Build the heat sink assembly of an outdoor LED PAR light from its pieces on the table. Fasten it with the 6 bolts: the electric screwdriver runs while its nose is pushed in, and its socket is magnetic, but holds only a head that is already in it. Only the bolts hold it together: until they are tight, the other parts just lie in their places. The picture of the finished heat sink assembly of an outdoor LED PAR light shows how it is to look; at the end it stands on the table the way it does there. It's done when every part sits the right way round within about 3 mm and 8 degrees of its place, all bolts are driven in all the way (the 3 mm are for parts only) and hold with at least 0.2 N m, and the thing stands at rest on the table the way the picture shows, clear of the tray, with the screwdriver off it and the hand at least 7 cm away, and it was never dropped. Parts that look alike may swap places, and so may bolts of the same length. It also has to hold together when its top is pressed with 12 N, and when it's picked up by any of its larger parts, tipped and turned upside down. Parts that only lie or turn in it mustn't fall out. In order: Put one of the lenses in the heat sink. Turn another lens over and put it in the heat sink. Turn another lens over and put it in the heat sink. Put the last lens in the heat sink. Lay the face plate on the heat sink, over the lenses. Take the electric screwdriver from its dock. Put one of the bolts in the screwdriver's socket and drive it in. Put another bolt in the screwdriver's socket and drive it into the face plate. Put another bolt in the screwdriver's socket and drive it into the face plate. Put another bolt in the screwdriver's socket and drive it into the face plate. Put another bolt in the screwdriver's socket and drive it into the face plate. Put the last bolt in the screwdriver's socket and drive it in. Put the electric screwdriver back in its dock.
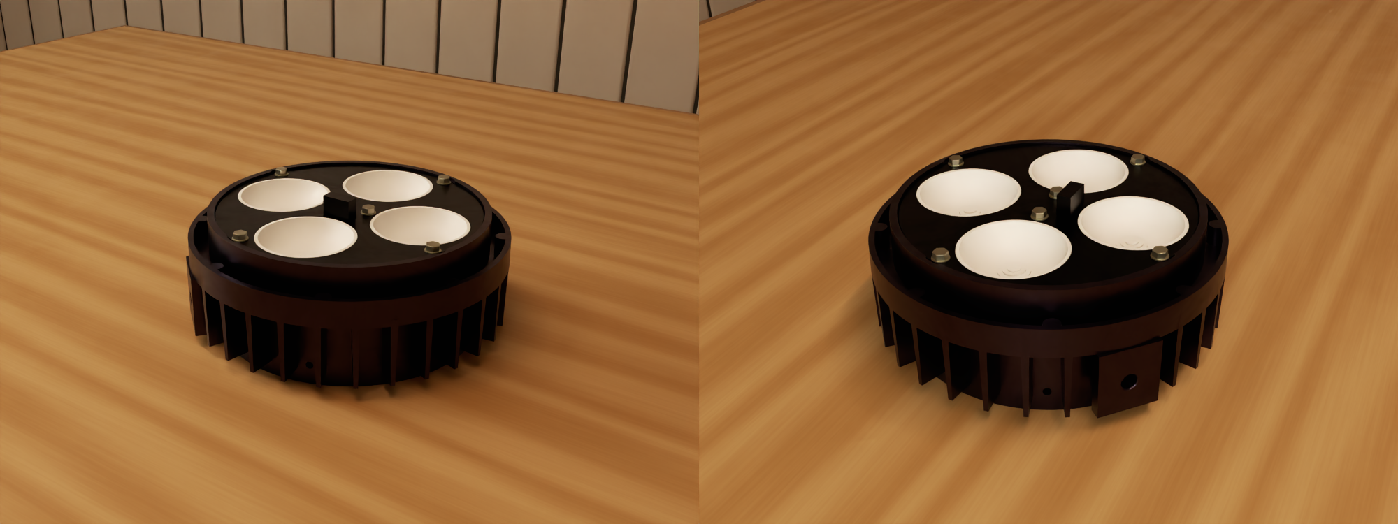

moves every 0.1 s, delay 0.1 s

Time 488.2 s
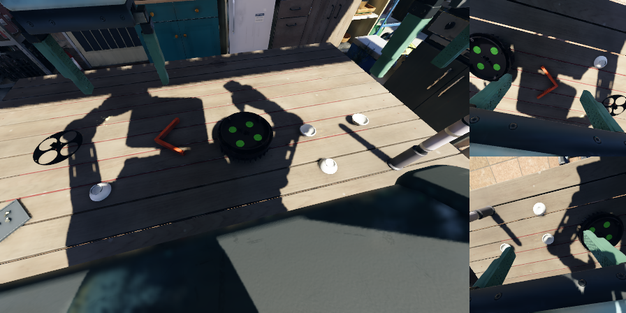C558 R570536316500600500403500477110e625488262 L454541311499600500403499477110e397519273 E487558

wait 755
R502500501
R506500502501500501500
R511500503e507505494
R515501503501499502500
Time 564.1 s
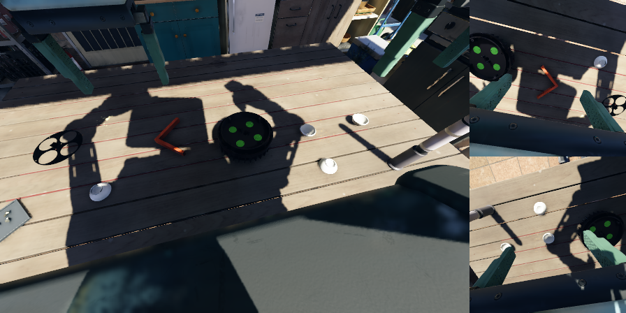C558 R572536316499600501403500477110e626489261 L454541311499600500403499477110e397519273 E487558

R518501504502499502500e511510491
R522503505502498503500e512511489
R525504505502498503500e514514488
R528506505502497503500e515518489
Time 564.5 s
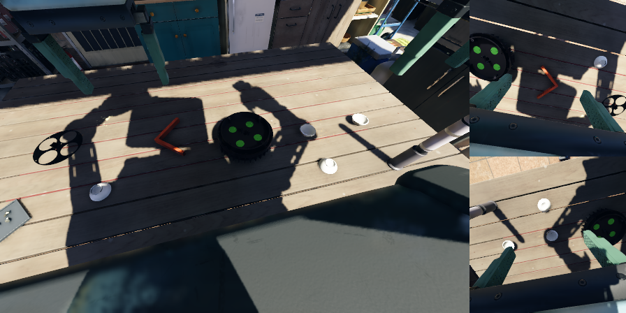C558 R582537318495600504403496474110e632495257 L454541311499600500403499477110e397519273 E487558

R529509505502496504500e516522489
R529513505502495504500e516525490
R528516505502494504500e515528492
R526519506502493505500e514530495
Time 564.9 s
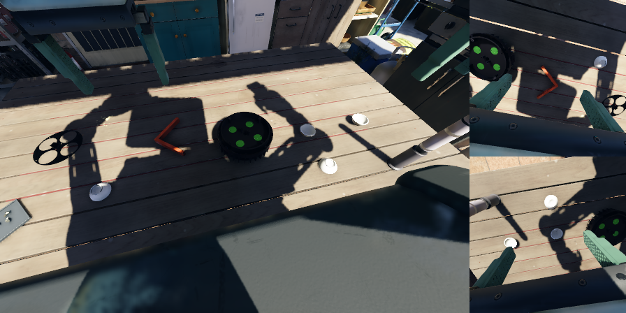C558 R594542321488599506406490467110e639506253 L454540311499600500403499477110e397519273 E487558

R523523507502491505500
R518527507501489504500
R513530508501488504500
R508530510502486504500e505533508
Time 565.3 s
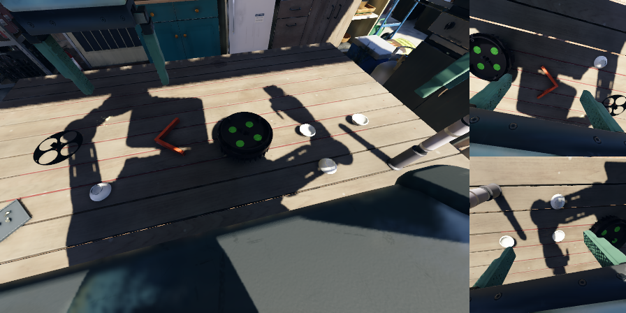C558 R602554324479598505414484452110e643521253 L454541311499600500403499477110e397520273 E487558

R502531512502484503500e502535513
R496532514502482503500
R490531515501481502500e496532522
R485527516502480501500e493530525
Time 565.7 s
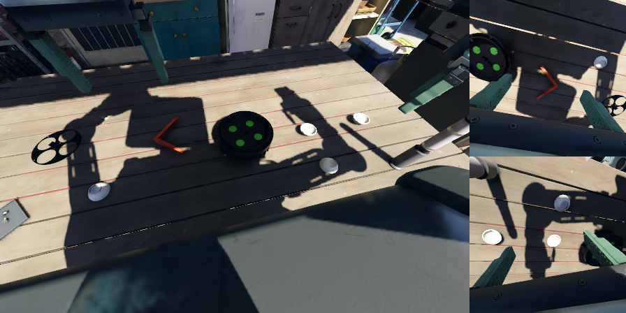C558 R601566330473596502430482431110e643535260 L454540311499600500403499477110e397519273 E487558

R480527517503478500500e490525526 Le500500500
R477524517503477498500e488519528
R474519518504477497500e486516531
R473514519504476497500e484511531 Le500498499
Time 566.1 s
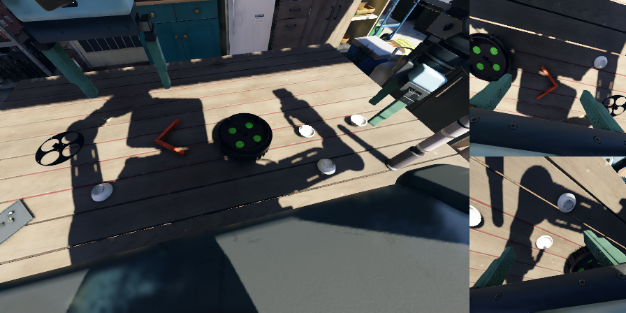C558 R592578337475597497456486411110e638544272 L454541311499600500403499477110e397521274 E487558

R474511517504477496500e483506530
R475508516504479495500e483502527
R476506515504480494500e483499526
R478503514504481494500
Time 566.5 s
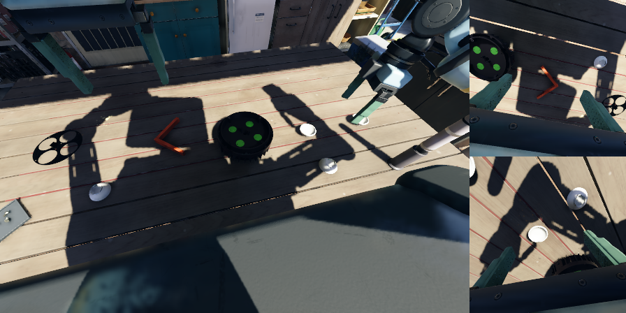C558 R581580344484599495487493401110e631545284 L454540311499600500403499477110e397519273 E487558

R481501512504482494500e484495520
R483499512504484494500
R486498510503487494500e487491515
R488499508502489494500
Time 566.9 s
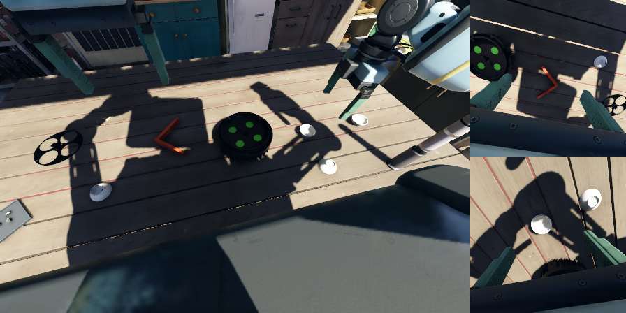C558 R573581349494600497511498401110e624543293 L454541311499600500403499477110e397520274 E487558

R491496508503491495500e491492510
R493498505502493496500
R496498504501495498500
R498499502501497499500
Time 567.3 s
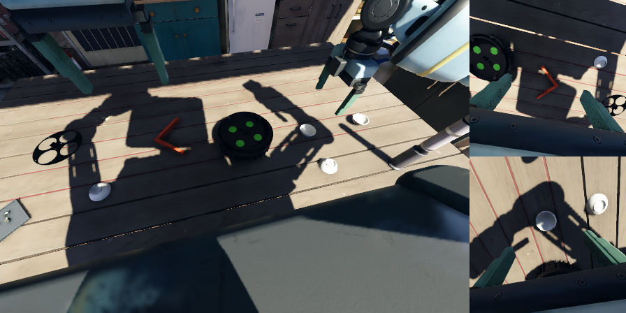C558 R570579352500600500522500402110e621541296 L454540311499600500403499477110e397519273 E487558

hold
R499500500
hold
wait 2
R500501500500500500496
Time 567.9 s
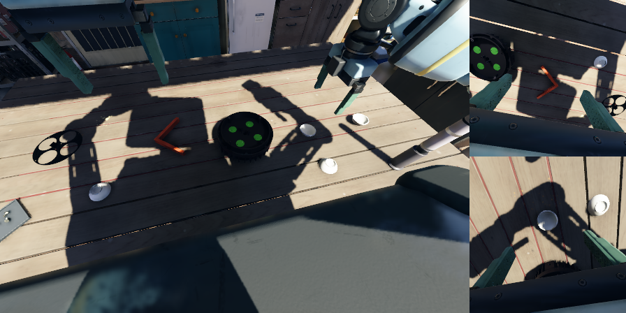C558 R570579352500600501523501403110e620541296 L454540311499600500403499477110e397519273 E487558

R500505500
R500510499500500500488
R500520499
R500531500500500500489
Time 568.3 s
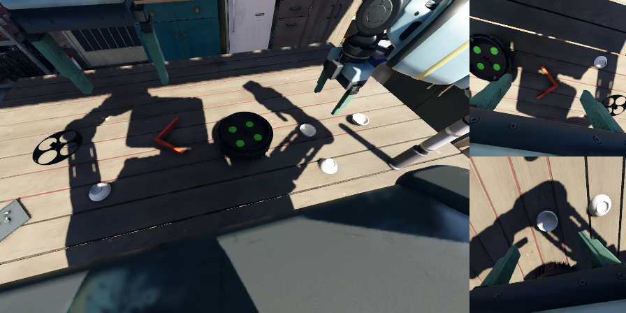C558 R569584352500600501523501403094e621543296 L454540311499600500403499477110e397520273 E487558

R500541500e501510498
R500547500500500500495
R500545500
R500539499
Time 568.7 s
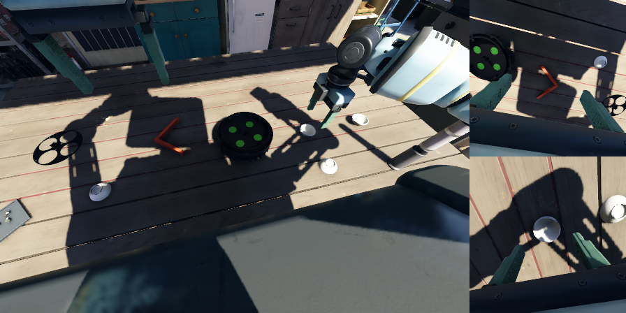C558 R569603352500600500523500403078e621548295 L454541311499600500403499477110e397520273 E487558

R500527500
R500516501
R500507501
hold
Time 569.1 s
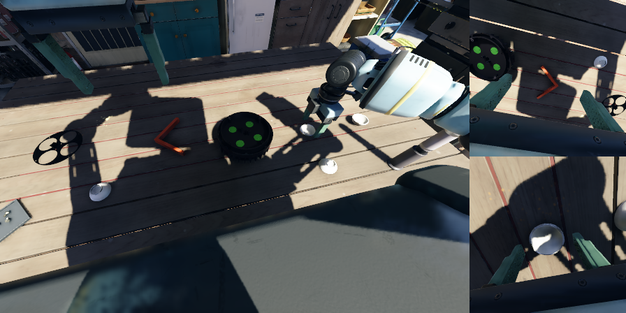C558 R569611352500600500523500403078e621551294 L454541311499600500403499477110e397520273 E487558

hold
hold
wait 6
R499503500
R499509501
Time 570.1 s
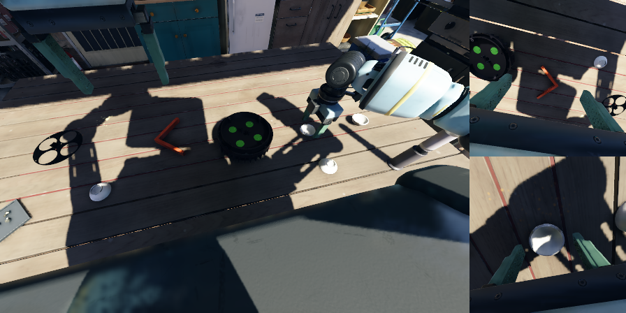C558 R569612352500600501523501403078e621552294 L454540311499600500403499477110e397520274 E487558

R499514501
R499515501
R500512500
R500506500
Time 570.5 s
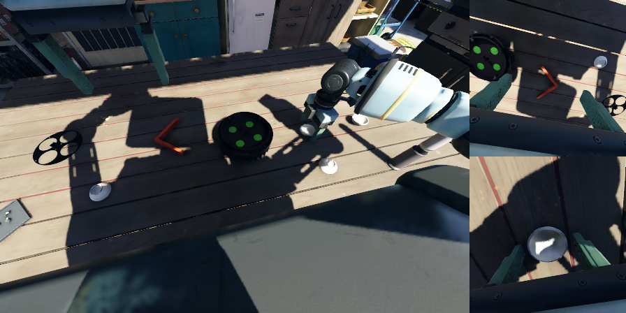C558 R569617352500600500523500403078e620554295 L454541311499600500403499477110e397520273 E487558

hold
R500500500
R500500500499500500470
hold
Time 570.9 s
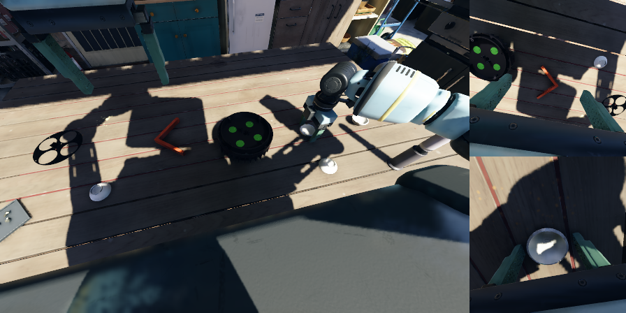C558 R569618353500600500523500403069e620554295 L454540311499600500403499477110e397520274 E487558

hold
hold
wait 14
R500497500
R500491500
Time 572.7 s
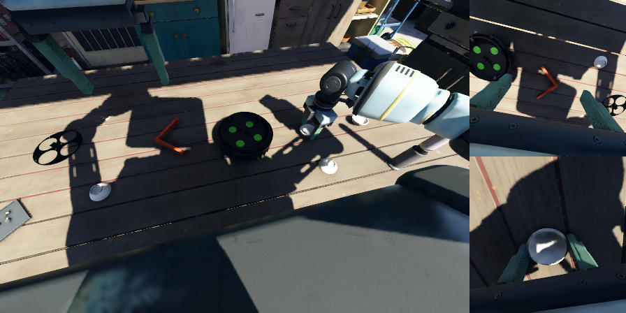C558 R569617352500600500523500403059e619554295 L454541311499600500403499477110e397520273 E487558

R498481497499500501500
R495470493497500503500e504487500
R490461488495500505500
R485456482492500508500
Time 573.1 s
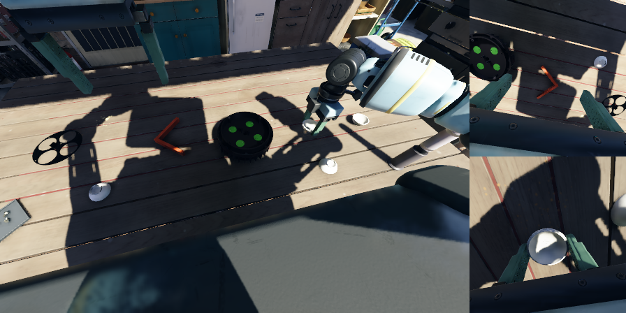C558 R567605349496600496523497403059e621549295 L454540311499600500403499477110e397519273 E487558

R481455478489500510500
R480456476487500512500
R478457476487499513500
R477459475487500513500e499491502
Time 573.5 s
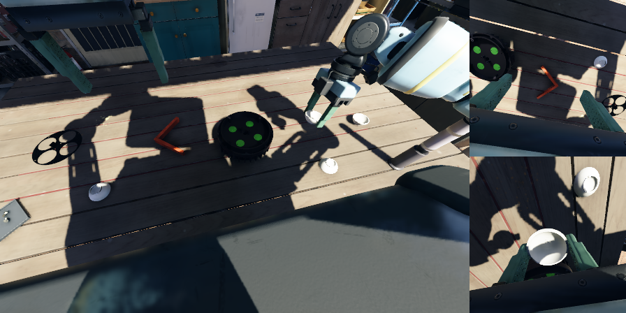C558 R558586339480596480525485404059e621545295 L454540311499600500403499477110e397519273 E487558

R476460475487500513500
R477461474486500513500
R476462473486500513500
R476462474487500513500
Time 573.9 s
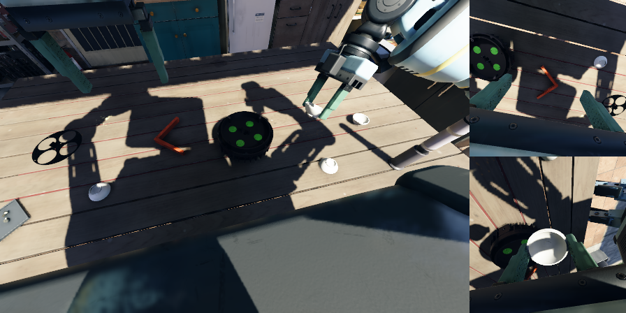C558 R548569328463585462529472408059e621542296 L454540311499600500403499477110e397519273 E487558

R475462475487500513500
R476462475486500514500e497497502
R477462475486500514500
R477462475487500513500
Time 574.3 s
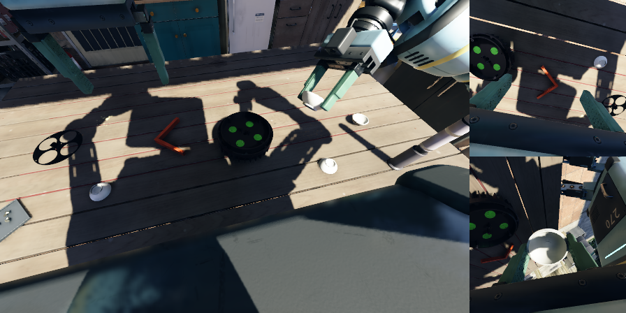C558 R538554318447567447535461415059e620543297 L454541311499600500403499477110e397520274 E487558

R479463475487500512500
R481464476488500512500
R485470481490500510500e500499500
R490480487493500507500
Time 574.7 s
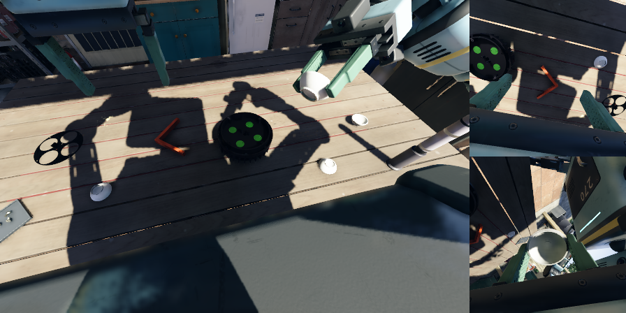C558 R529539308438547437543453423059e619543298 L454541311499600500403499477110e397520274 E487558

R494489494496500504500
R498496498
hold
hold
R500500500
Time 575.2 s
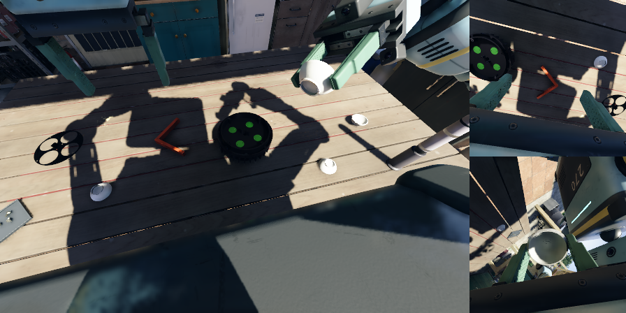C558 R528536306437543436544452424059e619543298 L454541311499600500403499477110e397520274 E487558

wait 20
R500502500
R500508500502501498500
R501516500504503494500
R502526500506505490500
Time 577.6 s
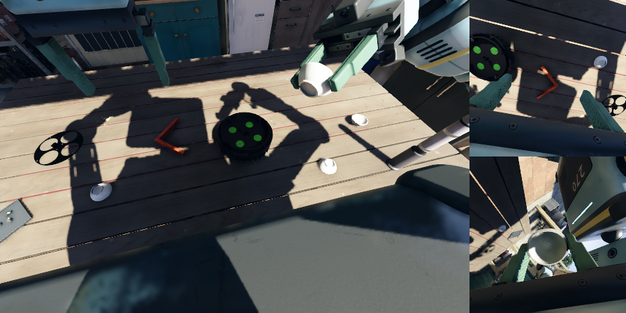C558 R528538306437546437542453423059e619543297 L454541311499600500403499477110e397520274 E487558

R503534500507506487500
R504538500508507485500e509497493
R504539501509507485500
R504537501509507485500
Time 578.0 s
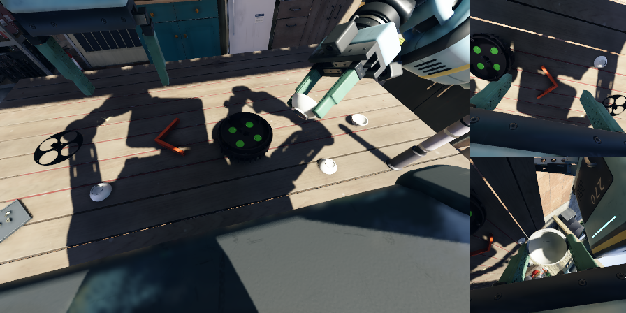C558 R530552305443564449525454415059e623541294 L454540311499600500403499477110e397519273 E487558

R504536501509507485500
R503538501509507485500
R502538501509507485500e499499500
R502537502509507485500
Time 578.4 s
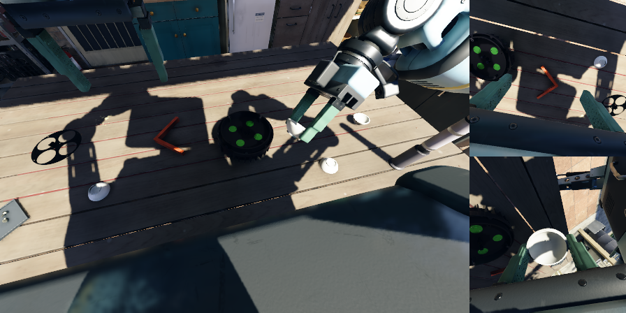C558 R531568306454581464507463407059e623541293 L454539311499600500403499477110e397519273 E487558

R503537502509507485500
R504539500508507485500
R505538499509507485500
R505538499509507485500
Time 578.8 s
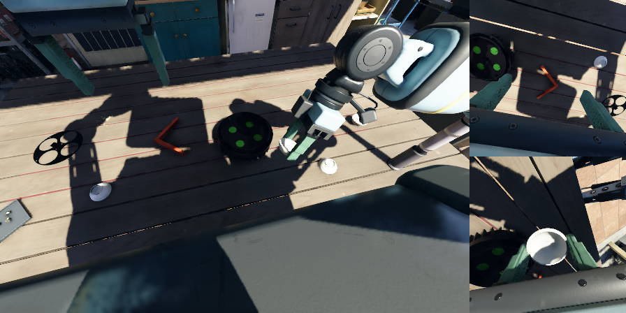C558 R532586307471593479490476404059e621545295 L454541311499600500403499477110e397520273 E487558

R505539500508507485500e489507510
R504542500508507486500
R504542500508506487500
R504540500507505489500
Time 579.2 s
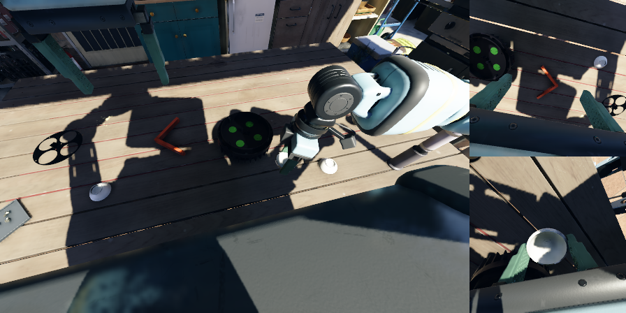C558 R534603306490599494476491403059e615549300 L454540311499600500403499477110e397520273 E487558

R504535500505503492500
R502526500
R501516500501500499500
R501507500
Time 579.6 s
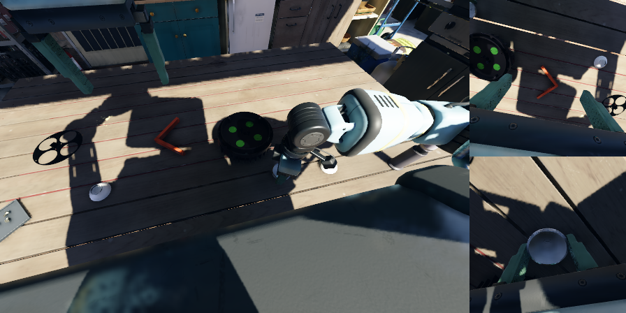C558 R536616306500600500472500404059e612555301 L454540311499600500403499477110e397520273 E487558

hold
R500500500
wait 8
R500501501
R500502501500501500515
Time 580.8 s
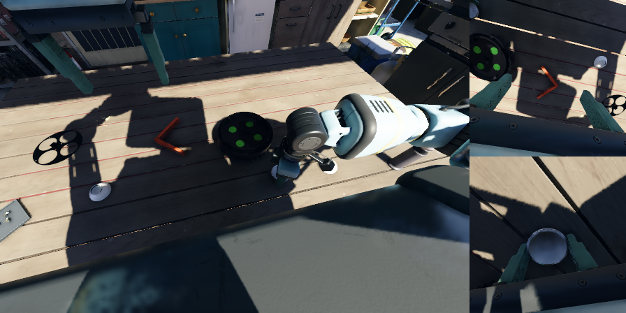C558 R536617306500600500472500404059e612555301 L454540311499600500403499477110e397520273 E487558

hold
hold
hold
R500500500500496500500
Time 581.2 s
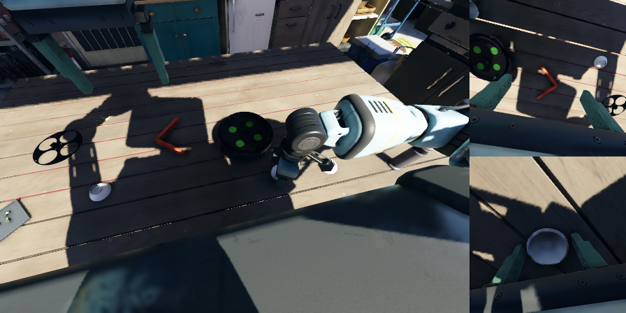C558 R536618307500600500471500404074e612555301 L454540311499600500403499477110e397520273 E487558

R500500500500488500500e499495502
R500500500500480500500
R500500499500471500500
R500500499500465500500
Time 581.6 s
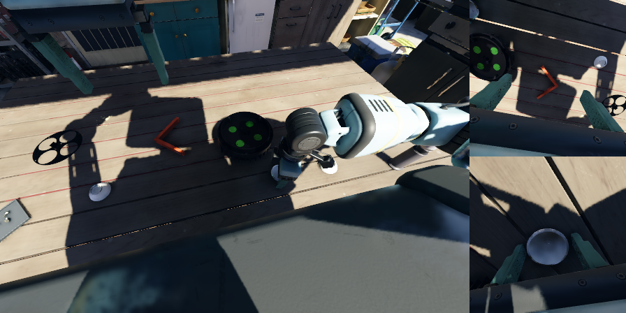C558 R536618307500600500493500400074e612554301 L454540311499600500403499477110e397519273 E487558

R500500500500464500500
R500500500500464500500
R500500500500463500500e499494502
R500500500500463500500
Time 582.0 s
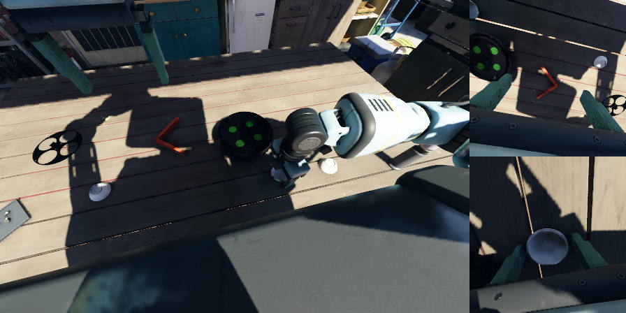C558 R536618306500600500546500411074e612552302 L454540311499600500403499477110e397520273 E487558

R500500500500463500500
R500500500500463500500
R500500500500464500500
R500500500500464500500e499494501
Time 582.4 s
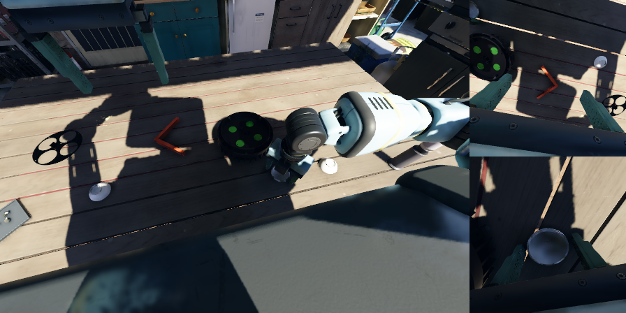C558 R535618307500600500586500449074e612551302 L454540311499600500403499477110e397519273 E487558

R500500500500463500500
R500500500500465500500
R500501500500472500500
R500500500500481501500
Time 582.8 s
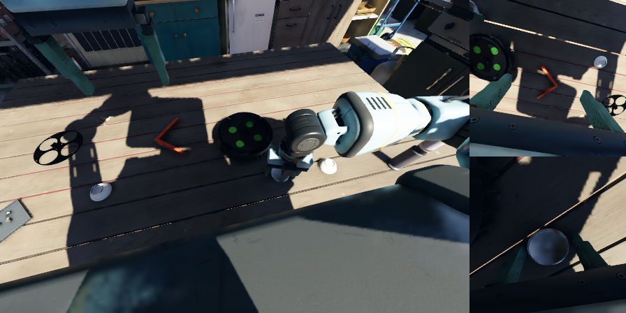C558 R535619307500600500600500498074e611550303 L454541311499600500403499477110e397520274 E487558

R500500500500491500500
hold
R500500500500500500500
R500500500500500500474
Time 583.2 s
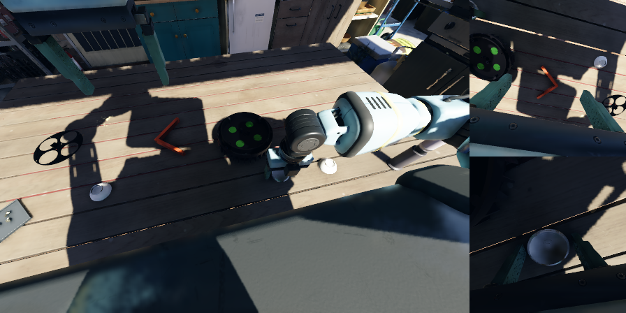C558 R535619307500600500599500511074e611550303 L454541311499600500403499477110e397520274 E487558

hold
hold
hold
hold
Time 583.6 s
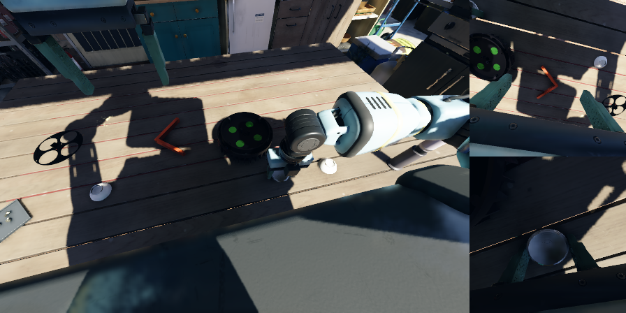C558 R535619307500600500599500511059e611550303 L454541311499600500403499477110e397520274 E487558

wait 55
R500498500 L499501500
R500493500 L495505499500501500500e493497495
R500485501500501500500 L489511497500502500495e485494488
R497473503500504500500 L479520493500504500500e475494479
R495466505500507500500e498485504 L470529490500506500492e469496472
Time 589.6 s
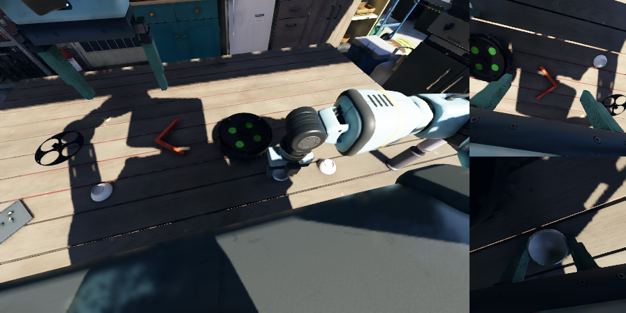C558 R535614307500600500600500509059e611547303 L451545310499600500402499479105e390519269 E487558

R490464508501511501500 L464532490500507500500e466497468
R488468510501515501500 L462536490500507500495
R487474511500518500500 L462537490500507500500
R487479512500518500500 L463537489500507500496e473522472
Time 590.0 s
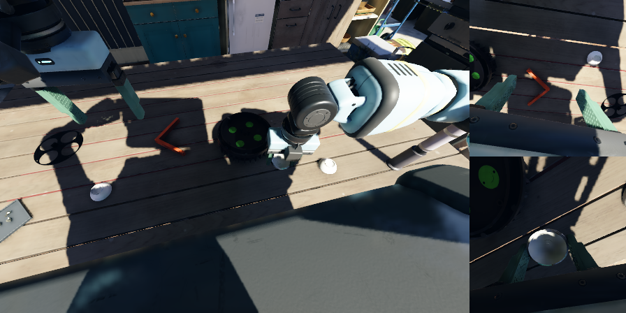C558 R531600311499600501600501491059e608540306 L436559305499600500401499490097e377522256 E487558

R488482512501518500500 L464536488500508500500
R488484512501518501500 L464537488500508500496
R488487512501518501500 L462538488500507500500
R488489513501519501500 L461538488500507500496
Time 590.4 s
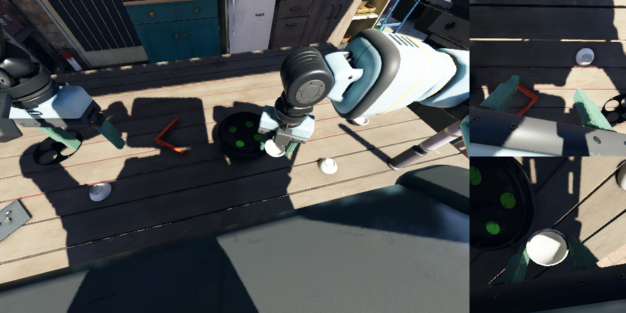C558 R526592316499600502593502464059e603537309 L420575300499600500400499501089e367531243 E487558

R488490512501519501500e487492506 L462538488500507500500
R488491511501518500500 L463538488500507500496e488512470
R488493512501518500500 L465539490500507500500
R488493513501518501500 L468540491500506500500
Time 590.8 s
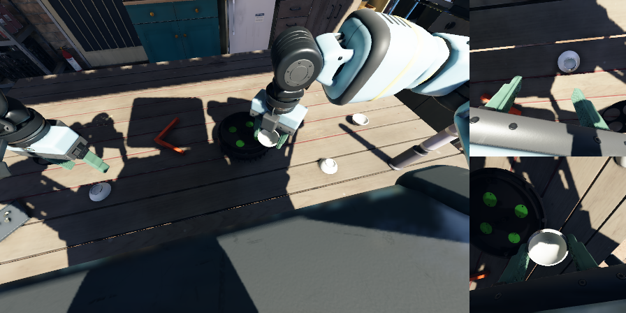C558 R521587321499600504580503440059e597534311 L403591295500600500401500512081e361537229 E487558

R489493513501518501500 L474540492500505501500
R489494512501518501500 L481537494500503501500
R488495512501519501500e486494505 L490528497500502500500
R487496513501519501500 L497518499500501500503e500503500
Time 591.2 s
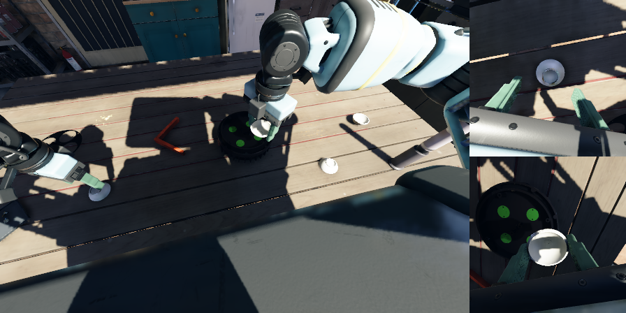C558 R516584326499600506560505420059e592532313 L394607291500600499402500518081e360542224 E487558

R488495512501518500500 L500508500
R488495512501518501500 L501501501501500500495
R489499512501518501500
R489498512501518501500
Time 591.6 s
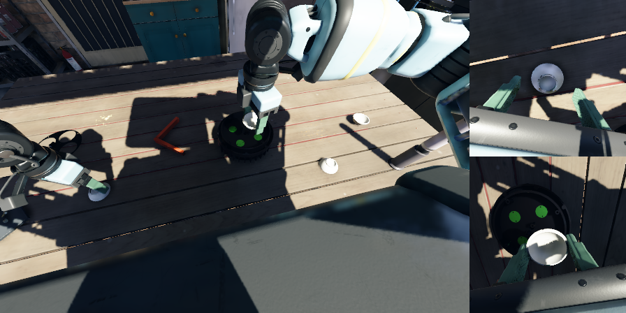C558 R510582331500600507535506407059e586530315 L393611291500600499402500519084e360542224 E487558

R488499511501518500500 L500499501500500500505
R488500512501519500500
R488501512501519501500 L500500500
R489503512501518501500
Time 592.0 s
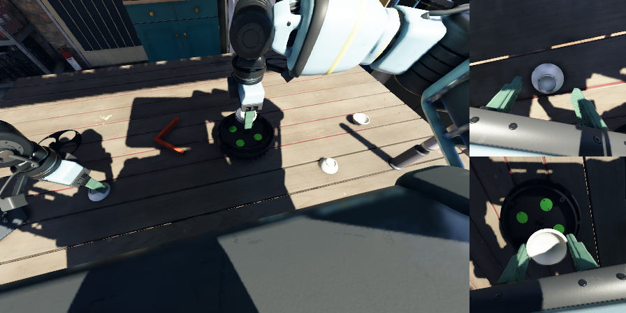C558 R505582336502600508508508401059e579530316 L393610292500600499402500519079e360542224 E487558

R489505512501518501500
R488508512501518501500
R487513512501518501500
R488518512501517500500
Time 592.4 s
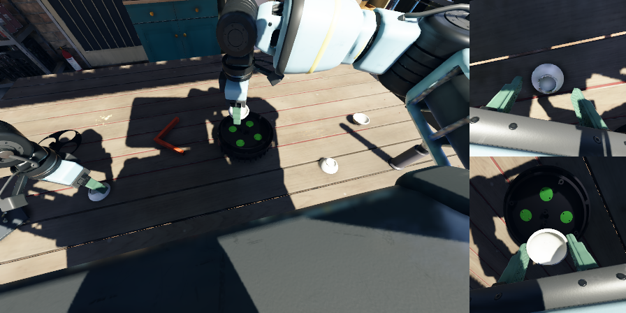C558 R500584341502600508480509402059e573532317 L393610291500600499402500519079e360542224 E487558

R491526510501514500500e486510501
R493530507501510501500 Le501500500
R496525504
R499519501500501500500
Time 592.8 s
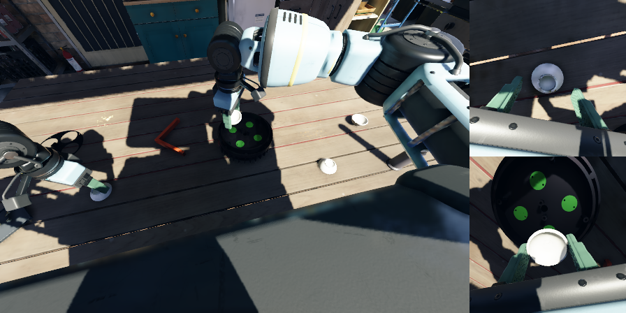C558 R496597346504600509462510408059e568539318 L393612292500600499402500519079e360544224 E487558

R500507500
hold
hold
hold
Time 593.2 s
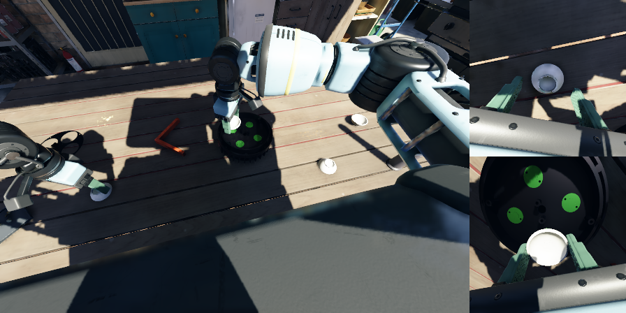C558 R496600346504600509462510408059e568540318 L393612292500600499402500519079e360544224 E487558

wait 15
R500501500
R500504499
R500509498499500500500
R501510498
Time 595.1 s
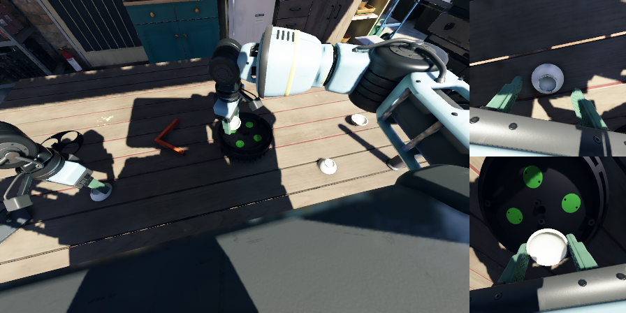C558 R496602345504600508462509408059e568541318 L393612292500600499402500519079e360544224 E487558

R501510499
R501508500
R500507500
hold
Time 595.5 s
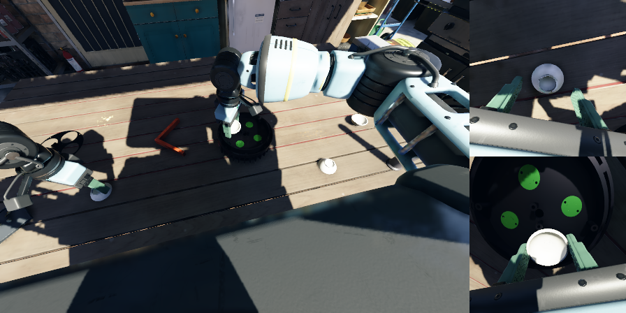C558 R497606345503600508462509408059e568543318 L393612292500600499402500519079e360544224 E487558

R501502500
R502501502
R503501504
hold
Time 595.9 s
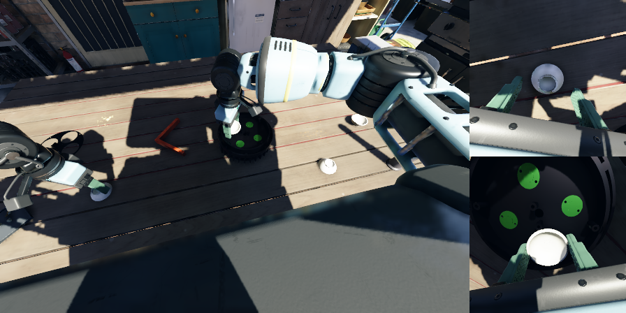C558 R497606346503600508462509408059e568544318 L393612292500600499402500519079e360544224 E487558

hold
R502501502499500500500
R502502502496500501500
R502502502495501502500
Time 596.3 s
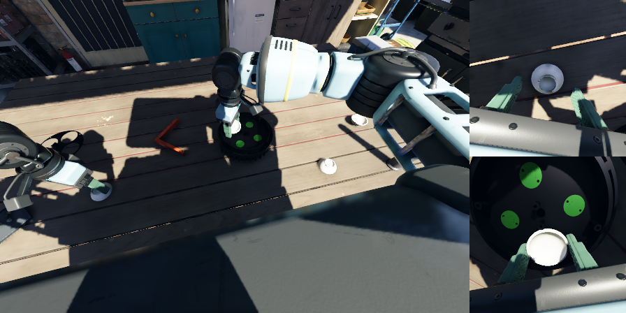C558 R497606346502600505463505407059e568544318 L393612292500600500402500519079e360544224 E487558

R502502502496501502500
R501501501497500501500
R501501500
hold
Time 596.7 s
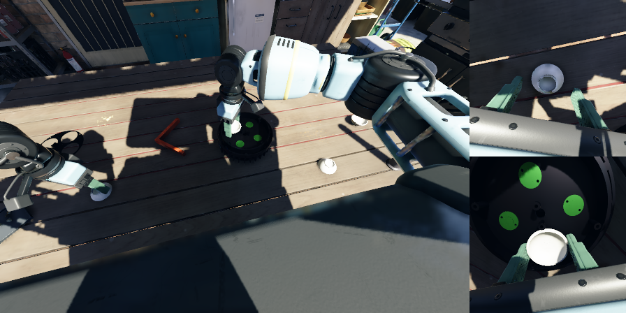C558 R497606346500600500462500407059e568545318 L393612292500600499402500519079e360544224 E487558

hold
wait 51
R501502500500500499514
R501502500500500499513 L500504500
L501510500
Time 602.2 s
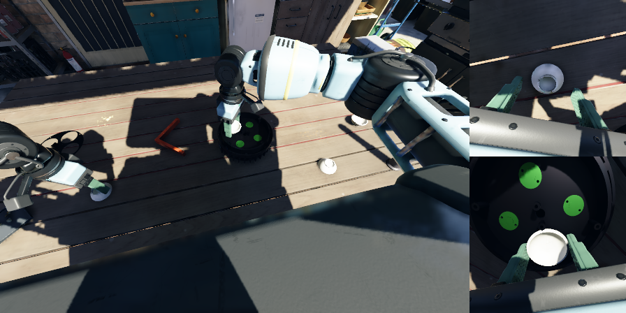C558 R497607346501600500462500407072e568545318 L393613292500600499402500519079e360544224 E487558

L501516500500501500500
R499499500 L500519500500502500500
L500516499
L500509499
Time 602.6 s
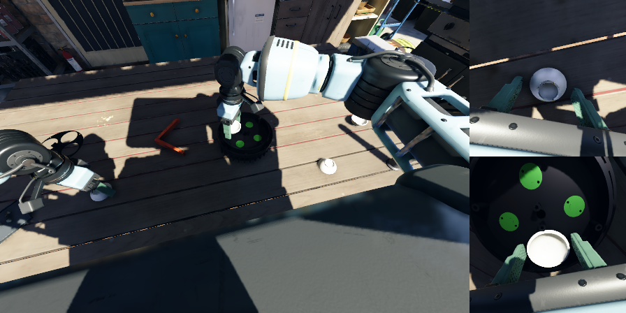C558 R497607346501600500462500407072e568545318 L394620292500600499402500521079e361546225 E487558

L500504500
hold
hold
L500500500500500500470
hold
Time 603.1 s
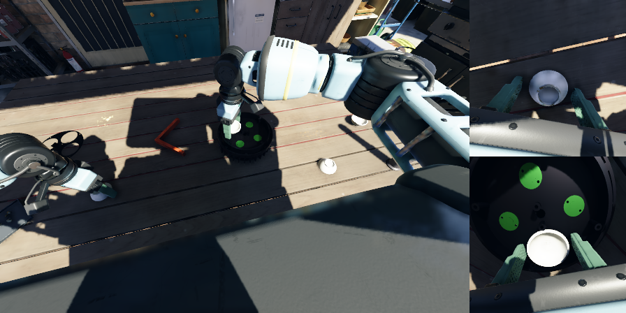C558 R497607346501600500462500407072e568545318 L394621292500600499402500521078e361546225 E487558

hold
hold
hold
hold
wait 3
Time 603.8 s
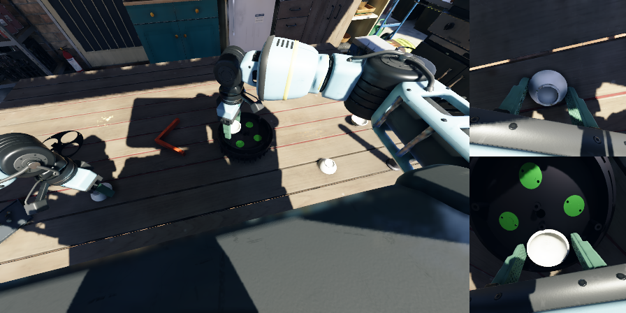C558 R497607346501600500462500407072e568545318 L394621292500600499402500521059e361546225 E487558

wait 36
L500498500
L500492500
R500498500 L504482501500499498500
R501492500 L513472503498498494500
R501483499500500501500 L522467506497496489500
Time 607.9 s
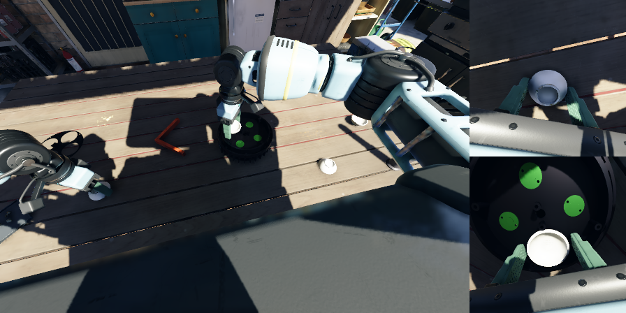C558 R497606346501600500462500407072e568545318 L395616292502600499402502520059e360545225 E487558

R499474499501499504500e509486501 L529469509497494486500
R498470498501498508500 L533473510497493484500e502494511
R498473495501496513500 L534477510497493482500
R497476494501495517504 L534478511497493482500
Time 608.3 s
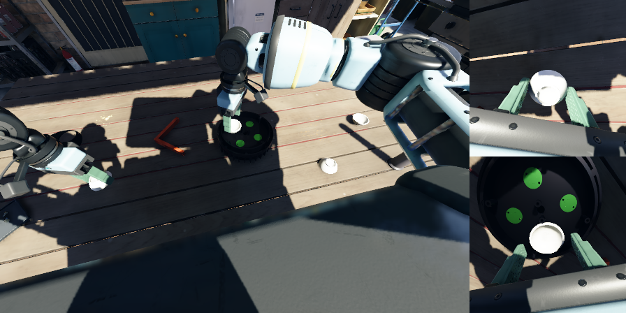C558 R497594345492600501464498407072e575539317 L408601296523597496403524511059e362541229 E487558

R497483493501494518500 L535483510496494482500
R497484493501494518500 L535483510496493482500
R497487492501495518497 L535484511497493482500
R497488492501495518500 L535483511497493483500
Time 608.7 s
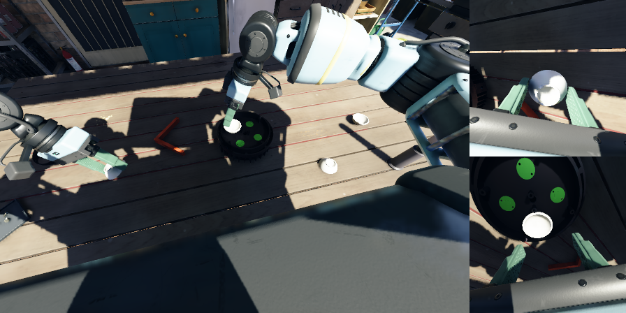C558 R495586342466594501474492404075e588542315 L423593300549587495413549499059e363543234 E487558

R497488492501494518500 L535483511497493483500e504504509
R498488493501494518500 L535484511497493482500
R498489492501495518500 L534485512497493482500
R498489492501495518500 L533486512497493482500
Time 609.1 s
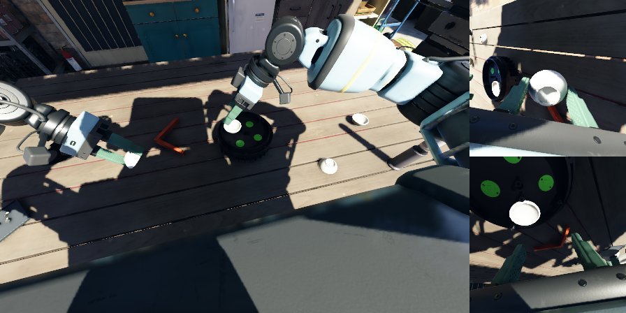C558 R494581339442582499485488402073e598548310 L438587305570572497429569488059e365547239 E487558

R498488492502494518505 L532484511497493482500
R498489492502494518500e518513488 L532483511497493482500e505509507
R499490492501495518500 L533483512497493482500
R499489493501495518500 L533483512496493482500
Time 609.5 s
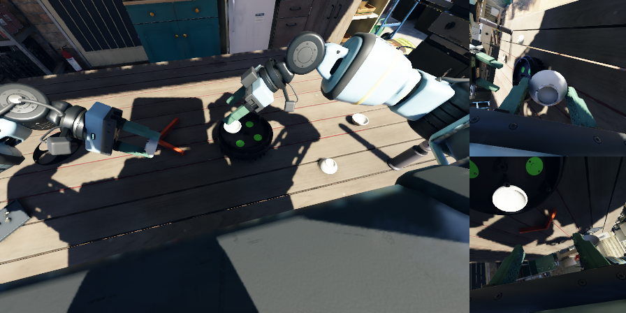C558 R493576335423564495496488401078e606554305 L453580310586551502451584478059e368551242 E487558

R498490492501494518500 L533483512496493482500
R497489491501494519500 L533482512497493483500
R497489491501495519503 L532482512497492483500e510516510
R497489491501495518500 L531482513497492482500
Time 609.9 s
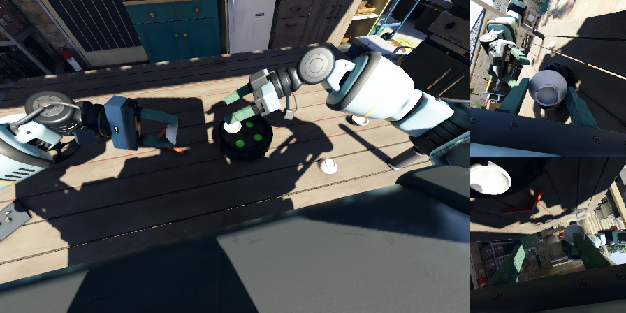C558 R492572332409541489508490401078e609564300 L467572316596527510477592469059e372558247 E487558

R497488491501494518500 L529483513497493482500
R495488491502494518496 L526485511497494484500
R492489490502495518500 L520488508498495488500
R487490489501495516500e486525495 L513492505499496492500
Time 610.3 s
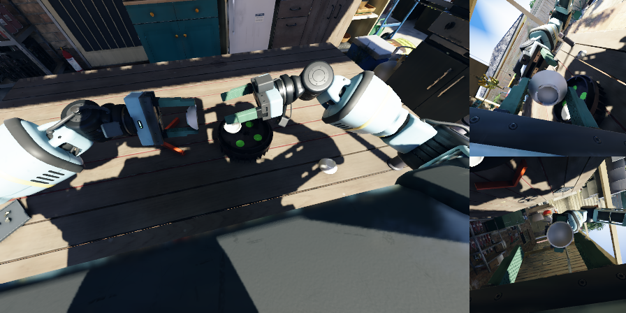C558 R491567327403516482518496402077e607575296 L479565321598504519503593464059e377567250 E487558

R480492489501496512500 L506496502499498496500
R476494491500498508500
R478498494500499504500
R485499496
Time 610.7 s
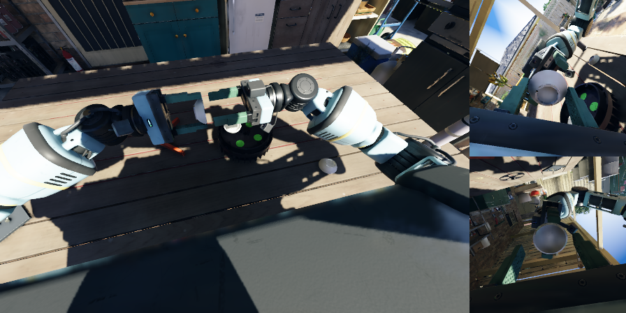C558 R482563323403500477523500403077e599582297 L482563322598499521509592463059e378569251 E487558

hold
hold
hold
hold
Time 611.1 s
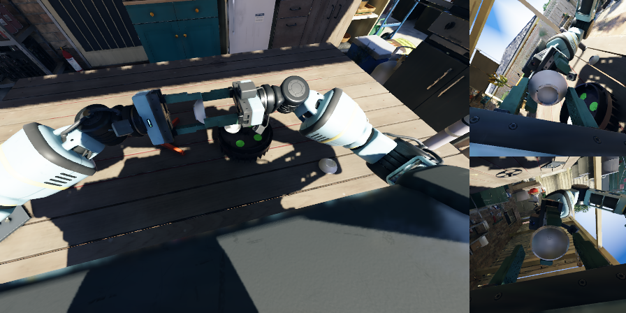C558 R480563323403500477523500403077e598582297 L481563322598499521509592463059e378569251 E487558

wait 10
R499501500
R497501498
R495501497e500497502
R495500496499501500500
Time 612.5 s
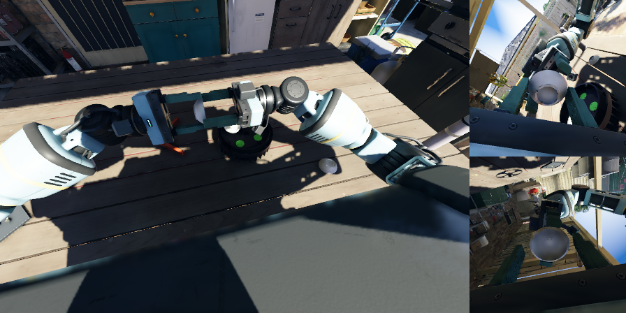C558 R478564322403500477523500403077e597581298 L481563322598499521509592463059e378569251 E487558

R496500497
R498500498
hold
hold
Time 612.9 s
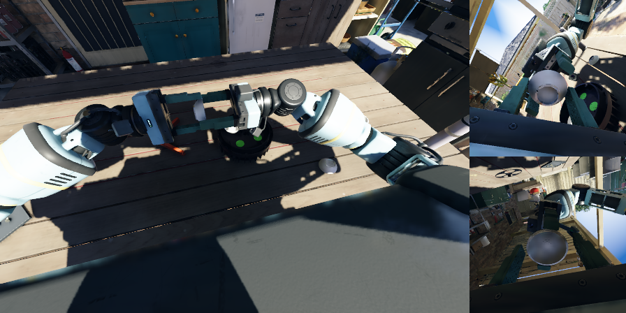C558 R477564321402500478522499402077e598581298 L481563322598499521509592463059e378569251 E487558

R500500500500500500471
hold
hold
L500500501
hold
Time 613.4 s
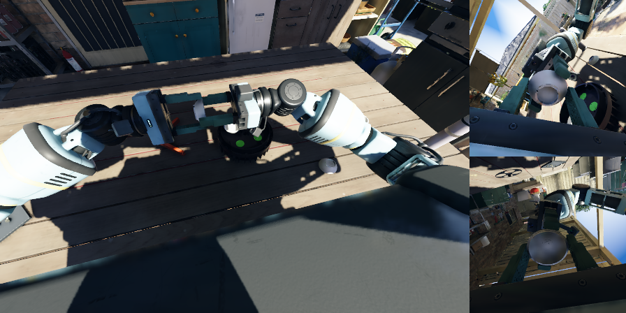C558 R477564321402500478522499402059e598581298 L482563322598499521509592463059e378569251 E487558

hold
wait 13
L500500500500500500519
hold
L500500500
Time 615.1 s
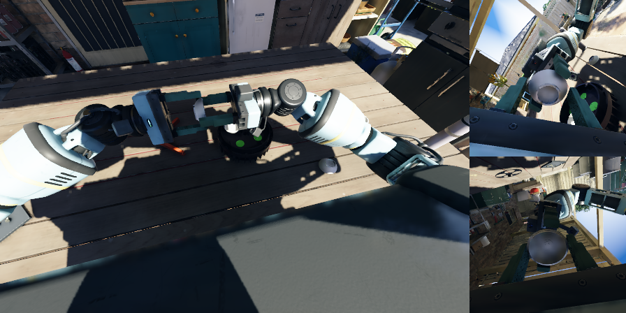C558 R477564321402500478522499402059e598581298 L481563322598499521509592463078e378569251 E487558

hold
R503500501 L497500499
R510501503 L491500498
R515504504500502496500 L481500496e490497488
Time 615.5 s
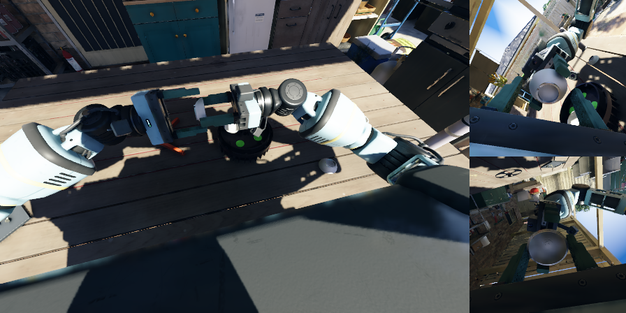C558 R479564322402500478522499402059e599581297 L480563322598499521509592463078e378569250 E487558

R517507506500504489500 L471500493
R517509507500505484500 L470500493
R516510507499506482500 L477501495
R515511507499506482500 L487501497
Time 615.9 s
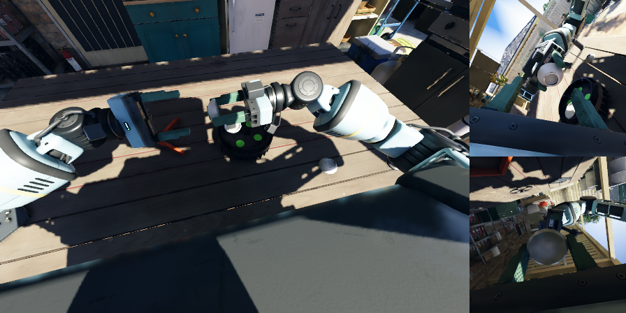C558 R486567324403520485514495401059e608570298 L468563319598499521509592463078e373568243 E487558

R515511507499506482500 L495500499
R514511506499506481500
R513510506499506481500
R513510506499506482500e502473506
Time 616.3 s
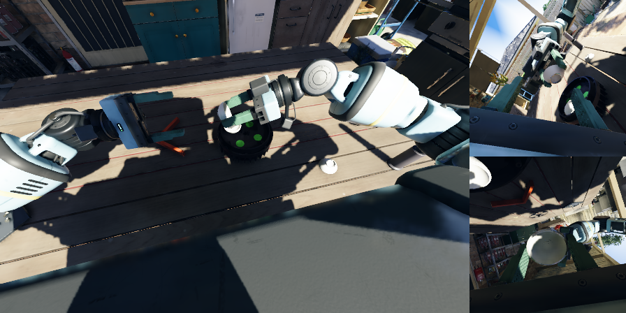C558 R493572327411545493503491400059e611558300 L467563319598499521509592463078e372568242 E487558

R513510505499506482500
R514510505500506482500
R513510505500506482500
R513510505499506482500
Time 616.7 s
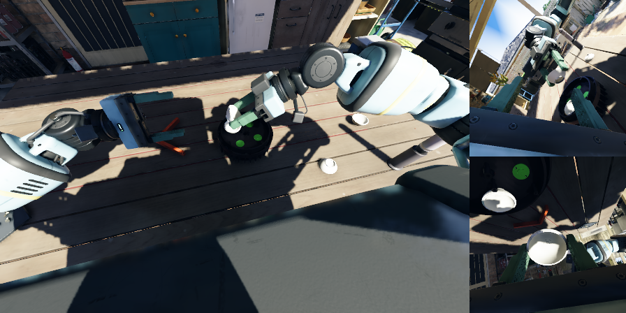C558 R498577329426567500491491401059e611549303 L467563319598499521509592463078e372568242 E487558

R513510505499506481500
R514509505499506481500
R514509505499506482500
R514510505499506482500
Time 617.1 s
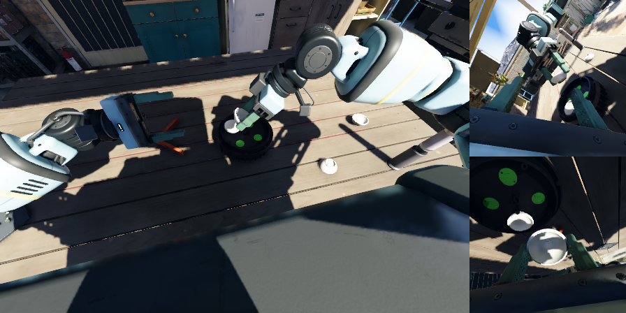C558 R505581332447585505480493402059e607544306 L467563319598499521509592463078e372568242 E487558

R514511505499506482500
R515511505499506482500e485487509
R515511505499506482500 Le499498500
R515512504499506482500
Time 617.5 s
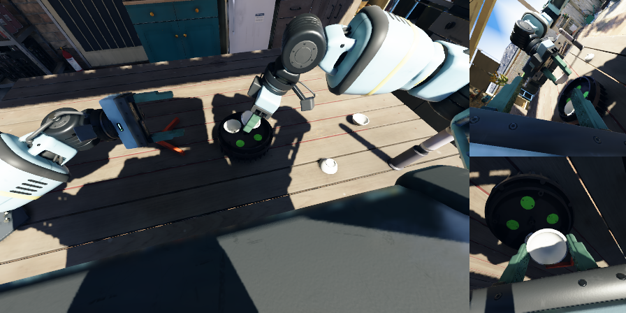C558 R511585334472596507470499405059e601538310 L467563318598499521509592463078e372567242 E487558

R515513504500505482500
R515520504500505482500
R513524503499505484500
R510525502499504488500
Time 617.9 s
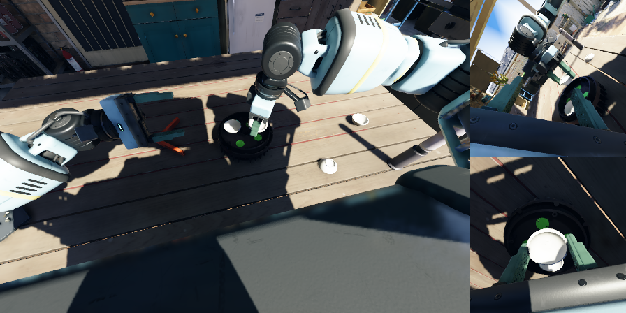C558 R517593335498600508463507407059e593538313 L467563319598499521509592463078e372567242 E487558

R506520500500502494500
R502513500
hold
hold
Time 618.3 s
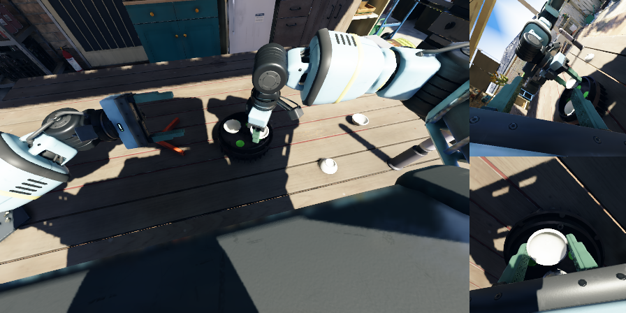C558 R519600336504600508462509408059e592540313 L467563319598499521509592463078e372567242 E487558

hold
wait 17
R500501500
R500505500
R500509501
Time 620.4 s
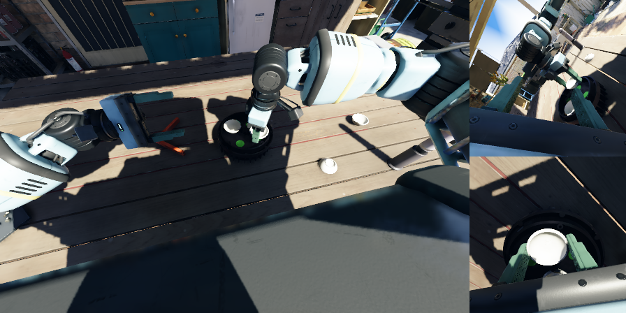C558 R519600336503600508462509408059e592540313 L467563319598499521509592463078e372567242 E487558

R500510501
R500509500
R500508500
R500506500
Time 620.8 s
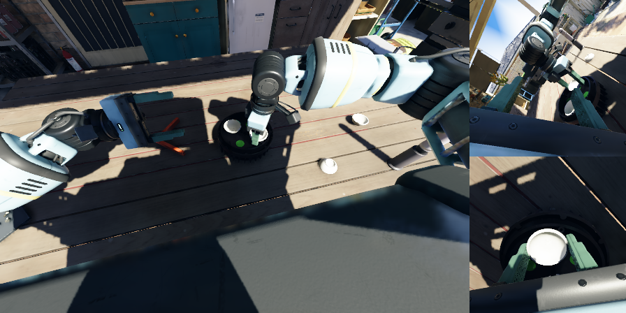C558 R519604336503600508462509408059e591542313 L467563319598499521509592463078e372567242 E487558

R500505499
hold
R501503501
R502503503
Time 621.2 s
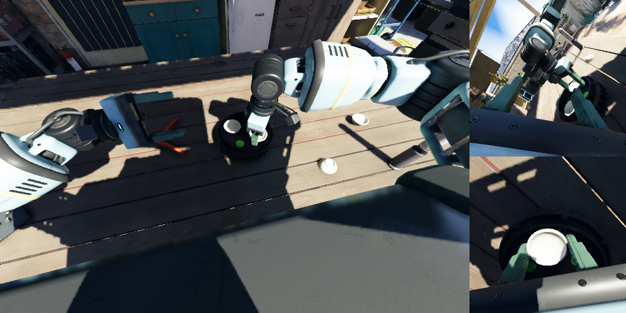C558 R519604336503600508462509408059e591543313 L467563319598499521509592463078e372567242 E487558

hold
R501501502499500500500
R500501502498500501500
R500501502496500502500
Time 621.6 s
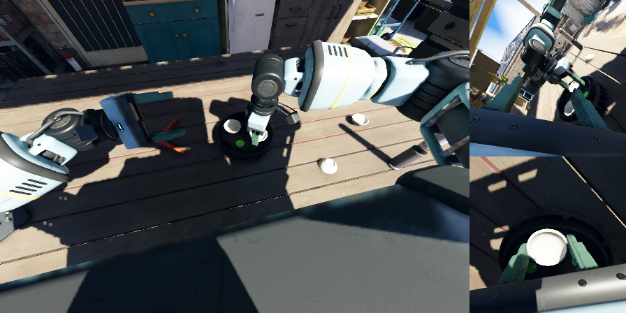C558 R519605337503600506462507408059e591543314 L467563319598499521509592463078e372567242 E487558

R500501502496500502500
R500501502496500502500
hold
R500501501
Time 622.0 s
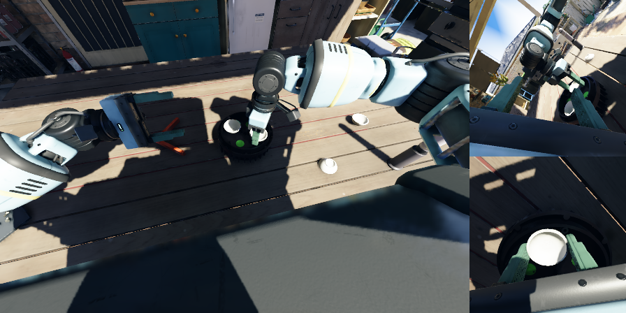C558 R519605337500600499462499407059e592544313 L467563319598499521509592463078e372567242 E487558

hold
hold
hold
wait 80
R500501501500500500515
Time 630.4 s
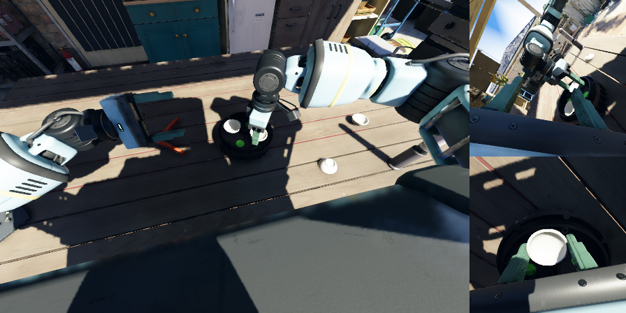C558 R519605337500600500462500407059e592544313 L467563319598499521509592463078e372567242 E487558

R500501501500500500513
hold
hold
R500497500
R500491499
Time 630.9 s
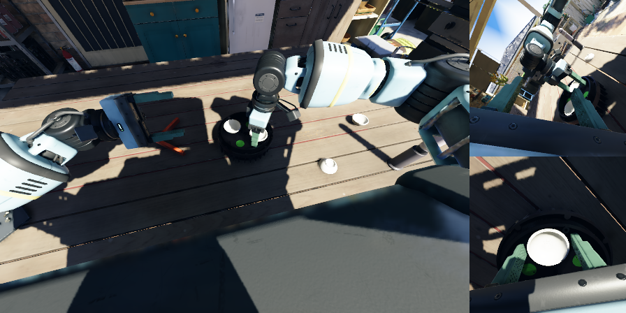C558 R519605337500600500462500407072e592544313 L467563319598499521509592463078e372567242 E487558

R501483499500501500500e502489500
R505476498500502500500
R515475495500506500504
R529481490500511500500
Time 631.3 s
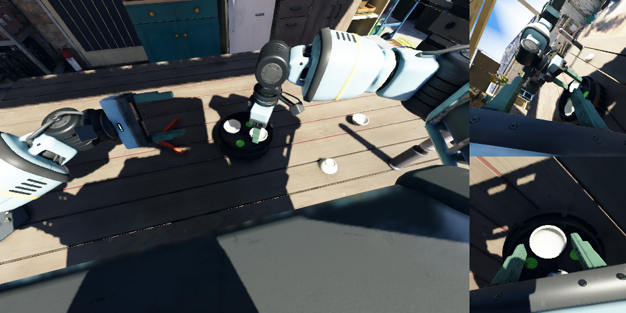C558 R521597336500600500460500408072e595539312 L467563319598499521509592463078e372567242 E487558

R541490486500515500500
R547498483499518500500
R548502482499519500500e543498472
R547504482500519500500
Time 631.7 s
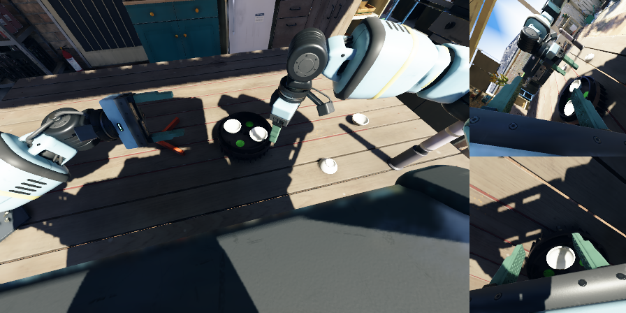C558 R538594330500600500440500420076e613538302 L467563319598499521509592463078e372567242 E487558

R547506482500519500500
R549509482500519500500
R550512483500519499504
R550516483499519499500
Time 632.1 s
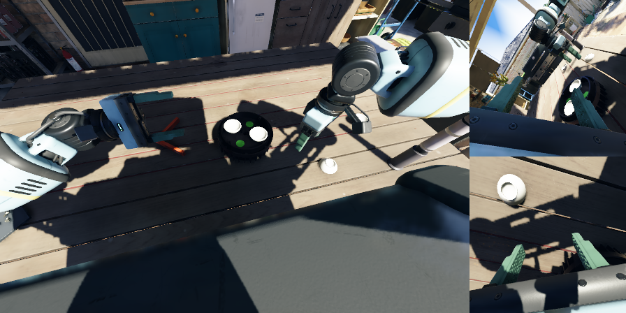C558 R559597322500600500419500441077e630539285 L467563319598499521509592463078e372567242 E487558

R546521483499517500500
R539525486500514500500
R528525491500510499500
R514521496500505499500
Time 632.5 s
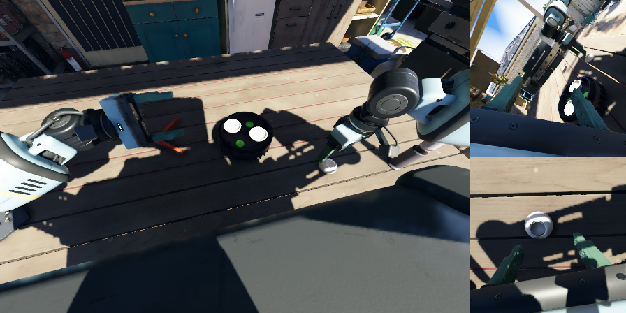C558 R578606316500600500408500462080e639541270 L467563319598499521509592463078e372567242 E487558

R504514499500502500503
hold
hold
R500500500500500500495
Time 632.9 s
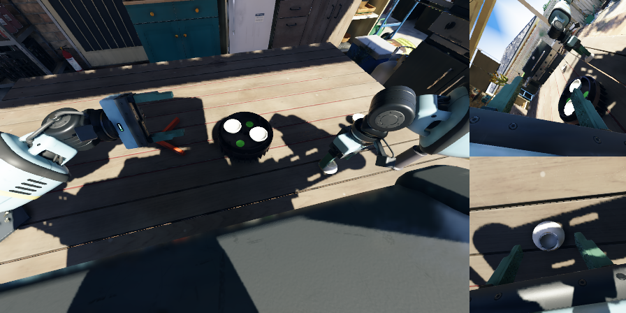C558 R580611315500600500407500464083e640541269 L467563319598499521509592463078e372567242 E487558

hold
hold
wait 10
R500501500
R500506501
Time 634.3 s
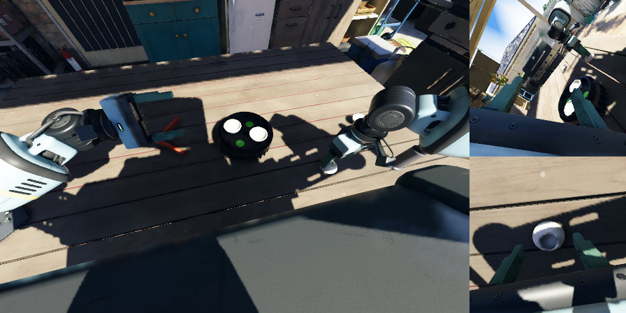C558 R580611315500600500407500464078e640541269 L467563319598499521509592463078e372567242 E487558

R500512501
R499516501
R499517500
R498513500
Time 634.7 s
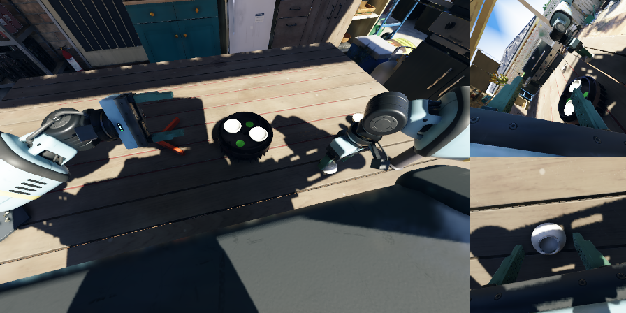C558 R580616315500600500407500464078e639543271 L467563319598499521509592463078e372567242 E487558

R499508500
hold
R500501501
R500500500500500500470
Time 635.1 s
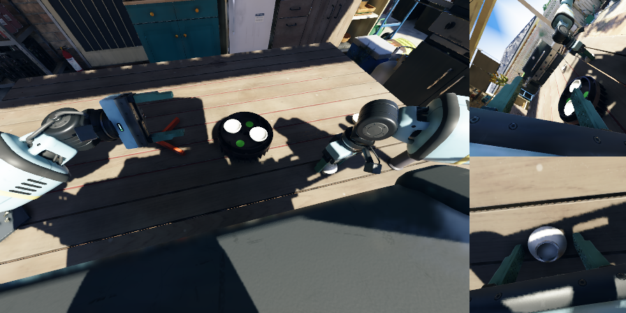C558 R579619315500600500407500464078e639543272 L467563319598499521509592463078e372567242 E487558

R500500500
hold
hold
hold
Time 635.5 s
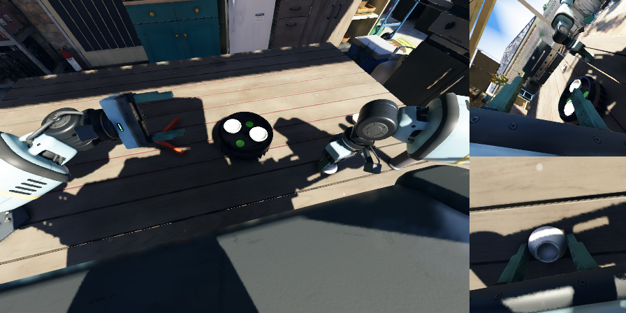C558 R579620316500600500407500464059e639543272 L467563319598499521509592463078e372567242 E487558

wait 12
R500499500
R499494500
R499488500
R499477500
R500466501
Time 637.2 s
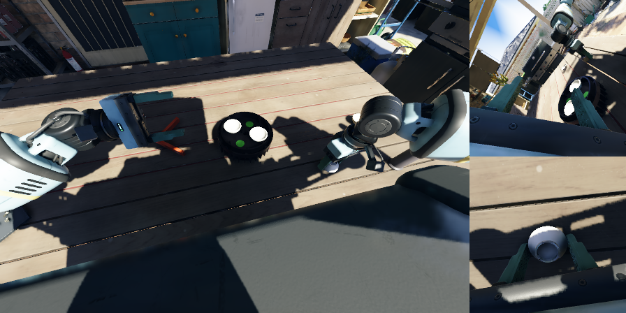C558 R579614316500600500407500464059e639542271 L467563319598499521509592463078e372567242 E487558

R500458500
R500453500
R500452500
R501453500
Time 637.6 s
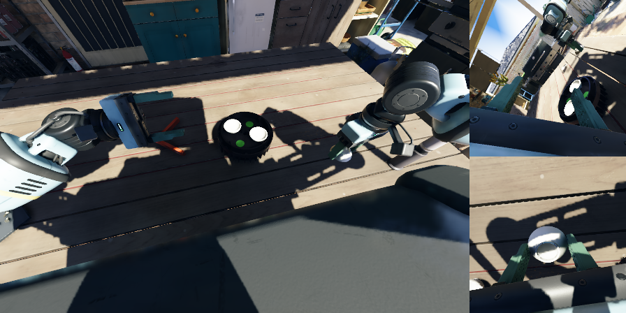C558 R579594316500600500407500464059e640539269 L467563319598499521509592463078e372567242 E487558

R501457500e499490502
R500461500
R499470500
R500480500
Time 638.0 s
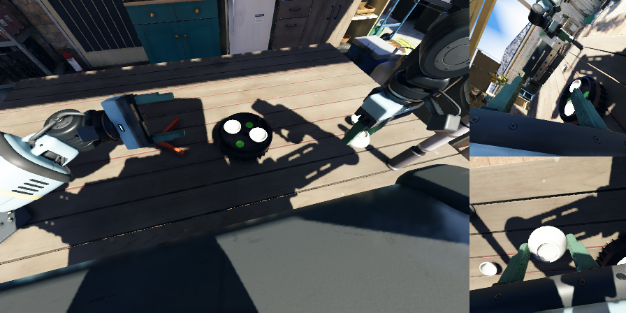C558 R579579316500600500407500464059e640537270 L467565319598499521509592463078e372568242 E487558

R500489500
hold
hold
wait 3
B501498500
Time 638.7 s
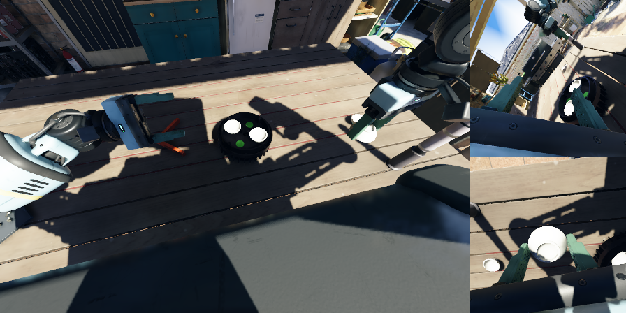C558 R579576316500600500407500464059e639536271 L467564319598499521509592463078e372568242 E487558

B502494500
B503489500
B504483500
L501500500 B505479500
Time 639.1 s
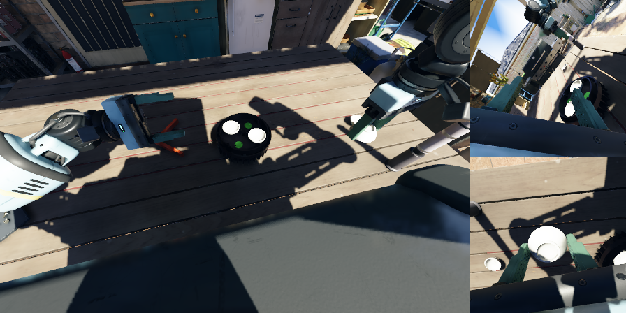C558 R579576316500600500407500464059e641536271 L467564319598499521509592463078e373568243 E487558

B506475500
B507471500
B508468501
B509466501
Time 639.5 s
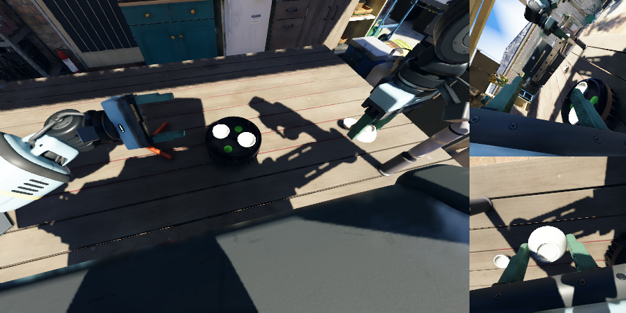C558 R579576316500600500407500464059e641536272 L467564319598499521509592463078e374568243 E487558

B510464500
B510463500
B510463500
B509464500
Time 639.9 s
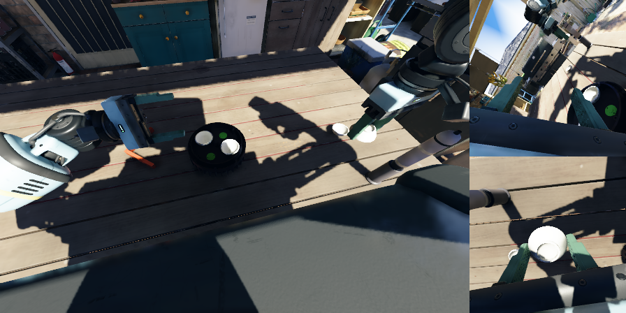C558 R579576316500600500407500464059e641536272 L467564319598499521509592463078e374568243 E487558

B509465500
B508467501
B508470501
B507473500
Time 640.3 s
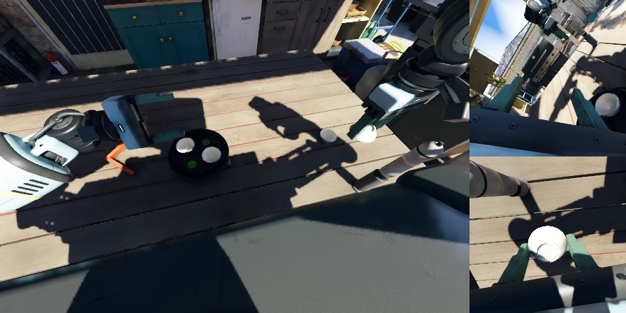C558 R579576316500600500407500464059e640536271 L467564319598499521509592463078e373568242 E487558

B506476500
B505481500
B504486500
R499499500 B502491500
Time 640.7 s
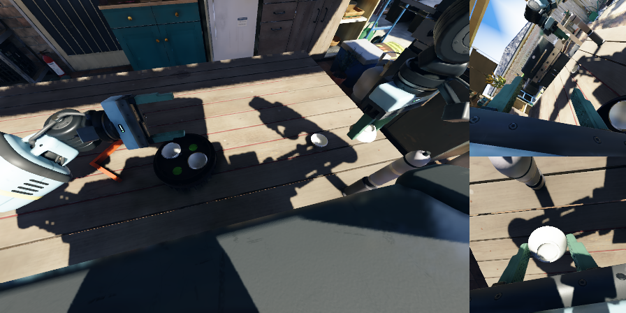C558 R579576316500600500407500464059e639536271 L467564319598499521509592463078e372568242 E487558

hold
hold
hold
hold
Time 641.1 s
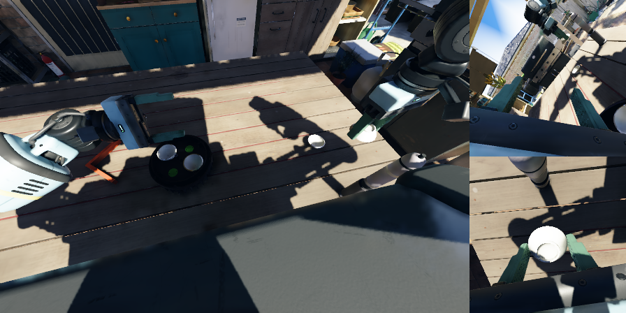C558 R579576316500600500407500464059e639536271 L467564319598499521509592463078e372568242 E487558

hold
hold
hold
hold
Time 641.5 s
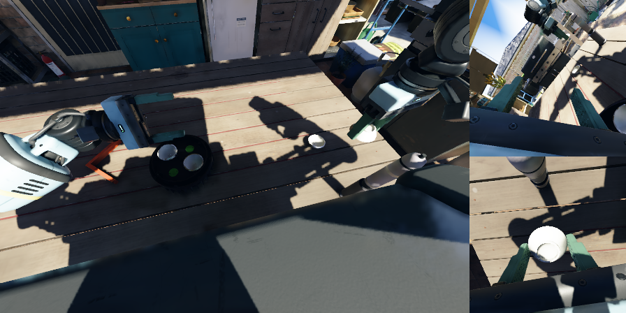C558 R579576316500600500407500464059e639536271 L467564319598499521509592463078e372568242 E487558

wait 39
R499496501
R498490502500500501500
R489484508500499503500
R478481516499497506500
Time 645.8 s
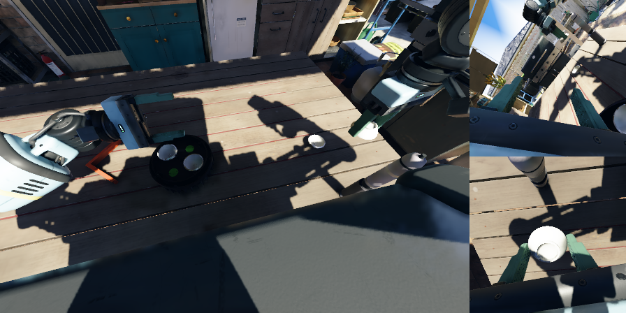C558 R577572318498600500407498464059e638536273 L467564319598499521509592463078e372568242 E487558

R467483525499496508500
R459487531499496510500
R454492531499495512500
R452494529499495513500
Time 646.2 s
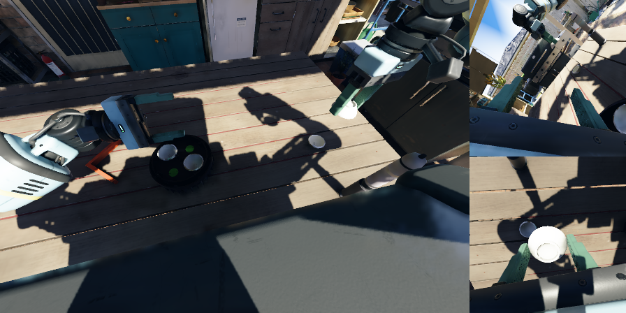C558 R560566329484599497411484458059e628535288 L467564319598499521509592463078e372568242 E487558

R451494526499495513500e474499529
R450493525499495514500
R448493523499494515500
R446494520499494516500
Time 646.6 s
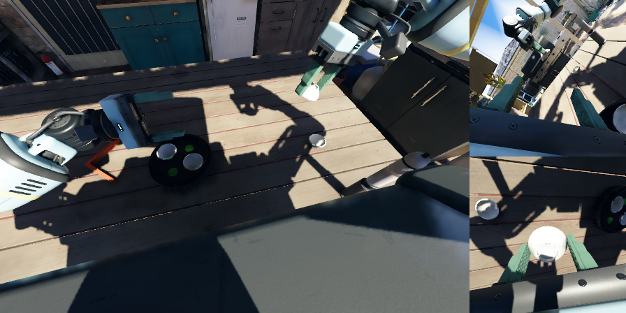C558 R539562340465593492420465452059e616534300 L467563319598499521509593463078e372567242 E487558

R446496516499494516500
R446496512499494516500e472508518
R446496508498493517500
R446496505498493518500
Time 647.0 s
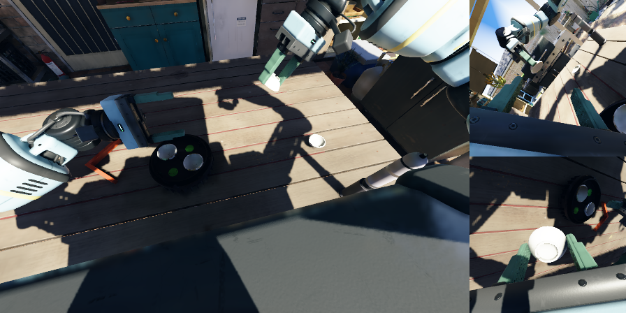C558 R515561346445582485435447446059e603539309 L467564319598499521509593463078e372568242 E487558

R446498502498493518500
R445496500499494518500e471514512
R445495496498494518500
R447495493498493517500
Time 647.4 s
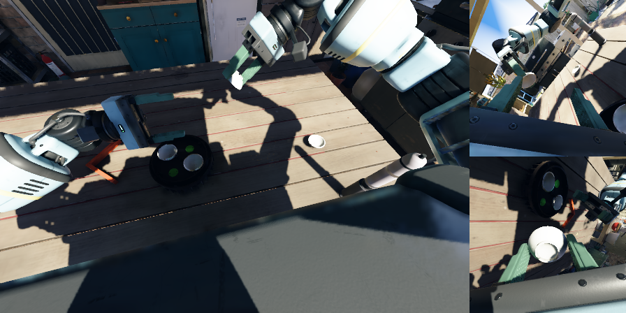C558 R491560345427564476457430442059e590546314 L467564319598499521509592463078e372568242 E487558

R448497491498493517500 L496499498500499500500
R449499488498493518500e469521504 L489497496499497500500
R451499484498493518500 L479495493498495499500
R453499480499494517500 L471493489497494499500
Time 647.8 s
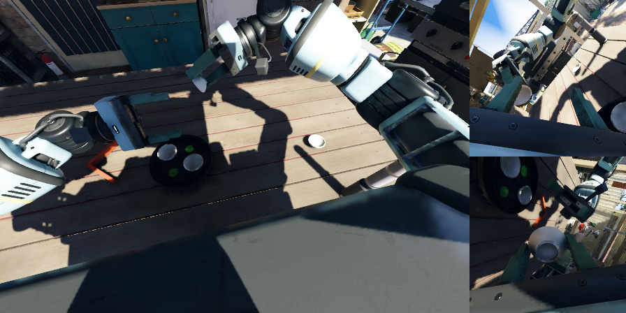C558 R469559340417543465483421441059e575555316 L462563317597499525511592462078e369566237 E487558

R455499475498494517500 L463492486497492499500
R457499470498493517500 L456490484496490499500
R460500465498493517500e473527491 L454491482496489499500e483477453
R462502461498494516500 L455493482496489498500
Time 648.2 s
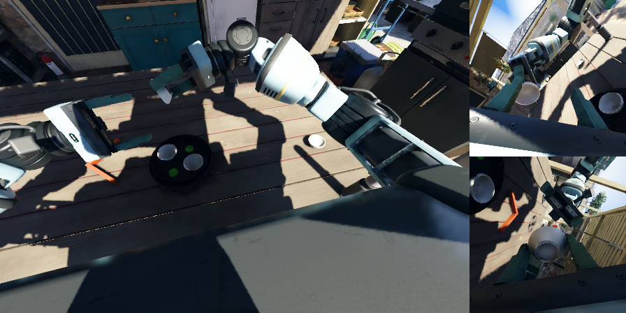C558 R450559327413520456510418443059e562567313 L444559310592500539518589459078e362559219 E487558

R466505462498495514500 L460499485496491498500
R471509466499495512500 L468507489497493499500
R479511475499496509500 L480512496498494499500
R489513486499498505500 L494514502498496499500
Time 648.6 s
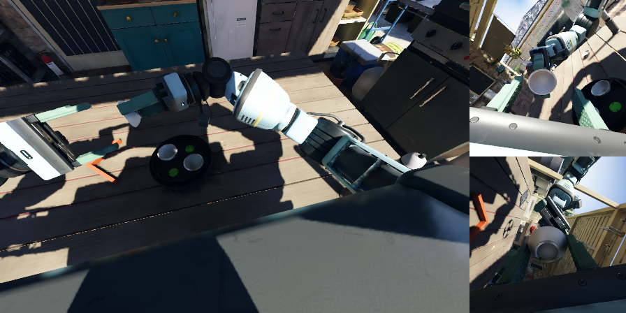C558 R438562313414504449528421446059e552578307 L431561306587500550525587457078e359553205 E487558

R497510494 L508510508499498500500
R500504499500500501500 L519505512
R500500500 L520502512
L516500510
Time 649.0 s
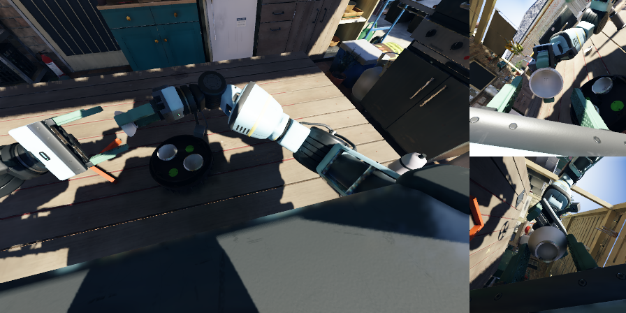C558 R437564312414501449530421447059e551581306 L436564310586500551525587457078e360558210 E487558

L509500506
L504500502
hold
L500500500
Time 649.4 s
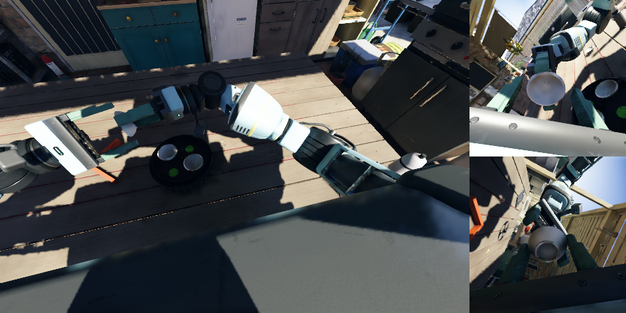C558 R437564312414502449530421447059e551581306 L439564312586500551525587457078e361559213 E487558

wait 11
L501500501
L502500503500499500500
L504500504
L505499505500499500500e500498506
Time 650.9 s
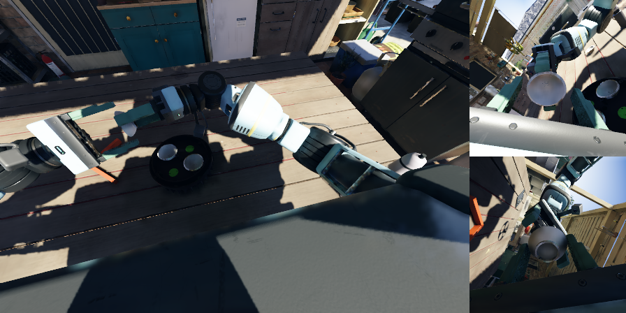C558 R437564312414502449530421447059e551581306 L440564313586500552526587457078e361559214 E487558

L504499504
hold
hold
L499500500500500500470
hold
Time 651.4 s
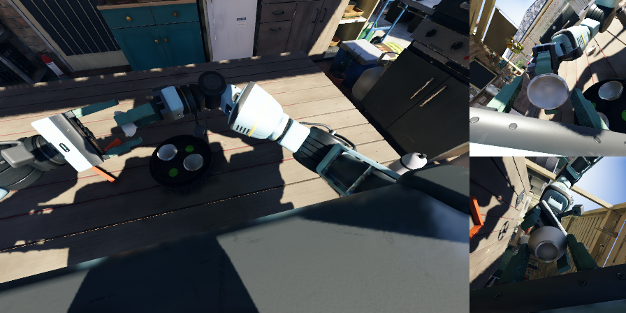C558 R437564312414502449530421447059e551580306 L441564314585500552526587457078e361559215 E487558

L500500500
hold
hold
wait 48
R500501500500500500519
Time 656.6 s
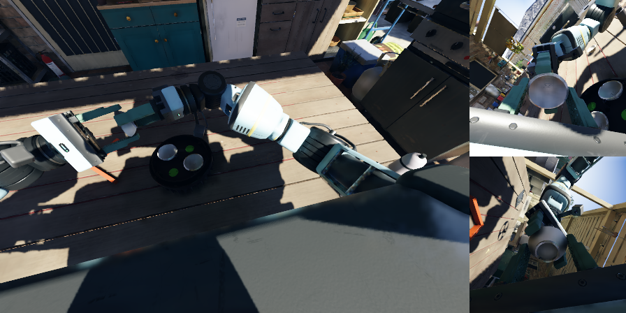C558 R437564312414501449530421447059e551581306 L440564314585500552526587457059e361559215 E487558

hold
R500500500 L500500500
hold
hold
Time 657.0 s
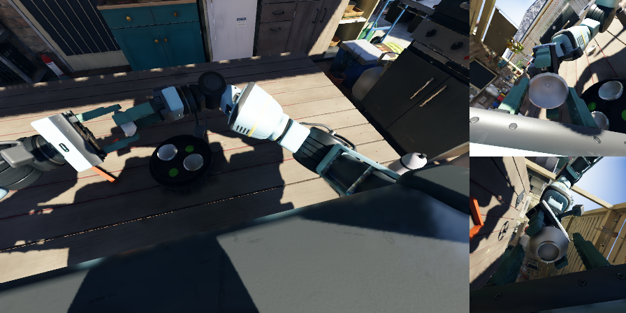C558 R437564312414501449530421447078e551581306 L441564314585500552526587457059e361559215 E487558

R504500502 L496500498
R509499505 L492500495
R519498511501500499500e516495505 L492501493501503503500
R530496516501500498500 L496504492502506508500
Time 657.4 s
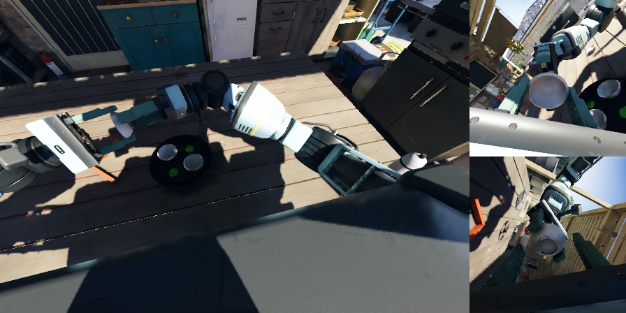C558 R441564314414502449530421446078e555580307 L438564312586501551524587457059e360557213 E487558

R539489518503500495500 L500507493502509513500
R543483515505499492500 L504509494503510515500
R544476511507499490500e536469514 L506509495503511515500
R543473508508499488500 L507509496503511515500
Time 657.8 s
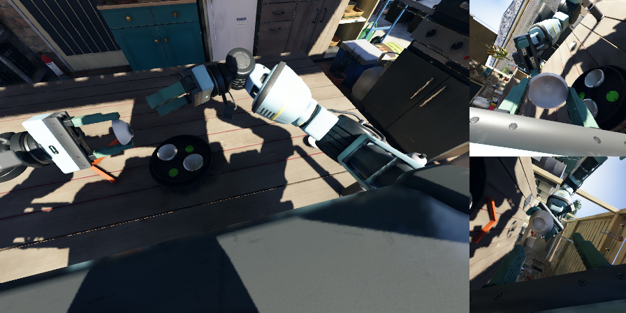C558 R459557320415515449522422441078e569572311 L439568309591517539500591460059e360554216 E487558

R543473506508499487500 L507509496503511516500
R542475505508499486500 L507509496503511516500
R544477506509499486500e528463504 L506509497503511516500
R547480507510499485500 L507509497503511515500
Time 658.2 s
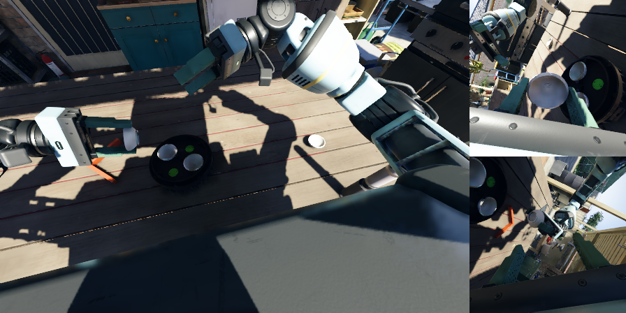C558 R478546323421538452507428431078e582556314 L442572307589538525472590466059e361553223 E487558

R551487507510499485500 L507509497503511515500
R552493507510499485500 L507509497503511515500
R552500507510499484500e527477493 L507509497503511516500
R551507508510498484500 L506508497503511516500e505491520
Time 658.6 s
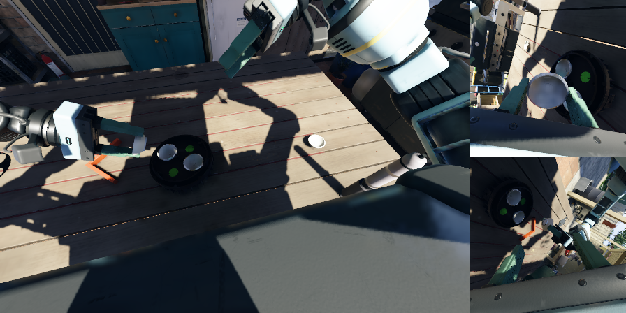C558 R500542326433562459492439421078e595544312 L445576306582556513447582477059e363551231 E487558

R551514508509498484500 L505508497503511515500
R551518508510499484500 L505508497503511515500
R550524508510499485500 L505509497503511515500
R549528509509499485500e525496485 L505508498503511516500
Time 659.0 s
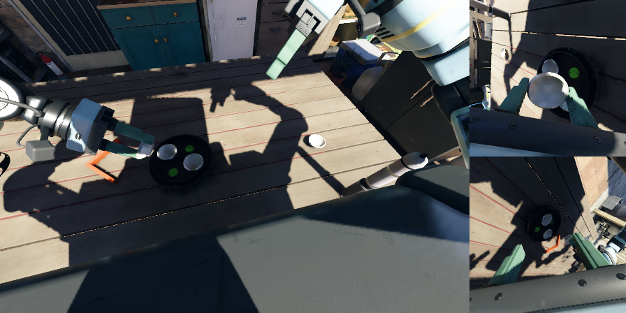C558 R522550330450581469481454413078e606540307 L447579304568573503427568491059e366547240 E487558

R547532508509499486500 L504508499503511516500
R545534507509499486500 L504508499503511515500
R543537506508499487500 L504510498503511515500
R541538506508499488500 L504510498504511515500
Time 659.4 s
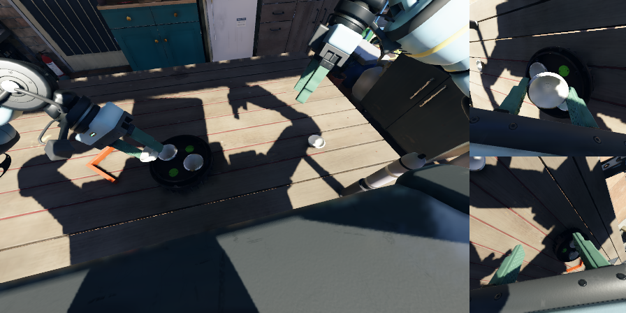C558 R542565333468592479475471408078e616542300 L448584304549587497413549507059e370544249 E487558

R539539506507500488500 L504511498503511515500
R537541506507500488500 L504512498503511516500
R536542506507499489500 L504513499503511516500
R536542506507499490500e516504482 L504515499503511515500
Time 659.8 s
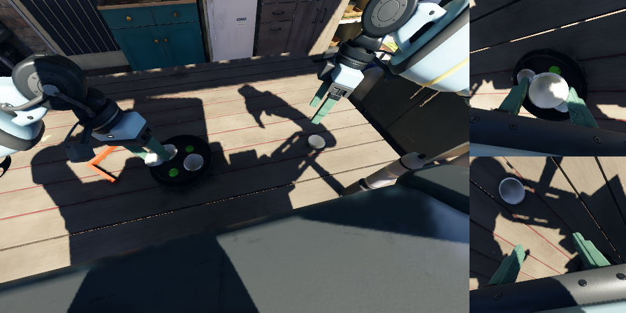C558 R558583336484598490472485405078e624546292 L450589303527596495407528524059e376542257 E487558

R534543505506500490500 L504519499503511514500
R530543505506500491500 L502523500503510513500
R524544504505499492500 L501524500502506509500
R519542504504500494500 L501519500501503504500
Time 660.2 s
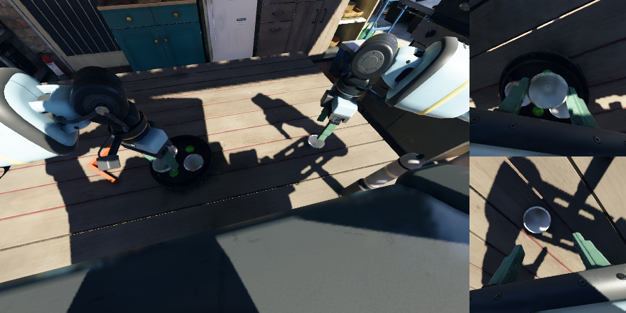C558 R571602338497600498471497404078e629549286 L451599303509600496408509538059e381543263 E487558

R511533502503500497500 L501511500
R505521501 L500504500
R501511500
hold
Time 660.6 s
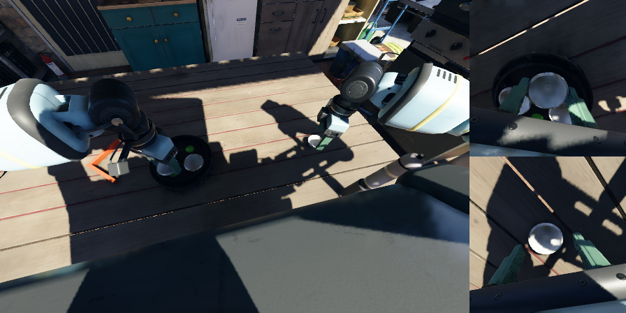C558 R575613339500600500471500404078e629552285 L451601303508600496408509539059e382545264 E487558

hold
hold
hold
L500500500
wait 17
L501503500
L502507501
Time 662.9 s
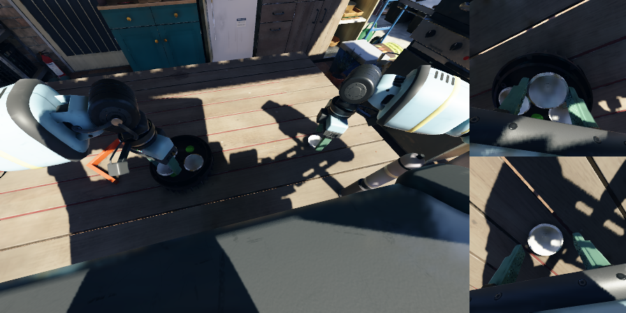C558 R575613339500600500471500404078e629552285 L451602303508600496408509539059e382545264 E487558

L501509501
L500508500e499501500
Re500498502 L500508500
L500506500
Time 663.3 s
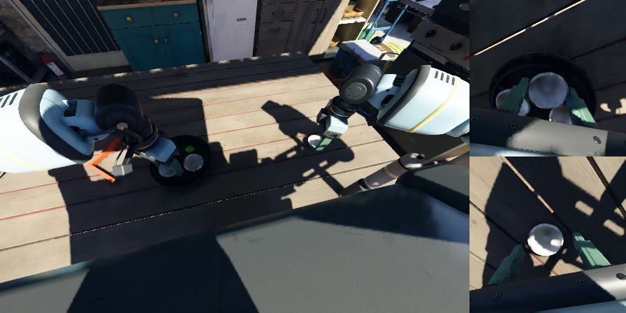C558 R575612339500600500471500404078e630551285 L451605303508600496408509539059e382546264 E487558

L499504500
R500500500
L500502499
L503501498
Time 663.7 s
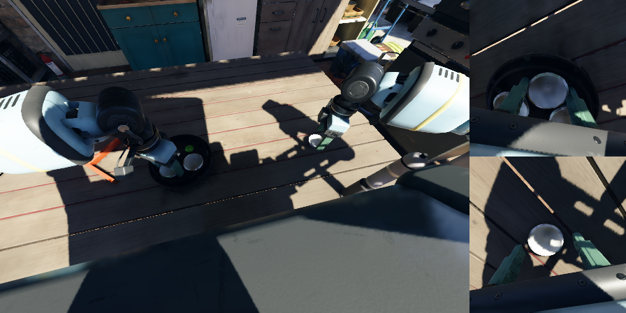C558 R575611339500600500471500404078e630550285 L452605303508600496408509539059e382546264 E487558

L503501497
hold
L502501499501500501500
L502501499501500503500
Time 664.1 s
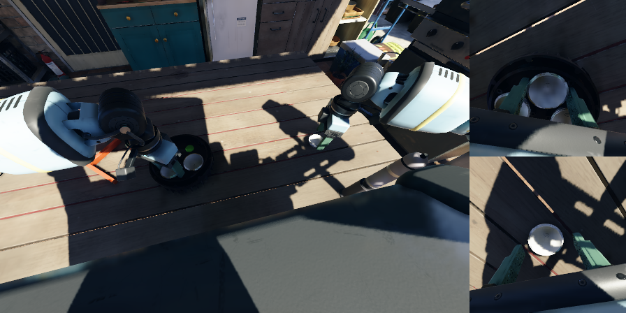C558 R575611339500600500471500404078e630550285 L452605303507600497408508539059e383546264 E487558

L502502499502500504500
L502502499502500504500
L502501499501500503500
hold
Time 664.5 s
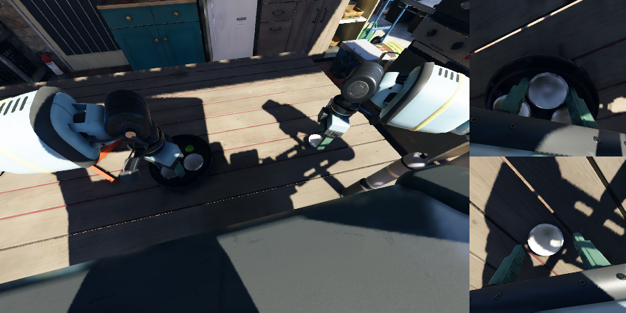C558 R575611339500600500471500404078e630550285 L452606303501600500408500539059e385545266 E487558

L501501499500500500500
hold
hold
hold
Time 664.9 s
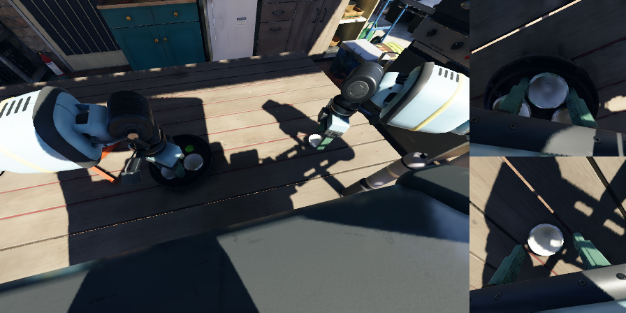C558 R575611339500600500471500404078e630550285 L452606303500600501408500538059e385545266 E487558

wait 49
R500503501500500499500 L501501499500500500515
R501509503 L501501499500500500513
R501514503
R501516502
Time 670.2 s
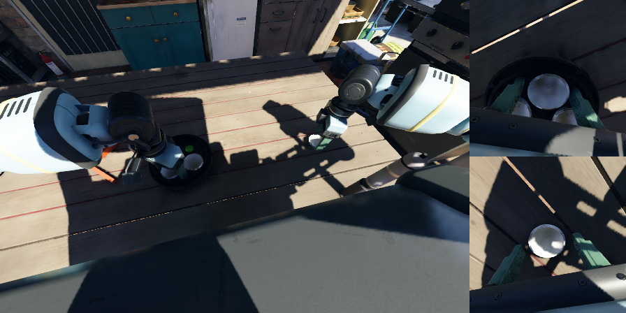C558 R575615340501600500471501404078e629551286 L452606303500600501408499538072e385545266 E487558

R500513500
hold
R500502500
R500500500500500500470
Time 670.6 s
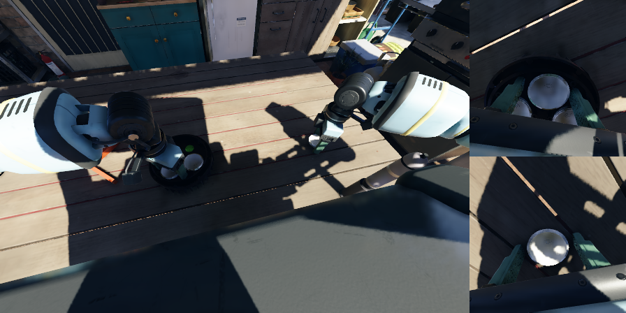C558 R575618340501600500471501404078e629552286 L452606303500600501408500538072e385545266 E487558

R500500500
hold
hold
hold
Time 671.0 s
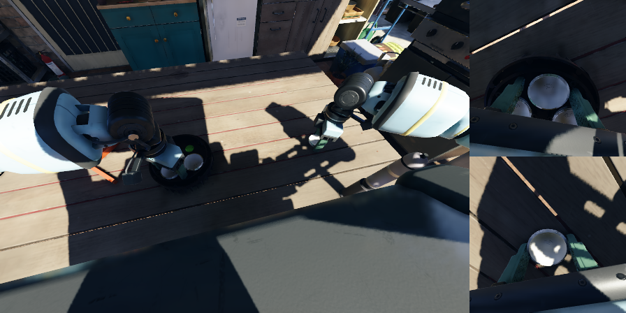C558 R575618340501600500471500404059e629552286 L452606303500600501408500538072e385545266 E487558

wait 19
R500497500 L500498500
R500492500 L500493500
R498482498499500501500 L499486500
R494471496497500503500 L497479499
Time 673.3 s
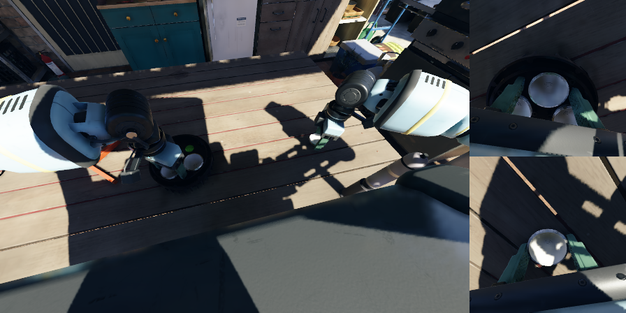C558 R575614339500600500471500404059e629551285 L452603303500600501408500538072e384543266 E487558

R488462493494500506500 L492476493
R482457488491500508500 L484477484e484485484
R478454484490500510500 L475480476
R475455482488500512500 L469485470
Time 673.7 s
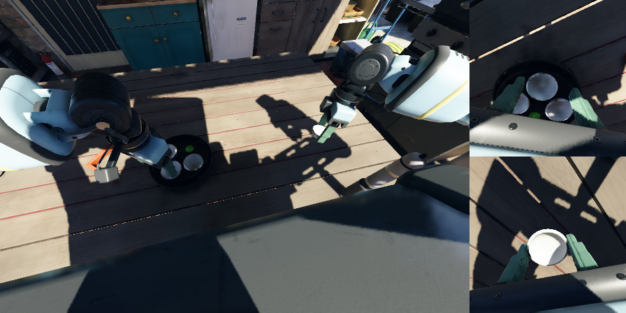C558 R568597335489599489472486405059e628548287 L446594297500600501408499538072e378538260 E487558

R474458480487500512500 L467490467499500500500
R474459481487500512500 L467493467
R475460482487500513500 L468496469
R475461482487500513500e494494507 L472499473
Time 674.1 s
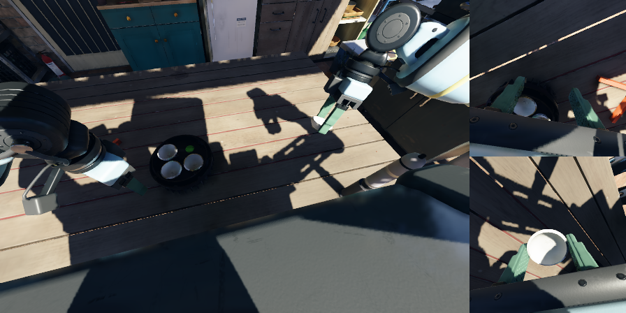C558 R557579326471591471476464410059e626546290 L432590283500600501408500538072e366538242 E487558

R474462482487500513500 L478500479
R475463482487500513500 L483501485
R475463481486500513500 L488501490
R474462481487500513500 L494500495
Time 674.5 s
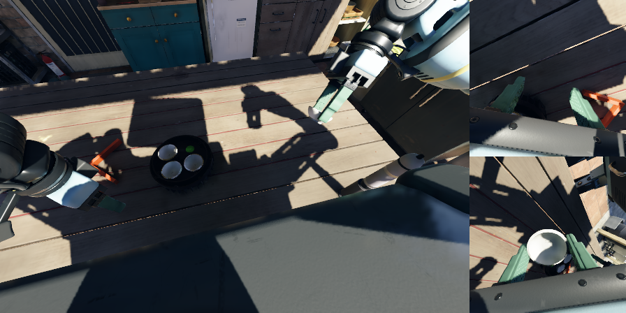C558 R545563318455577454485443419059e623545293 L424591276500600500408500538072e362538230 E487558

R474462482487500513500e494497507
R474463482487500513500
R475463482487500513500
R476464483488500513500
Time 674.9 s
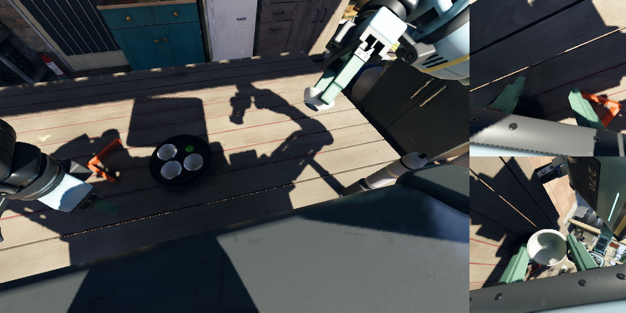C558 R534546310443557441498427431059e620544296 L424590275500600500408500538072e361538230 E487558

R481470486490500511500 L500500500
R488479490493500507500
R493488495495500504500
R497495498
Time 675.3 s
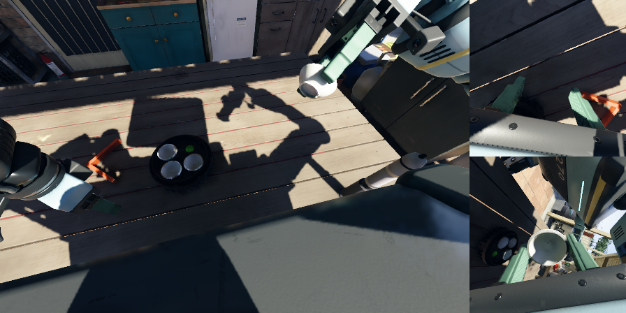C558 R528536306437543436506420440059e618544298 L424590275500600500408500538072e361538230 E487558

hold
hold
hold
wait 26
R498505503501501498500
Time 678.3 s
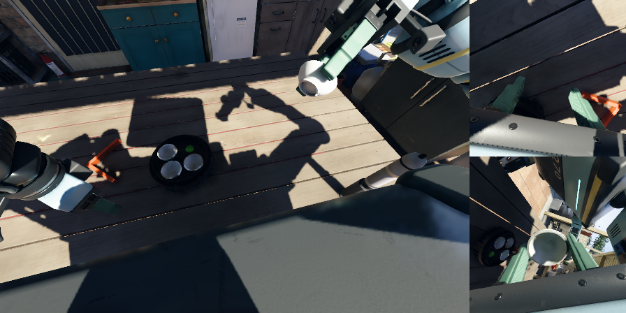C558 R528536305437543435507420441059e618545298 L424590275500600500408500538072e361538230 E487558

R495512505502503496500
R490521509504505492500e497496503
R487529512506507488500 Le500496499
R485533514507508486500e492497506
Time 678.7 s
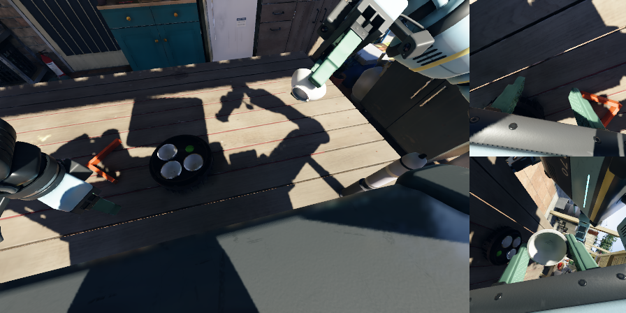C558 R525543308438551441496422437059e617543299 L424590275500600500408500538072e361537230 E487558

R485536514507509486500
R485537514507509485500
R485533515508509485500
R485534515507509485500
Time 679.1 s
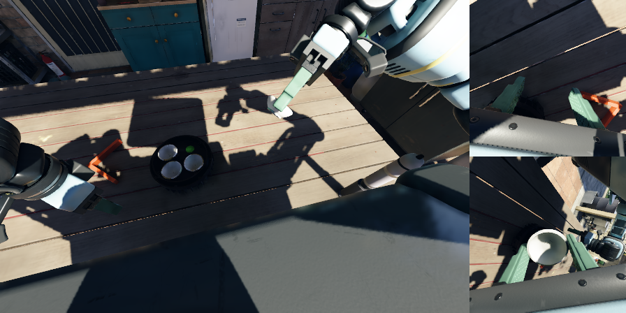C558 R518559315444569455472433432059e612544303 L424591275500600500408500538072e361538230 E487558

R486534515507508486500
R487533516507508486500e484496511
R487533516507509486500
R487533515507509486500
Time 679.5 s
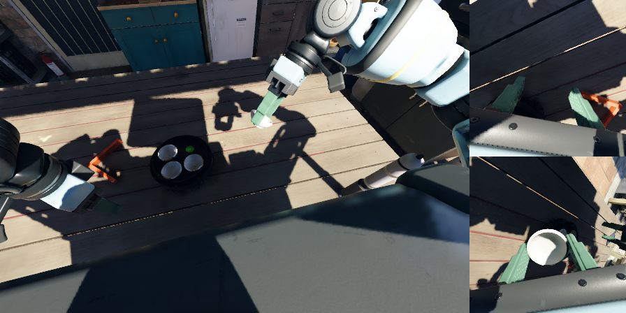C558 R513573321456584469450448431059e604543308 L424591275500600500408500538072e361538230 E487558

R487533515507508485500
R487534515507508485500
R486535515508509486500
R487536514508509486500e471501511
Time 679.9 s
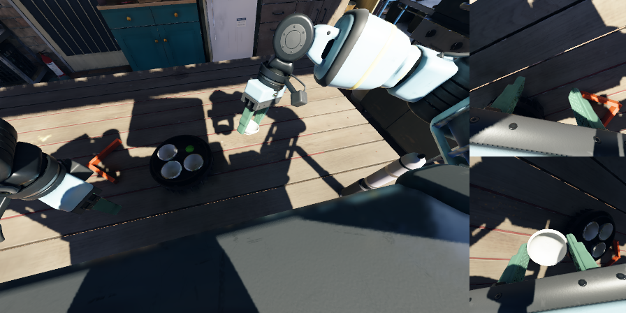C558 R507588328473595482432468434059e593544313 L424591275500600500408500538072e361538230 E487558

R488536514507508486500 Le500497499
R488538515507508486500
R487541515507508487500
R490542511505506489500
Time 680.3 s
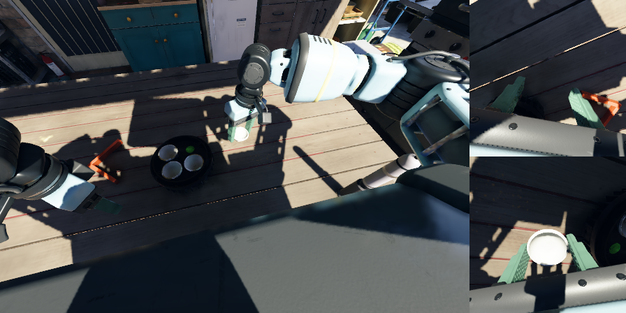C558 R501606335492600495420490441059e578547317 L423592275500600500408500538072e361539230 E487558

R493534508504504492500
R497525503
R499516500501501499500
R500508500
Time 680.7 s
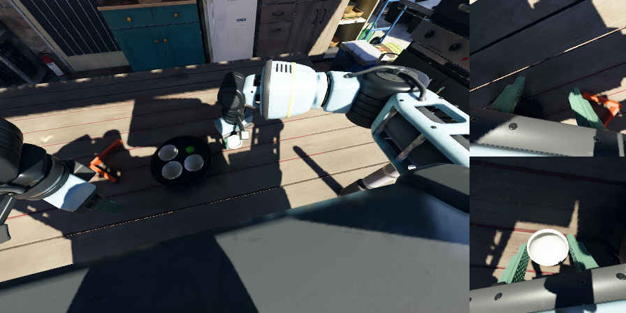C558 R499619337501600500417501445059e571552317 L424592275500600500408500538072e361539230 E487558

hold
R499500499
hold
hold
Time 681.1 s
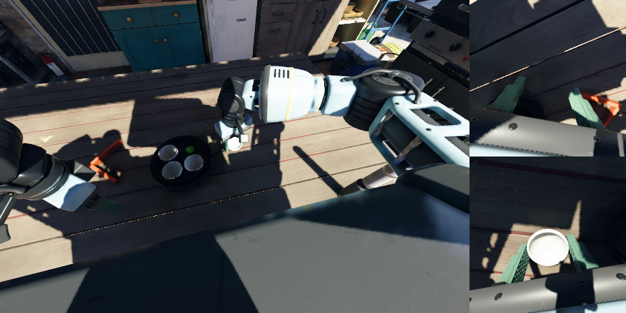C558 R498620337501600500416501445059e571552317 L423592275500600500408500538072e361539230 E487558

hold
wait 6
R500501500500500500515
hold
hold
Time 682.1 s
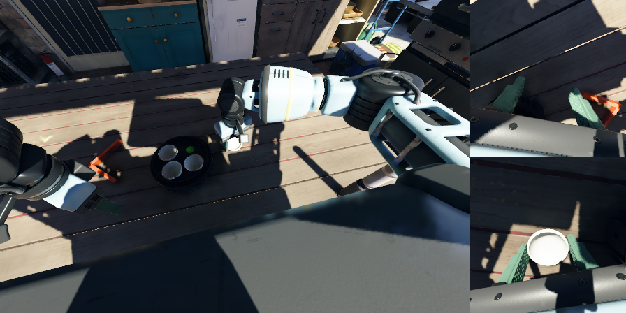C558 R498620337501600500416501445073e571552317 L423592275500600500408500538072e361539230 E487558

hold
R500500500500502500500
R500500500500508500500
R500500500500515500500
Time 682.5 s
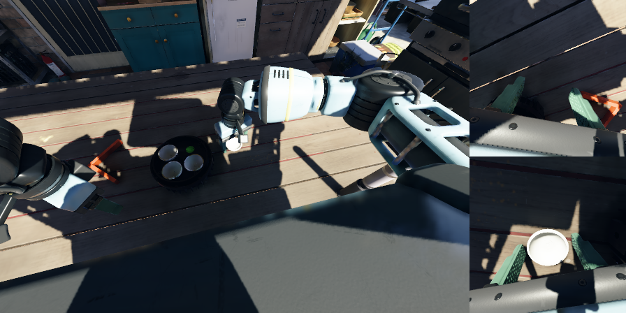C558 R498620337501600500414501449074e571553317 L423592275500600500408500538072e361539230 E487558

R501500500500522500500
R501501500500525500500
R500501500500521500500
R500500500500515500500
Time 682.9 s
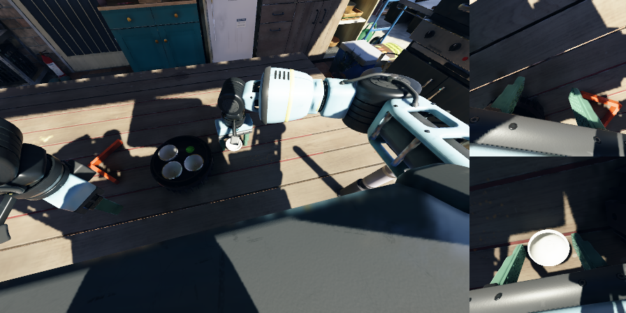C558 R499621337501600499402501480074e571554317 L423592275500600500408500538072e361539230 E487558

R500500500500508500500
R500500500
hold
R500500500500500500474
R500500500
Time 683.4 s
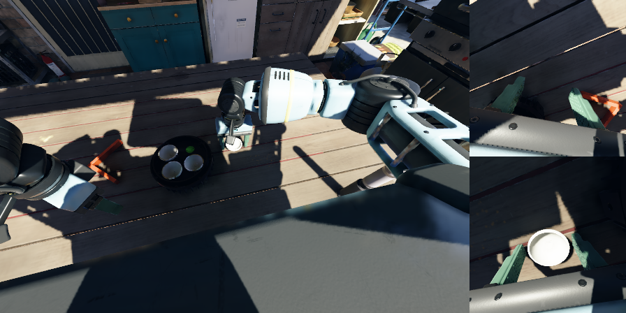C558 R498621337501600499401501487074e571554317 L423592275500600500408500538072e361539230 E487558

hold
hold
hold
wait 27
R500497500
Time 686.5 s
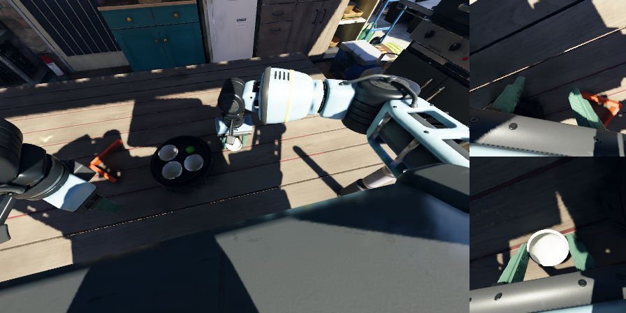C558 R498621337501600499401501487059e571555317 L423592275500600500408500538072e361539230 E487558

R500491500e501492501
R499481500
R496470500500501500500
R491463498500503499500
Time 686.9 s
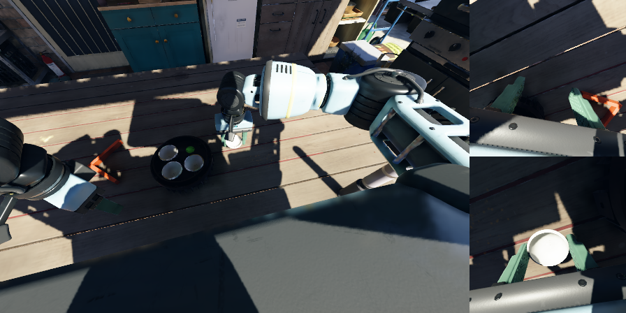C558 R498613337501600499401501488059e571550317 L423592276500600500408500538072e361539230 E487558

R484458495500506499500
R476461492500510498500e476478503
R467468490499514497500
R460476488499516497500
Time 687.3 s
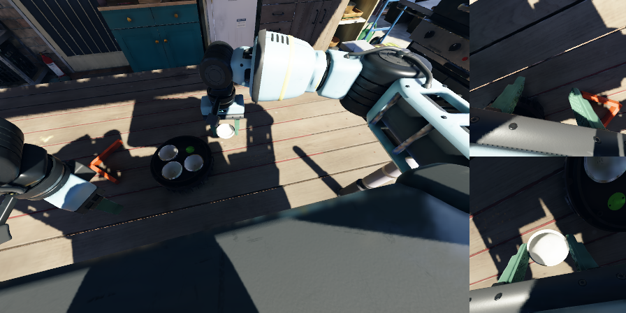C558 R488597334504600499400504502059e561542319 L423592276500600500408500538072e361539230 E487558

R457485487500517497500
R456494487500517497500
R456500487500517498500e452498489
R461508488500515498500
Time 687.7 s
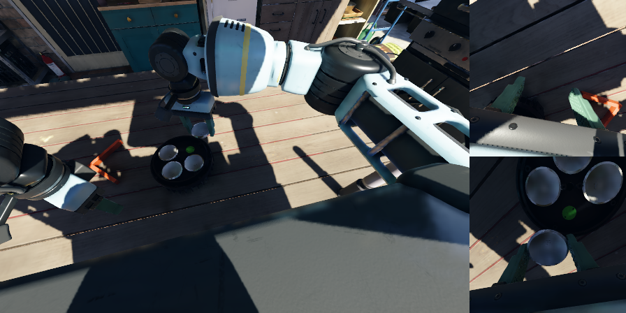C558 R469593328508600496404509527059e540540315 L423592276500600500408500538072e361539230 E487558

R472518491500510499500
R485523495500506499500
R495519499500503500500
R499512500
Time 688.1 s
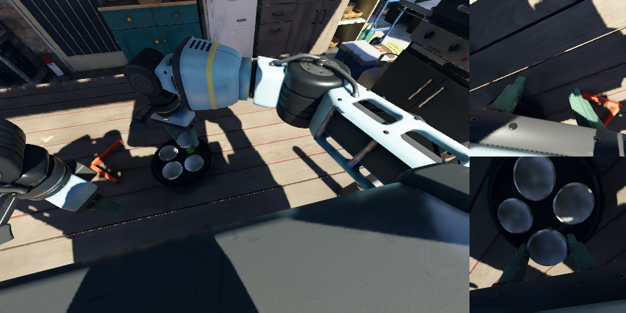C558 R461601326509599495408511538059e531545312 L423593276500600500408500538072e361539230 E487558

R500506500
R500502500
hold
hold
hold
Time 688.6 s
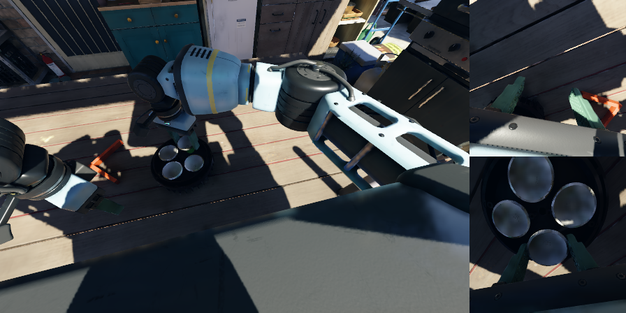C558 R461603326509599495408510538059e531546312 L423593276500600500408500538072e361539230 E487558

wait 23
R500503500
R499507500
R499509500
R499509501
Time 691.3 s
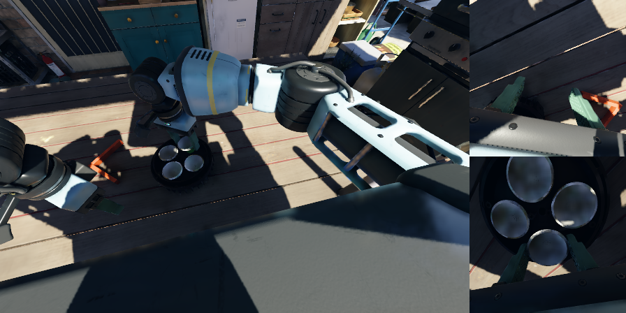C558 R461605326509599495408510538059e531547311 L423593276500600500408500538072e361539230 E487558

R500508501
R500507500
R500505500
hold
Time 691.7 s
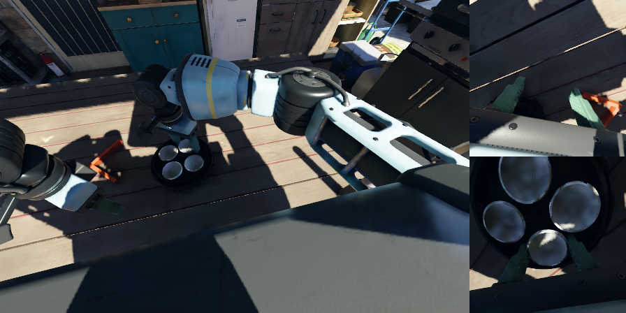C558 R460608326509599495408510538059e530549311 L423593276500600500408500538072e361539230 E487558

R501501499
R503501499
R504501499e504497503
hold
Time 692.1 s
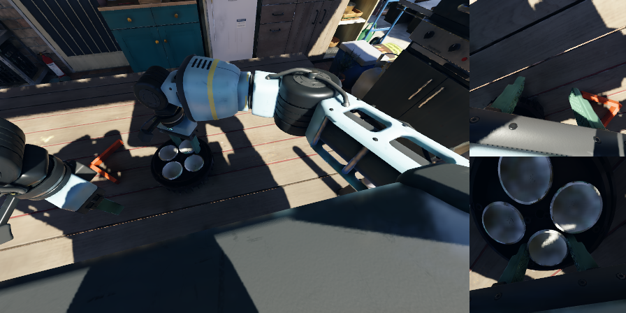C558 R461608326509600495408510538059e532548312 L423593276500600500408500538072e361539230 E487558

R502501500501500501500
R502501500502500503500
R502502499502500504500
R502502499501500505500
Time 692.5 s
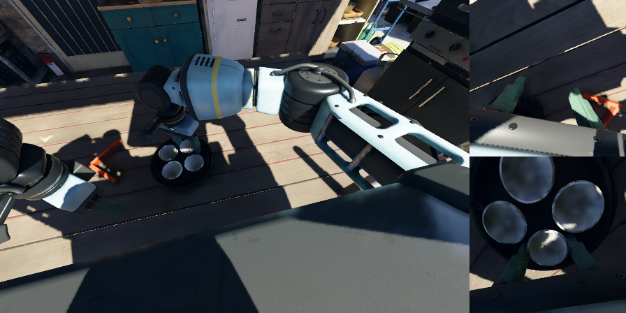C558 R461608325505600498408505538059e535547313 L424592275500600500408500538072e361539230 E487558

R502501500501500503500
R501501500
hold
hold
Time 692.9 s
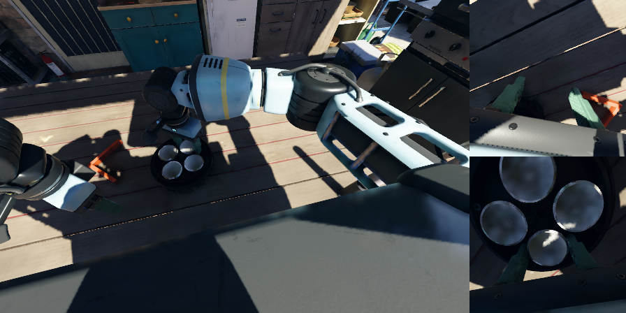C558 R461608325501600499407501538059e537548314 L423592275500600500408500538072e361539230 E487558

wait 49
R501501500500501500500
R500500500500503500500
R500500500500504500500
R500500500500505500500
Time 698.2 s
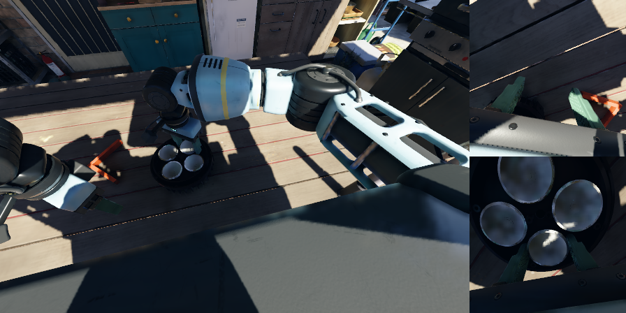C558 R461608325501600499409501541059e537548313 L423592275500600500408500538072e361539230 E487558

R500500500500505500500
hold
R500500500500500500514
R500500500500500500509
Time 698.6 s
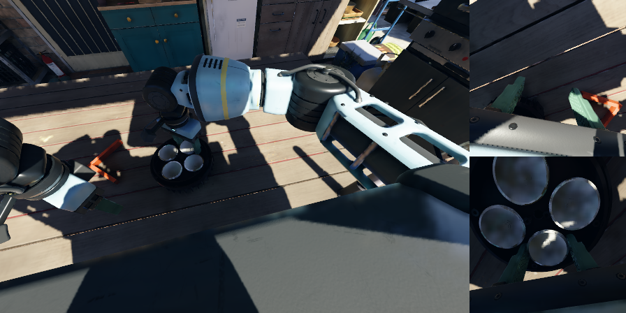C558 R461608325501600499411501545061e537548313 L423592275500600500408500538072e361539230 E487558

hold
hold
R500500500500499500500
R500500500500495500500
R500500501500492500500
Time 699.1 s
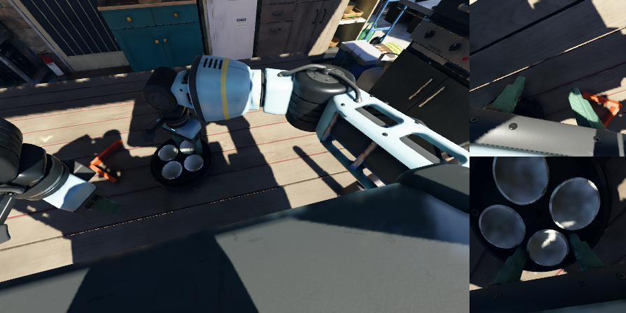C558 R461608325501600499410501544068e537548313 L423592275500600500408500538072e361539230 E487558

R500500501500491500500
R500500500500492500500
R500501499500495500500
hold
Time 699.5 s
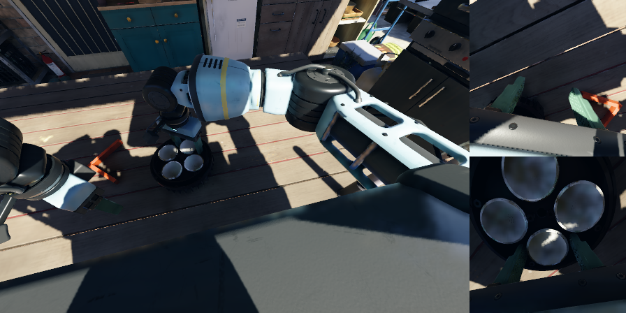C558 R461608325501600499405501532068e537548313 L423592275500600500408500538072e361539230 E487558

R500500500
R500499501500500500480
hold
R500500500
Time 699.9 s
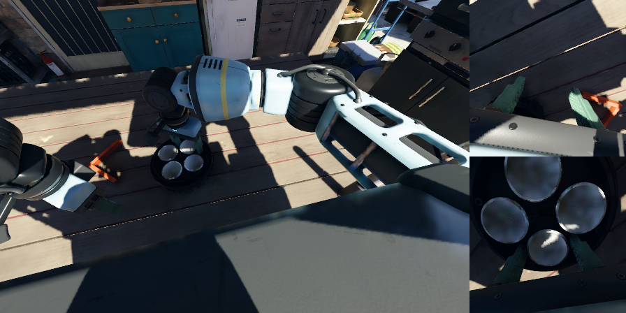C558 R461608326501600499405501532060e537548313 L423592275500600500408500538072e361539230 E487558

hold
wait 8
R500500500500501500500
R500500500500504500500
R500501499500507500500
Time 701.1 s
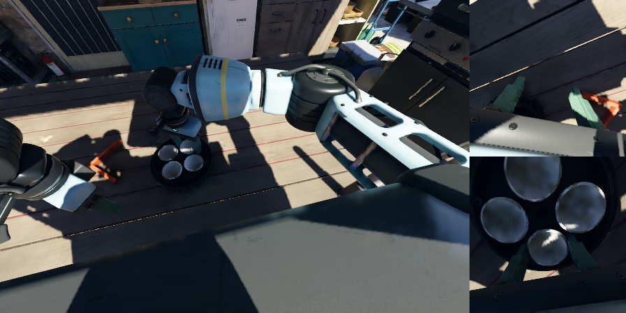C558 R461608325501600499406501533059e537548313 L423592275500600500408500538072e361539230 E487558

R500501499500509500500
R500501500500508500500
R500501500500505500500
hold
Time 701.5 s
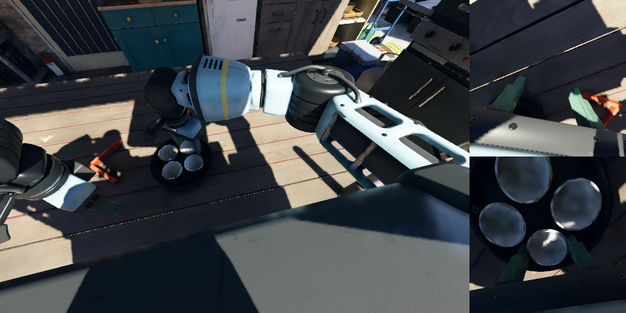C558 R461608325501600499410501543059e537549313 L423592275500600500408500538072e361539230 E487558

hold
hold
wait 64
R500501500500500500514
R500501500500500500513
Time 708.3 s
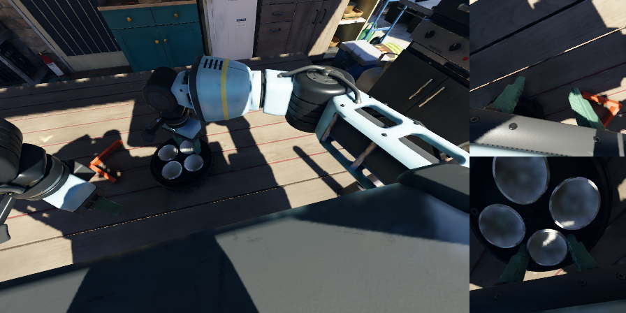C558 R461608325501600499410501544069e537549313 L423592275500600500408500538072e361539230 E487558

R500500500
hold
R500497500
R500493500
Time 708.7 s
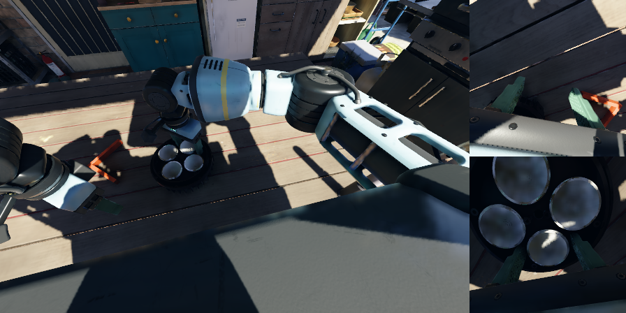C558 R461608325501600499410501544072e537549313 L423592275500600500408500538072e361539230 E487558

R500485500e500488501
R500475499
R500466499
R500460499
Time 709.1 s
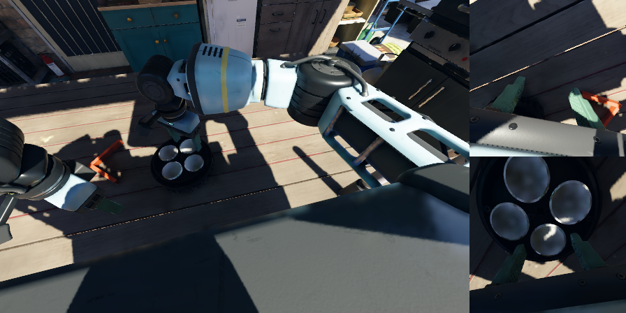C558 R461598325501600499410501544072e537543314 L423593276500600500408500538072e361539230 E487558

R499458500
R498462500
R499471500
R500481500
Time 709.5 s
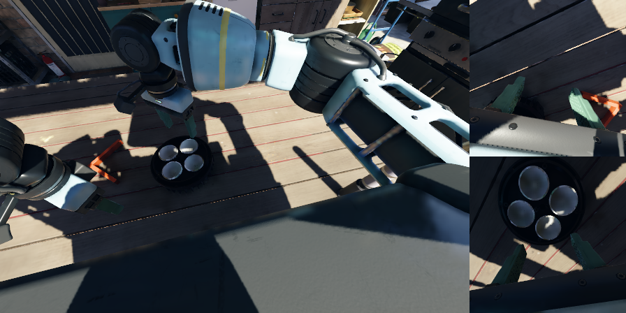C558 R461582325500600499410501544072e536535314 L423593276500600500408500538072e361539230 E487558

R501490500e500491500
hold
hold
hold
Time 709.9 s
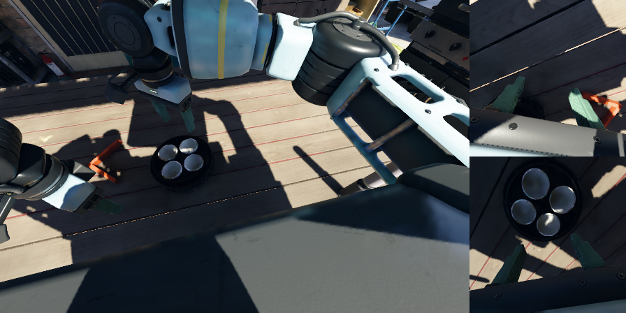C558 R461579325501600499410501544072e536532314 L424592275500600500408500538072e361539230 E487558

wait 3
B500503500
B500506500
B500510500
B500514500
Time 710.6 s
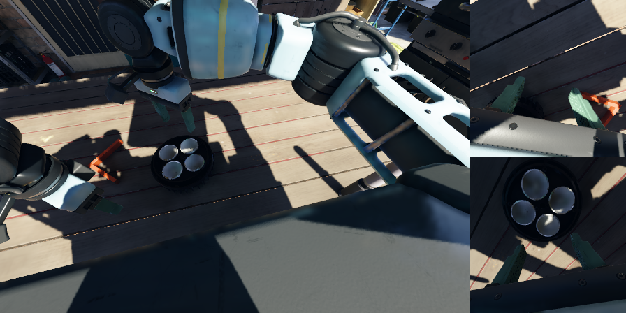C558 R461579325501600499410501544072e536532314 L423592275500600500408500538072e361539230 E487558

B500517500
B500520500
B500523501
B500526501
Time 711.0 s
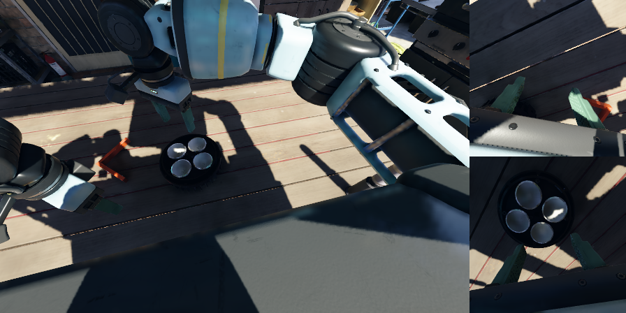C558 R461579325501600499410501544072e535532313 L423592275500600500408500538072e360539229 E487558

B501529500
B501531500
B500533501
B500535501
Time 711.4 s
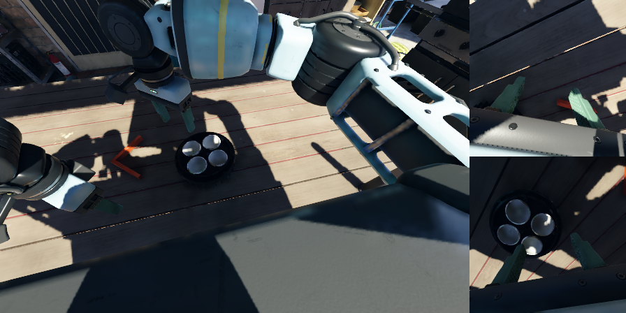C558 R461579325501600499410501544072e535532313 L424592275500600500408500538072e360539229 E487558

B500537500
B500538500
B500538501
B501539501
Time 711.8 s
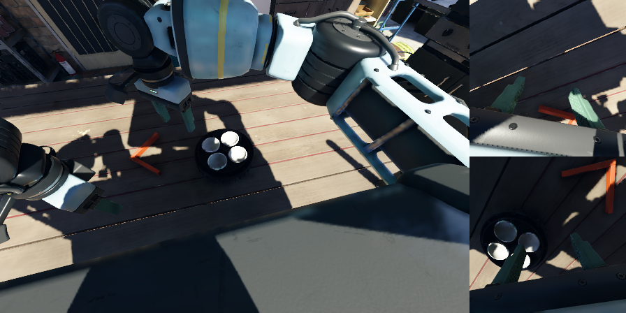C558 R461579325501600499410501544072e534532313 L424592275500600500408500538072e359539229 E487558

B501539500
B500539500
B500538501
B500537501
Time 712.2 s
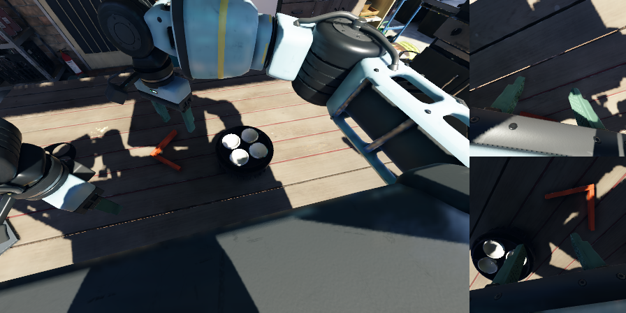C558 R461579325501600499410501544072e535532313 L424592275500600500408500538072e359539229 E487558

B500536500
B500534500
B501532500
B501530501
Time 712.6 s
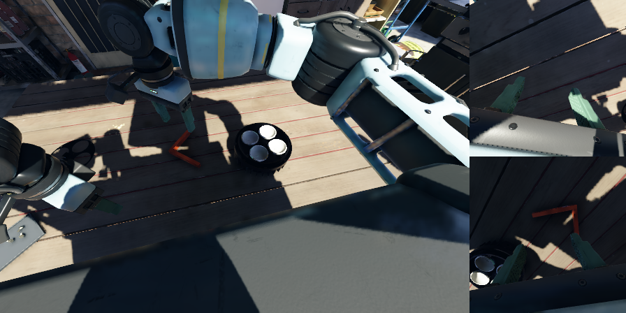C558 R461579325501600499410501544072e535532313 L424592275500600500408500538072e360539230 E487558

B500528501
B500525500
B500522500
B500519500
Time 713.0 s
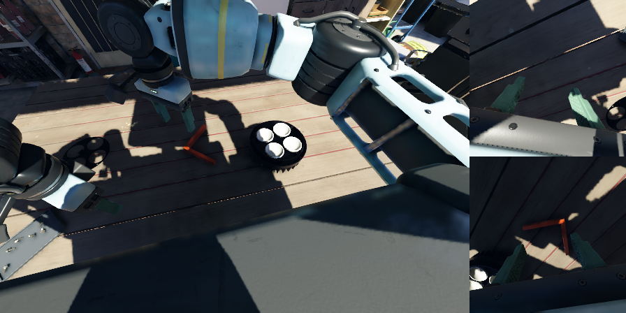C558 R461579325501600499410501544072e536532314 L424592275500600500408500538072e361539230 E487558

B500515500
B500512500
B500508501
B500505500
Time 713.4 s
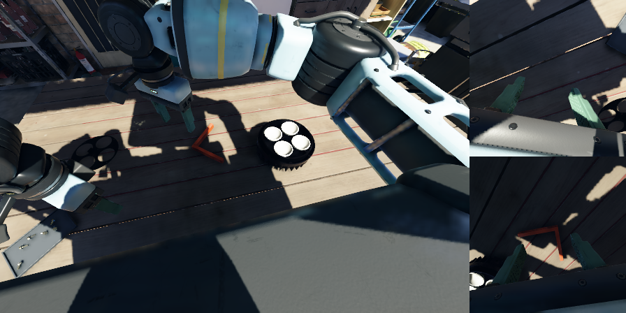C558 R461579325501600499410501544072e536532314 L424592275500600500408500538072e361539230 E487558

hold
hold
hold
hold
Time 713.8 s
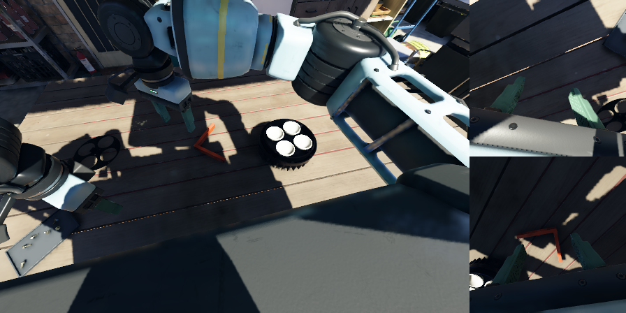C558 R461579325501600499410501544072e536532314 L423592275500600500408500538072e361539230 E487558

hold
hold
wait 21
L499500501500499500503
L495501505500496500500
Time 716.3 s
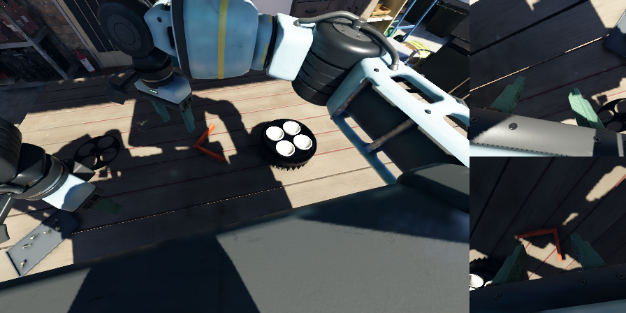C558 R461579325501600499410501544072e536532314 L423592276500600500407500538075e361539230 E487558

L490503510500491500492
L484505516500486500500
L479505520500482500489
L477505521500481500500
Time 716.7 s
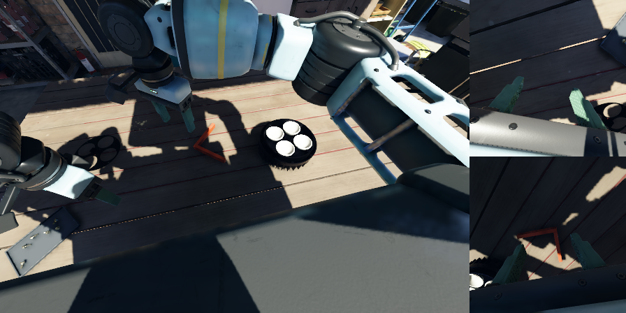C558 R461579325501600499410501544072e537532314 L417594282500600500402500519075e361540229 E487558

L477504522500481500500
L478505523500481500493
L478505524500480500493
L477505523500480501500
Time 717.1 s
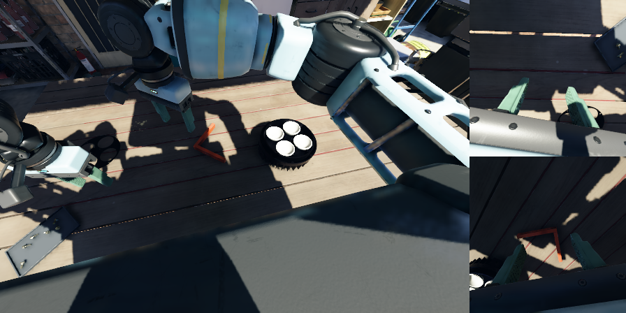C558 R461579325501600499410501544072e537532314 L407596292500600499400500490057e361541230 E487558

L477504522500481501497
L477505522500481500500e502498506
L477505523501481500496
L477504523501481501500
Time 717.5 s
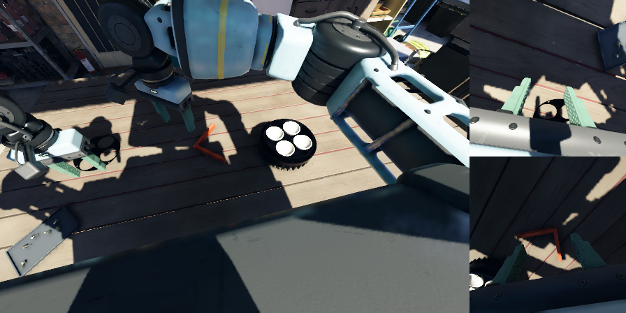C558 R461579325501600499410501544072e536533314 L397598302500600499408500462050e362541233 E487558

L477505522500481501497
L477506523500481500500
L478506523500481500497
L478506523500481500500
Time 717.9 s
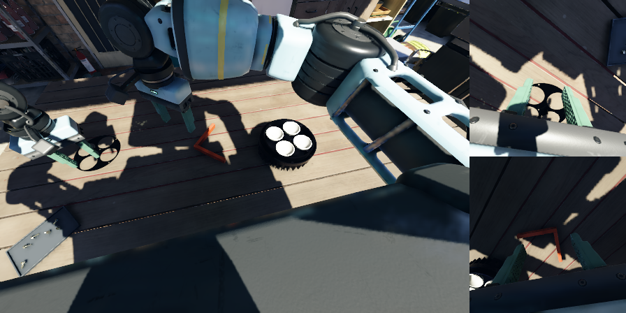C558 R461579325501600499410501544072e536533314 L387601311500600499422499437044e364542238 E487558

L478507523501481501496
L478508522501481501500
L478509522500481500497
L478511523500481500500
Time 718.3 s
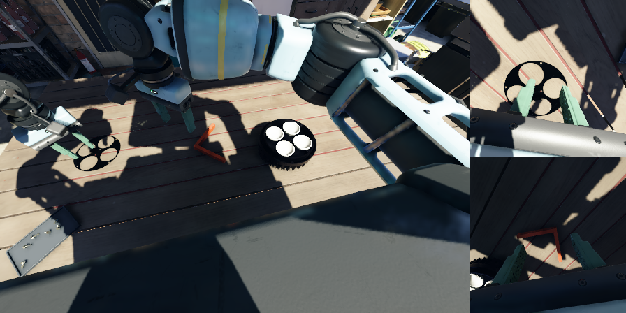C558 R461579325501600499410501544072e536533314 L378604321500600499444499417037e368544245 E487558

L479515523500481501497
L480520521501482501500
L482523518501485500500
L489522511500491500500
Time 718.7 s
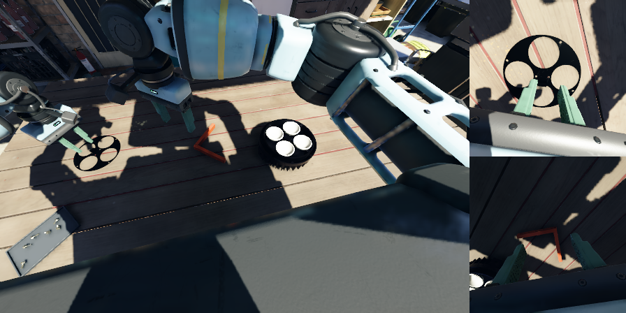C558 R461579325501600499410501544072e536533314 L369612330500600499467499405034e374548254 E487558

L496517505500496501500
L499509502
hold
hold
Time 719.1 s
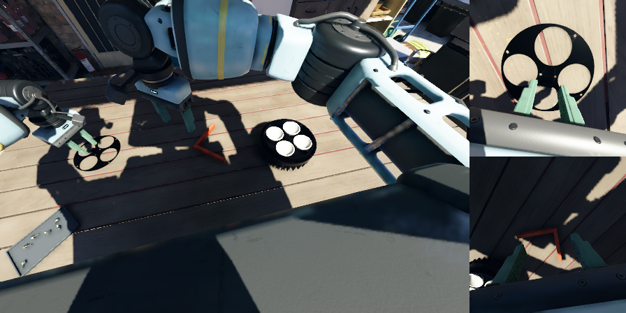C558 R461579325501600499410501544072e536533314 L368617332499600499471499404034e376550256 E487558

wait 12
L500501500
L500504500
L500507500
L500510500
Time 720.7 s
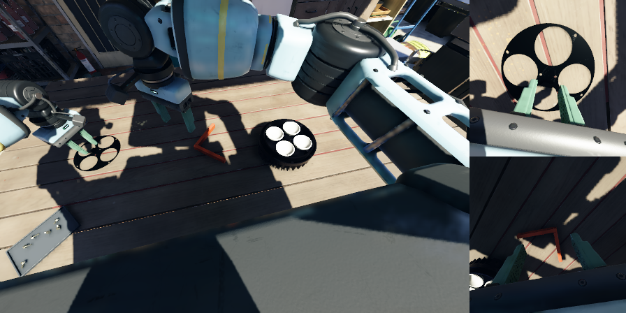C558 R461579325501600499410501544072e536533314 L368618332499600499471499404034e376551256 E487558

L500511500501500499500
L500509500
L500505500500500500500
L500502500
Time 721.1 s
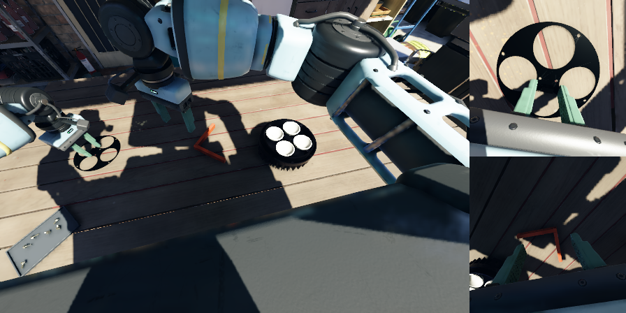C558 R461579325501600499410501544072e537533314 L368621332500600500471500404034e376552256 E487558

hold
L500500500500500500474
L500500500
hold
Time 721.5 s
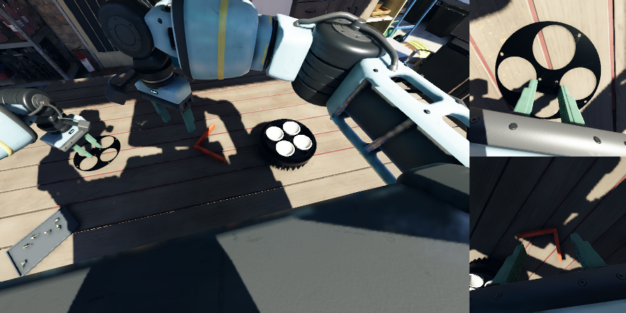C558 R461579325501600499410501544072e536533314 L368622332500600499471499404024e376552256 E487558

hold
hold
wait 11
L500497500
L500492500
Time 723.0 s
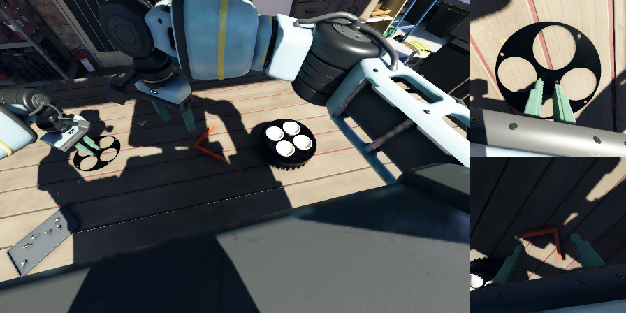C558 R461579325501600499410501544072e536533314 L368622331500600499471499404017e376552256 E487558

L500484500
L500475500
L500469500
L500467500e496482498
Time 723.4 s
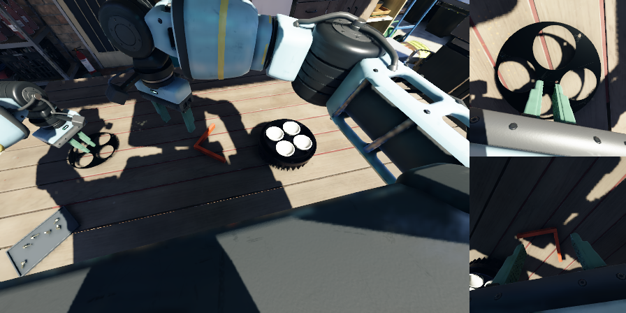C558 R461579325501600499410501544072e536533314 L368613332500600500471500404017e375548255 E487558

L500473500
L500482500
L501491500
hold
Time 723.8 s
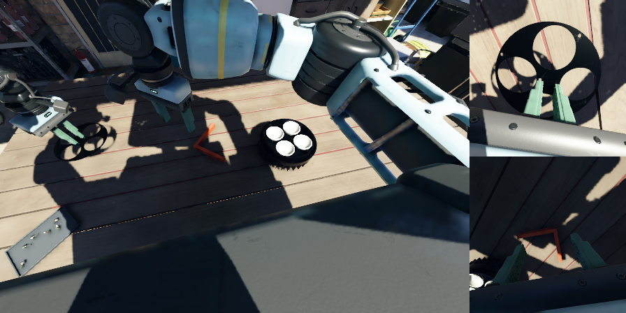C558 R461579325501600499410501544072e536532314 L368603331500600499471499404017e374543255 E487558

hold
L500500500
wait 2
B500499500
B499495500
B497490500
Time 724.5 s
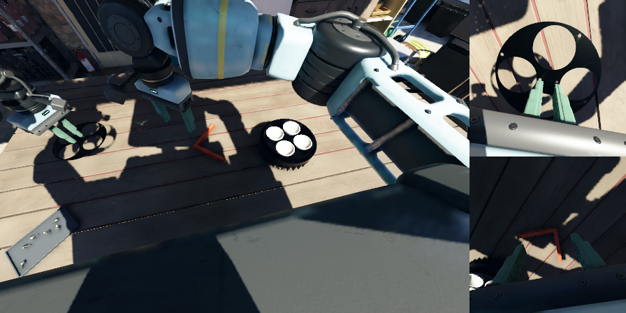C558 R461579325501600499410501544072e537532314 L368603331500600499471499404017e374543255 E487558

B495485500
B494480500
B493475500
B492471500
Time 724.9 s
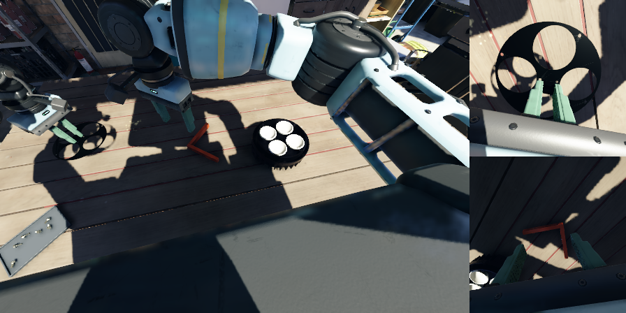C558 R461579325501600499410501544072e537532314 L368603331500600499471499404017e374543255 E487558

B491468500
B490465500
B490464500
B490464500
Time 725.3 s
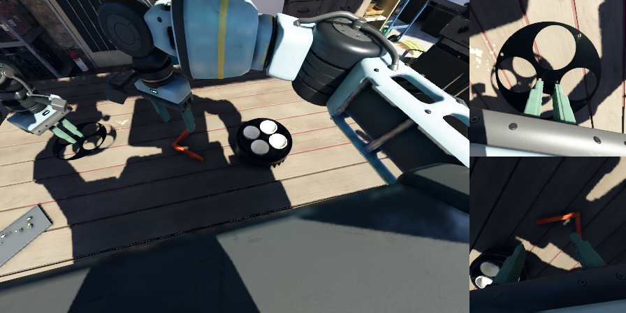C558 R461579325501600499410501544072e536532314 L368603331500600499471499404017e374543255 E487558

B490464499
B490465499
B491467500
B492470500
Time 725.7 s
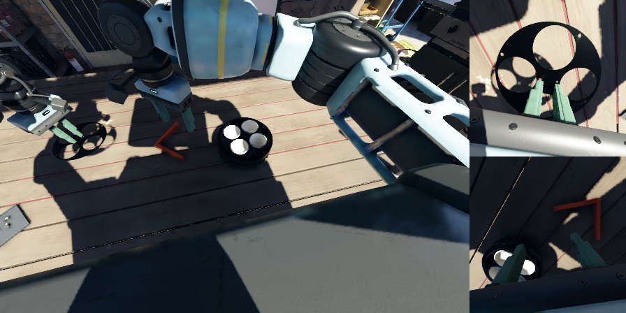C558 R461579325500600499410501544072e536532314 L368603331500600499471499404017e374543255 E487558

B492474500
B493478500
L499500500 B495483500
B497488500
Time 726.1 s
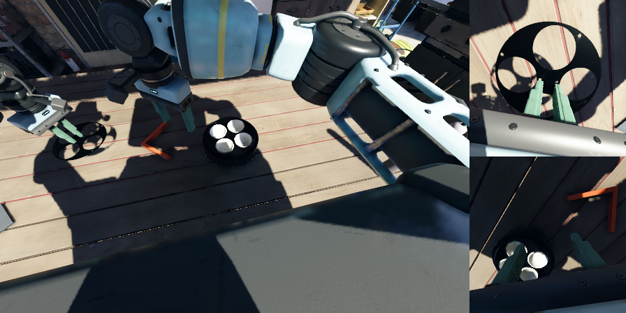C558 R461579325500600499410501544072e536532314 L368603331500600499471499404017e374543255 E487558

B498493500
hold
hold
hold
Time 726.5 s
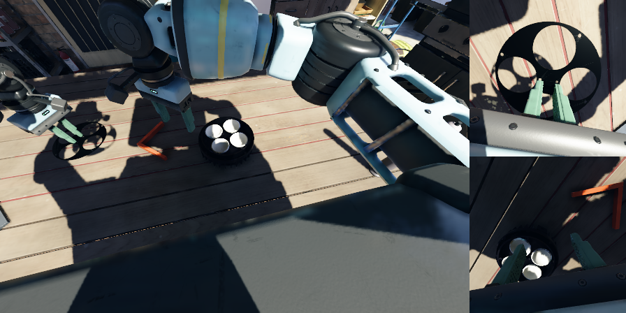C558 R461579325501600499410501544072e536532314 L368603331500600499471499404017e374543255 E487558

hold
hold
hold
hold
hold
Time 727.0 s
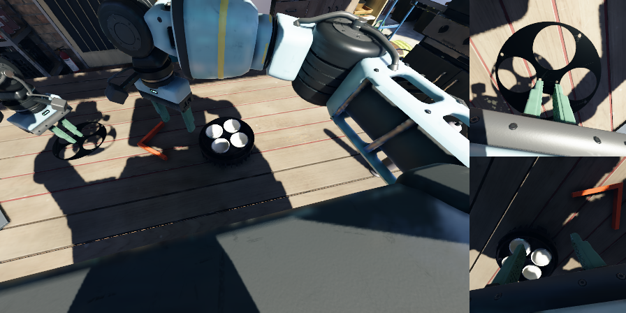C558 R461579325501600499410501544072e536532314 L368603331500600499471499404017e374543255 E487558

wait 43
E487493
E463482
E440470
E434467
E450475
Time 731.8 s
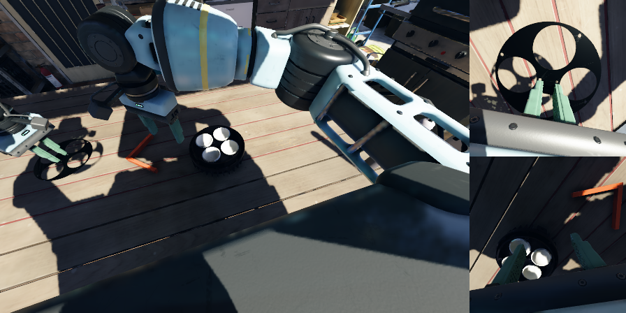C553 R447580317501600499404501530072e523534317 L354604308500600499486499401017e372544234 E478554

hold
hold
hold
hold
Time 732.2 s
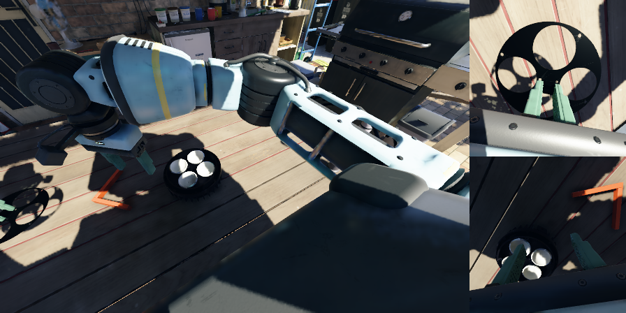C550 R437581308501600499401501517072e512535319 L345605287500600499499499400017e373546216 E470550

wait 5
R501500500 L501500500
R508500502500498500500 L507499502500498500500
R517501505500496500500 L514498505500495500500
R528501509500493500500 L527496509500491500500
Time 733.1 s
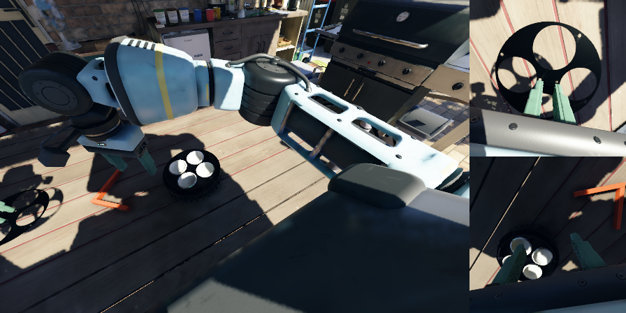C550 R440582309501600499401501514072e516535321 L348605288500600499503499400017e373545216 E470550

R536501512500491500503 L539495511500487500500
R544501515500489500500 L546494514500484500500
R550500516499488500497e549501520 L549493516500483499500
R552500516499487500500 L550492516500483499500
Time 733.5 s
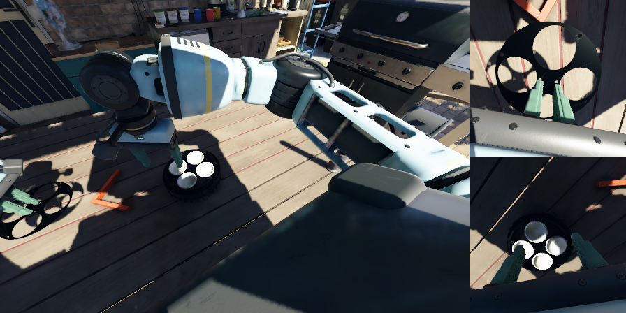C550 R458582315500600500400500498072e533537330 L367603294500600499525500403017e374545218 E470550

R552500516500487500500 L550492515500482499500
R551501516500487499500 L551494516500482499500
R550500516500487499500 L550493517500482499500
R550500517500488499500e551500503 L551494517500482500500
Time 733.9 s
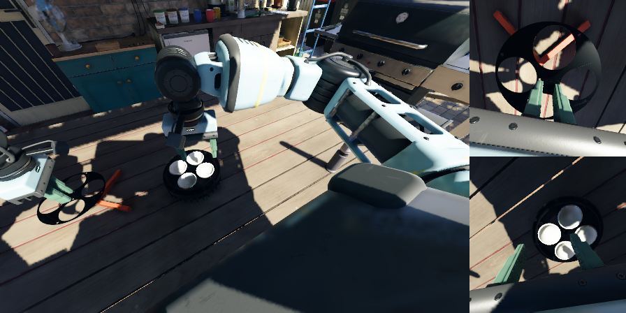C550 R480583322500600500402500478070e555539335 L389600302500600500550500413017e377545225 E470550

R550500517500488500500 L551494516500482500500
R550500517500487500503 L552493516500482500500e515495527
R550500517499487499500 L551492517500482499500
R550501518499487499495e549501489 L552494517500482499500
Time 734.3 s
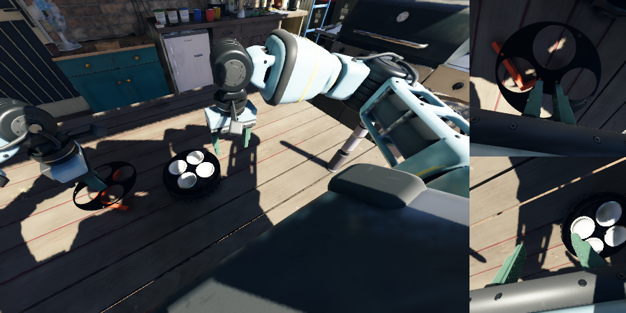C550 R502582329500600500408500460073e578539333 L411596308500600500571500430017e384542236 E470550

R549500518500487500494 L552494518500482499500
R551501517500488500500 L552495518500483500500
R553501516500488500500 L553496517500483500500
R552501516500487500500 L552496517500482500500
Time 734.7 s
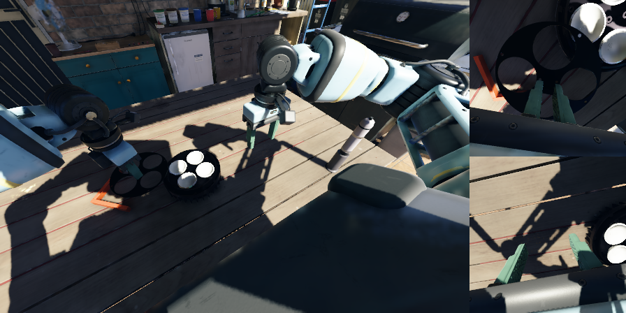C550 R525583337500600500417500444067e600540325 L433595316500600500587500450017e395542249 E470550

R551501516500487499500 L551498517500482499500
R551502516501487499503 L551502516500482499500
R551502516501487500500 L548507515500483500500
R552502515500488500500 L537514512500487500500
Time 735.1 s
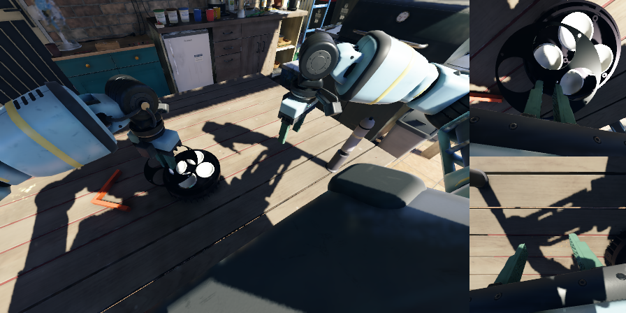C550 R547583344500600500430500428070e616541314 L455596323500600500597500475017e410543260 E470550

R552502515500488500495 L524518509501492500500
R551502512500488499500 L511519504501496500500
R551501509500489499500 L504515501
R549500504500491500500 L500508500
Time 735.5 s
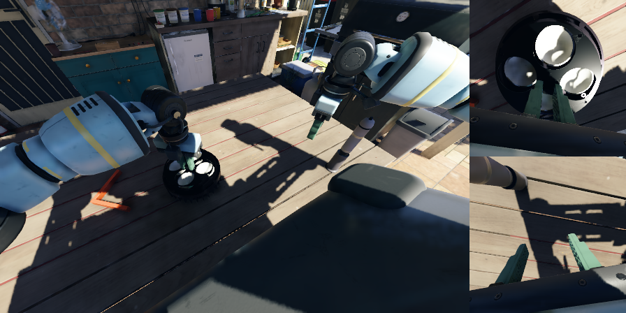C550 R569584350500600500444500417065e628540301 L462603326500600500599500483017e416546263 E470550

R544500499500493500500 L500502500
R532499496500496500500e513500478
R519499495
R508500497
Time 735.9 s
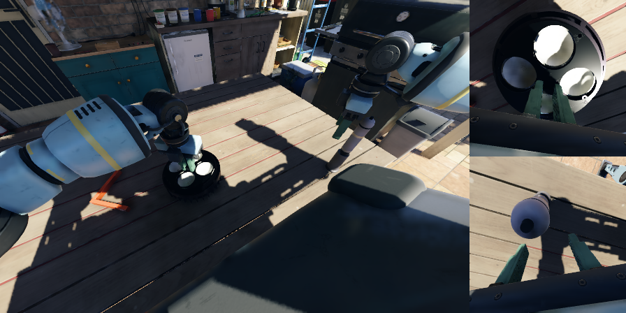C550 R584583348500600500449500414065e634538291 L462603325500600500598500483017e416546263 E470550

hold
hold
hold
hold
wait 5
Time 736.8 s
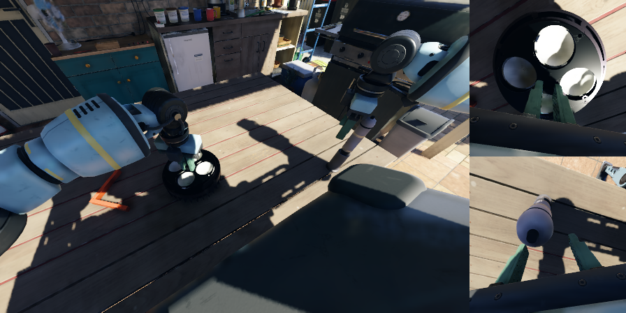C550 R584583348500600500449500414065e635538291 L462602325500600500598500483017e416546263 E470550

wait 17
L500501500
L501503501500499500500
L502505501500499499500
L502505500
L501504500
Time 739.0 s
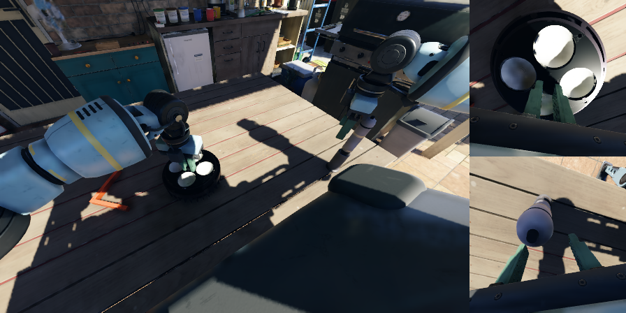C550 R584583348500600500449500414065e635538291 L462604326501600500599499484017e416547263 E470550

L500503501500499500500
L500502502500498500500
L499501501500501500500
R500500500 L499501499500503500500
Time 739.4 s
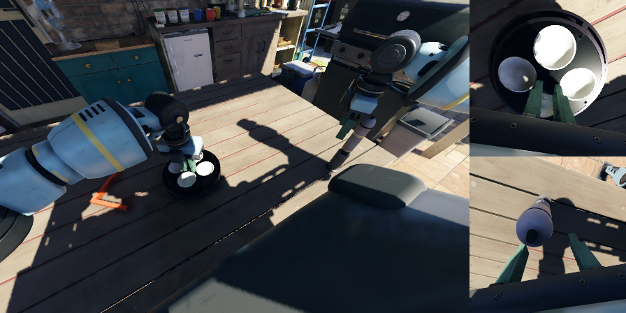C550 R584583348500600500449500414065e635538291 L462605326501600500599499484017e416548263 E470550

L500501499500500500500
L501501498500497500500
L502501499500500500500
L502501500500503500500
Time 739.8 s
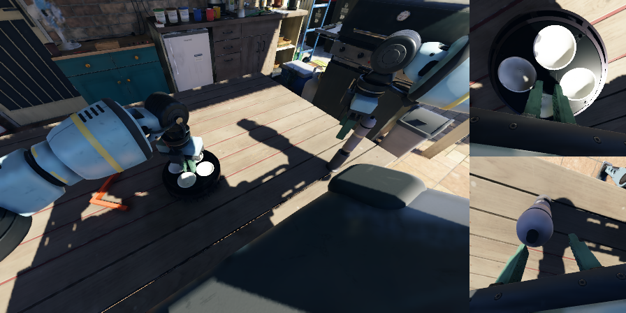C550 R584583348500600500449500414065e635538290 L462605325501600501599499484017e416548263 E470550

L502501501500501500500
L502500501500498500500
L500500501500500500500
L499500501500503499500
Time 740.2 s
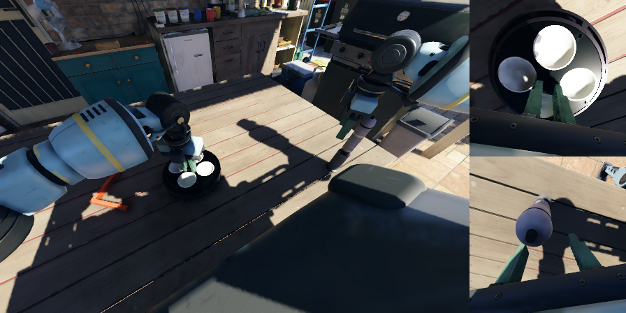C550 R584583348500600500449500414065e635538291 L462605326500600500599500484017e417548263 E470550

L499501500500500499500
L499501499500497500500
L500501499500500500500
L501501498500503500500
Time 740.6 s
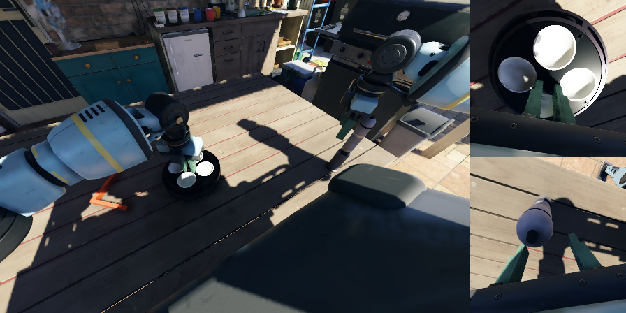C550 R584583348500600500449500414065e635538290 L462605326501600500599499484017e416548263 E470550

L502501499500500500500
L502501500499497500500
L502502500499500500500
L501502501500503500500
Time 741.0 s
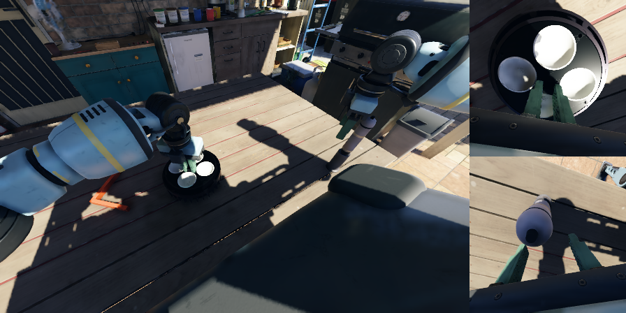C550 R584583348500600500449500414065e635538291 L463605326500600500599500484017e417548263 E470550

L501502500
L500502500500500499500
L500502499500499499500
hold
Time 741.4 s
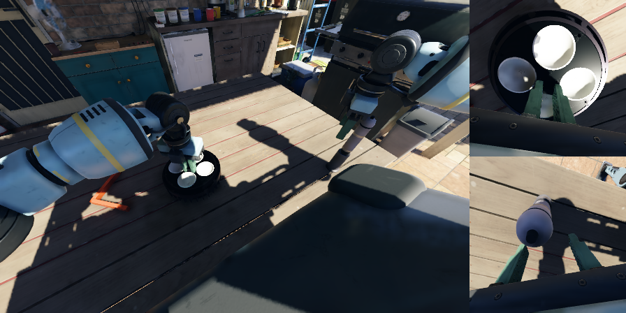C550 R584583348500600500449500414065e635538291 L462605326501600500599499483017e416548263 E470550

hold
L501502500
hold
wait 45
R502500499 L500502500500500500515
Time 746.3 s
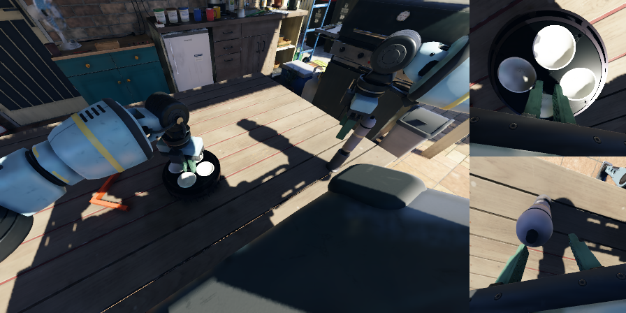C550 R584583348500600500449500414065e635538291 L462605326501600500599499483017e416548263 E470550

R506499497 L500502500500500500514
R512499493
R519500489e509501481
R521500488 Le501496500
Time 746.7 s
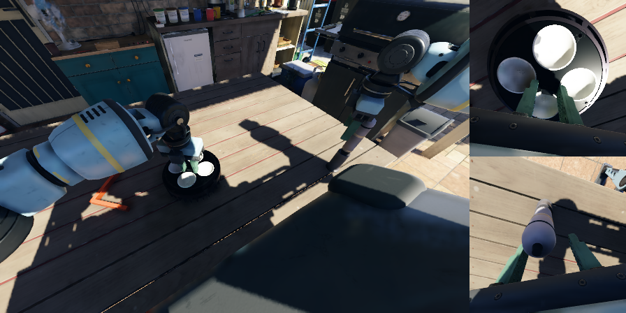C550 R589582345500600500449500414065e637537285 L463605325501600500599499483031e416548263 E470550

R517499491e507501484
R510499494500499499500
hold
R501499500 L500500500
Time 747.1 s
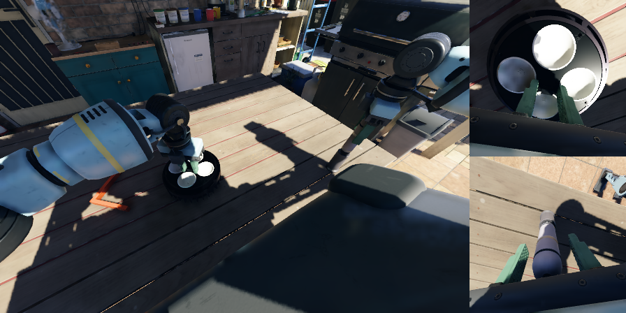C550 R594582342501600500450500413065e639538281 L462606326501600500599499483031e416548263 E470550

hold
R500500500500500500460
R500500500500500500460
R500500500500500500460
R500500500500500500473
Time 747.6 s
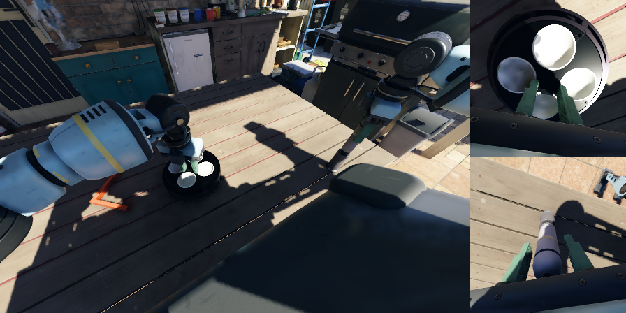C550 R594582342501600500450500413038e639538281 L462606326501600500599499483031e416548263 E470550

hold
hold
hold
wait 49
R500499501 L500498500
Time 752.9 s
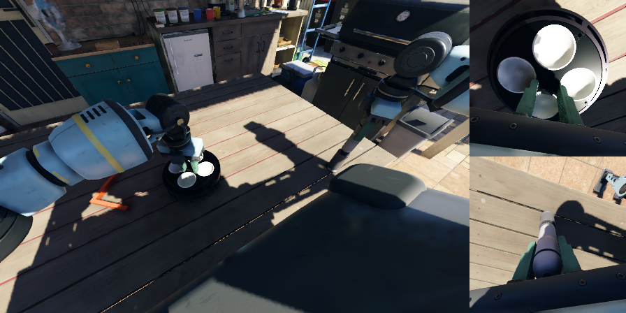C550 R594582342501600500450500413032e639538281 L462606326501600500599499483031e416548263 E470550

R501495501 L500493500
R501488501 L498486499
R500476501 L495475497
R499467500 L490467494
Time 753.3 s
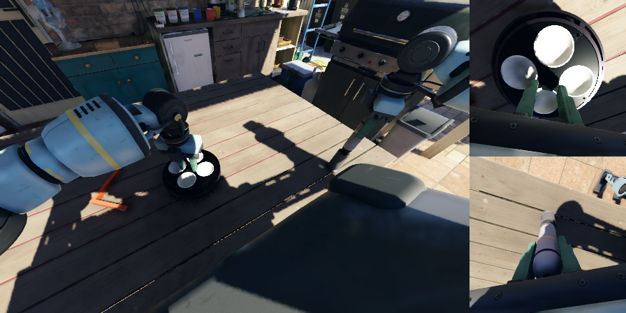C550 R594577342501600500450500413032e639538282 L462600325501600500599499483031e415544263 E470550

R499461500 L482463489
R500461499 L478466486
R499469499 L479475488
R500478499 L484484491
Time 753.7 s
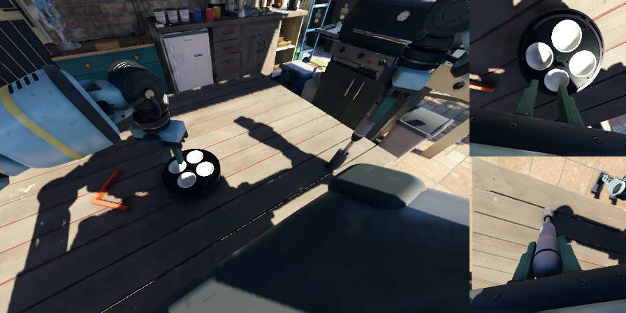C550 R594562342501600500450500413032e637537286 L453586320501600501599499483031e407538258 E470550

R500482500 L487486493
R500483501e499491502 L488488494
R500486500e500487499 L490490494
R500491500 L493494496
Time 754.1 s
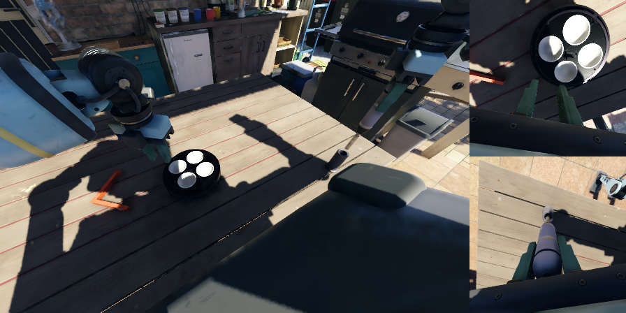C550 R594557343501600500450501413032e636536288 L448582318501600501599499483031e402536255 E470550

R500496500 L497499498
L499499500
hold
hold
hold
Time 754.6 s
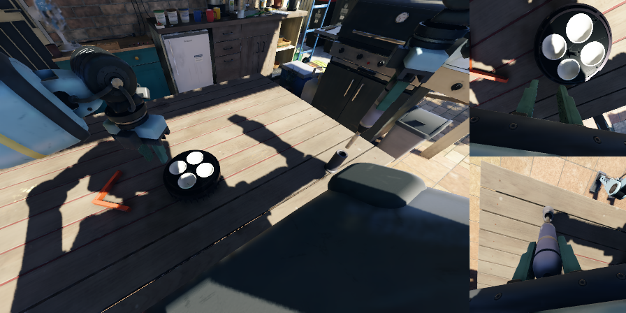C550 R594556343501600500450500413032e636536288 L447582317501600500599499483031e402536255 E470550

B500501500
B501505500
B503510500
B505516500
B506521500
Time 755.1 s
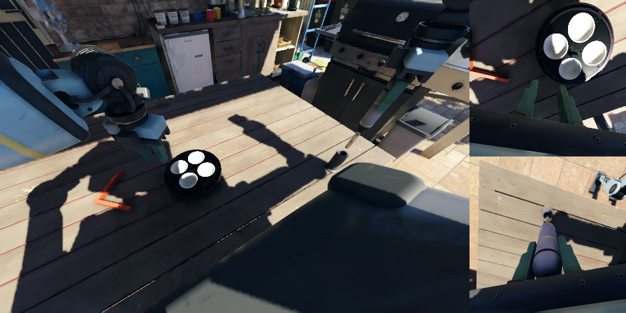C550 R594557343500600500450500413032e634536288 L447582317501600500599499483031e400536255 E470550

B508526500
B509529500
B509532500
B510534500
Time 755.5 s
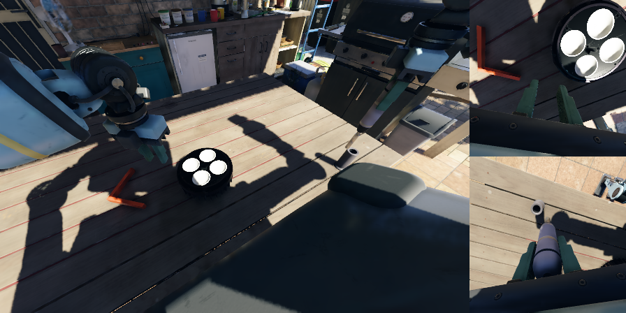C550 R594556343501600500450500413032e634536288 L447582317501600500599499483031e400536254 E470550

B511536500
B511537501
B510536501
B510534500
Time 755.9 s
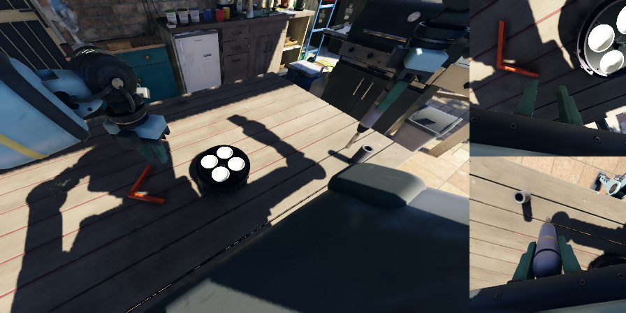C550 R594556343501600500450500413032e634536288 L447582317501600500599499483031e400536254 E470550

B509531500
B508528500
B507525500
B506521500
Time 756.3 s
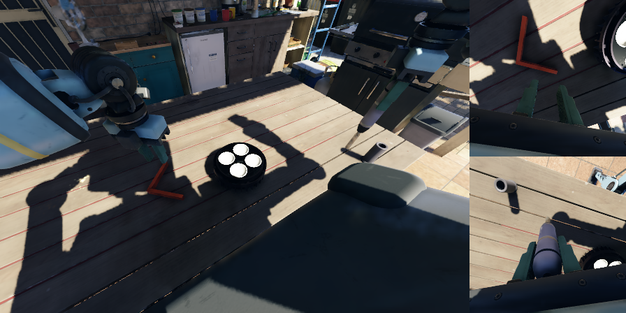C550 R594556343501600500450500413032e634536288 L447582317501600500599499483031e401536254 E470550

B505515500
B503509500
B501504500
hold
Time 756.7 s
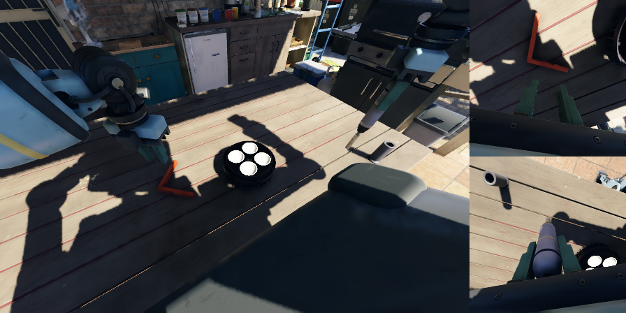C550 R594556343501600500450501413032e636536288 L447582317501600500599499483031e402536255 E470550

hold
hold
hold
hold
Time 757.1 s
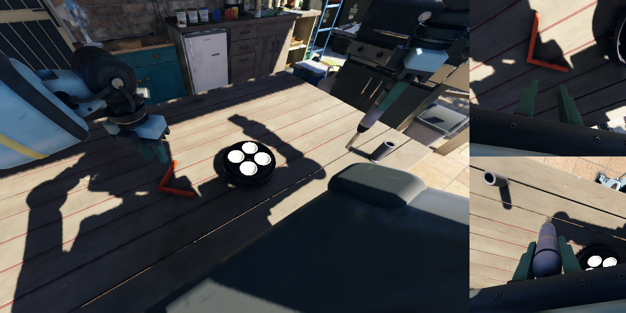C550 R594556343501600500450500413032e636536288 L447582317501600500599499483031e402536255 E470550

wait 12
E507500
E529500
E561500
E595500
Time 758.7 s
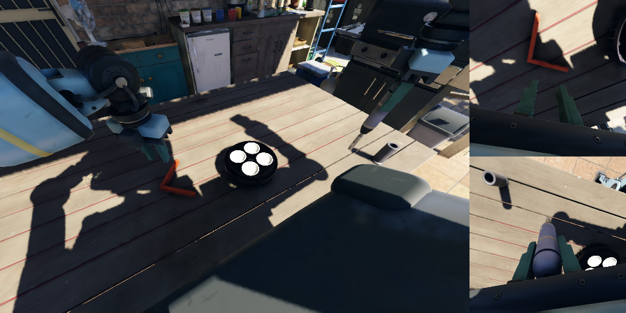C550 R601556337501600500445500417032e639536280 L452582321501600500597499477031e403536261 E473550

E618500
E625500
E614500
E587500
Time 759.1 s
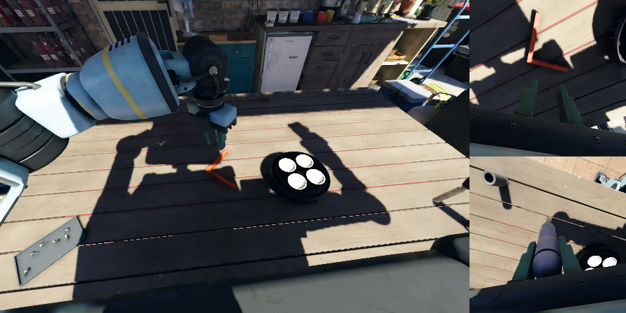C550 R638556277501600500412500452032e645536209 L499582332501600500575499434031e428536302 E501550

hold
hold
hold
hold
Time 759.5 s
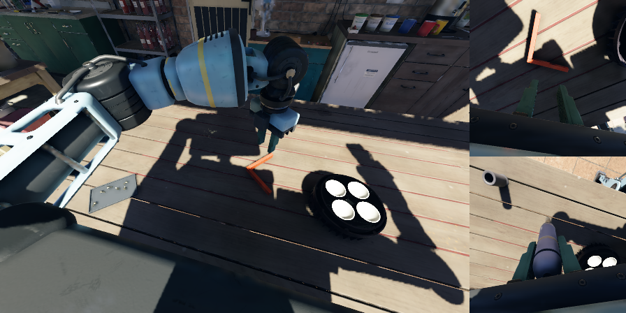C550 R645556244501600500403500474032e636536176 L522582329501600500558499419031e446536317 E515550

hold
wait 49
L497501500500501500500
L490502500500502500500
L480505499500505500503
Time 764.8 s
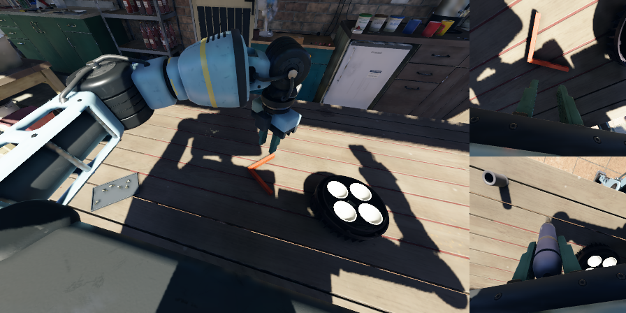C550 R645557243501600500403500474032e635536175 L521582329501600500557499418031e444536317 E515550

L469507499500508500500
L460509498500510500493
L454509497500511500500
L450510497500512500500
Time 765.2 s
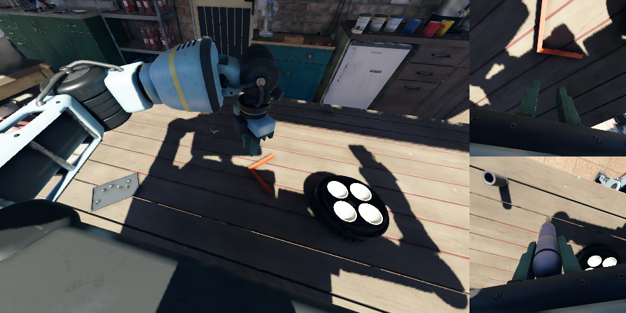C550 R645556243500600500403500474032e635536175 L505586328501600500545499411027e428539318 E515550

L449511499500513501500
L450512499500513501497
L451513498499513501507
L450513497500513500500
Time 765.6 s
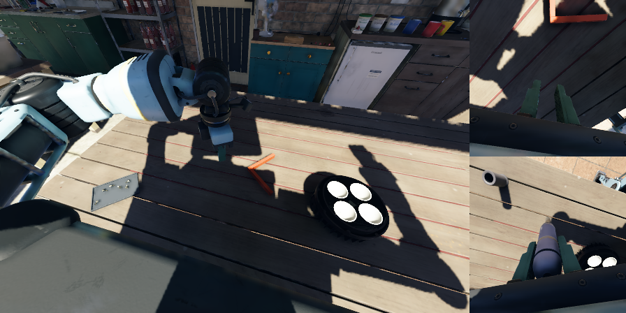C550 R645556243500600500403500474032e635536175 L483591327500600499526499404024e407543313 E515550

L449512496500513500500e452503479
L448511496500513501497
L448511497500513501500
L448513497500513500500
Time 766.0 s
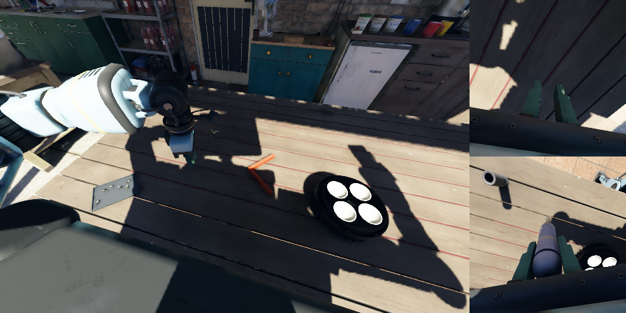C550 R645557243501600500403500474032e635536175 L461597326500600500507500400021e387545303 E515550

L449512497500513500500
L449511497500513501497
L449511498500513501500
L449511498500513500500
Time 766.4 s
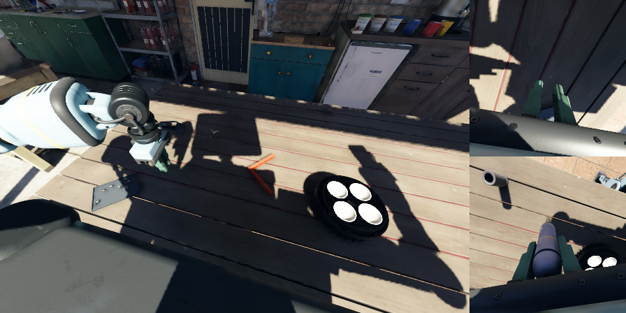C550 R645557243501600500403500474032e635536175 L439602325500600500487500401018e371545288 E515550

L449512496500513500500
L448513496500513501497
L448513496500512501507
L449515496500512500500
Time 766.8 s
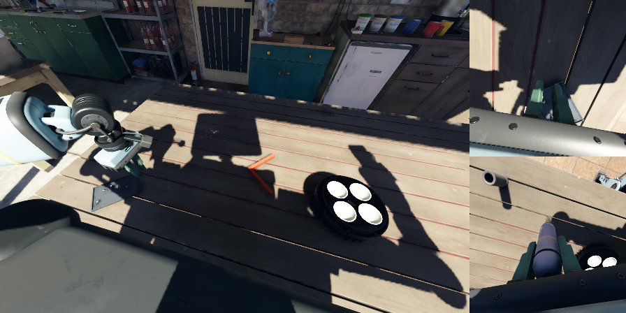C550 R645557243501600500403500474032e635536175 L417607323500600499469499405015e360544271 E515550

L450518496500513500500
L455521497500512501497
L462525498500510501507
L473524499500507500500
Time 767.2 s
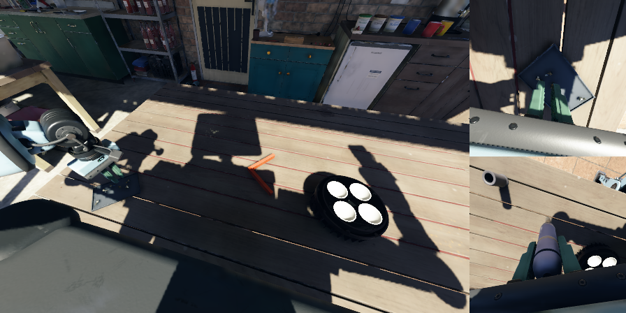C550 R645557243501600500403500474032e635536175 L398616321500600499453499412012e355542260 E515550

L486520500
L496513500
hold
hold
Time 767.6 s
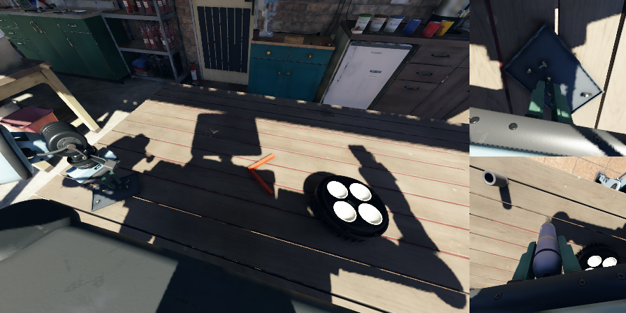C550 R645557243501600500403500474032e635536175 L394622321500600499450499413012e355542259 E515550

hold
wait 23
L500504500
L499509500500499500500
L499510500
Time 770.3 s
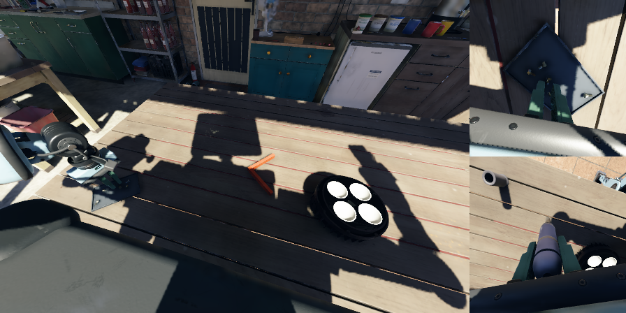C550 R645557243501600500403500474032e635536175 L394623321500600499451499413012e355542260 E515550

L499508501
L500504501
hold
L500501500500500500488
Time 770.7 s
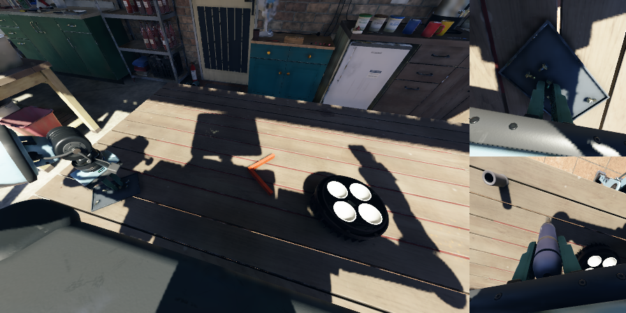C550 R645557243501600500403500474032e635536175 L394626321500600499451499413012e355543261 E515550

hold
hold
hold
hold
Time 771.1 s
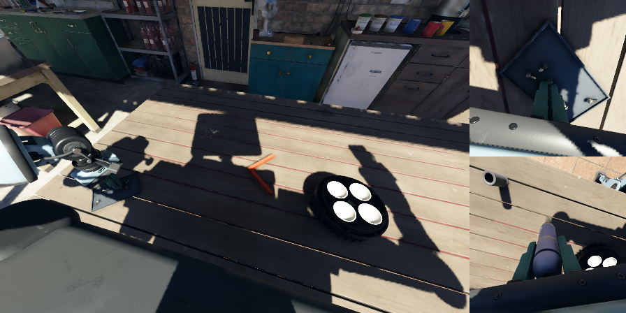C550 R645557243501600500403500474032e635536175 L394626321500600499451499413003e355543261 E515550

hold
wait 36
R498499501 L499499500
R490500506 L499493500
R481502512 L502486500
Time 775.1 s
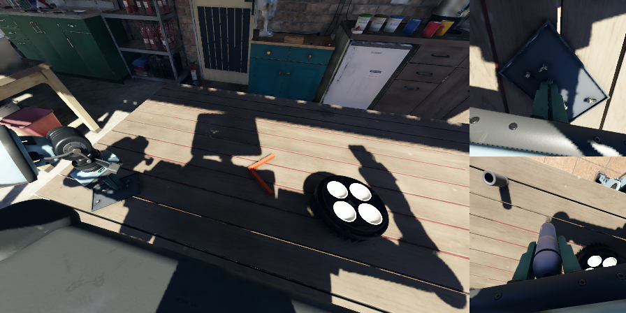C550 R644557244501600500403500474032e636536176 L394625321500600499451499413003e355543260 E515550

R476503516 L513478500499500497500
R472503518 L527474500496499493500
R465502523 L542476500494499490500
R460502527 L553482498493500487500
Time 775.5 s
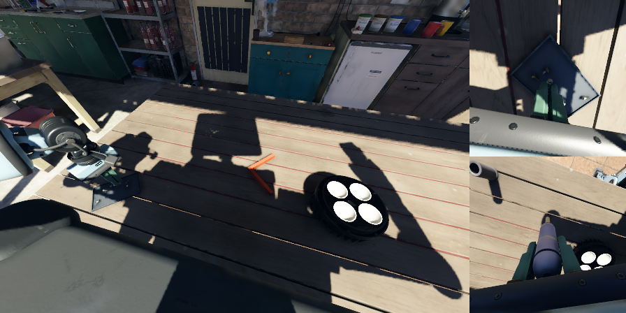C550 R633558251501600500403501474032e638537184 L402616321506600496452499412003e356543263 E515550

R458503529 L558488497493500486500
R457502529 L560491496493499485500e511504525
R456501529 L559494496492499485500
R456500528 L558495497492499485500
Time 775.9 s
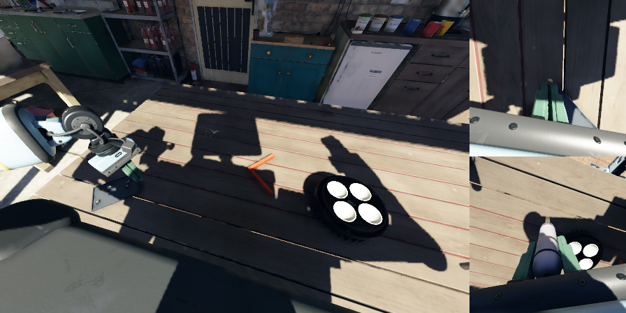C550 R614560264501600499403501474032e640539203 L427611320526595486453500412003e361546274 E515550

R455500529e497498548 L558497497492499485500e516508527
R454499530e493488546 L559496498493499485500
R454497530e490481545 L558495497493499485500e519509525
R454497530e487475543 L558495496493499485500
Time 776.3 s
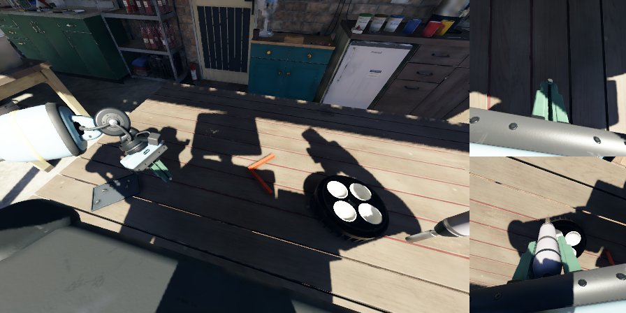C550 R595561277501600500403501474032e637536224 L452610319546585475453500412003e369549286 E515550

R456497530e483476543 L557497496492499485500e521518523
R456492531e479473541 L557493499493499484500
R457494530 L556497496493499485500
R456491530e472483542 L556493498494499485500e527516520
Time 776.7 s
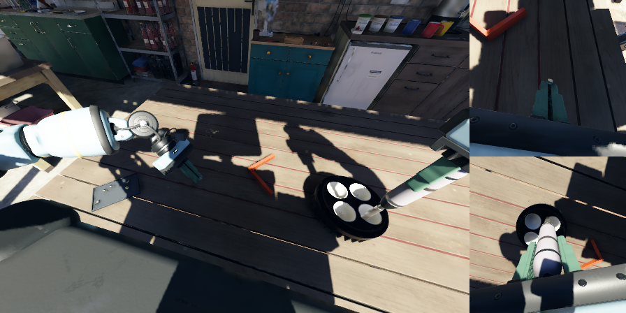C550 R575557289501600499403500474032e628524242 L477606317564569466454499411003e379555295 E515550

R456493529 L557494498493499485500
R456493529 L558494498492499485500
R456493529 L557494498493499485500
R458491528e464488531 L556494498493499485500
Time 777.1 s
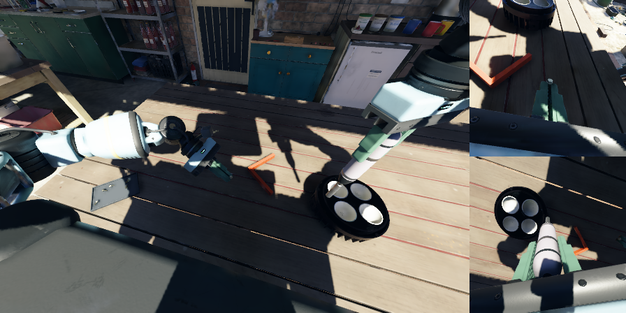C550 R556555302501600499403500474032e613519260 L502603316577550460455499411003e394565303 E515550

R465492524 L557495498493498486500
R473493519501500500500 L556495497494498487500e542525507
R478494515 L553494496495499488500
R481494512 L545493495496499491500
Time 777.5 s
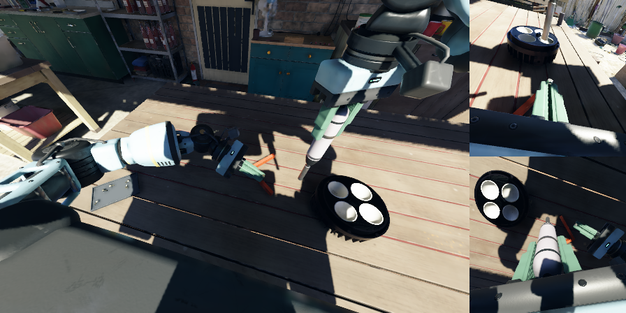C550 R542552311501600500403501474032e601516269 L526601315586529457456499410003e411576306 E515550

R489497507 L531494494497499495500
L518495494499499497500
R500499500 L508498497
L502499499500500500500
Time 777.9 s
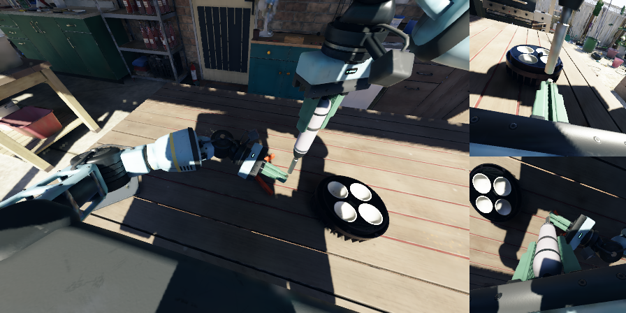C550 R538551314501600500403501474032e598516270 L538598312588521457456499410003e419579307 E515550

hold
hold
hold
hold
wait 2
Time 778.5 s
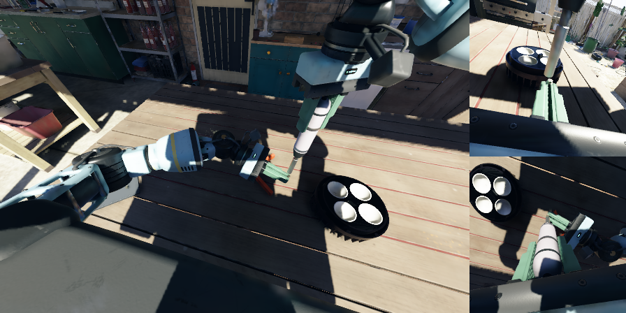C550 R538551314501600500403501474032e598516270 L538598312588521457456499410003e419579307 E515550

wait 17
L500498502
L500495505
L500493505
L500495502
L500496500
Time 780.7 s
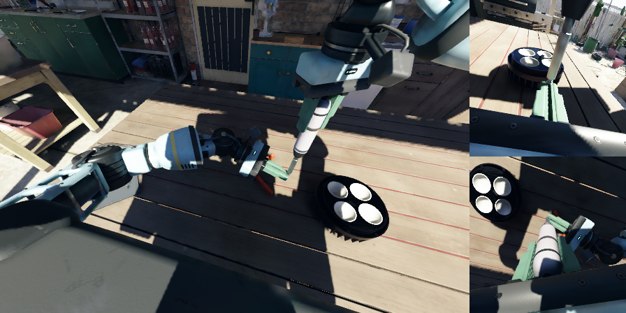C550 R538551314501600500403501474032e598516270 L538596314588521457456499410003e419578307 E515550

L500497500
L500497500
L500498499
L501498499
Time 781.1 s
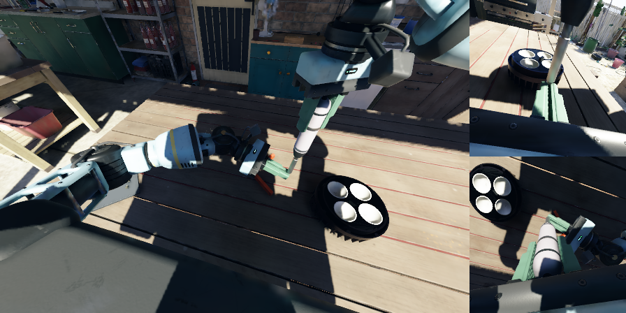C550 R538551314501600500403501474032e598516270 L538595314588522457456499410003e419577308 E515550

L501499500
L501499502
L499499502
L498499501
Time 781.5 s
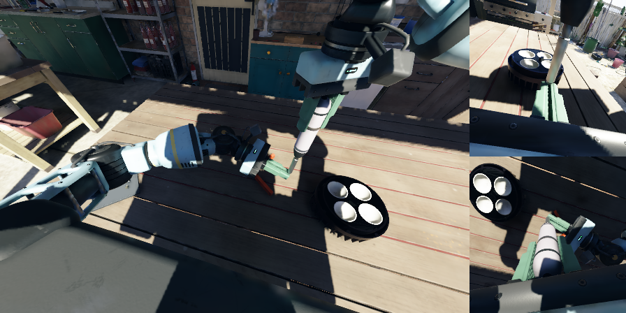C550 R538551314501600501403501474032e598515270 L539595314588522457456499410003e419577308 E515550

L498499499
R500500499499495500500e500497499
R500499500499488500500e499492497
R500499500500484499500 Le500498502
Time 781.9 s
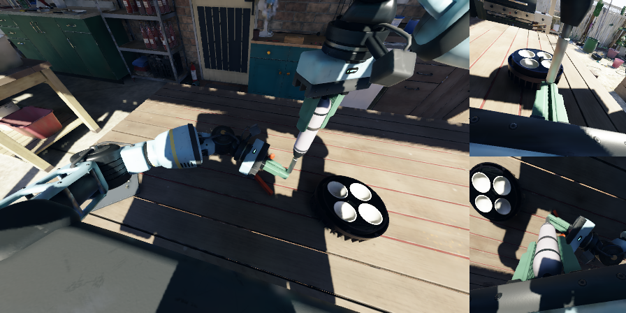C550 R538551314500600500405500469032e598514270 L538595314588522457456499410003e419578308 E515550

R500499500500483499500 L500499500
R500499500500483500500
R500500500500482500500
R500499500500482500500e499500500
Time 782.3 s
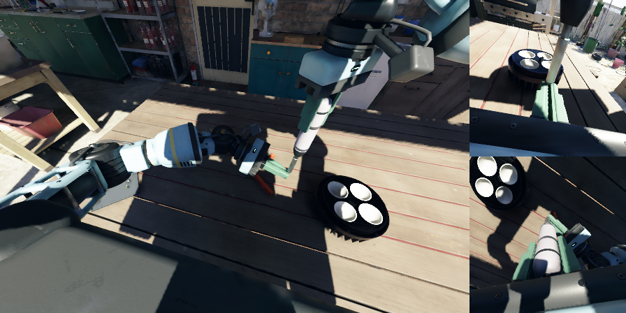C550 R538551314500600500416500446032e598515270 L538595314588522457456499410003e418577308 E515550

R499499499500483500500
R499498499500483500500
R499498500500482500500
R500499500500483500500e500498500
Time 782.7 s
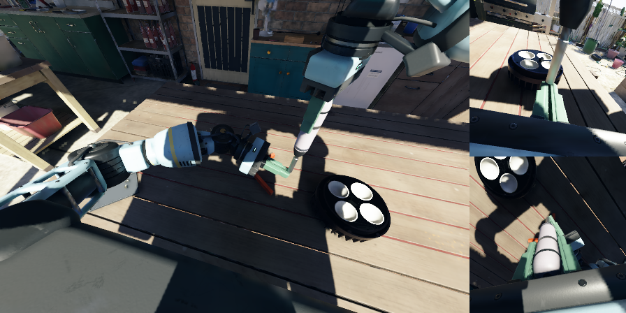C550 R537550314501600500433501426032e597515270 L538593314588521457456499410003e418576308 E515550

R500499500500483500500e500491497
R500498499500483500500
R500499499500483500500e500498500
R500498500500482500500
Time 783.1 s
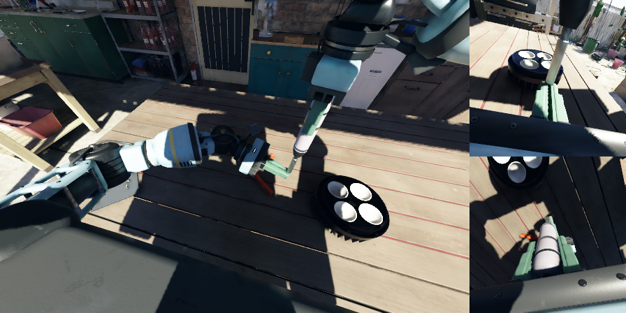C550 R537551314501600501454501411032e598514270 L538594314588521457456499410003e418576308 E515550

R500498500499482500500
R499499499499483499500
R499498499500483500500
L500500500
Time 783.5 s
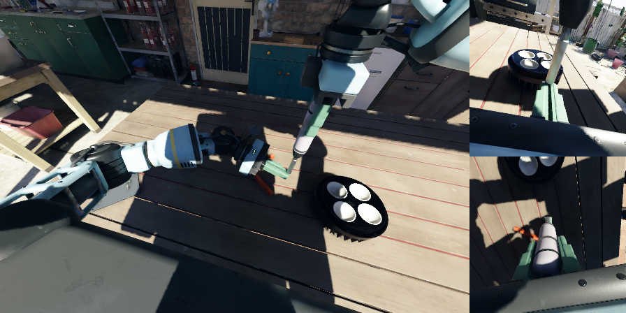C550 R537552314501600501479501402032e598516271 L538595314588521457456499410003e419577308 E515550

R501498500500500500500 L501499500
R500498500500505500500
hold
hold
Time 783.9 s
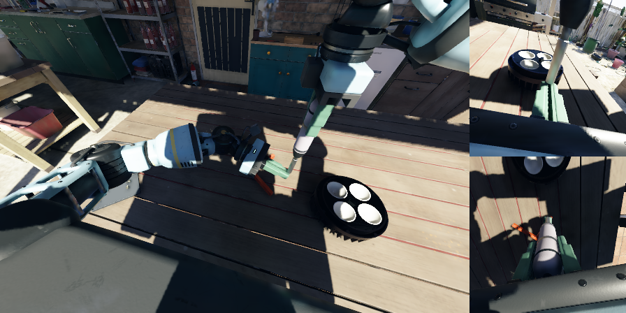C550 R537552314501600501481501402032e598516271 L538595314588521457456499410003e419577308 E515550

hold
hold
hold
hold
hold
hold
hold
hold
hold
hold
hold
hold
R500499500
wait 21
L500500500500500500514
L500500500500500500509
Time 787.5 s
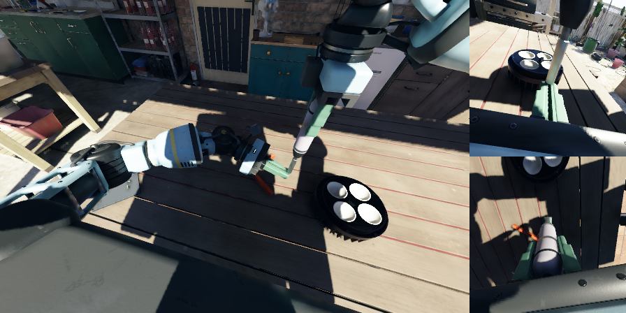C550 R537552314501600501481501402032e598516271 L538595314588521457456499410004e419577308 E515550

hold
L495502502
L489504505
L477507508501499502500
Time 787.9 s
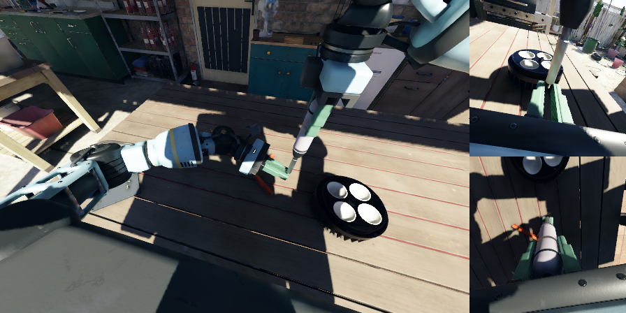C550 R537552314501600501481501402032e598516271 L537596315588521457456499410012e417577308 E515550

L465510510501498505500
R504499499 L455511509502497509500
R510499498 L450510507502497512500
R521501495e516501489 L448507505503496514500
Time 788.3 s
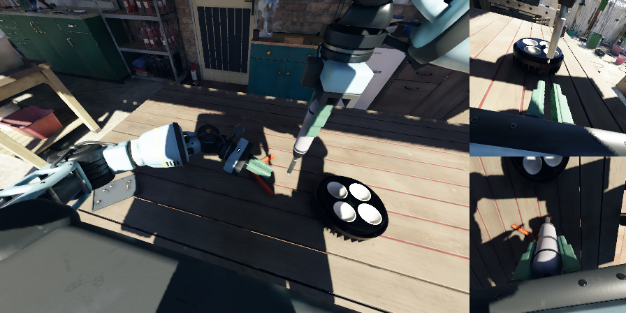C550 R539552314501600501481501402032e600516270 L521600319587531461460497408012e403572305 E515550

R531503492 L447507503503496516500e459470491
R541503489 L446506502503496516500
R546503487 L446505503503495516500
R548506487499500500500 L445508502503495517500
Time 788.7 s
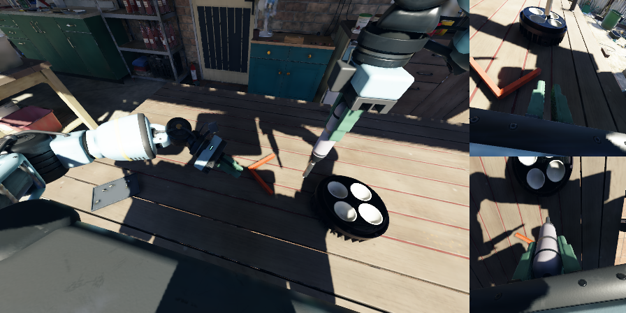C550 R553553311501600501481501402032e612518261 L498603320580551469467493406012e385560299 E515550

R547505488e530509471 L445506503503495517500
R547506489 L444507503503496517500
R546509490 L444508503503496517500
R538512492 L444507503503495517500
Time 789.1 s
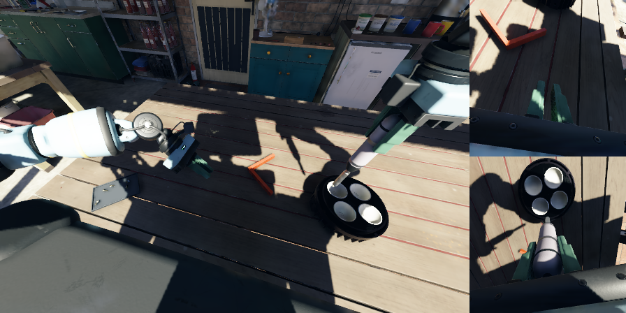C550 R574556306500600500481500402032e624524248 L474606321566571477477491403012e373551290 E515550

R527513493 L444505504503495517504
R514512495 L443505505503495517500
R504511498e504503494 L443506505503495517500
R500507500 L443506504503495517500
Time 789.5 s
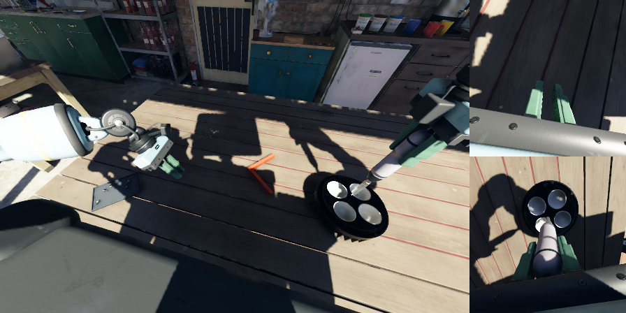C550 R584562303500600500481500402032e628527243 L449608323548587486488491401016e364547279 E515550

R499502500 L444505504503496517500
L444504504503496517500
L443506503503495517503
R500499500 L443509502504495516500
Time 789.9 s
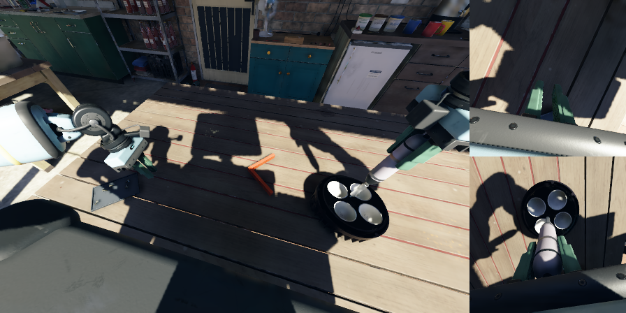C550 R584563303501600500481500402032e628527243 L425610325526596492497493400016e359544270 E515550

L445511501504495516496
L452515501503496515500
L461520502502496512500
L475521502501498508500
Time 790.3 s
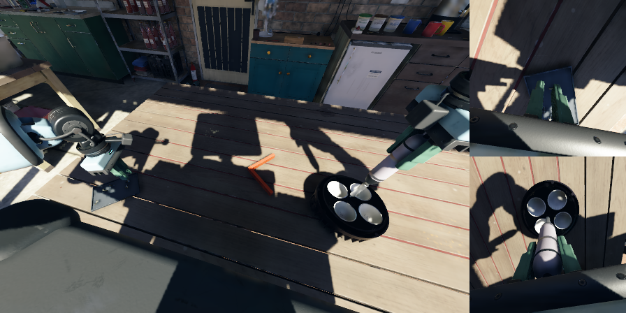C550 R584563303501600500481500402032e628527243 L402616325504600498504498400014e357543264 E515550

L489517500
L498510500
hold
hold
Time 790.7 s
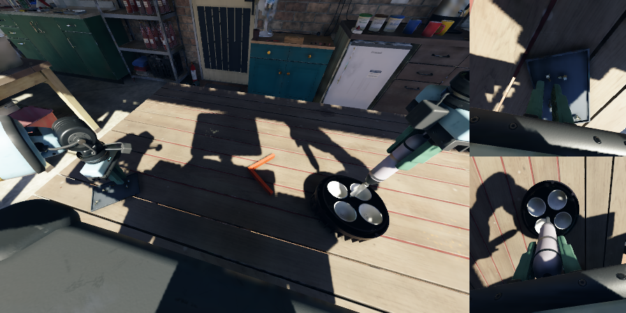C550 R584563303501600500481500402032e628527243 L398622325500600499506499400014e357544264 E515550

hold
hold
hold
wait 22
R500500500
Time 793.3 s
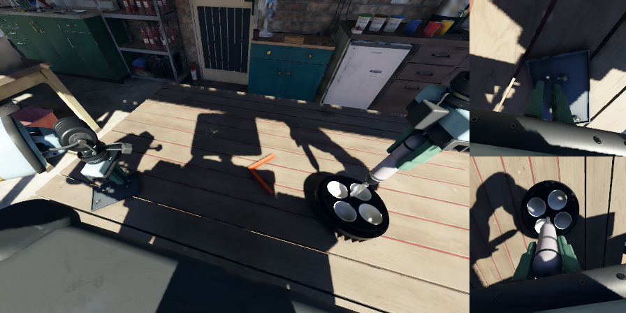C550 R584563303501600500481500402032e628527243 L398622325500600499505499400014e357544264 E515550

R499503500
R499504499
R499503499
R499501499
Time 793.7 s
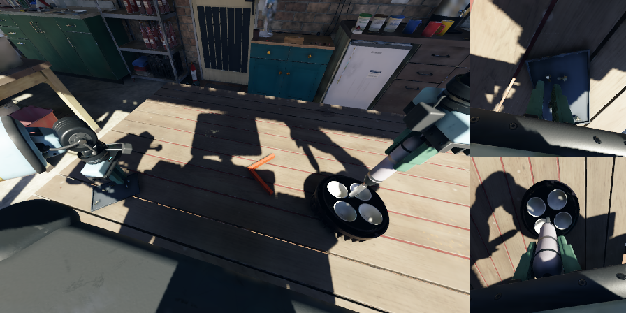C550 R583565303501600500481500402032e628527243 L398622325500600499505499400014e357544264 E515550

R498501499
hold
R500502500
hold
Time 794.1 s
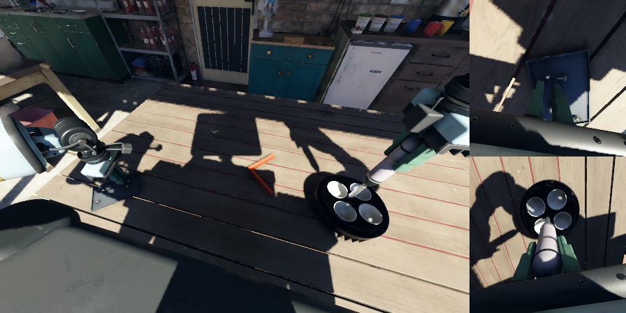C550 R583565303501600500481500402032e628528243 L398622325500600499505499400014e357544264 E515550

R501499500500500501500
hold
hold
hold
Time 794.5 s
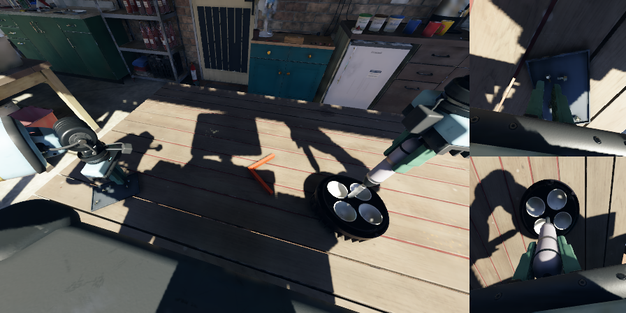C550 R583565303500600500481500402032e628528242 L398622325500600499505499400014e357544264 E515550

hold
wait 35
L500503499
R500499500 L500508499
R500500501 L500511500
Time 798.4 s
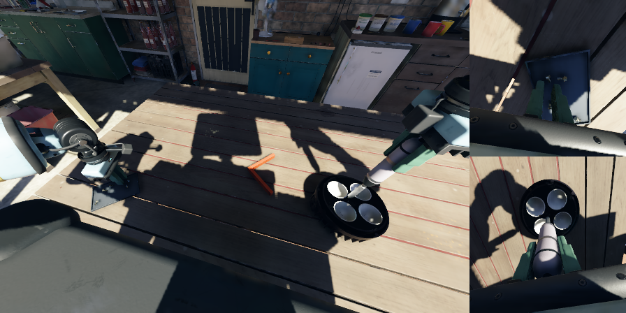C550 R583565303500600500481500402032e628528243 L398623325500600499505499400014e357544265 E515550

R500501501 L500508500
R500502500 L499504500
R499503500
R499503500 L499501500500500500487
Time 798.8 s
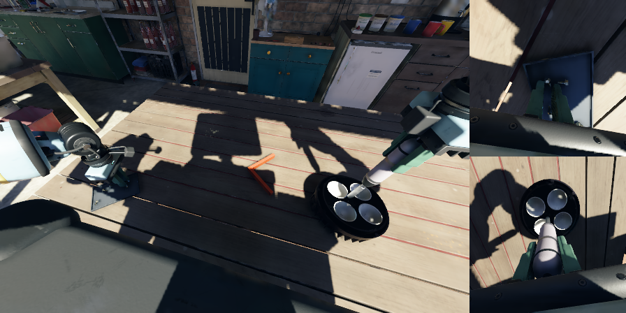C550 R583566303500600500481500402032e628528243 L398626325500600499505499400014e357545265 E515550

R500505500
R500506500
R500505500
R500505500
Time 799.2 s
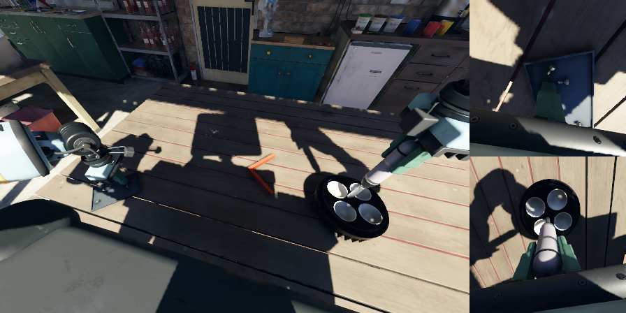C550 R583567303500600500481500402032e629529243 L398626326500600499505499400000e357545265 E515550

R500505501
R500499500 L500500500
hold
hold
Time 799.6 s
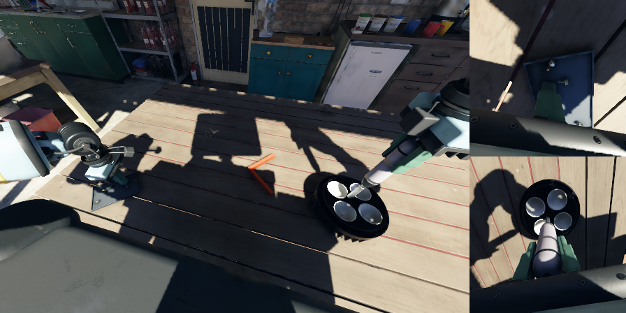C550 R583567303500600500481500402032e629529243 L398626325500600499505499400000e357545265 E515550

hold
hold
hold
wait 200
L500498500
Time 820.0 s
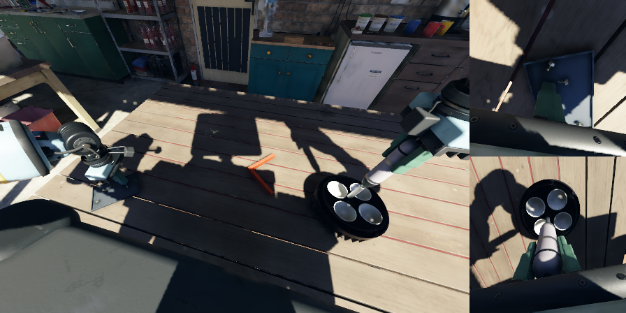C550 R583567303500600500481500402032e629529243 L398626325500600499505499400000e357545265 E515550

R501502501 L500493500
R501503501 L500487500500503500500
R501505500 L501485499500509500500
R500505500 L502486499500514500514
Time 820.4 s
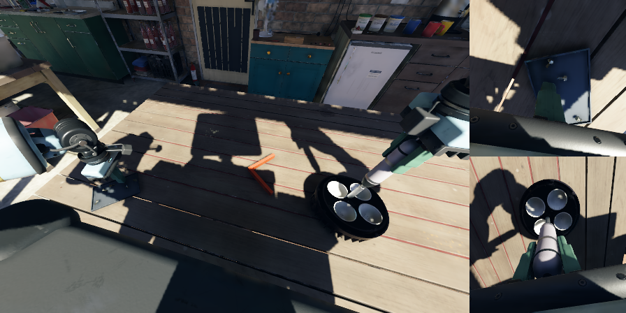C550 R584567303500600500481500402032e629529243 L398621325500600499499499400000e357544264 E515550

R500505501 L502489499500517500506
R500506501 L502492500500518500507
L503493500500519500500
R501505500 L503494499500519500500
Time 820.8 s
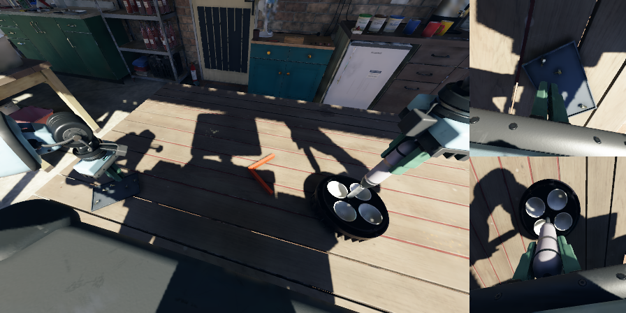C550 R584568303500600500481500402032e629529243 L399617325500600500473499404004e356543263 E515550

L502496499500518500500
L501497499500518500504
L502497499500519500500
L502498499500519500503
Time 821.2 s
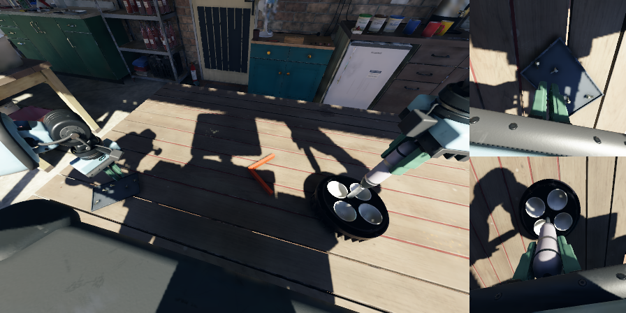C550 R584568303500600500481500402032e629529243 L400615324500600500447500415006e356543263 E515550

L502498499500518500500
L502499499500518500500
L503499499500518500500
R500505501 L503500499500518500503
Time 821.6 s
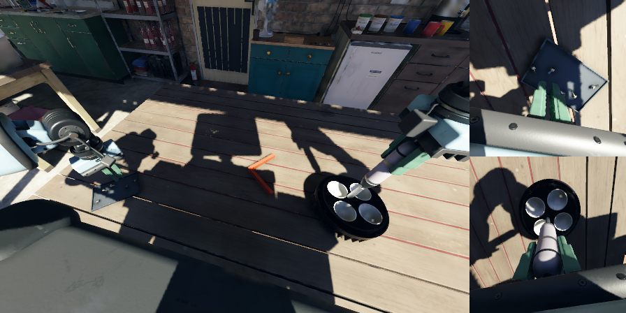C550 R584568303500600500481500402032e629529243 L400615323500600500426500433008e356543263 E515550

L502502499500519500500
L502505500500518500500
R501505500 L502510499500517500500
L502515499500515501500
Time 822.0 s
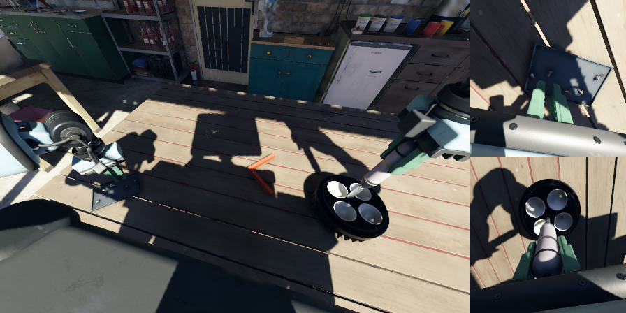C550 R584568303500600500481500402032e629529243 L401617323500600500411500455011e356543263 E515550

L501516500500509500500
R500505500 L501513500
L500507500
R500506500 L500502500
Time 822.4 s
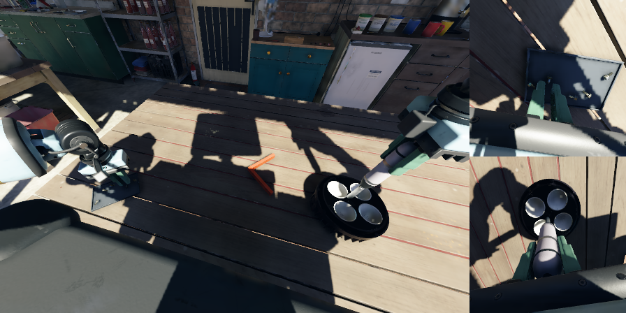C550 R584568303500600500481500402032e629530243 L402622323500600500407500463011e357544264 E515550

hold
hold
R501506501
hold
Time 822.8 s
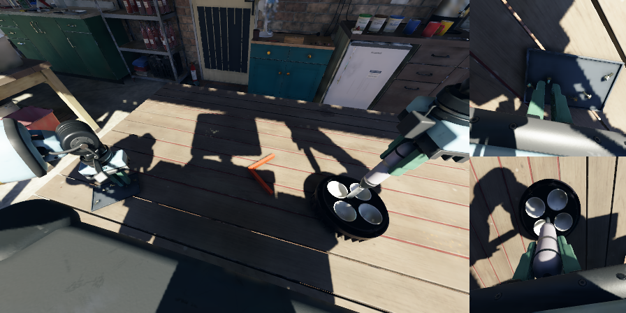C550 R584568303500600500482500402032e629530243 L401622323500600500407500462011e357544264 E515550

hold
hold
hold
hold
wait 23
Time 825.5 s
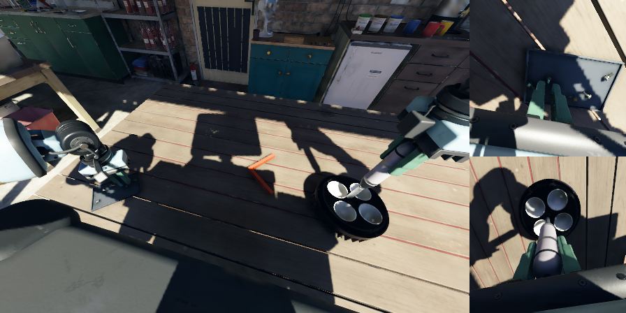C550 R584568303500600500481500402032e629530243 L401622323500600500407500462011e357544264 E515550

hold
hold
hold
hold
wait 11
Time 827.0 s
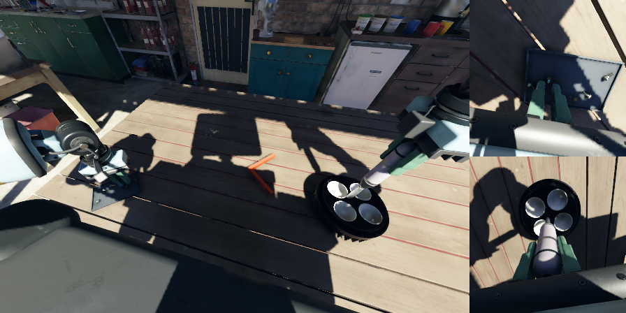C550 R584568303500600500481500402032e629530243 L401622323500600500407500462011e357544264 E515550

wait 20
R501502501 L501503501
R501496501 L501508501499500501500
R500487500 L500510501
R500479500 L500508500
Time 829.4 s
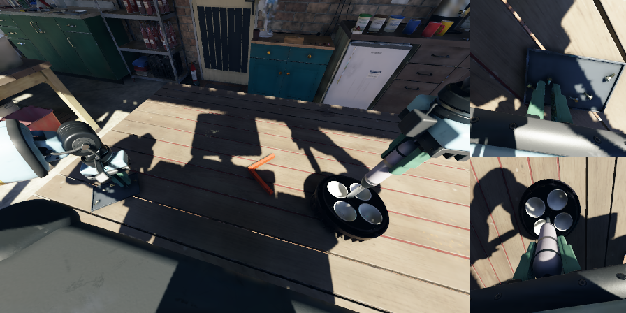C550 R584567303500600500481500402032e629529243 L402624323499600499407499462011e357545265 E515550

R500474500 L499505499
R499479500
R499487500
L499501500500500500500
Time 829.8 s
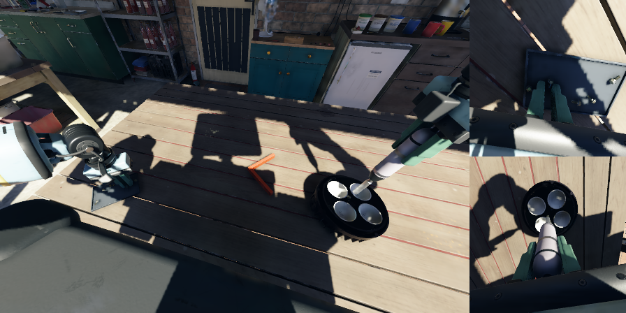C550 R583558303500600500481500402032e627526244 L402626323500600499407499462011e357545266 E515550

hold
R500499500 L499501500500500500489
hold
hold
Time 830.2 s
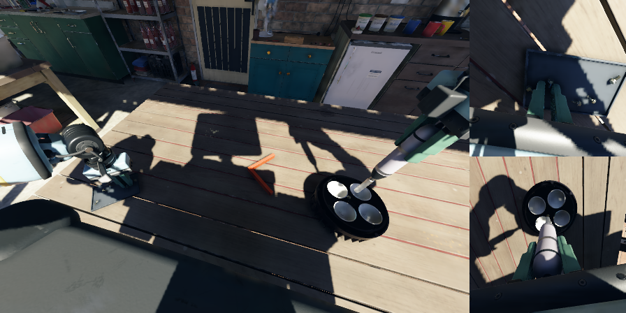C550 R584558303500600500481500402032e627525244 L402626323500600499407500463003e357545265 E515550

hold
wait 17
R495498501 L500497499
R488498503e494494507 L500491499
R475495506 L508481499498499498500e500497500
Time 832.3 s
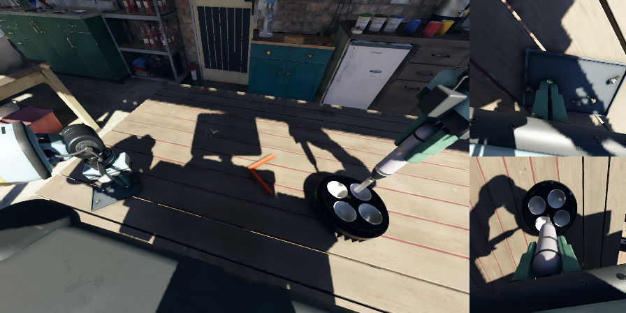C550 R582557303500600500481500402032e626524245 L401624322500600499407499462003e357545265 E515550

R464493508 L518474498496498496500
R456492510 L532475498493496494500
R451495510 L545482496489494491500
R448493511 L553486497488493489500e514505528
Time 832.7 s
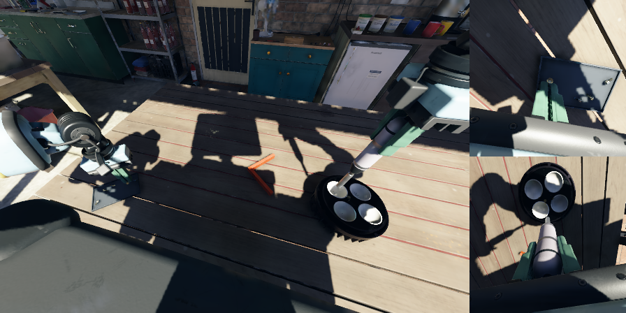C550 R566556307500600500481500402032e617521256 L412615322507599492409503458003e359546270 E515550

R447492511 L556489497488492488500
R450492510 L556492496488492488500
R455493510 L555495494487492488500
R467494508 L555495495488492488500e518508525
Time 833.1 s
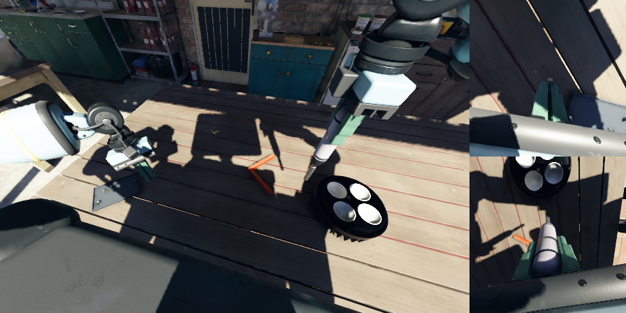C550 R544553312500600500481500402032e602517268 L436611320525594476416509447003e367550283 E515550

R479496505e482494509 L555496495488493488500
R491497502500500499500 L555495495488492488500
R497497500 L555495496488492488500
R500500499500500500500 L554496496488492488500
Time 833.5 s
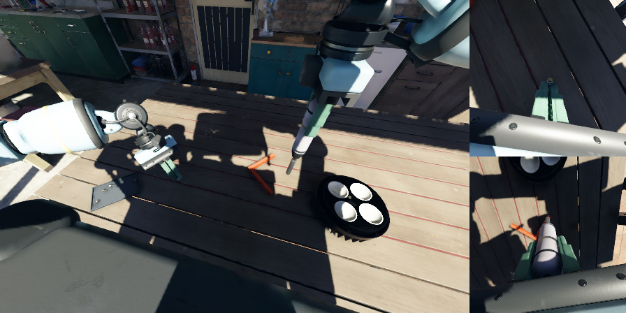C550 R536551313501600500481500402032e597515271 L459608318544582463425512435003e376553293 E515550

L554495496488492488500
R500499500 L554495496488492488500
L555495497488492488500e526516516
L555494498488492488500
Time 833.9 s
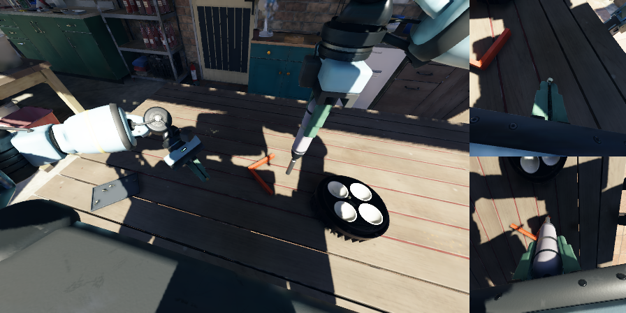C550 R536551313501600500481500402032e597515270 L483606316561565456434511425003e387560300 E515550

L554494498488492489500
L554494498488492488500
L554493498488492488500
L554493498489492489500
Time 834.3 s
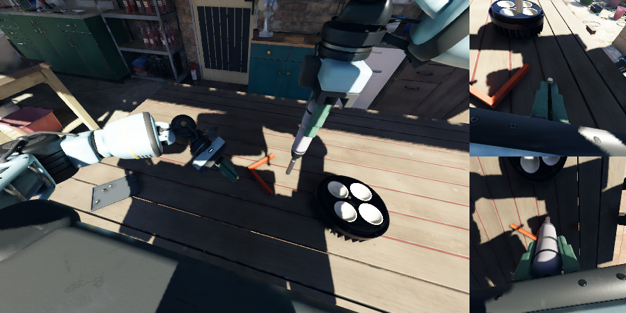C550 R536551313501600500481500402032e597515270 L507603315576545453445506417003e400570304 E515550

L554494498489492489500e534520505
L550494495491493490500
L545494493493495492500
L533494494495497495500
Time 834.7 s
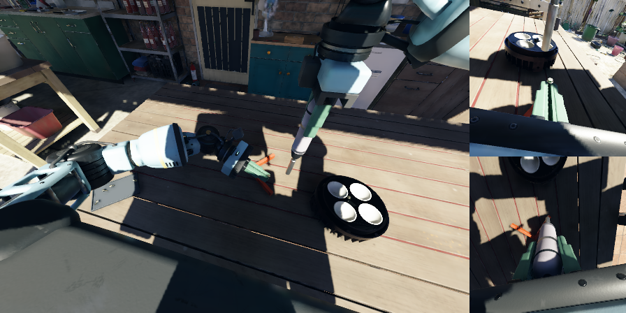C550 R536552313501600500481500402032e597515271 L529600314586526456454500411003e414578306 E515550

L520495495498498498500
L509497498
hold
L500500500
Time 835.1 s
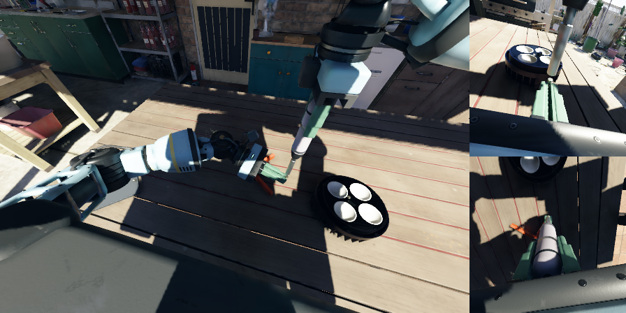C550 R536552313501600500481500402032e597515271 L537599312588522457456499410003e418579307 E515550

hold
hold
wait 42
R500499500500496500500 L499498501
R500499500500489500500 L499494502
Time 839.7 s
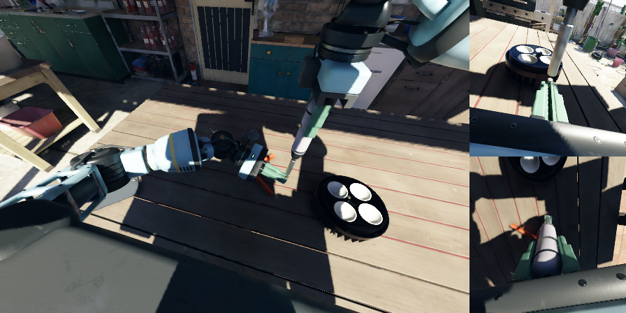C550 R536552313501600500483500401032e597515271 L537598312588522457456499410003e418579307 E515550

R500498500500484500500e500494497 L499493502
R500498500500482500500e500491496 L499494501
R500498500500486500500 L500496500
R500499500500493500500 L500496500
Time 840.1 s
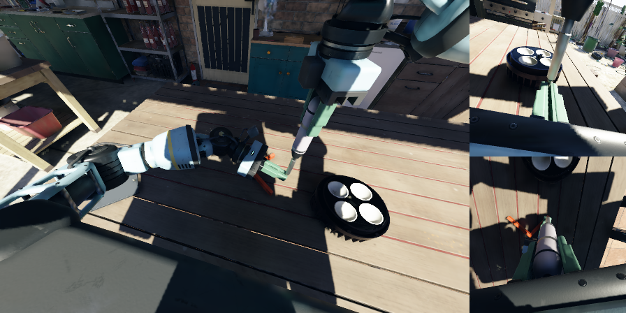C550 R536551313501600500506500400032e597513270 L537595313588522457456499410003e417577307 E515550

L501499500
L501499499
L502499499
L501499501
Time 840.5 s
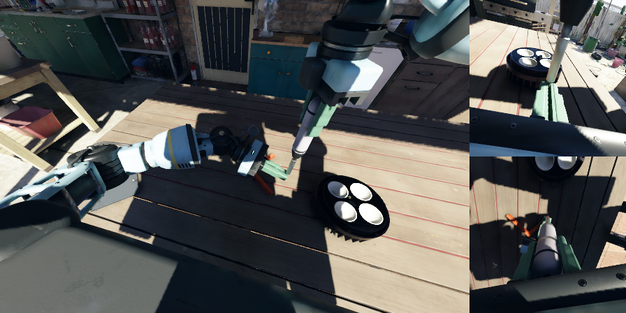C550 R536551313501600500508500400032e597513270 L537595313588522457456499410003e417577307 E515550

hold
L499500502
L499500500
L499501499
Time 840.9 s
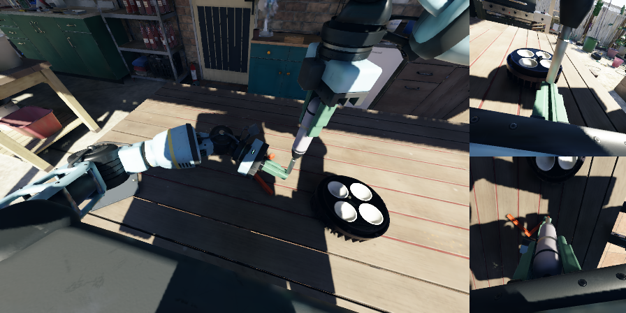C550 R536551313501600501508501400032e597513270 L537595313588522457456499410003e417577307 E515550

R500498499499499501500
R500498500500496501500 L500500500
R500498500500493500500
R500498500500493500500 L501500500
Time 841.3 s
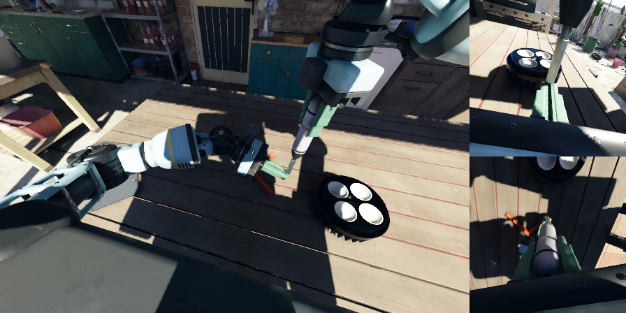C550 R536551313501600500514500401032e597514270 L537595313588522457456499410003e417577307 E515550

R500499500500498500500 L501500500
R500499500500506501500
R500499500500512501500
R499498500500514500500
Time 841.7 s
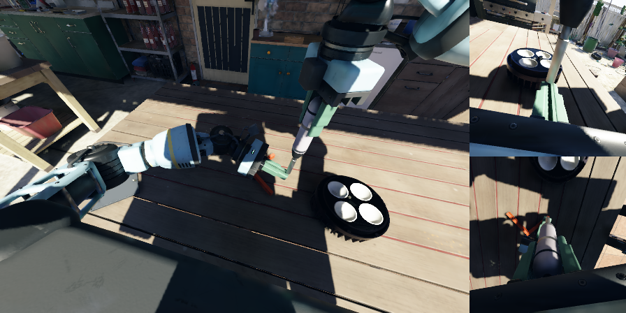C550 R536551313501600500507500400032e597514270 L537595313588522457456499410003e417577307 E515550

Re499495499
R499499500500498501500 L500499500
R500499500500493501500
hold
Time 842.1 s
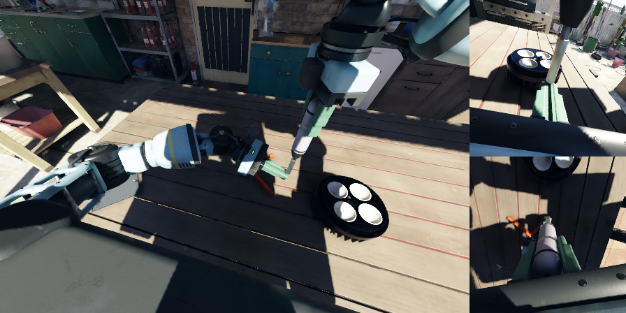C550 R536551314501600500505500400032e597513270 L537595313588522457456499410003e417577308 E515550

hold
hold
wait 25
R499499499500500501500
hold
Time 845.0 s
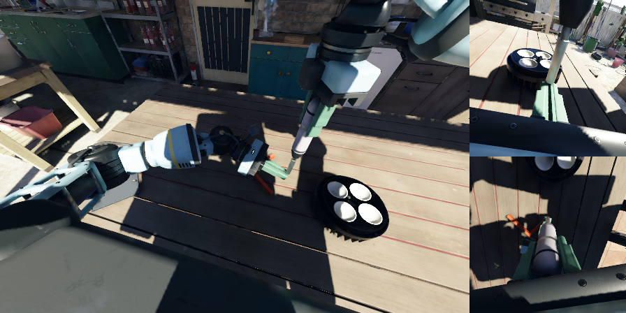C550 R536551314501600500506500400032e597514270 L537595313588522457456499410003e417577308 E515550

hold
R500499500
hold
L500500500500500500514
L500500500500500500510
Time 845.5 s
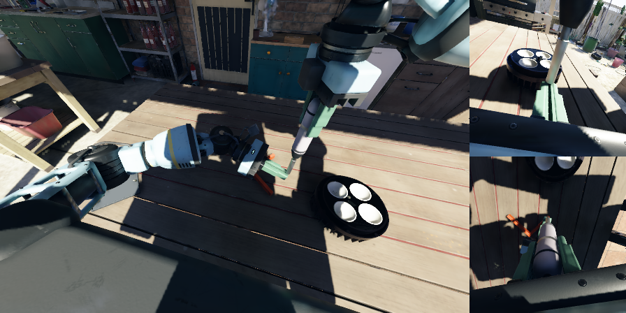C550 R536551314501600500506500400032e597514270 L537595313588522457456499410005e417577308 E515550

hold
R500499500
hold
L495502502
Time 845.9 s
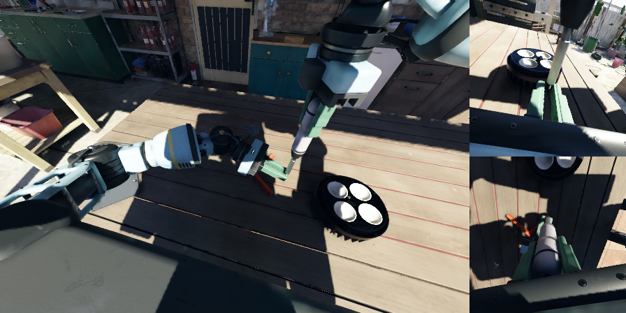C550 R536552314500600500506500400032e597514270 L537595313588522457456499410013e417577308 E515550

L488504504
L474507508500499503500
L462509510501497507500
R505499498 L452511511502496511500
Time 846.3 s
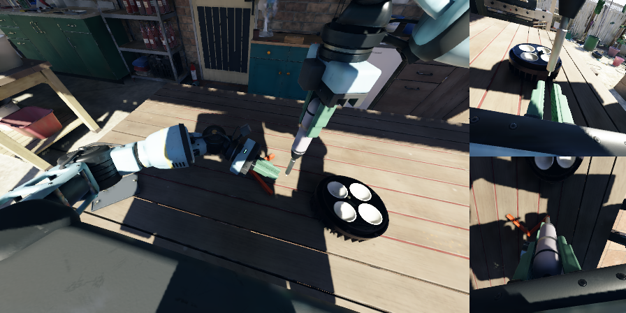C550 R536552314500600500506500400032e597514270 L527598317587527459458498409013e409576306 E515550

R512500495 L447511509502495514500e457473493
R525501492 L444510508502494516500
R537503489 L444509506502494517500
R545504486e534507475 L444509505502494518500
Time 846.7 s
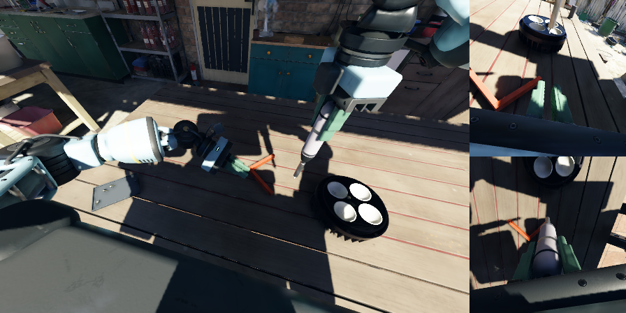C550 R546553311500600501506501400032e606516265 L503603320582547468468492406013e391564301 E515550

R549505484 L445508505503494518500
R550505483 L444506504503494518500
R551505483e532510466 L443504504502494518500
R551507484 L443505504502494519500
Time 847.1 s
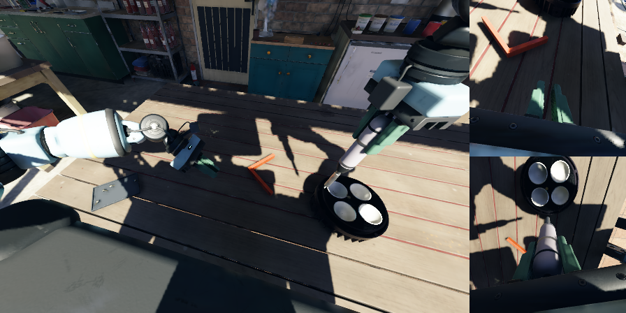C550 R568555304500600500506500400032e621520251 L479605322569568478480489403013e376553293 E515550

R550509486 L443505504503493519504e477480479
R542512488e520511470 L443505504503493518500
R531514489 L443505504502494518500
R516513493 L443506504502494518500
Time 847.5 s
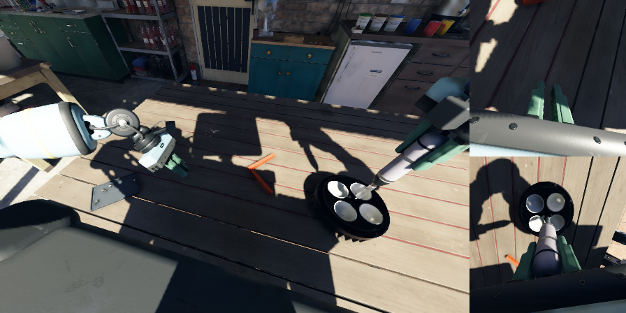C550 R586560298500600500506500400032e630525238 L454607324550586487493489401015e367546283 E515550

R505513497 L443507503502494519500
R500508500 L443507503502494519497
L443508504503494519500
L442509505503493519500
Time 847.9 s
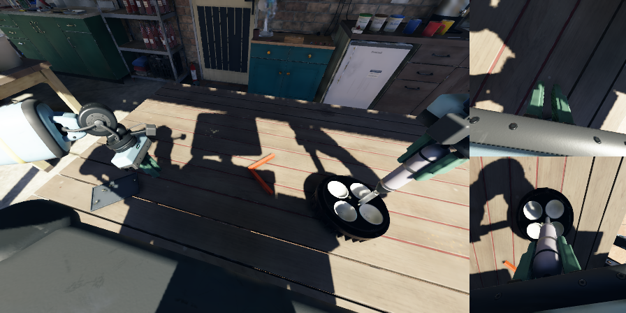C550 R587564297500600500506500400032e631527236 L429610325526596494506493400014e361544274 E515550

L442512505503493518500
L449516505502494516500
L459520503501496514500
L475520501501498509500
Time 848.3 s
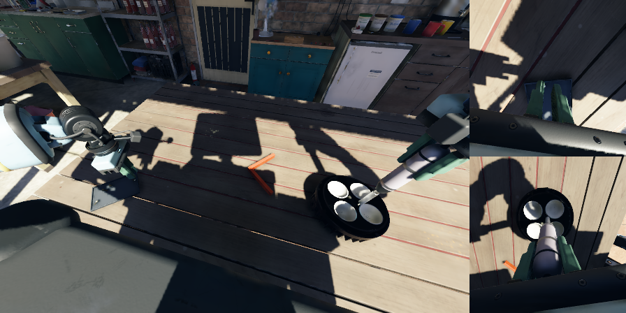C550 R588564297500600500506500400032e631527236 L407616327503600499516498401014e358544269 E515550

L489517500
L497510500
hold
hold
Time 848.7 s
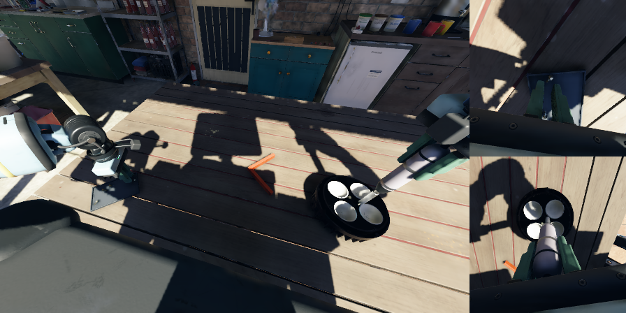C550 R587564297500600500506500400032e631527236 L404621327500600499516499401014e358545268 E515550

L500500500
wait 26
R500500500
hold
R500500501
R499500501
R499500502
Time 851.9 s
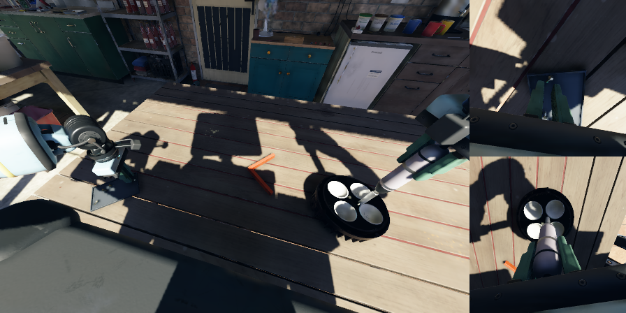C550 R587564298500600500506500400032e631527237 L404621327500600499516499401014e358545268 E515550

hold
R500499499
hold
R500499499
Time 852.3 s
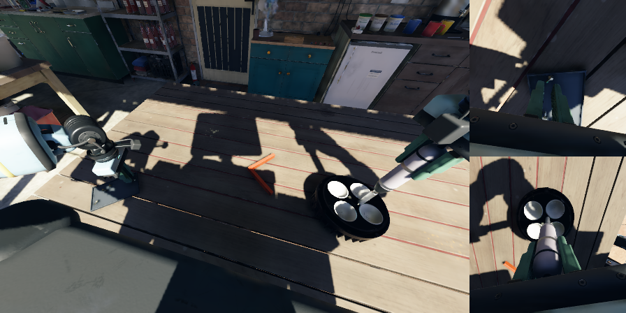C550 R587565298500600500506500400032e631527237 L404621327500600499516499401014e358544268 E515550

hold
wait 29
L500501500
R500500500 L500505501
R500501500 L500509501500499501500
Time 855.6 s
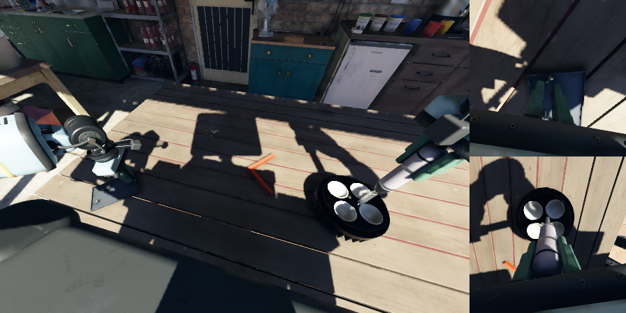C550 R587565298500600500506500400032e631527237 L404622327500600499516499401014e359545269 E515550

R500502500 L500509500
R500503500 L500507500
R500503500
R500503500 L500501500500500500487
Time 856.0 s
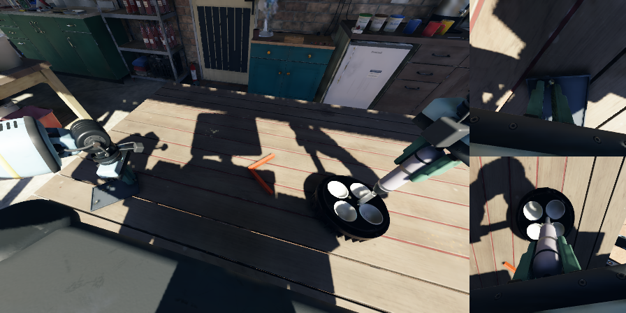C550 R587566298500600500506500400032e632528237 L404625327499600499517500401014e359545270 E515550

R500505500
R500506500 L500500500
R500506500 L500500500
R500506500
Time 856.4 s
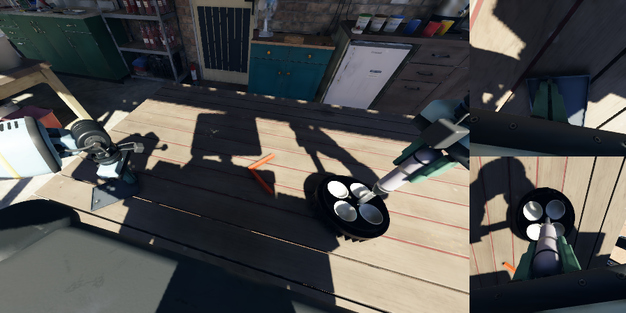C550 R588567298500600500506500400032e632528237 L404625327499600499517499401003e359545270 E515550

hold
hold
hold
hold
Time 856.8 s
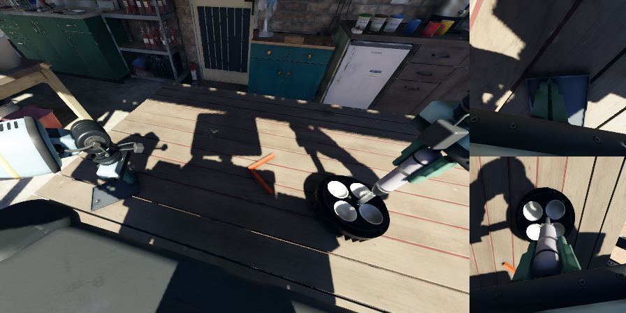C550 R588567298500600500506500400032e632528237 L404625327499600499517500401003e359545270 E515550

hold
R500505500
hold
hold
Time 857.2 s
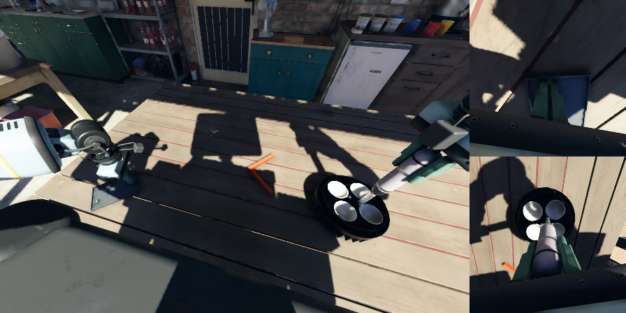C550 R588567298500600500506500400032e632528237 L404625327499600499517500401003e359545270 E515550

R500505500
hold
R500505500
hold
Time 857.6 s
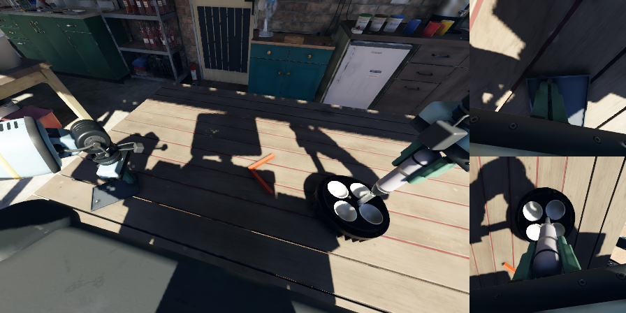C550 R587567298500600500506500400032e632529237 L404625327499600499517500401003e359545270 E515550

R500506500
hold
hold
hold
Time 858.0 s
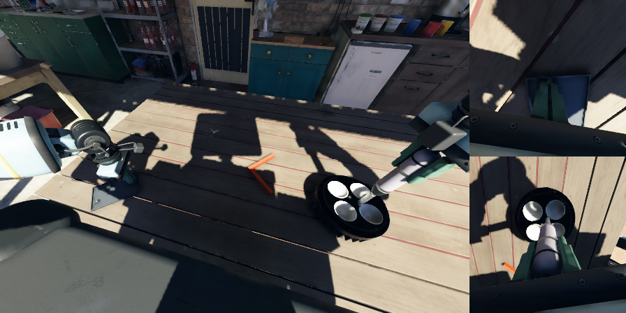C550 R587568298500600500506500400032e632529237 L404625327499600499517500401003e359545270 E515550

R500506501
hold
hold
hold
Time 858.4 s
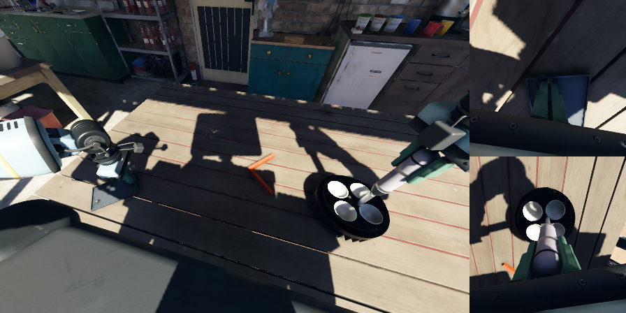C550 R587568298500600500506500400032e632529237 L404625327499600499517500401003e359545270 E515550

R500506500
hold
hold
hold
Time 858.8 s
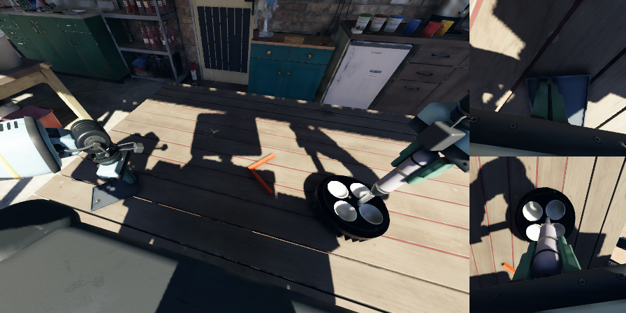C550 R587568298501600500506500400032e632529237 L404625327499600499517500401003e359545270 E515550

hold
hold
hold
hold
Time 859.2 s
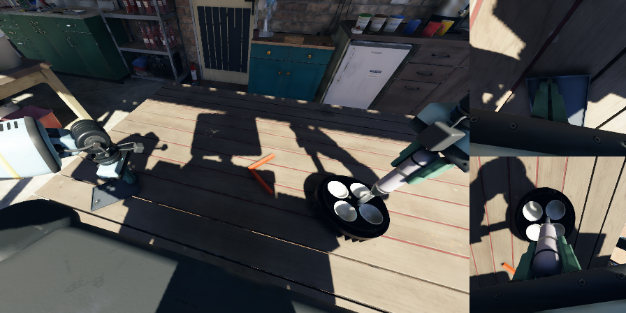C550 R587568298501600500506500400032e632529237 L404625327499600499517500401003e359545270 E515550

hold
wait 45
R501502500 L500497500
R501497500 L500491500
R500487500 L505484500500501498500
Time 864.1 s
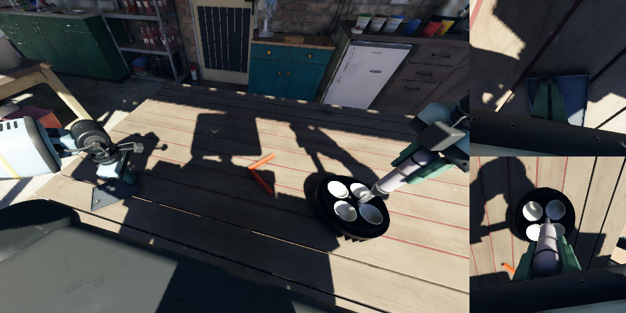C550 R588567298500600500506500400032e632529236 L404624327499600499517499401003e359545269 E515550

R497476500e496487503 L514478500499502495500
R488466502 L526476499499503492500e502494504
R475468506 L539478497498505488500
R463475511 L549482497498506486500
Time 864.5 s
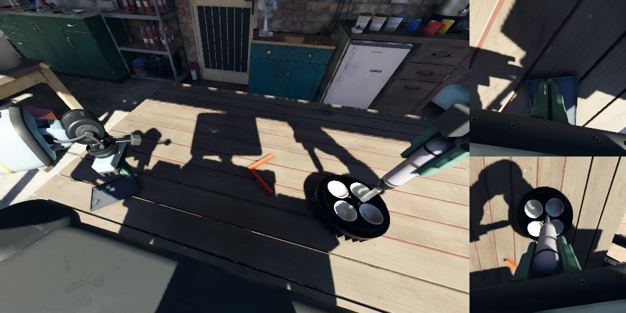C550 R584558299500600500506500400032e628522241 L412615327508600499513498401003e359544271 E515550

R456485513 L553489495497506485500
R453488515 L555490495498506484500
R452492515 L555493494498507483500e510501518
R452495515e469490530 L555495494498507483500
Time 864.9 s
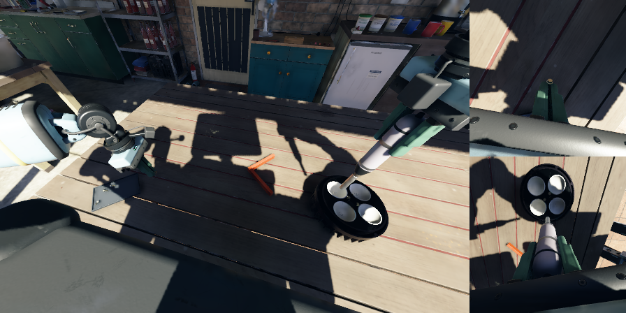C550 R565551304500600500506500400032e617518255 L436610325530595493503492400003e363545278 E515550

R452497516 L555495496498506483500
R455497515 L555495495498506483500
R459499512e470493522 L555496495498506483500
R468500509 L555496495498506484500
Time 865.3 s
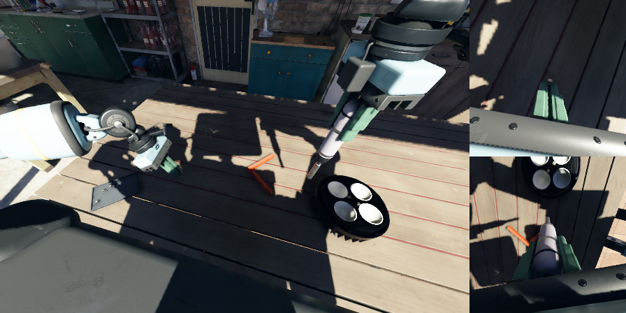C550 R545550310500600500506500400032e603513266 L460607322551585486490489401003e370547287 E515550

R478501507 L555496495498506484500
R488502504 L554497494498507483500
R495499502 L553496494498507483500
L553496493498506484500
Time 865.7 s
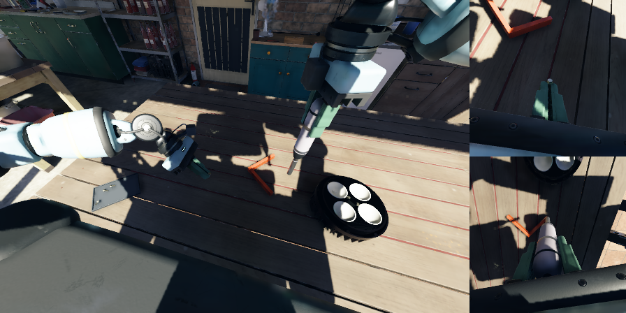C550 R537551313500600500506500400032e598514270 L483606320568570477478490403003e381555296 E515550

L553495493498506484500e529520518
L553494494498506483500
L553494494498506484500
L553494494498506484500
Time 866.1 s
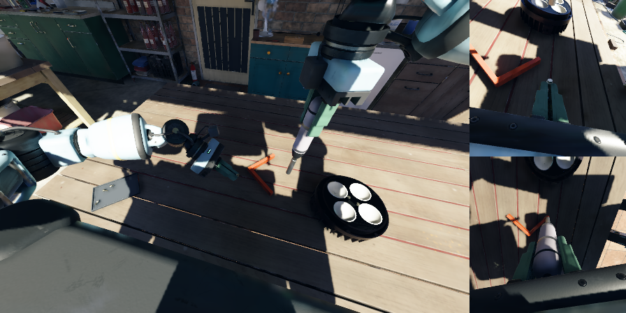C550 R536551313500600500506500400032e598514270 L506604317580551468466494406003e395565304 E515550

L553493494498505485500
L549492494498505486500
L544491493499504489500e537518506
L535493493499502492500
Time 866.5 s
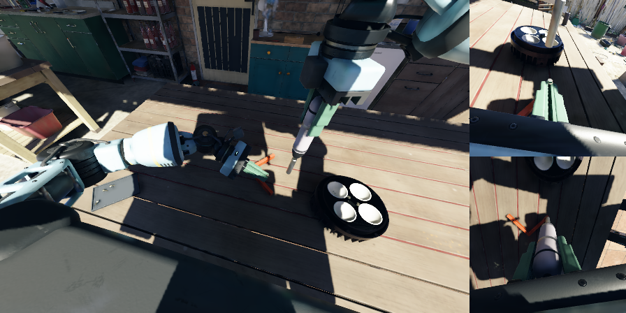C550 R536551313500600500506500400032e598514270 L528600315586532459458499409003e412576307 E515550

R500499499 L523494494500501496500
L511496496
L504498498500500500500
hold
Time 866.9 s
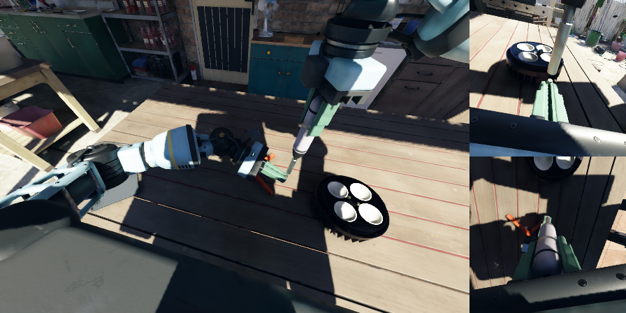C550 R536550313500600500506500400032e598513270 L537598312587527458456501410003e417577308 E515550

hold
hold
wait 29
R500499500500501500500
R500499500500506500500e500496499 L500498501499500498500
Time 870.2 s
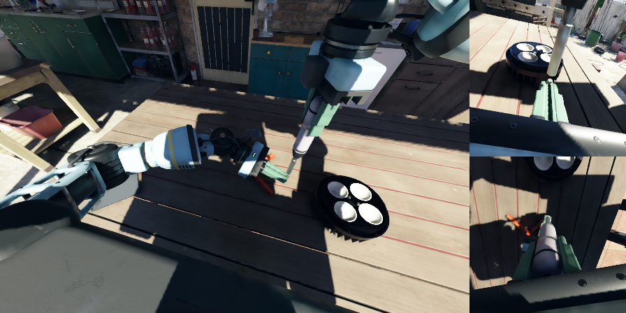C550 R537550313500600500506500400032e598513270 L537598312587527458456501410003e417577308 E515550

R500499501500512500500 L500495502497500496500
R499499501500515500500 L500494502
R499500500500516500500 L500495500499500499500
R500499500500516500500 L500494500
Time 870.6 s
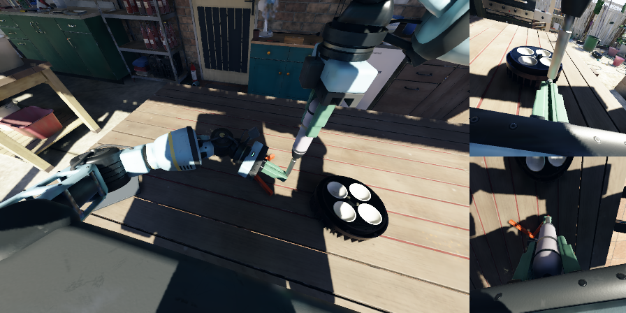C550 R536551313500600500485500401032e598513269 L537596313588523457456500410003e418579307 E515550

R501499500500514500500
R500499500500509500500 L500498500
Re500496498 L500497500
L501498499
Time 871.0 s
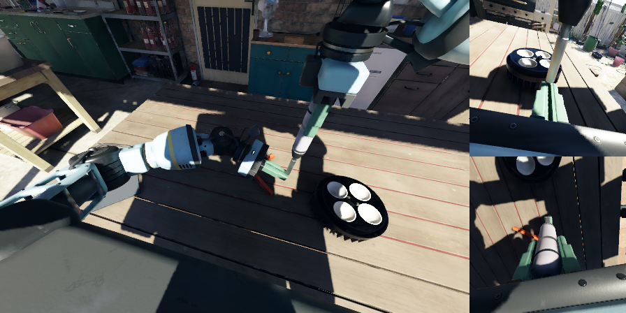C550 R536551313500600500471500404032e597512269 L537595313587523457456500410003e417578307 E515550

L501498499
L501499500
L501499501
L500499501
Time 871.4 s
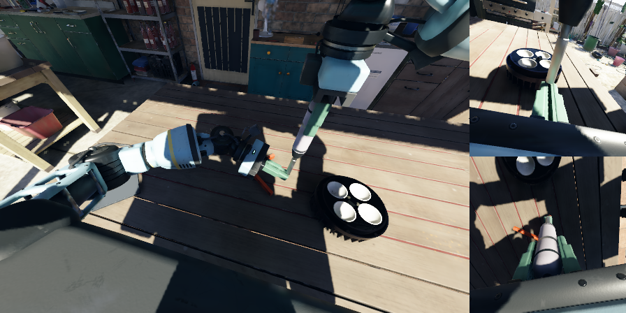C550 R536551313500600500472500404032e597511269 L538595313587523457456500410003e418578307 E515550

L498498501
L498498500
L499498499
R501501500500497500500
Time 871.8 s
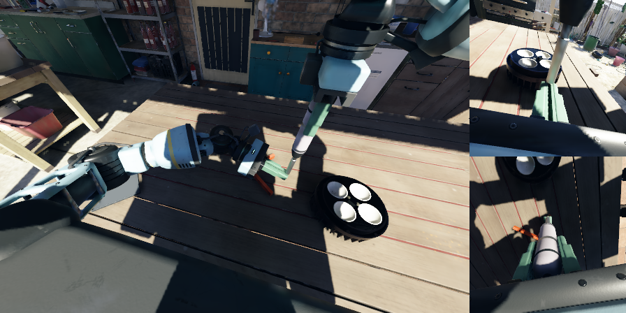C550 R536551313500600500472500404032e597511269 L537595313587523457456500410003e417578307 E515550

R501501500500494500500 L501498500
R500501500500493499500
R500501500500494499500
R500501500500502500500
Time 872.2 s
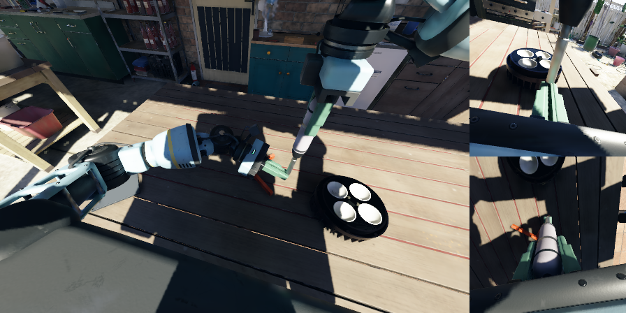C550 R536551314500600500480500402032e597512269 L537595313587523457456500410003e418578307 E515550

R500501500500510500500
R500501500500513500500
R500501500500512500500
R500501499500504500500
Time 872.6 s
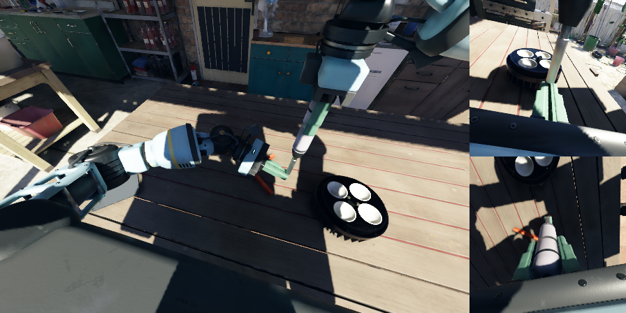C550 R537551314500600500465500406032e597512269 L537595313587523457456500410003e418578307 E515550

R500501499501495500500 L500498500
R500501499501494500500
hold
hold
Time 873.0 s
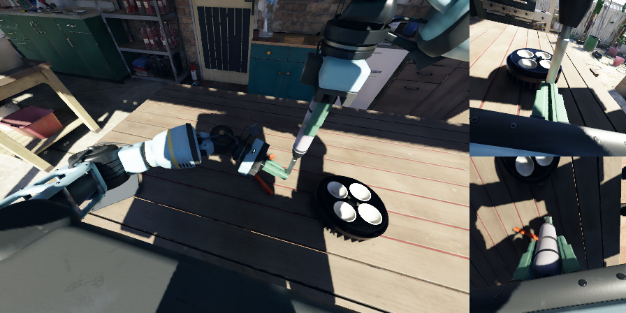C550 R537551313500600500470500405032e598512269 L537594313587523457456500410003e418578307 E515550

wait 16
L499500500
L499501500
R500501500500500500500 L499501500
L499500500
L498500501
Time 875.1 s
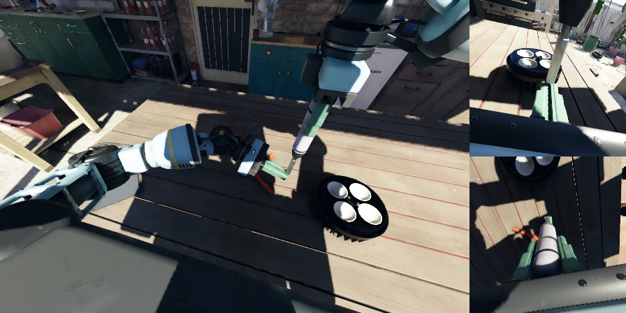C550 R537551313500600500470500405032e598512269 L537595313587523457456500410003e417578307 E515550

hold
L500501500
L501501499
L501501499500500500500
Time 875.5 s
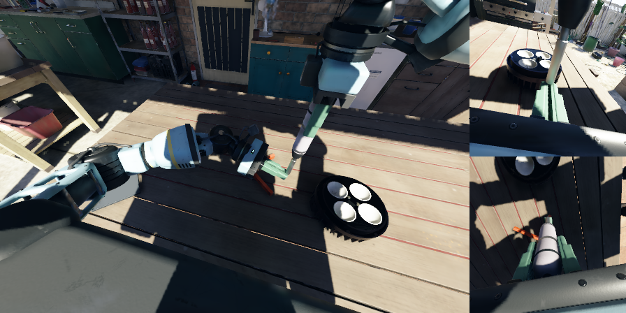C550 R537552313500600500470500405032e598512269 L537595313588522457456500410003e417578307 E515550

L500500499
hold
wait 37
L501501500500500500514
L501501500500500500509
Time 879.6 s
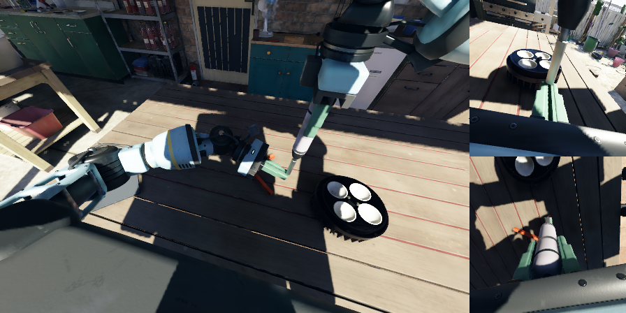C550 R537551313500600500470500405032e598512269 L537595313588522457456500410003e417579307 E515550

hold
hold
R500499500 L498500501
L493502503
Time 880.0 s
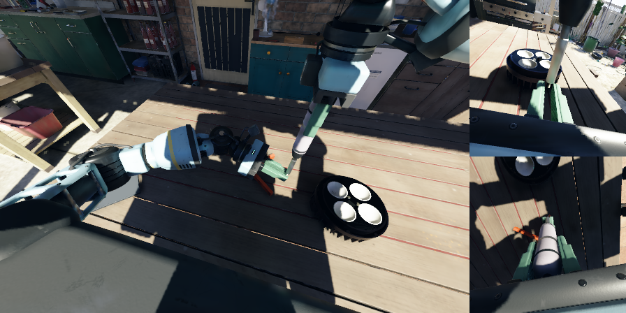C550 R537551313500600500470500405032e598512269 L537595313588522457456500410012e417579307 E515550

L485504506499499502500
L474507509495498505500
R501499499 L468508509492496507500
R506500496e505498495 L469508507489494510500e473487498
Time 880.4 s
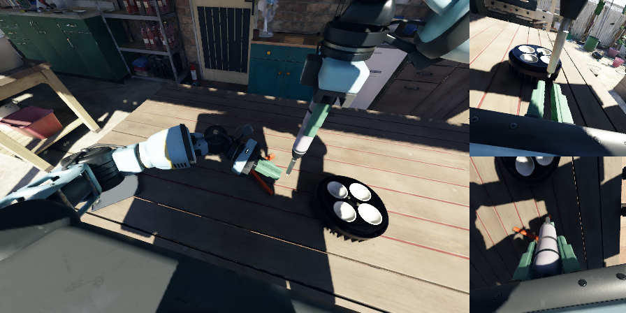C550 R537551313500600500470500405032e598512269 L529597316588524458459493409012e410577305 E515550

R513502492 L473506504488494512500
R523503486 L476504503488493512500
R531505481 L478503502487493512500
R538507478e534507474 L479503501487493512500
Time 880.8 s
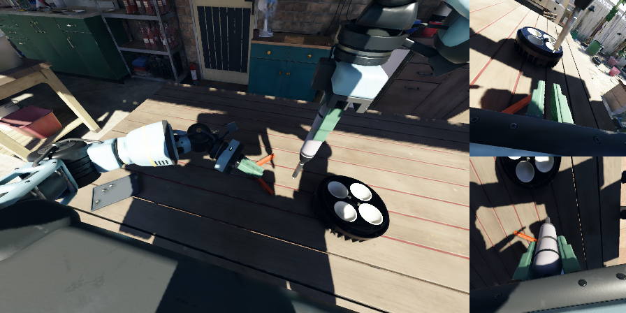C550 R544552309500600501470501405032e607513263 L517599318587532462471471409012e400570304 E515550

R540509476 L479502501487493512500
R539510476 L479502501487493512500
R535513478 L479503501488493512500
R527515484e521510477 L479503501488493512500
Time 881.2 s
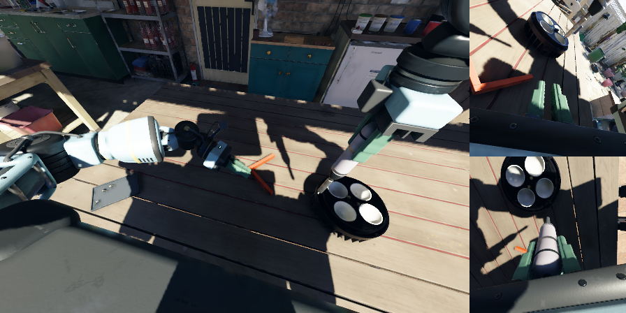C550 R561557299500600501470501405032e621519250 L508600318584540464488450414012e393563303 E515550

R517515490 L479502501487493512500
R508513495 L479502501487492512500
R502511498 L479504499488491512500
L480502499489491511500
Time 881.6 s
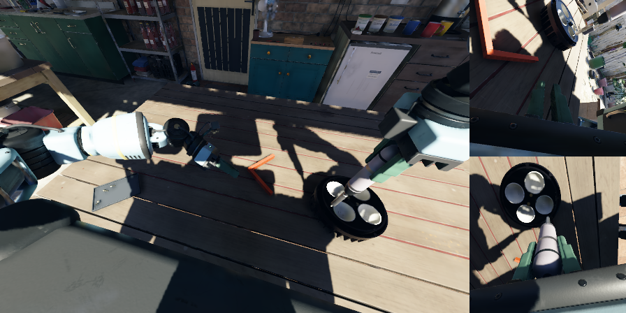C550 R567564295500600500470500405032e625523246 L499602319580549466509434425012e388557302 E515550

R499500500 L479503500488491511500
L479503500488491512500
L479503501489490512500
L479502502489490511500
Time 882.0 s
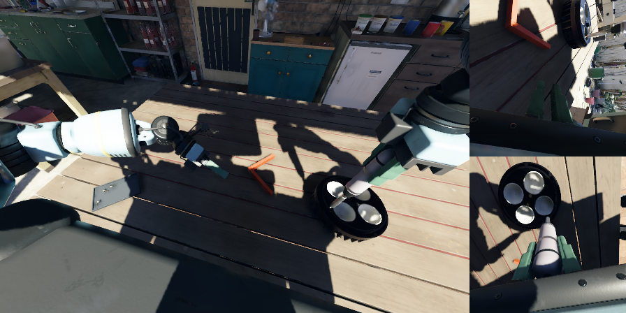C550 R567565295500600500470500405032e625523246 L490604319576557468531426440012e383552299 E515550

L479502501489490511500
L478502501489489511500
L478502501490489511500
L478502501490488511500
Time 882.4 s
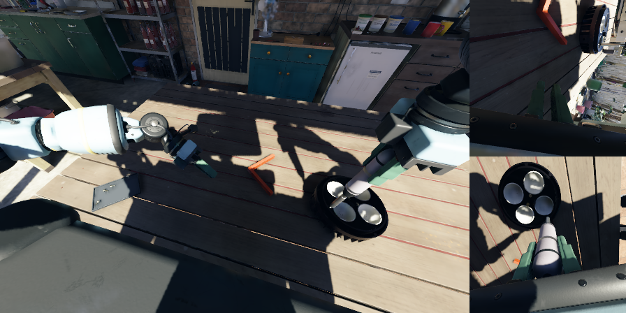C550 R567565295500600500470500405032e625523246 L481605319571564470551424460012e378548296 E515550

L479502501490488511500e491488493
L479502501490488510500
L478503501491488510500
L478503501491487511500
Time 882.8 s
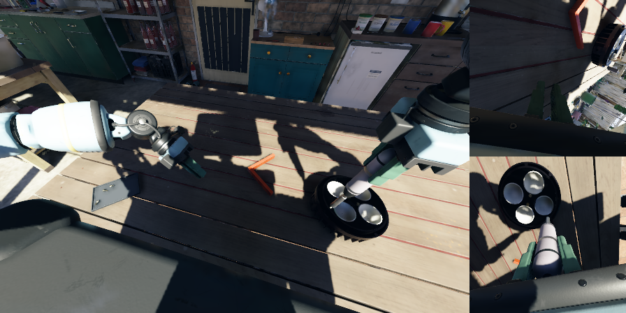C550 R567565295500600500470500405032e625523246 L471605320566570473568429482012e374543292 E515550

L478503501491487511500
L478502501491487510500
L479502501492486510500
L479501500492486510500
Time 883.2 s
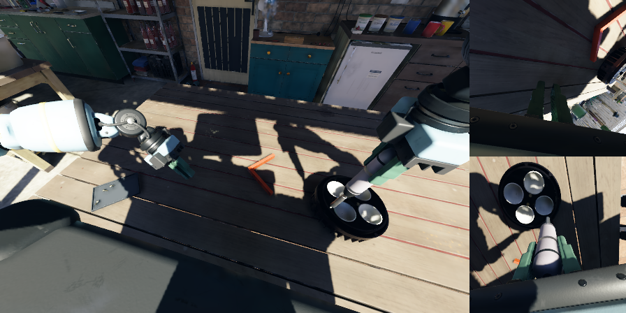C550 R567565295500600500470500405032e625523246 L462607320559577476580440506012e370541287 E515550

L479502500492486509500
L479502501493486509500
L479502501493485509500
L478502501493485509500
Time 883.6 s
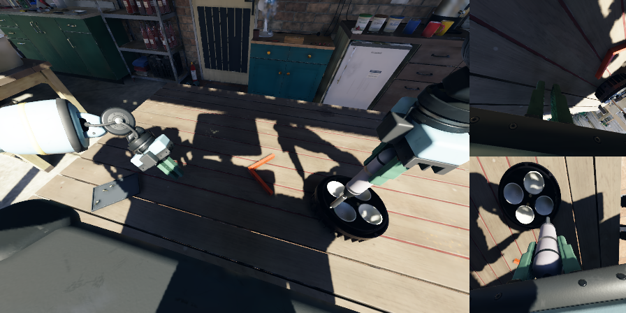C550 R567565295500600500470500405032e625523246 L452607321553582479584454530012e367541283 E515550

L479502501493485509500
L479502501494485509500
L478502501494484509500
L477501501495484509500
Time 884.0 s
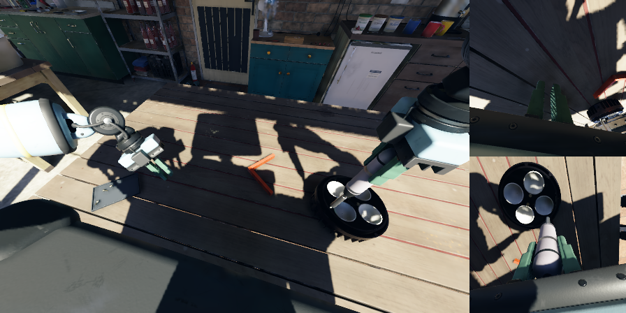C550 R567565295500600500470500405032e625523246 L443608321546587482579469553012e363540278 E515550

L478501501495484509500
L479502501495484508500
L480502501495484508500
L479501501496483508500
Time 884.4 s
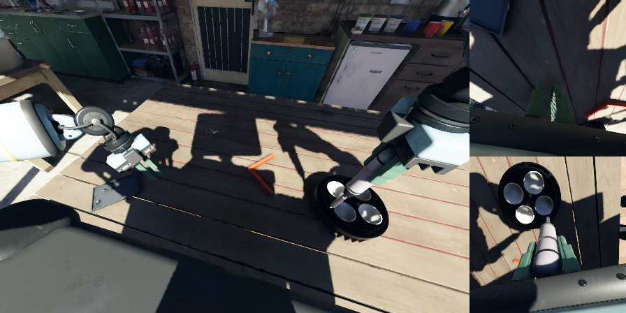C550 R567565295500600500470500405032e625523246 L433609321539591486567483573012e361541274 E515550

L479500501496483508500
L479501501497483507500
L479502501497483507500
L479502500497483507500
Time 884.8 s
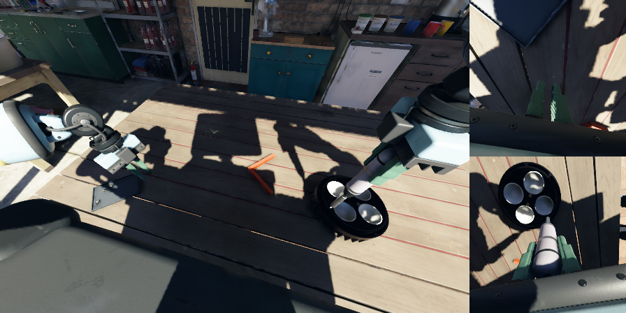C550 R567565295500600500470500405032e625523246 L424609322531594490547494588012e358541269 E515550

L479502500497483507500
L478502500498483507500
L478502501498483507500
L478502502499482507500
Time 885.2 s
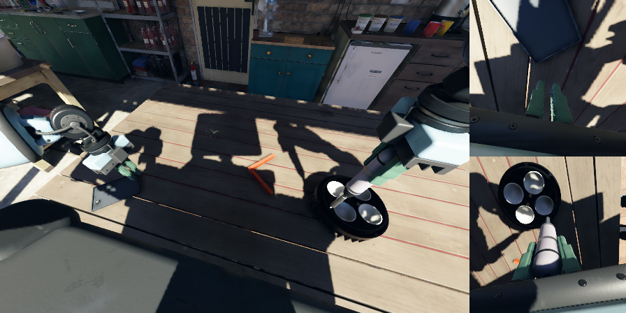C550 R567565295500600500470500405032e625523246 L415610322523597493523501597012e357542264 E515550

L478502502499482507500
L478502501499482507500
L479502501499483506500
L479503500499483506500
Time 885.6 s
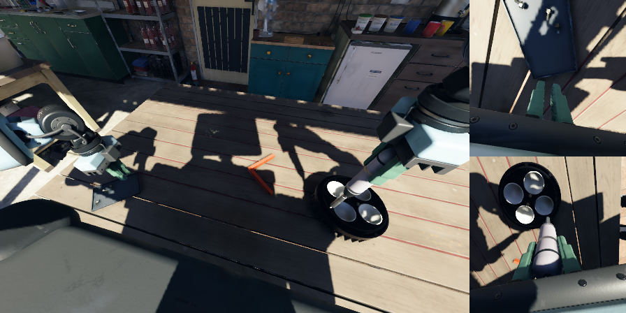C550 R567565295500600500470500405032e625523246 L406611322515599497495504600012e355543261 E515550

L478504500500482507500
L478505500500482507500e498505493
Re499497500 L479509500500483506500
L480516501500484506500e499503498
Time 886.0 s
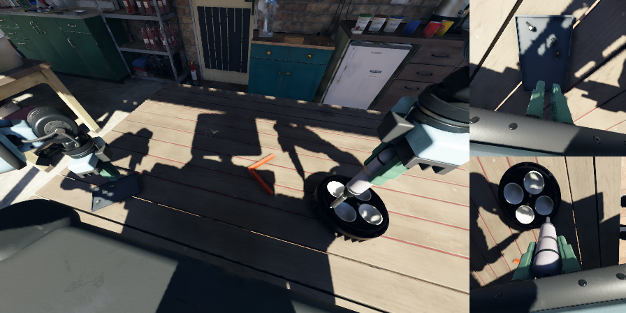C550 R567564295500600500470500405032e625522246 L396612322505600499469503595012e354543257 E515550

L484520501500487505500
L491521500499493503500
L497514501500497501500
L499508500
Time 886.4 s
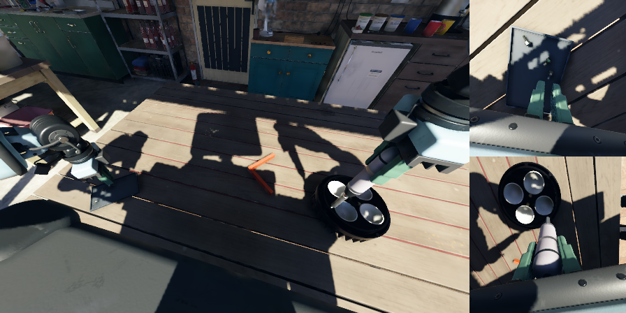C550 R567563295500600500470500405032e625522246 L391620322500600499454501589012e355543259 E515550

hold
hold
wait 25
R500500500
R501501499
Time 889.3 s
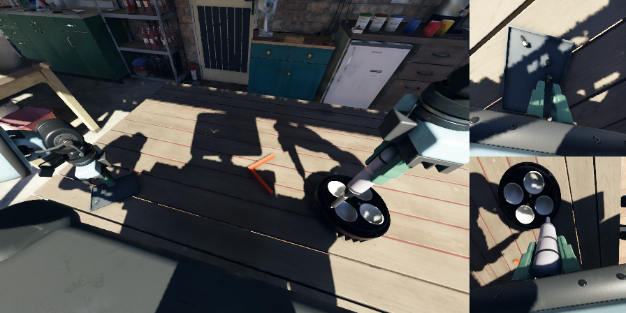C550 R567564295500600500470500405032e625522246 L391621322499600499454500589012e355543259 E515550

R502501498
hold
R501500499
R502500499
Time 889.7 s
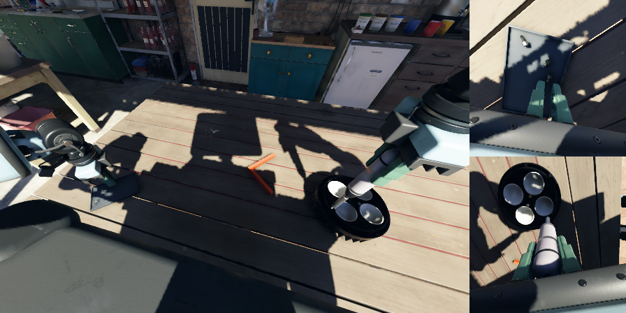C550 R568564294500600501470501405032e626522245 L391621322500600499454500589012e355543259 E515550

R501500500
R499500500499500499500
hold
hold
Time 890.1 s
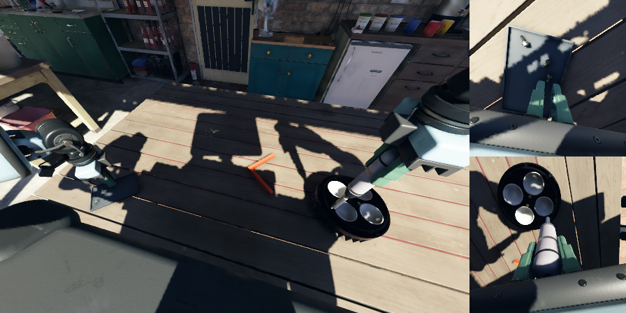C550 R567565294500600500470500405032e626522245 L391621322499600499454501589012e355543259 E515550

R500499500
hold
hold
hold
hold
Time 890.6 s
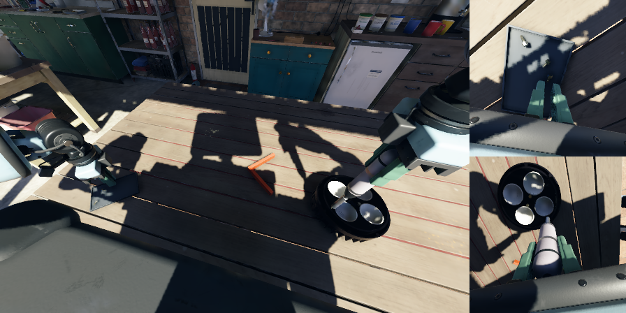C550 R567565295500600500470500405032e625522245 L391621322499600499454500589012e355543259 E515550

hold
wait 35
L500500499500502500500
R501500499 L499501498500505500500
R501501499 L499504498500507500500
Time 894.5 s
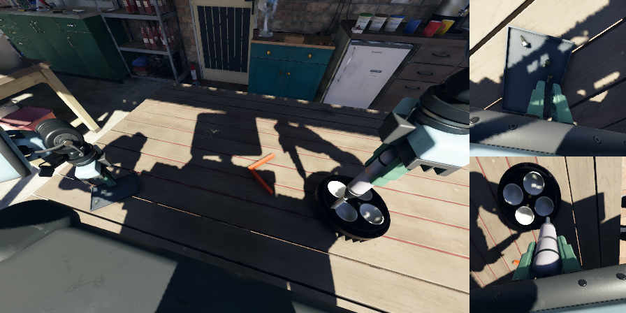C550 R567565294500600500470500405032e626522245 L391621322499600499456501590012e355543258 E515550

R500502500 L499508498500507500500
R500503500 L499508499500505500500
R500503500 L500506500
R501504500 L500503500
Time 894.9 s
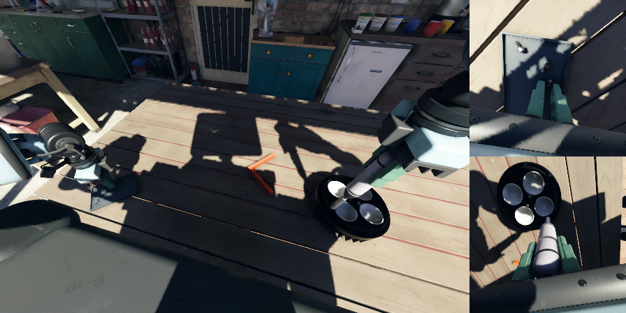C550 R568566295500600500470500405032e626523245 L390624322500600499464501593012e355543259 E515550

R501505500 L500501500500500500488
R501505500
R500505499
R500505499
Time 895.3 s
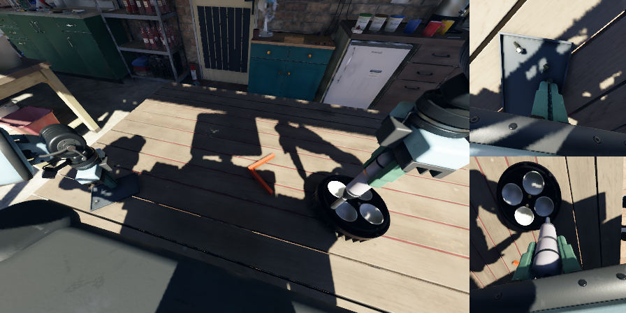C550 R568566295500600500470500405032e626523245 L390624322500600499464501593003e355543259 E515550

hold
R501505500
hold
hold
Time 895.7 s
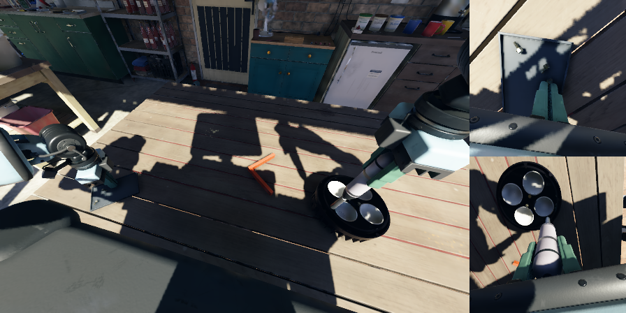C550 R568567295500600500470500405032e626524246 L390624322500600499464501593003e355544259 E515550

hold
R501505499
hold
hold
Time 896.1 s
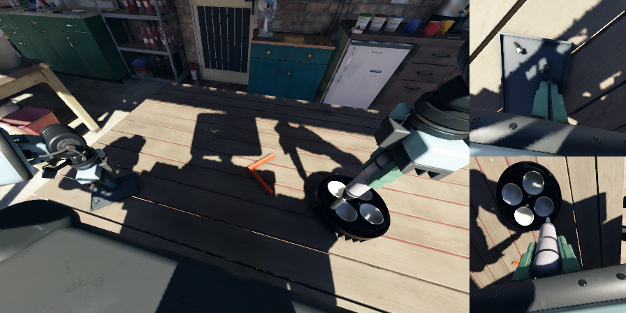C550 R568567295500600501470501405032e626524245 L390624322500600499464501593003e355544259 E515550

R501505500
hold
hold
R500505500
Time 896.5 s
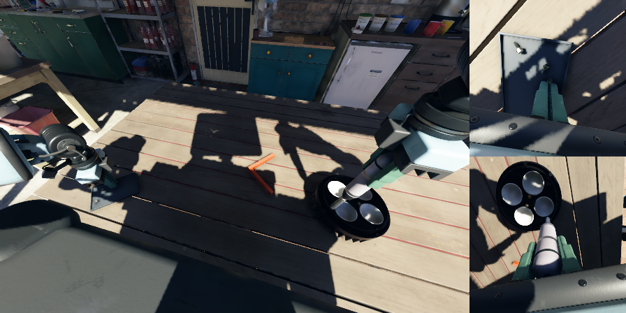C550 R568567295500600500470500405032e626524245 L390624322500600499464501593003e355544259 E515550

hold
hold
hold
R501505500
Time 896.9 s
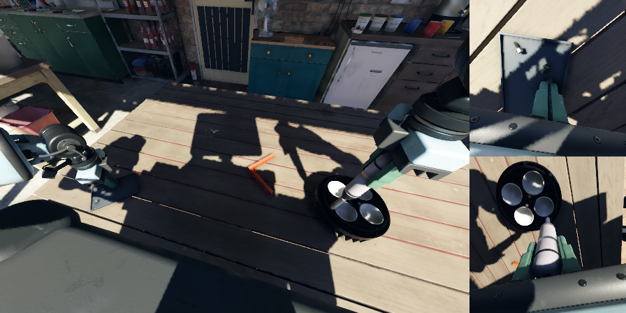C550 R567567295500600500470500405032e626524246 L390624322500600499464501593003e355544259 E515550

hold
hold
R501505500
hold
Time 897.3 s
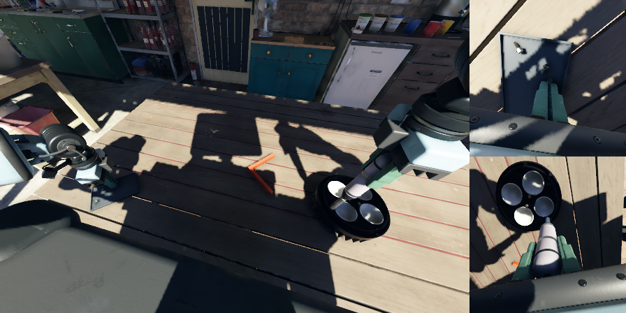C550 R567567295500600500470500405032e626524246 L390624322500600499464501593003e355544259 E515550

R501506500
hold
hold
hold
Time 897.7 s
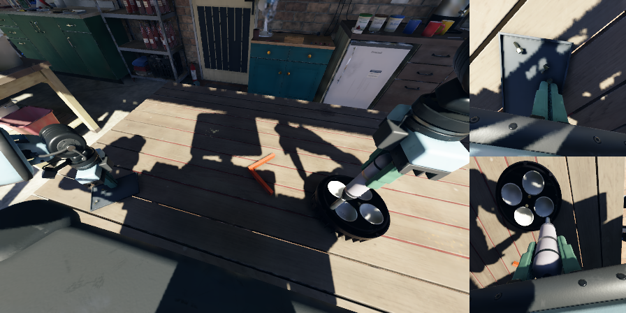C550 R568568295500600500470500405032e626524246 L390624322500600499464501593003e355544259 E515550

hold
hold
hold
hold
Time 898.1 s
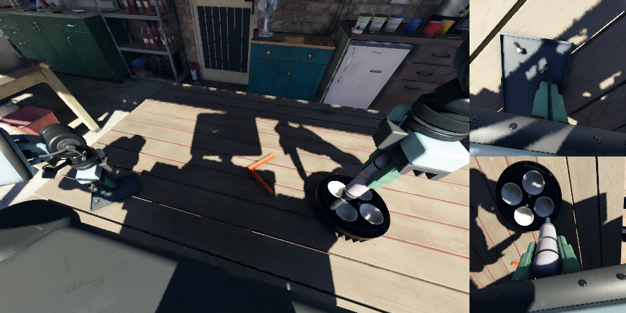C550 R568568295500600500470500405032e626524246 L390624322500600499464501593003e355544259 E515550

hold
hold
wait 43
R501503500 L500498500
R501497499 L500492501
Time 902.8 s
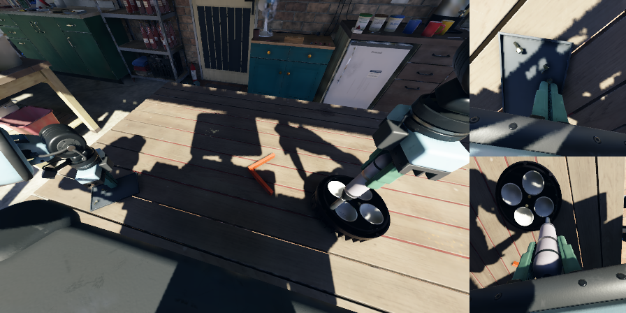C550 R568568295500600500470500405032e626524246 L390624322500600499464501593003e355544259 E515550

R499489500 L503484501500502499500
R496481502 L509474500501506497500
R487473507 L515471499501511496500
R474475514e479482522 L520478498501515495500
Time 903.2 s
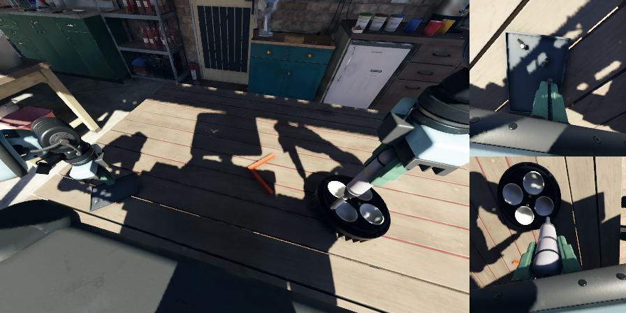C550 R566562295500600500470500405032e623521248 L392616322502600500470500595003e354543256 E515550

R463479521 L523487498502517494500
R457481526 L524493499502518493500
R456484526e461485531 L524496499502518493500
R460487524 L525497499502518493500
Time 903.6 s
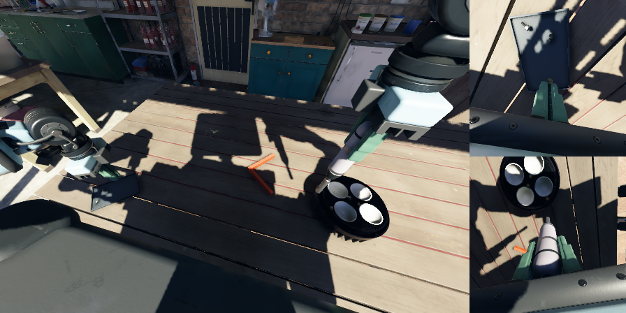C550 R550553305501600499470499405032e608514262 L403611321512599501495500600003e354543258 E515550

R467491520 L525498498502518493500
R476494514 L525499498502518493500
R485497509 L525499498502518493500
R494498504 L526498498503518493500
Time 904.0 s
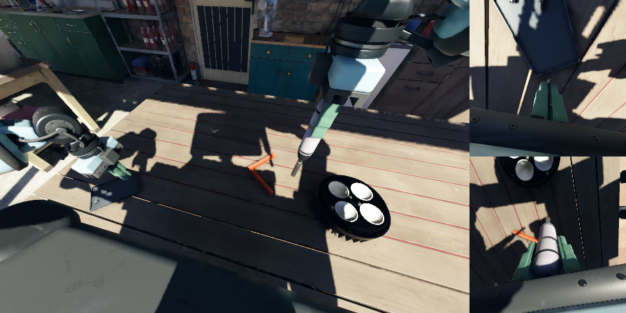C550 R537550312501600499470500405032e598511269 L413609320522598499522496598003e356542261 E515550

L525497498504518493500
L525498498504518493500
R500499500 L524498498504517493500
L524499498505517493500
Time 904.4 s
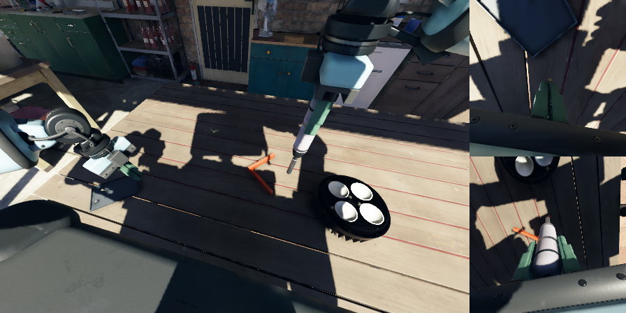C550 R536549313500600500470500405032e597511269 L424608320531595497546487588003e357542265 E515550

L524499498506517493500
L524499498506517493500
L524498499506517492500
L525498499506517492500e505497511
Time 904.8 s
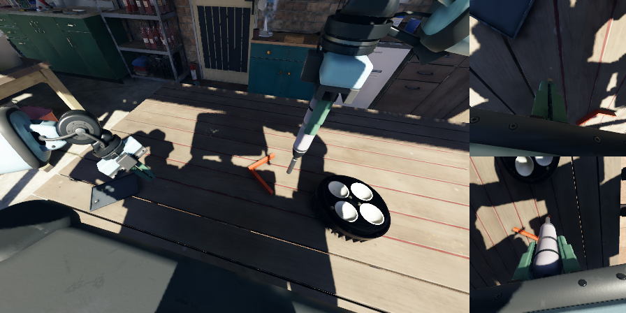C550 R536549313500600500470500405032e597511269 L435608319540591496565475571003e359542269 E515550

L525499499507516492500
L524499499508516492500
L523499498508516492500
L524497499508515492500
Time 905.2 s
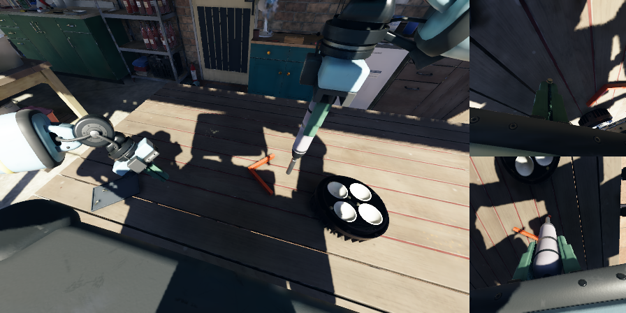C550 R536551313500600500470500405032e597512269 L446608319550587494577459550003e361543274 E515550

L524498498508515493500
L524498498509515492500e507498512
L524498498510515492500
L524497499510515492500
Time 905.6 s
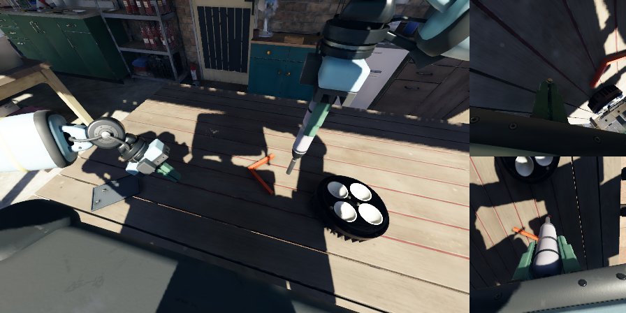C550 R536551313500600500470500405032e597512269 L456607319558581492580445526003e364543279 E515550

L524498499510514492500
L524498499510514492500
L524498498511514492500
L524498498511513492500
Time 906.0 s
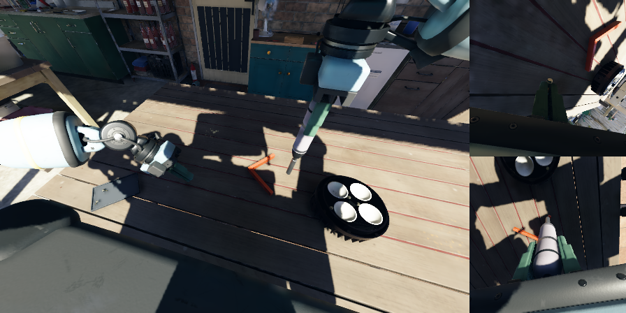C550 R536551313500600500470500405032e597512269 L467607318565575490575434499003e368545284 E515550

L524498499511513491500
L525498499512513491500
L525498498512512491500
L525498498513512491500e510504512
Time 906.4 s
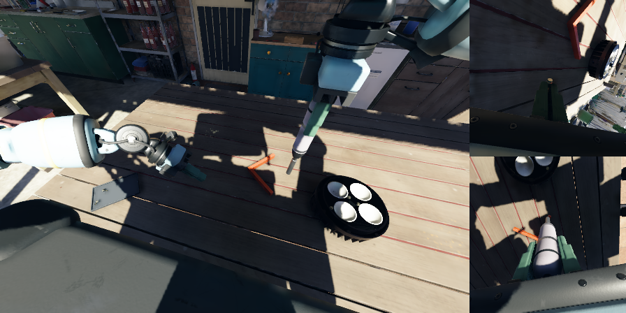C550 R536551313500600500470500405032e597512269 L478606317573568489564428473003e372548289 E515550

L524498498513511492500
L524497498513511492500
L524497498513511491500
L524498498514511491500
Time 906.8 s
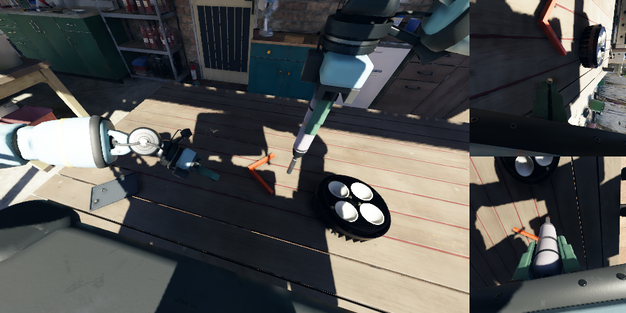C550 R536549313500600500470500405032e597511269 L488603316579560488548428449003e377550294 E515550

L523498499514510491500
L523497499514509491500
L523497498514509491500
L523497498515509491500
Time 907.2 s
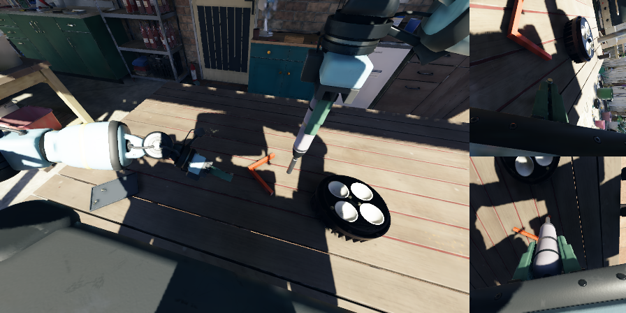C550 R536549313500600500470500405032e597511269 L499602316585552488529436429003e382556297 E515550

L523497498515509491500
L524497498515508491500
L524498498515508491500
L524498498515507491500
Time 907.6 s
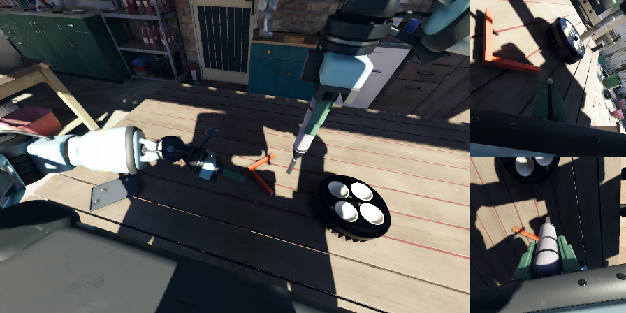C550 R536549313500600500470500405032e597511269 L509601315589543487511451413003e388563300 E515550

L523497498515507491500
L523497498516507491500
L524497498516507491500
L526496499515507491500
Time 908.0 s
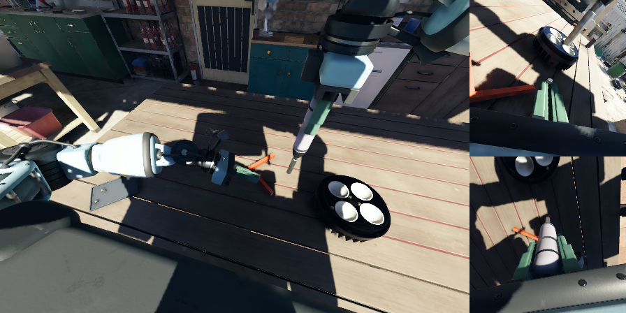C550 R536549313500600500470500405032e597511269 L519600314593534486495473404003e395572301 E515550

L528494498515507491500
L531493497515506491500
L530493496512505493500
L523494497507503496500
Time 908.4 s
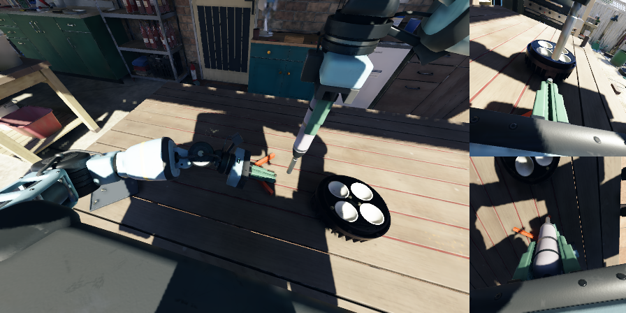C550 R536549313500600500470500405032e597511269 L532597313595525482483496402003e406580302 E515550

L515496497503501498500
hold
hold
hold
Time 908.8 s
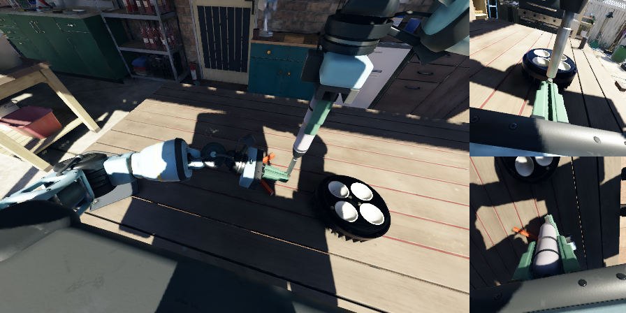C550 R536549313500600500470500405032e597511269 L537596312596523482481501402003e410581303 E515550

hold
hold
hold
L500500500
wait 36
R500499500500504500500 L499498500
R500499500500511500500 L498496501
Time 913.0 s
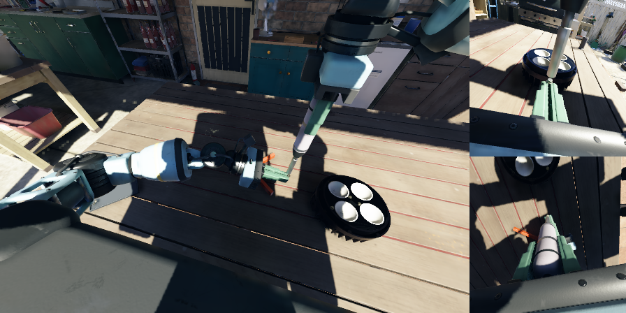C550 R536549313500600500468500405032e597511269 L537596312596523482481500402003e409580303 E515550

R500499500500511500500e500495498 L497494502
L498495501
L499496500
L500498500
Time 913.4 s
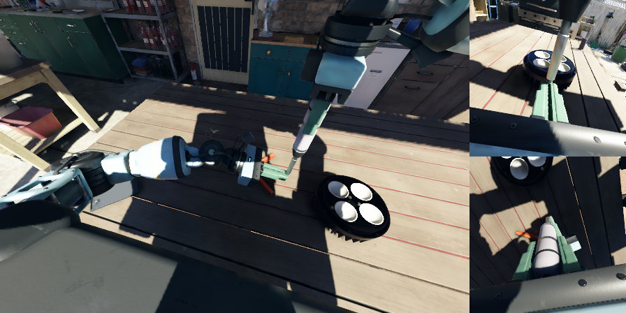C550 R536550313500600500459500409032e597510268 L536594313596523482481500402003e409579304 E515550

L501498500
hold
L501499500
hold
L499499501
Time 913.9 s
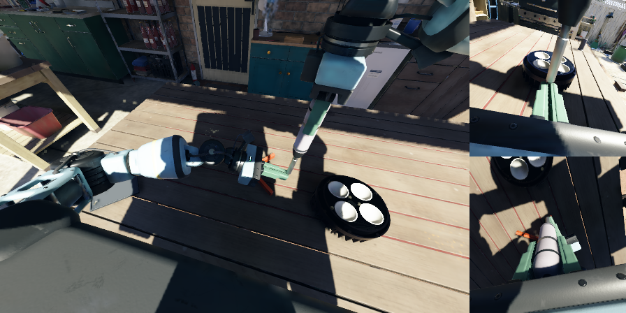C550 R536550313501600500459500409032e597510268 L537593313596523482481500402003e409579304 E515550

R500499500 L498499500
hold
L500500498
R500498500500498499500
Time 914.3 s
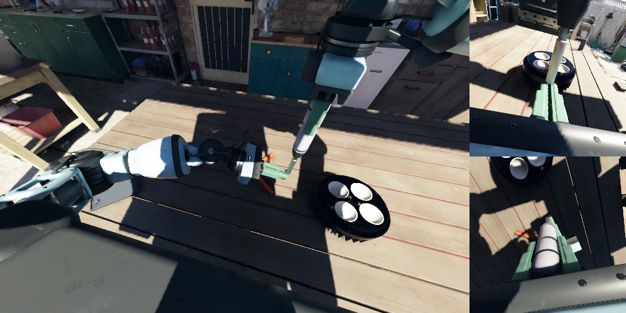C550 R536550313500600500459500409032e597510268 L536593313596523482481500402003e409579304 E515550

R500498500500496499500 L501501500
R501498500501494500500
R501498500501493500500
R500498500500498500500 L500500499
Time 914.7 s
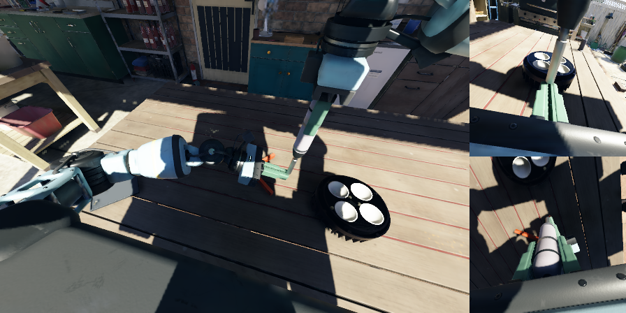C550 R537550313500600500466500406032e597511269 L537593313596523482481501402003e409579304 E515550

R500497501500507500500
R500498501500513500500
R500498500501514500500 L500500500
R500498500501507499500
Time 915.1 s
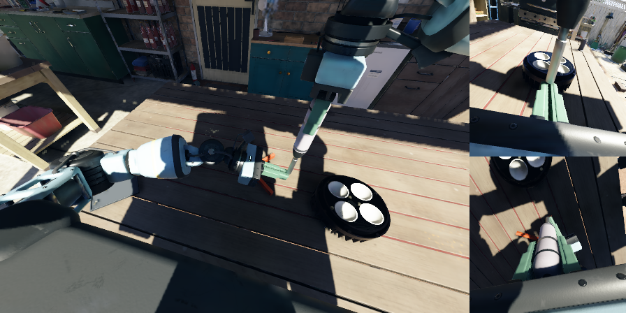C550 R537550313500600499453499412032e597511268 L537593313596523482481500402003e409579304 E515550

R500498500501497499500 L500500500
R500499500500493500500
hold
hold
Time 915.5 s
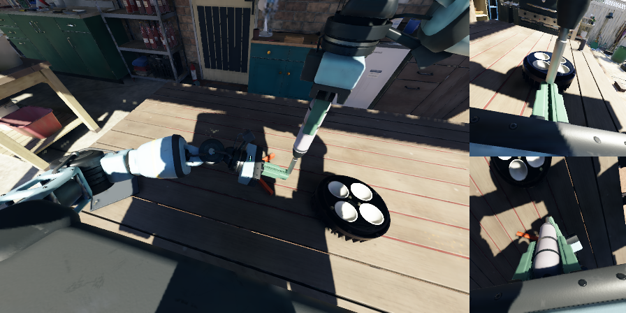C550 R537550313500600499457500410032e597511269 L537593313596523482481500402003e409579304 E515550

hold
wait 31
L500500500500500500514
L500501500500500500509
Le500497502
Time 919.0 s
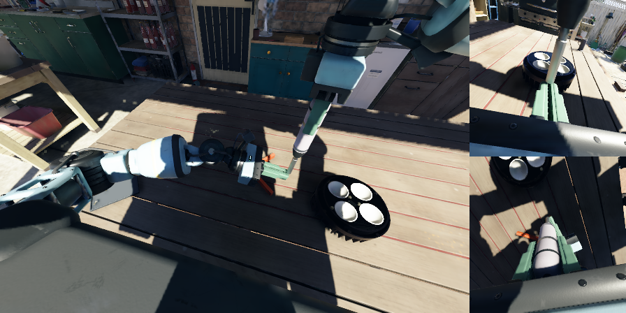C550 R537550313500600500457500410032e597511269 L537593313596523482481500402012e409579304 E515550

Re500496498
hold
L496500500
L490503501
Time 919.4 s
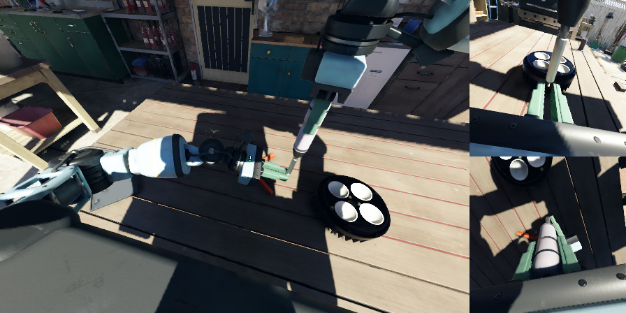C550 R537550313500600500457500410032e597510268 L536593313596523482481500402012e408578304 E515550

L480507503497499502500
L469510504493497504500
R504499499 L464509504490495506500
R511500499 L465508502487494508500
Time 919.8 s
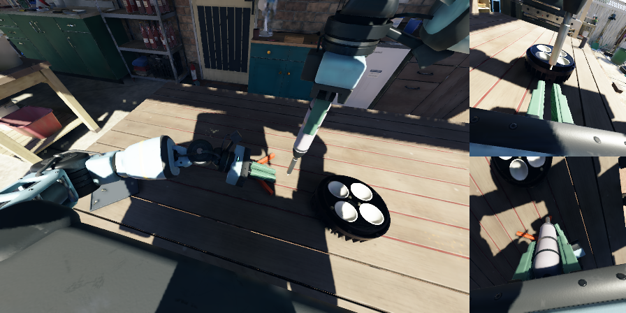C550 R537550313501600500457500410032e598510268 L524597314595527484486491401012e398577300 E515550

R524501498 L469505501486494510500
R537502495 L471503501485494510500
R547503493 L473503501485493510500
R552503493e534507473 L474504500485493510500
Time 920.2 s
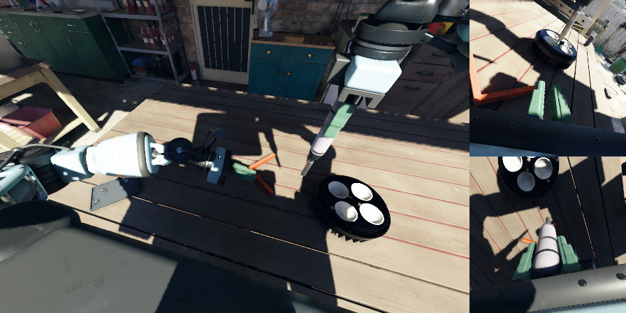C550 R552551311500600500457500410032e608513262 L511599315592537486499468405012e388567298 E515550

R555504493 L475504500485493510500
R555506494 L475504500485493509500
R555507495 L474503500485493509500
R555505495e524509471 L474503500486492510500
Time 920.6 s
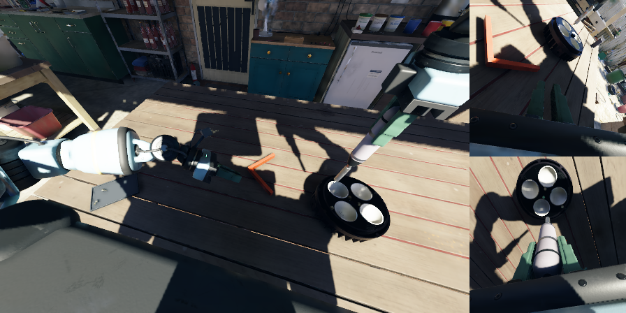C550 R576554309500600499457500410032e621518250 L500600315587547487515448416012e381560295 E515550

R554505494501500500500 L474503500486491510500
R551507493 L474502501486491509500
R544510493 L474503501486491509500
R535513494 L474503501487490509500
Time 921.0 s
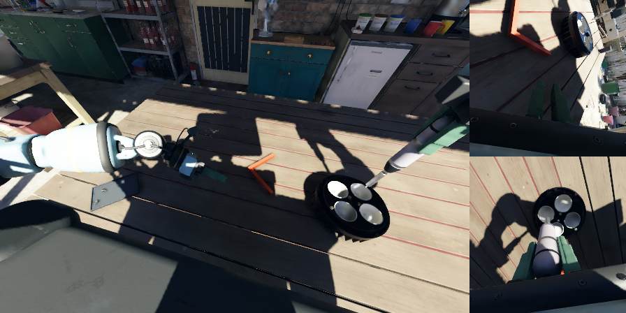C550 R597558306500600500457500410032e629523239 L489602315582556488534436431012e375554291 E515550

R523514497 L474503500487490509500e488485490
R510514498 L474502500487489509500
R502510500e501501497 L474502501488489509500
L474504500488489510500
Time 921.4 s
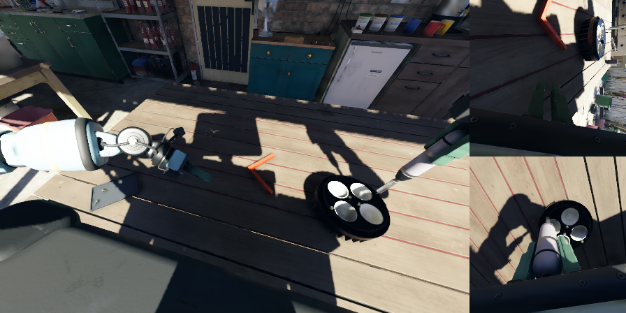C550 R604563305500600500457500410032e632525235 L477602315576565489553430452012e369548286 E515550

L474504500488488510500
L475502501488488509500e491490488
L474503501489488509500
L474504501489487509500
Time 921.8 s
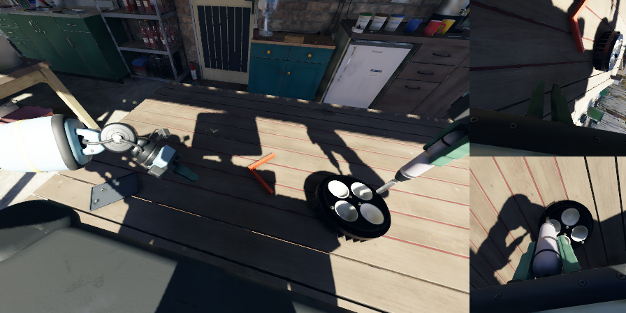C550 R604564305500600501457501410032e632525235 L466605316568573490569432475012e365546281 E515550

L474505500489487509500
L474502500490487508500
L474502500491486508500
L474502500491485509500
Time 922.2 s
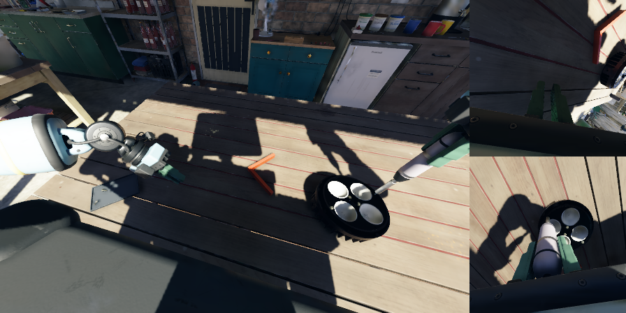C550 R604564305500600500457500410032e632525235 L455606316560580492580440501012e361545275 E515550

L474502501491485509500
L474502501491486509500
L473502500492485508500
L473502500492485508500
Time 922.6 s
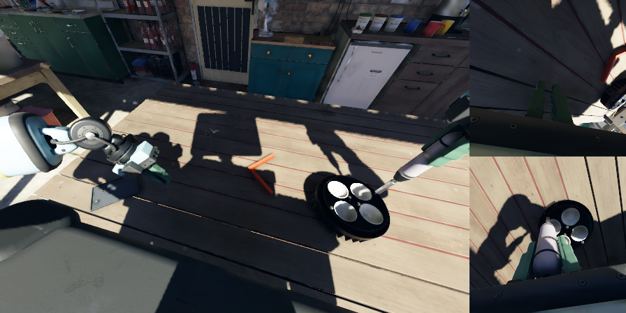C550 R604564305500600500457500410032e632525235 L443607316551586494584452527012e359543269 E515550

L474502500493485508500
L474502501493484509500
L474502500493484508500
L473502500494484508500
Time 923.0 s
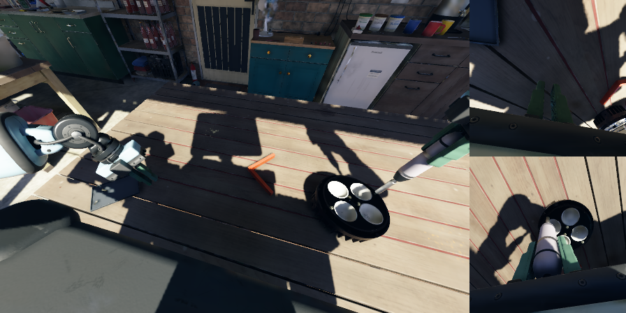C550 R604564305500600500457500410032e632525235 L432608316541591495580467551012e356543264 E515550

L473502500495484508500
L473502500495483508500
L474502501495483508500
L474503501496483508500
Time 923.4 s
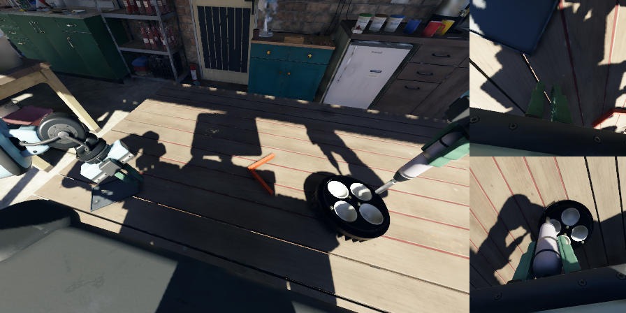C550 R604564305500600500457500410032e632525235 L420609316531595497567480571012e355542259 E515550

L473503500496483507500
L472502500497483507500e497502488
L472502500497483508500
L473502500498482508500
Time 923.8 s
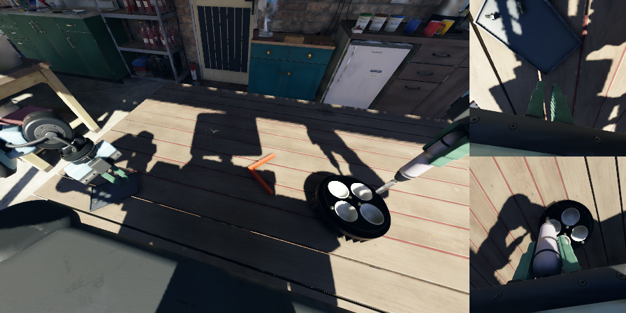C550 R604563305500600500457500410032e632525235 L408608316521598499548491587012e353541254 E515550

L474501501498482507500
L473502500498483507500
L473504500498483508500
L473506500498482508500
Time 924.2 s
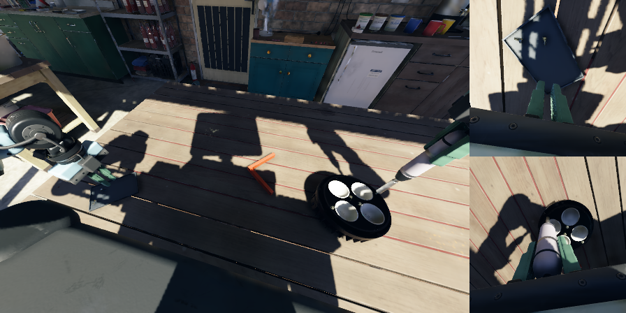C550 R604563305500600500457500410032e631525235 L396609316510600500524497597012e353540250 E515550

L475512500498483507500
L478519500499485506500e500504499
L484521500499489505500
L492518499
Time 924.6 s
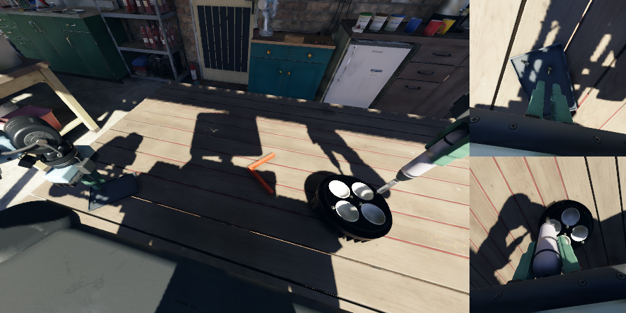C550 R603562304500600500457500410032e631524235 L387615315500600499502501600012e353540250 E515550

L498511500
hold
L500501500
hold
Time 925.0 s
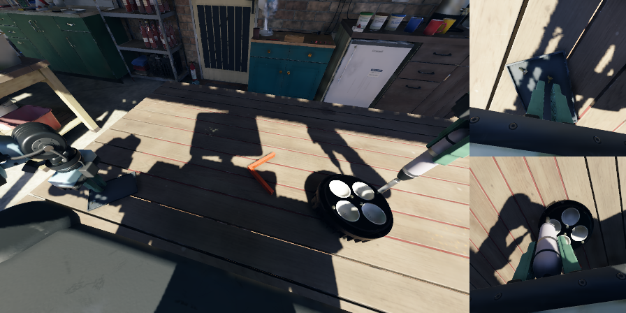C550 R603562305500600500457500410032e631524235 L386618316500600499501501600012e353540251 E515550

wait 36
L500501500
R500501500 L500504501500499500500
R500503500 L501507501
R500503500 L501510501
R500502500 L500510500
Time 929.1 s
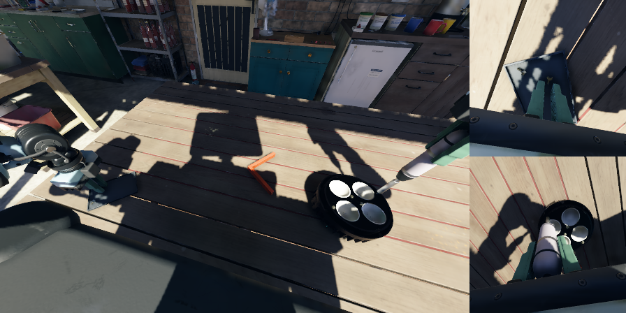C550 R604563305500600500457500410032e631525235 L387620316500600499501501600012e353540252 E515550

R500502500 L500508500
R499502500 L500504500
R499503500500500499500
R499505501 L500502500500500500488
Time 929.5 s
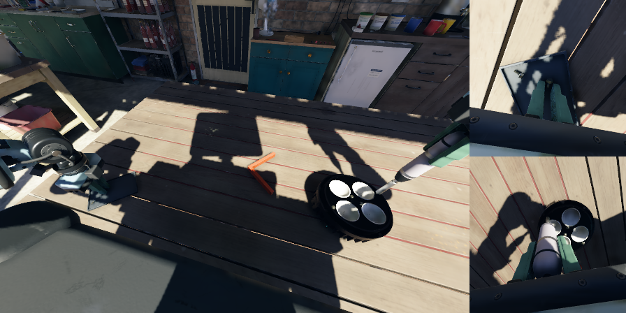C550 R603563305500600501457501410032e632525235 L387623316500600499501501600012e353541253 E515550

R500506501
hold
R501505500
hold
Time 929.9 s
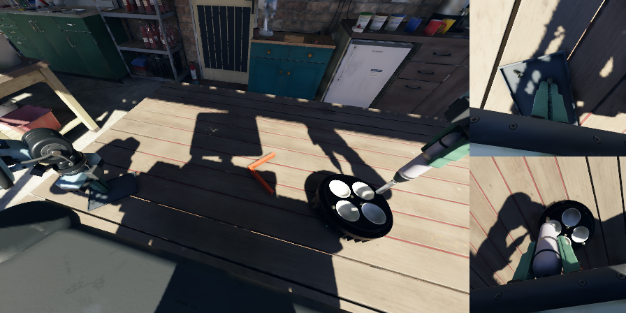C550 R603564305501600500457501410032e632525235 L387623316500600500501500600003e353540253 E515550

hold
hold
R500505500
hold
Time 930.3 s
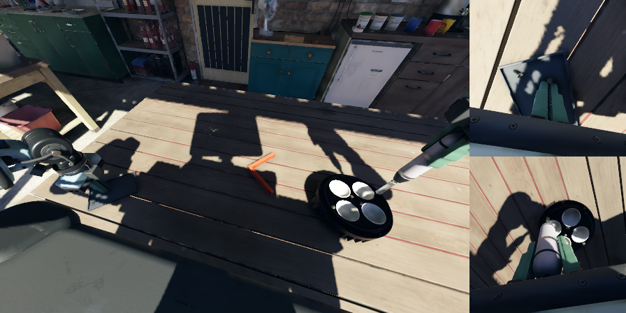C550 R603564305500600500457500410032e632525235 L387623316500600500501500600003e353540253 E515550

hold
R501505500
hold
hold
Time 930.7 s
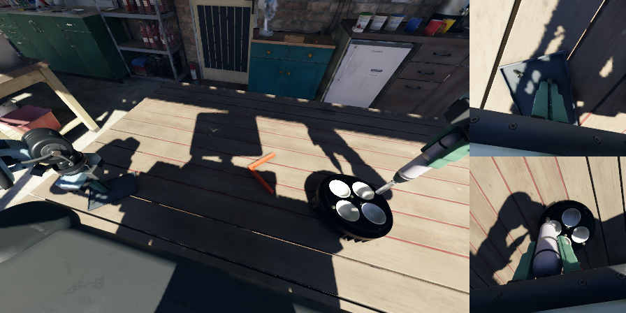C550 R603565305500600500457501410032e632526235 L387623316500600500501500600003e353540253 E515550

R501505500
hold
hold
R500505500
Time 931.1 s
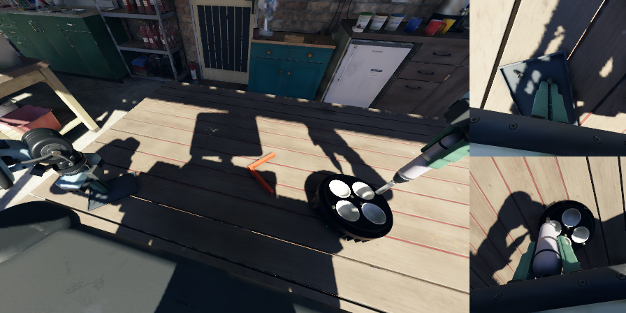C550 R603565305500600501457501410032e632526235 L387623316500600500501500600003e353540253 E515550

hold
hold
hold
R501505500
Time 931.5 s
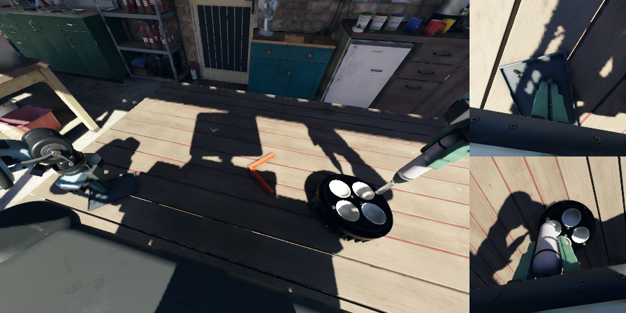C550 R603565305501600501457501410032e632526235 L387623316500600500501500600003e353540253 E515550

hold
R501505500
hold
R501505501
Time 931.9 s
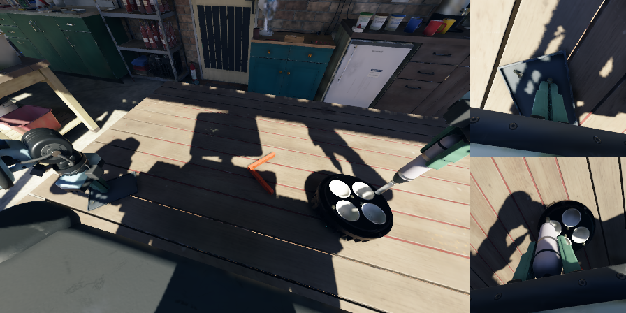C550 R603565305500600501457501410032e632526235 L387623316500600500501500600003e353540253 E515550

hold
hold
hold
hold
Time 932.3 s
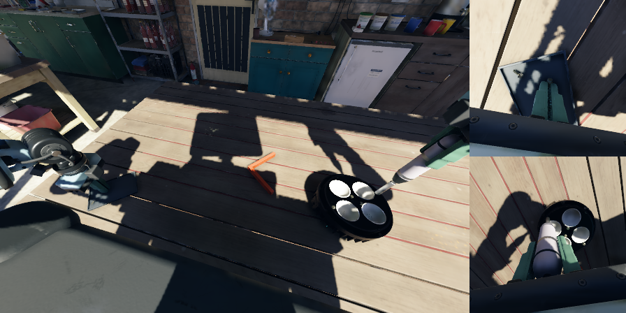C550 R604565305500600500457500410032e632526235 L387623316500600500501500600003e353540253 E515550

hold
hold
hold
hold
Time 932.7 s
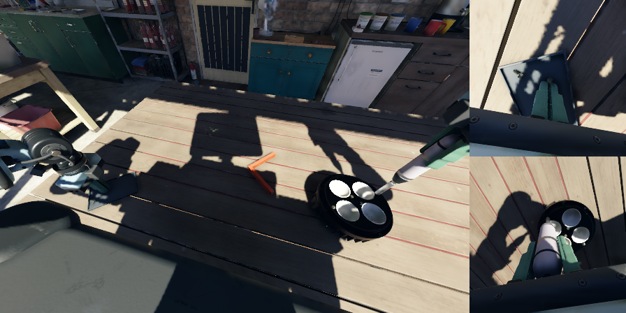C550 R604565305500600500457500409032e632526235 L387623316500600500501500600003e353540253 E515550

hold
hold
hold
hold
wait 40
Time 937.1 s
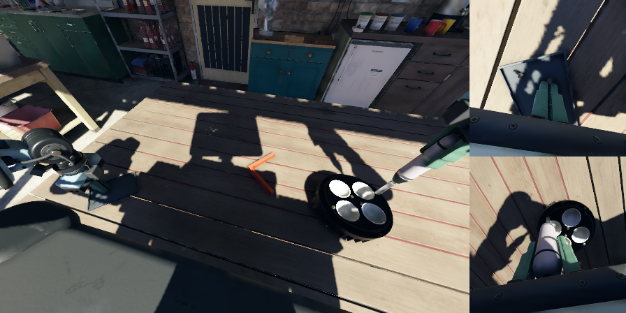C550 R604565305500600500457500410032e632526235 L387623316500600500501500600003e353540253 E515550

R500502500 L500500499
R500497500 L500494499
R499490500 L503484500500501499500
R496482500 L509474500501506498500
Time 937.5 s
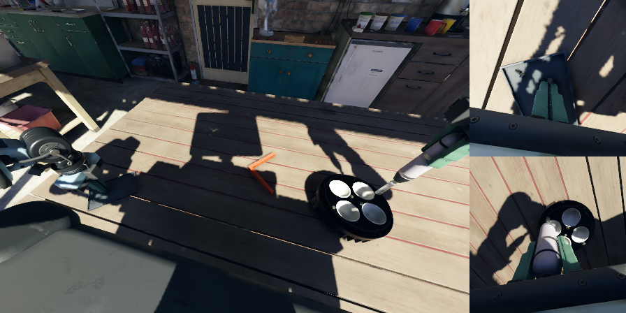C550 R603564304501600500457500410032e632525235 L387619316500600500501500600003e353540251 E515550

R487475501 L515472500501511496500
R474478504 L521479500501514494500
R462484506e487486518 L526487500501516493500
R454487506 L528492500501518492500
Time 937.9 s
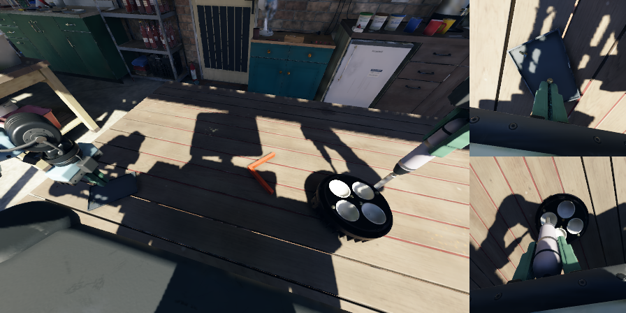C550 R593555306501600500457501410032e628520240 L396610316508600501521498598003e353539251 E515550

R450489505 L528495499502518492500
R449491505e480488524 L527497499502517492500
R450492505 L527498499502517493500
R450493505 L527498499502518493500
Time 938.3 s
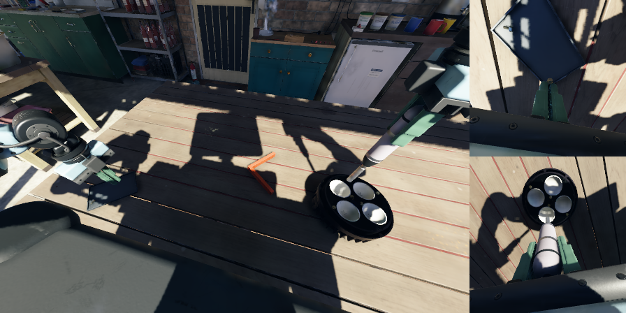C550 R571551308501600500457501410032e619515251 L408608316519598499545492589003e353540254 E515550

R449493506e473488525 L527499499503518492500
R449494506 L527499499503517492500
R451495506 L527499499504517492500
R455496506e470492520 L528499498504517492500
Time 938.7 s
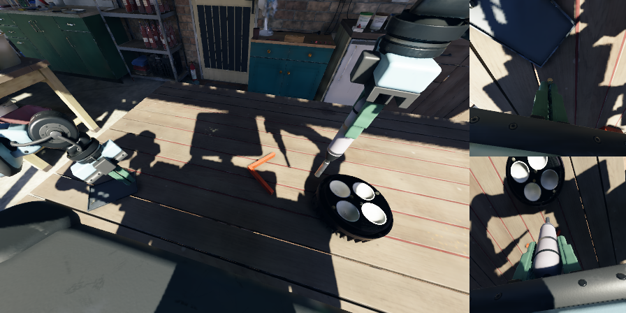C550 R550549311501600500457501410032e606511262 L420608316530595497565481573003e355541258 E515550

R462496505 L528499498505517492500
R473496503 L528498499505516492500
R484497502 L528498500506516492500
R494498501 L528498499506516492500
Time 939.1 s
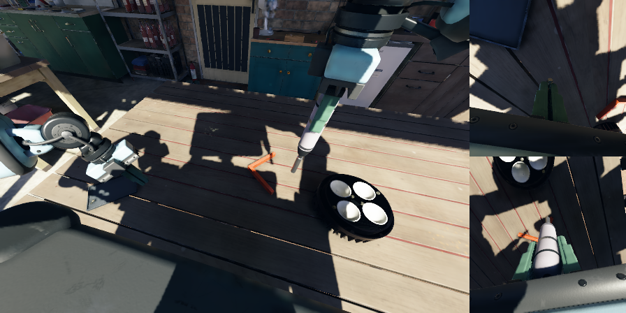C550 R537547312501600500457501410032e597508267 L432607315540591496578468553003e356542263 E515550

L527498499506516492500
R500499500 L527497499507516492500
L527498499508515491500e506500512
L528498499508515491500
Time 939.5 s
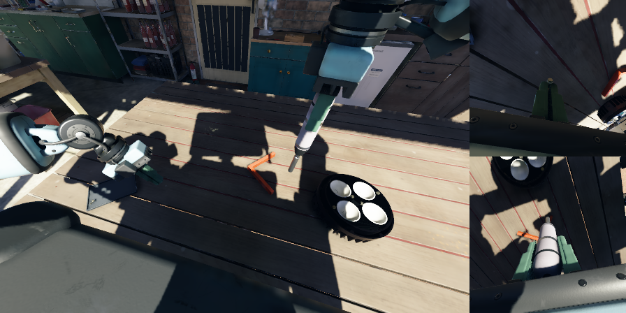C550 R537548313501600500457501410032e597508268 L444606315550586494584454529003e359544269 E515550

L528499499508515492500
L527499498508515492500
L527497499509515491500
L527497499510514491500
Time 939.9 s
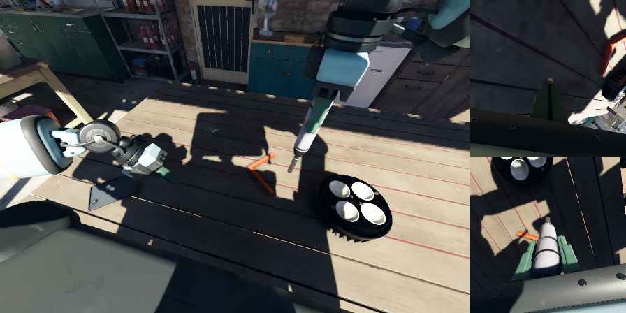C550 R537549313501600500457501410032e597509268 L456606315559580492581441504003e362547275 E515550

L527497499510513491500
L527497499510513491500e509503514
L527497499510513491500
L527497500511513491500
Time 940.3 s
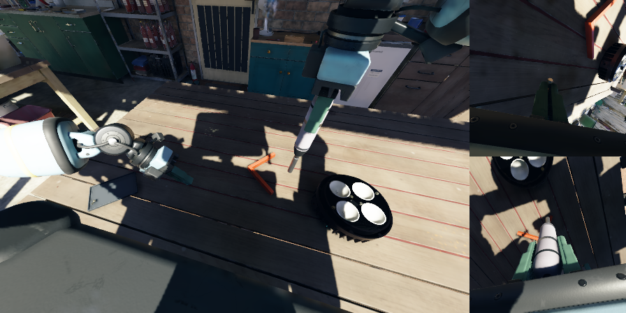C550 R537548313501600500457501410032e597508267 L468604314568573490570432479003e366548280 E515550

L526498500511513491500
L526497500512512491500
L526497499512511491500
L526498499512511491500
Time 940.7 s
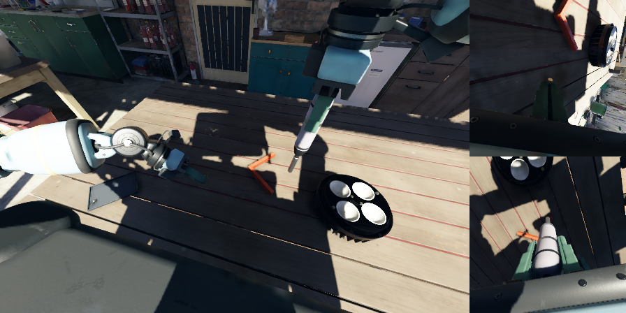C550 R537548313501600500457501410032e597508267 L480603314575565489555430455003e370552286 E515550

L526498499512511490500
L526497500513511490500
L526498500513510491500
L527497500514509491500e514510512
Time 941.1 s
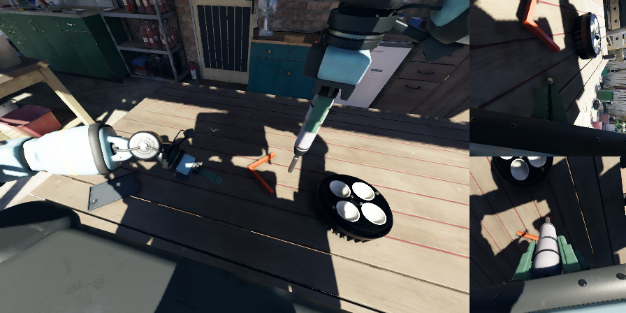C550 R537548313501600500457501410032e597508267 L491602314582556487536434434003e376558291 E515550

L527497500514509490500
L527497500514509490500
L527497500514509490500
L526498499514508491500
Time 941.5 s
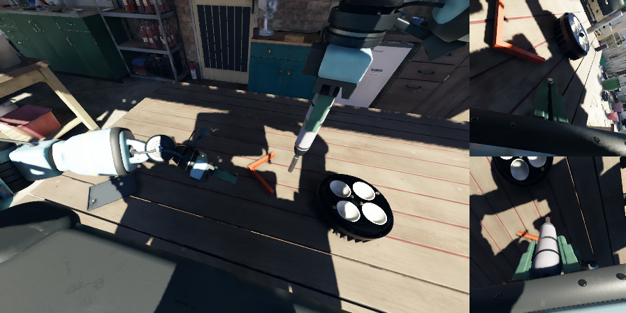C550 R537547312501600500457501410032e597508267 L503600314587547487516446417003e383563295 E515550

L526498499515507491500
L527497500515507490500
L527498500515507490500
L526498499515507490500
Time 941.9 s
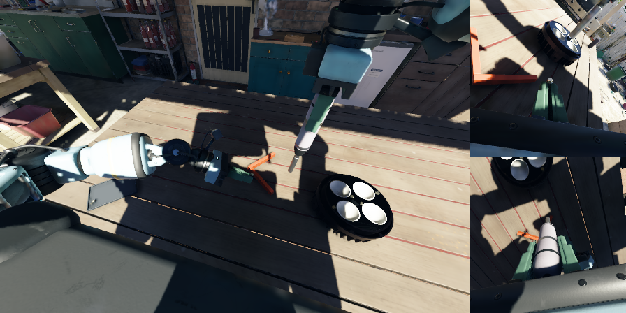C550 R537547312501600500457501410032e597508267 L515599314592537486500465406003e391571298 E515550

L526497499515506490500
L528496498515506490500
L530495497514506490500
L532495496513506491500
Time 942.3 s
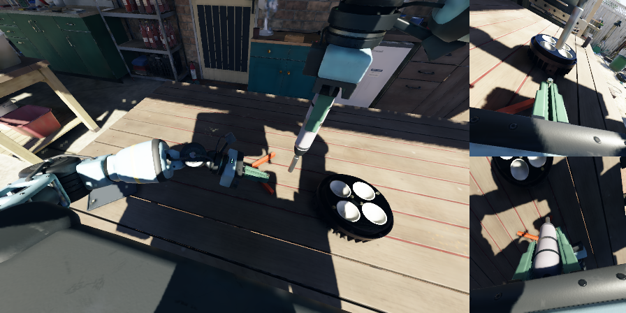C550 R537547312501600500457501410032e597508267 L527598313595526483486487402003e401581299 E515550

L530495496512505493500
L523495497507503496500e521503506
L515495498
L506497499501500500500
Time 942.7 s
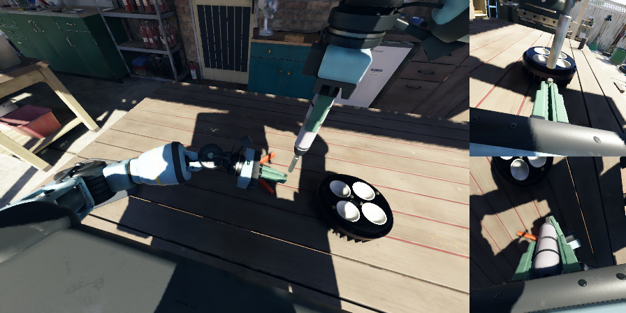C550 R537548313501600500457501410032e597508267 L537596311596521481481499402003e410584301 E515550

hold
L500500500
hold
hold
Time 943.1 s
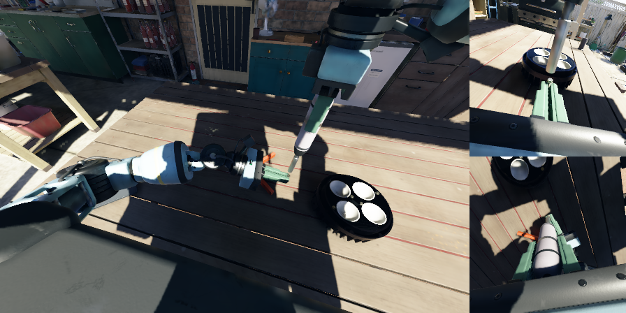C550 R537548313501600500457501410032e597508267 L538596311596521481481500402003e410584301 E515550

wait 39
R500499500500502500500 L500499501
R500499500500507500500 L499496503
R500499500500512500500 L499493503
R500499500500514500500 L499492502
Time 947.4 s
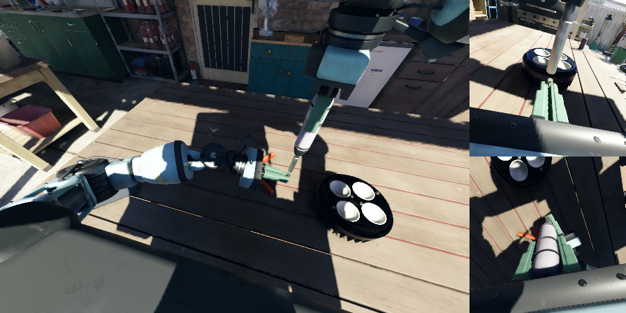C550 R537548313501600500451501413032e597508267 L537595312596521481481500402003e410583302 E515550

R500499500500513500500 L500493501
R499499500500513500500 L500495500
R499499500500512500500e499495498 L500496500
L500497500
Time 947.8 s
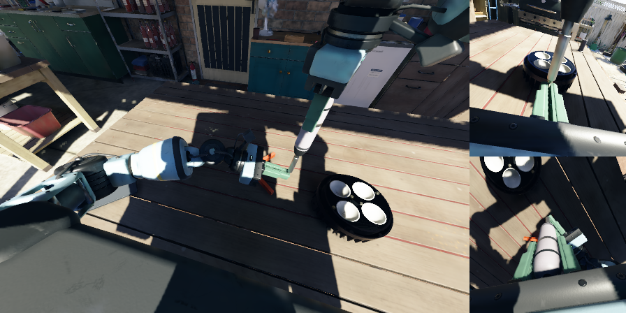C550 R536548313501600500435501424032e596507267 L537592313596522481481500402003e410582302 E515550

L500497499
hold
L500499499
L501500500
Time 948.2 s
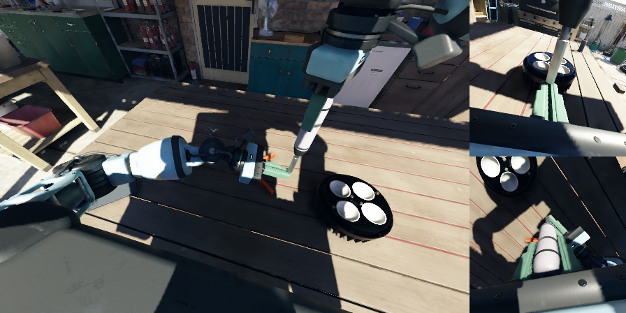C550 R536548313501600500432500426032e596507267 L537591312596522481481500402003e410581303 E515550

L501500501
L500500502
R500499500 L499499501
L498499500
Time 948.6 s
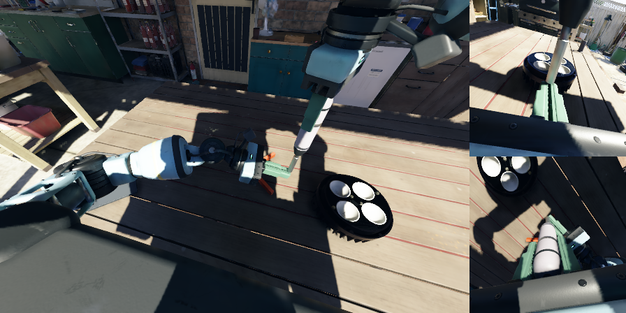C550 R537548313501600500432501426032e596507267 L537591313596521481481500402003e410581303 E515550

L499499499
R500500500500497500500
R500500500500494500500 L501499499
R500499500500493500500
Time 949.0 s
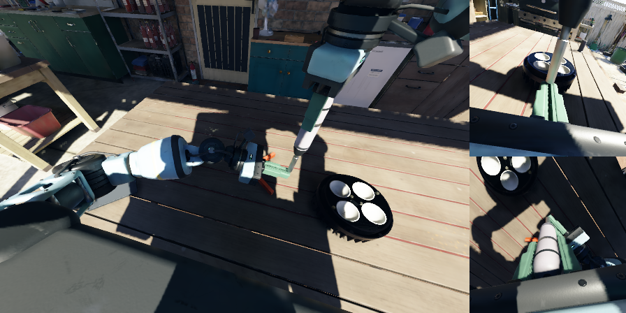C550 R537548313501600500436500424032e597507267 L537591313596522481481500402003e410581303 E515550

L500499500500500499500
R499500500500504500500
R500500500500511500500
R500499500500514500500
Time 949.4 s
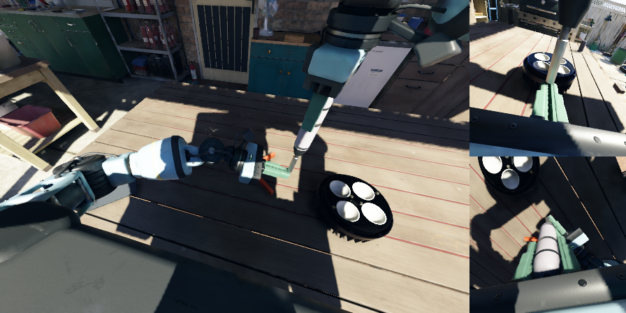C550 R536548313501600500432500426032e596507267 L537591313596521481481500402003e410581302 E515550

R500499500500510500500
R500500500500500500500 L500499500
R500500500500494500500 L500499500
R500500500500495500500
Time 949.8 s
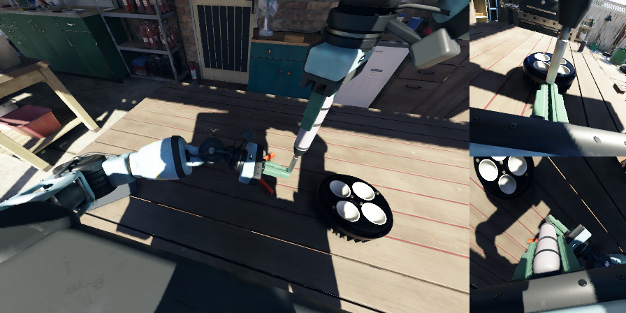C550 R537548313501600500429500429032e596507267 L537591313596521481481500402003e410581303 E515550

hold
hold
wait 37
L500499500500500500514
L500499500500500500509
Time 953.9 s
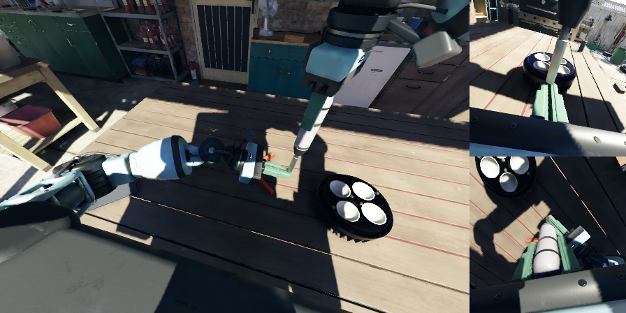C550 R537548313501600500431500428032e596507267 L537591313596521481481500402003e410581303 E515550

hold
hold
L499502500
L494503501
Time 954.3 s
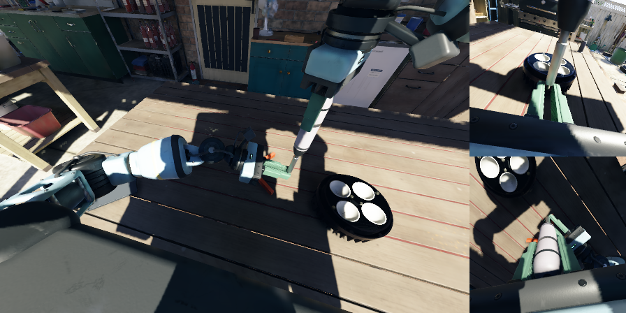C550 R536548313501600500431500428032e596507267 L537591313596521481481500402012e410581303 E515550

L486505502
L473508503499498503500
R501498500 L461510502498497506500
R507499500 L453509501498495509500
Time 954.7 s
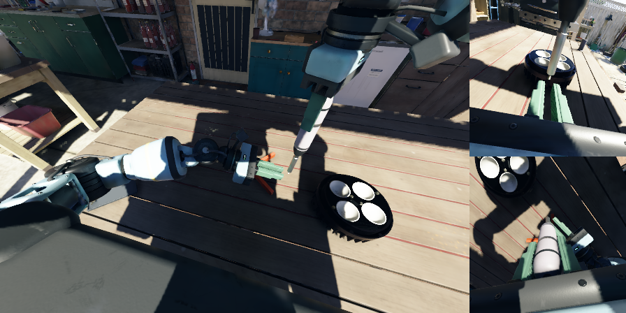C550 R537548313501600500431500428032e596507267 L529593314596524483483498401012e400580299 E515550

R516501501e511500493 L449509500497494512500
R530504502 L449509500496493513500
R541505504 L449509499496493514505
R550507505 L447509498496493515500
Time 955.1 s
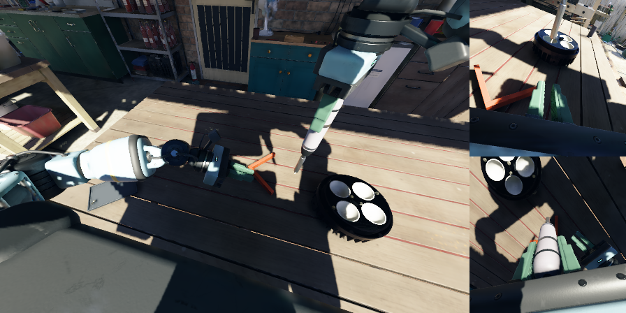C550 R546550314501600500431500428032e604510263 L507598314591540491494491401013e382567293 E515550

R553507505e528510480 L446507498496493515496
R553509505 L445506497496492515500
R550510504 L445505497496492516500
R543514503 L445505497496492516500
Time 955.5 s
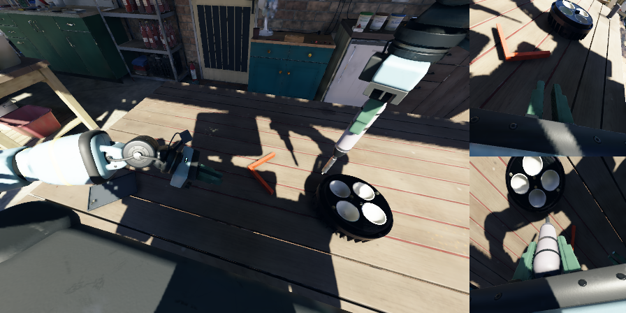C550 R568553316500600500431500428032e615515255 L483601313581559498508486401013e367555281 E515550

R532516503e514509488 L444505497496492515500
R517515502 L443505497496492515500
R505511501 L443505496496493516505
R500507500 L444506496496493516500
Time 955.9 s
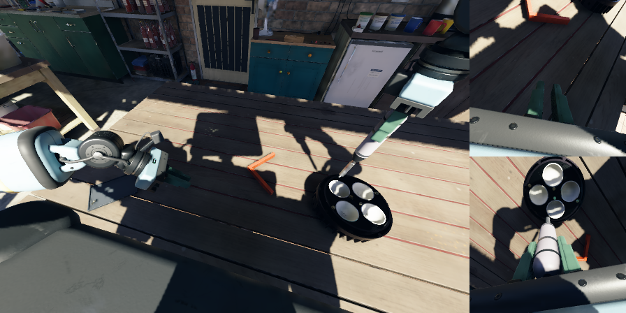C550 R580561317501600500431500428032e619519253 L459603312565576504524484404013e358546267 E515550

L444505496496492516500
L443505496496492516497
L443505497496492515500e492488472
L443506497496492515500
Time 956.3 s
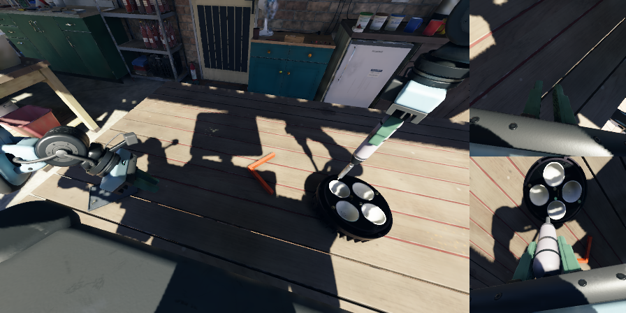C550 R580562317501600500431500428032e619520252 L434605310545589505539486409015e353538254 E515550

R499498500 L444506497496492516500
L444505498496492516500
L444506498496492516500e498494485
L444508497496492516500
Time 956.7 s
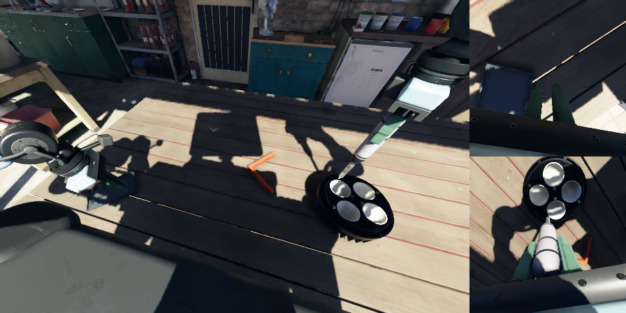C550 R580561317501600500431500428032e619519252 L410607308523597504552491415015e352533245 E515550

L447512497496492515505
L454518496496493513500
L464520497497495510500
L480518498499497506497
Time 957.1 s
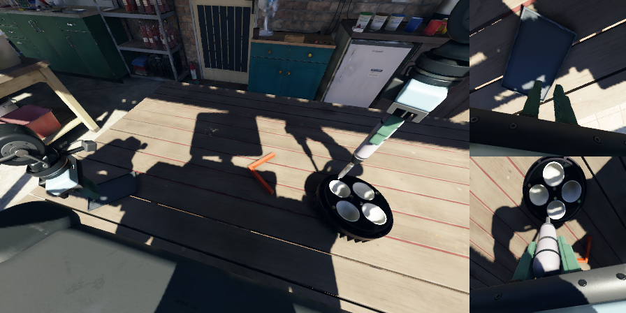C550 R580561317501600500431500428032e619519252 L388613307503600500562498422020e352532243 E515550

L493514499
L499508499
hold
L500500500
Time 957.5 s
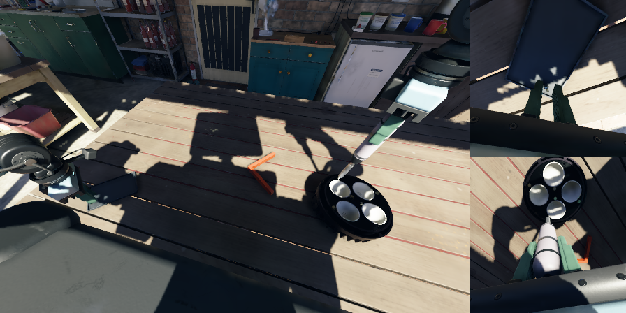C550 R580561317501600500431500428032e619519252 L385618306500600499564500423017e352532244 E515550

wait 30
R500500500
R500501500
R499501500
R499500501
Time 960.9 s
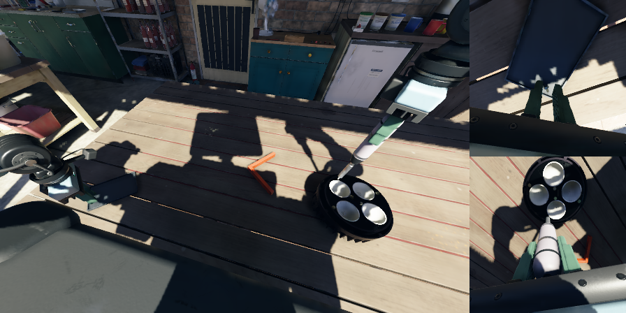C550 R580562317501600500431500428032e619519252 L385618306500600499564500423017e352532244 E515550

R499500502
R499500502
hold
R500500499
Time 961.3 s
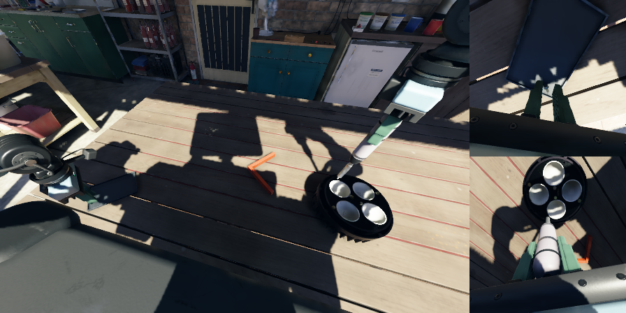C550 R580562318501600499431500428032e619519253 L385618306500600499564500423017e352532244 E515550

R500500499502500501500
hold
hold
hold
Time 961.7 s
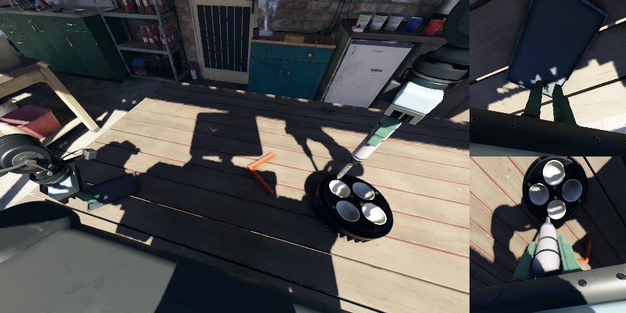C550 R580562317501600500431501428032e619520253 L385618306500600499564500423017e352532244 E515550

hold
hold
hold
hold
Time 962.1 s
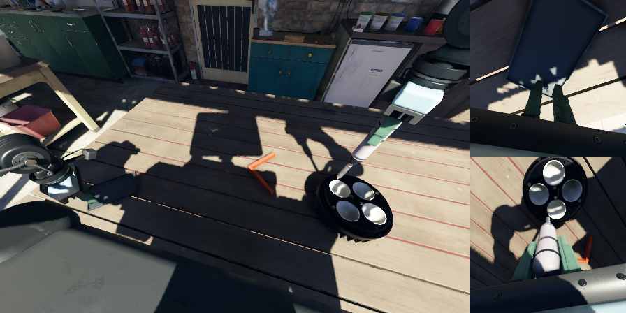C550 R580562317501600500431501428032e619520253 L385618306500600499564500423017e352532244 E515550

hold
hold
hold
hold
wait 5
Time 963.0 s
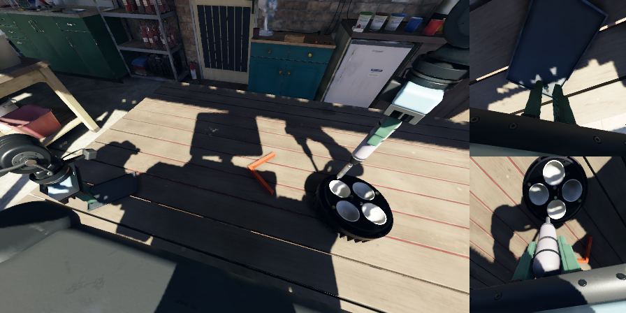C550 R580562317501600500431501428032e619520253 L385618306500600499564500423017e352532244 E515550

hold
hold
hold
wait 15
R500499500 L500502500
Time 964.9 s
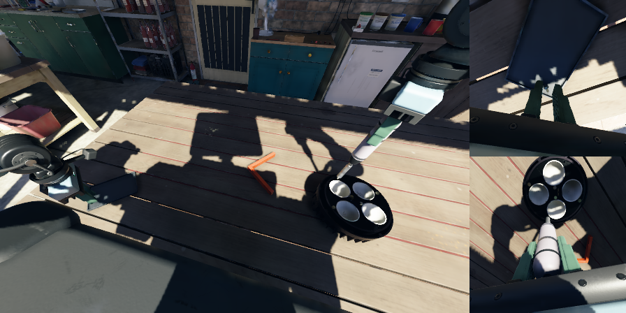C550 R580562317501600500431501428032e619520253 L385618306500600499564500423017e352532244 E515550

R500501500 L500507500500501500500
R500503500 L499511500
R500503500 L499510500
R500503500 L499507500
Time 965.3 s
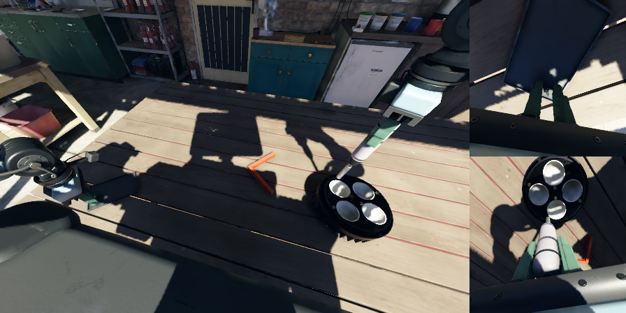C550 R580563317501600500431501428032e620520252 L385622306500600499563500422017e352533245 E515550

R500504501
R500505501 L500501500500500500490
R499505501
R499505501 L501501500
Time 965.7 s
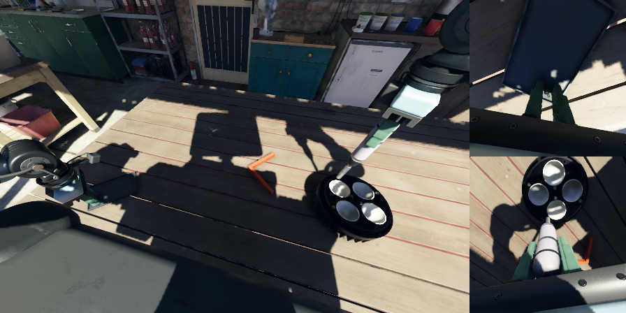C550 R580564317501600500431501428032e620521253 L385623307500600500563500422009e352533246 E515550

R499505501 L502500502
L503500505
L503500508500500500497
L504499510
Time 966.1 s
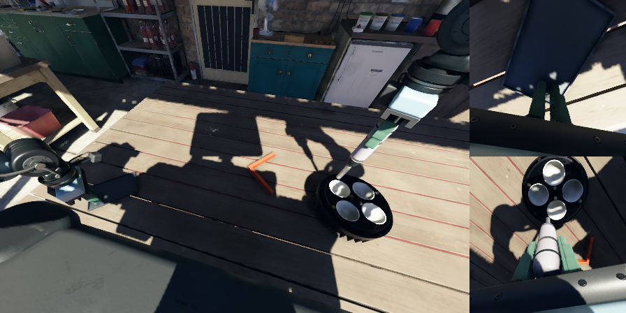C550 R580564317501600500431501428032e620521253 L386622308500600499563500422009e352534247 E515550

R500505501 L504499510
L503500509
L502500507
L501500505
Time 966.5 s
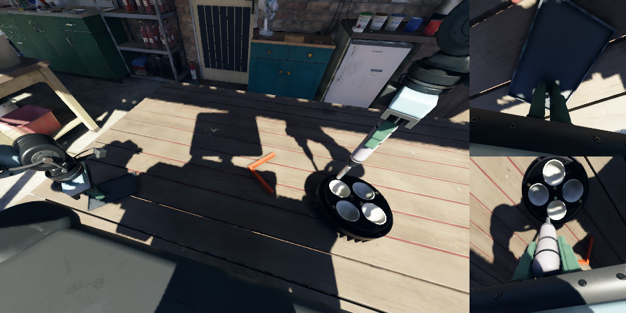C550 R580564317501600500431501428032e620521253 L387622312500600499563500422009e353536250 E515550

hold
R499505501 L501500501500500500509
hold
hold
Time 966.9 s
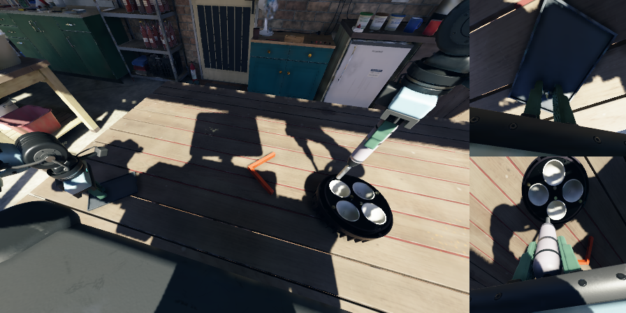C550 R580565317501600500431501428032e620521253 L387622312500600499563500422018e353536251 E515550

hold
L500499500
L499496501
R500505501 L499493501
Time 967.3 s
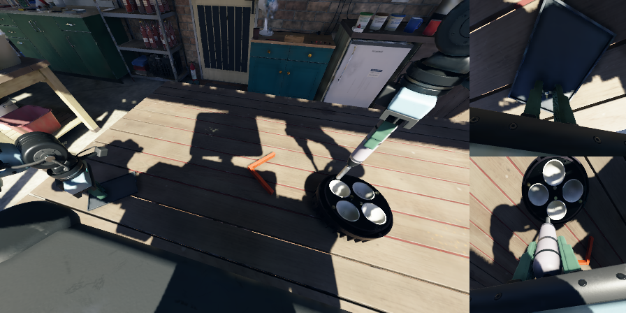C550 R580565317501600500431501428032e620521253 L387622312500600499563500422018e353536251 E515550

L500492500
Re501499499 L501493500
R500505501 Le500502498
Re501501499
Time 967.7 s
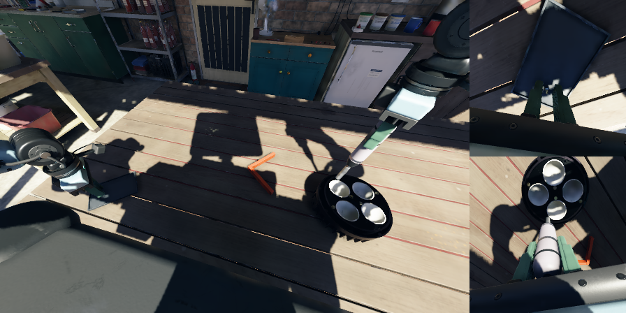C550 R580565317501600500431501428032e620520253 L387618312500600500563500423018e353535249 E515550

hold
R500505501 L500499501
hold
hold
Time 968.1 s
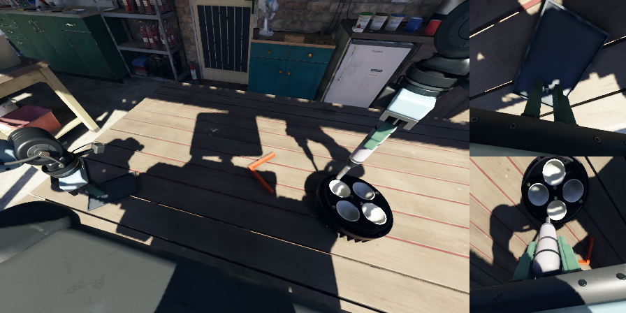C550 R580565317501600500431501428032e620520253 L387619312500600499563500422018e353535250 E515550

hold
hold
hold
hold
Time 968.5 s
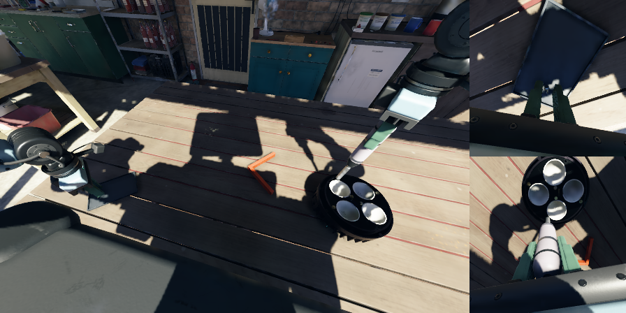C550 R580565317501600500431501428032e620520253 L387619312500600499563500422018e353535250 E515550

hold
hold
hold
hold
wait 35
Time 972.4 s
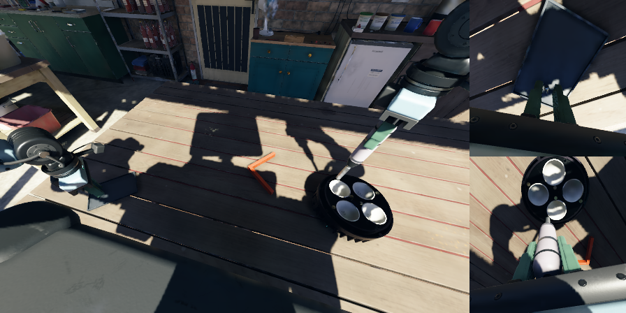C550 R580565317501600500431501428032e620520253 L387619312500600499563500422018e353535250 E515550

hold
hold
hold
hold
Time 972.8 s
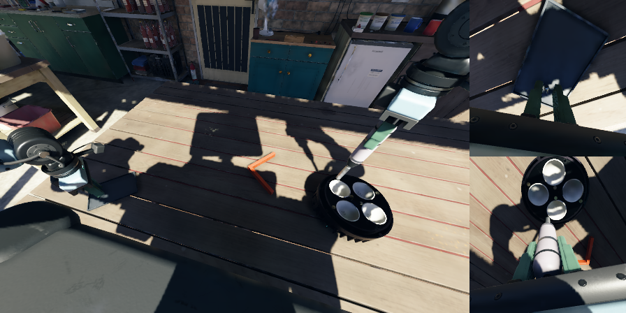C550 R580565317501600500431501428032e620520253 L387619312500600499563500422018e353535250 E515550

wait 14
R499503501
R499498501 L500500500500497500500
R499491501 L499500499500492500503
R496484501 L498500497499487500500
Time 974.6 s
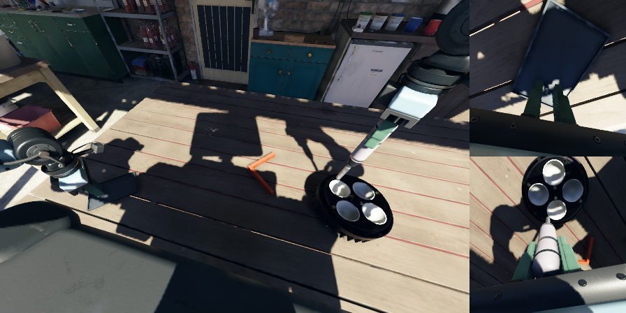C550 R580564317501600500431501428032e619520253 L387619312500600499567500426021e353534249 E515550

R490475500 L497500496500484500494e499501495
R478476497500500500500 L496500495500483500500
R465479496e483484512 L497500496500483500494
R455483496 L497500496500483500500
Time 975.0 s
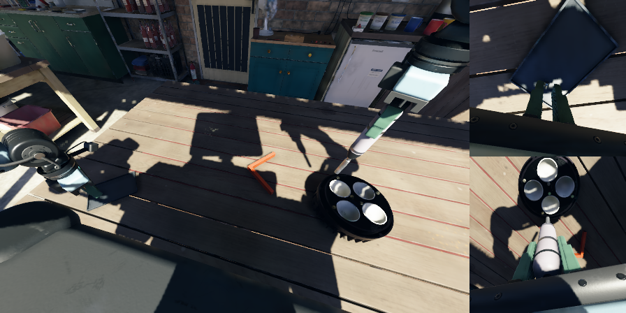C550 R570554317500600501431500428032e615514255 L385618310500600499583500445013e352534247 E515550

R451486496 L497500496500483500500
R450489495 L498500496500486500500
R450490495e473487517 L499500497500491500500
R455491496 L499500498500496500500
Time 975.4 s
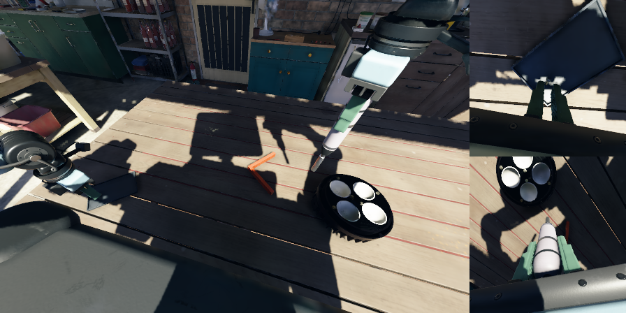C550 R549550315500600500431501428032e604510263 L385619309500600499593500463013e352533246 E515550

R462492497
R473495497
R483496498
hold
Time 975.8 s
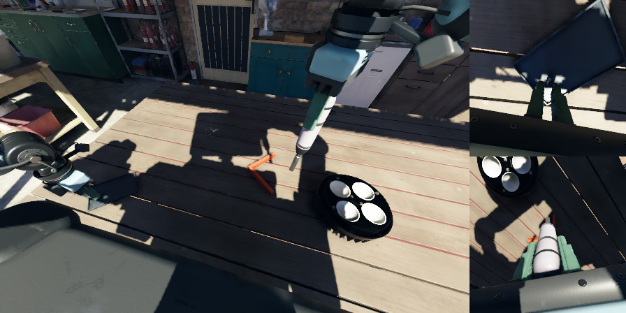C550 R537548314500600500431501428032e596507267 L385619309500600499593500464013e352533246 E515550

hold
R500499500
hold
hold
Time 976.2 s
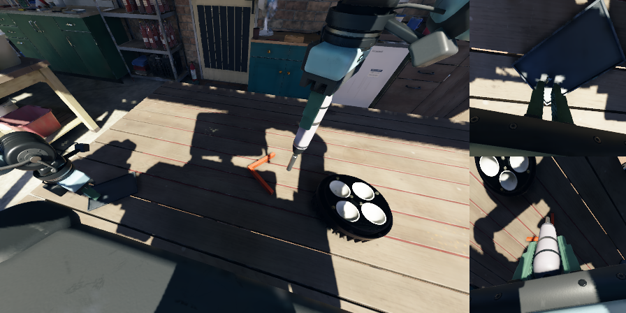C550 R536548314500600501431501428032e596507267 L385619309500600499593500464013e352533246 E515550

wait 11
L500500500500502500500
L499501500500505500500
L498502500500510500500
L498502499500513500500
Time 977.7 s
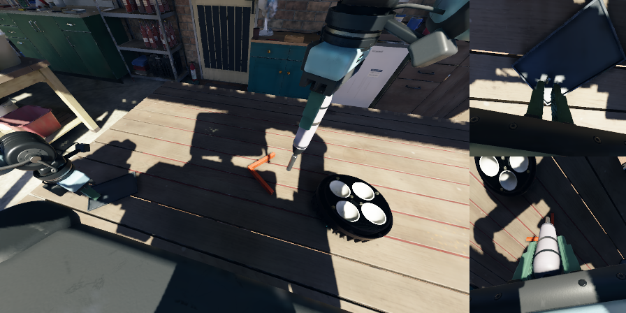C550 R536548314500600500431501428032e596507267 L384619309500600499591500459013e352533246 E515550

L499505499500512500500
L500509499500508500500
L500509500500504500500
L499506500
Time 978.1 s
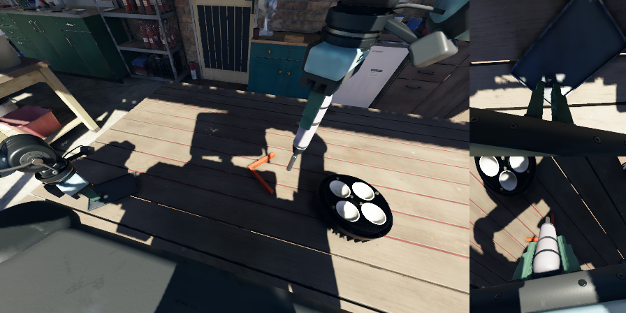C550 R536548314500600500431501428032e596507267 L384622308500600499584500446013e352534247 E515550

L499503500
hold
L500501500500500500488
hold
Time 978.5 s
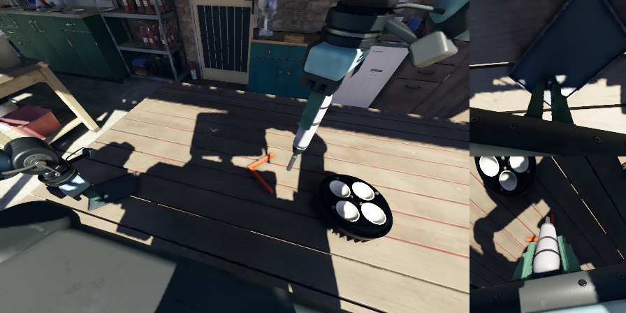C550 R536548314500600501431501428032e596507267 L384623309500600499584500445008e352534247 E515550

hold
hold
hold
hold
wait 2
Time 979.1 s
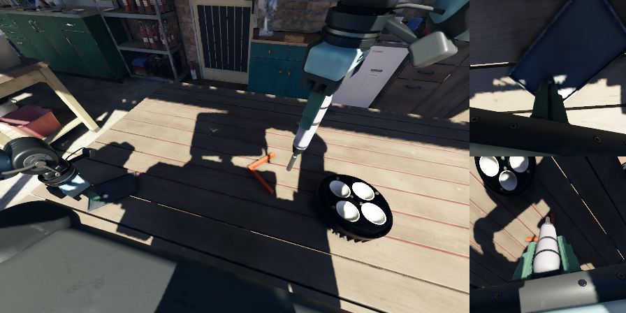C550 R536548314500600500431501428032e596507267 L384623309500600499584500445003e352534247 E515550

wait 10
R501500500 L500497500e499503497
R502500499499500500500 L500490500
R501500498 L508481501501502498500
L519475500502504495500
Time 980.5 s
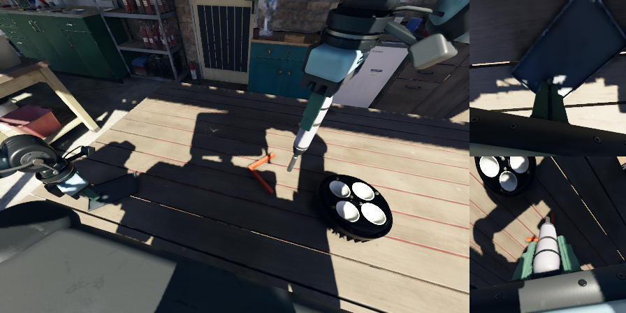C550 R537548313500600500431500428032e596508267 L385619309501600500583499444003e352534245 E515550

L534476501503506491500
L547481502504508488500
L555487503505510486500
L557491504506511486500
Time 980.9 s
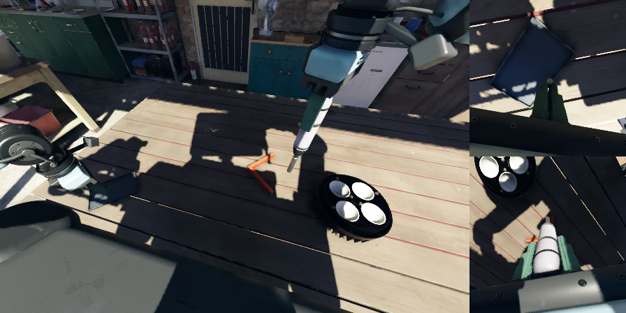C550 R536548313500600500431500428032e596508267 L404610310517598505575490435003e352534246 E515550

L558492504506511485500
L559493503506511485500
L558494503506511485500
L557495503506510485500
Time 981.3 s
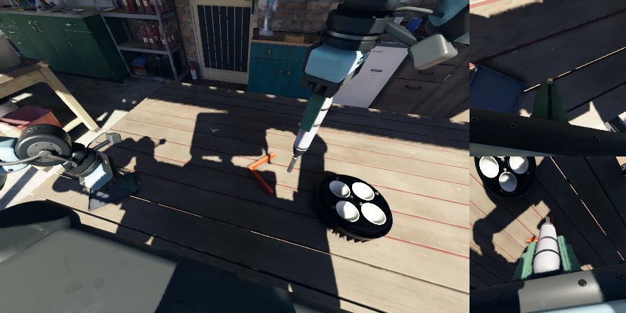C550 R536548313500600500431500428032e596508267 L429607311539592509560482422003e353538254 E515550

L557495503506510485500
L557496502506511485500
L557496501506511485500
L556495501506511485500
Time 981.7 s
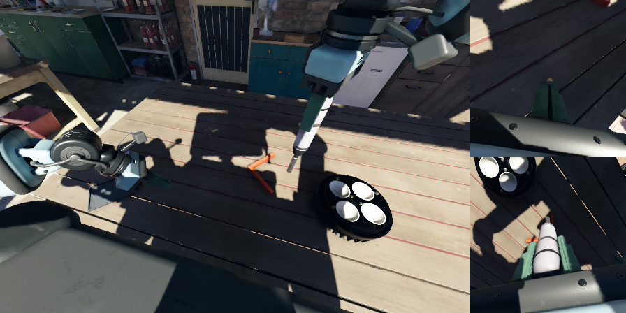C550 R536548313500600500431500428032e596508267 L454605312559580508542478412003e358545266 E515550

L556495502506510485500
L557496502506510485500e520519533
L557496501506510485500
L557496502507511486500
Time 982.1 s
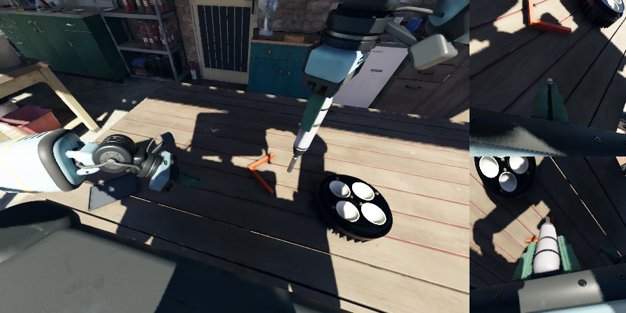C550 R536548313500600500431500428032e596508267 L479603313576565504523479405003e366554280 E515550

L556496502507511486500
L555495502506510485500
L554495501506510485500e535525526
Re500497498 L554494501506510486500
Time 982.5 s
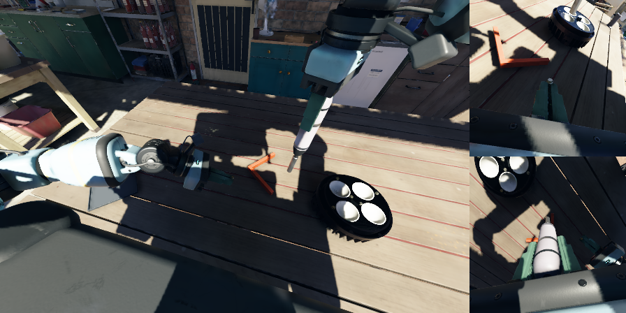C550 R536548313500600500431500428032e596508267 L503601313588547495503485401003e381566293 E515550

L554493500506510486500
L554493498506510487500
L551494497505509488500
L547493497504507490500
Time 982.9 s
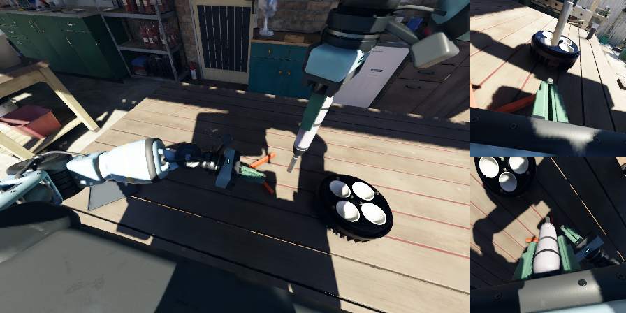C550 R536548313500600500431500428032e596507267 L526598312594530484485494401003e400579300 E515550

L535493497503504493500
L522494497
L511497499
R500499500 L504499500500500500500
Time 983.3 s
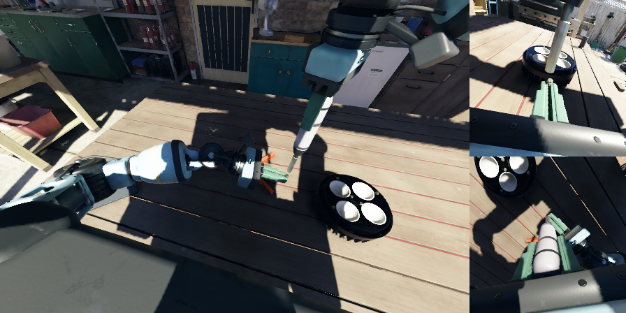C550 R536548313500600500431500428032e596507267 L537595312595524482482498402003e410583302 E515550

hold
hold
hold
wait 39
R500499499500505500500 L499498502
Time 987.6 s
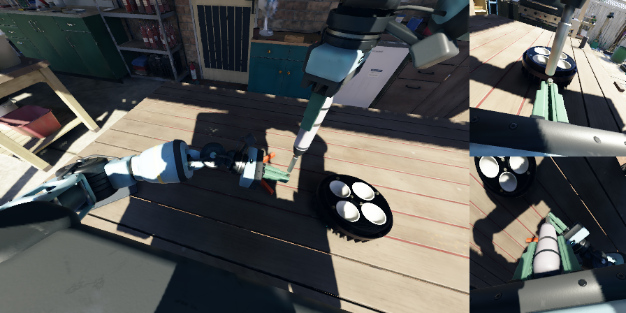C550 R537548313500600500431500428032e596507267 L537595312595524481481498402003e410583302 E515550

R500499499500511500500 L498496504
R500499500500514500500 L499495504
R500499500500515500500 L500494502
R500499500500515500500 L500495500
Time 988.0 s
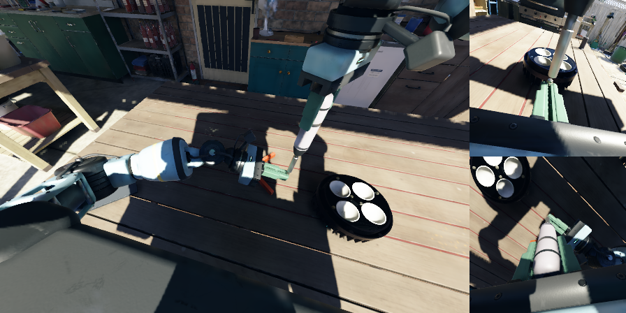C550 R537548313500600499418500443032e596506267 L537593313595524481481498402003e410582302 E515550

R500499499500515500500 L500496499
R500499499500510500500 L500497500
R500499500500504500500 L500497500
L500498500
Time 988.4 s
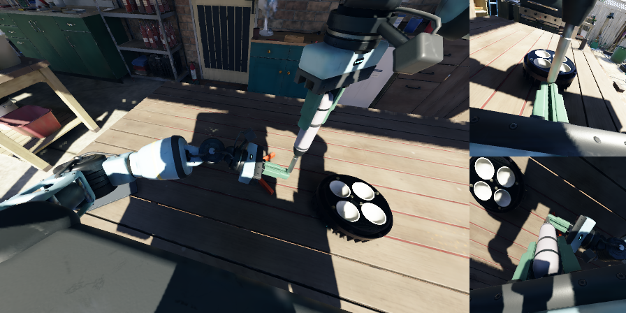C550 R537548313500600500411500455032e596506266 L537592313595524481481498402003e410581303 E515550

R500499500 L501498499
hold
L501498500
L500498501
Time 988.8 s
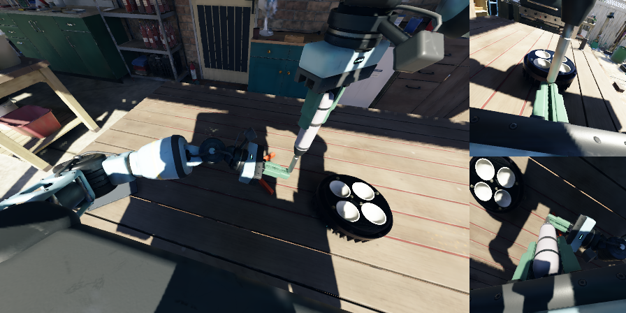C550 R537548313500600499411500455032e596505266 L537592313595524481481498402003e410581303 E515550

L499499502
R500500499500500500500 L498499501
L498499499
R500500500500498500500 L500499498
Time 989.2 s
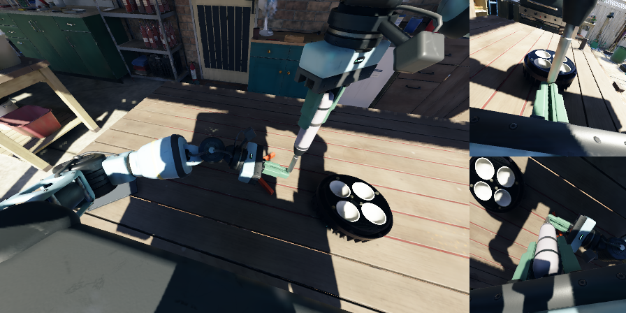C550 R537548313500600500411500455032e596505266 L537592313595524481481498402003e409581303 E515550

R500500500500495500500
R500500500500493500500 L501499500
R500500500500493500500e500499499
R500501500500500500500
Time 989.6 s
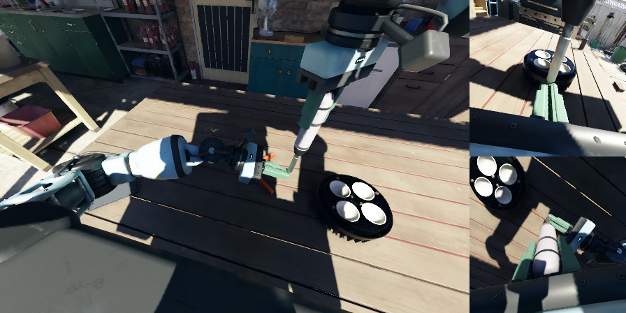C550 R537548313500600500415500448032e596505266 L537592313595524481481498402003e410581303 E515550

R500501500500509500500 L500498500
R500500500500513500500
R500501499500513500500
R500501499500505500500
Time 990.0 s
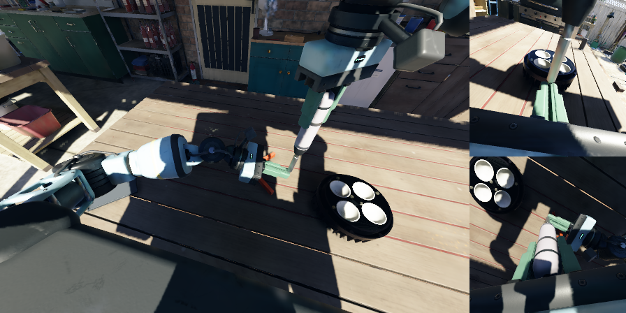C550 R537547313500600500408500462032e596504266 L537592313595525481481498402003e410580303 E515550

R501501500500496500500
R501501500500494500500
hold
R500500500500499499500
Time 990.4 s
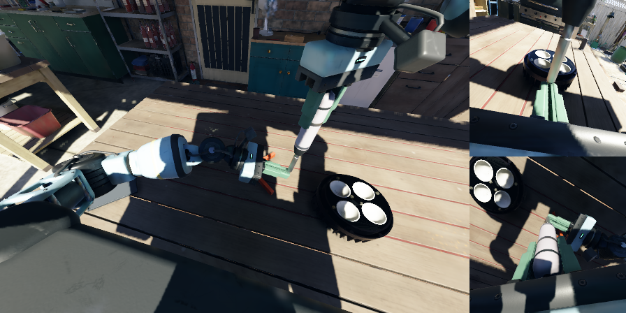C550 R537548313500600500410500457032e597505266 L537592313595525481481498402003e410580303 E515550

hold
hold
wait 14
L500500499
hold
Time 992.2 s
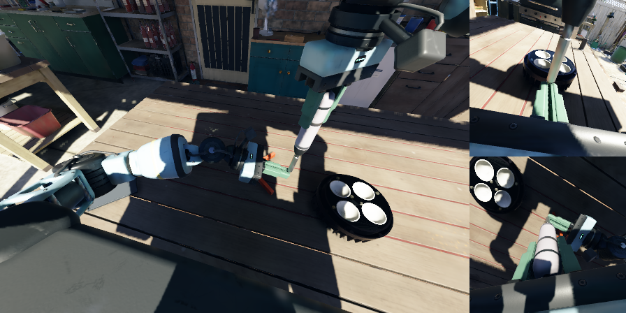C550 R537547313500600500410500457032e596505266 L537591313595524481481498402003e410581303 E515550

hold
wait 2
L499499500
L499498501
hold
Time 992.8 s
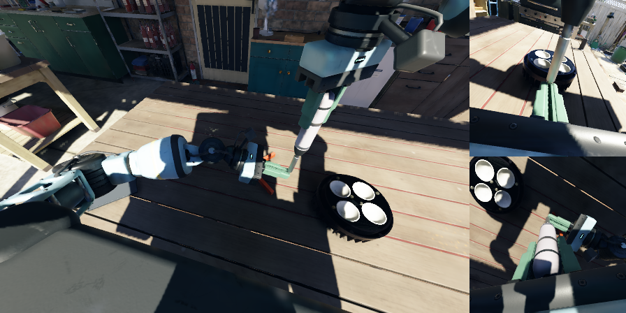C550 R537548313500600500410500457032e596505266 L537592313595524481481498402003e410581303 E515550

hold
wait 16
L501500499
hold
L501500499
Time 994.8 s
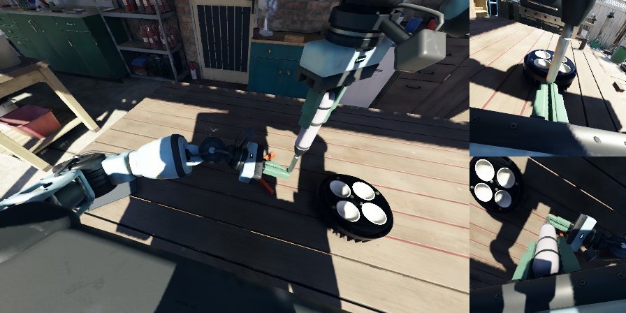C550 R537548313501600500410501457032e596505266 L537592313595524481481498402003e410581303 E515550

hold
hold
R500500500500498501500 L499499500
R500500500500494501500
R500500500500492500500
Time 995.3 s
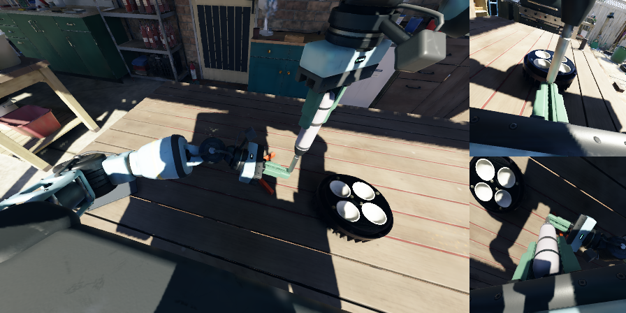C550 R537548313500600500411500453032e597505266 L537592313595524481481498402003e410581303 E515550

R499501499500491500500e499499500
R500501499500495500500
R500500499500504500500 L500498500
R501500500500511500500
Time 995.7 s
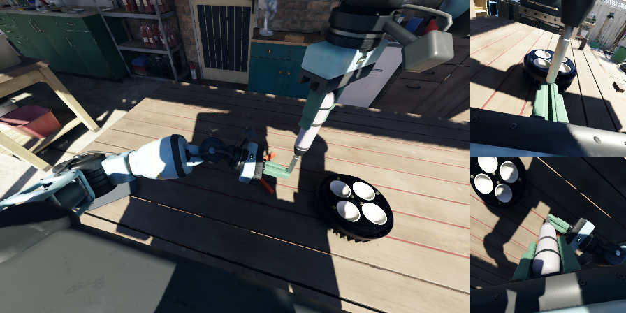C550 R537548313500600500414500449032e597505266 L537591313595524481481498402003e410581303 E515550

R500500500499514499500
R500499500499514499500
R500499499500511500500
R501499499500506500500
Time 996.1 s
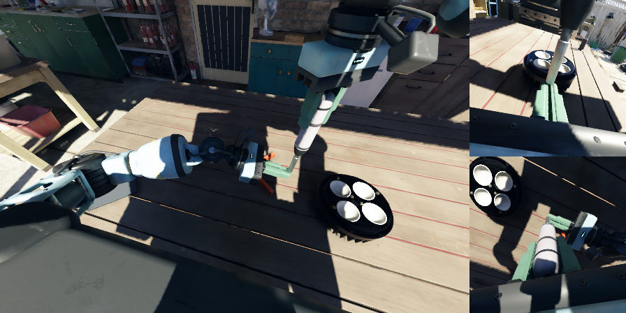C550 R537548313500600500406500467032e597504265 L537591312595524481481498402003e410581303 E515550

R500499499500499500500
R500499500499495500500
R500499500499496499500
hold
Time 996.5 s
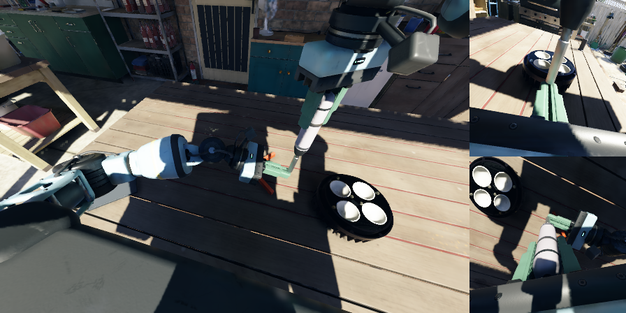C550 R537548313500600500407500464032e597505266 L537591312595524481481498402003e410581303 E515550

hold
hold
hold
hold
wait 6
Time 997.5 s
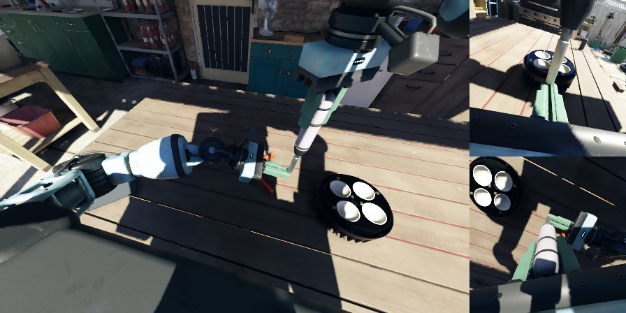C550 R537548313500600500407500464032e597505266 L537591312595524481481498402003e410581303 E515550

hold
hold
hold
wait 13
L500500500500500500514
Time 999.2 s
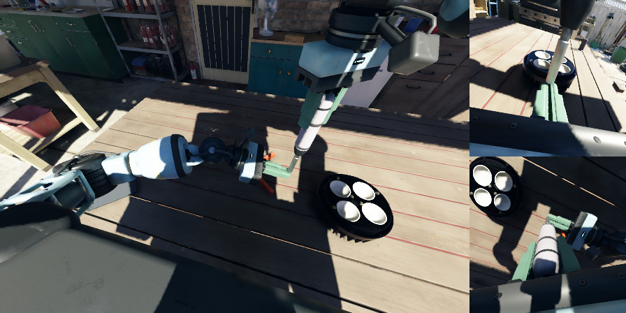C550 R537548313500600500407500463032e597505266 L537591313595524481481498402003e410581303 E515550

L500500500500500500510
hold
hold
L499500500
L495502501
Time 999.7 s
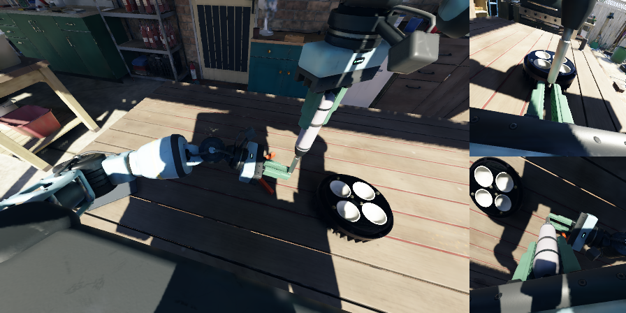C550 R537548312501600499407501463032e596504266 L537591313595524481481498402013e410581303 E515550

L489505502
L482507503
R501499499 L478508504
R505499496 L481506503
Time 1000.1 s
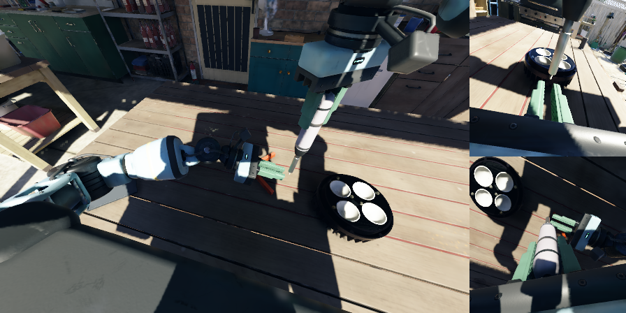C550 R537548312501600499407501463032e596504266 L531593314595524481481498402013e404583300 E515550

R512500491 L487504502
R524502485e524501484
R534503480
R541504476 L501500499
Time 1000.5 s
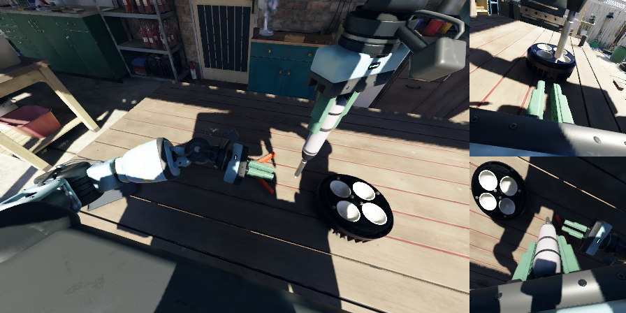C550 R545549308501600500407501464032e606506259 L527595315595524481481498402013e402583298 E515550

R544504474e537509467
R545503474500500500500
R544503474
R545504474e531512460
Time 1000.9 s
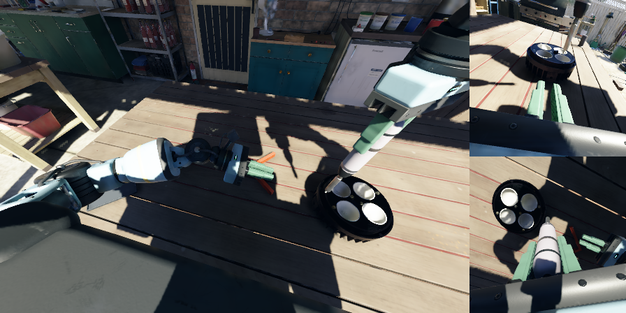C550 R563551297501600500407501464032e621510245 L527595314595524481481498402013e402583298 E515550

R545506474
R544506474
R540508476
R532511481e516515467
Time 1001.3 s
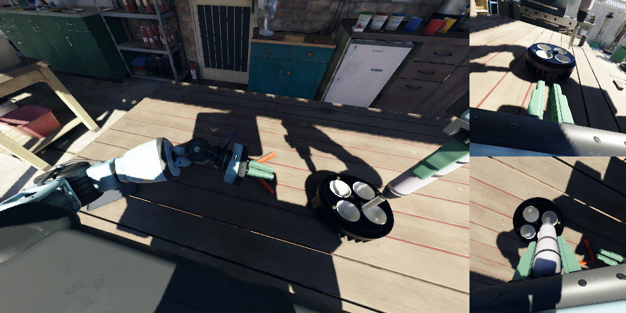C550 R583554286501600500407501464032e632518227 L527595314595524481481498402013e402583298 E515550

R523514487500500500500
R512514493
R503511497
R500506499
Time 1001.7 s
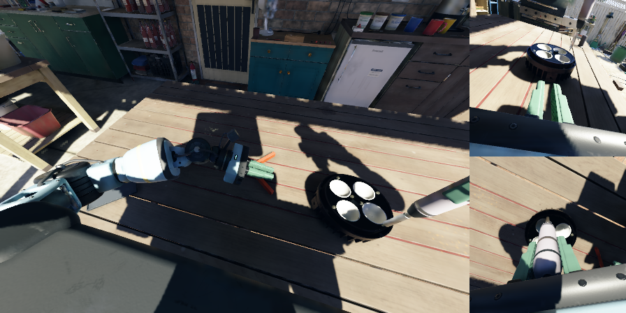C550 R591560281501600500407501463032e636522220 L527595314595524481481498402013e401583298 E515550

R499501500
hold
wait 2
R500499500
hold
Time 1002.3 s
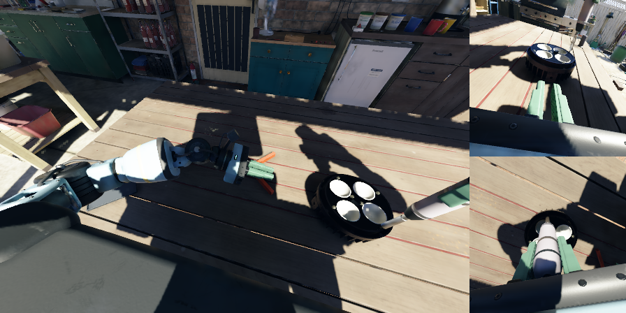C550 R591561281500600500407500464032e636522220 L527595314595524481481498402013e402583298 E515550

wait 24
R499500501
R499501501
R498501501
R498500501
R498500501
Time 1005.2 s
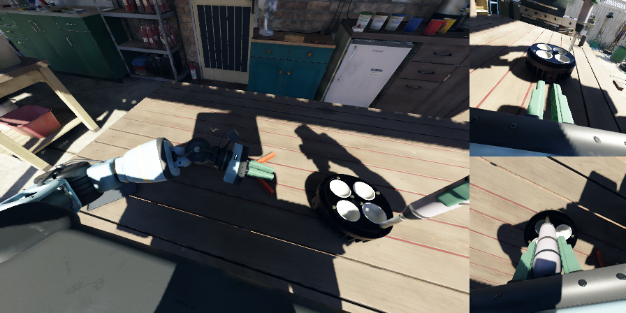C550 R590561281501600500407501463032e635522221 L527595314595524481481498402013e402583298 E515550

hold
R500499500
R501499499
hold
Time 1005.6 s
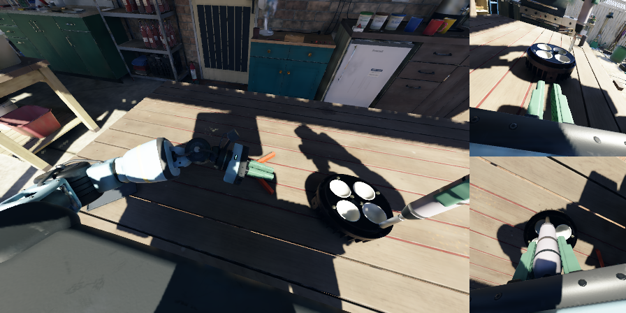C550 R590562281501600500407501463032e636522221 L527595314595524481481498402013e402583298 E515550

hold
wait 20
R500501500
R500502500
R500502500
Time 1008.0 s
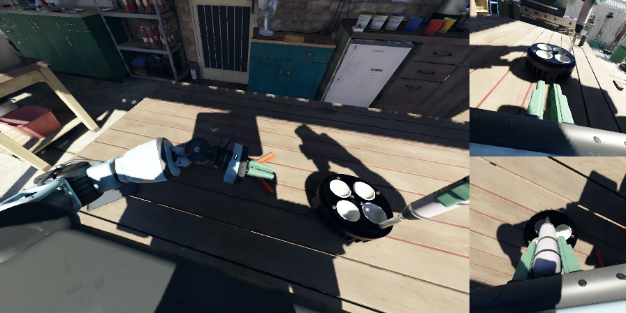C550 R590562281501600500407500464032e636523221 L527595314595524481481498402013e402583298 E515550

R500502500
R500503500
R499504500
R500505500
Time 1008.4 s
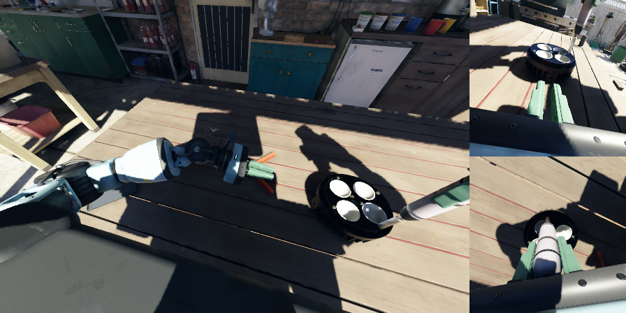C550 R591563281501600500407501464032e636523221 L527595314595524481481498402013e402583298 E515550

R500505500
R500505500
R500505500
hold
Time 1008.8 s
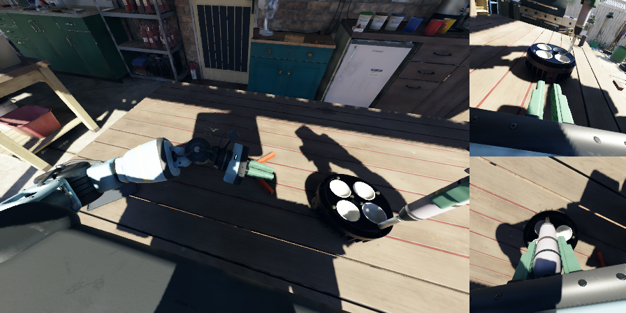C550 R590564281501600500407501464032e636523221 L527595314595524481481498402013e402583298 E515550

R501505501
hold
R500505500
hold
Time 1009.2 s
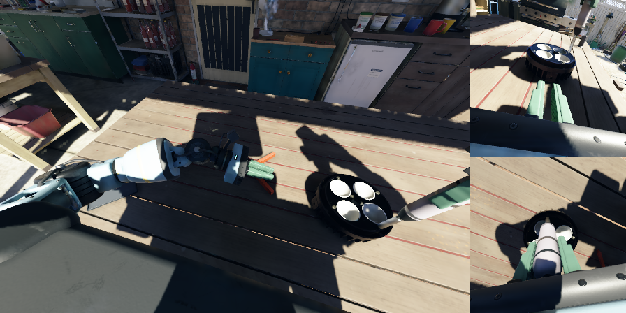C550 R591564281500600500407500464032e636524221 L527595314595524481481498402013e402583298 E515550

hold
hold
R500505500
hold
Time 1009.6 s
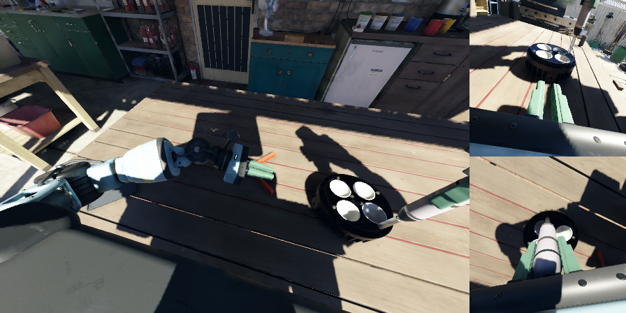C550 R591564281501600500407501463032e636524221 L527595314595524481481498402013e402583298 E515550

hold
hold
R500505500
hold
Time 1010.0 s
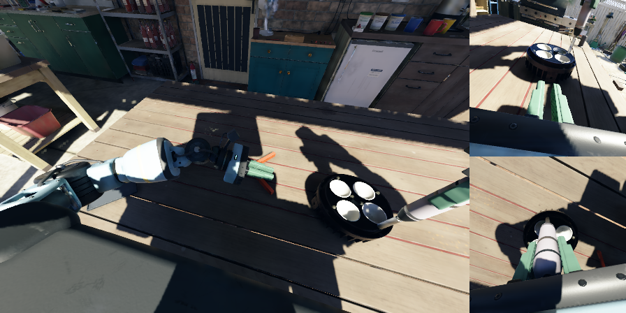C550 R591564281501600500407501463032e636524221 L527595314595524481481498402013e402583298 E515550

R500505500
R500506500
hold
hold
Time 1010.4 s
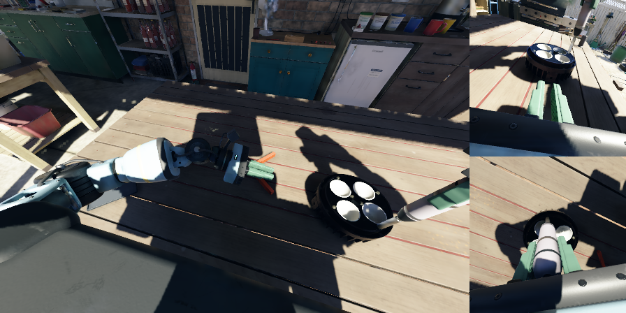C550 R590565281501600500407501463032e636524221 L527595314595524481481498402013e402583298 E515550

hold
R500506500
hold
R501506500
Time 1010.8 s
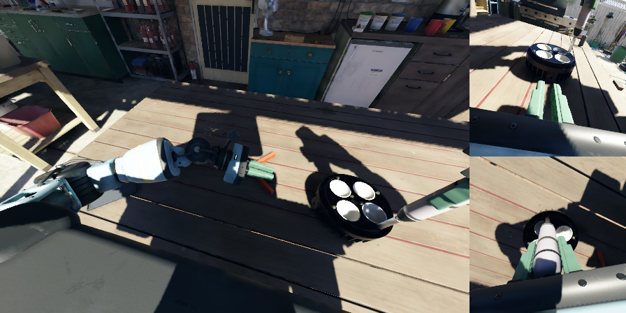C550 R590565281501600500407501463032e636524221 L527595314595524481481498402013e402583298 E515550

hold
hold
R500506500
hold
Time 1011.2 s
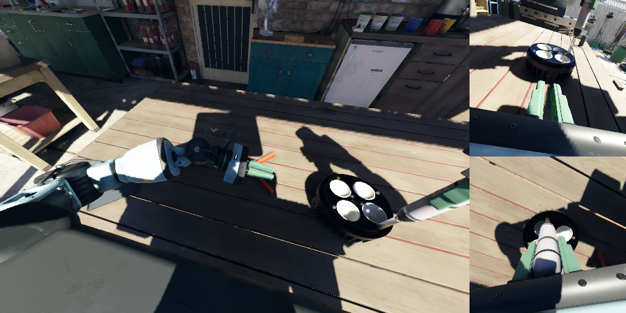C550 R591565281501600500407501463032e636524221 L527595314595524481481498402013e402583298 E515550

hold
hold
hold
hold
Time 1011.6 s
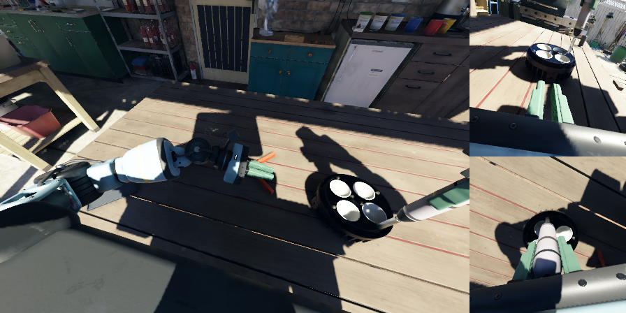C550 R591565281501600500407501463032e636524221 L527595314595524481481498402013e402583298 E515550

hold
hold
hold
hold
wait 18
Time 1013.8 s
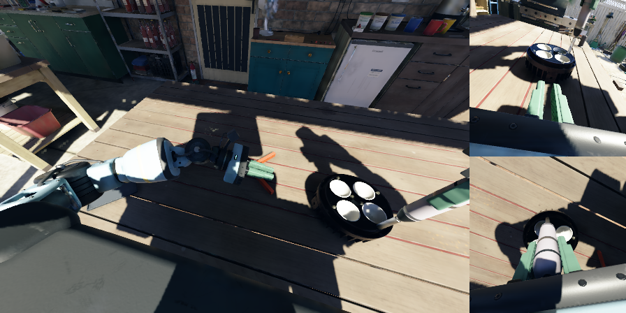C550 R591565281501600500407501463032e636524221 L527595314595524481481498402013e402583298 E515550

hold
hold
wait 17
E490499
E465497
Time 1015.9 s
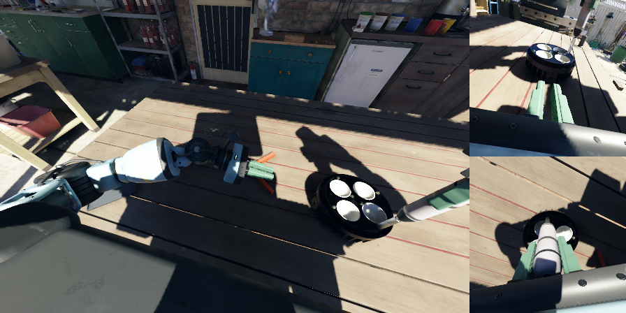C550 R590565281501600500407501463032e636524221 L527595314595524481481498402013e402583298 E515550

E431494
E398491
E374488
E364487
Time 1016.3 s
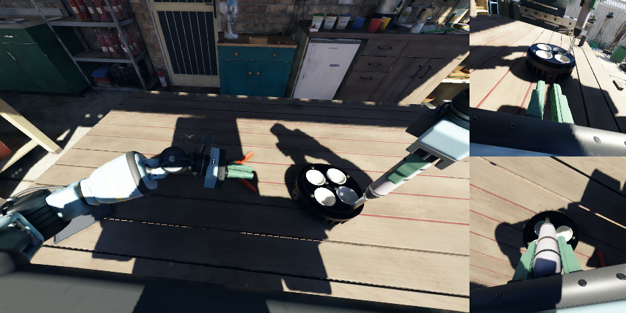C548 R572565306501600501422501437032e633524262 L501595319597524511511498401013e387584266 E498548

E368488
E387490
E419493
hold
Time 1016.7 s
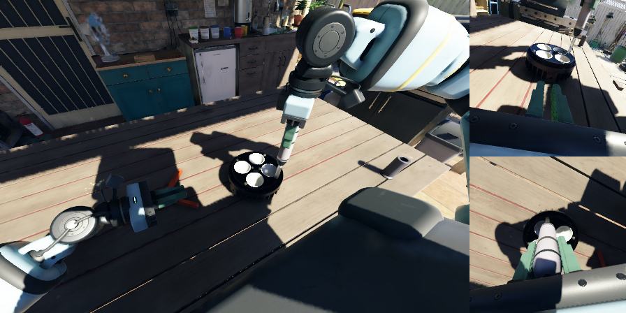C545 R523566332500600501466501406032e598525326 L456596306577524559561498421013e385585202 E466546

hold
hold
hold
hold
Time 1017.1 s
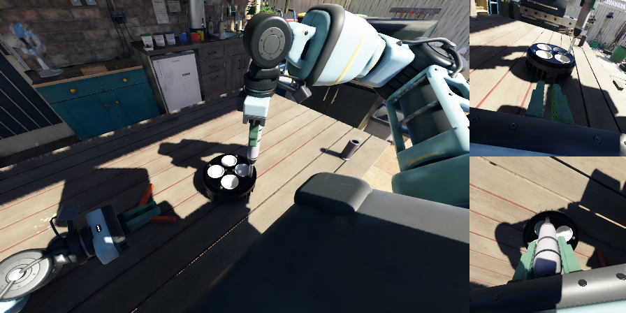C545 R512567334500600501476501403032e587525336 L448596301570524567569498428013e389585189 E460545

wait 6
R500504500
R500498500
R501490500
R504483502e502492497
R510477504500502500500
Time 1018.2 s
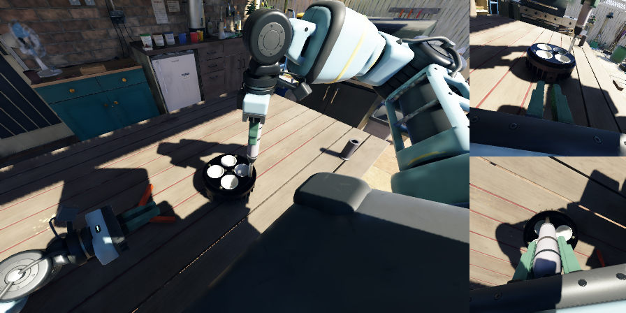C545 R512564334500600500476500403032e588524335 L448596301570524567569498428013e389585189 E460545

R524482509500505500500
R538492514500507500500
R547501518500508500500
R549505519500509500500
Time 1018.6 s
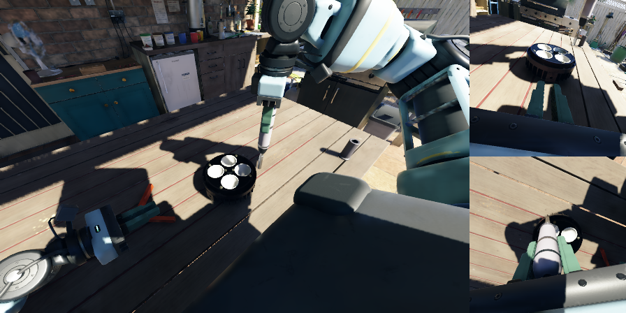C545 R525558338500600500469500405032e600528330 L448596301570524567569498428013e389584189 E460545

R549507518500509500500
R549507518500509500500
R550506519500509499500
R550505519500509499500
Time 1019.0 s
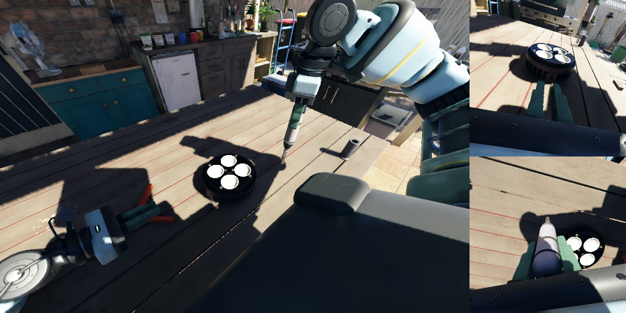C545 R546561346500600500456500410032e614537321 L448596301570524567569498428013e389585189 E460545

R545503517500509500500
R540500516500508500500
R540499516500507500500e515502482
R545498517500508500500e516497480 Le500496500
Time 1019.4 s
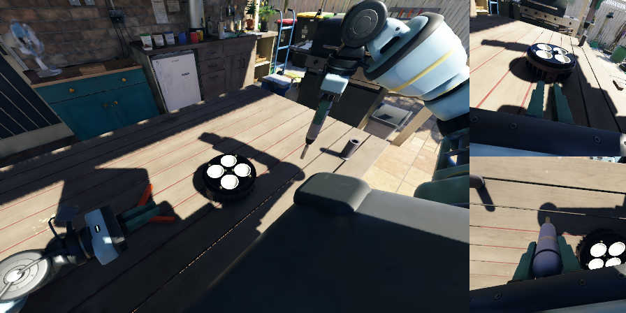C545 R565563354500600500445500416032e622542313 L448596301570524567569498428013e389584189 E460545

R549497518501509500500e515494479
R556495519500510499500
R555490519501510500500e510491484
R551492518500509499500 Le498503501
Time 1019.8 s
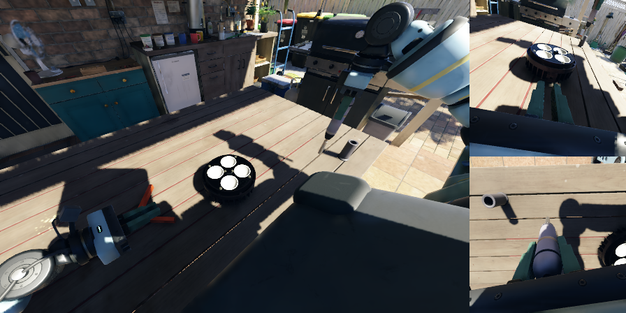C545 R587564362500600500434500425032e627542305 L447598301570524567569498428013e389585189 E460545

R549490518500509499500e504488493
R549490518500509500500 Le498503500
R548489519501509500500e499487499
R545495518500508499500
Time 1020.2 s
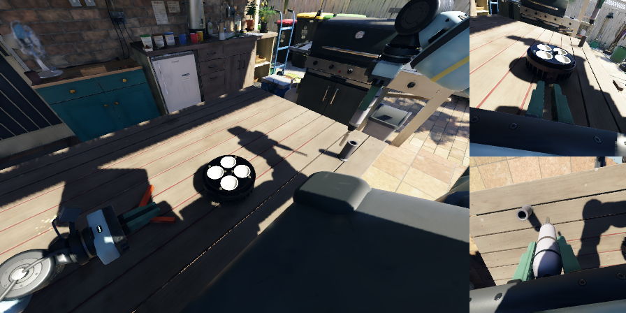C545 R609559369500600499425500434032e628536303 L448597301570524567569498428013e389585189 E460545

R536496516501507500500
R521503511e498496503
R509505506
R502503502500501499500
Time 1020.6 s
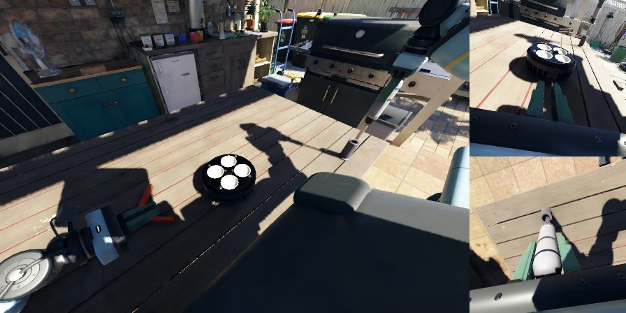C545 R622559375500600500420500440032e627534305 L448597301570524567569498428013e389585189 E460545

hold
hold
hold
hold
hold
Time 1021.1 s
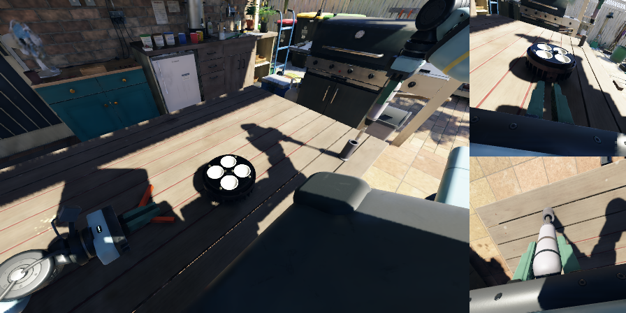C545 R622560375501600500419500441032e627535305 L448597301570524567569498428013e389585189 E460545

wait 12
R499504500
R499510500500500501500e503495493
R499518500
R499523499
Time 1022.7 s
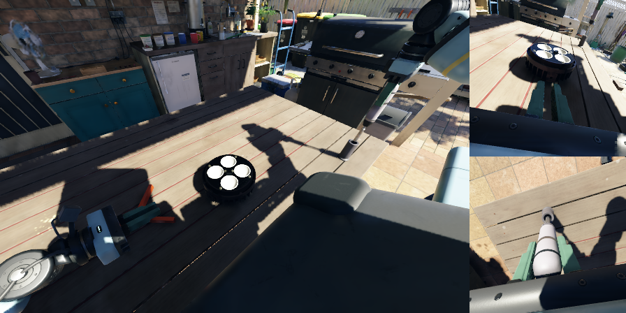C545 R622563376500600500419500441032e628533303 L448597301570524567569498428013e389585189 E460545

R499526500
R500527500
R500527500
R500525500
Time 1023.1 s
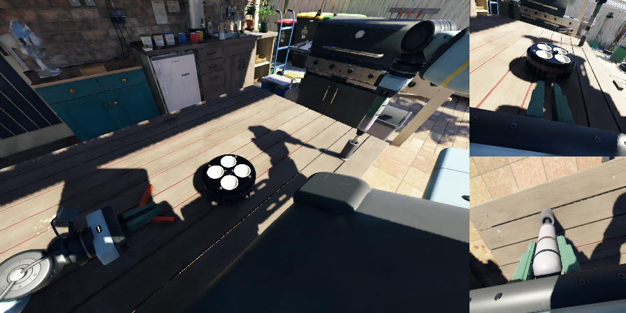C545 R621575376500600500419500441032e629533300 L448597301570524567569498428013e389585189 E460545

R500519500
R499512499
R500506499
R500503500
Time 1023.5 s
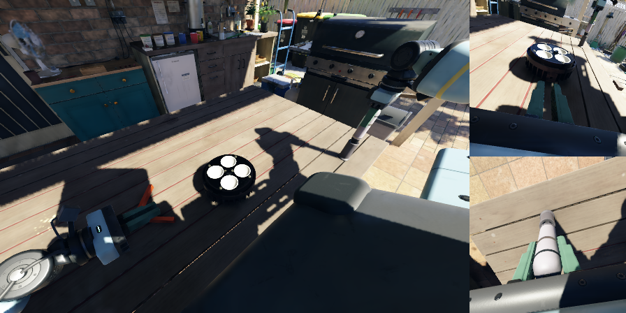C545 R621583376500600500419500441032e630533299 L448597301570524567569498428013e389585189 E460545

hold
hold
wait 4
R500500500
R500501500500500500532
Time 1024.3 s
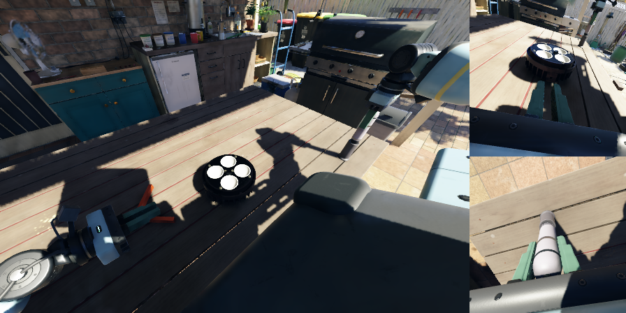C545 R622583376500600500419500441032e630533299 L448597301570524567569498428013e389585189 E460545

hold
hold
hold
R500500500
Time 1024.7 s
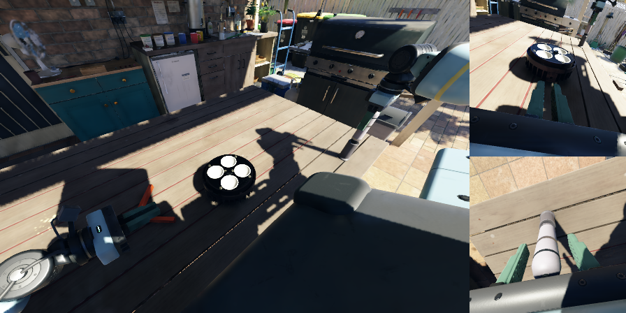C545 R621584376500600500419500441064e630533300 L448597301570524567569498428013e389585189 E460545

hold
L500500500500500500528
R500494500
R500487500
R500475500
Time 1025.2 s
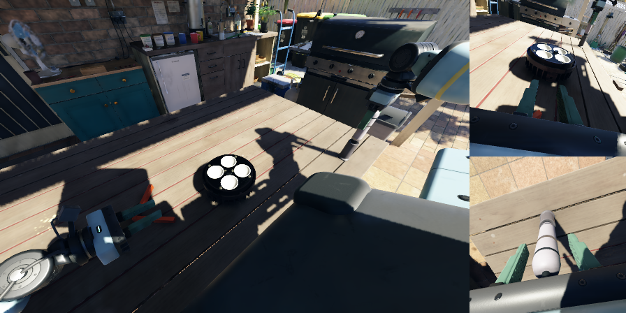C545 R621581376500600500419500441064e630533300 L448597301570524567569498428041e389585189 E460545

R500465499
R500459499
R500459499e495493507
R500468500e495490505
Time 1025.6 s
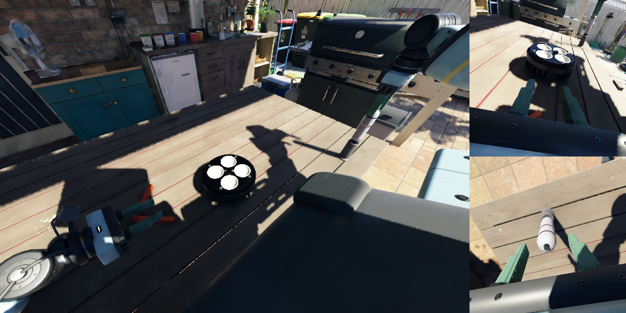C545 R621564376500600500419500441064e628531302 L448597301570524567569498428041e389585189 E460545

R500480500
R499491500e498494501
hold
hold
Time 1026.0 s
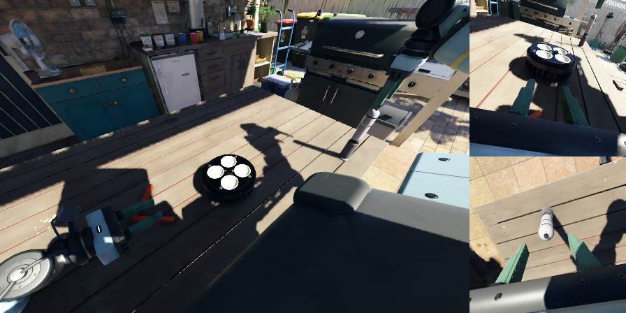C545 R621559375500600500419500441064e627528303 L448597301570524567569498428041e389585189 E460545

hold
hold
hold
hold
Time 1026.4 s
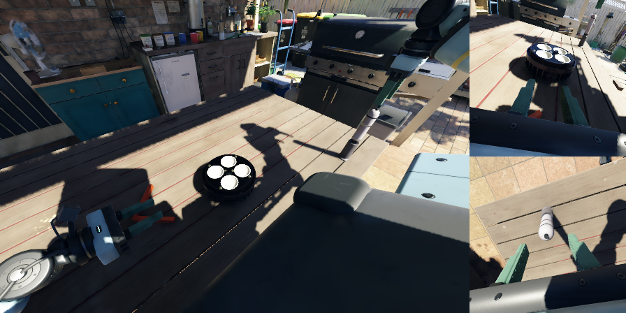C545 R621559375500600500419500441064e627528303 L448597301570524567569498428041e389585189 E460545

hold
hold
hold
hold
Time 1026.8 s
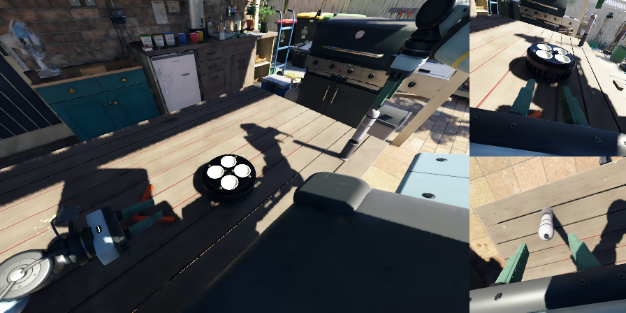C545 R621559375500600500419500441064e627528303 L448597301570524567569498428041e389585189 E460545

done
